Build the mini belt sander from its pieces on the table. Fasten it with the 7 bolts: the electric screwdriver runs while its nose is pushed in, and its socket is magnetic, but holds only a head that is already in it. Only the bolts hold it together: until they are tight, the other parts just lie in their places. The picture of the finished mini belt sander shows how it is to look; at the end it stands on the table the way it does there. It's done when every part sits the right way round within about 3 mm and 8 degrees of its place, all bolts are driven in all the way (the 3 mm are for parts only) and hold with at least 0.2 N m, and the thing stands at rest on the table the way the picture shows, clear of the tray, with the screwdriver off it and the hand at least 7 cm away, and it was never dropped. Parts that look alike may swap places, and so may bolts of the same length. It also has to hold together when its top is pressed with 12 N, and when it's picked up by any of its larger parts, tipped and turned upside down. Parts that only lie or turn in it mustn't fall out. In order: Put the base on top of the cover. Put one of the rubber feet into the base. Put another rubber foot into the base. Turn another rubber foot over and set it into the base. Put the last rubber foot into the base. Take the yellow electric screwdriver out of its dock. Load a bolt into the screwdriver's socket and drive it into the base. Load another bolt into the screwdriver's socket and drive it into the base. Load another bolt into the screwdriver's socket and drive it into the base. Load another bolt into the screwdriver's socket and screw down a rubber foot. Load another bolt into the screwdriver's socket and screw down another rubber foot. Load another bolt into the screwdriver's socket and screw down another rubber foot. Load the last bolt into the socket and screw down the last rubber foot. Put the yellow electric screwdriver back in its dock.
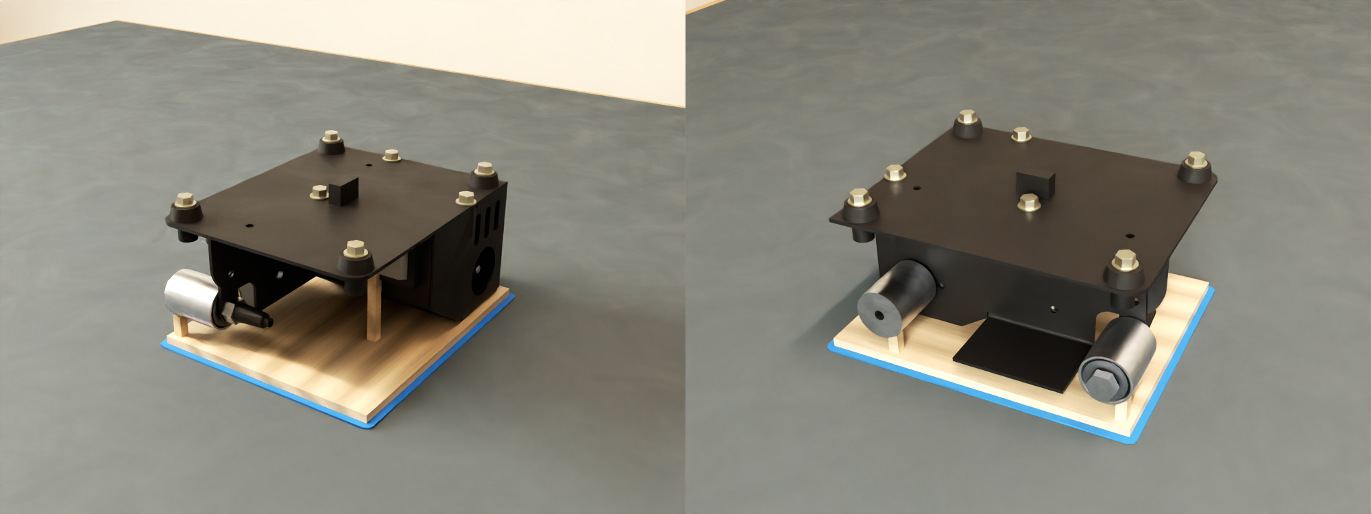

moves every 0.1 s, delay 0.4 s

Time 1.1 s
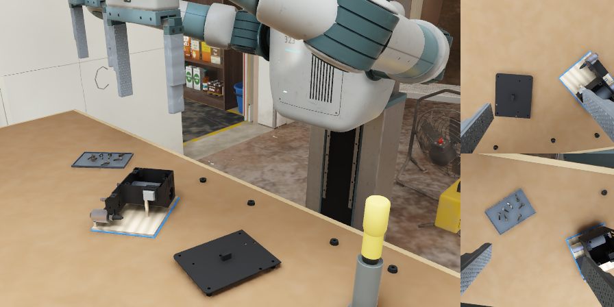C523 R424556522500600500571500430128e415527597 L470554430500600499429501570128e544521406

R502499500 L502499500
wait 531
B500496500
B500485500
B500471500
B500463500
B500465499
B500479499
hold
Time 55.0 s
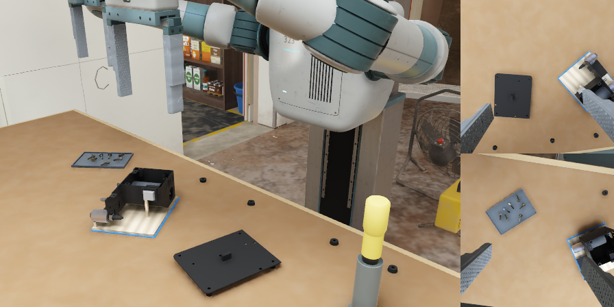C523 R423556523499600500571501430128e413527599 L469554431500600499429500570128e542521408

hold
hold
hold
hold
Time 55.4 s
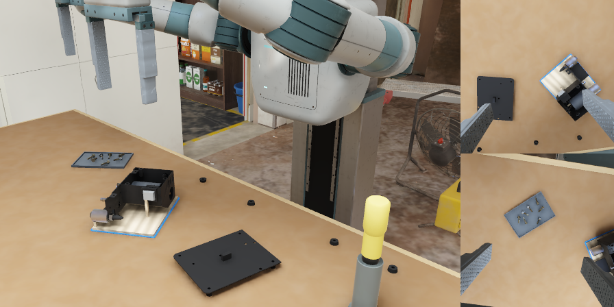C523 R411557535500600499571499429128e404527608 L457554443501600498429502571128e532521417

hold
hold
hold
hold
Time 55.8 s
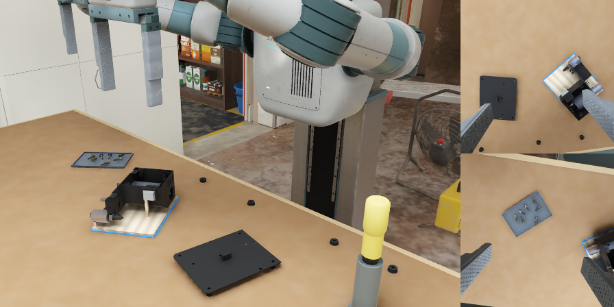C523 R414556532499600500571501430128e404526608 L460554440500600499429500570128e533521417

hold
hold
hold
hold
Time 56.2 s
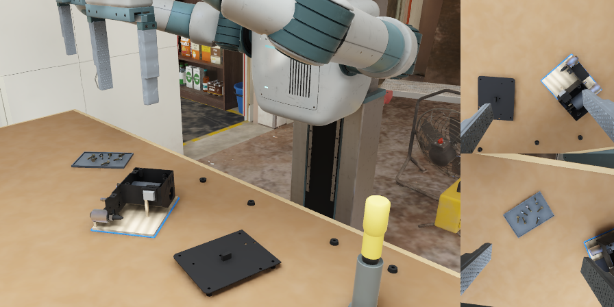C523 R413556533500600500571500429128e404527608 L459554441500600499429501570128e533521417

hold
hold
hold
hold
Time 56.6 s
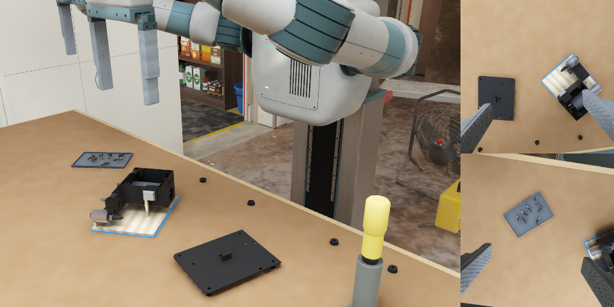C523 R413556533500600500571500429128e404527608 L459554441500600499429501570128e533521417

L502500500
R502500500e499496501 Le499498498
hold
Re499490504 Le500494496
Re499489505 Le500493495
R501499500e499487505
Re499486505 L501500501e501491495
Re499486505 Le501491495
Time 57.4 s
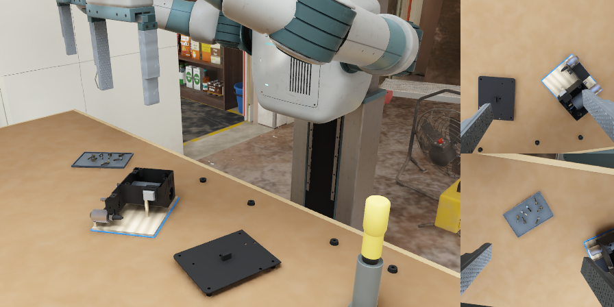C523 R413556533500600500571500430128e404526608 L459554441500600499429501570128e533520416

Re499484505 Le501489495
Re499484505
Re500483505
Re500483505 Le501490496
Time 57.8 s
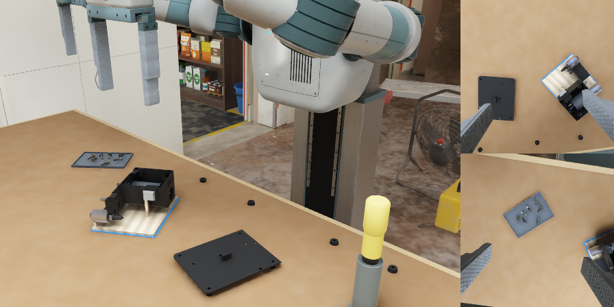C523 R413556533500600500571500429128e404522610 L459554441500600499429501570128e533518415

Re500484504
Re499484504 Le501489497
L502499500
Re500487503 Le501491498
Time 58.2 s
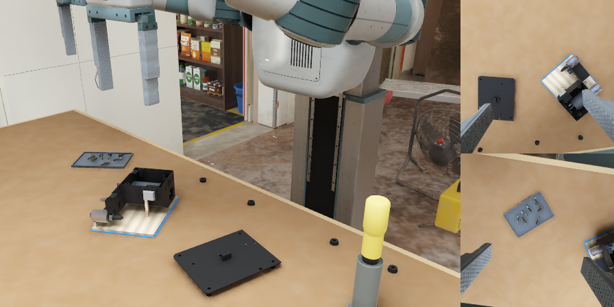C523 R413556533500600500571500430128e404517612 L459554442500600499429501571128e534514413

R501498500
Re499488501
L502498500
R502498500
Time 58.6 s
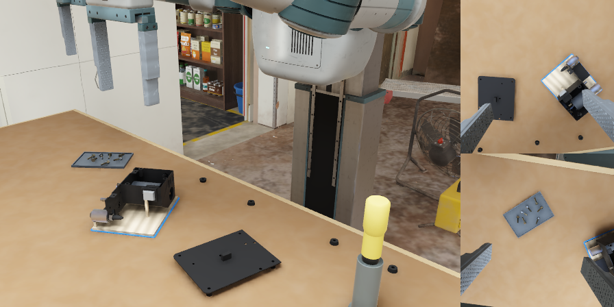C523 R413556533500600500571500430128e404512614 L459554442500600499429501571128e535511412

hold
hold
hold
hold
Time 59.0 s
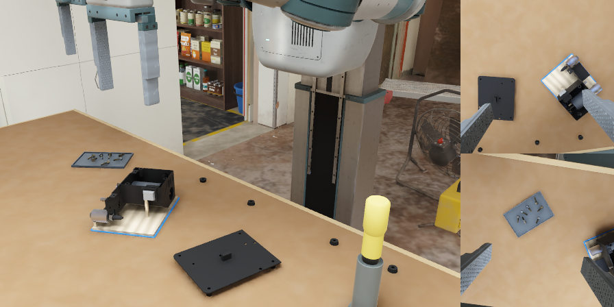C523 R413556533500600500571500430128e404508615 L459554442500600499429501571128e535508411

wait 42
L503501500500500500460
L506506498500501500460e504500497
L512514496500502500460e511499493
L519525493500503500460
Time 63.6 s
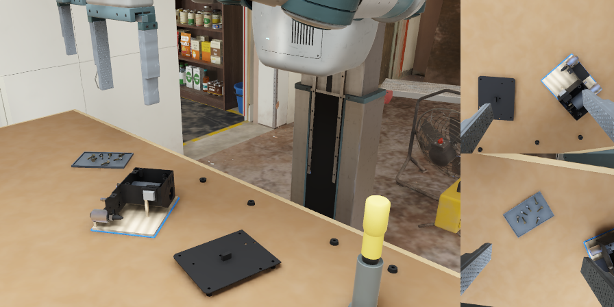C523 R413556533500600500571500430128e404508615 L459554441500600499429501571128e535508411

L527537491500504500460e526515485
L534547489500505500478
L538553487500505500500
L541556486501505500500
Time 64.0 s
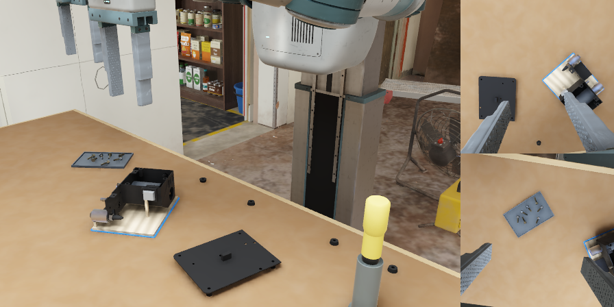C523 R413556533500600500571500430128e404507615 L460556441500600499430501571062e537507410

L542557485501506500500
L543559485501506500500
L542559485500506500500
L542559486500506500500
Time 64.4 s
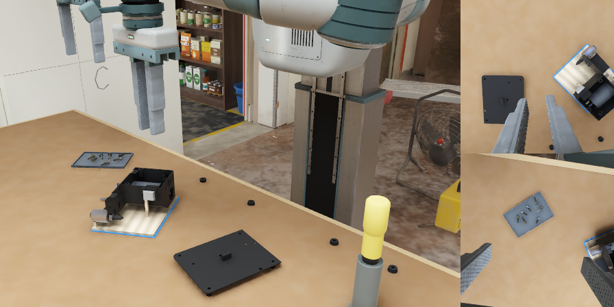C523 R413556533500600500571500430128e404508615 L470571437500600499434501575026e546513405

L540558486500506500500
L539557487500506500500
L537555487500505500500e538533498
L532553489500505500500
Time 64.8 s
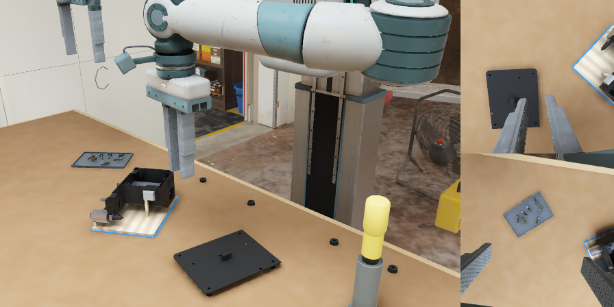C523 R413556533500600500571500430128e404508615 L483589433500600499439500579026e559524400

L527549491
L520543493500503500500
L514534495
L509524497
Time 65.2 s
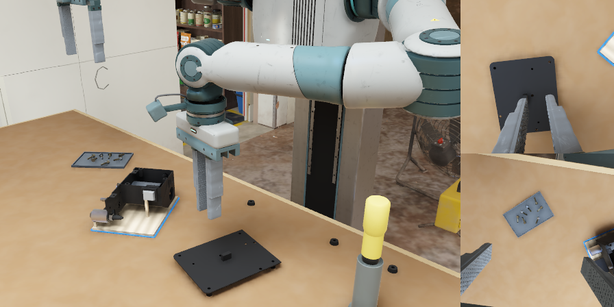C523 R413556533500600500571500430128e404508615 L494607428500600499444501583026e572534398

L505515499
L503507500
hold
hold
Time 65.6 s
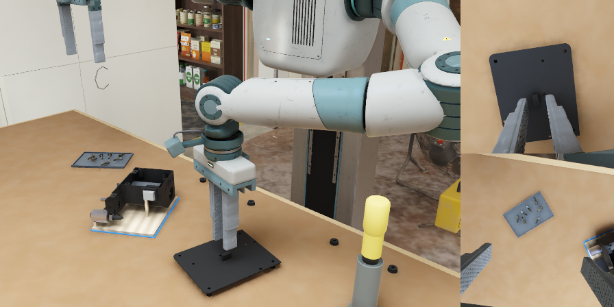C523 R413556533500600500571500430128e404508615 L500620426500600500446500584026e580542399

hold
hold
hold
hold
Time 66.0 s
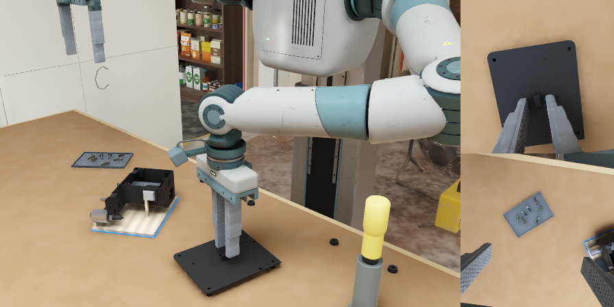C523 R413556533500600500571500430128e404508615 L501623426500600500446500584026e581544399

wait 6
L501500500
L500501500
L500503500
L500506500500500501500
L500508500
L500509500
L500508500
L500506500
hold
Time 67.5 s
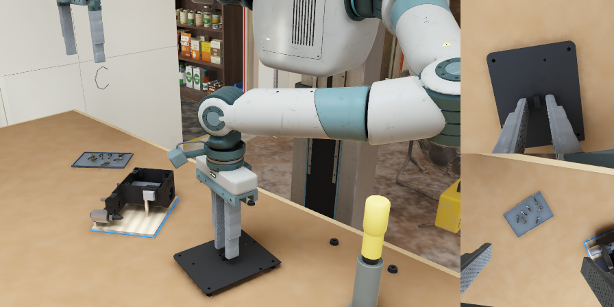C523 R413556533500600500571500430128e404508615 L501624426500600500446500584026e581544399

L501501500
hold
L501500500500500500474
hold
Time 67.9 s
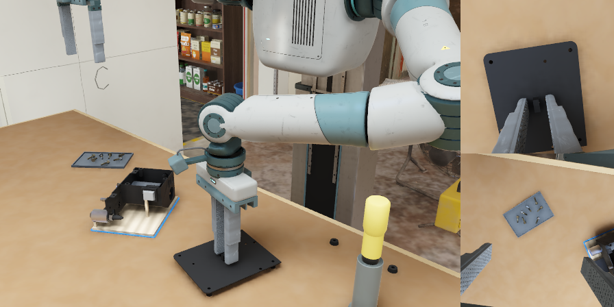C523 R413556533500600500571500430128e404508615 L500627426500600500446500584026e581546400

hold
hold
hold
hold
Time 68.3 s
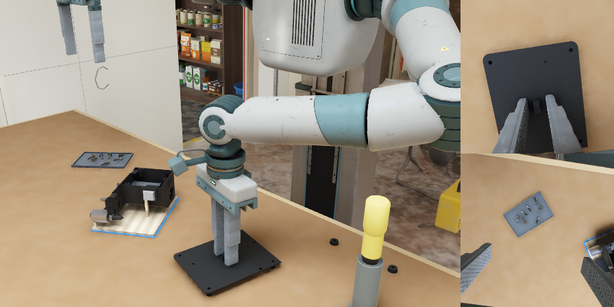C523 R413556533500600500571500430128e404508615 L500627426500600500446500584024e581546400

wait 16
L501498501
L501495501
L501490501
L500482501
L499473502500499500500
L496465505500497500500
L491460510500495500500
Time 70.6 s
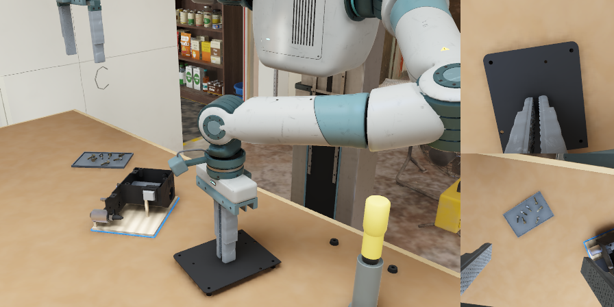C523 R413556533500600500571500430128e404508615 L500627426500600500446500584008e581546400

L485459516500493500500
L477462523500489500500
L468466530500485500500
L461472538500482500500
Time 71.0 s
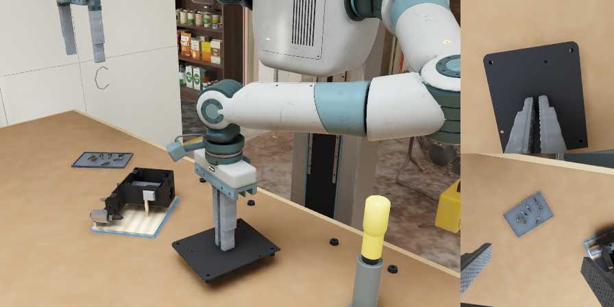C523 R413556533500600500571500430128e404508615 L500620427500600500445500583008e580543399

L454477544500479500500
L449481548500477501500
L446484551500476501500
L445487552500476501500
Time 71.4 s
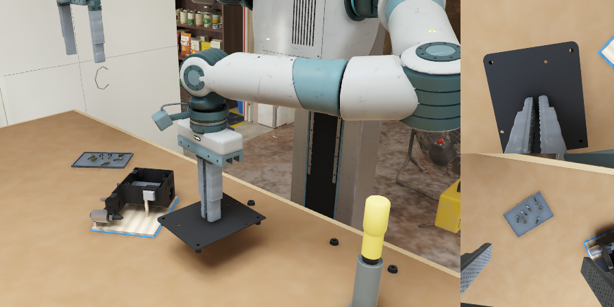C523 R413556533500600500571500430128e404508615 L492609434500600500435500576008e572539399

L445488552500476501500
L446491550500476501500
L449495548500477501500
L455502542500479501500
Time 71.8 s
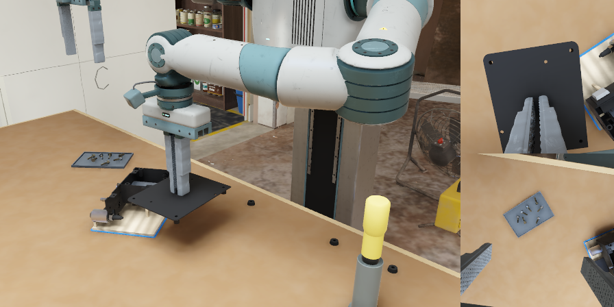C523 R413556533500600500571500430128e404508615 L476603448500600499418500558008e553539405

L464510535500483501500
L475516525500488501500
L485518516500492501500
L493516508
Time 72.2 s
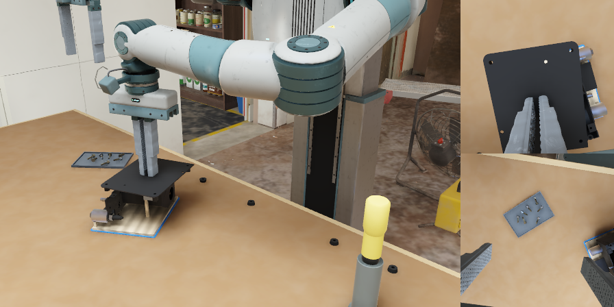C523 R413556533500600500571500430128e404508615 L459601463500600499406500535008e533539416

L497512504
L500507501
hold
hold
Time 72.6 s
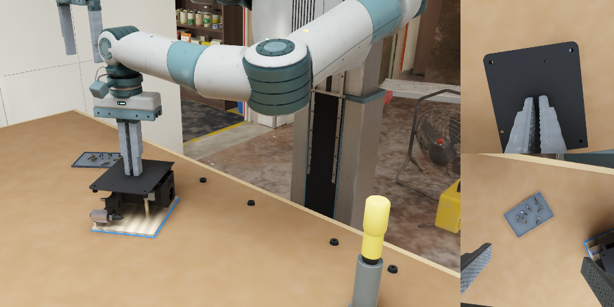C523 R413556533500600500571500430128e404508615 L450606471499600499402500522008e523542425

hold
hold
hold
hold
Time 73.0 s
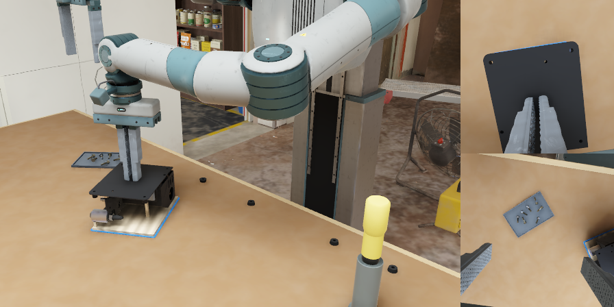C523 R413556533500600500571500430128e404508615 L450609472499600499402499521008e522544426

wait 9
L501500500
L502501500500499500500
L502503500
L502503500
L502503500
hold
hold
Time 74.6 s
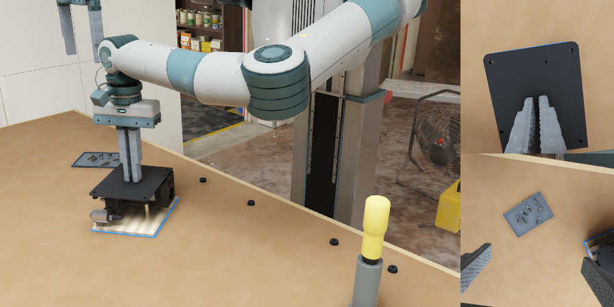C523 R413556533500600500571500430128e404508615 L450610472499600499402499521008e522544426

hold
hold
hold
hold
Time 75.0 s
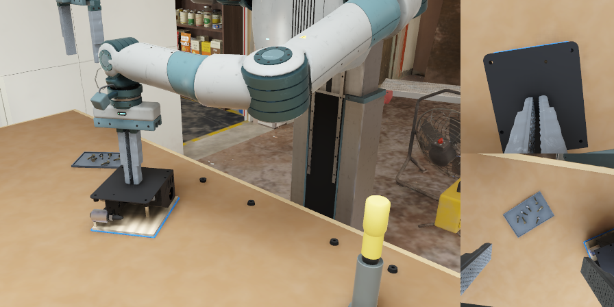C523 R413556533500600500571500430128e404508615 L450611472500600499402500520008e522545426

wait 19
L501500500499500501519
hold
hold
hold
hold
hold
L502498500
L502496500
L503493500
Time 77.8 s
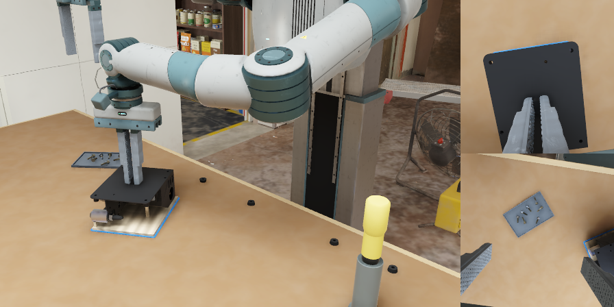C523 R413556533500600500571500430128e404508615 L450611472499600499402499520025e522545426

L506487501
L510480502
L520477503
L531479504
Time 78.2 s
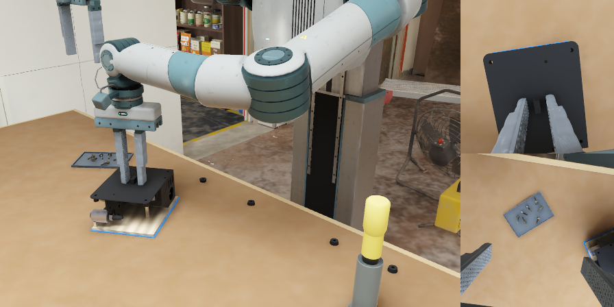C523 R413556533500600500571500430128e404508615 L450611472499600499402499520027e522545426

L545487506
L556497508
L565508511
L570516512
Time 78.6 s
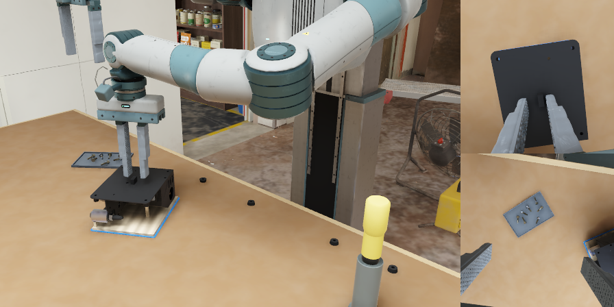C523 R413556533500600500571500430128e404508615 L453606472499600499402499520027e523543424

L573521512
L574524512501499498500
L573526512
L571527512
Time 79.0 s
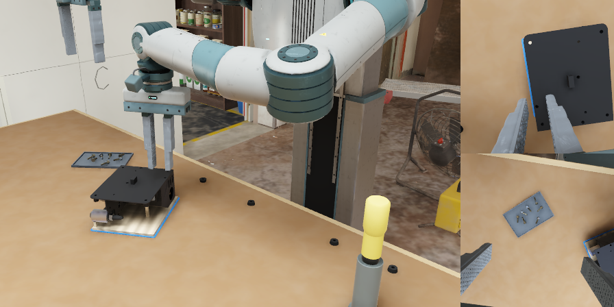C523 R413556533500600500571500430128e404508615 L467604475498600499402498520027e531543418

L566528512
L560530511
L549530509
L538529507
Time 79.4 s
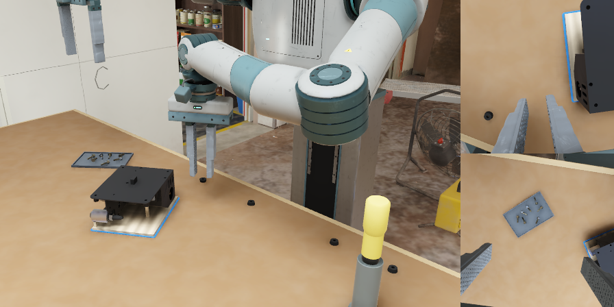C523 R413556533500600500571500430128e404508615 L490611478498600499402499520027e543550413

L525523504
L515517503
L508511501
hold
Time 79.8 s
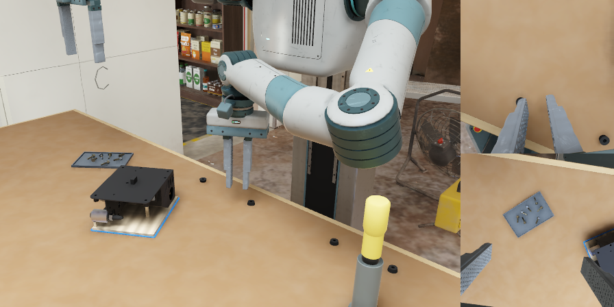C523 R413556533500600500571500430128e404508615 L508620482499600499402499519027e555558411

hold
hold
hold
hold
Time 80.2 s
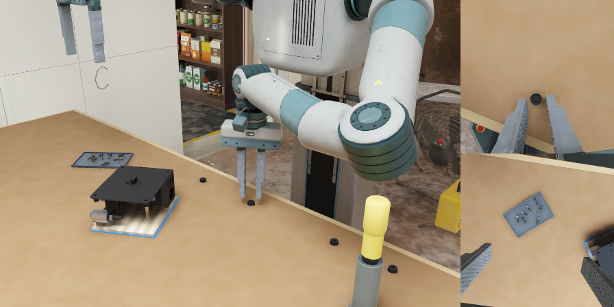C523 R413556533500600500571500430128e404508615 L514627483499600500402499519027e560563411

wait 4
L501500500
L501502500
L501504500
L501506499
L500507499
L500506499
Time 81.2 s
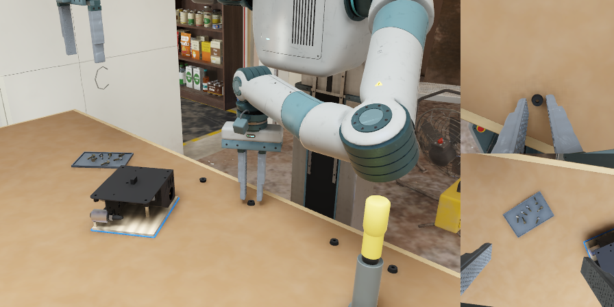C523 R413556533500600500571500430128e404508615 L515628483499600500402500519027e560563411

L500504500
hold
hold
L501500500500501500492
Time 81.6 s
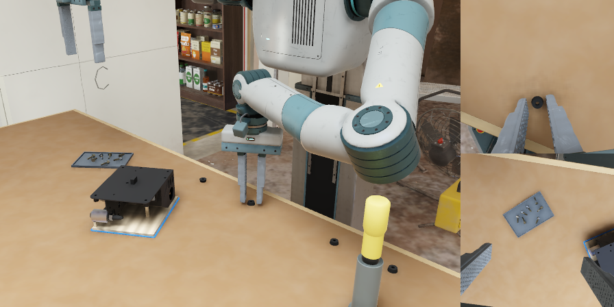C523 R413556533500600500571500430128e404508615 L514630482500600500402500519027e561564411

hold
hold
hold
L501499500500500500495
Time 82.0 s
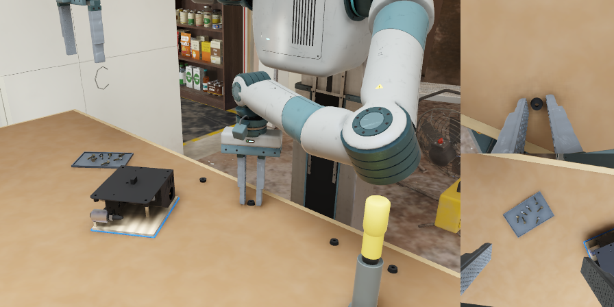C523 R413556533500600500571500430128e404508615 L514631482500600500402500519022e561565412

hold
hold
hold
L501500500500500501497
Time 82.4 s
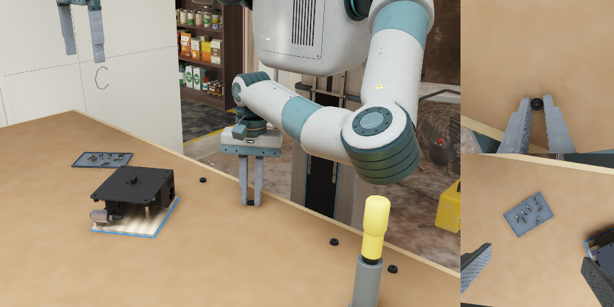C523 R413556533500600500571500430128e404508615 L514630482500600500402500520016e561565412

hold
hold
hold
hold
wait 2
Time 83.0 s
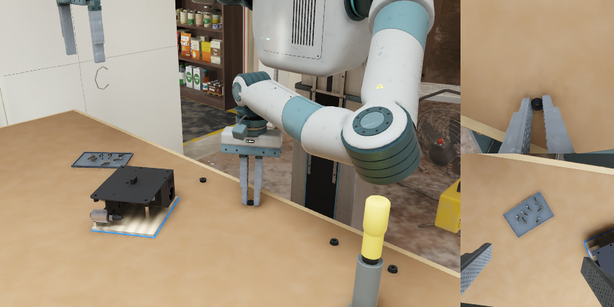C523 R413556533500600500571500430128e404508615 L514631482499600500402499520016e561565411

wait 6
L501498500
L500495500
L497488500
L492480501
L484473502
L474467502
L463464503500500501500
L453463504
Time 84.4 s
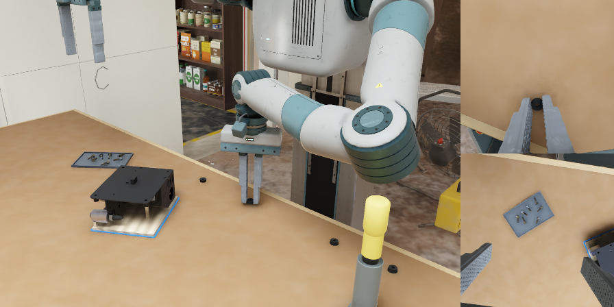C523 R413556533500600500571500430128e404508615 L514629482499600500402499520016e561564411

L444464505500500502500
L438466505
L436469505499500502500
L436473505
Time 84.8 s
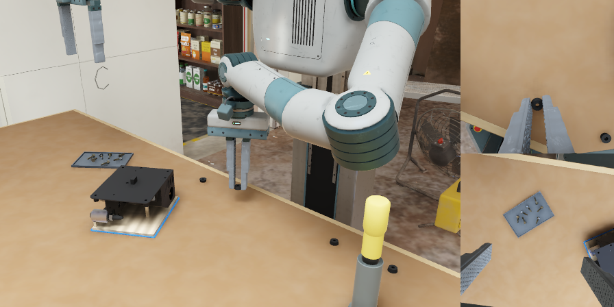C523 R413556533500600500571500430128e404508615 L507620483499600500402499520016e553559412

L441481505500500502500
L449490505500500502500
L461500503
L473508502
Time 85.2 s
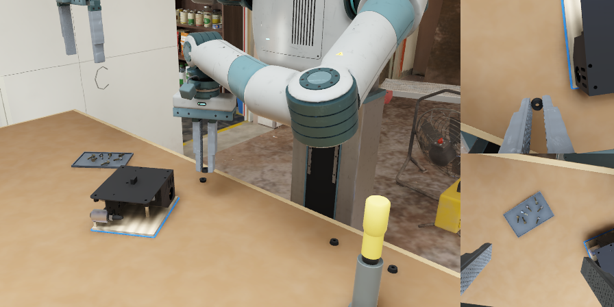C523 R413556533500600500571500430128e404508615 L486609484498600499402498520016e539551416

L484511501500500502500
L492510501
hold
L500503500
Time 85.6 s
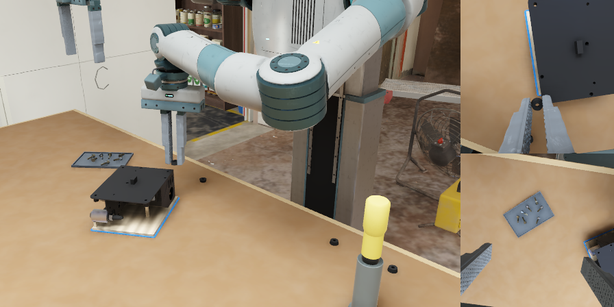C523 R413556533500600500571500430128e404508615 L470606486497600499402497520016e528547422

hold
hold
hold
hold
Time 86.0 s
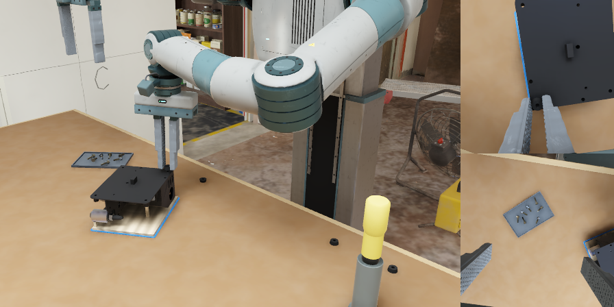C523 R413556533500600500571500430128e404508615 L467609486496600499402496520016e526548423

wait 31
L501500500
L501502500
R503500500500500500460 L501503500
R507503498500502500460 L501503500500500501500
R513509497500504500460 L501501500500500501511
R523517494500507500460
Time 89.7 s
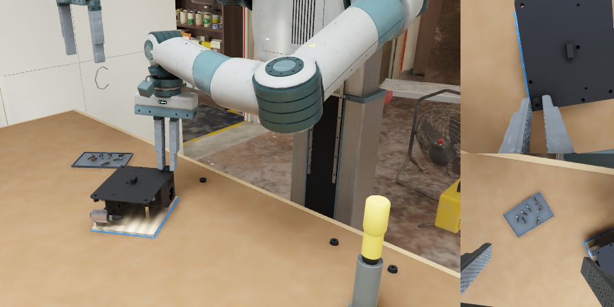C523 R413556533500600500571500430128e404508615 L467610486495600499402496520016e527548423

R533525491500509500460
R542534488500512500470
R549540487500514500500 L502499500
R553544485500516500500e493515470 L503496499
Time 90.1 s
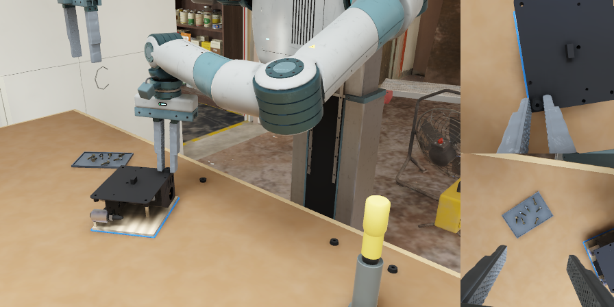C523 R414557533500600500570500428086e404508614 L467611486495600499402495520028e527549423

R555545485500516500500 L505493498
R556545485500516500500 L510487496
R556545485500516499500 L518485492
R556545485499517499500 L528485487
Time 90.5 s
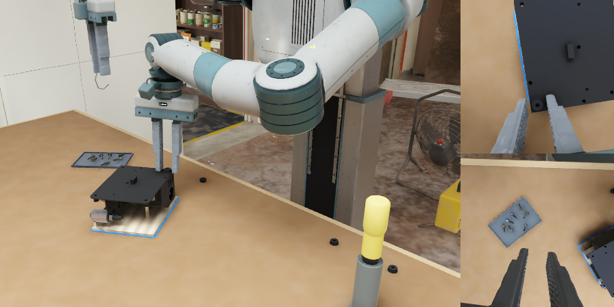C523 R425567529499600500561501421026e402512609 L467611486495600499402495520027e527549423

R556545485499517499500 L539489481500500499500
R556545484499517500500 L548495477
R556545484500516500500 L555501473
R556546485500516500500 L559507472
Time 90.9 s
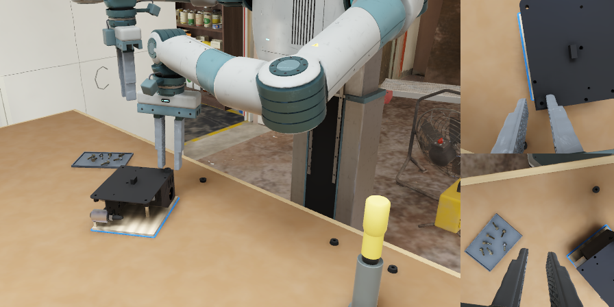C523 R442581524499600501547501411026e400517597 L469608485495600499402495520027e528548422

R556546485499516500500e515545443 L562511471501500498500
R554546486499516500500 L563512471e565508476
R551545486499515500500 L564512471500500498500
R545545488499513499500 L564512470
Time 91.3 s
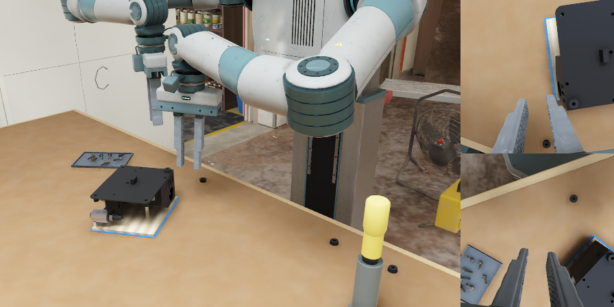C523 R459596519499600500530501405026e401528580 L482606478495600499402495520027e539547414

R539544490499511499500 L564512470
R530540493500509499500 L564512470500500498500
R521533495500506500500 L565513470
R513524497 L564512470500500498500
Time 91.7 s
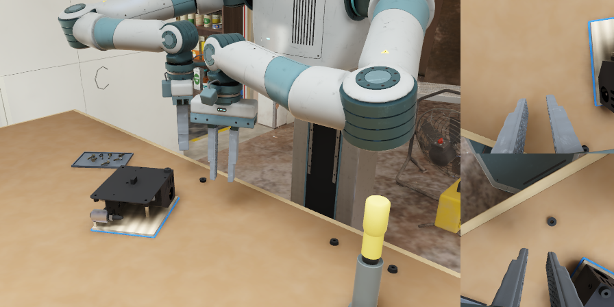C523 R473609515499600500515500401026e406542562 L498609470496600500402496520027e559549405

R507516499499502500500 L564512470
L562512471
L560514472
L555518475500500498500
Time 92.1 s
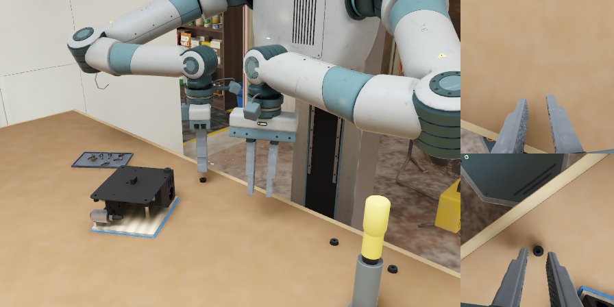C523 R485623512500600500502500400026e413555554 L520613459497600500402497520027e583549400

L547521478
L536522484
L526521488
L516517493
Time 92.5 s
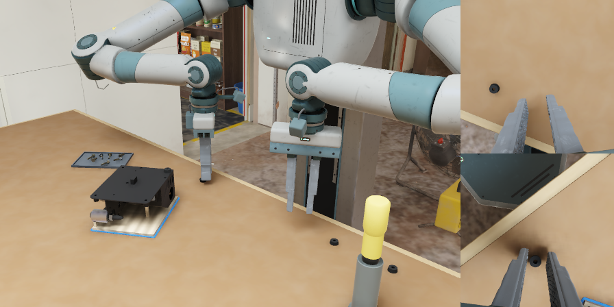C523 R487627511500600500501500400026e414559554 L540618450498600500402498520027e610545400

L509512496
L504506499
hold
hold
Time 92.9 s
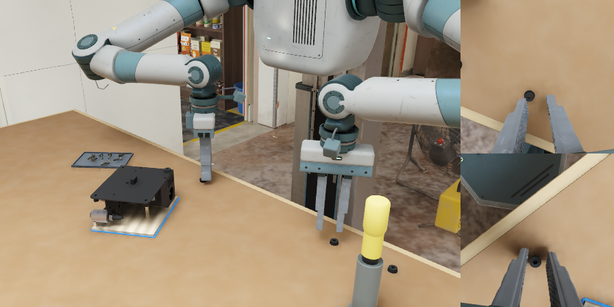C523 R487628511500600500501500400026e414559554 L552624444499600500402499520027e626543404

hold
hold
hold
hold
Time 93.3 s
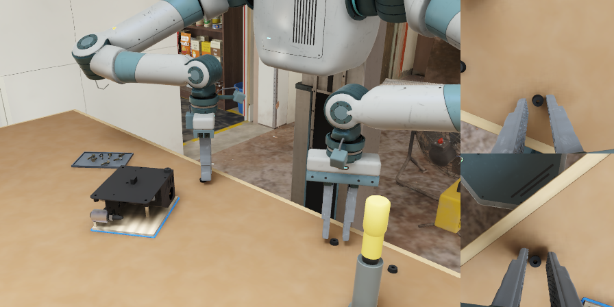C523 R487628511500600500501500400026e414559554 L555628442500600500402500520027e629543405

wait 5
R500500501 L500500501
R499501502 L500501501
R499503502 L499502501
R499505502 L499504501
R499506502 L499505501e495501498
R498506502 L499506501
R498505502 L499505501
hold
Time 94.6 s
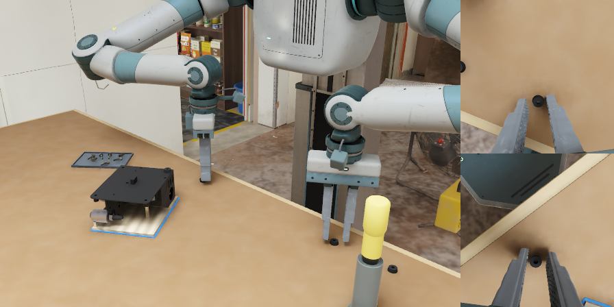C523 R487628511500600500501500400026e414559555 L555628442500600500402500520027e629543405

hold
hold
R500500501500500500492 L500499501500500500491
hold
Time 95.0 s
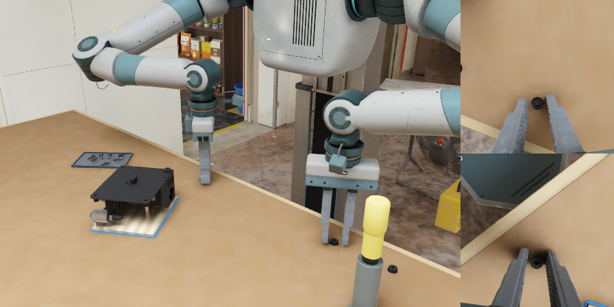C523 R486630512500600500501500400026e414560556 L554630442500600500402500520027e628544405

hold
hold
R500499501500500500495 L500499501499500500495
hold
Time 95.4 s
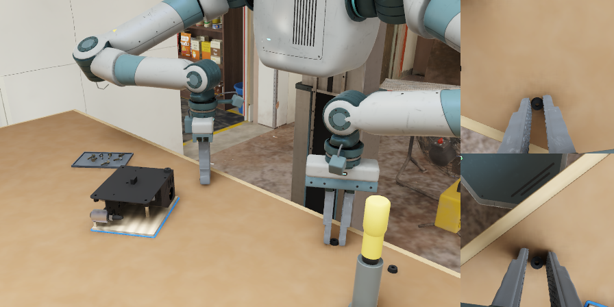C523 R486630512500600500501500400018e414560556 L554631442500600500402500520018e628544405

hold
hold
R500499501500500500496
hold
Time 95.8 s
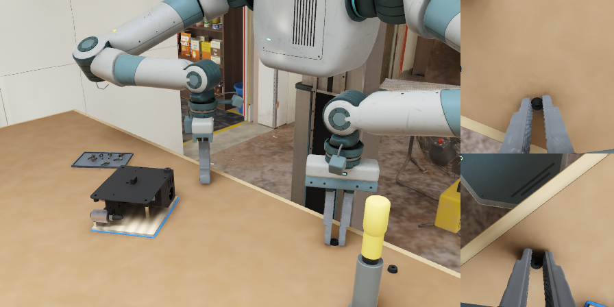C523 R486630512500600500500500400017e414561556 L554630442500600500402500520016e628544405

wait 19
R500497501499500500500
R499494500
R496487498497502497500
R492480495495505494500
R484474491490509489500
R477469487486513483500e477475569
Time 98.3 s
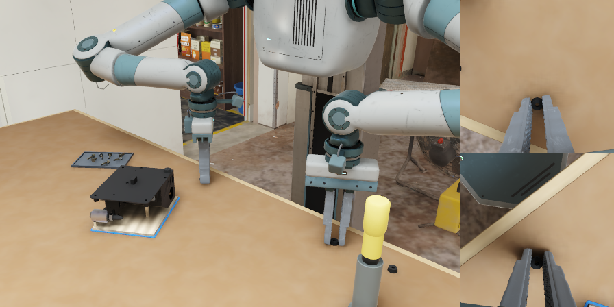C523 R486630512500600500500500400017e414560556 L554630442500600499402500520016e628544404

R469468482482517477500
R462468478479520471500
R457469474478521466500
R453468472478522463500
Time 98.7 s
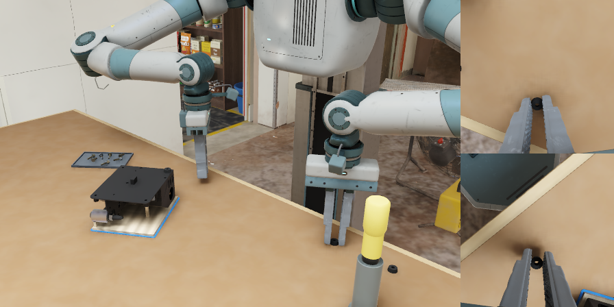C523 R484625510505600495496496400017e411557561 L554630442500600500402500520016e628544404

R449468471479522461500e511497584
R447469471480521459500e519515567
R446472472482519458500e525535549
R446476474483517458500e527545530
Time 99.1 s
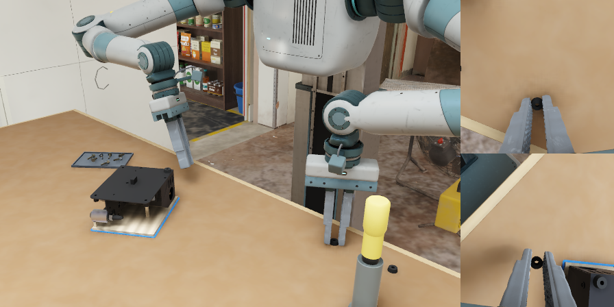C523 R474616504529592475474482405017e405550590 L554630442500600499402500520016e628544405

R450483478485515460500
R456490481487512464500
R466500486490508472500
R478507490493505480500
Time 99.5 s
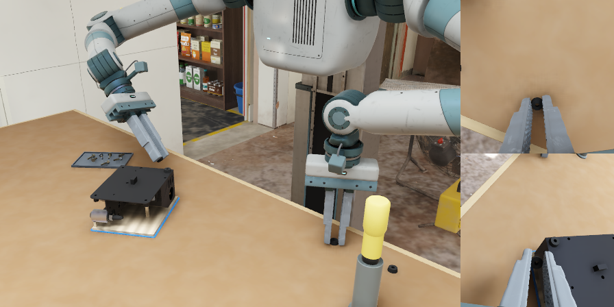C523 R460607496556566450447482417017e410552613 L554630442500600499402500520016e628544405

R488510494496503488500
R495508497
R499505499499501497500
hold
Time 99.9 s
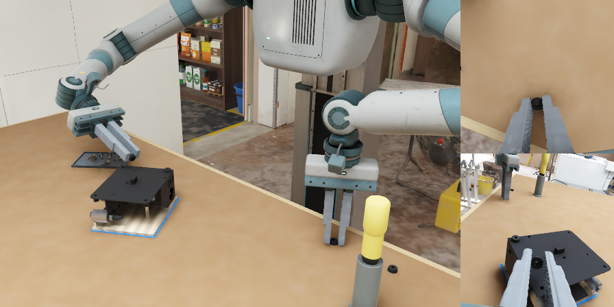C523 R445604490568534435432495427017e417565615 L554630442500600499402500520016e628544405

hold
hold
hold
hold
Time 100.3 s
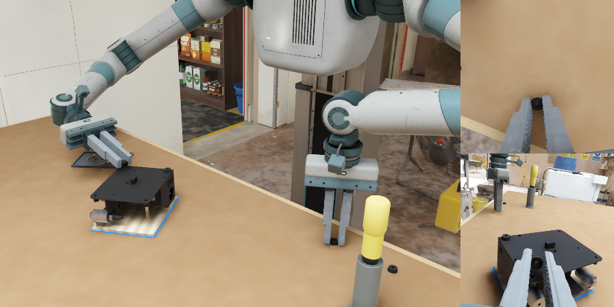C523 R442607488569525432430500428017e419571613 L554630442500600499402500520016e628544405

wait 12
R500500501
hold
R500501500
R500502500
hold
R501502500
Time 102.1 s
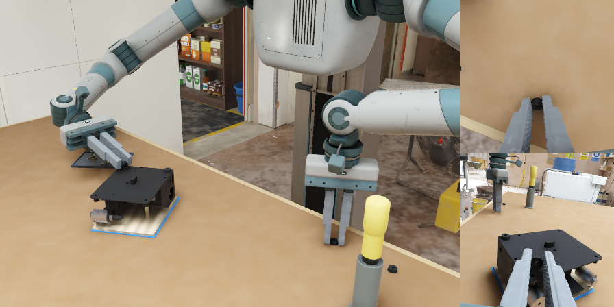C523 R442607488569524432430500429017e419571613 L554630442500600499402500520016e628544405

R501501500500500501514
R501501500500500501510
hold
hold
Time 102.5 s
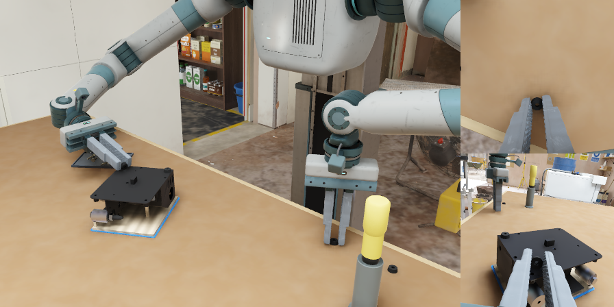C523 R442608488569524432430500429017e420572613 L554630442500600499402500520016e628544405

R500498501501500500500
R500496501
R501494500503500503500
R501492500507500507500
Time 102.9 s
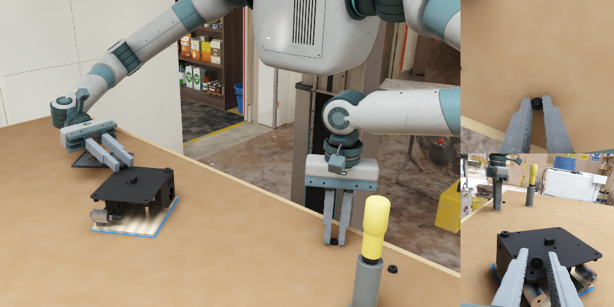C523 R442608488569525432430500429027e420572613 L554630442500600499402500520016e628544405

R503490499513499514500
R504489499519499520500
R504489499524499526500
R503491499527499530500
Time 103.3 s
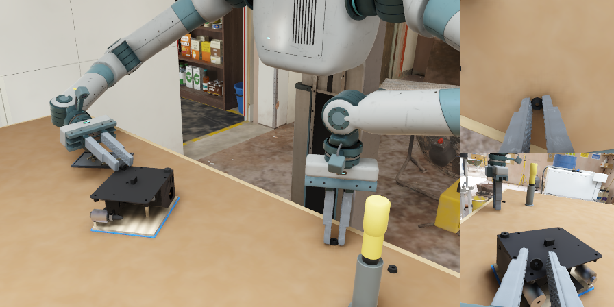C523 R442608488569526432430500429027e419571613 L554630442500600499402500520016e628544405

R502494499529499532500
R500497500531500533500
R499499499531500534500
R498502499532500535500
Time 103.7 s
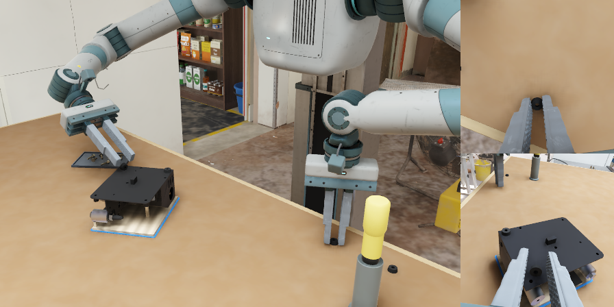C523 R443605487563549440431500428027e412560611 L554630443500600499402500520016e628544405

R498503499530500534500
R499505500528500531500
R499505500523500526500
R499505501518500519500
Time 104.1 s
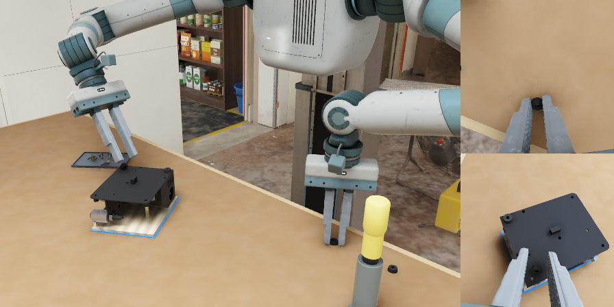C523 R444604487538586465432500427027e405546597 L554630442500600499402500520016e628544405

R499503501512500513500
hold
hold
hold
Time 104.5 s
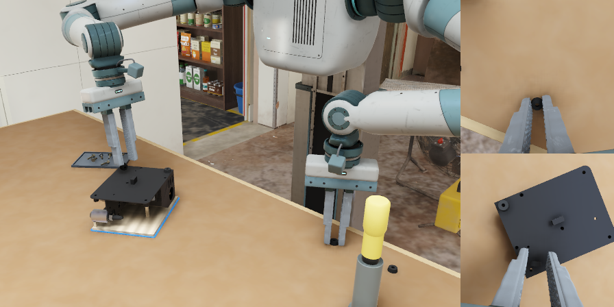C523 R444606486508599492432500427027e403539572 L554630442500600499402500520016e627544405

hold
hold
hold
hold
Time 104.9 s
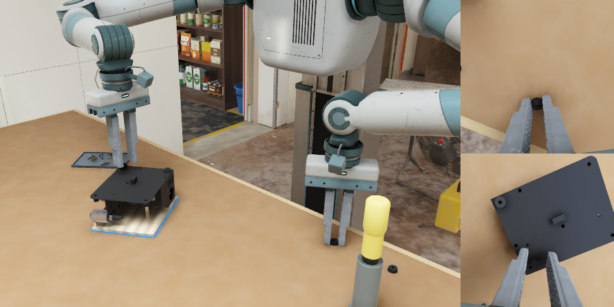C523 R443606486500600500432500427027e405537562 L554630442500600499402500520016e628544405

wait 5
R500501501
R501502502500499500500
R501505502
R501507502500498500500
R501508502
R500508502
R500507502
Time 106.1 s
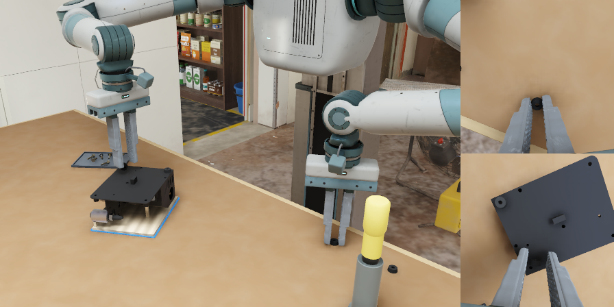C523 R443607486500600500432500426027e405537562 L554630442500600499402500520016e628544405

hold
R500502501
hold
R500500501500500500491
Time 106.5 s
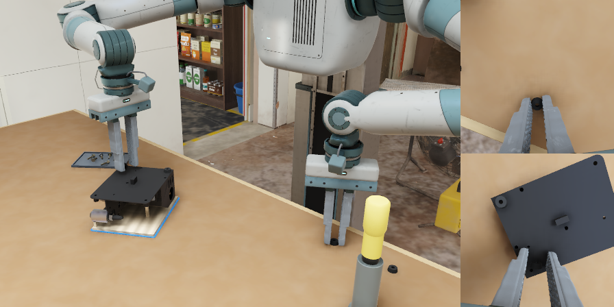C523 R444609486500600500433500425027e405538562 L554630442500600499402500520016e628544405

hold
hold
hold
R501499501500500500495
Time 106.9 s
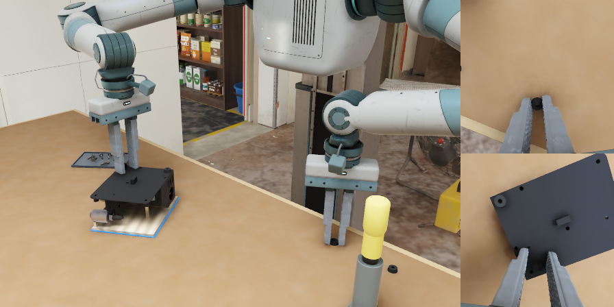C523 R444611486500600500434500425027e405539562 L554630442500600499402500520016e628544405

hold
hold
R500499501
hold
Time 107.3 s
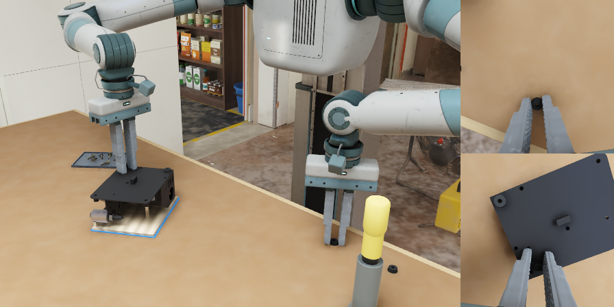C523 R444611486500600500434500425018e405539562 L554630442500600499402500520016e628544405

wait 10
R500498501
R500497501499500500500
R500494501496500497500
R500491502493500493500
R500489503487500486500
R499488504481500480500
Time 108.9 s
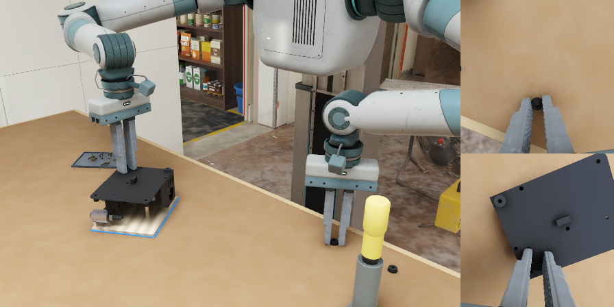C523 R444611486500600501434500425016e405539562 L554630442500600499402500520016e628544405

R499488504475501474500
R498488504471501470500e502516586
R498490504468501468500
R496491504467501467500
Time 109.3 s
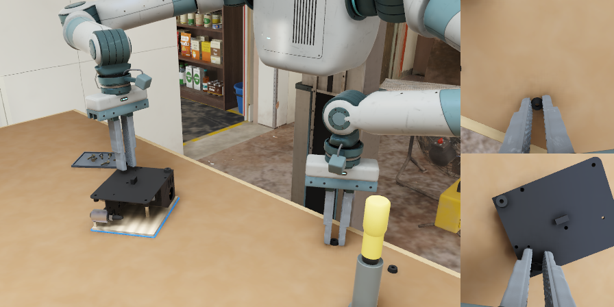C523 R444609486506600495434500425016e404539568 L554630442500600499402500520016e628544405

R495493504467502466500
R494494503467502466500
R493496503467503466500
R493499504467503467500
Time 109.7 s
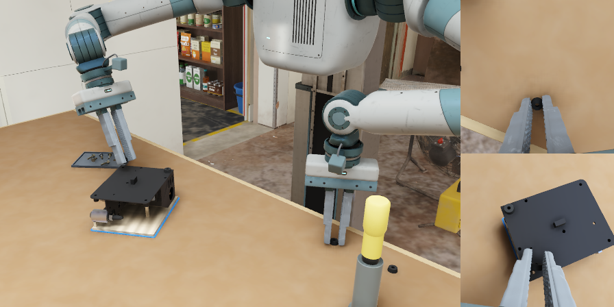C523 R444606488534589469434499425016e404544592 L554630442500600499402500520016e628544405

R493502504468503468500
R495504504471502470500
R496504504475502474500
R497504504481502481500
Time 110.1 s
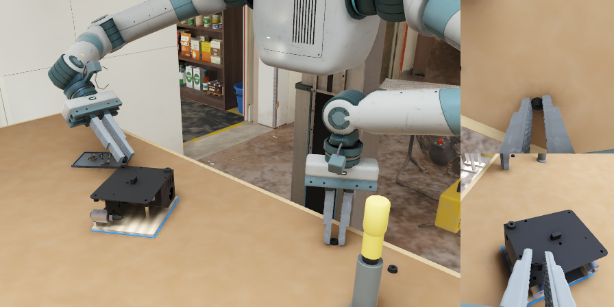C523 R443604489561556444433499426016e410555610 L554630443500600499402500520016e628543405

R498503503487501487500
hold
hold
R501499501
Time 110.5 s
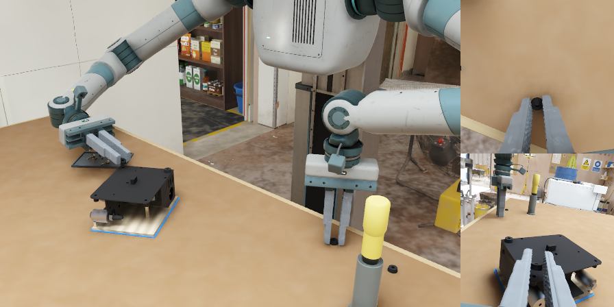C523 R441605490572515432431498427016e421573613 L554630443500600499402500520016e628544405

hold
hold
hold
hold
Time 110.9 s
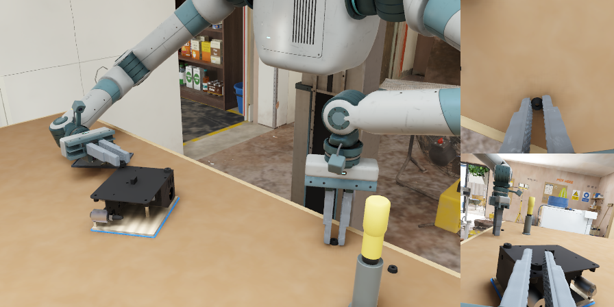C523 R441606491572499430430498428016e425580611 L554630442500600499402500520016e628544405

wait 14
L500498501
R501500500 L499496501
R501501500 L497491501
R501502500 L492485501
R501503500 L485478502
R501503500 L474474502
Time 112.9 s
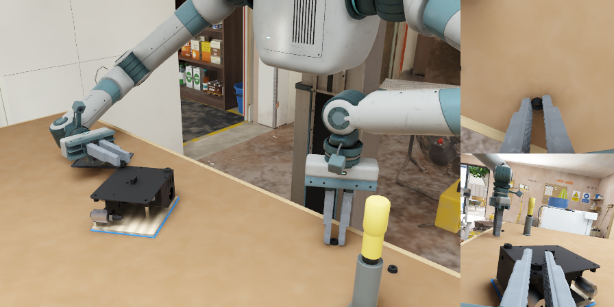C523 R441606491572499431431498428016e425580611 L554630442500600499402500520016e628544405

R501502500500500500515 L463472504
R501501501500500500511 L451473506
L442476507
L435478509
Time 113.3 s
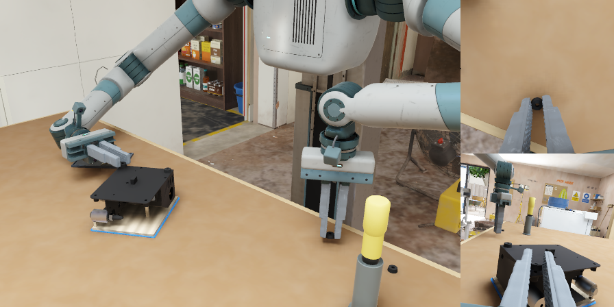C523 R441607491572499431431498428016e425580611 L551626443500600499402500520016e626543404

R500499501 L431480509
R498499503501500500500 L430481510
R496499508504500500500 L428481509
R492499516509499501500 L429481509e425495504
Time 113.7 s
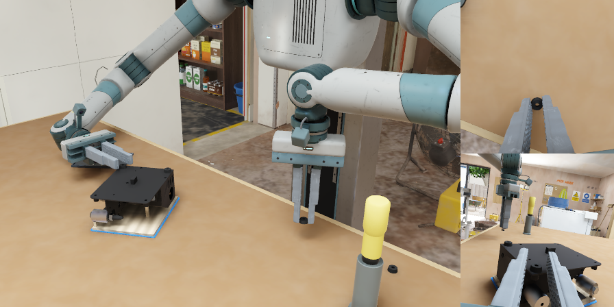C523 R441608491572499431431498428027e426581611 L536618444500600499402500520016e611544400

R489501524516498503500e483471517 L428481508
R487503533525498504500 L429481508
R486505539534498506485 L428481508499500501500
R487508543541499507500 L428482508
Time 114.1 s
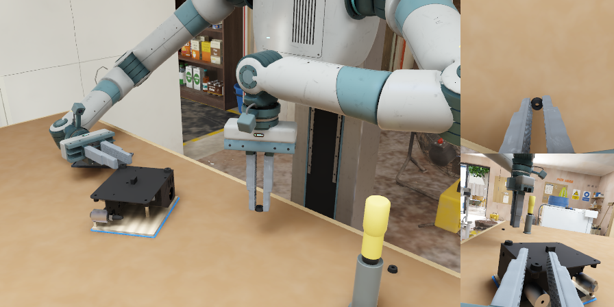C523 R440608492572500431431500428027e425580611 L514612447500600499402500520016e587545399

R489509545545500509500 L429483508
R490510545547502510500 L431487508
R492510545548504511500 L436493508
R493510544549506512500 L446501507
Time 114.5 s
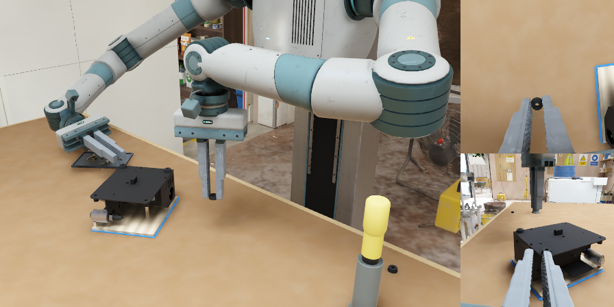C523 R436609501573522435432516429012e420569618 L491607449500600499402501520016e565542402

R493509544548508514500 L457509505
R493508544548510516500 L471514503
R492507544547511518500 L482516502
R492506544546513519500 L492513501
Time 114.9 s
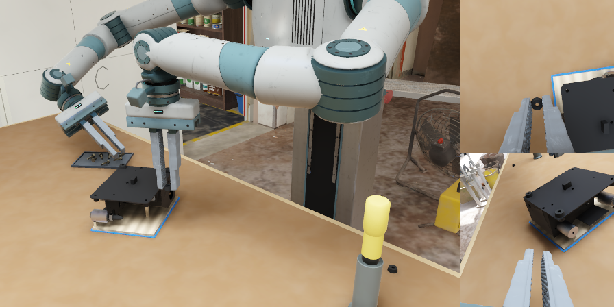C523 R433612515568557454428542445012e413551624 L470604451501600499402501520016e545539409

R492506544545513521500 L497509501
R491506544543514522500e488493468
R491508544542513524500
R492511542540513525500
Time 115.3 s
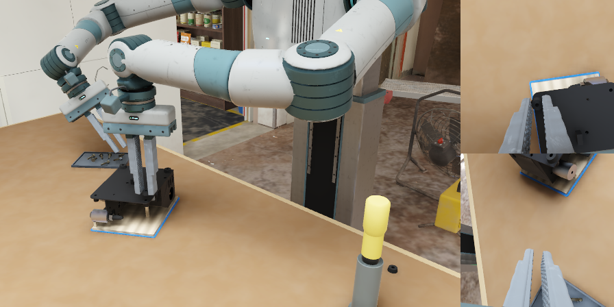C523 R430615529553583484416549477012e409542622 L460608453500600498402501520016e536541414

R493514539536512524500
R495517532530510521500
R497518525522507516500
R499515516514504511500
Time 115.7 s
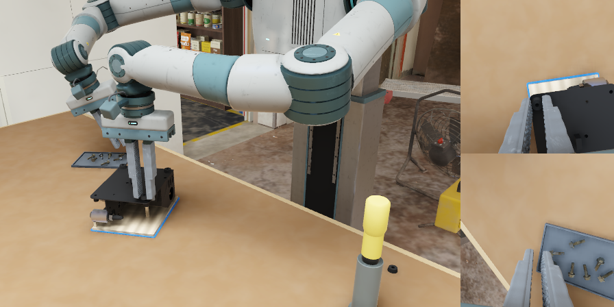C523 R427618543532593518405531509012e406539615 L459610453500600498402500520016e535542415

R500511509508502506500
hold
hold
hold
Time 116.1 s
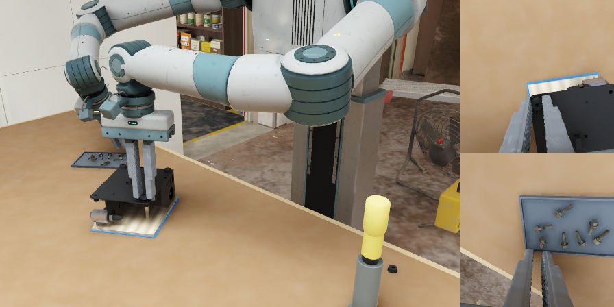C523 R425623552516588544403505526012e404542605 L459609453500600498402500520016e535542415

hold
R501499500
hold
hold
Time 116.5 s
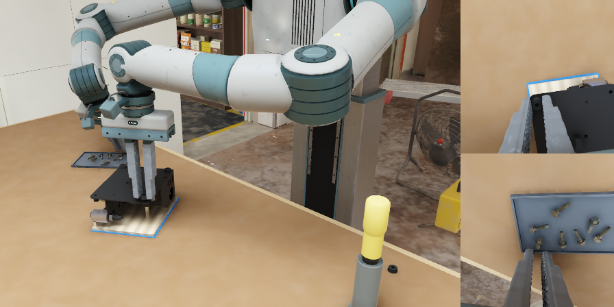C523 R425626554513587548404500527012e405544602 L459609453500600498402500520016e535542415

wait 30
R502501500 L502500500
R502503500 L502501500
R502506501 L502502500
R502507501 L502502500
R502506501 L502502500500500501500
R502505500
hold
hold
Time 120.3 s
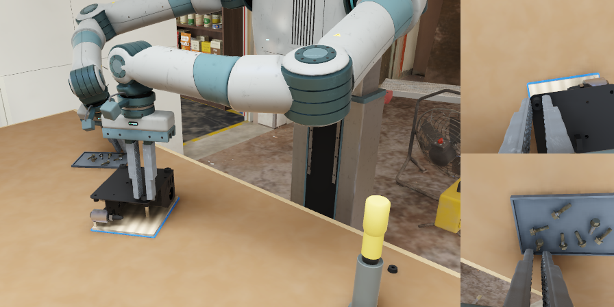C523 R425627554513587548404500527012e405544602 L460610453500600498402500520016e536542415

hold
R501499500500500501488 L502499500500500500511
hold
hold
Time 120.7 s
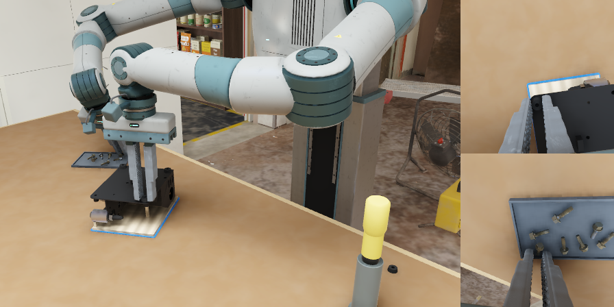C523 R425629554513587548404500527012e405545602 L460611453499600498402499520016e536543414

hold
hold
L502496500
L505492500
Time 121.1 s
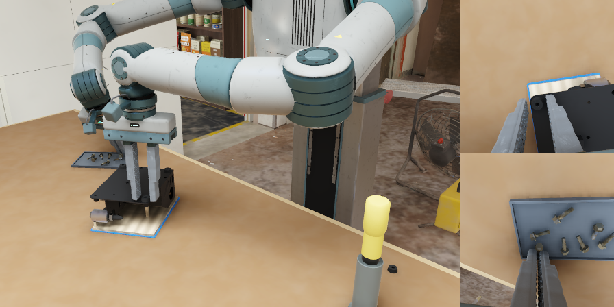C523 R426629554513587548404500527004e405545602 L460611453499600498402499520027e536543414

L511487498
L520484496
L533485492
L546488488
L558495485
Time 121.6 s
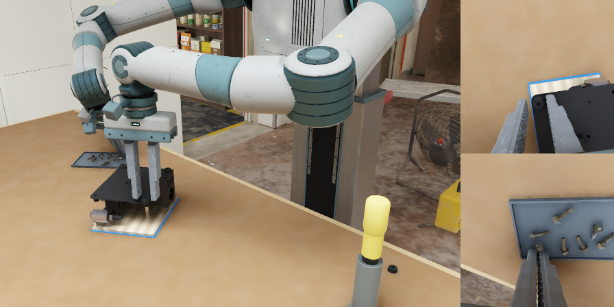C523 R425629554513587548404499527003e405545602 L461610453499600498402500520027e536543414

L566500482
L571506481
L574509481
L575511480501500499500
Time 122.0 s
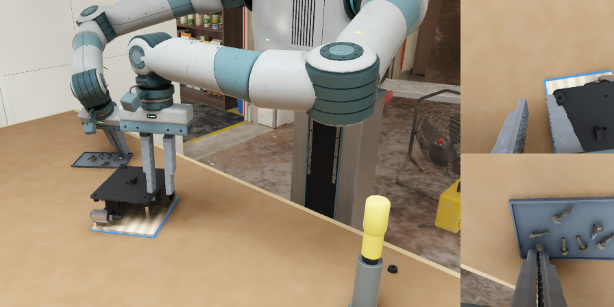C523 R425629554513587548404499527003e405545602 L470605450499600498402499520027e543541410

L575511480
L575511480
L575511481
L575512481
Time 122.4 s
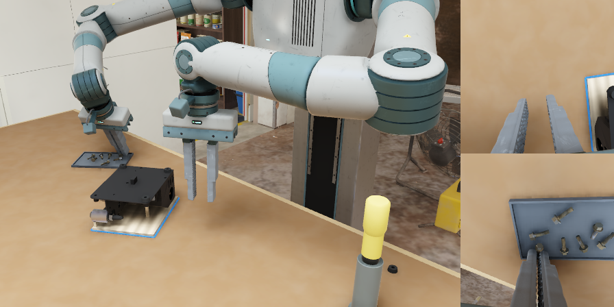C523 R425629554513587548404499527003e405545602 L492607444498600498402499520027e563541402

L575511481
L576511480
L576510481e583484512
L576511481
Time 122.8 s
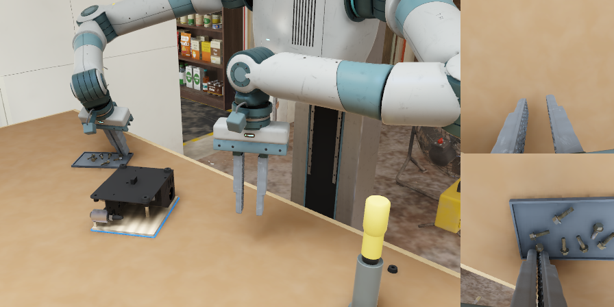C523 R426629554513587548404499527003e405545602 L515611438499600499402499520027e587542398

L575511480
L574512481
L571513481
L566516483
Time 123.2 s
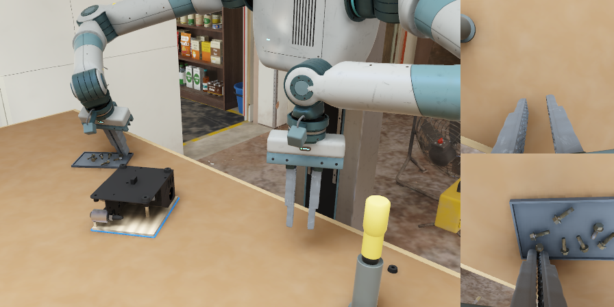C523 R426629554513587548404499527003e405545602 L535614432499600499402499520027e614539399

L559519485500500499500
L548521488
L536521492
L523518495
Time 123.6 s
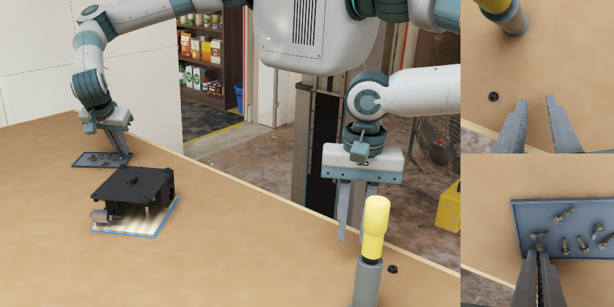C523 R426629554513587548404499527003e405545602 L560619425499600499402499520027e639533407

L513513497
L506508499
hold
hold
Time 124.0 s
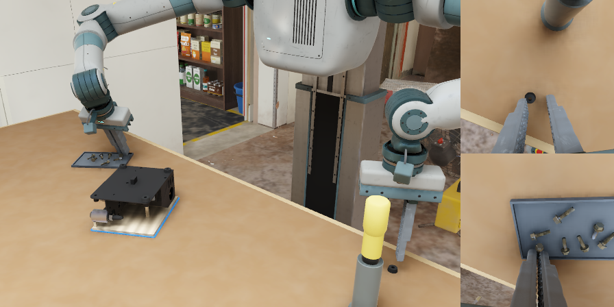C523 R426629554513587548404499527003e405545602 L575625421500600500402500521027e653527414

hold
L500499501
hold
hold
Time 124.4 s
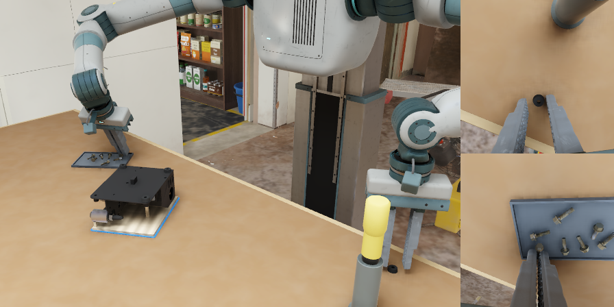C523 R426629554513587548404499527003e405545602 L577628421500600500402500521027e655527416

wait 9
L500500501
L499501501
L499503500
L499504500
L499505500
L499505500
hold
hold
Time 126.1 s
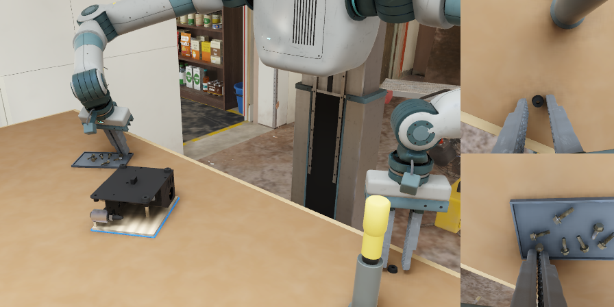C523 R426629554513587548404499527003e405545602 L577629421500600500402500520027e655528415

L500500501
L500500501500500500491
hold
hold
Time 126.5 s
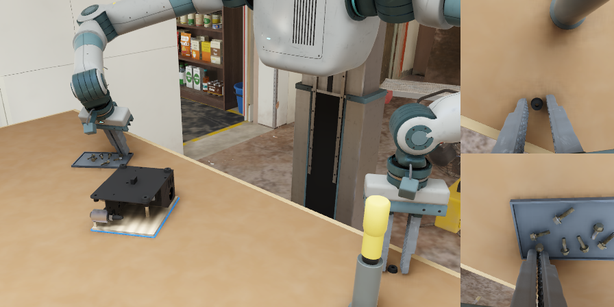C523 R426629554513587548404499527003e405545602 L576630420500600500402500520027e654528415

hold
L500499501500500500495
hold
hold
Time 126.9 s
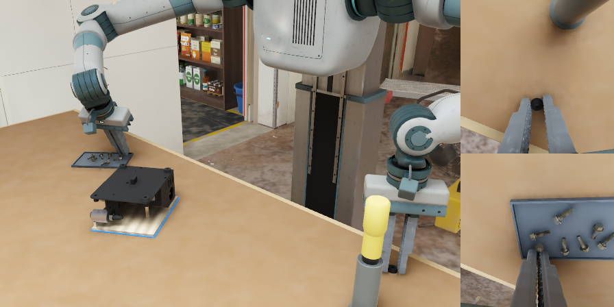C523 R426629554513587548404499527003e405545602 L576631421500600500402500520018e654529415

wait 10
L500498501
L500495501
L496489502
L490483503
L480478506
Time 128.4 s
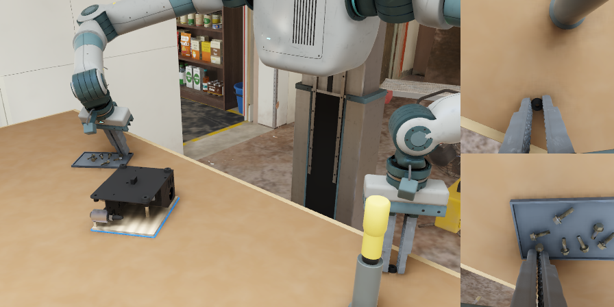C523 R426629554513587548404499527003e405545602 L576630421500600500402500520016e654529415

L469475509
L456475512e462511478
L444478516
L436481517
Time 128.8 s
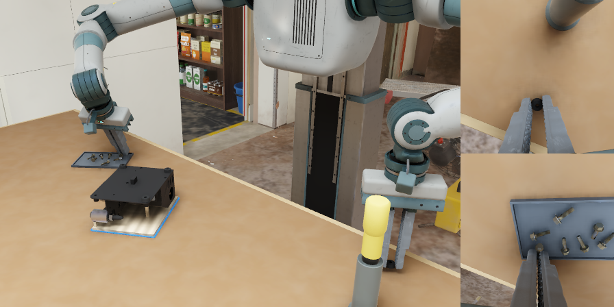C523 R426629554513587548404499527003e405545602 L574627421500600500402500520016e653528415

L431484519
L429486519
L427486520
L426487521e415515484
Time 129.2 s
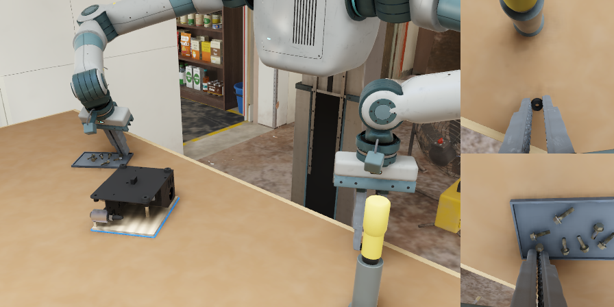C523 R426629554513587548404499527003e405545602 L561620424500600500402500520016e644531409

L426487522
L425487522500500501500
L425487522
L426487521
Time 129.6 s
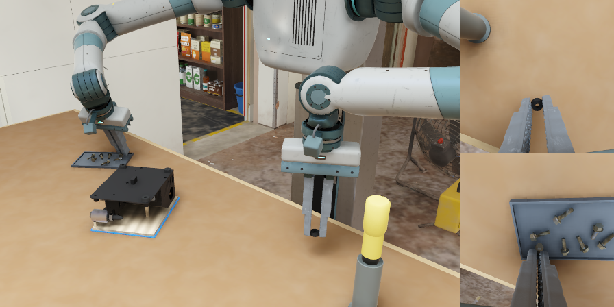C523 R426629554513587548404499527003e405545602 L539616430500600500402500520016e621538401

L427487521
L427487521
L427487521
L427487521
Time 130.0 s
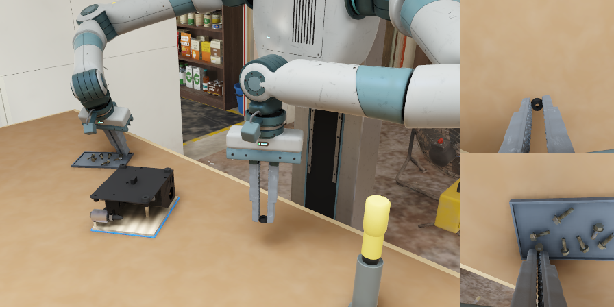C523 R426629554513587548404499527003e405544601 L515612436500600500402500520016e594542398

L426487521
L427488521
L427487521
L427487520
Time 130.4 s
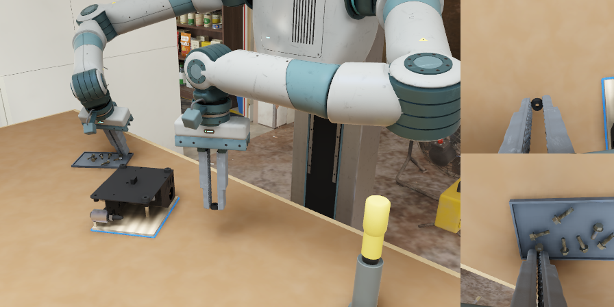C523 R425629554513587548404499527003e405544602 L492609442500600500402500520016e569543401

L428487520
L429489519
L433493519
L439500517
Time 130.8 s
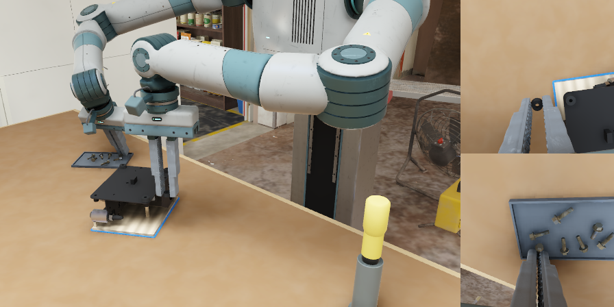C523 R425629554513587548404499527003e405544602 L469605449501600500402501520016e547541408

L448507514
L461513510
L474517506
L485516502
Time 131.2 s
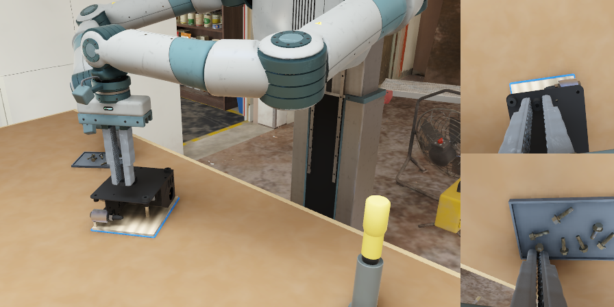C523 R425629554513587548404499527003e405544602 L447602455501600500402501520016e527538420

L493512500
L497507500
hold
hold
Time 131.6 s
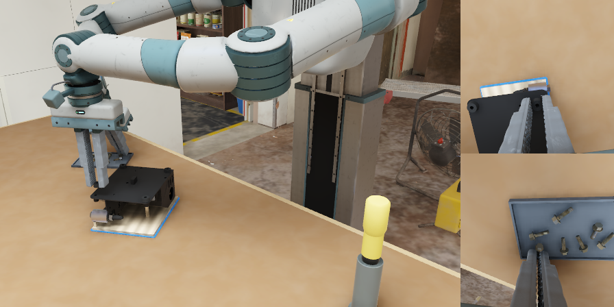C523 R425629554513587548404499527003e405544602 L434606458500600500402500520016e515538430

L502500500
hold
hold
hold
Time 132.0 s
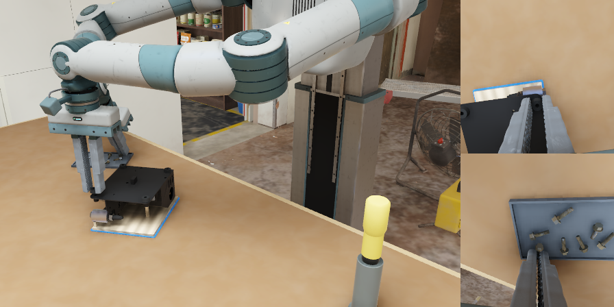C523 R425629554513587548404499527003e405544602 L433609458500600499402500520016e514539432

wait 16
R501498500500499500500
R501496500500499499500 L502500500
R502491497498498498500 L502501500
R502484493495497496500 L503502500499500500500
R502478486491495494500 L503503500
R502474478485492490500 L503502500
R502474470479488486500 L502502500500500500515
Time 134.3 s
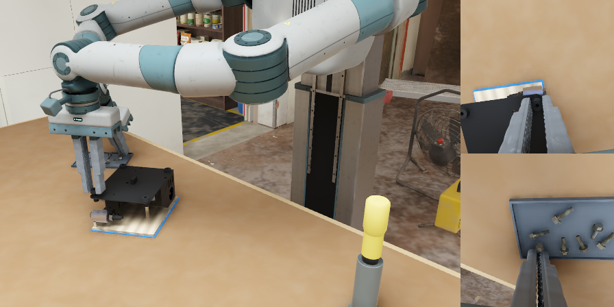C523 R425629554513587548403500526003e405544602 L433609458500600499402500520016e514539432

R502476461473485483500 L502500499500500500511
R503479455468482482500
R503483451465480483500
R503486449463479484500 L502498500
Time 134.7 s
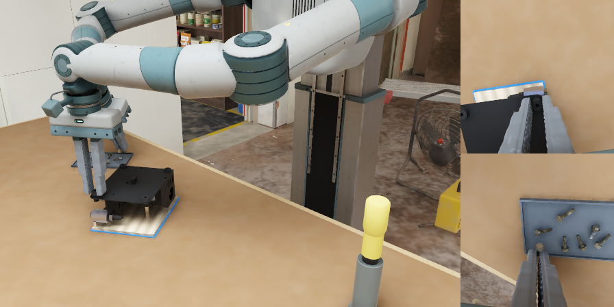C523 R426623550516589542402507521003e405542604 L433610458500600499402500520016e514540432

R503488449461479486500 L502495500
R503488448460480488500 L505490498
R502488448459481490500 L510483496
R502488448458482492500 L518477492
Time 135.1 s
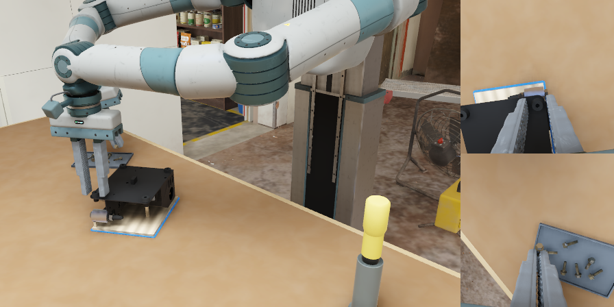C523 R426618540526594521404526502003e405539610 L433611458500600499402500520027e515540432

R501488448457482494500 L527472487
R501488450458484496500 L537471481500500500540
R501488454461486498500 L547473476500500500540
R501489462466489499500 L555476472500500500540
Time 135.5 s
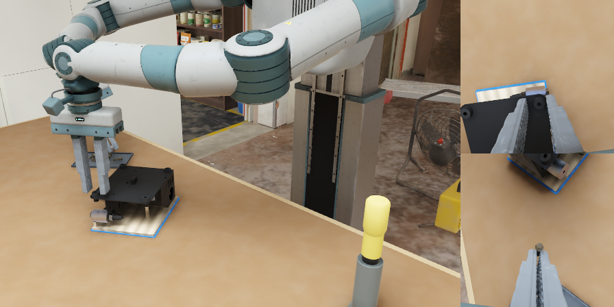C523 R427614522541590487413534463003e407540614 L434609458500600499402500520027e515539431

R501491472474493500500 L561479469501500500519
R500494482482496500500e502511498 L565481467
R501496490 L567482466
R501498495 L568482466
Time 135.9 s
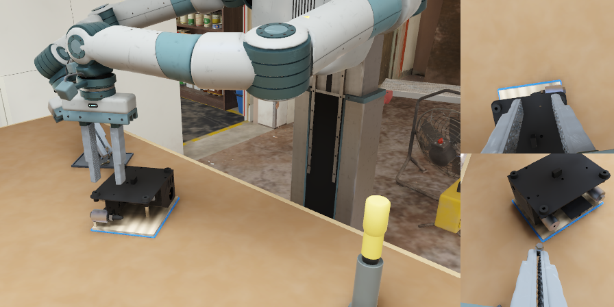C523 R427610506552575459425517436003e409546616 L444600453499600498402500520057e524535422

L568482466
L568482466
L568482466
L568482465
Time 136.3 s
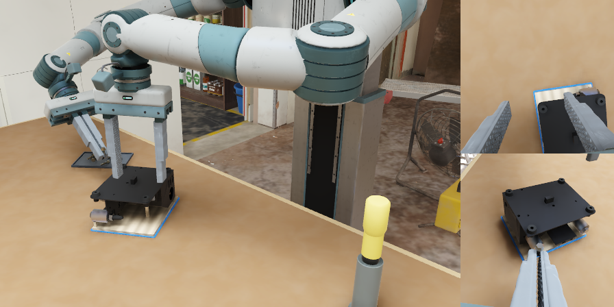C523 R427608499555564446429501429003e410550617 L462594443498600499402499520076e541533409

L568482465
L567483466
L567482466
L567482467
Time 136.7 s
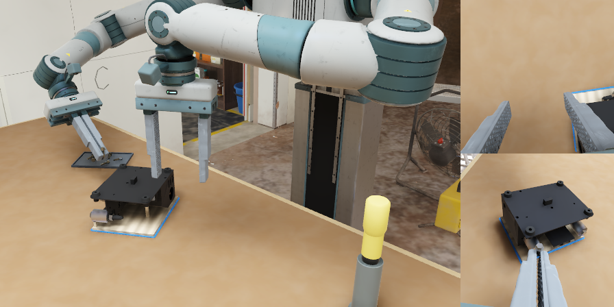C523 R427608498555563445430500429003e410550617 L483589432499600499402499520076e562530400

L568482468
L568482468
L568482467500500499500e570486507
L567483467
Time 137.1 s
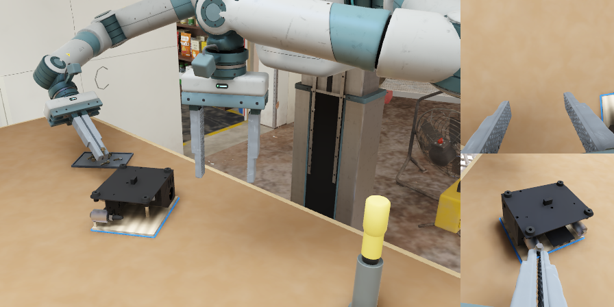C523 R427608498555563445430500429003e410550617 L503584421499600499402499520076e584527396

L566484467
L564487468
L561492470
L554498474e549493518
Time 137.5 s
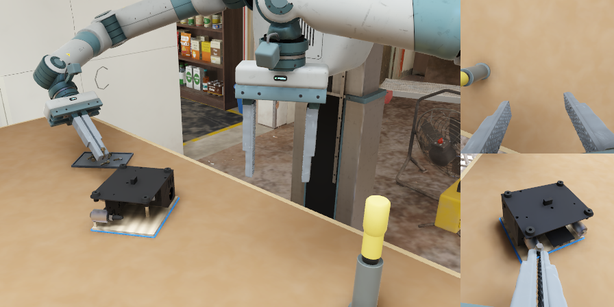C523 R427608498555563445430500429003e410550617 L524578411499600499402499520076e608524396

L544505479
L532509485
L519510491
L511508495
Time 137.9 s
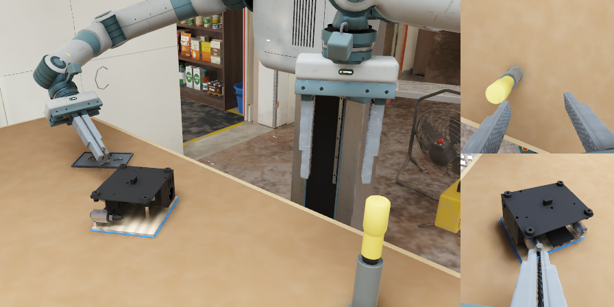C523 R427608498555563445430500429003e410551617 L544574400499600499402500520076e628520401

L505504498
hold
hold
hold
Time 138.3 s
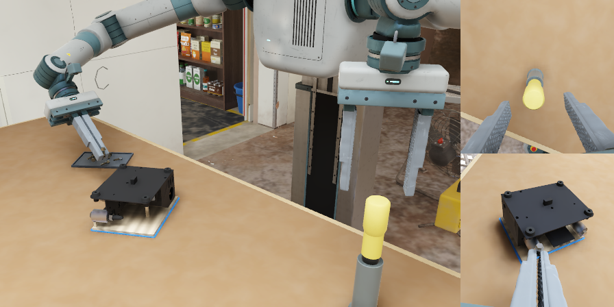C523 R427608498555563445430500429003e410551617 L555576395500600499402500520076e639519405

hold
hold
hold
hold
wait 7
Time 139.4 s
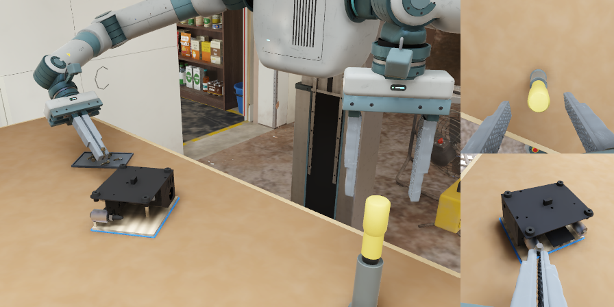C523 R427608498555563445430500429003e410551617 L556578394500600499402500520076e640520406

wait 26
L500501501
L500505501
L500511501
L500519501
L499526502
L499531502
L499533502500500500500
L501530502
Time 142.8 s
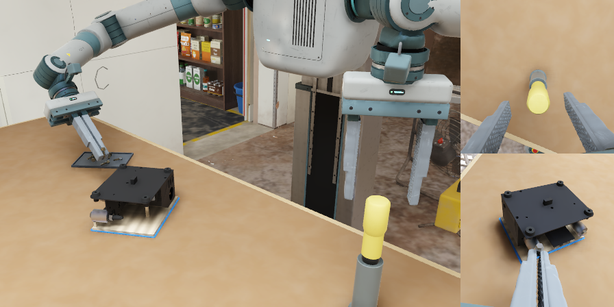C523 R427608498555563445430500429003e410551617 L556580394500600499402500520076e640520406

L501525501
L501518501
L501511501
hold
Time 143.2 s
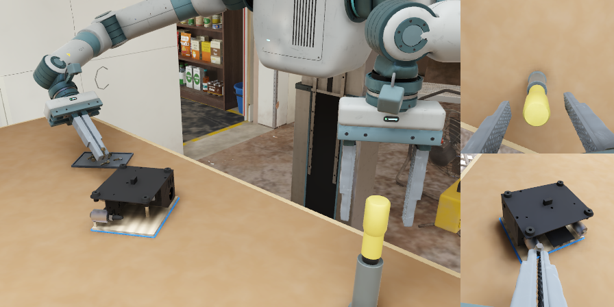C523 R427608498555563445430500429003e410551617 L556589394500600499402500520076e640523406

L500502501
hold
L501500501500500500460
L501499501500500500460
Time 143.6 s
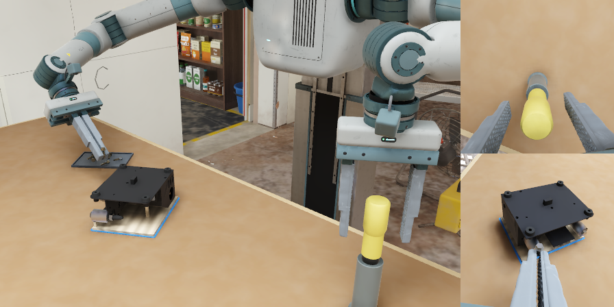C523 R427608498555563445430500429003e410551617 L556595394500600500402501520076e640525406

L501499501500500500460
L501499501500500500464
hold
hold
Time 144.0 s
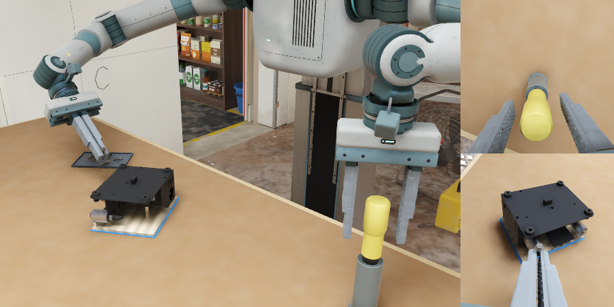C523 R427608498555563445430500429003e410551617 L556596394500600500402500520049e640525406

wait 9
L500497500
L500494500
L500486500
L500476501
L500466501
L500458501
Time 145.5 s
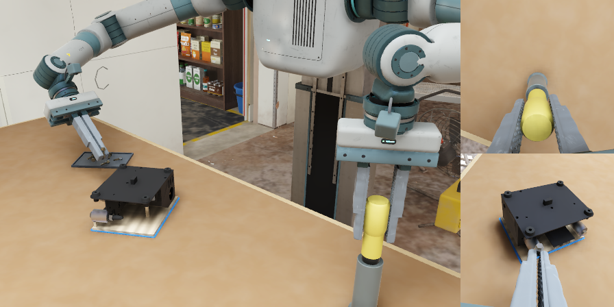C523 R427608498555563445430500429003e410551617 L556596394500600500402500520034e640525406

L500454502
L499451501
L498451503
L496450505500501500500e489485494
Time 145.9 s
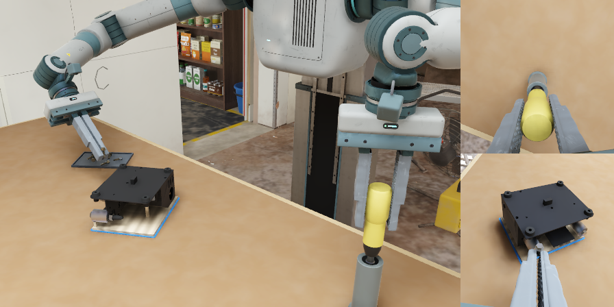C523 R427608498555563445430500429003e410551617 L556589394500600500402500520034e640523406

L490452511500502500500
L481456518500503500500
L470464526500505500500
L459473534500507500500
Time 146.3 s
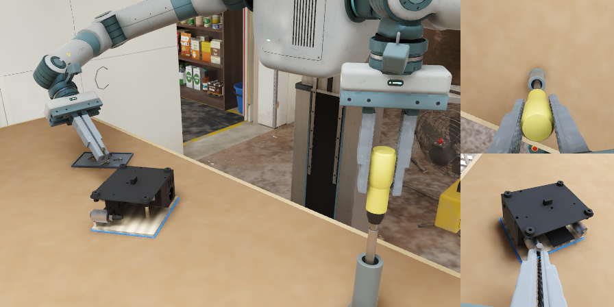C523 R427608498555563445430500429003e410551617 L555574394500600500402500520034e639520405

L451483539500508500500e444493482
L445491544500509500500
L443496546500510500500
L441498548500510500500e432487488
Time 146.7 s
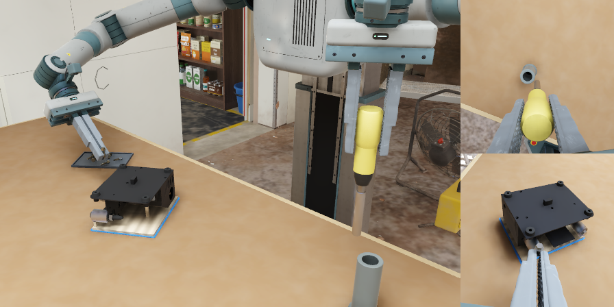C523 R427608498555563445430500429003e410550617 L549562400500600499403500524034e633516403

Re500500497 L442499549500510501500
L441499548500510501500
L441499548500510501500
L441501549500510500500
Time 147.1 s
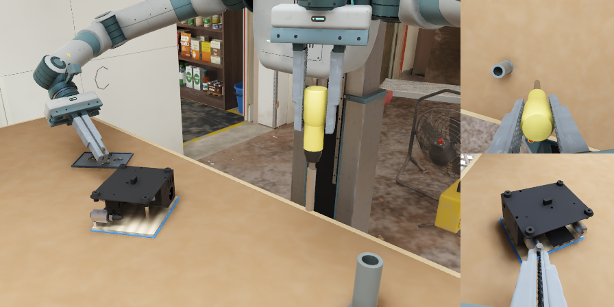C523 R427608498555563445429500429003e410551617 L532559413501600499406501533034e615514397

L441501549500510500500
L441499549500510501500
L441499549501510501500
L442499550501510501500
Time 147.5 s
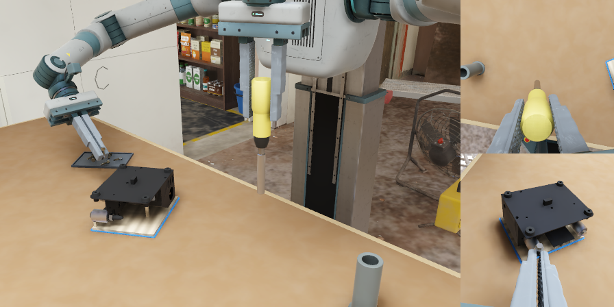C523 R427608498555563445430500429003e410551617 L514559427500600499410501543034e593509395

L443499550500510501500e427496525
L442499549500510501500
L442499548500510501500
L442498548500510501500
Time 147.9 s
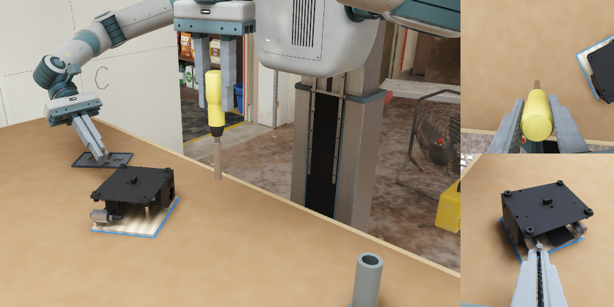C523 R427608498555563445430500429003e410551617 L495560442500600499415501552034e568509398

L443499548500510501500
L443499548500510501500
L442499548500510501500
L442499547500510501500
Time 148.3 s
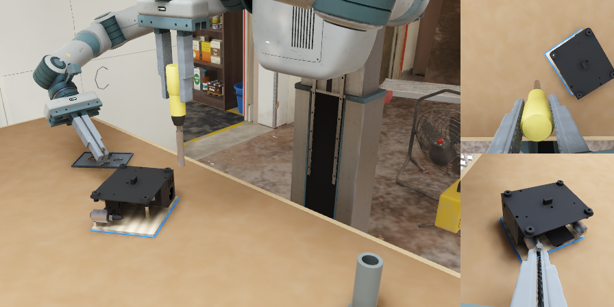C523 R427608498555563445430500429003e410551617 L476560457501600499421501561034e545508406

L442499547500510501500
L443499546500510501500
L445501544500509502500
L449504541500508502500
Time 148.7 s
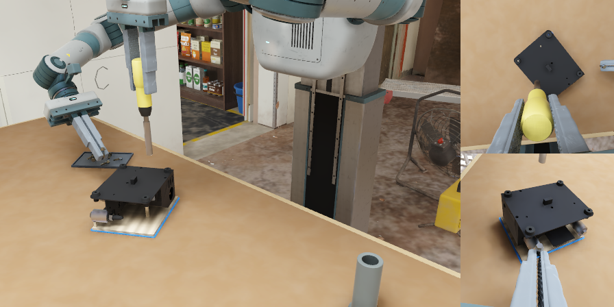C523 R427608498555563445430500429003e410551617 L458560472501600499428501569034e525507419

L456507536500507502500
L465510528500506501500
L475511520500505501500
L485510512
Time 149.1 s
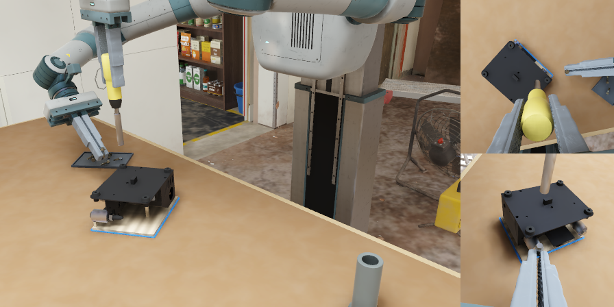C523 R427608498555563445430500429003e410551617 L442560485501600499435501576034e509506435

L493506506
hold
hold
hold
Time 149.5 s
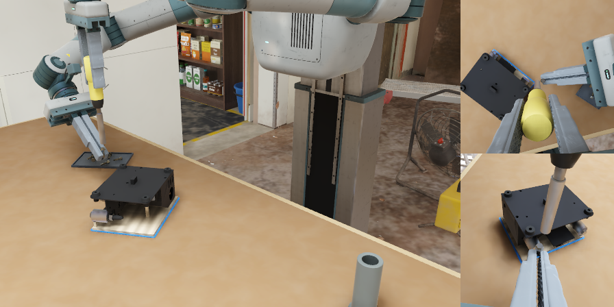C523 R427608499555563445430500429003e410551617 L428564496501600499441501580034e500507449

hold
hold
hold
hold
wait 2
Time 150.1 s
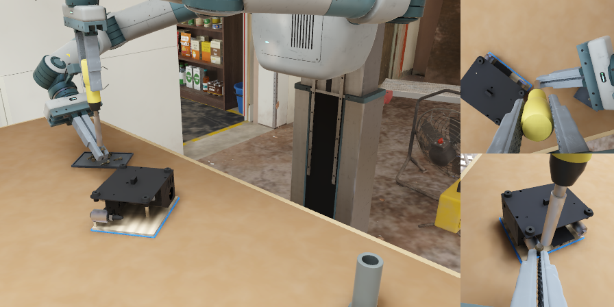C523 R427608498555563445430500429003e410551617 L427566497500600499441500581034e498508451

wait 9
L503499502
L504501503
L505501504
L505502504
R501498500 L504501503
L503501502
L503501501
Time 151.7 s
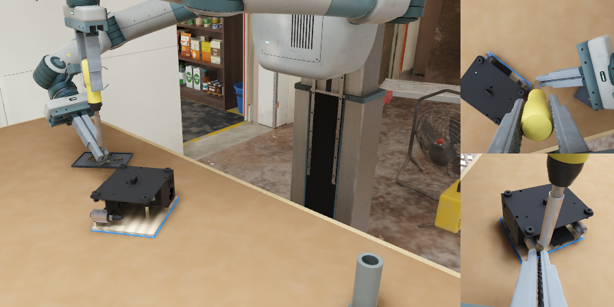C523 R427608498555563445430500429003e410551617 L427566497500600499441500581034e498508451

hold
L502500500
hold
L502500500
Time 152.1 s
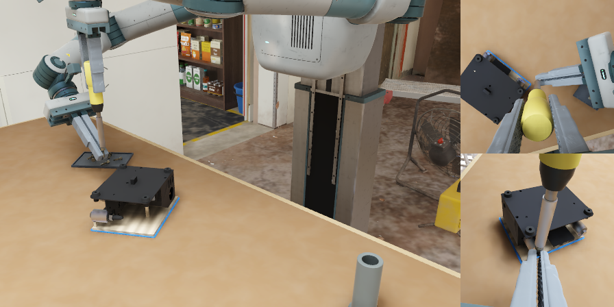C523 R427608498555563445430500429003e410551617 L428567498500600499441500581034e498509451

hold
L502500501
L501500501500499500500
L501500501500493500500
L501501501500485501500
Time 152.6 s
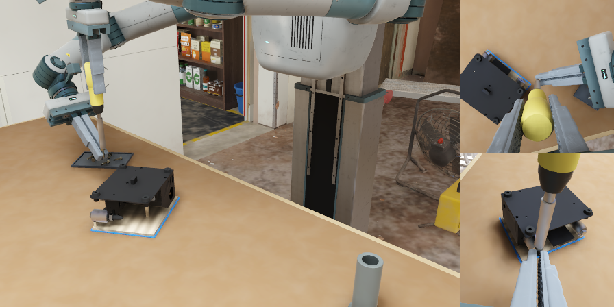C523 R427608498555563445430500429003e410551617 L428567498500600499441500581034e498509451

L502501500500479501500
L502500500500475501500
L502500499500474500500
L502500500500473500500
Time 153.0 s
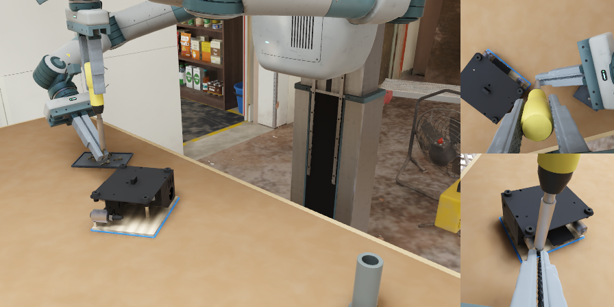C523 R427608499555563446430500429003e410551617 L428568498500600499439501579034e498509451

L502500500500473500500
L502500500500473500500
L502500500500473500500
L502500500500473500500
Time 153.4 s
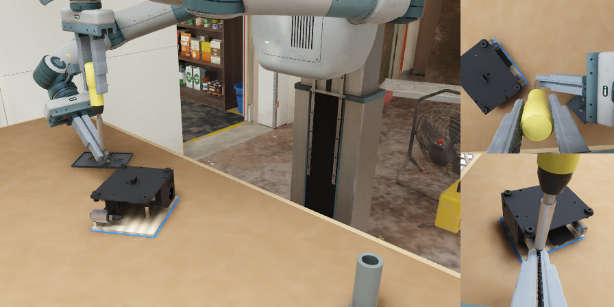C523 R427608498555563446430500429003e410551617 L428568498499600499421500561034e499509450

L502500500500474500500
L502500500500474500500
L502500500500474500500
L502500500500473500500
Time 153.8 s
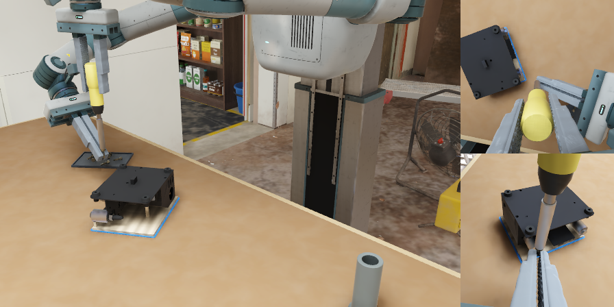C523 R427608498555563446430500429003e410551617 L428568498499600499408500539034e499509450

L502500500500473500500
L502500500500474499500
L502500500500480499500
hold
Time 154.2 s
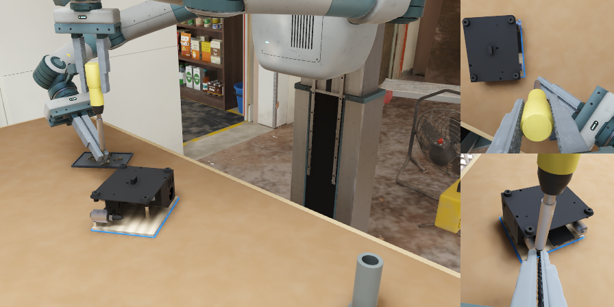C523 R427608498555563446430500429003e410551617 L428568498499600499400499508034e499509451

hold
hold
hold
hold
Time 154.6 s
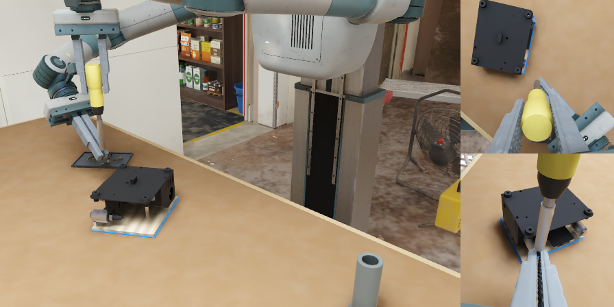C523 R427608498555563445430500429003e410551617 L428568498499600499401499483034e498509451

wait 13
R502499500500500500514
R502499500500500500508
L502498500500500500500
hold
R501499501
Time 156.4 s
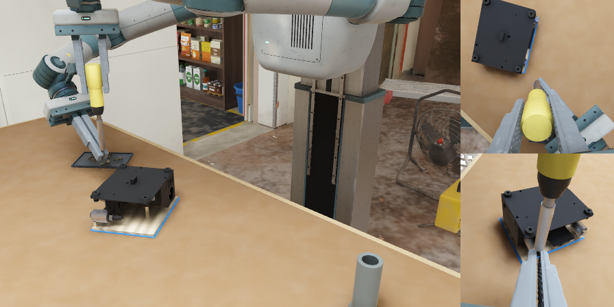C523 R427608498555563445430500429003e410551617 L428568498499600499402499480034e498509451

R500497503500499501500
R497495506500498503500 L502497499
R492493513499495507500 L503496498
R487492521499491513500 L505494495
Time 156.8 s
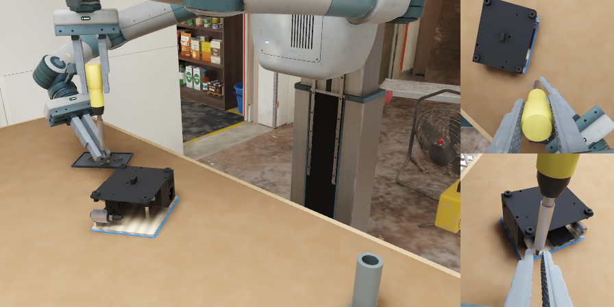C523 R427608498555563445430500429011e410551617 L428568498500600499402500480034e498509451

R481494530498485520500 L510492489
R478497536498480526503 L515491482
R476503540498474531500 L522492473
R477507542499469533495 L527494466
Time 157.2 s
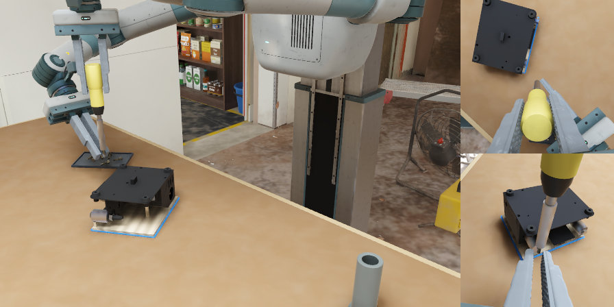C523 R426607500555564446431498428011e410550618 L428568498500600499402499480034e499509451

R478511543500466534500 L531497459
R479514542502464534500 L532500456
R479515542504462532500 L531504458
R479516542506461531500 L528508463
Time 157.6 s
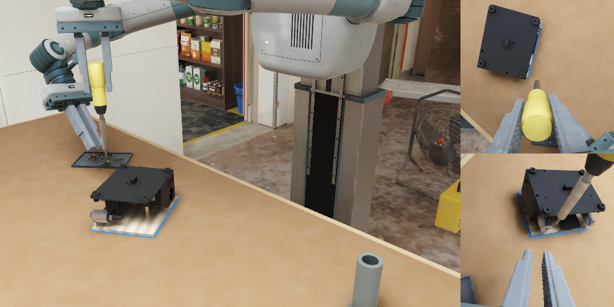C523 R419606510547575454448481417014e410545623 L431566493499600499402499480034e502508445

R479518542508459528500 L523510471
R479520542510459526500 L517511479
R480523539511461523500 L511509487
R482526535511464520500e499500497 L507506493
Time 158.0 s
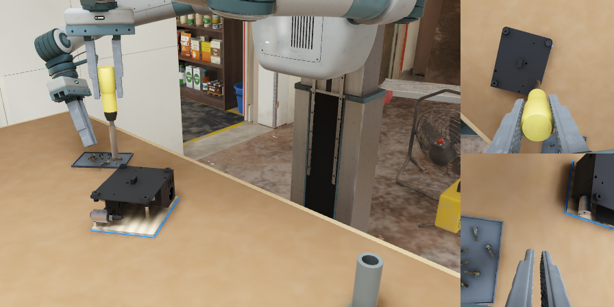C523 R412610523531590469492470405009e410541626 L440567480499600499402499480034e511508433

R486527528510471515500
R490525521508478511500
R495520513506487507500
R498513507503493504500
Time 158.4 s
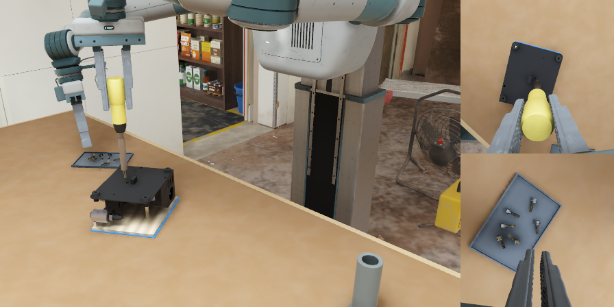C523 R405617536513598488540483410009e410540628 L446570473500600499402499480034e517511426

R500507503
hold
hold
hold
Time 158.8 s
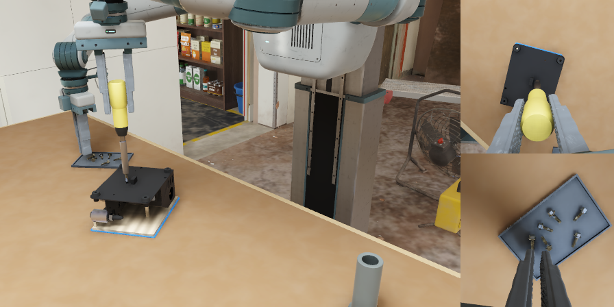C523 R401625543501600499564498423009e410540627 L447571472500600499402500480034e518511425

hold
hold
hold
hold
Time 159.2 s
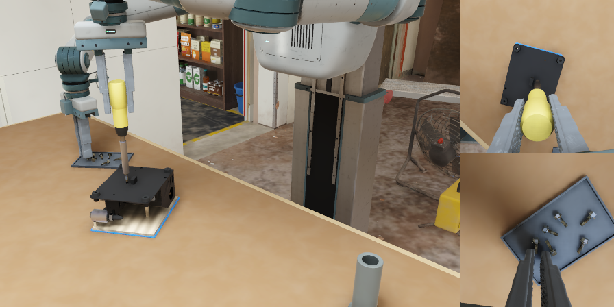C523 R401627544499600500566500425009e411541627 L447571472500600499402500480034e518511425

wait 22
R501499500500498500500 L502499501
R501501500500496500500 L502500501
R501503501500493500500 L502501502
R501506501500491500500
R501507501500490501500 L501500501
R501506501500492501500 L501500500
R501504501500494500500
R501502500
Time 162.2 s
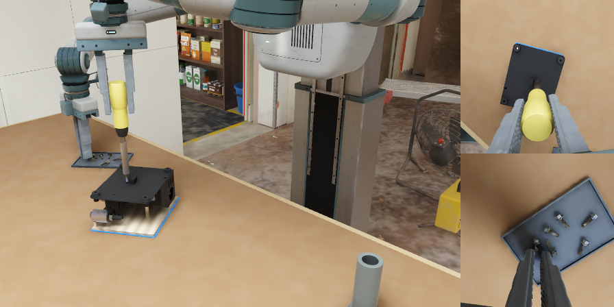C523 R401628544500600500569500428009e411541627 L447572472500600499402500480034e518512425

L502499500
hold
R502499500500500501490
hold
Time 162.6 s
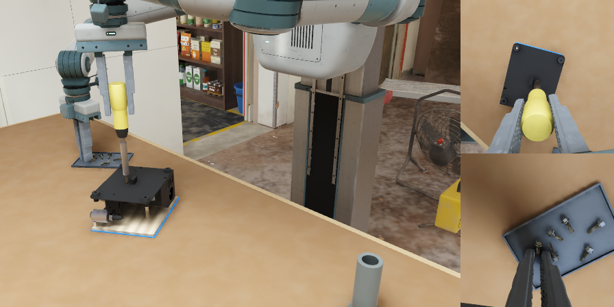C523 R401630545499600500575500434009e411542627 L447572472500600499402500480034e517512425

hold
R501499500500500500500
hold
L502499500
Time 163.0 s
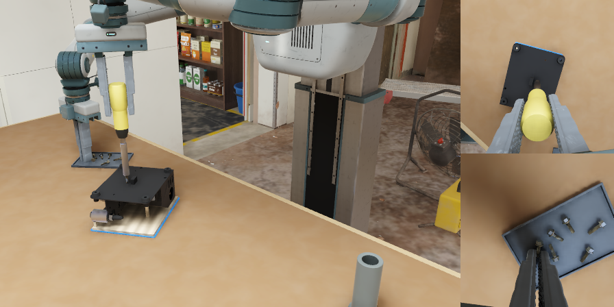C523 R401630544499600500576500435003e411542626 L447572472500600499402500480034e517512425

hold
L502500500
hold
L502500500
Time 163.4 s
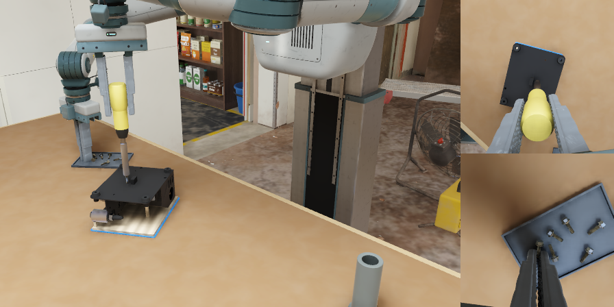C523 R401630544499600500576500435003e411542626 L447572472500600499402500480034e517512425

L501500500
hold
hold
hold
hold
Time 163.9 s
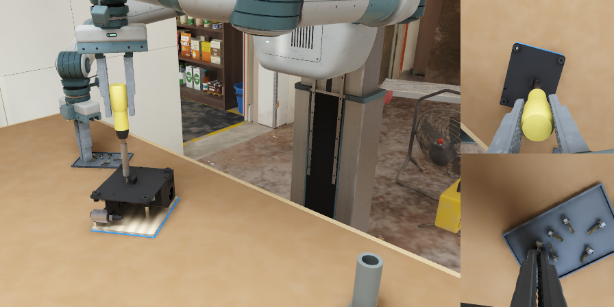C523 R401630544499600500576500435003e411542626 L447573472500600499402499480034e518512425

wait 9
L502500500
L502502500
L502503500
L501504500
L501503500
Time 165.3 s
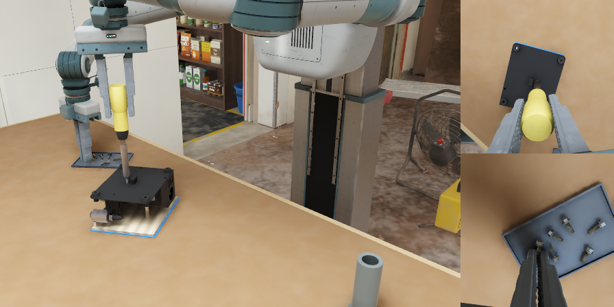C523 R401630544499600500576500435003e411542626 L447573472500600499402500480034e517513425

hold
L502500500
L502500500
L502500500
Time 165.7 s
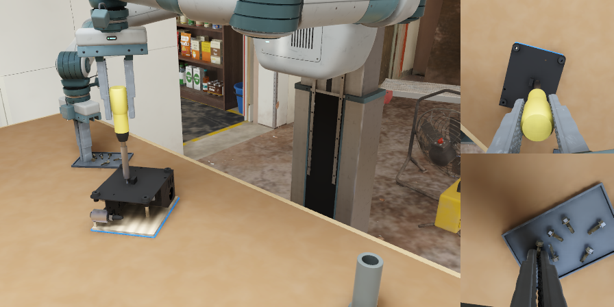C523 R401630544499600500576500435003e411542626 L447574472500600499402499480034e518513425

hold
L502500500
L502501500
hold
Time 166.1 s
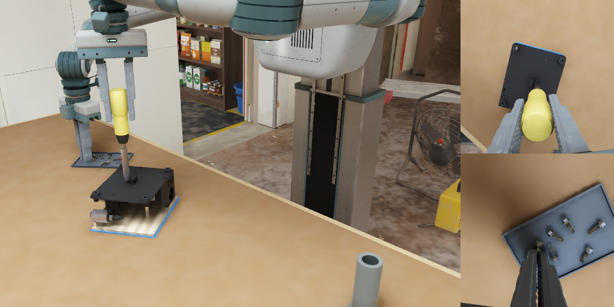C523 R401630544499600500576500435003e411542626 L447575472500600499402500480034e518514425

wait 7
L501502500
L501504500
L501505500
L501505500
L501505500
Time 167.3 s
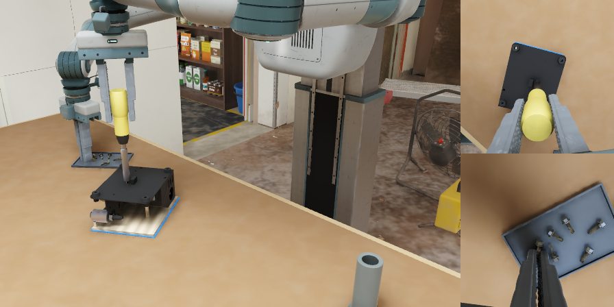C523 R401630544499600500576500435003e411542626 L447576472499600499402499480034e518514425

hold
hold
L502504500
hold
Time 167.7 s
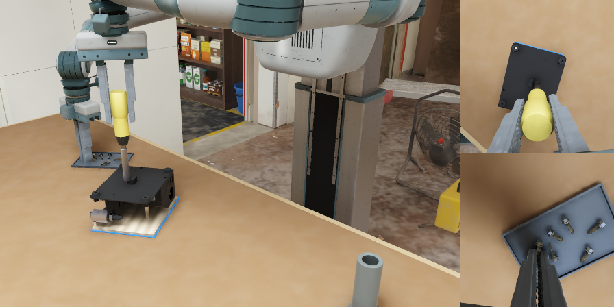C523 R401630544499600500576500435003e411542626 L447576472500600499402499480034e517514425

L502504500
hold
hold
hold
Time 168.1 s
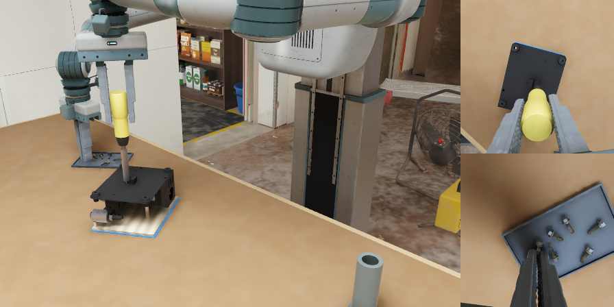C523 R401630544499600500576500435003e411542626 L447577472500600499402499480034e517515425

hold
hold
hold
hold
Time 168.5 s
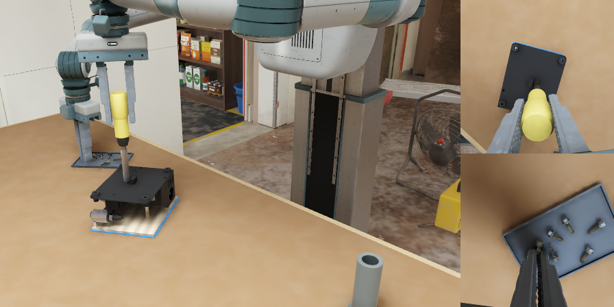C523 R401630544499600500576500435003e411542626 L447577472500600499402499480034e517515425

hold
hold
hold
hold
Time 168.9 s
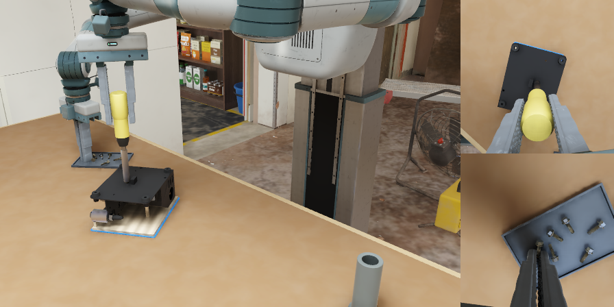C523 R401630544499600500576500435003e411542626 L447577472500600499402499480034e517515425

R501497500 L501503500
R502494499500501500500 L501504500
R503488496498504498500 L501505500
R506482492496508495500
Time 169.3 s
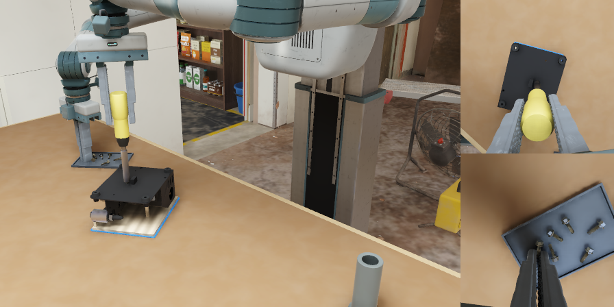C523 R401630544499600500576500435003e411542626 L447577472500600499402499480034e517515425

R510477485492514490500
R514473478489520486500
R517474471487526480500
R520477466486531476500
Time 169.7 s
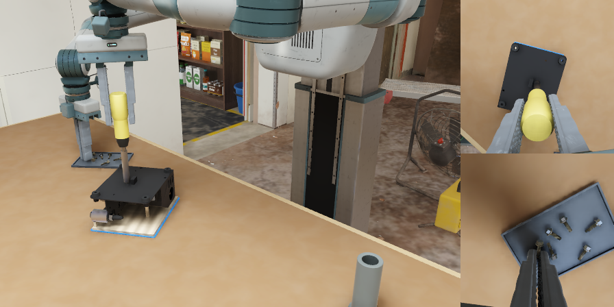C523 R401629544500600499575500434003e411542626 L446577472500600499402500480034e517515425

R522482463487533472500 L502504500
R522485462488534469500
R522487461489533466500
R522488461491532464500
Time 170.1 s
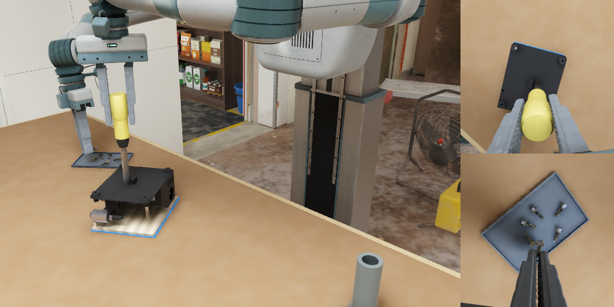C523 R405621537514598486557481420003e411540628 L446578472500600499402500480034e517515425

R521489461493530463500 L501504500
R521489462495528461500
R521489462496526460500
R521489463498524458500e502527484 L502504500
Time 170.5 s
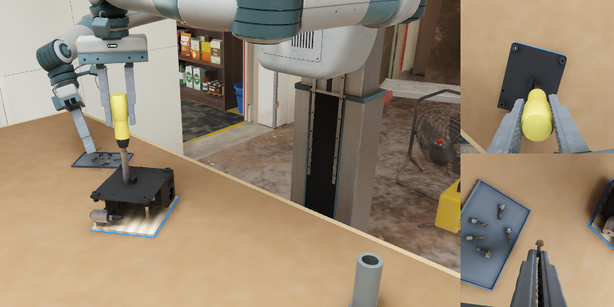C523 R412617526537586465515458411003e412542629 L447578472500600499402499480034e517515425

R520488464499521457500
R520488464501519456500
R518488466501515457500
R517488470502512460500
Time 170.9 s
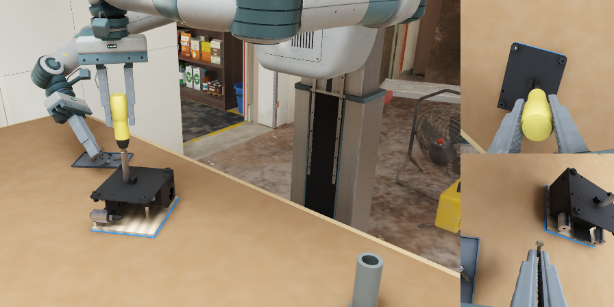C523 R419614514555565447470457415003e412548626 L446578472500600499402500479034e517515425

R513490476502509466500
R510492482502506475500
R507495489501503484500
hold
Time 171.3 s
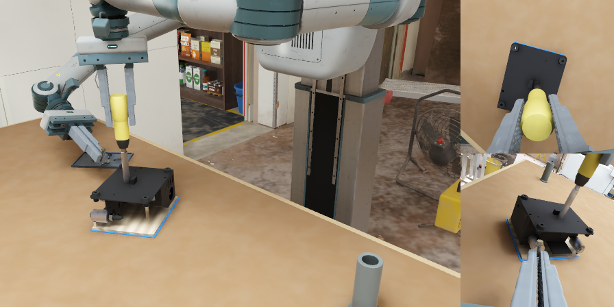C523 R425611503568536436438480424003e413557620 L447578472500600499402499480034e517516425

R503498498500501496500
hold
hold
R501499500
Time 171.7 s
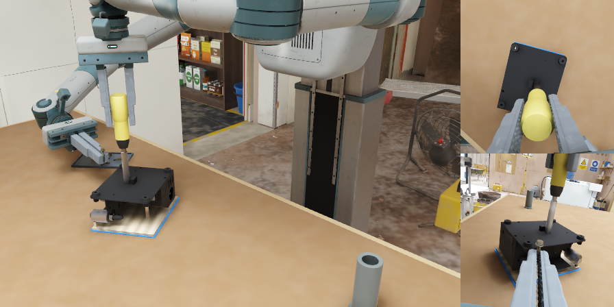C523 R428609497571518432431499428003e415565615 L447578472500600499402499480034e517516425

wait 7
L501502500
L501500500
L501495501
L500489503500501500500
L496482508500505500500
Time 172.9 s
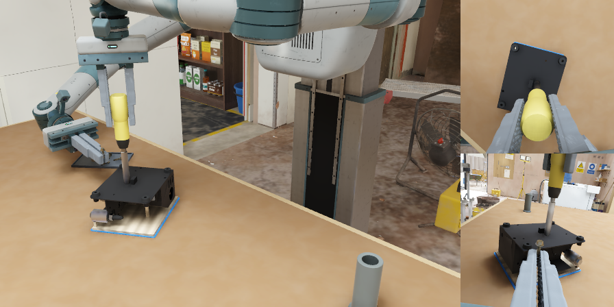C523 R428609497571517431430500428003e415566615 L447578472500600499402499480034e517516425

L490473516500510500500
L481466527501516501500
L474467537500523501500
L468472543500527501500
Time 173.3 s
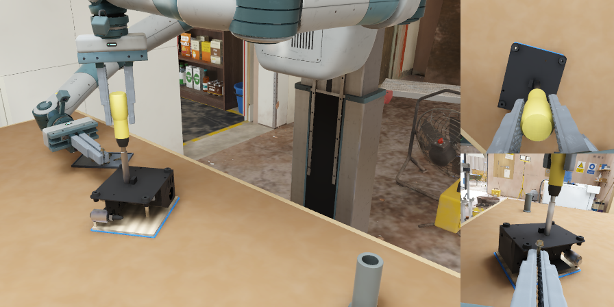C523 R428609497571517431430500428003e415566615 L446577472500600499402500480034e517515425

L464479547500530501500
L467487545500528501500
L473495538500524501500
L482500527500517501500
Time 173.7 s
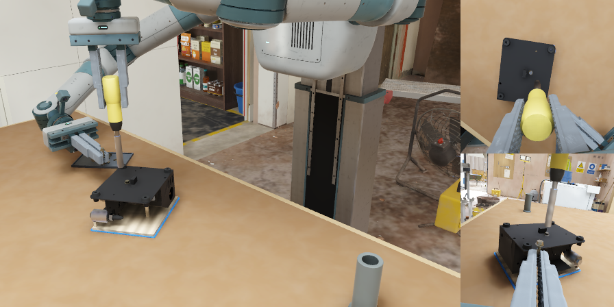C523 R428608497571517431430500428003e415566615 L441569479500600499400500495034e512510432

L489503517500511500500
L495503509500506500500
hold
hold
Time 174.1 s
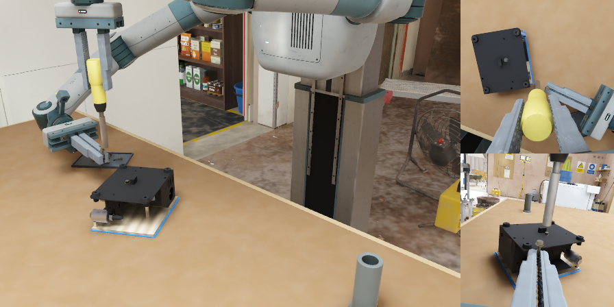C523 R428609497571517431430500428003e415566615 L430564493500600499403500524034e501507446

hold
hold
hold
hold
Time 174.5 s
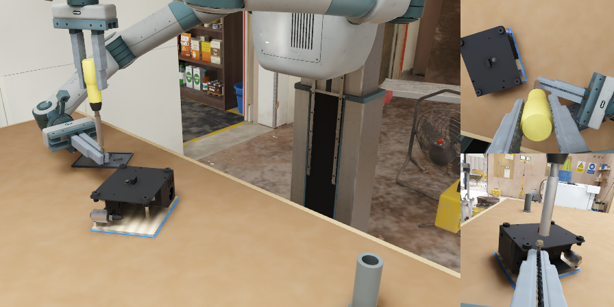C523 R428609497571517431430500428003e415566615 L427566497500600499406500534034e499507451

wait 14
L502499500500498500500
L503500501500495500500
L503501502500491500500
L503501503500488501500
L503502503500489501500
hold
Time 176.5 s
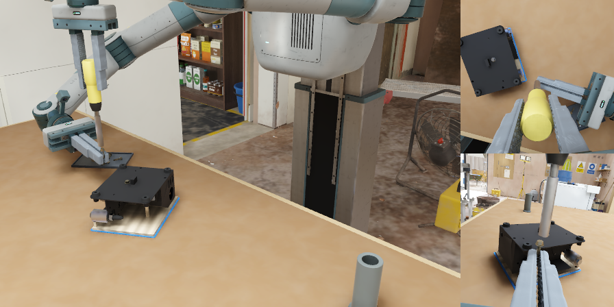C523 R428609497571517431430500428003e415566615 L427566497500600499406500533034e498507451

L502501500
L502500500
L502500499500499500500
hold
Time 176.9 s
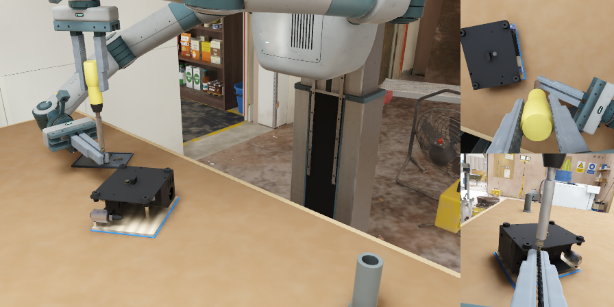C523 R428609497571517431430500428003e415566615 L428567498500600499403500523034e499508451

L502499500500498500500
L502499500500496500500
L502499500500497500500
L502500500500504500500
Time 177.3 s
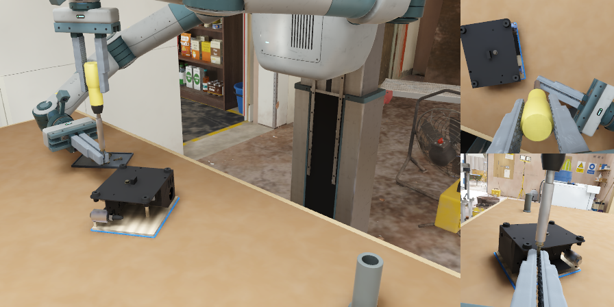C523 R428609497571517431430500428003e415566615 L428568498499600499402500520034e499508451

L502500500500507500500
L502500500500504500500
L502500500500499500500
hold
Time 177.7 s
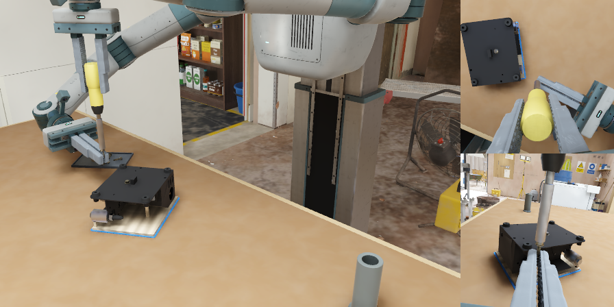C523 R428609497571517431430500428003e415566615 L428568498500600499402500518034e499508450

hold
hold
hold
hold
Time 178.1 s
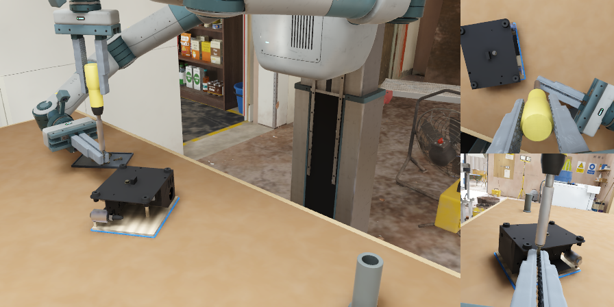C523 R428608497571517431430500428003e415566615 L428568498499600499402499521034e499509450

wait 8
R501499500500500501514
R501499500500500501508
hold
hold
R501499501501500500500
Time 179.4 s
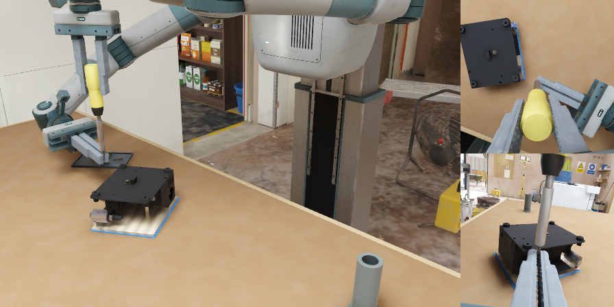C523 R428608497571516431430500428003e415566615 L428569498499600499402499520034e499509450

R499498503502500500500
R496498508506500500500 L502497499
R492498515511500500504 L504496499
R488500522519500501500 L509494496
R486502529528500501500 L516492493
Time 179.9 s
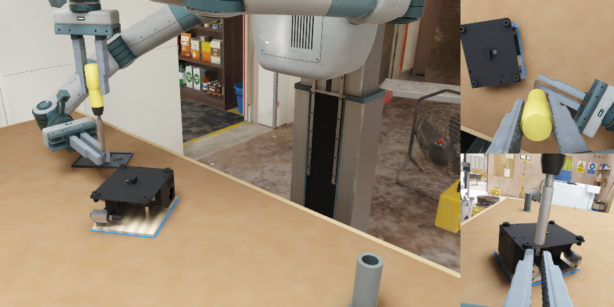C523 R428609497571517431430500428011e415566615 L428568498500600499402500520034e499509450

R485504533536502502497 L525491488
R486505535542503503500 L535492483
R486507535545505504500 L544493479
R487508534546507505500 L551495475e530505459
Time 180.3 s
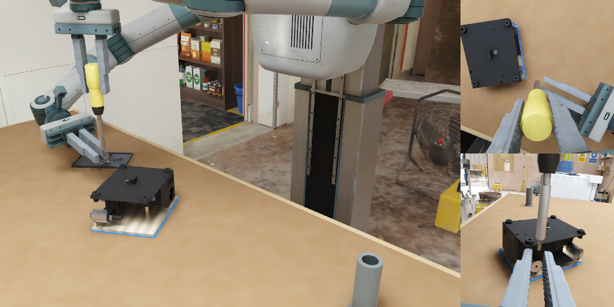C523 R425609501571524433430507429015e414562617 L428568497500600499402500520034e499509450

R488508534546509506500e488465491 L555498473
R489508534546511508500 L557501472
R490507534545512510500 L555503473
R491508534545513512500 L552507476
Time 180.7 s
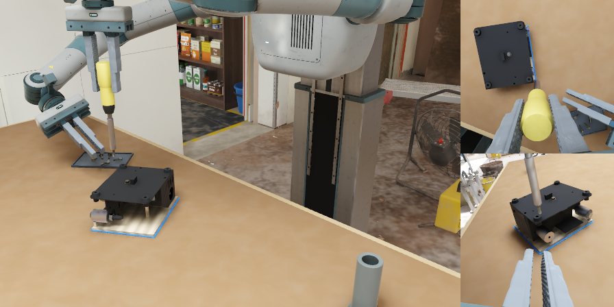C523 R421610511568550447428533439012e410549620 L437566493499600499402499520034e505508441

R490508534544514513500 L544509480
R490508534543515515500 L534511484
R489508534542516517500 L523510489
R490508534541516519500 L514508494
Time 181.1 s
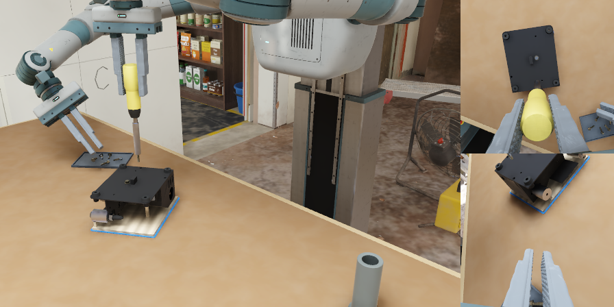C523 R417613520561572468421550464012e407539617 L451566485499600499402499520034e516509427

R490510533539516520500 L508505498
R490513532537516521500
R491516529533514520500e495502463
R493517524527511517500
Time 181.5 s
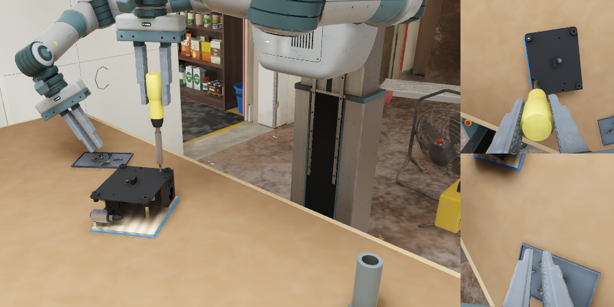C523 R414616532545589502411545505012e404534611 L465570479499600499402499520034e525512419

R495516517519508513500
R498513510512504509500
R499509506506502505500
hold
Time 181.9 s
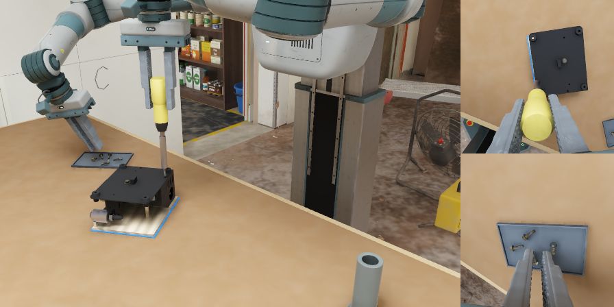C523 R410620542529590532408518534012e402533601 L467571478500600499402500520034e526513418

hold
hold
R502499500
hold
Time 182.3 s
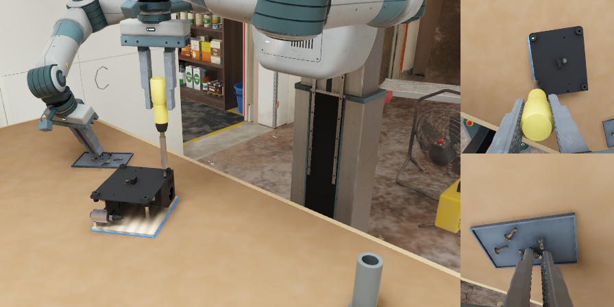C523 R408625546521587545409501542012e402535595 L467571478500600499402500520034e526513418

hold
hold
hold
hold
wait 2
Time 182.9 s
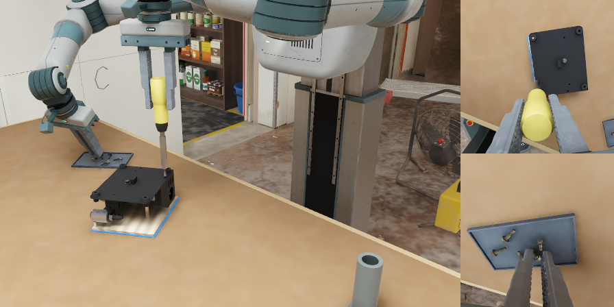C523 R408626546521587546409500542012e402535594 L467571478500600499402500520034e526513418

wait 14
R501499500 L501499500
R501501501 L501500500
R501503501 L501502500
R501505501
R501506501 L502501500
R501506501 L502500500
hold
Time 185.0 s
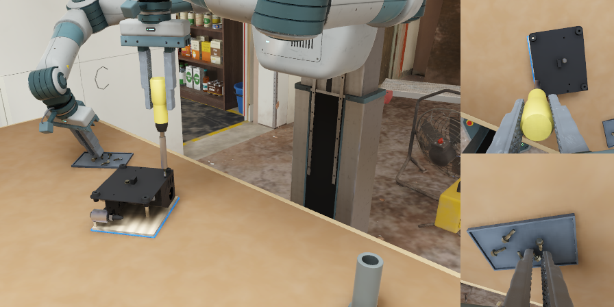C523 R408626546521587545409500542012e402535594 L466571478500600499402500520034e526513418

hold
hold
R501500500500500500487
L501499500
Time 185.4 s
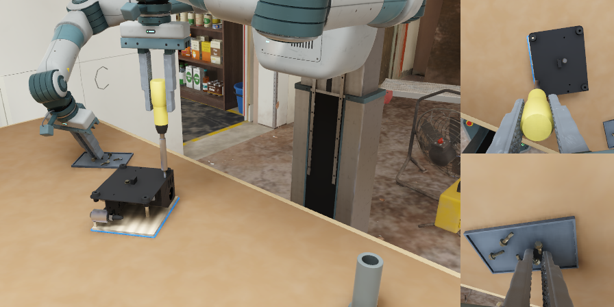C523 R408628547521587546409500542012e402536594 L466572478500600499402500520034e526513418

hold
hold
hold
L502499500
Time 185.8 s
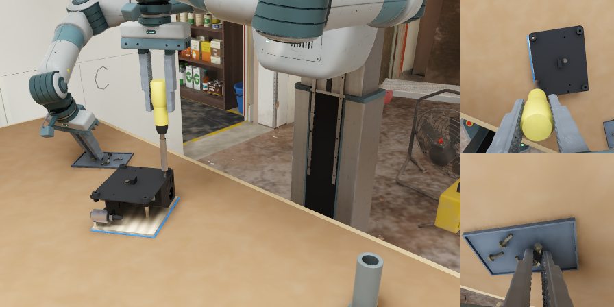C523 R408629547521587545409500542011e402537594 L467573478500600499402500520034e526513418

hold
L502500500
hold
hold
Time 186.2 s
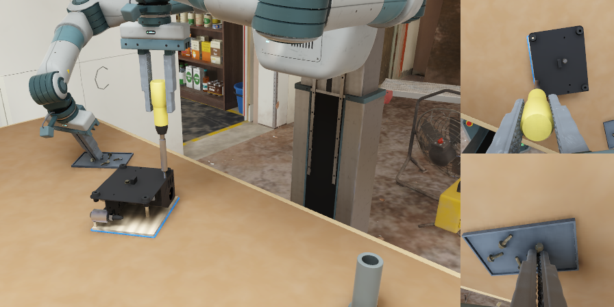C523 R408629547521587545409500542003e402537594 L466573478500600499402500520034e526514418

hold
hold
hold
hold
hold
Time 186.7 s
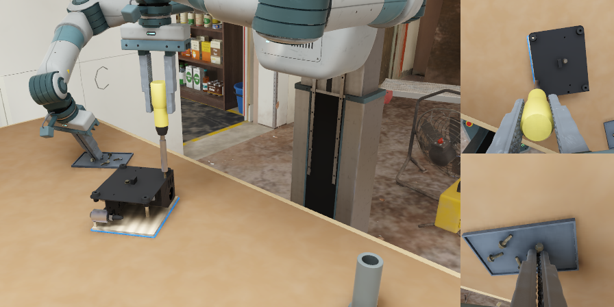C523 R408629547521587545409500542003e402537594 L467573478500600499402500520034e526514418

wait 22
L501500500
L501502500
L501503500
L502504500
L502503500
L502502500
L502501500
hold
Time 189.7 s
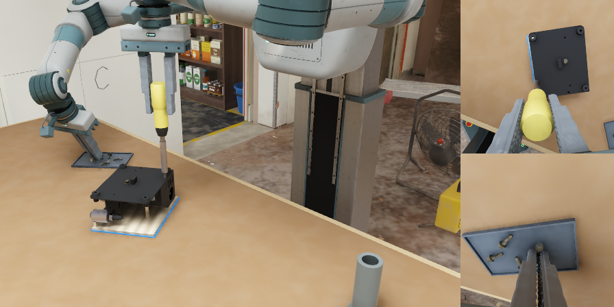C523 R408629547521587545409500542003e402537594 L466574478500600499402500520034e526514418

L502500500
L502500500
L501501500
hold
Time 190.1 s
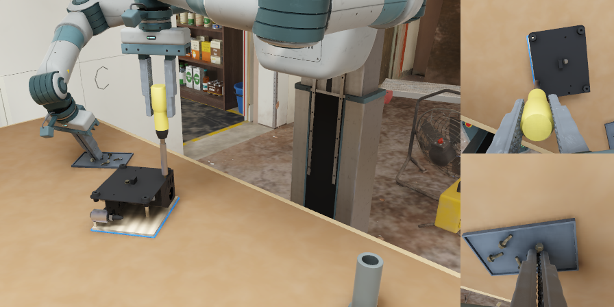C523 R408629547521587545409500542003e402537594 L467575478499600499402500520034e526515418

L501501500
hold
L502501500
hold
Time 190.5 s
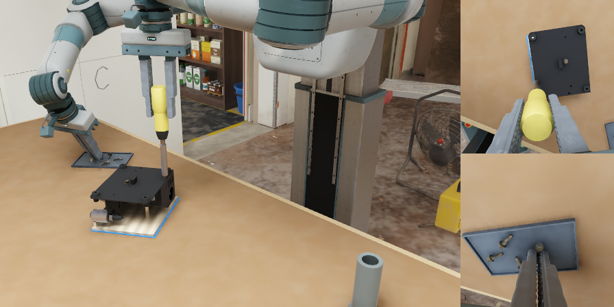C523 R408629547521587545409500542003e402537594 L467576478499600499402499520034e526516417

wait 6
R502497500 L501502500
R502493499499499500500 L501504500
R503487495496497498500 L501505500
R505481491493495495500 L501506500
R508476483487492491500
R510473475480488487500
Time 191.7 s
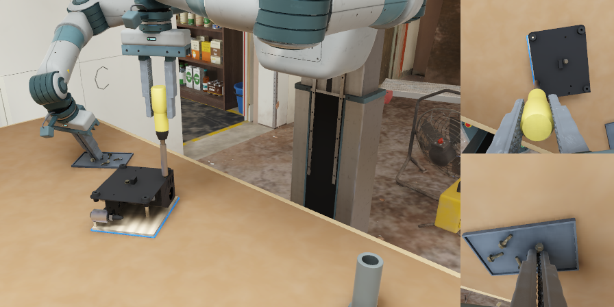C523 R408629547521587545409500542003e402537594 L467576478499600499402500520034e526516418

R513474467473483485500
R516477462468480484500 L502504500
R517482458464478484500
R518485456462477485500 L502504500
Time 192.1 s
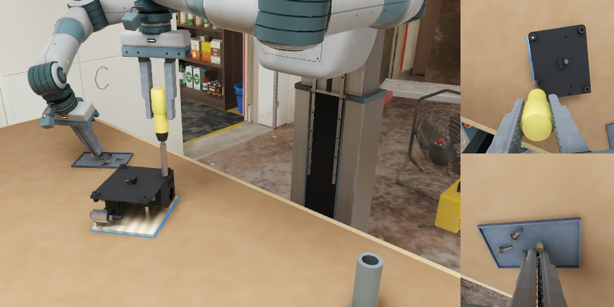C523 R410623543523589539407509536003e402535596 L466577478500600499402500520034e526516418

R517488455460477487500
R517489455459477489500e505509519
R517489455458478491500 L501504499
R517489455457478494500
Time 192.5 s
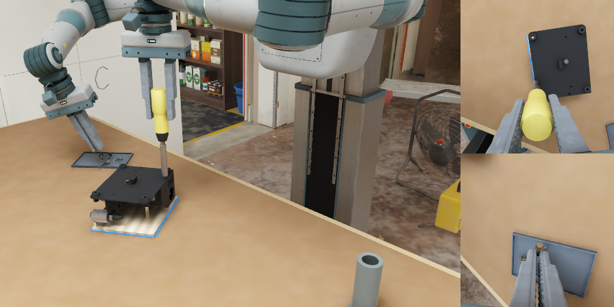C523 R414617534532593518405530513004e402533603 L466577478499600499402500520034e526516418

R517488455457479496500 L501504500
R517488456456481498500 L502504500
R515488459458483499500
R513489464461486501500 L502504500
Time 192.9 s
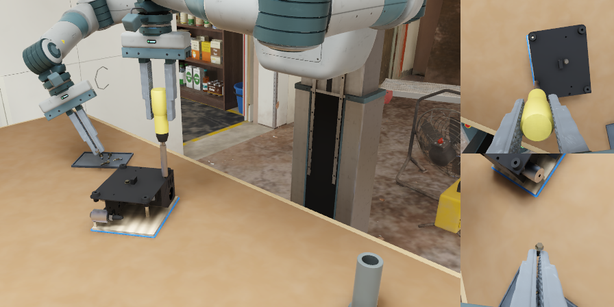C523 R419614520544589489412540474003e404536609 L466577478499600499402500520034e526517418

R510491471469489501500
R508493479477493502500 L501504500
R505495487486496501500
L501504500
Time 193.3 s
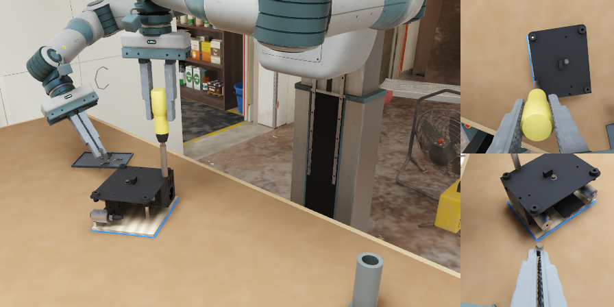C523 R424610505553574459425520437003e406541614 L466577478499600499402500520034e526517418

hold
hold
hold
L502504500
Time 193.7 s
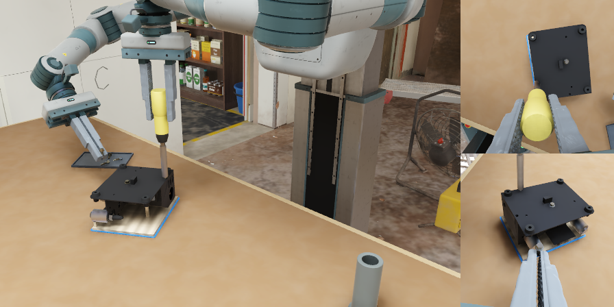C523 R426608498556563446430502429003e408547615 L466577478500600499402500520034e526517418

hold
hold
hold
L501504500
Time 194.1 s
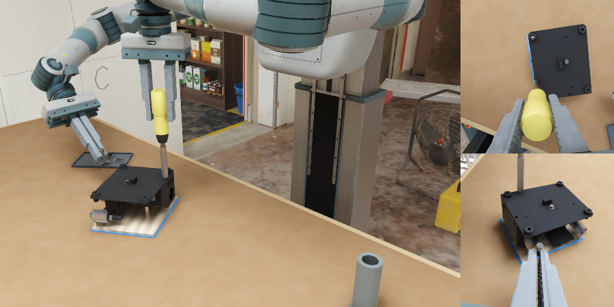C523 R427608498557562446430501428003e408547615 L466578478500600499402500520034e526517418

hold
hold
hold
L502504500
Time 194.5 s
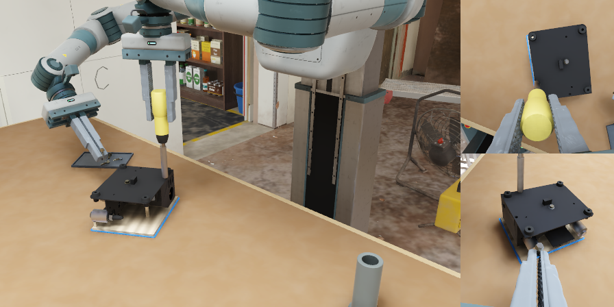C523 R427608498557562446430501428003e408547615 L466578478499600499402500520034e526517418

hold
hold
hold
hold
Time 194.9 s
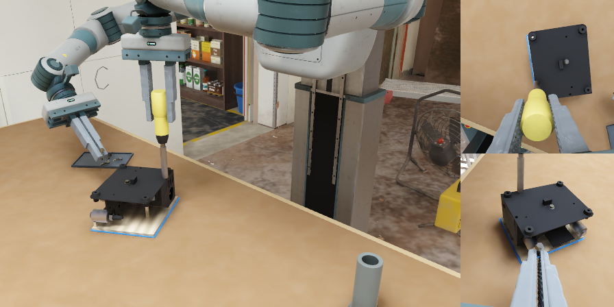C523 R427608498557562446430501428003e408547615 L466578478500600499402500520034e526517418

hold
hold
hold
hold
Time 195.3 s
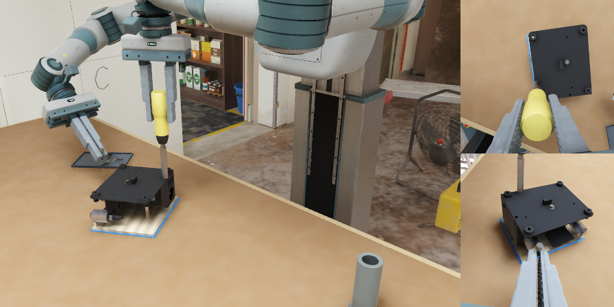C523 R427608498557562446430501428003e408547615 L466578478499600499402500519034e526517418

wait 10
L501501500
L501499500
L501494500
L499489501
L494483504500501500500
L487475508
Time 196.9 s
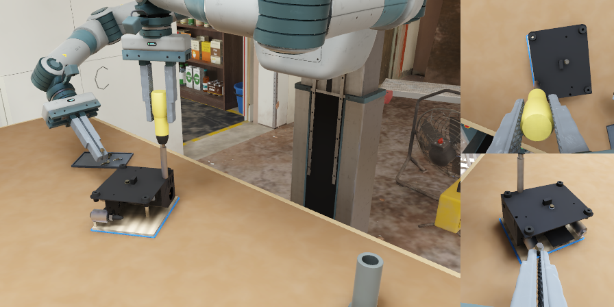C523 R427608498557562446430501428003e408547615 L466578478499600499402500520034e526517418

L476471513500503501500
L467472517500504501500
L458476521500505501500
L451480524500505501500
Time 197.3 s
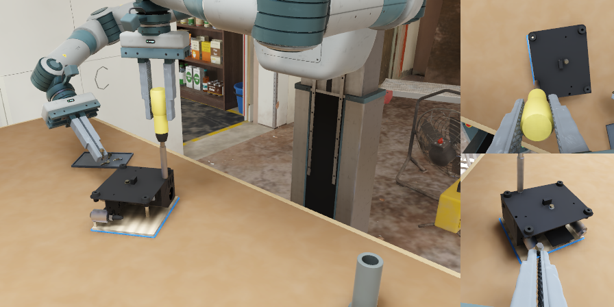C523 R426608498557562446430501428003e408548615 L466576478501600499402501520034e525516418

L447483526499506501500
L446486528499506501500
L448490527499506501500
L452495525500505502500
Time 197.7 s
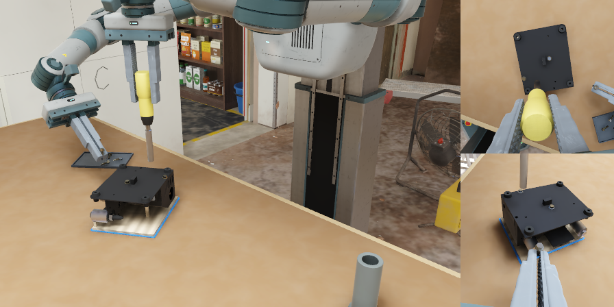C523 R427608498557562446430501428003e408547615 L457568483500600499403500524034e518511425

L460500520500504502500
R502499499 L470504515500503502500
L481505509500502501500
L490505505
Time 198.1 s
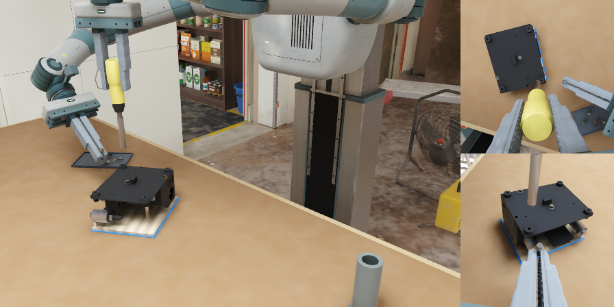C523 R426608498557562446430501428003e408547615 L440564491501600499405501530034e506507439

hold
hold
R501498500
hold
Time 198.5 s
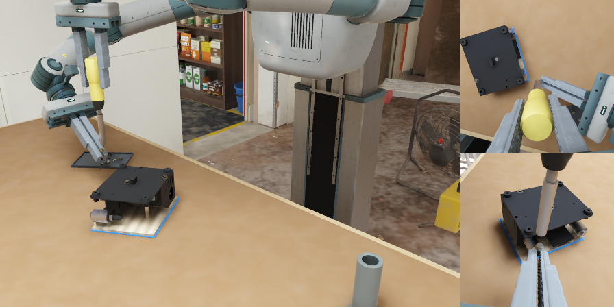C523 R427608498557562446430501428003e408547615 L428565496500600499406500533034e499507450

hold
hold
hold
hold
hold
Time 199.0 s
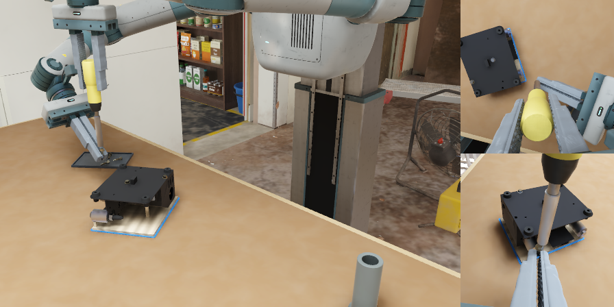C523 R427608498557562446430501428003e408547615 L427566497500600499406500534034e498508451

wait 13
L502499501500502500500
L502500501500503500500
L503501501500504500500
L503501501500504500500
L503501501
L502501501
L502501501
hold
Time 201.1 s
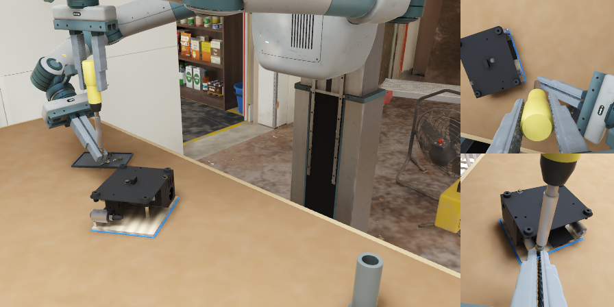C523 R426608498557562446430501428003e408547615 L427566497500600499407500536034e498508451

L502500500
hold
L502500500500498500500
L501499500500496500500
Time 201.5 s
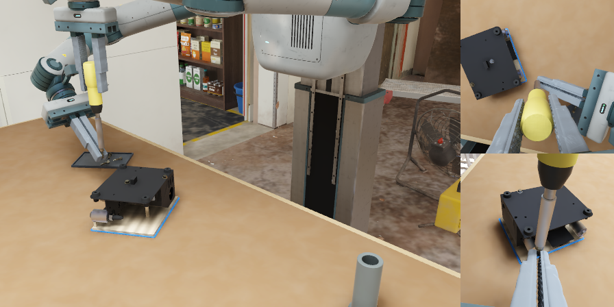C523 R426608498557562446430501428003e408547615 L427567497500600499408500538034e498509451

L501500500500501500500
L501500500500506501500
L502500500500506501500
L502500500500501501500
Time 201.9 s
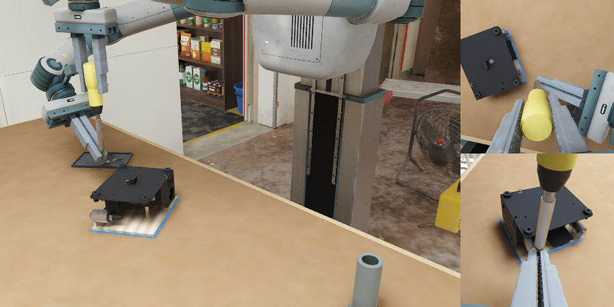C523 R426608498557562446430501428003e408547615 L427568497500600499408500538034e498509451

L502500500500498500500
hold
hold
L502498500
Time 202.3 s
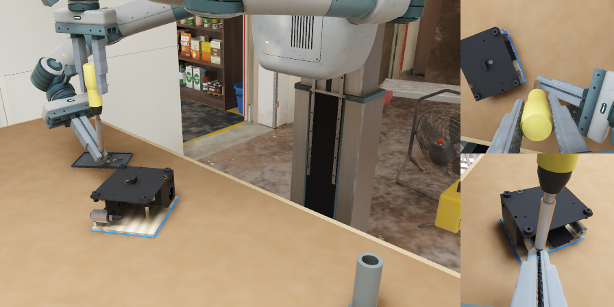C523 R426608498557562446430501428003e408547615 L427568497500600499408500540034e498509451

hold
hold
hold
hold
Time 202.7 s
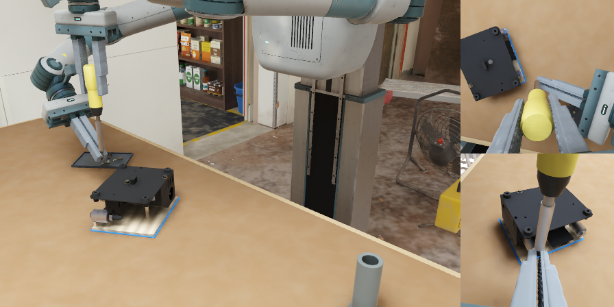C523 R426608498557562446430501428003e408547615 L427569497500600499408500539034e498510451

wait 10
R502500500500500500515
R502500500500500500508
hold
hold
hold
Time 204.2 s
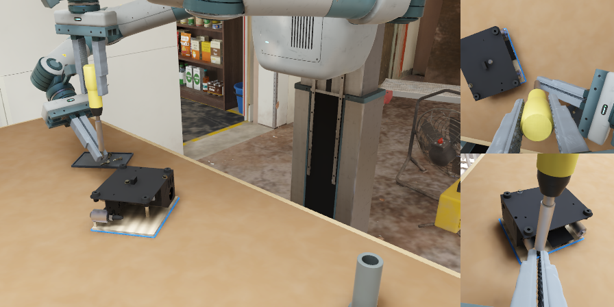C523 R426608498557562446430501428003e408547615 L427569497499600499408500539034e499510450

R500497502500500501500
R499496504500499502500
R497494510501499506500 L502496500
R494493516502498510500 L503493500
R492493525504496518500 L508489499
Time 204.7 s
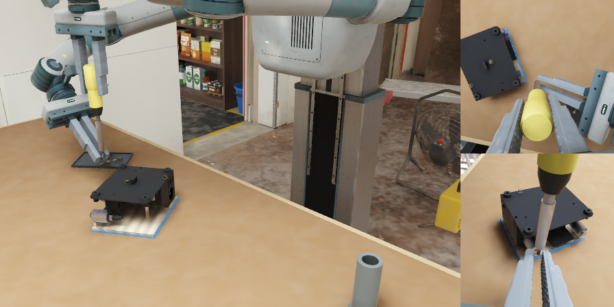C523 R427609498557562446430501428011e408548615 L427569497500600499408500539034e498509451

R492496533506494525500 L514485497
R493501540509491532500 L525485494
R495506543511489537500 L537488490
R496510544513487540500 L546496488
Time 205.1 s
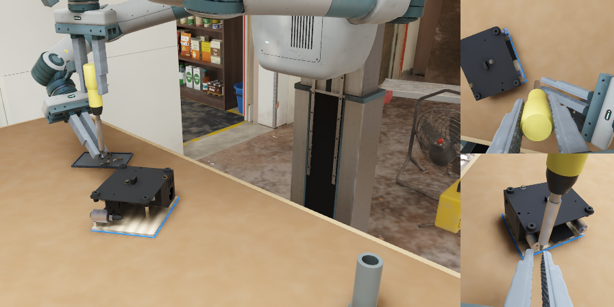C523 R425607501553566447431497428011e408545617 L428568497500600499408500539034e498509450

R496511543515486541500e499485505 L551506486
R496512542517486540500 L547513488
R496513542518485540500 L538517490
R496514541520485539500 L526516494
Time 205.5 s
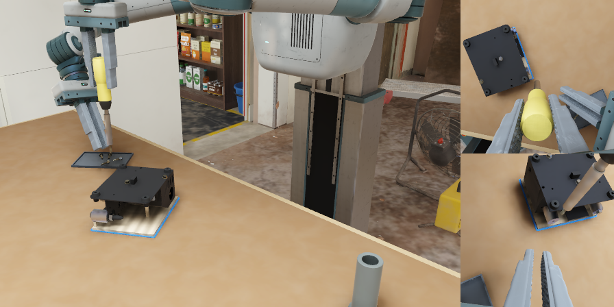C523 R423608513532585458442483420011e409538624 L435564495499600499408499539034e502507445

R497515541521485538500 L516513497
R497517538522486535500
R498521535522487532500
R500522529519489527500
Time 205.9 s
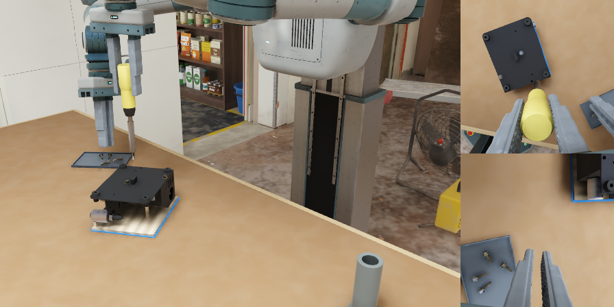C523 R422612525502597474461477411011e408534625 L447567492499600499408499539034e509510434

R501523523516492521500e498527466 L502499500
R501519515511495514500
R501515509507497508500
R501509505
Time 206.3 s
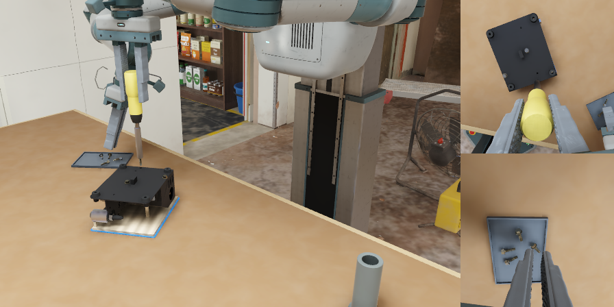C523 R420619538464593496485489402011e407540617 L451571491500600499408500539034e511512432

hold
hold
hold
hold
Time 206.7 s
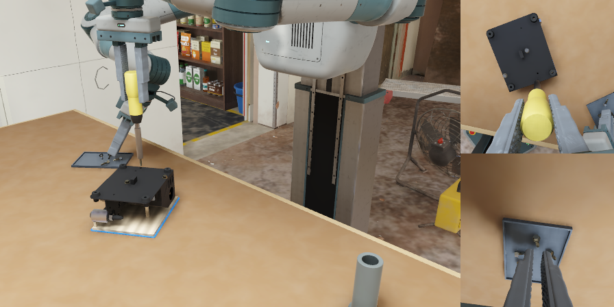C523 R420624543450587503492499400011e406547608 L451571491500600499408500539034e511512432

hold
hold
hold
hold
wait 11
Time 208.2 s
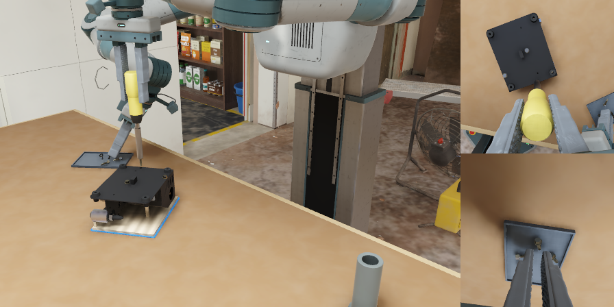C523 R420625543450586504492500400011e406548608 L451571491500600499408500539034e511512432

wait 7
R501500500 L501499500
R501501500 L501501500
R501503500 L501502500
R500506501 L501502500
R500507501 L502501500
R500507500 L502501500
hold
hold
hold
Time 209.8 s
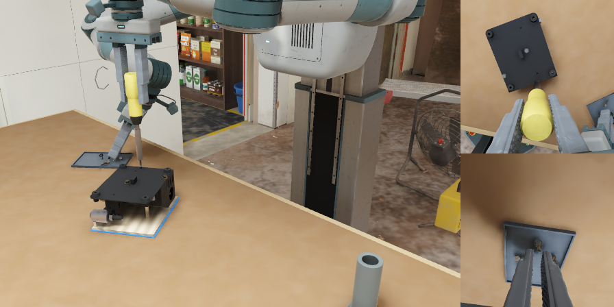C523 R420627543450586504492500400011e407548608 L451572491500600499408500539034e511512432

R502500500500500500488
hold
hold
L501499500
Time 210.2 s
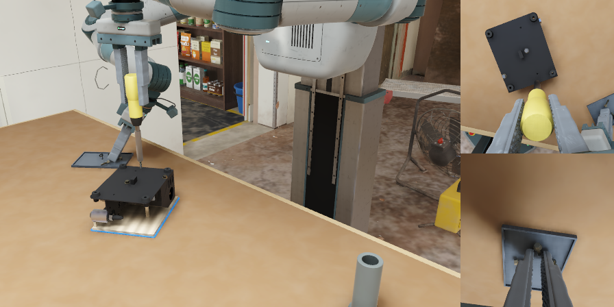C523 R420629543450586504492500400011e407549608 L451573491500600499408500539034e511513432

hold
L501500500
hold
L502500500
hold
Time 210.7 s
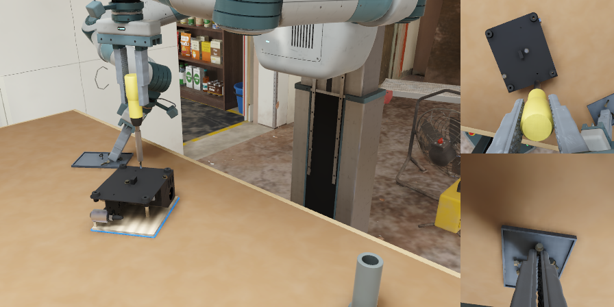C523 R420629543450586504492500400003e407549608 L451573491500600499408500539034e511513432

hold
hold
hold
hold
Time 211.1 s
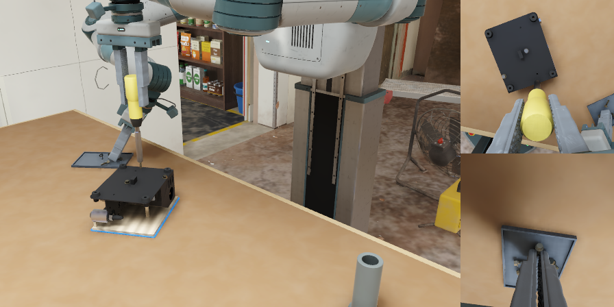C523 R420629543450586504492500400003e407549608 L451573491500600499408500539034e511513432

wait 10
L501501500
L501503500
L501504500
L502503500
L502502500
L502501500
hold
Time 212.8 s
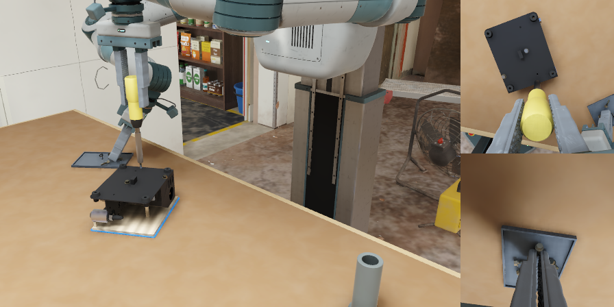C523 R420629543450586504492500400003e407549608 L451574491500600499408500539034e511514432

L501500500
L501500500
hold
L502501500
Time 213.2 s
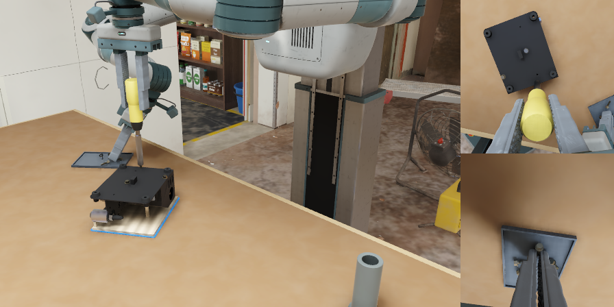C523 R420629543450586504492500400003e407549608 L451575491500600499408500539034e511515432

hold
L502502500
hold
hold
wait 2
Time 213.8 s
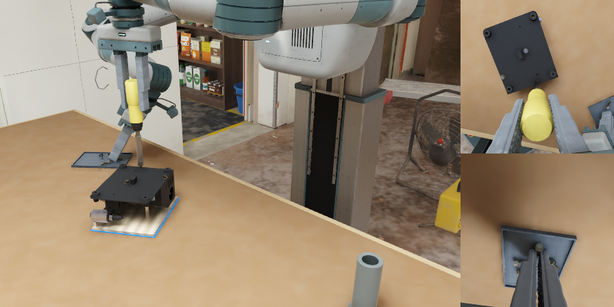C523 R420629543450586504492500400003e407549608 L451576491499600499408500539034e511515432

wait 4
R501497500 L501502500
R501494499499500499500 L501504500
R501487496497501497500 L501505499
R502481491494503493500 L501506499
R503476482489506487500
R505473474485508481500
R506475465481511474500 L501504500499500500500
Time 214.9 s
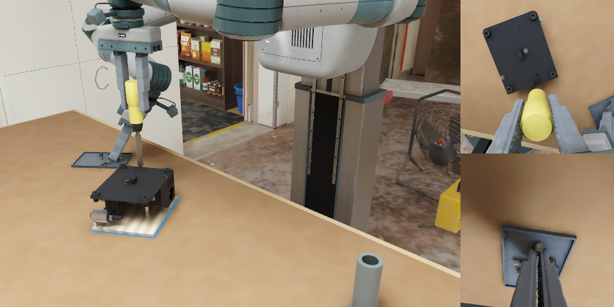C523 R420628543450587504492500400003e407549608 L451576491499600499408500539034e511515432

R507477458478513468500 L501504500
R508480453476515463500
R508482450476516461500 L502504499
R508483449477516459500 L502504499
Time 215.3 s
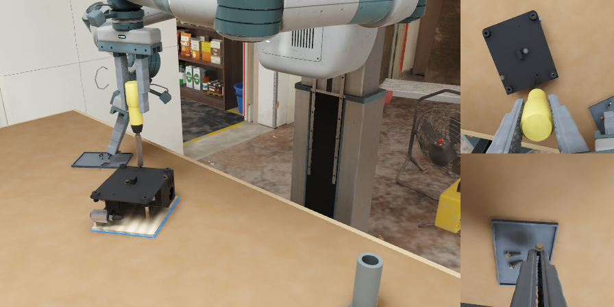C523 R421621538463593496485490402003e406544612 L451577491500600500408500539034e511516432

R508484448479516458500 L502504499
R507484449481516457500
R506484449483516457500
R505484453485514459500e499519485 L501504499
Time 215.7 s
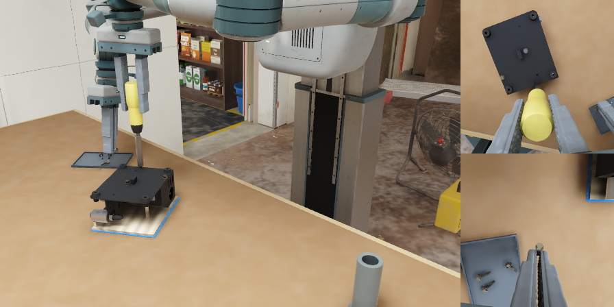C523 R423617526493598480467479408003e407537621 L450577491500600499408500539034e511515432

R504485458488512462500 L501504499
R503487466490509469500
R502489475493506477500
R502493485496504486500 L502504500
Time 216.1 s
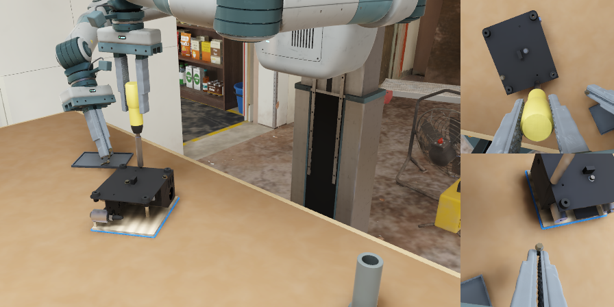C523 R426612509535584458441485421003e408539622 L451577491499600499408500539034e511516432

R501496492498502493500
R502498497 L502504499
L501504499
hold
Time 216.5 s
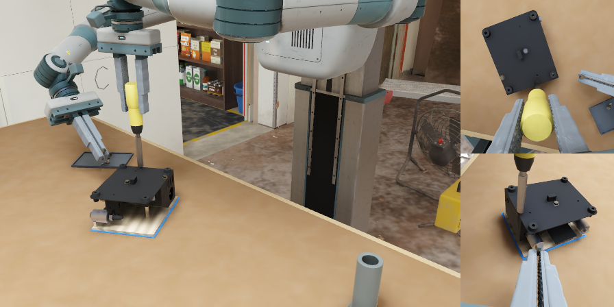C523 R427609499555564446431498428003e408545617 L450577491500600499408500539034e511516432

L501504499
hold
R501499500
L501505499
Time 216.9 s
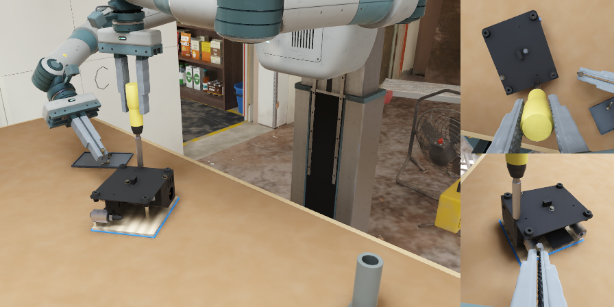C523 R427608498557561445430500428003e408547615 L451578491500600499408500539034e511516432

hold
hold
hold
hold
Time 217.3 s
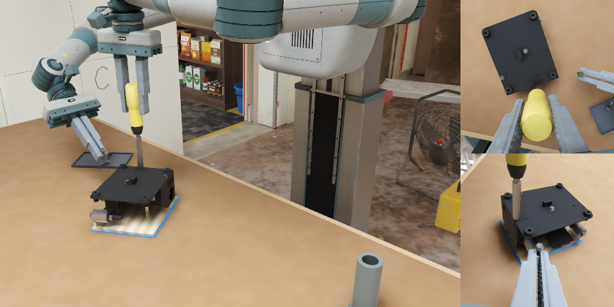C523 R427608498557561445430500428003e408547615 L451578491500600499408500539034e511516432

hold
L502504500
hold
L502504500
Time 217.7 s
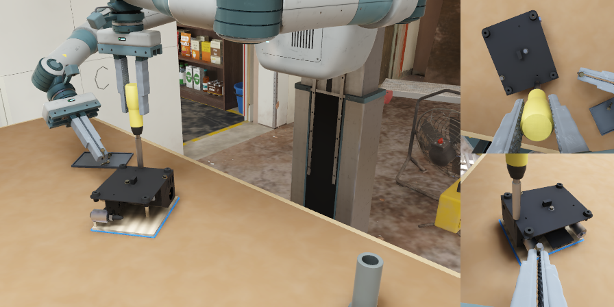C523 R427608498557561445430500428003e408547615 L450578491500600499408500539034e511516432

hold
hold
hold
hold
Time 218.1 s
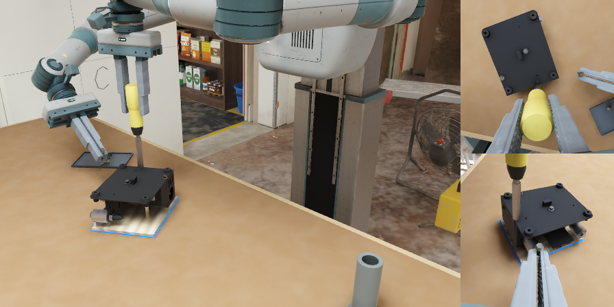C523 R427608498557561445430500428003e408547615 L450578491499600499408500539034e511516432

hold
hold
hold
hold
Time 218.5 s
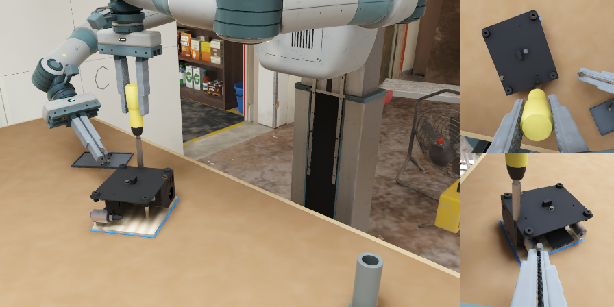C523 R427608498557561445430500428003e408547615 L450578491499600499408500539034e511516432

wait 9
L502501500
L501498500
L501492500
L498486501
L492479502
L482470504
L471467507
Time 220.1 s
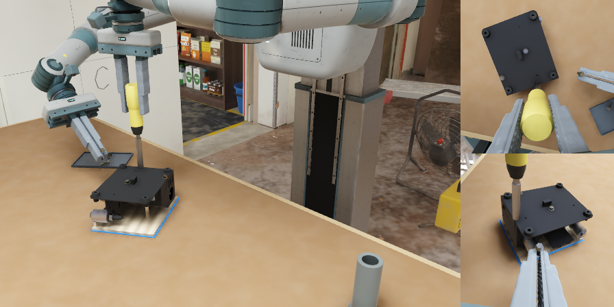C523 R427608498557561445430500428003e408547615 L450578491500600499408500539034e511516432

L463470510
L456476512
L456484512
L462493510
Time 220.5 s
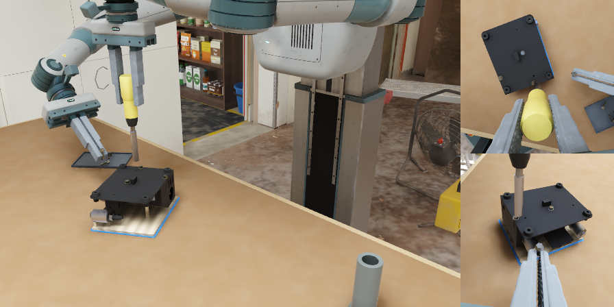C523 R427608498557561445430500428003e408547615 L447572492500600499408500539034e510513434

L472498507
L483502504
L492502502
hold
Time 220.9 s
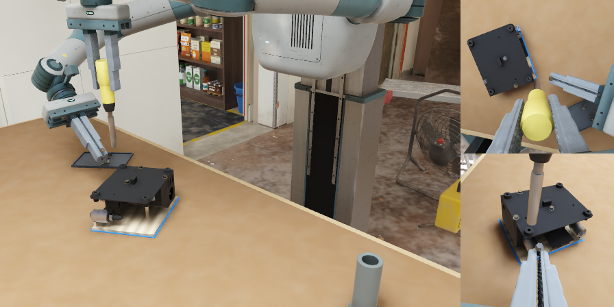C523 R427608498557561445430500428003e408547616 L435565495501600499408501539034e502508444

R501498500 L500500501
hold
hold
hold
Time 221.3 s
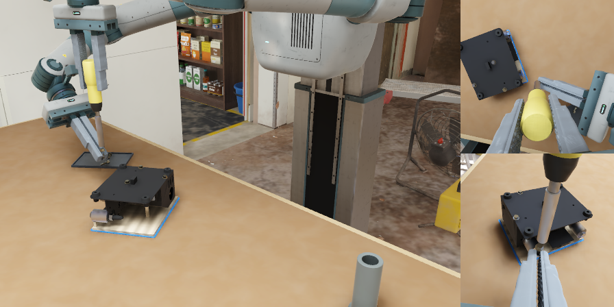C523 R427608498557561445430500428003e408547615 L427566496500600499408501539034e499507451

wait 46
L502498501500497501500
L503499501500493501500
L503500502500490500500
L503501502500490500500
L502501502500492500500
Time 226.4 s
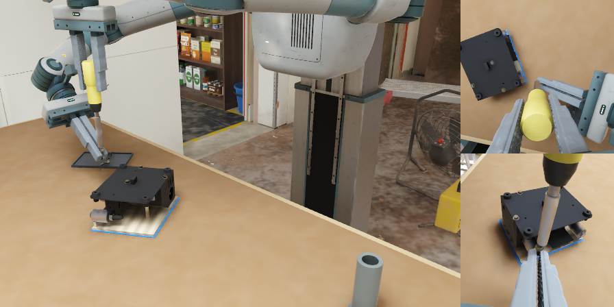C523 R427608498557561445430500428003e408547615 L427566497500600499408500539034e498508451

L502501501
hold
hold
L502499500
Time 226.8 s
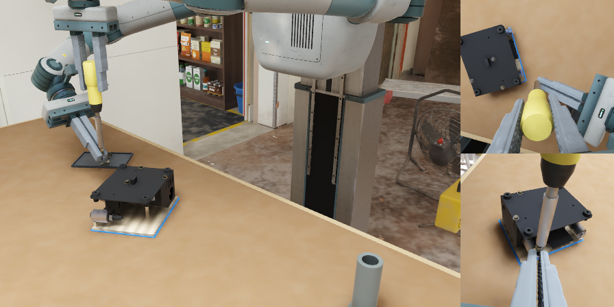C523 R427608498557561445430500428003e408547615 L427567497500600499405500531034e498508451

hold
L502499500500497500500
L502499500500496500500
L502500500500501500500
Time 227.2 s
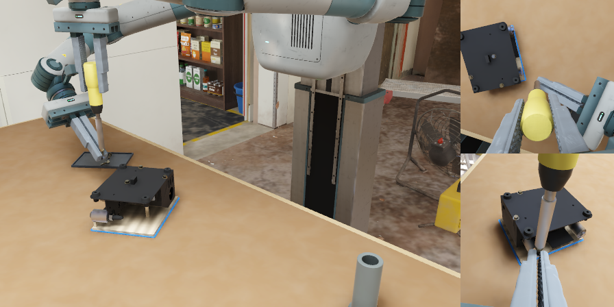C523 R427608498557561445430500428003e408547615 L428567497499600498404500527034e498508451

L502500500500507500500
L502500500500506500500
L502500500500501500500
L502500500500498500500
hold
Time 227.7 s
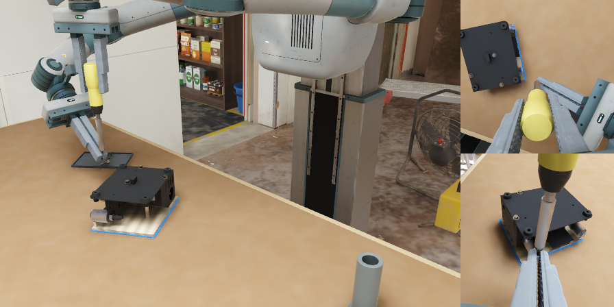C523 R427608498557561445430500428003e408547615 L428568497500600498403500526034e498508451

hold
L502500500500499500500
hold
hold
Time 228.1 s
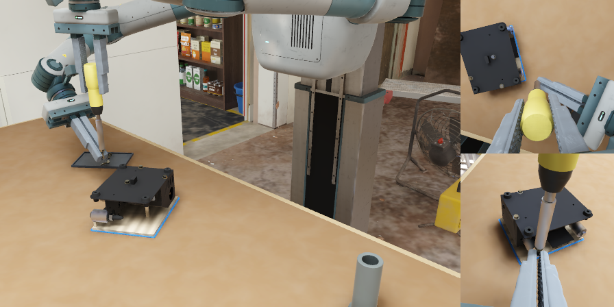C523 R427608498557561445430500428003e408547615 L428568497500600499404500528034e498509451

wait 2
L501499501500497500500
L500499501500496500500
L500499501500500500500
L500500501500507501500
L501499500500506501500
L502498500500501501500
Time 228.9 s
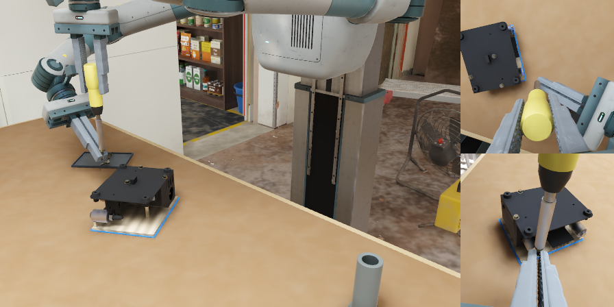C523 R427608498557561445430500428003e408547615 L428568497500600498404500527034e498509451

hold
hold
hold
hold
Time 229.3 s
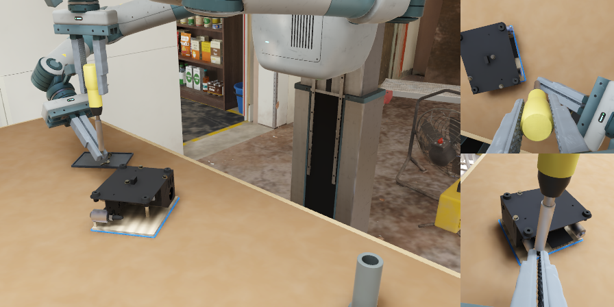C523 R426608498557561445430500429003e408547616 L427568497500600498404500529034e498509451

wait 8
R502500500500500500514
R502500500500500500508
hold
hold
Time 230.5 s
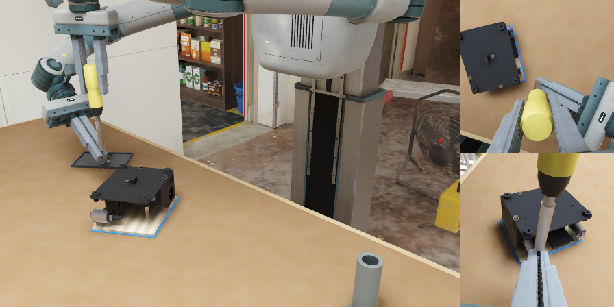C523 R427608498557561445430500428003e408547616 L427569497500600498404500528034e498509451

R501498501
R500497503501501500500
R498495506503503498500 L502497500
R494492511507508495500 L504496499
R491491517513513491500 L507493498
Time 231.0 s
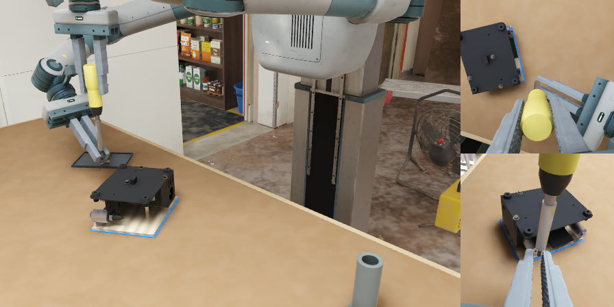C523 R427608498557561445430501428011e408547615 L427568497499600498404500528034e498509451

R489491522519520487500 L513491495
R489493525523525484503 L521491491
R490495526526530481500 L528494488
R492498525527532480495 L531499486
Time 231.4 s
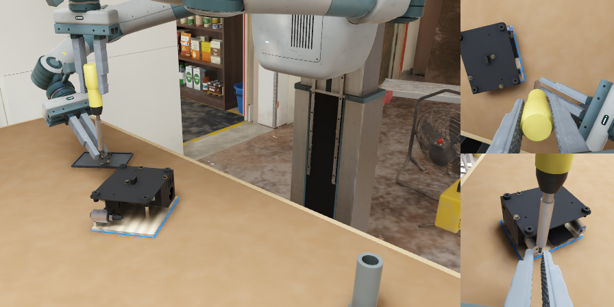C523 R426607499557561445428504431011e408546617 L427568497499600498404500528034e498509451

R493501524528534479500 L528505488
R494503523528535479500 L522508491e510512483
R495504523527536479500 L514508495
R495504522526537479500 L508505497
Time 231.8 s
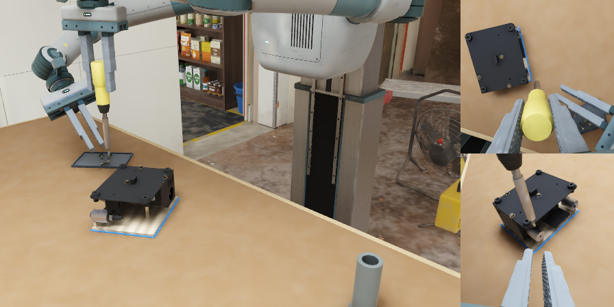C523 R422605507552565445415533458011e409540623 L433566495499600498404499528034e501508446

R496506522526537479500 L505503499
R496506522525537479500
R496506521524538480500
R496506521524539480500
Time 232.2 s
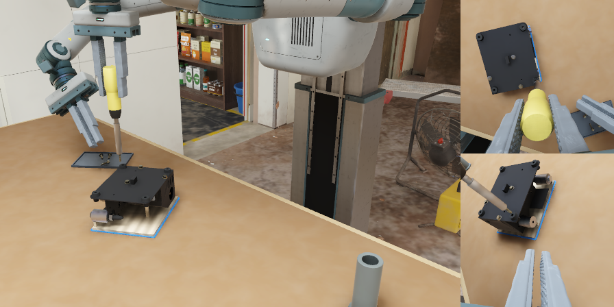C523 R419606514547570446419558504009e410535628 L439569492499600498404499528034e506510439

R497506521523539480500
R496507521522540480500
R497507521521540480500
R496507522521541481500
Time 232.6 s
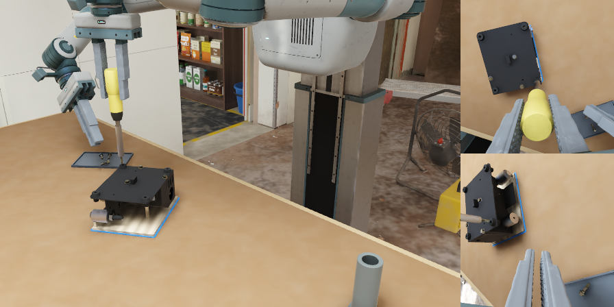C523 R418608521542574448444567550009e412531633 L440570492499600498404500528034e506511438

R497507522520541481500
R497507521519542481500
R497508521518542481500
R497509521518543481500
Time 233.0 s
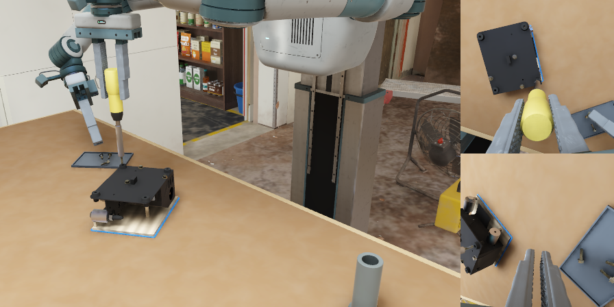C523 R416611528536578449487558580009e414528638 L440570492499600498404500528034e506511438

R496510521517543482500
R496512521516543482500
R497516521515542483500
R497519519513540484500
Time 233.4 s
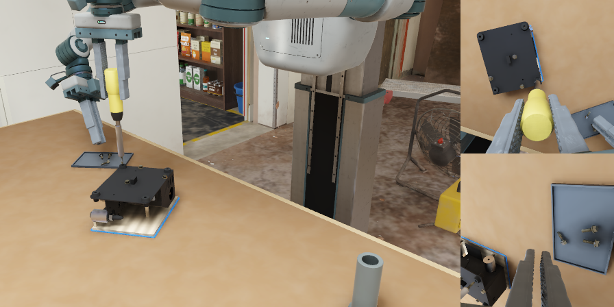C523 R415614534530582450535539585009e417526643 L440570492499600498404500528034e506511438

R497522516511534487500
R498521513508526490500
R499517508505517494500
R500512505503510496500
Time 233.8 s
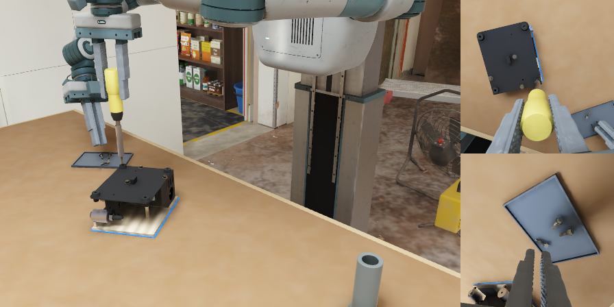C523 R413618541523585452575515564009e419525647 L440570492499600498404500528034e506511438

hold
hold
hold
hold
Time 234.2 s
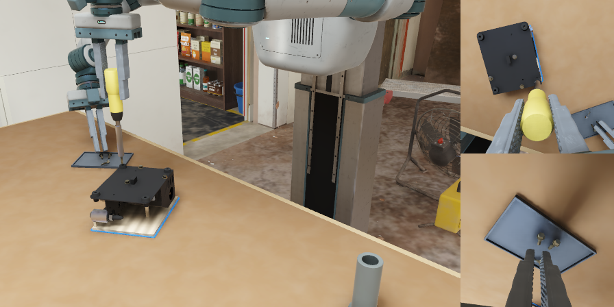C523 R412624545520586454591502541009e420525648 L440570492499600498404500528034e506511438

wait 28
R501500500 L502499500
R501502499 L503500500
R502505499 L503501500
R502507498500499500500
R502506499 L502500500
R501505499 L502500500
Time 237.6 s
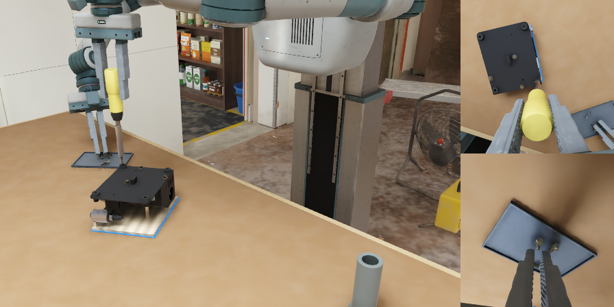C523 R412626545519587454592500539009e420526648 L440570492499600498404500528034e506511438

hold
hold
R501500500
R501499500500500501490
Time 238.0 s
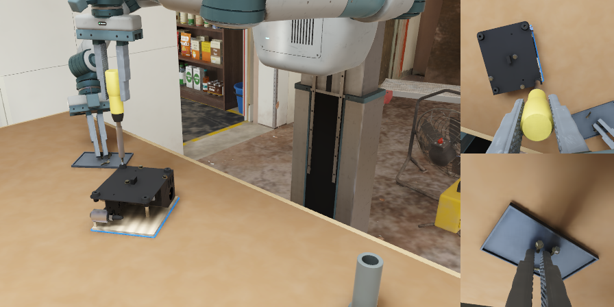C523 R412628545520587454592500540009e419527646 L440570492499600498404500528034e506512438

hold
hold
L501499500
hold
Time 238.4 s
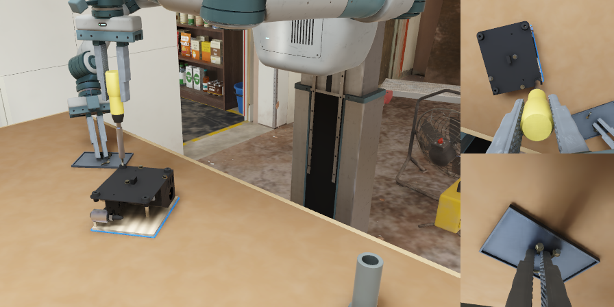C523 R412629545520587454592500540009e419527646 L440571492499600498404500528034e506512438

hold
L502500500
L502501500
hold
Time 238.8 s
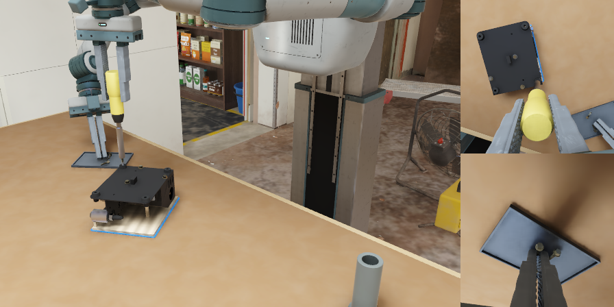C523 R412629545519587454592501540003e419527646 L440571492499600498404500528034e506512438

hold
L501501500
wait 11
L502499500
L502498500
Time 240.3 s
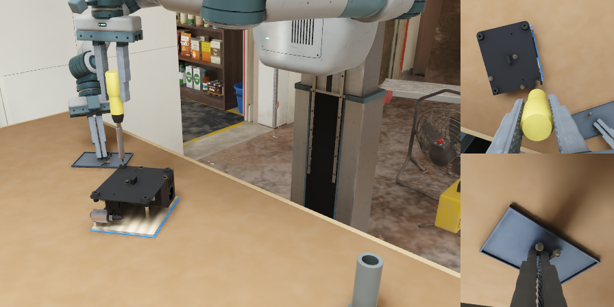C523 R412629545519587454592501540003e419527646 L440571492499600498404500528034e506512438

L501497500
L501496500
hold
L501497500
hold
L501499500
L501500500
hold
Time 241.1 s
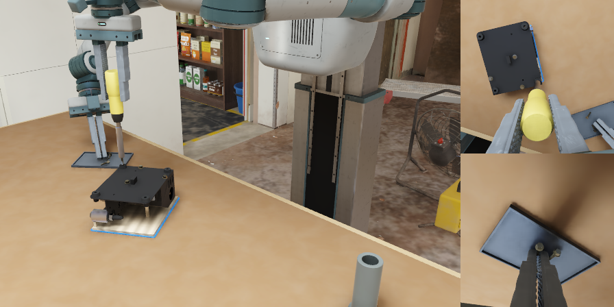C523 R412629545519587454592500540003e419527646 L440570492499600498404500528034e506512438

hold
L502499501
L502500501
hold
L502501500
hold
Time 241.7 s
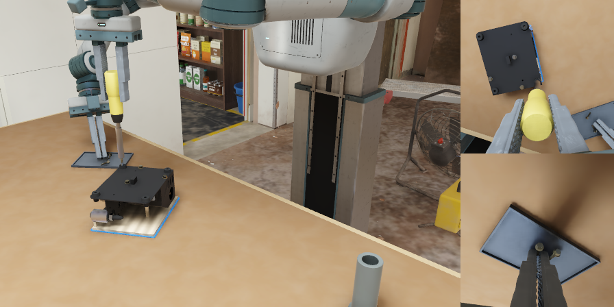C523 R412629545519587454592501540003e419527646 L440571492499600498404500528034e506512438

hold
hold
hold
hold
hold
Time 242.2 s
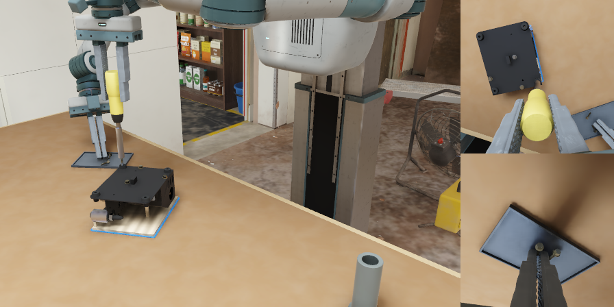C523 R412629545519587454592501540003e419527646 L440571492499600498404500528034e506512438

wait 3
L501499500
L502498500
L502496500
L502496501
hold
L502497501
L502499500
hold
L502500500
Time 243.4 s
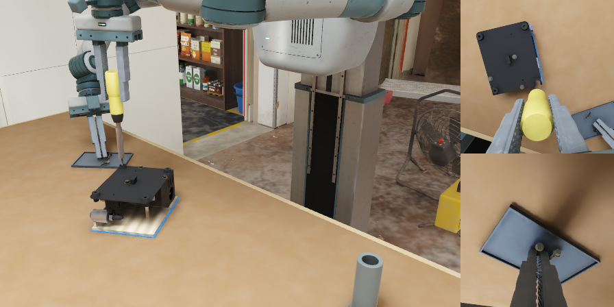C523 R412629545519587454592500540003e419527646 L440571492499600498404500528034e506512438

hold
hold
L502499500
L502500500
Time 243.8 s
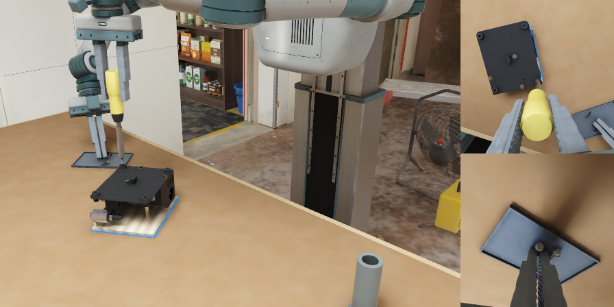C523 R412629545519587454592501540003e419527646 L440571492499600498404500528034e506512438

hold
L502500500
L502500500
hold
hold
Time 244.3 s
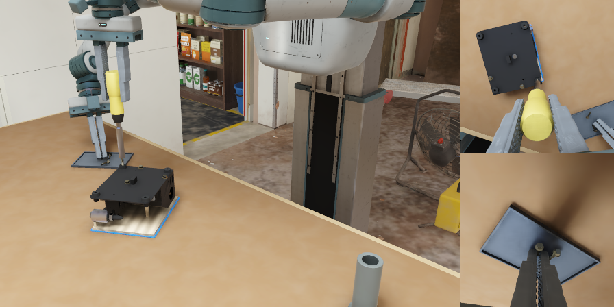C523 R412629545519587454592501540003e419527646 L440571492499600498404500528034e506512438

hold
hold
hold
L501498500
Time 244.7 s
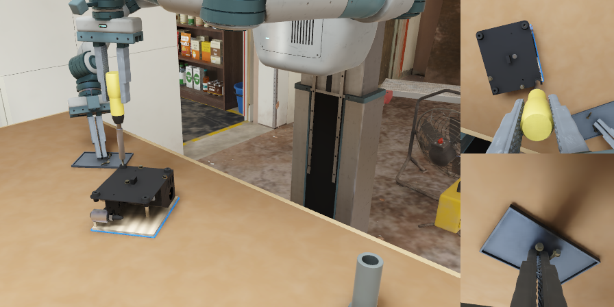C523 R412629545519587454592500540003e419527646 L440572492499600498404500528034e506512438

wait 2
L502499500
L502500500
L502501499
L501502499
L501502500
L501502500
L502501500
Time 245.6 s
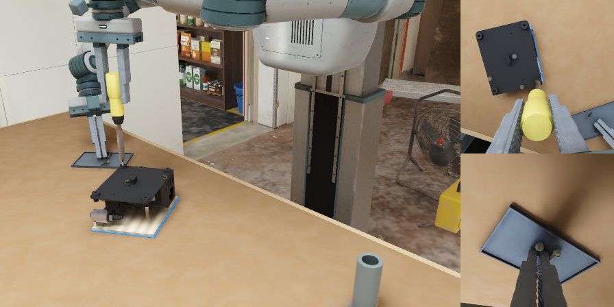C523 R412629545519587454592500540003e419527646 L440572492499600498404500528034e506512438

L502501500
hold
L502500500
L502500500
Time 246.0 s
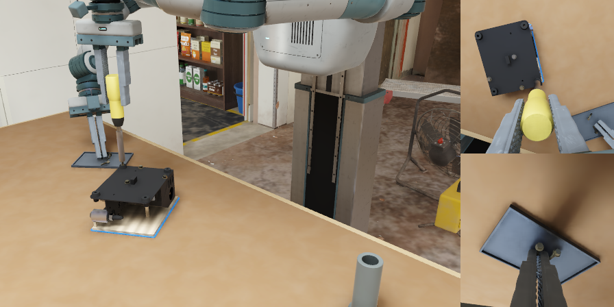C523 R412629545519587454592500540003e419527646 L440573492499600498404500528034e506513438

L502500500
L501501500
hold
L501502500
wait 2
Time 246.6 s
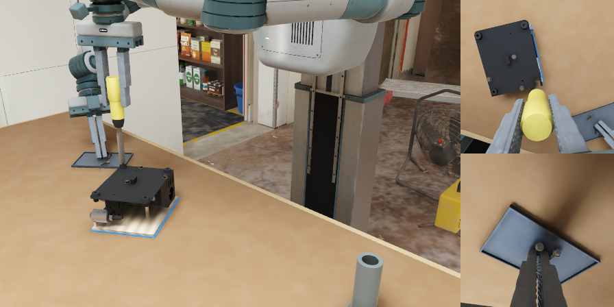C523 R412629545519587454592501540003e419527646 L440574492499600498404499528034e506514438

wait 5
L501503500
L501505500
L501506500
L501506500
hold
hold
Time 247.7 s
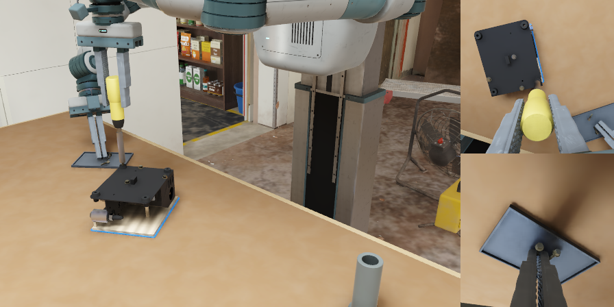C523 R412629545519587454592501540003e419527646 L440574492499600498404500528034e506514438

L501504500
hold
hold
L501504499
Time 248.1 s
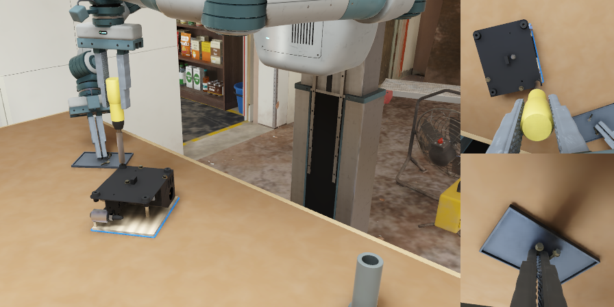C523 R412629545519587454592501540003e419527646 L440575492499600498404500528034e506514438

hold
hold
L501504500
hold
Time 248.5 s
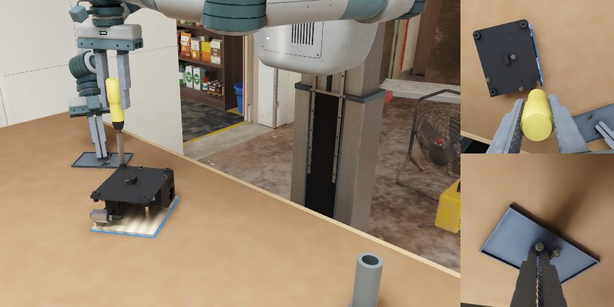C523 R412629545519587454592501540003e419527646 L440575492499600498404500528034e506514438

hold
hold
hold
hold
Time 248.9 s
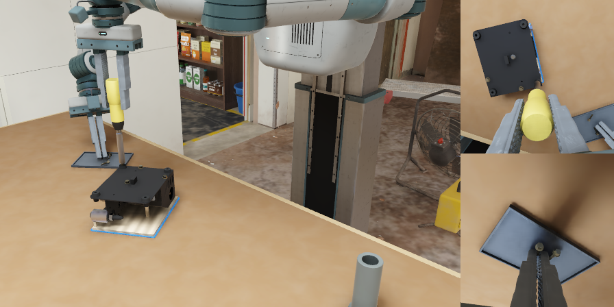C523 R412629545519587454592501540003e419527646 L440575492499600498404500528034e506515438

hold
hold
hold
hold
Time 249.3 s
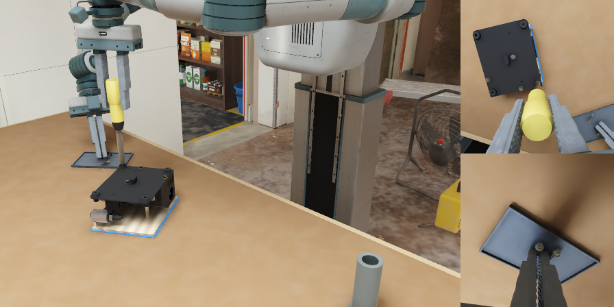C523 R412629545519587454592501540003e419527646 L440575492499600498404500528034e506515438

R501496499500499500500 L501504499
R502493498499497501500
R503486496498492503500 L501505499
R504481493496486506500
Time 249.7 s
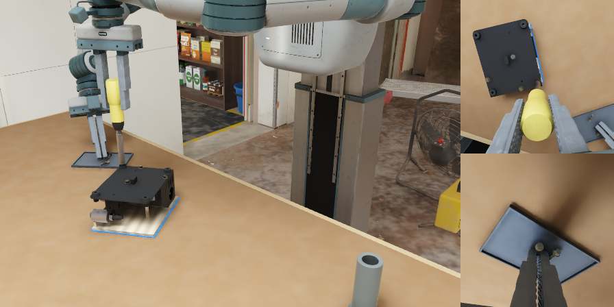C523 R412629545519587454592501540003e419527646 L440575492499600498404500528034e506515438

R505476488494478509500
R506475484491470512500
R507477480489464514500
R508481479487461516500 L501504500
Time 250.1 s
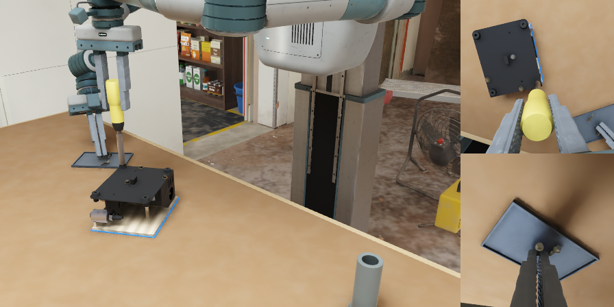C523 R412627544520586454590503544003e419527646 L440576492499600498404500528034e506515438

R508485478486460517500
R508487478485459518500
R509489477484459518500
R509491477483459518500
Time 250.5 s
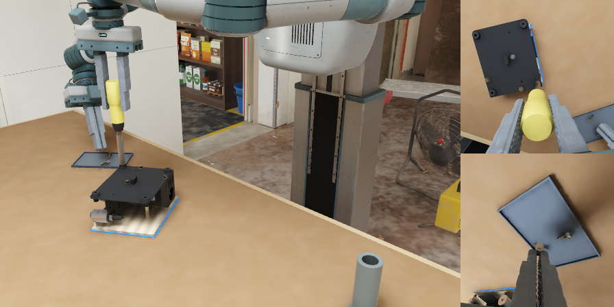C523 R414620539524585453571518569003e418526645 L440576492499600498404500528034e506515438

R509493477482459518500 L501504499
R508493477482460519500e491507482
R508494478481460519500
R508493477481461520500
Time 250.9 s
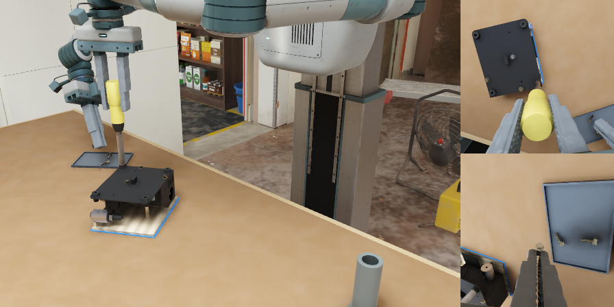C523 R415616533529583452536537586003e416528642 L440576492499600498404500528034e506515438

R508494478480461520500
R508494478480461520500
R508495478479461520500
R508494477478462520500
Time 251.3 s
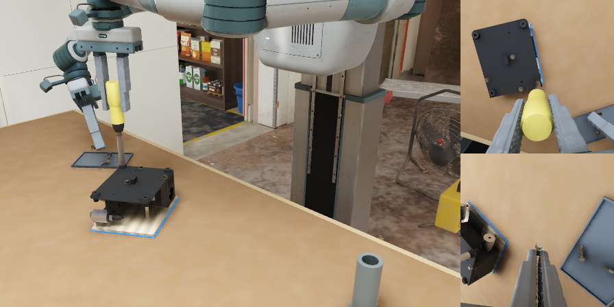C523 R418614525535579450483558580003e414530637 L440576492499600499404500528034e506515438

R509495478478463520500
R509495478477463520500
R508495477476463520500
R508495477476464520500
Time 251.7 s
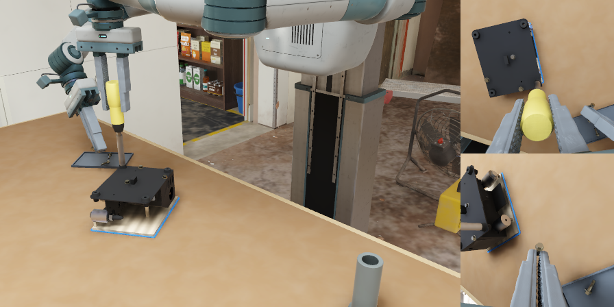C523 R420613518540576449442564550003e412533632 L440576492499600499404500528034e506515438

R508495477475464520500
R508494478475465521500
R508494478474465521500e497513481
R508494478474466521500
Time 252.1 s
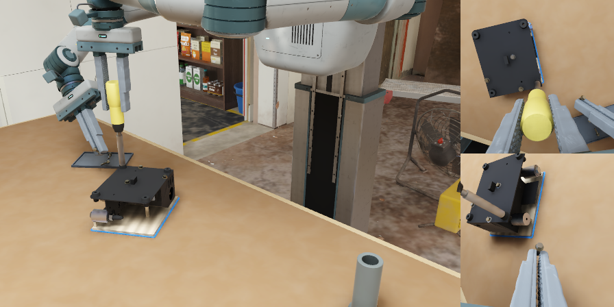C523 R422611511545572448417556506003e410537627 L440576492499600499404500528034e506515438

R508495479475469519500
R507495481478473517500
R505496486482479514500
R504496490487485510500
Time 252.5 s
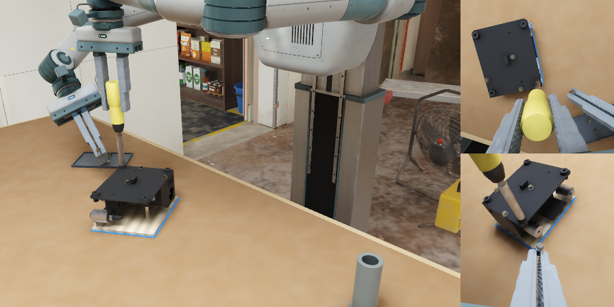C523 R425610504550569447414532461003e409542622 L440576492499600499404500528034e506515438

R503498494492491506500
hold
hold
hold
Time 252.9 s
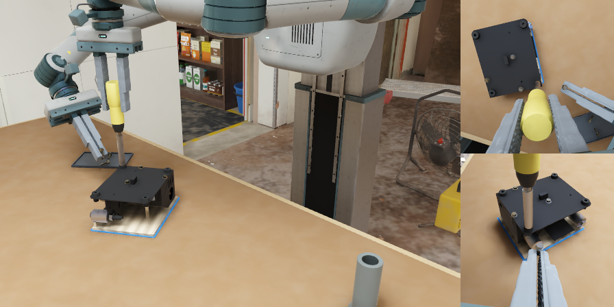C523 R426609499553565446426505433003e409546617 L440576492499600499404500528034e506515438

hold
hold
hold
hold
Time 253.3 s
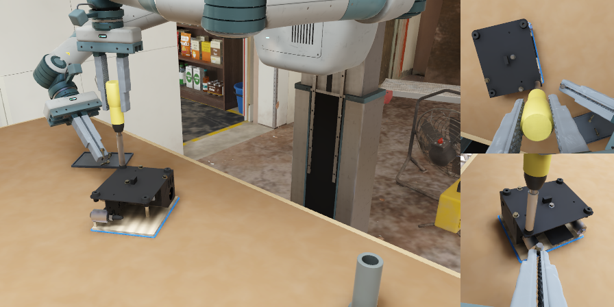C523 R427608498554565446430499429003e409547616 L440576492499600499404500528034e506515438

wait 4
L501501500
L501498500
L501493500
L499487501
L494478503500501500500
L488470506500502501500
L480467511500504502500
L475473513500505501500
L473482512
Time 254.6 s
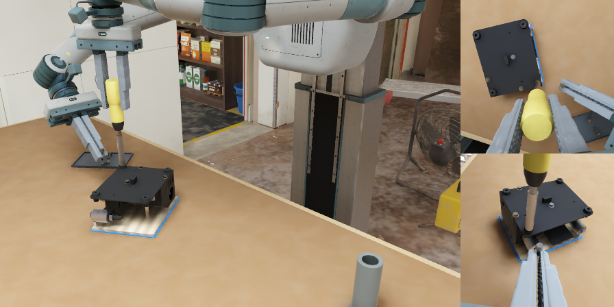C523 R427609498554565446430499429003e409547616 L440575492500600499404500528034e506514438

L476492510500504500500
L484498506
R502499500 L492501503
hold
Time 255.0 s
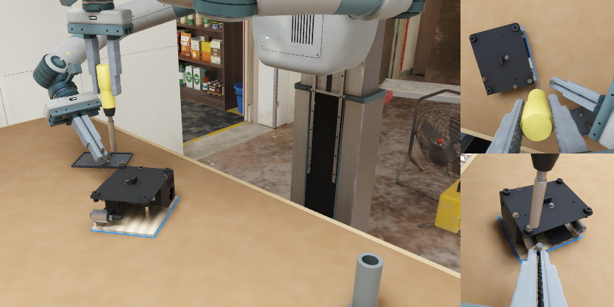C523 R427608498554565446430499429003e409547616 L436568493499600499405500530034e502509444

R502498500 L500500500
hold
hold
hold
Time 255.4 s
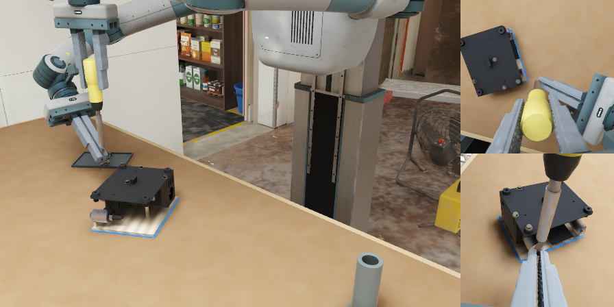C523 R427609498554565446430499429003e409547616 L428565497500600499406500534034e499507450

hold
hold
hold
hold
hold
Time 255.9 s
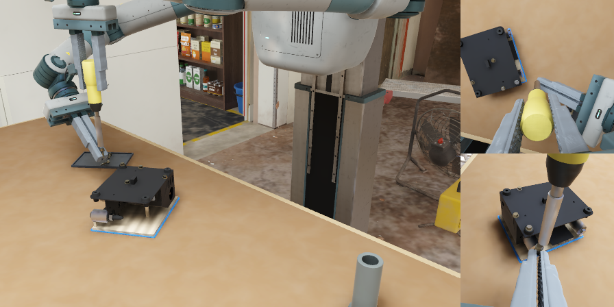C523 R427608498554565446430499429003e409547616 L427566497499600499406500534034e499508450

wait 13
L502499501500505500500
L503500502500510500500
L503501502500515500500
L503501503500516500500
L503501502500512500500
L502501501
hold
L502500500
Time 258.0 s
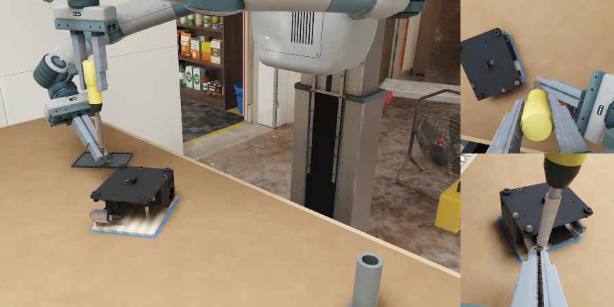C523 R427608498554565446430499429003e409547616 L427566497500600499409500542034e498508450

L502500500500501501500
hold
L502499500500498500500
L501499500500496500500
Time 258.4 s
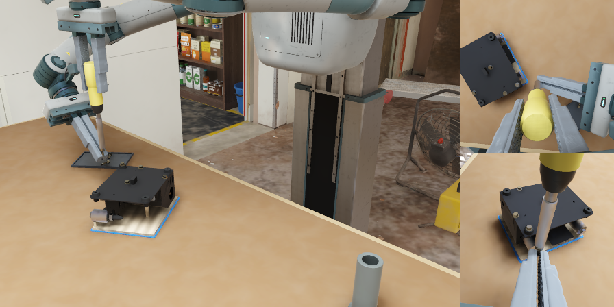C523 R427608498554565446430499429003e409547616 L428567497500600499414500551034e498509450

L501499500500500500500
L502499500500506500500
L502499500500506500500
L502500500500501500500
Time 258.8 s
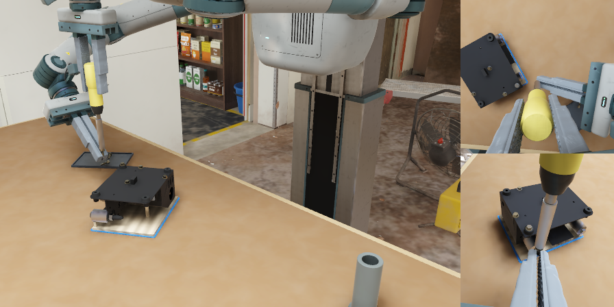C523 R427608498554565446430499429003e409547616 L428568497499600499414500551034e499509450

hold
hold
hold
L502497500500499500500
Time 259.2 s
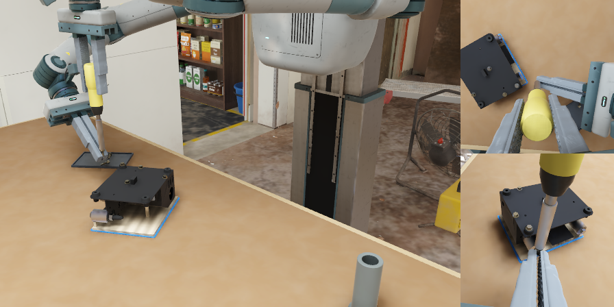C523 R427608498554565446430499429003e409547616 L428568497499600499415500552034e499509450

hold
hold
hold
hold
hold
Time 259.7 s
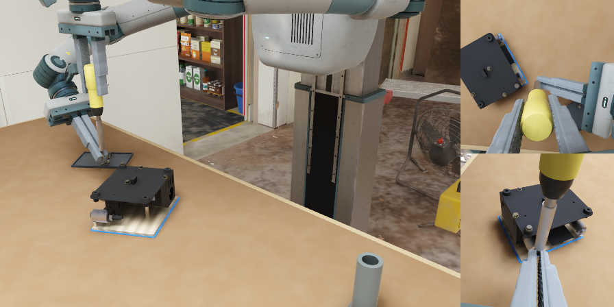C523 R427608498554564446430499429003e409547616 L428569497499600499414500552034e498509450

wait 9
R502500500500500501514
R502500500500500501508
R501499501500500501495
R500497502500499501500
R498495506500498503500
R495492512498494507500 L502497498
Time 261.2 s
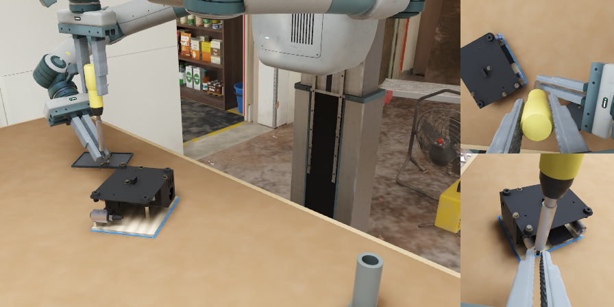C523 R427608498554565446430499429018e409547616 L428568497499600499414500551034e499509450

R492491519497489513500 L502494494
R490492526495483520500 L504492485
R490495531493477525500 L505490475
R490499534493472529500 L507490461
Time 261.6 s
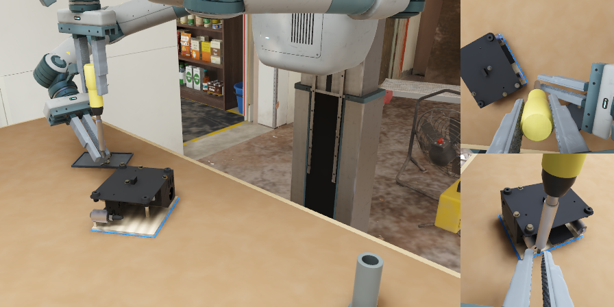C523 R426608498553565446430498428013e409547616 L428568497499600499414500551034e498509450

R492503534493468531500 L509491450
R494506534494465532500 L511494441
R495508533495463531500 L513497437
R495509533497462530500 L512501438
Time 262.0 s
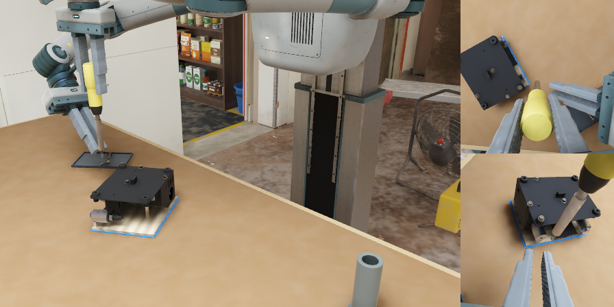C523 R423606505549572451443483419013e409543620 L428567494499600499414500551034e500508448

R495510532498461528500 L511504442499500500500
R496511532499460527500e499492504 L509507453
R496511532501459526500 L507509465
R496512532502458524500 L505508479
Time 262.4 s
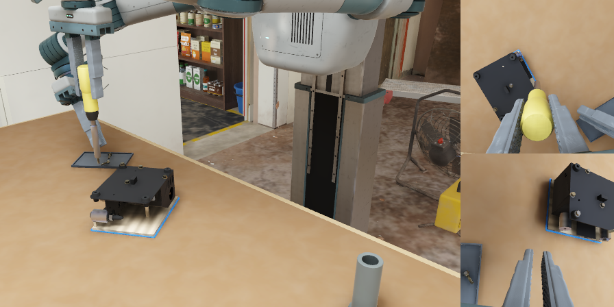C523 R421608516539583461484464408013e410539625 L431565477499600499414500551034e506508438

R496512531504458523500 L503505489
R496514531505457521500 L502502495
R496516531506457520500
R497520530508458517500
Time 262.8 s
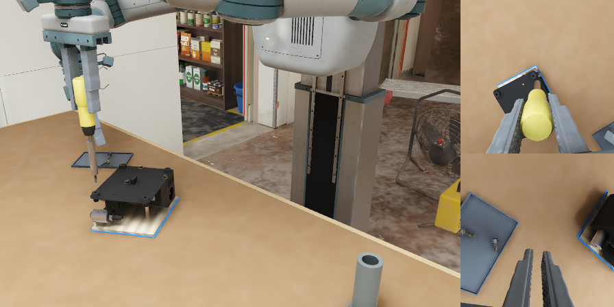C523 R419612526526593473534465413013e410536628 L433568461500600499414500551034e512509431

R497523528508461515500
R498524523508467512500
R499523518507475509500
R500519512505484506500
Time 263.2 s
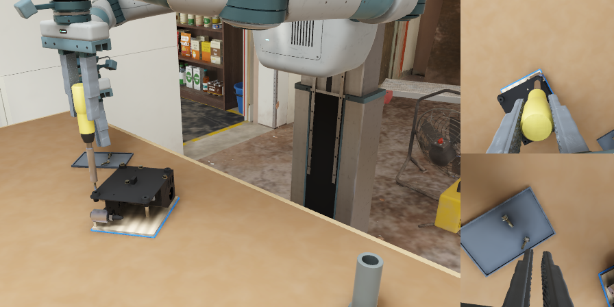C523 R417616535513598486576481438013e410536629 L433569458500600498414501551034e513511429

R501514507503491503500
hold
hold
hold
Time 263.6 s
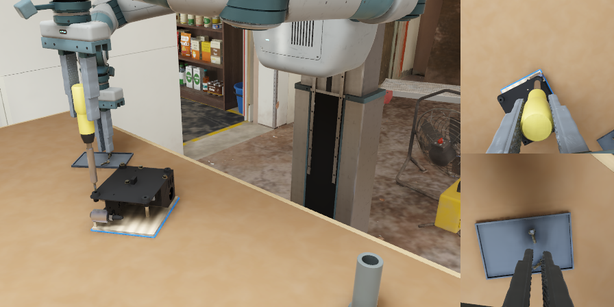C523 R416623543502600497595498470013e410538628 L433569458500600498414501551034e513511429

hold
hold
hold
hold
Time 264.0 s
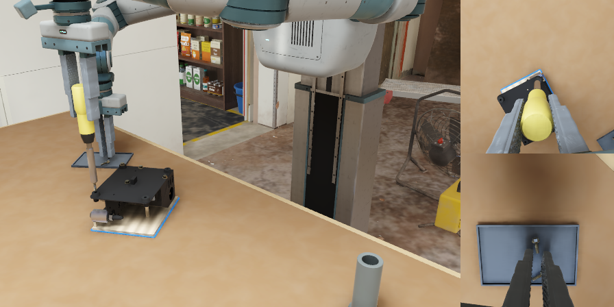C523 R416627545499600500597501477013e410539627 L433569458500600498414501551034e513511429

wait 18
R501499500
R501500500500499500500 L501500501
R501502500500498500500 L501501502
R501505500
R501506501500498500500 L501501501
R501506501500498500500
R501505501 L502500500
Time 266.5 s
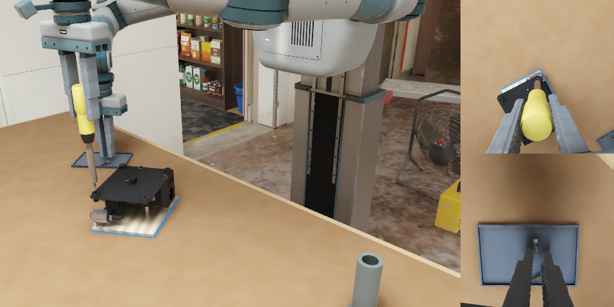C523 R416627545499600500597501478013e410539627 L433570458500600498414501551034e513511429

hold
L502499500
hold
R501499500500500501487
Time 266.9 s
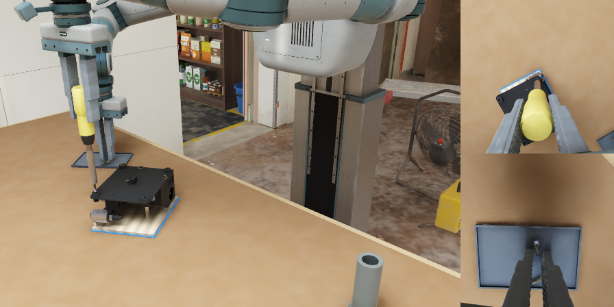C523 R416630545500600500598500480013e411540627 L433570459500600498414501551034e513511430

hold
L501499501
hold
hold
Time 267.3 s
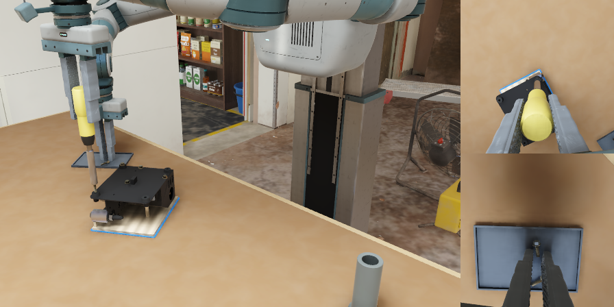C523 R416630545500600500598500480012e411540627 L433571459500600498414501551034e513511430

hold
hold
L502499500
hold
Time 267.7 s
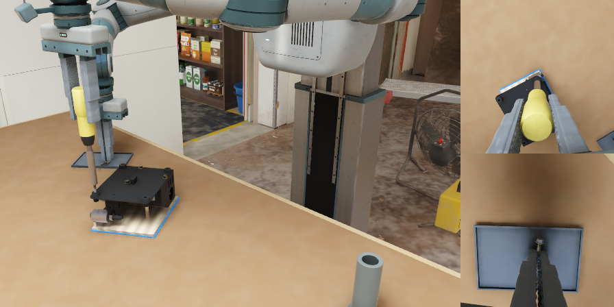C523 R416630545499600500598501480003e411540627 L433571459500600498414501551034e513511430

L502500500
L502500500
hold
hold
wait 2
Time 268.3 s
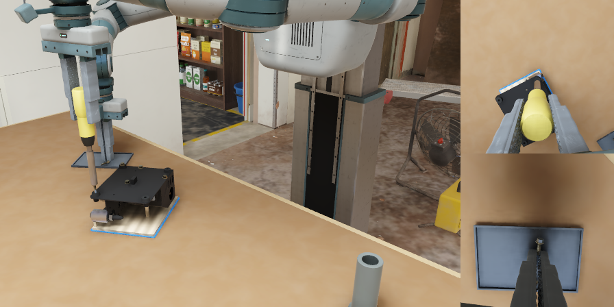C523 R416630545499600500598501480003e411540627 L433571459500600498414501551034e513512430

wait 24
L501499500
L501500499
L501502500
L501502500
L502503500
L502502500
hold
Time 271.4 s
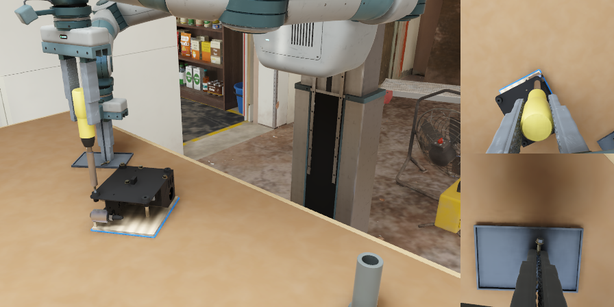C523 R416630545499600500598501480003e411540627 L433572459500600498414501551034e513512430

L502500500
L502500500
L502500500
L502500500
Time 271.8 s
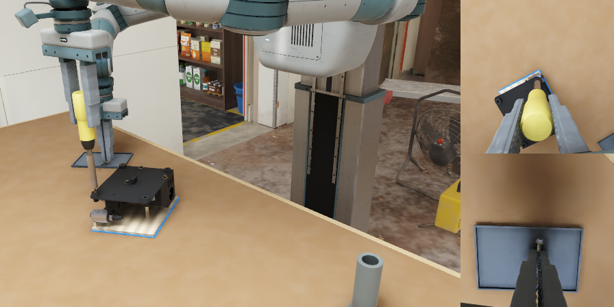C523 R416630545499600500598501480003e411540627 L433573459500600498414501551034e513513430

L501500500
L502501500
hold
hold
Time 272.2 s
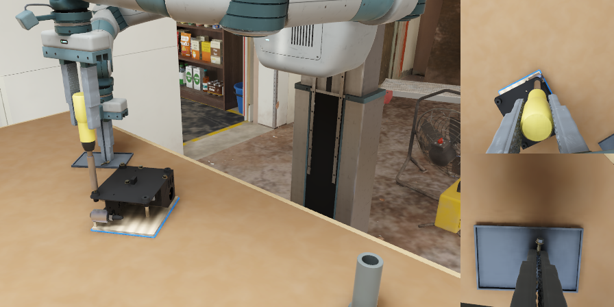C523 R416630545499600500598501480003e411540627 L433574459500600498414501551034e513513429

hold
hold
hold
hold
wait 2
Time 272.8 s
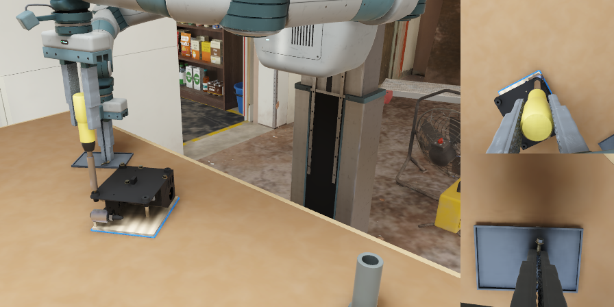C523 R416630545499600500598501480003e411540627 L433574459499600498414500551034e513513429

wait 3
R502496499499500499500 L501502500
R502493498499502499500 L501504500
R503487495497506497500 L501505500
R504481491495512494500 L502506500
R506477484492520489500
R507475477489527484500e502489508 L502505500
R509477471488534480500
R510480467488538476500 L501504500
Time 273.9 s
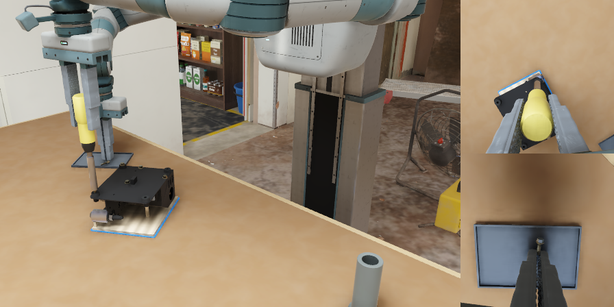C523 R416629545500600499598500479003e411540627 L433574459500600498414501551034e513514430

R510484466490539473500 L501504500
R510487465491539470500 L501504500
R510488465493538468500
R509490465495537466500 L502505500
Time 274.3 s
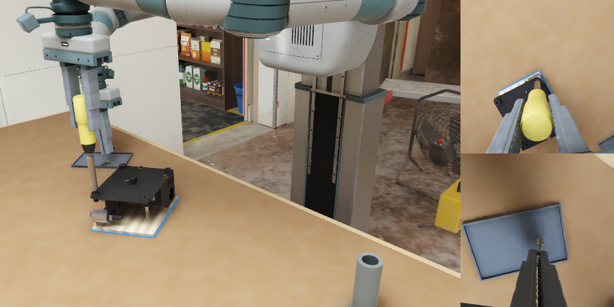C523 R418622539513598488588483456003e411537630 L433575459499600498414500551034e513514429

R509490465497536464500
R508491466499534463500
R508491466500532461500
R509491467502529459500
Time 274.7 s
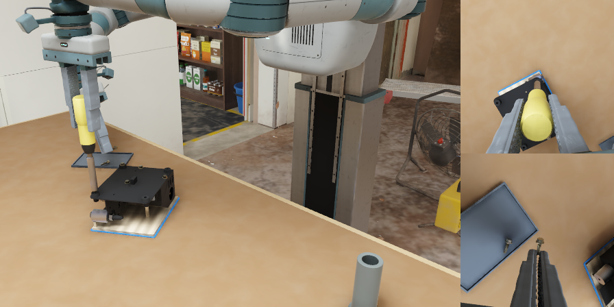C523 R421618528532589469553455428003e412537631 L433575459500600498414501551034e513514430

R508491467503527457500
R508490467505524456500e501527479 L501504500
R507490468506522455500
R506489469507519454500 L502504500
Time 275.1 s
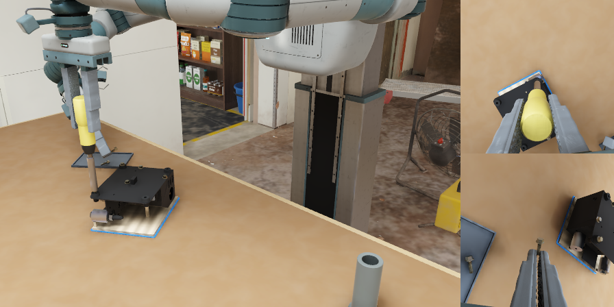C523 R424616518550572452503443418003e412542629 L433575459499600498414500551034e513514429

R505490471507515456500 L502504500
R505490474507512460500
R504492479506508468500 L502504500
R504494485505505476500
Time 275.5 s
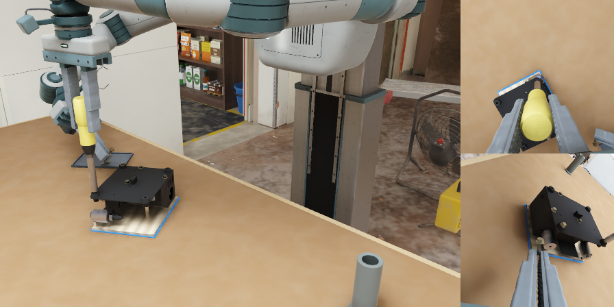C523 R426613508563548439456457421003e413551623 L433575459500600498414501551034e513514430

R503495491503503485500
L501504500
hold
R501499499 L501505500
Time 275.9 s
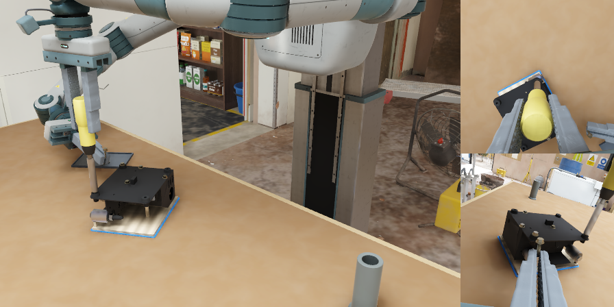C523 R427611500569525432434485427003e414560616 L433576458500600498414501551034e513514429

hold
hold
hold
hold
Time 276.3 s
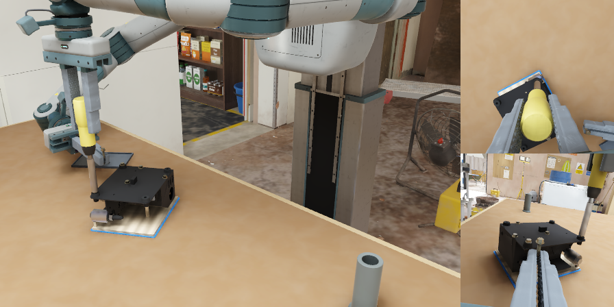C523 R428609497570516431430499429003e415562613 L433576458500600498414501551034e513514430

hold
hold
hold
hold
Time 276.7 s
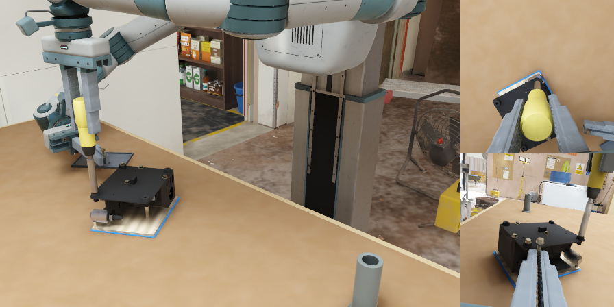C523 R428609497570516431430499429003e415563613 L433576458500600498414501551034e513514430

hold
hold
hold
hold
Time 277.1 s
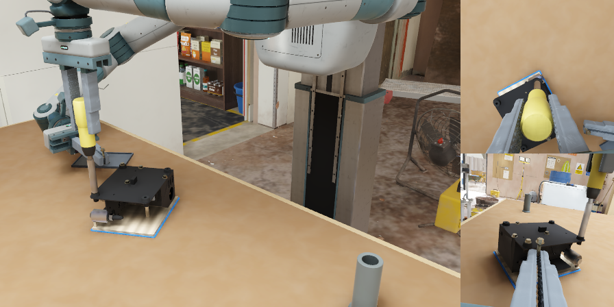C523 R428609497570516431430499429003e415563613 L433576458500600498414501551034e513514430

hold
hold
hold
hold
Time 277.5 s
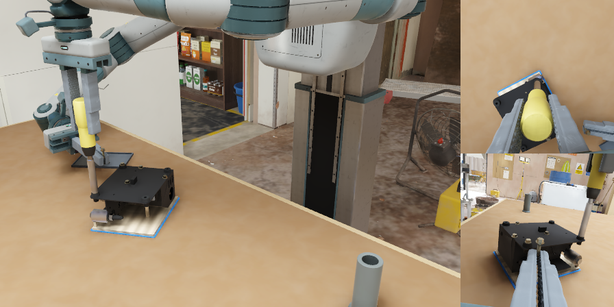C523 R428609497570516431430499429003e415563613 L433576458500600498414501551034e513514430

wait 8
L501502501
L501499501
L501494502
L501488504
L500482511
L498474521
L497470536
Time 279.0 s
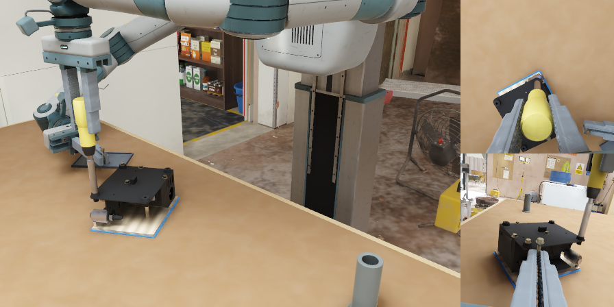C523 R428609497570516431430499429003e415563613 L433576458500600498414501551034e513514430

L496473546
L494478556
L493482561
L492488562
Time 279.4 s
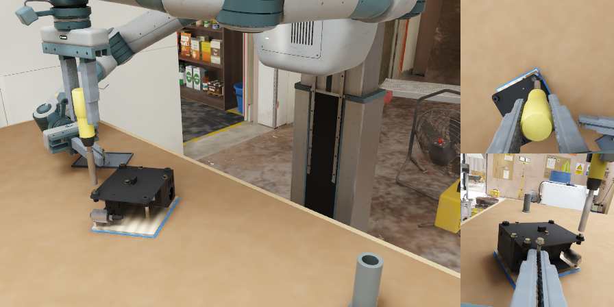C523 R428610497570516431430499429003e415563613 L432571462500600498414501551034e512512431

L493493559
L495499550
L496503539
L498505525
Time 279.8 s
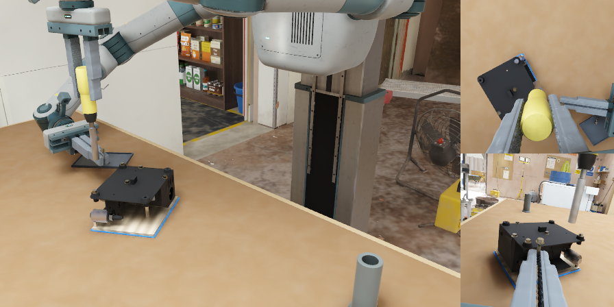C523 R428610497570516431430499429003e415563613 L430565479500600498414501551034e506507439

L500505514
L501503506
hold
hold
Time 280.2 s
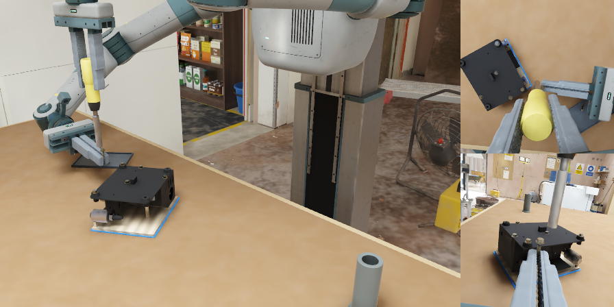C523 R428610497570516431430499429003e415563613 L427565494500600498414501551034e500506448

hold
hold
hold
hold
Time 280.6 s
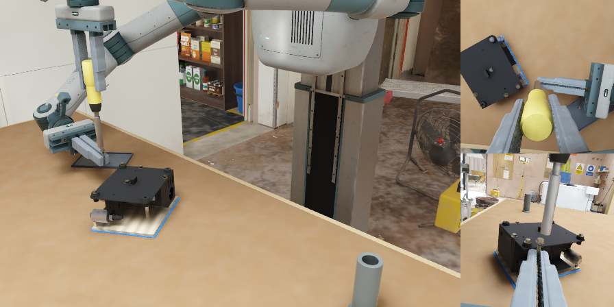C523 R428610497570516431430499429003e415563613 L427566496499600498414500551034e499507450

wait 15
L502499501500503500500
L502500502500508500500
L503500503500513500500
L503501503500516500500
L503501503500515501500
L503501502
hold
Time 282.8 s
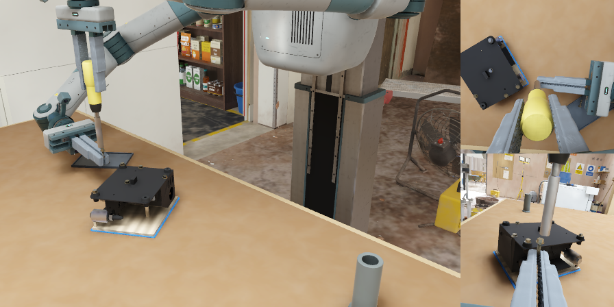C523 R428610497570516431430499429003e415563613 L427566497499600498417501555034e498507451

L502500500500502500500
L502500500
hold
L502499500500499500500
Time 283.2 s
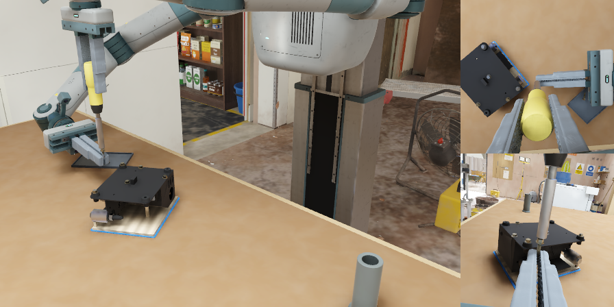C523 R428610497570516431430499429003e415563613 L428567498499600498425500566034e498508450

L502499500500496500500
L502499500500497500500
L501499500500504500500
L501500500500507500500e498506502
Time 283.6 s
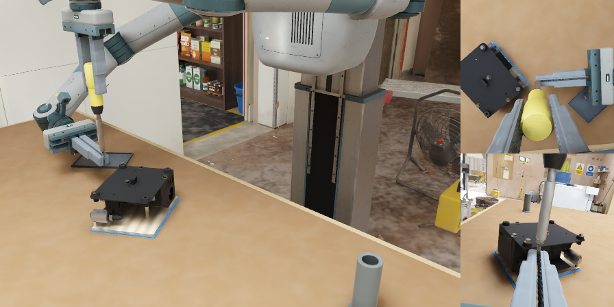C523 R428610497570516431430499429003e415563613 L428568498499600498426500567034e498508450

Re499499498 L502500500500504500500
L502500500500499500500e499505502
hold
hold
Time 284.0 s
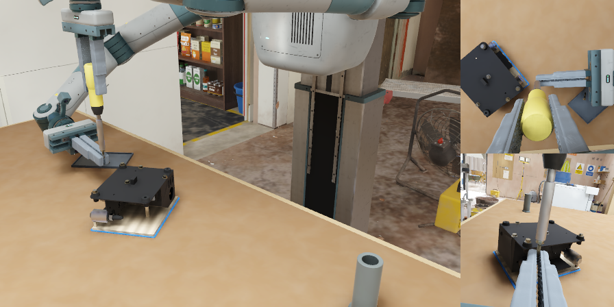C523 R428610497570516431430499429003e415563613 L428568498499600499426500567034e498509450

hold
hold
hold
hold
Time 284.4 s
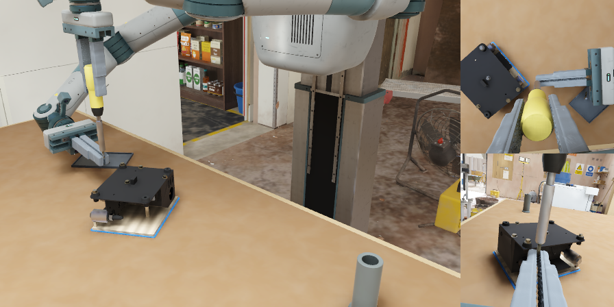C523 R428609497570516430430499429003e414562613 L428569498499600499426500568034e498510450

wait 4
R502499500500500501514
R502499500500500501508
hold
hold
R500498502
R498498504499500502500
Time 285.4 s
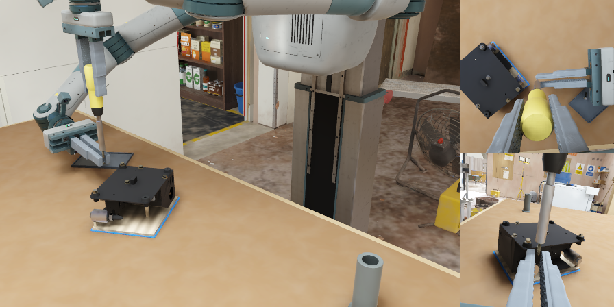C523 R428610497570516431430499429017e414562613 L428569498499600499426500567034e498510450

R495497509499500507500 L503497500
R492498514498500514500 L505495499
R489498520497500523500 L512492497
R488500525496499532500 L521490495
R488502527496497540497 L533489491
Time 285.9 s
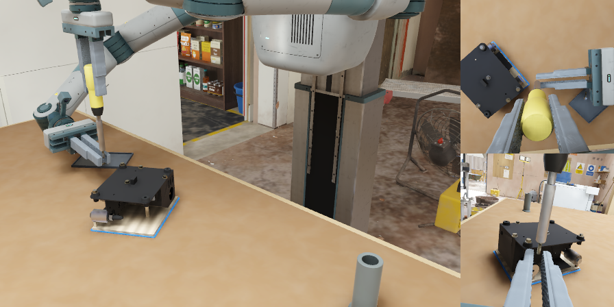C523 R428609497570516431430499429011e414562614 L428569498499600499426501567034e498510450

R490504528496495545506 L545490487
R491505526496492547500 L556492483
R492506526498490548500 L564495481
R493507525499488548500 L566498481
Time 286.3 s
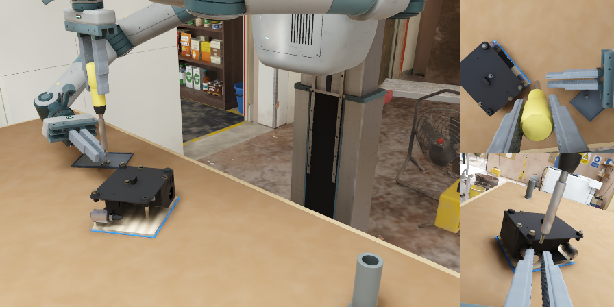C523 R424610503566528430432483429011e414556620 L430567497499600499426500567034e500509448

R493506524501487548500 L564502481
R494506524502485547500 L556506484
R494506524504484547500 L545509487
R494506523506482546500 L532510491
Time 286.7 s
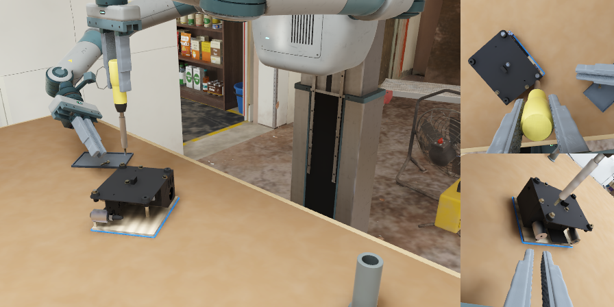C523 R421612511550554432453451426011e414545632 L445565493498600498426500567034e508509436

R493506523508481545500 L519509495
R492506523510480545500 L510506498
R492507523512480544500 L505502499
R492510523513480543500
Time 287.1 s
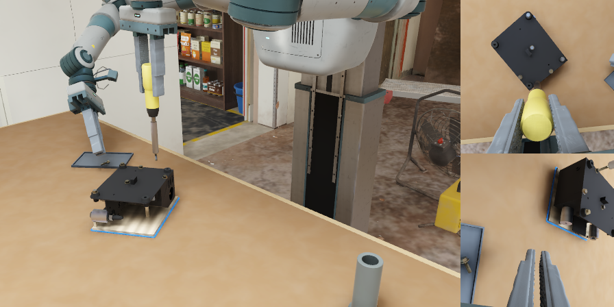C523 R419614519527575439494438421007e416536639 L462567487498600499426500567034e518511424

R493512521515481541500e496512489
R493515518515482536500
R495516515514485530500
R496516511511490522500
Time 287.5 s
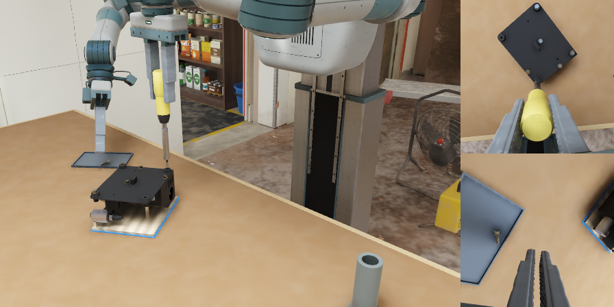C523 R417617526499587450538454420007e417533641 L467570486499600499426500567034e521513422

R498513508507494514500
R500509505
hold
hold
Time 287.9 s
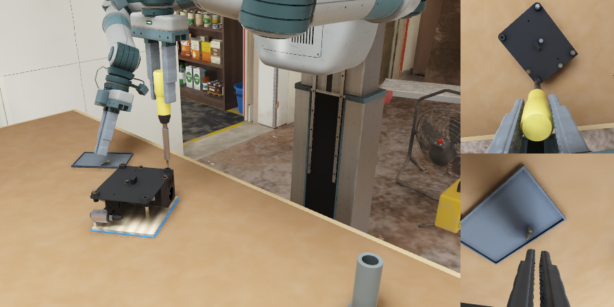C523 R415621532475588460564484425007e416537638 L467569486499600499426500567034e521513422

R501500500
hold
hold
hold
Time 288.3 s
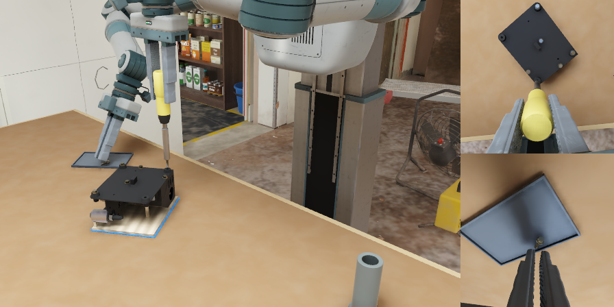C523 R414625534464586464570500429007e415541636 L467570486499600499426500567034e521513422

hold
hold
hold
hold
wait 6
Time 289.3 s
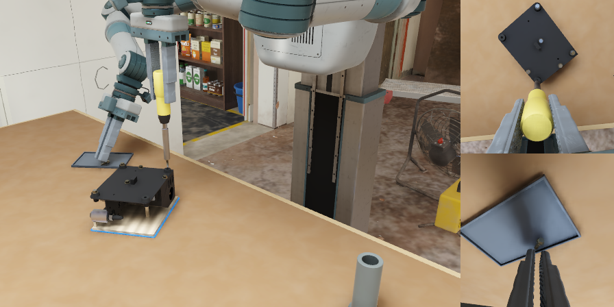C523 R414626534464586465570500429007e415541635 L467570486499600499426500567034e521513422

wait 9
R501500500 L501499500
R501501501 L501501500
R500503501 L500502500
R500505501
R500506501 L501501500
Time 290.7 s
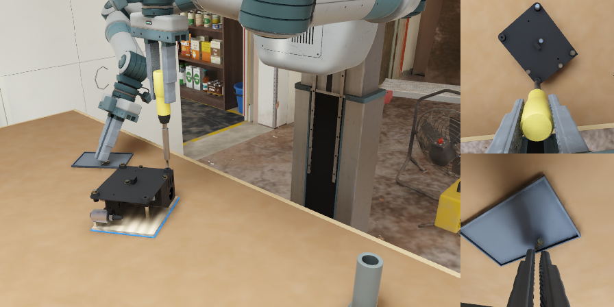C523 R414626534464586465570500429007e415541636 L467570486499600499426500567034e521513422

R501506501
R501505501 L502500500
hold
hold
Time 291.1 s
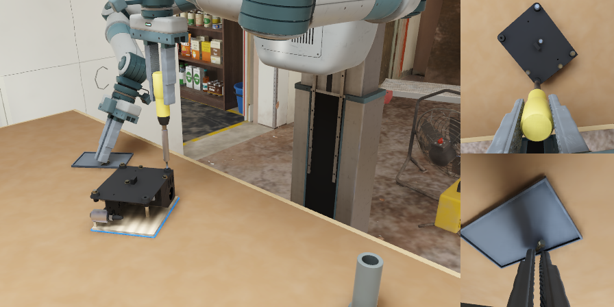C523 R413627534464586465570500429007e416542636 L467570486499600499426500567034e521513422

hold
R501500500500500500492
hold
L501499500
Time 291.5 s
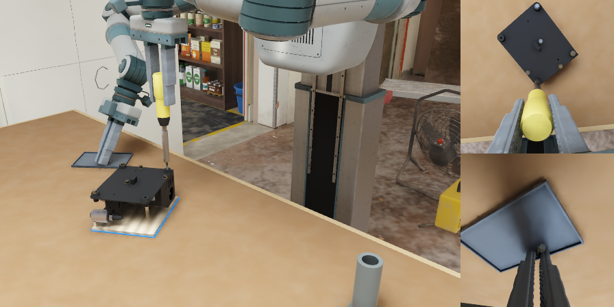C523 R413629535464586464570500429007e416542636 L467571486499600499426500567034e521513422

hold
hold
L502499500
hold
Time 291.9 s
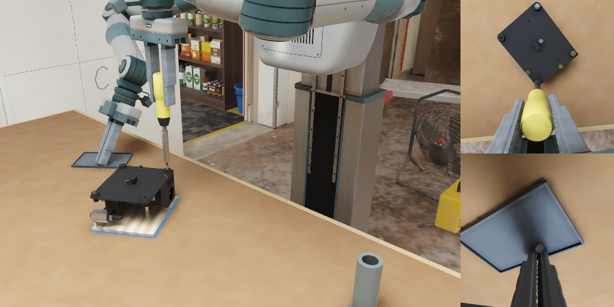C523 R413629535464586464570500429003e416542636 L467571486499600499426500567034e521513422

L502500500
hold
hold
hold
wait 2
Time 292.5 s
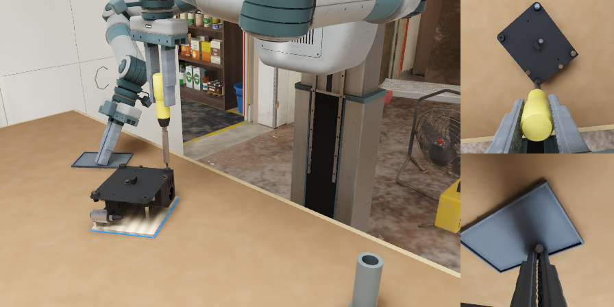C523 R413629535464586464570500429003e416542636 L467571486499600499426500567034e521514422

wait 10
L502499501
L502500501
L502501501
L502502501
L501502500
L501503500
L501502500
L501502500
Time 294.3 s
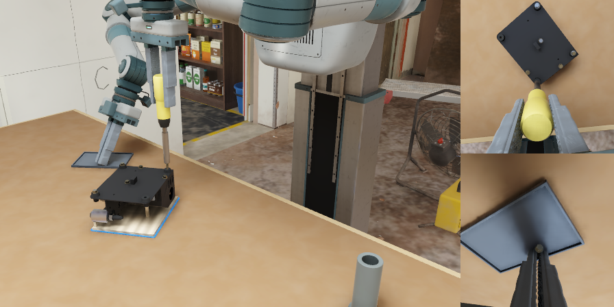C523 R413629535464586465570500429003e416542636 L467572486499600499426500567034e521514422

hold
L501500500
L501500500
hold
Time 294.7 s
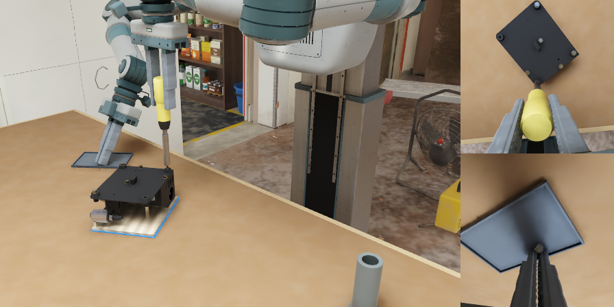C523 R413629535464586465570500429003e416542636 L467573486499600499426500567034e521515422

L502500500500500501500
L502501500
hold
L501502500
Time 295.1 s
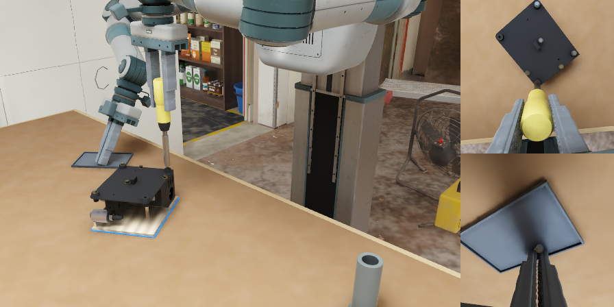C523 R413629535464586465570500429003e416542636 L467574486500600499426501567034e521515422

hold
hold
L501501500
hold
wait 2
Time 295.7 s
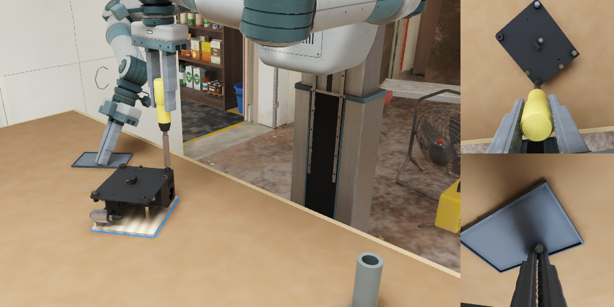C523 R413629535464586464570500429003e416542635 L467574486499600499426500567034e521516422

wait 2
R501498500
R501495499500501500500 L501503500
R501491497499502498500 L501504499
R503484494497505494500 L501505499
R504478489495510488500 L501505499
R507473483492515480500 L501505500
R509472477490521473500
R511475472489525467500 L501504500
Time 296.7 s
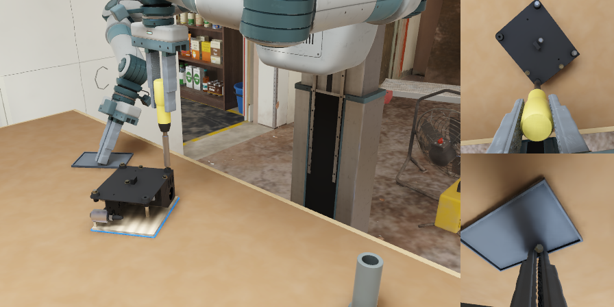C523 R413627534465587464570499428003e416542635 L467574486499600499426500567034e521516422

R513479469489528463500
R513482467490529461500 L501504499
R514484466492530460500
R513485466495530460500 L501504500
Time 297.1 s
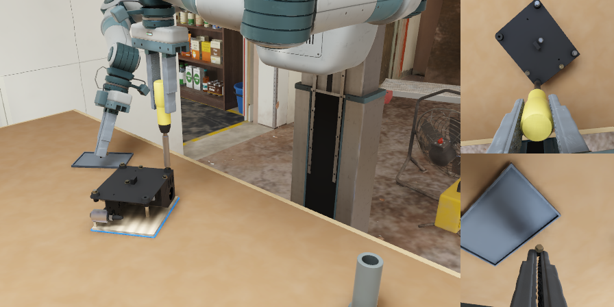C523 R415620529477590462554479419003e415539635 L467575486499600499426500567034e521516422

R514487466497529459500e492506480
R513488467500529458500 L501504500
R513488467502528458500
R512488467504527457500
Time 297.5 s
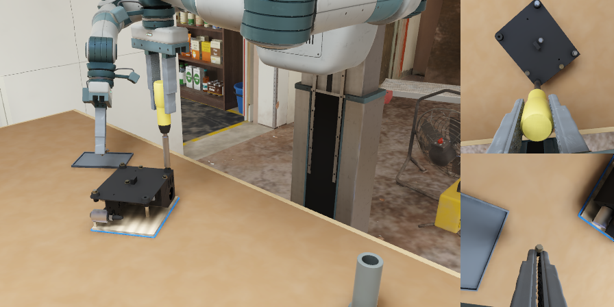C523 R419615519502590456513457411003e413538633 L467575486499600499426500567034e521516421

R512487468506525458500
R511488471507523461500 L501504500
R510489475507519466500
R508491481506514474500
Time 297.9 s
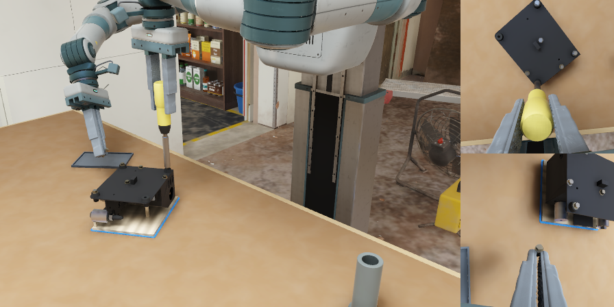C523 R423612509527583452466462414003e411540626 L467575486499600499426500567034e521517422

R505493486504510482500 L501504500
hold
R502498496501503495500
hold
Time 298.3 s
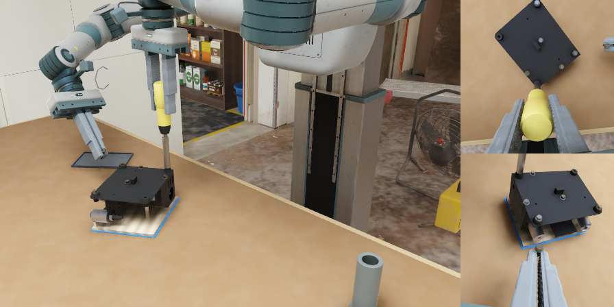C523 R426609501547572449435488424003e409545618 L467576486500600499426500567034e521517422

R502499499 L501504500
hold
hold
hold
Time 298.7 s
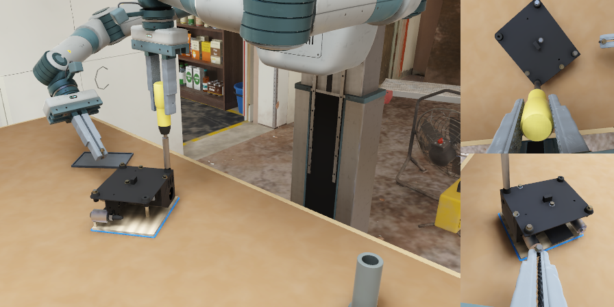C523 R426608498552567447430499429003e409548615 L467576486500600499426500567034e521517422

hold
L501504500
hold
hold
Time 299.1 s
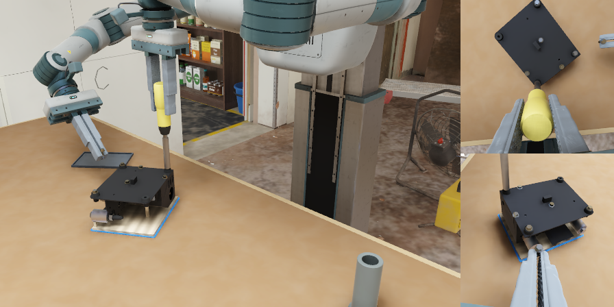C523 R427608498553567447430499429003e409548615 L467576486499600499426500567034e521517422

L501504500
hold
hold
hold
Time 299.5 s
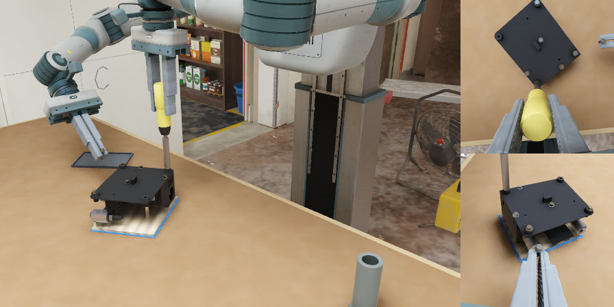C523 R427608498553567447430499429003e409548615 L467576486500600499426500567034e521517422

hold
hold
hold
hold
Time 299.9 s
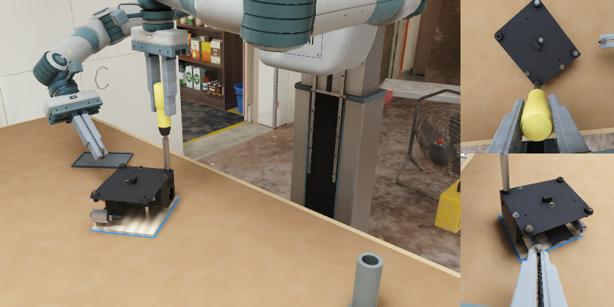C523 R427608498553567447430499429003e409548615 L467576486500600499426500567034e521517422

hold
hold
hold
hold
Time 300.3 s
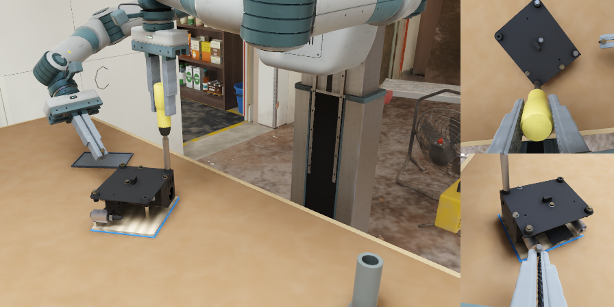C523 R427608498553567447430499429003e409548615 L467576486499600499426500567034e521517422

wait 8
L501502500
L501500500
L500496500
L498490501
L492483502
L483476505
L470470509
L459472512
L448476516
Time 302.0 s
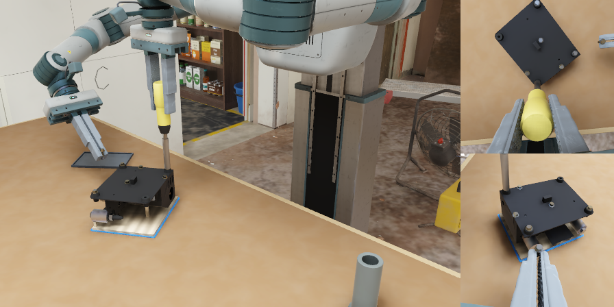C523 R427608498553567447430499429003e409548615 L467575486500600499426501567034e521516422

L440480517
L437486518
L439491518
L447496515
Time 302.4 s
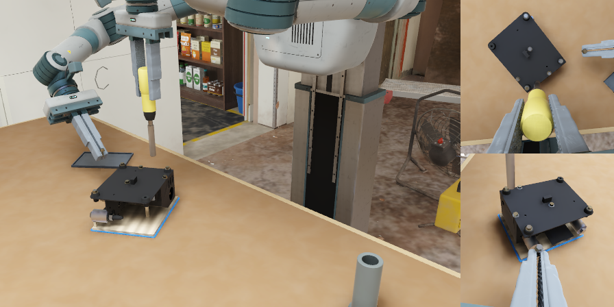C523 R427608498553567447430499429003e409548615 L457567489499600499426500567034e516512426

L457501512
L471505508
L482506505
L492505502
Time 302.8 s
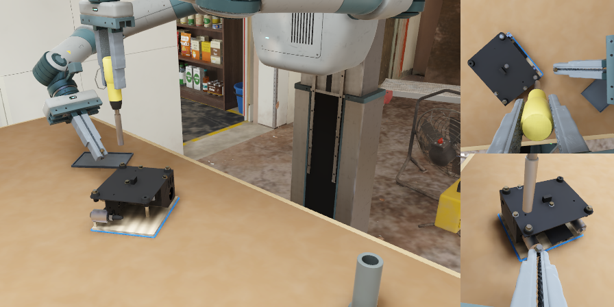C523 R426608498553567447430499429003e409548615 L440564493500600499426501567034e505508440

hold
L500500500
R501498501
hold
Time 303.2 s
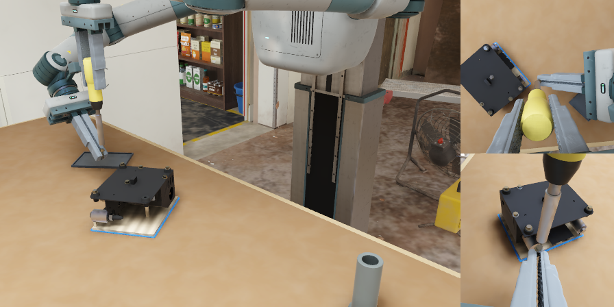C523 R427608498553567447430499429003e409548615 L428565497499600499426500567034e499507450

hold
hold
hold
hold
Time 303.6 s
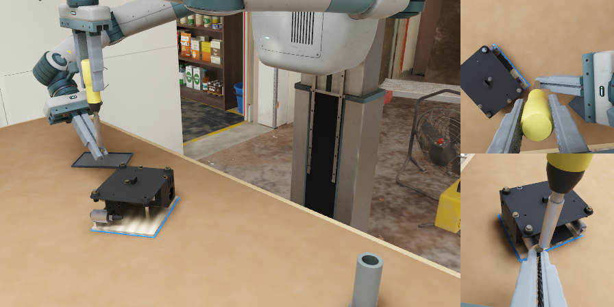C523 R427608498553567447430499429003e409548615 L427566497499600499426500567034e498508450

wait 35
L502499501500501500500
L503500502500502500500
L504501503500504500500
L504501503500504500500
L504501502500504500500
L503501501
L502501500
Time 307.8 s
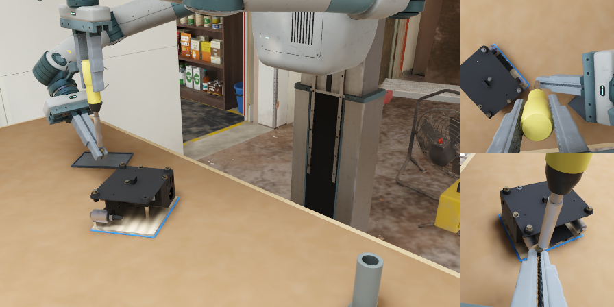C523 R426608498553567447430499429003e409548615 L427566497499600499427500568034e498508451

hold
L501500500
hold
L502499501500498500500
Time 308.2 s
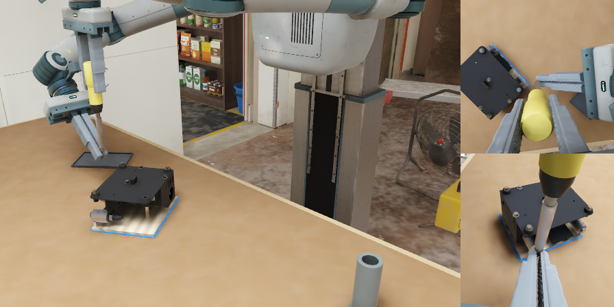C523 R426608498553567447430499429003e409548615 L428567498499600499430500571034e498509450

L502499501500495501500
L502499500500499501500
L502500500500505500500
hold
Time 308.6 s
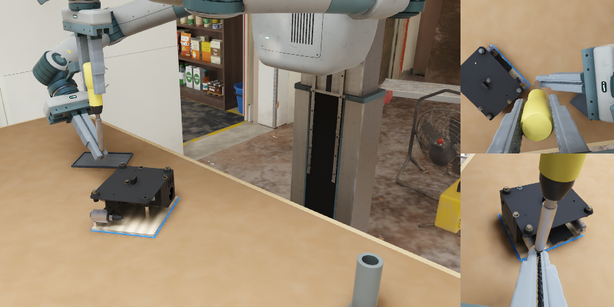C523 R426608498553567447430499429003e409548615 L427568497499600499430500571034e498509451

L502500500500502500500
L502500500500499500500
L502500500500498500500
hold
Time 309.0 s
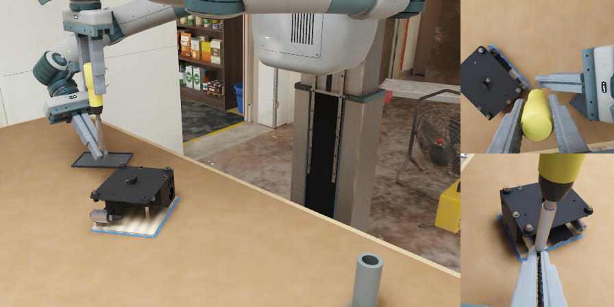C523 R426608498553567447430499429003e409548615 L427568498499600499430500571034e498509450

L502499500500499500500
hold
hold
hold
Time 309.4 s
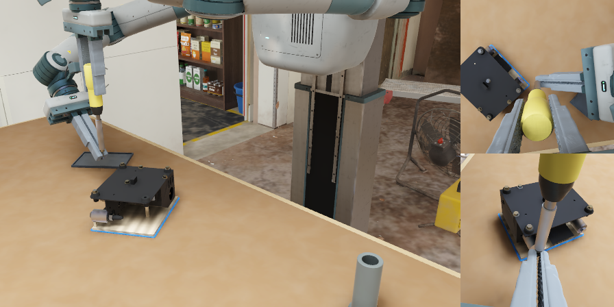C523 R427608498552567447430499429003e409548615 L427568498499600499430500572034e498509450

hold
L502500500500497500500
L502500500500489500500
L502501500500482500500
L502500500500477500500
L502499500500475500500
L502498500500473500500
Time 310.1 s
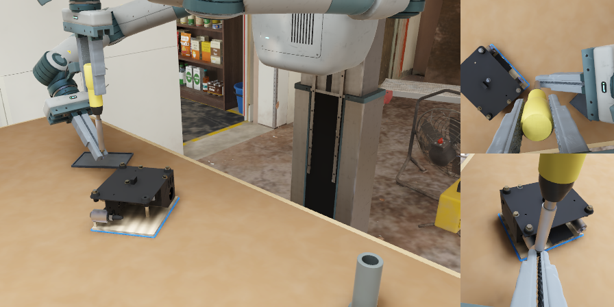C523 R427608498552567447430499429003e409548615 L427568498499600499429500570034e498509450

L502498500500473500500
L502498500500473500500
L502498500500474500500
L502498500500474500500
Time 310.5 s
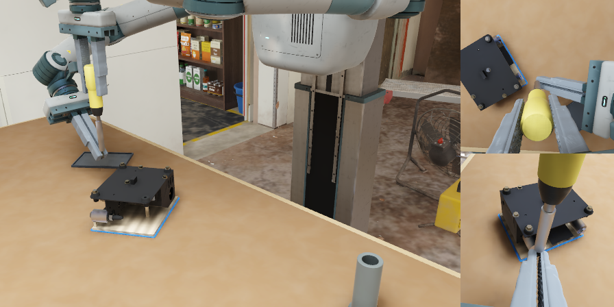C523 R426608498553567447430499429003e409548615 L427569498499600499414500551034e498510450

L502498500500474500500
L502498500500474500500
L501498500500473500500
L501498500500473500500
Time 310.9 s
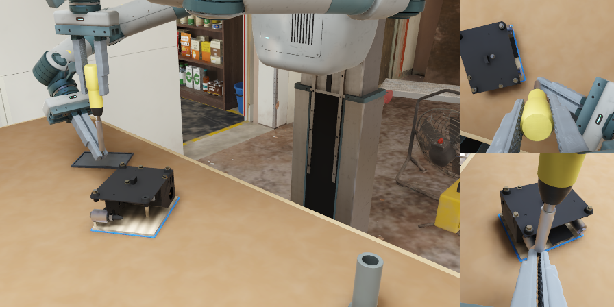C523 R427608498553567447430499429003e409548615 L427569498499600498403500524034e498509450

L501498500500474500500
L502499500500474500500
L502499500500477500500
hold
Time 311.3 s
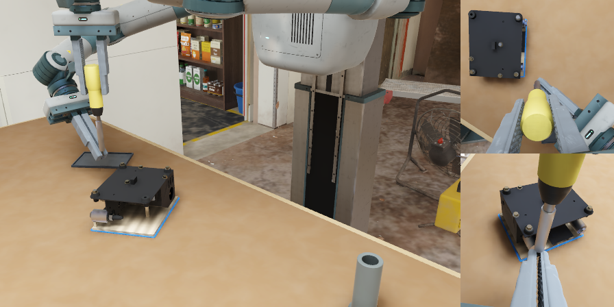C523 R426608498553567447430499429003e409548615 L427569498499600499400499496034e498509450

hold
hold
hold
hold
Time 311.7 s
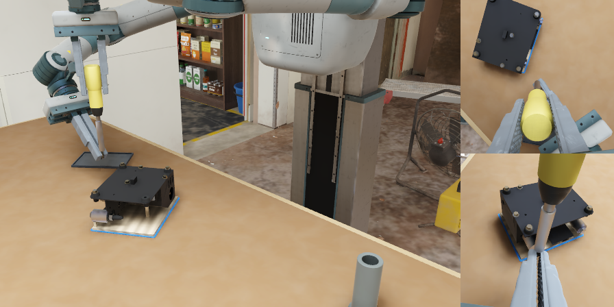C523 R426608498553567447430499429003e409548615 L427569498500600499405499470034e498509451

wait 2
R502498500500500500514
R502499500500500500508
hold
R501499501
R499497502
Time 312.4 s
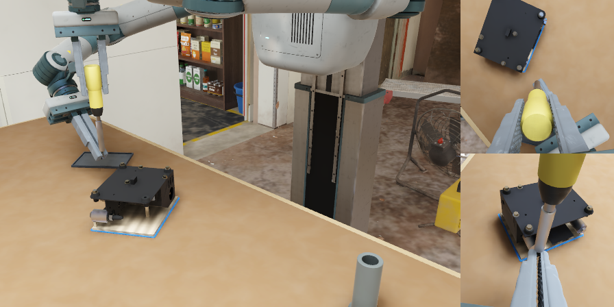C523 R426608498553567447430499429003e409548615 L427569498500600499406499466034e498509451

R496492505 L502496499
R492487509 L504495498
R488480513 L507492493
R485473516 L512490487e507501488
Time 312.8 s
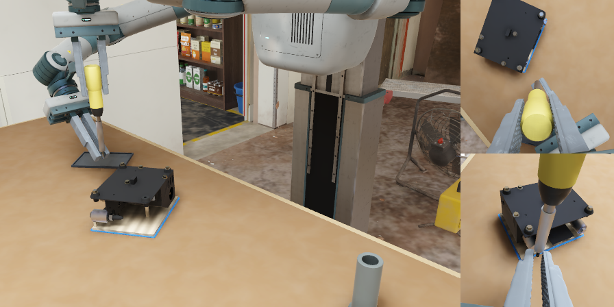C523 R427608498553567447430499429011e409548615 L427569498500600499406499466034e498509451

R482467518e498482512 L518490477
R481462520 L525490468
R481461520 L531492460
R482462520 L536493454
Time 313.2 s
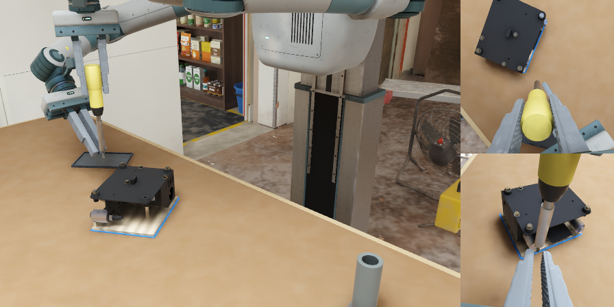C523 R424605500553567447430499429011e409546617 L428568497500600499406499466034e499509450

R485468516 L539495450
R489475513 L540496447
R494483508 L541497447
L540499447
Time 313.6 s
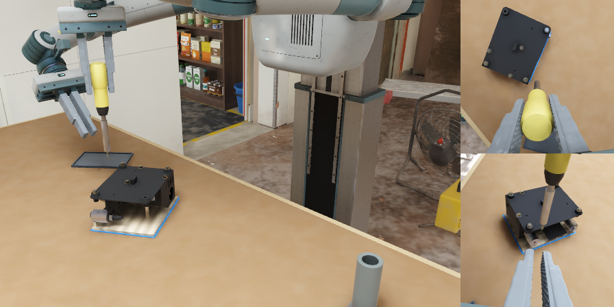C523 R418595506552567447430499429011e409540622 L434566488499600498406499466034e504509441

L538501450
L535504454
L530507462
L523509471
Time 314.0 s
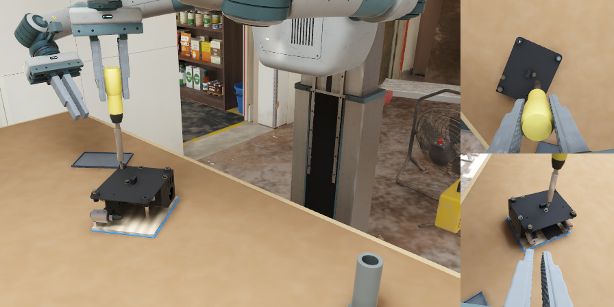C523 R414586510552567447430499429011e409536625 L446565473499600499406499466034e516509426

R501499501 L516509481
L510507489
hold
L503501498
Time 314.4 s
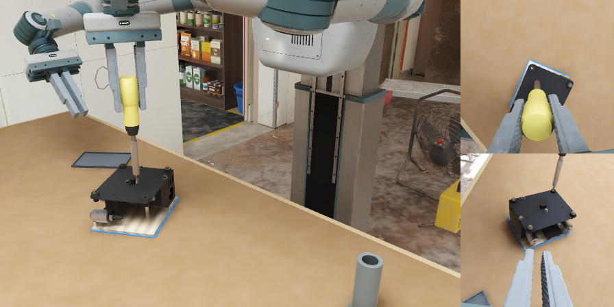C523 R413585511553567447430499429011e409536626 L456566458500600499406499466034e529511415

hold
L502499500
hold
hold
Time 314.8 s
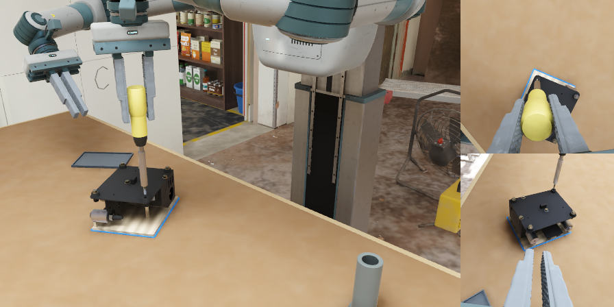C523 R413585511553567447430499429011e409536626 L460569453500600499406500466034e534513412

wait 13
L501499500
L501500500
L500501500
hold
L501500500
L502500501
L502500501
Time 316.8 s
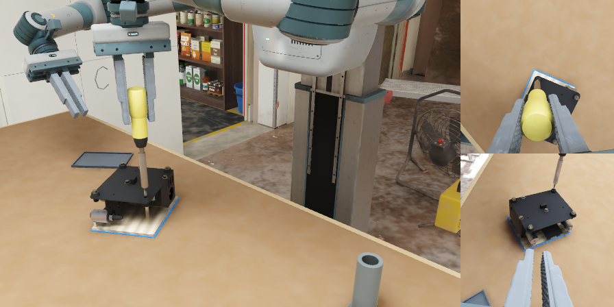C523 R413585511553567447430499429011e409536626 L460570453500600499406500466034e534513412

hold
L501500500
hold
L502500500
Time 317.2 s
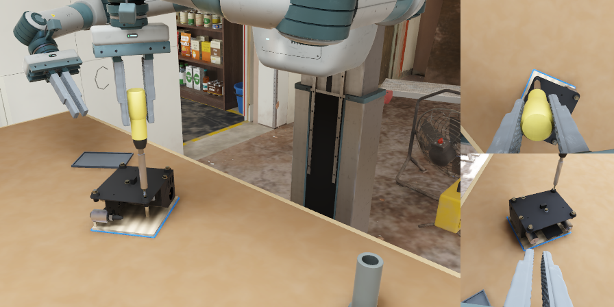C523 R413585511553567447430499429011e409536626 L460570453500600499406500466034e534513412

hold
L502500500
L502500500
hold
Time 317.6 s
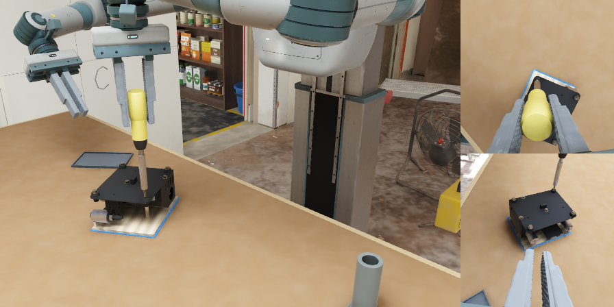C523 R413585511553567447430499429011e409536626 L460571453500600499406500466034e534514412

hold
hold
hold
hold
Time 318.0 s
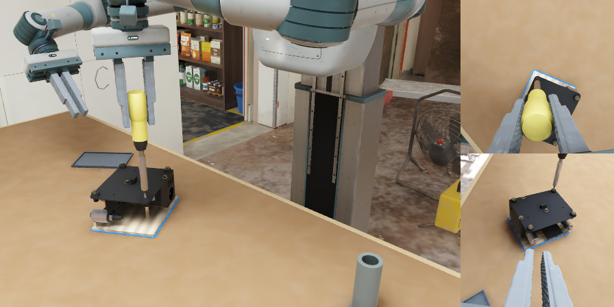C523 R413585511553567447430499429011e409536626 L460571453500600499406500466034e534514412

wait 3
L501499500
L501500500
L502501501
L502502501
L502502501
L502502500
L502502500
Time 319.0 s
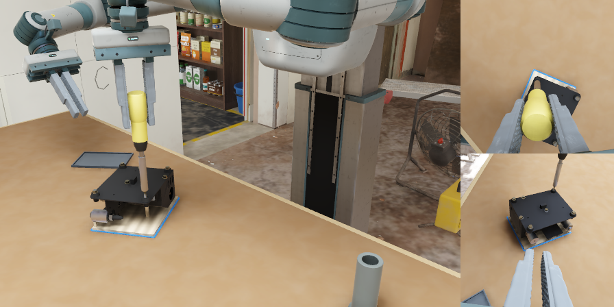C523 R413585511553567447430499429011e409536626 L460572453500600499406500466034e534514412

hold
L501501500
hold
L501500500
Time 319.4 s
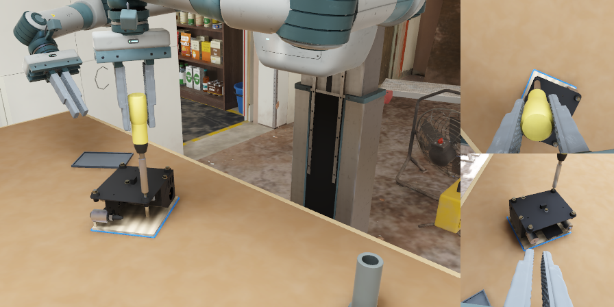C523 R413585511553567447430499429011e409536626 L460573453500600499406500466034e534515412

L501500500
L502501500
hold
hold
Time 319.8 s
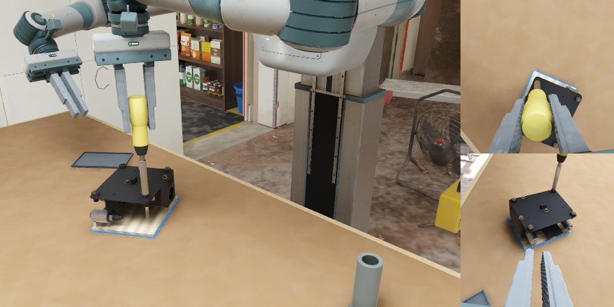C523 R413585511553567447430499429011e409536626 L460574453500600499406500466034e534516412

hold
hold
hold
hold
hold
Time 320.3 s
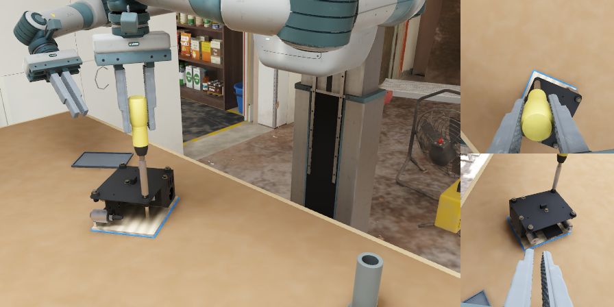C523 R413585511553567447430499429011e409536626 L460574453500600498406499466034e534516412

hold
L501502500
L501503500
L501505500
L501505500
L501506500
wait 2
L502504500
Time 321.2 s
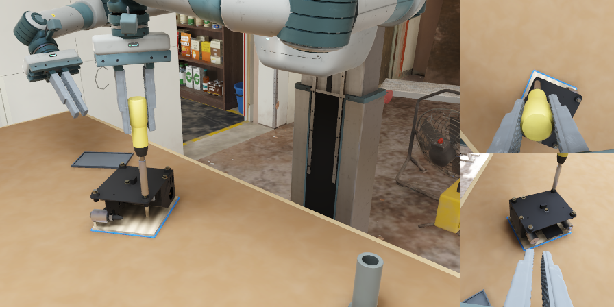C523 R413585511553567447430499429011e409536626 L460574453500600498406500466034e534516412

L502504500
hold
L501505500
hold
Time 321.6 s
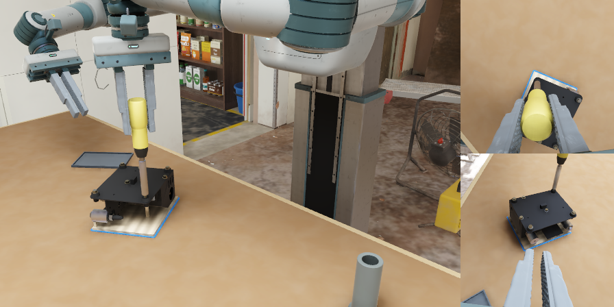C523 R413585511553567447430499429011e409536626 L460575453500600498406500466034e534516412

hold
hold
hold
hold
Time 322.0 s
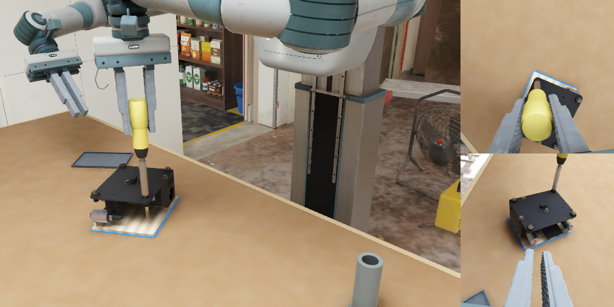C523 R413585511553567447430499429011e409536626 L460575453500600498406500466034e534516412

hold
L502504500
hold
L502505500
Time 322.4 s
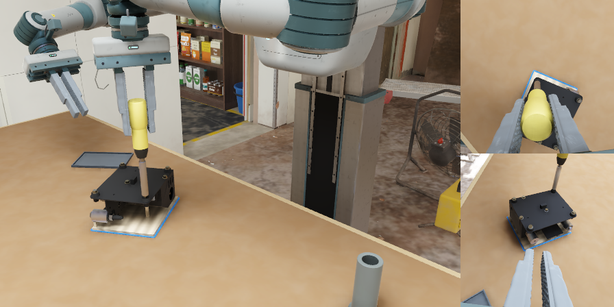C523 R413585511553567447430499429011e409536626 L460575453500600498406500466034e533516412

hold
hold
hold
hold
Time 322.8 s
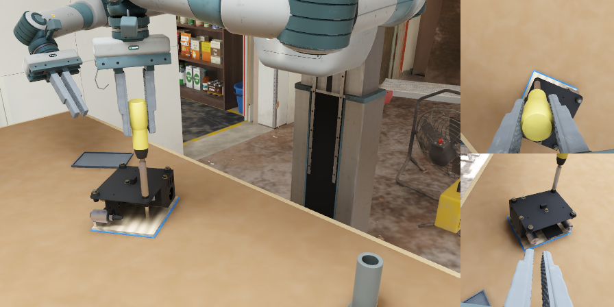C523 R413585511553567447430499429011e409536626 L460575453500600498406500466034e534517412

L501505500
hold
hold
hold
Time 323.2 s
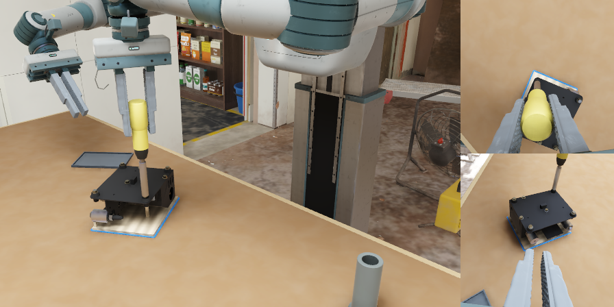C523 R413585511553567447430499429011e409536626 L460576453500600498406499466034e534517412

hold
hold
hold
hold
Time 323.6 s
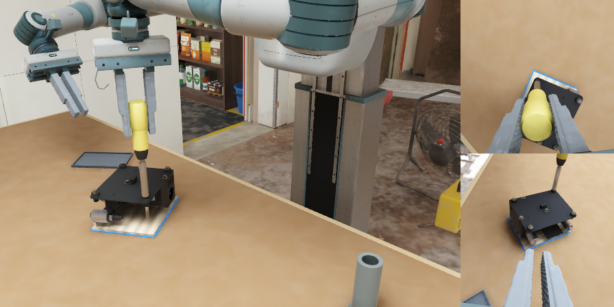C523 R413585511553567447430499429011e409536626 L460576453500600498406500466034e534517412

L501504500
L501505500
hold
hold
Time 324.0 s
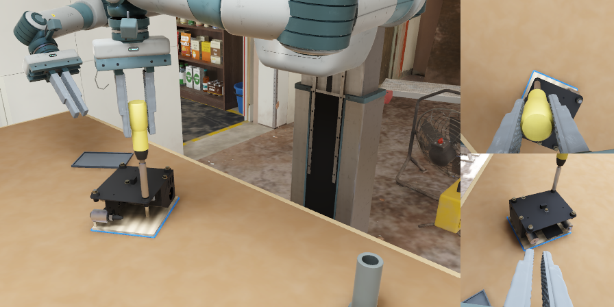C523 R413585511553567447430499429011e409536626 L460576453500600498406500466034e534517412

hold
hold
hold
hold
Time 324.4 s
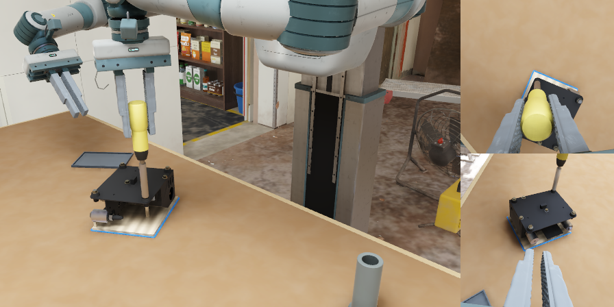C523 R413585511553567447430499429011e409536626 L460576453500600498406500466034e534517412

hold
hold
hold
hold
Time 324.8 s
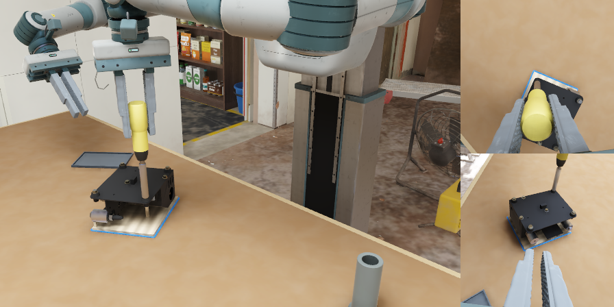C523 R413585511553567447430499429011e409536626 L460576453500600498406500466034e534517412

hold
hold
hold
hold
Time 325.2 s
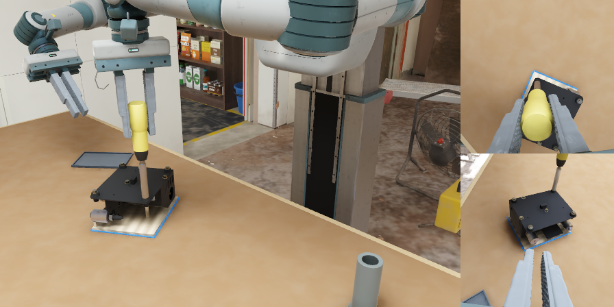C523 R413585511553567447430499429011e409536626 L460576453500600498406500466034e534517412

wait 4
L502502500
L502501500
L502497500
L503492499
L508485496
L516479491
L528473484
L540475477
L550481471
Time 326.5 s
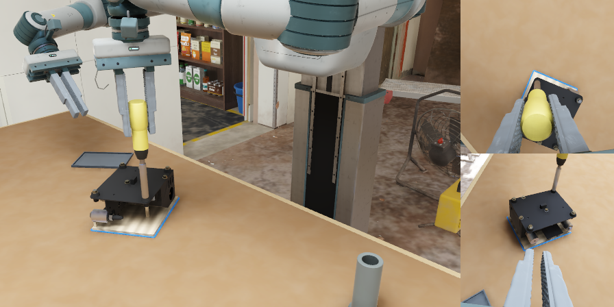C523 R413585511553567447430499429011e409536626 L460575453500600499406500466034e534517412

L558487466
L563492463
L566494462
L567495461
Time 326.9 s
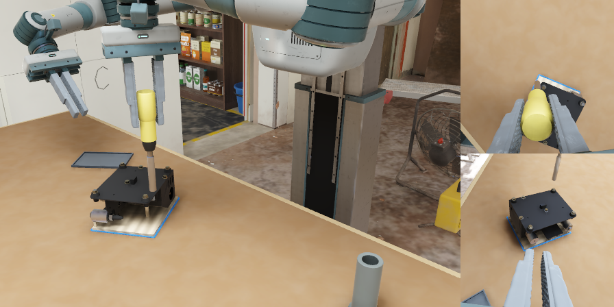C523 R413585511553567447430499429011e409536626 L466569449500600498406499466034e540513408

L567495461
L566496460
L566496460e574499491
Re499500496 L566495461
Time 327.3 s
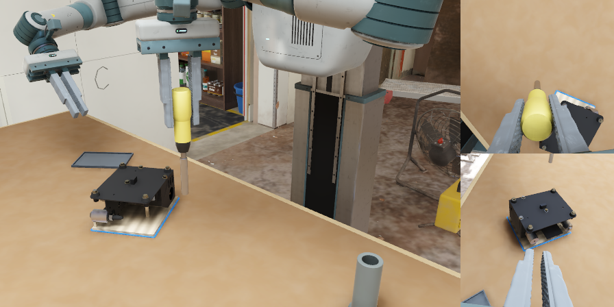C523 R413585511553567447430499429011e409536626 L484566438499600499406499466034e559513400

L567495461
L568496461
L567496461e574499508
L566496462
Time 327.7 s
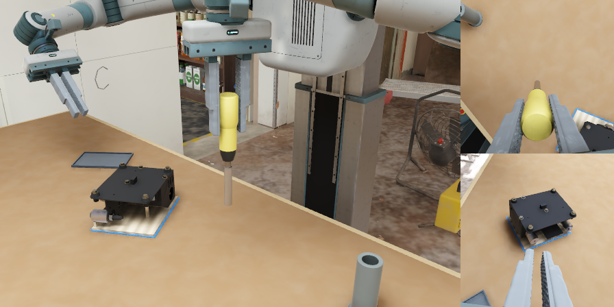C523 R413585511553567447430499429011e409535626 L504565425500600499406499466034e583514395

L565496463
L563498464
L559502466
L551507471
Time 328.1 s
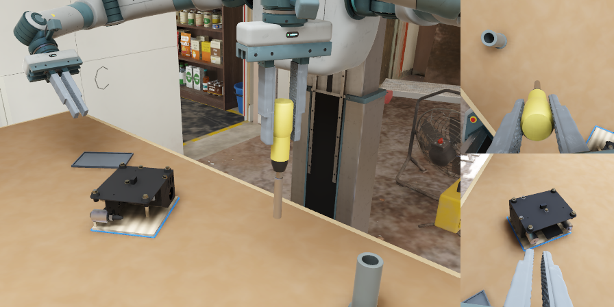C523 R413585511553567447430499429011e409535626 L525564413500600499406499466034e607514396

L541511477
L530512484
L519510490
L510507495
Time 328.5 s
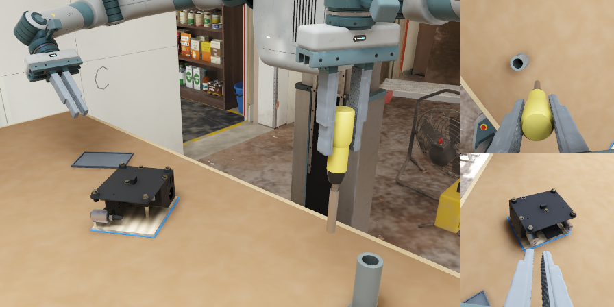C523 R413585511553567447430499429011e409535626 L544564401500600499406499466034e628514401

hold
L502501500
hold
hold
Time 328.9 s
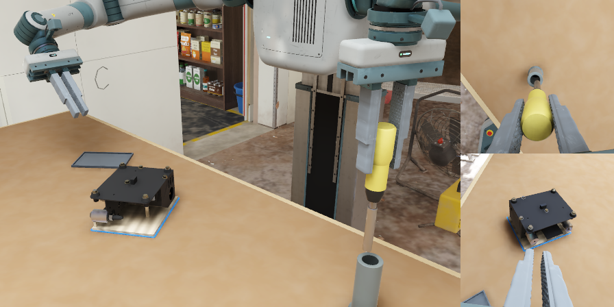C523 R413585511553567447430499429011e409535626 L555568395500600499406500466034e638515405

hold
hold
hold
hold
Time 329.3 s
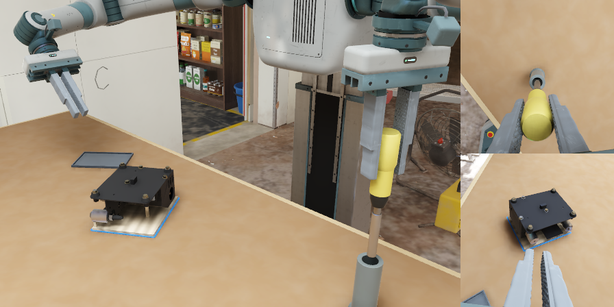C523 R413585511553567447430499429011e409535625 L556569394500600499406500466034e639516405

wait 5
L500500501
L500503501
L500508502
L500514502
L500521502
L500527501
L500533501
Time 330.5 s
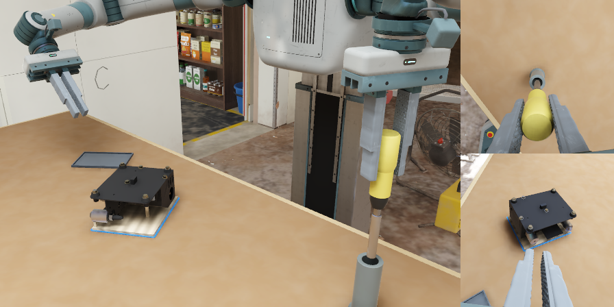C523 R413585511553567447430499429011e409535626 L556570394500600499406500466034e639516405

L501536501
L501536501
L501534501
L501529501
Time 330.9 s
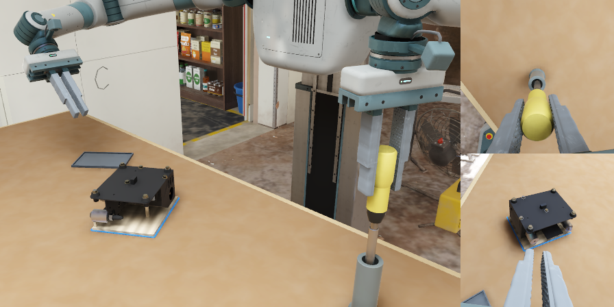C523 R413585511553567447430499429011e409535626 L556577395501600499406500466034e640517406

L501523501
L501517501
L500512501
L500507501
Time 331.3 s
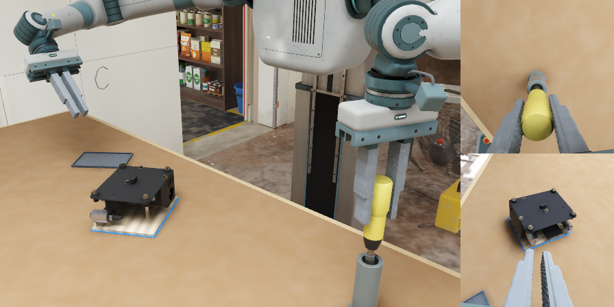C523 R413585511553567447430499429011e409535626 L556589395501600499406500466034e640521406

L500503501
L500501501
hold
hold
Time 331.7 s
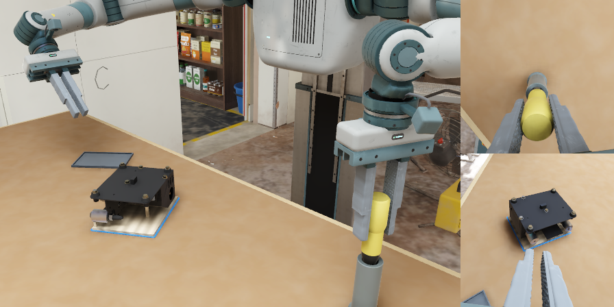C523 R413585511553567447430499429011e409535626 L556595395500600499406500466034e640523406

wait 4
L500500501500500501526
hold
hold
L501499501500500500500
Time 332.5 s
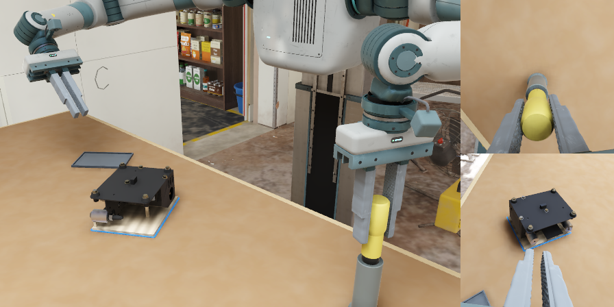C523 R413585511553567447430499429011e409535625 L556595395501600499406500466034e640523406

L501497501
L501494501
L500487501e498493499
Re499502497 L501478501
L501469501e499489498
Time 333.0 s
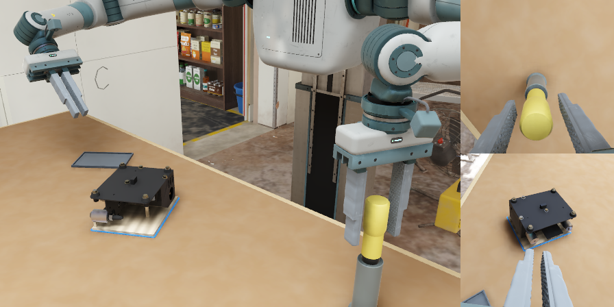C523 R413585511553567447430499429011e409535626 L555596395500600499406500466060e640523406

L501463501
L500459501
L500460501
L500466502
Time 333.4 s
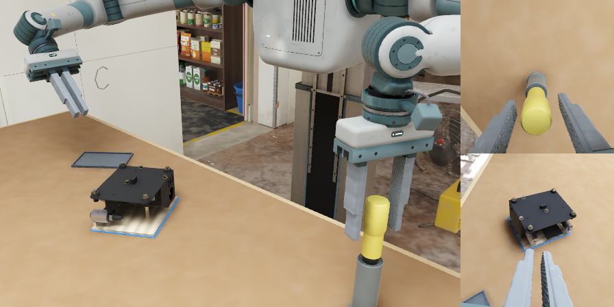C523 R413585511553567447430499429011e409534625 L555592395500600499406500466060e640522406

L500475501
L500483501
hold
L501495501
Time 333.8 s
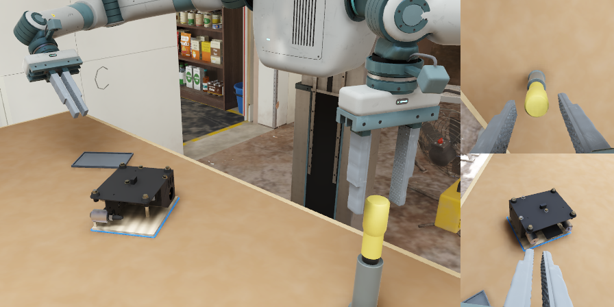C523 R413585511553567447430499429011e409536626 L555581395500600498406500466060e640519406

hold
hold
hold
hold
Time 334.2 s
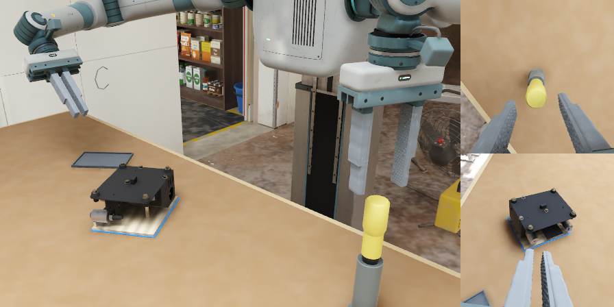C523 R413585511553567447430499429011e409536626 L555575395500600498406500466060e639517405

hold
hold
hold
hold
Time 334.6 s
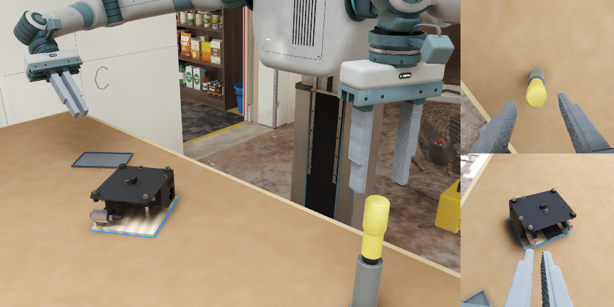C523 R413585511553567447430499429011e409536626 L555574395500600499406500466060e639517405

hold
hold
hold
hold
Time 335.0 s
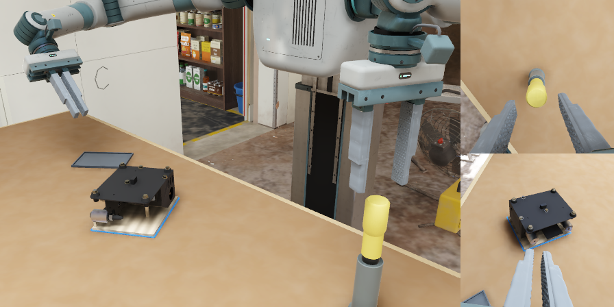C523 R413585511553567447430499429011e409536626 L555574395501600499406500466060e639517405

done
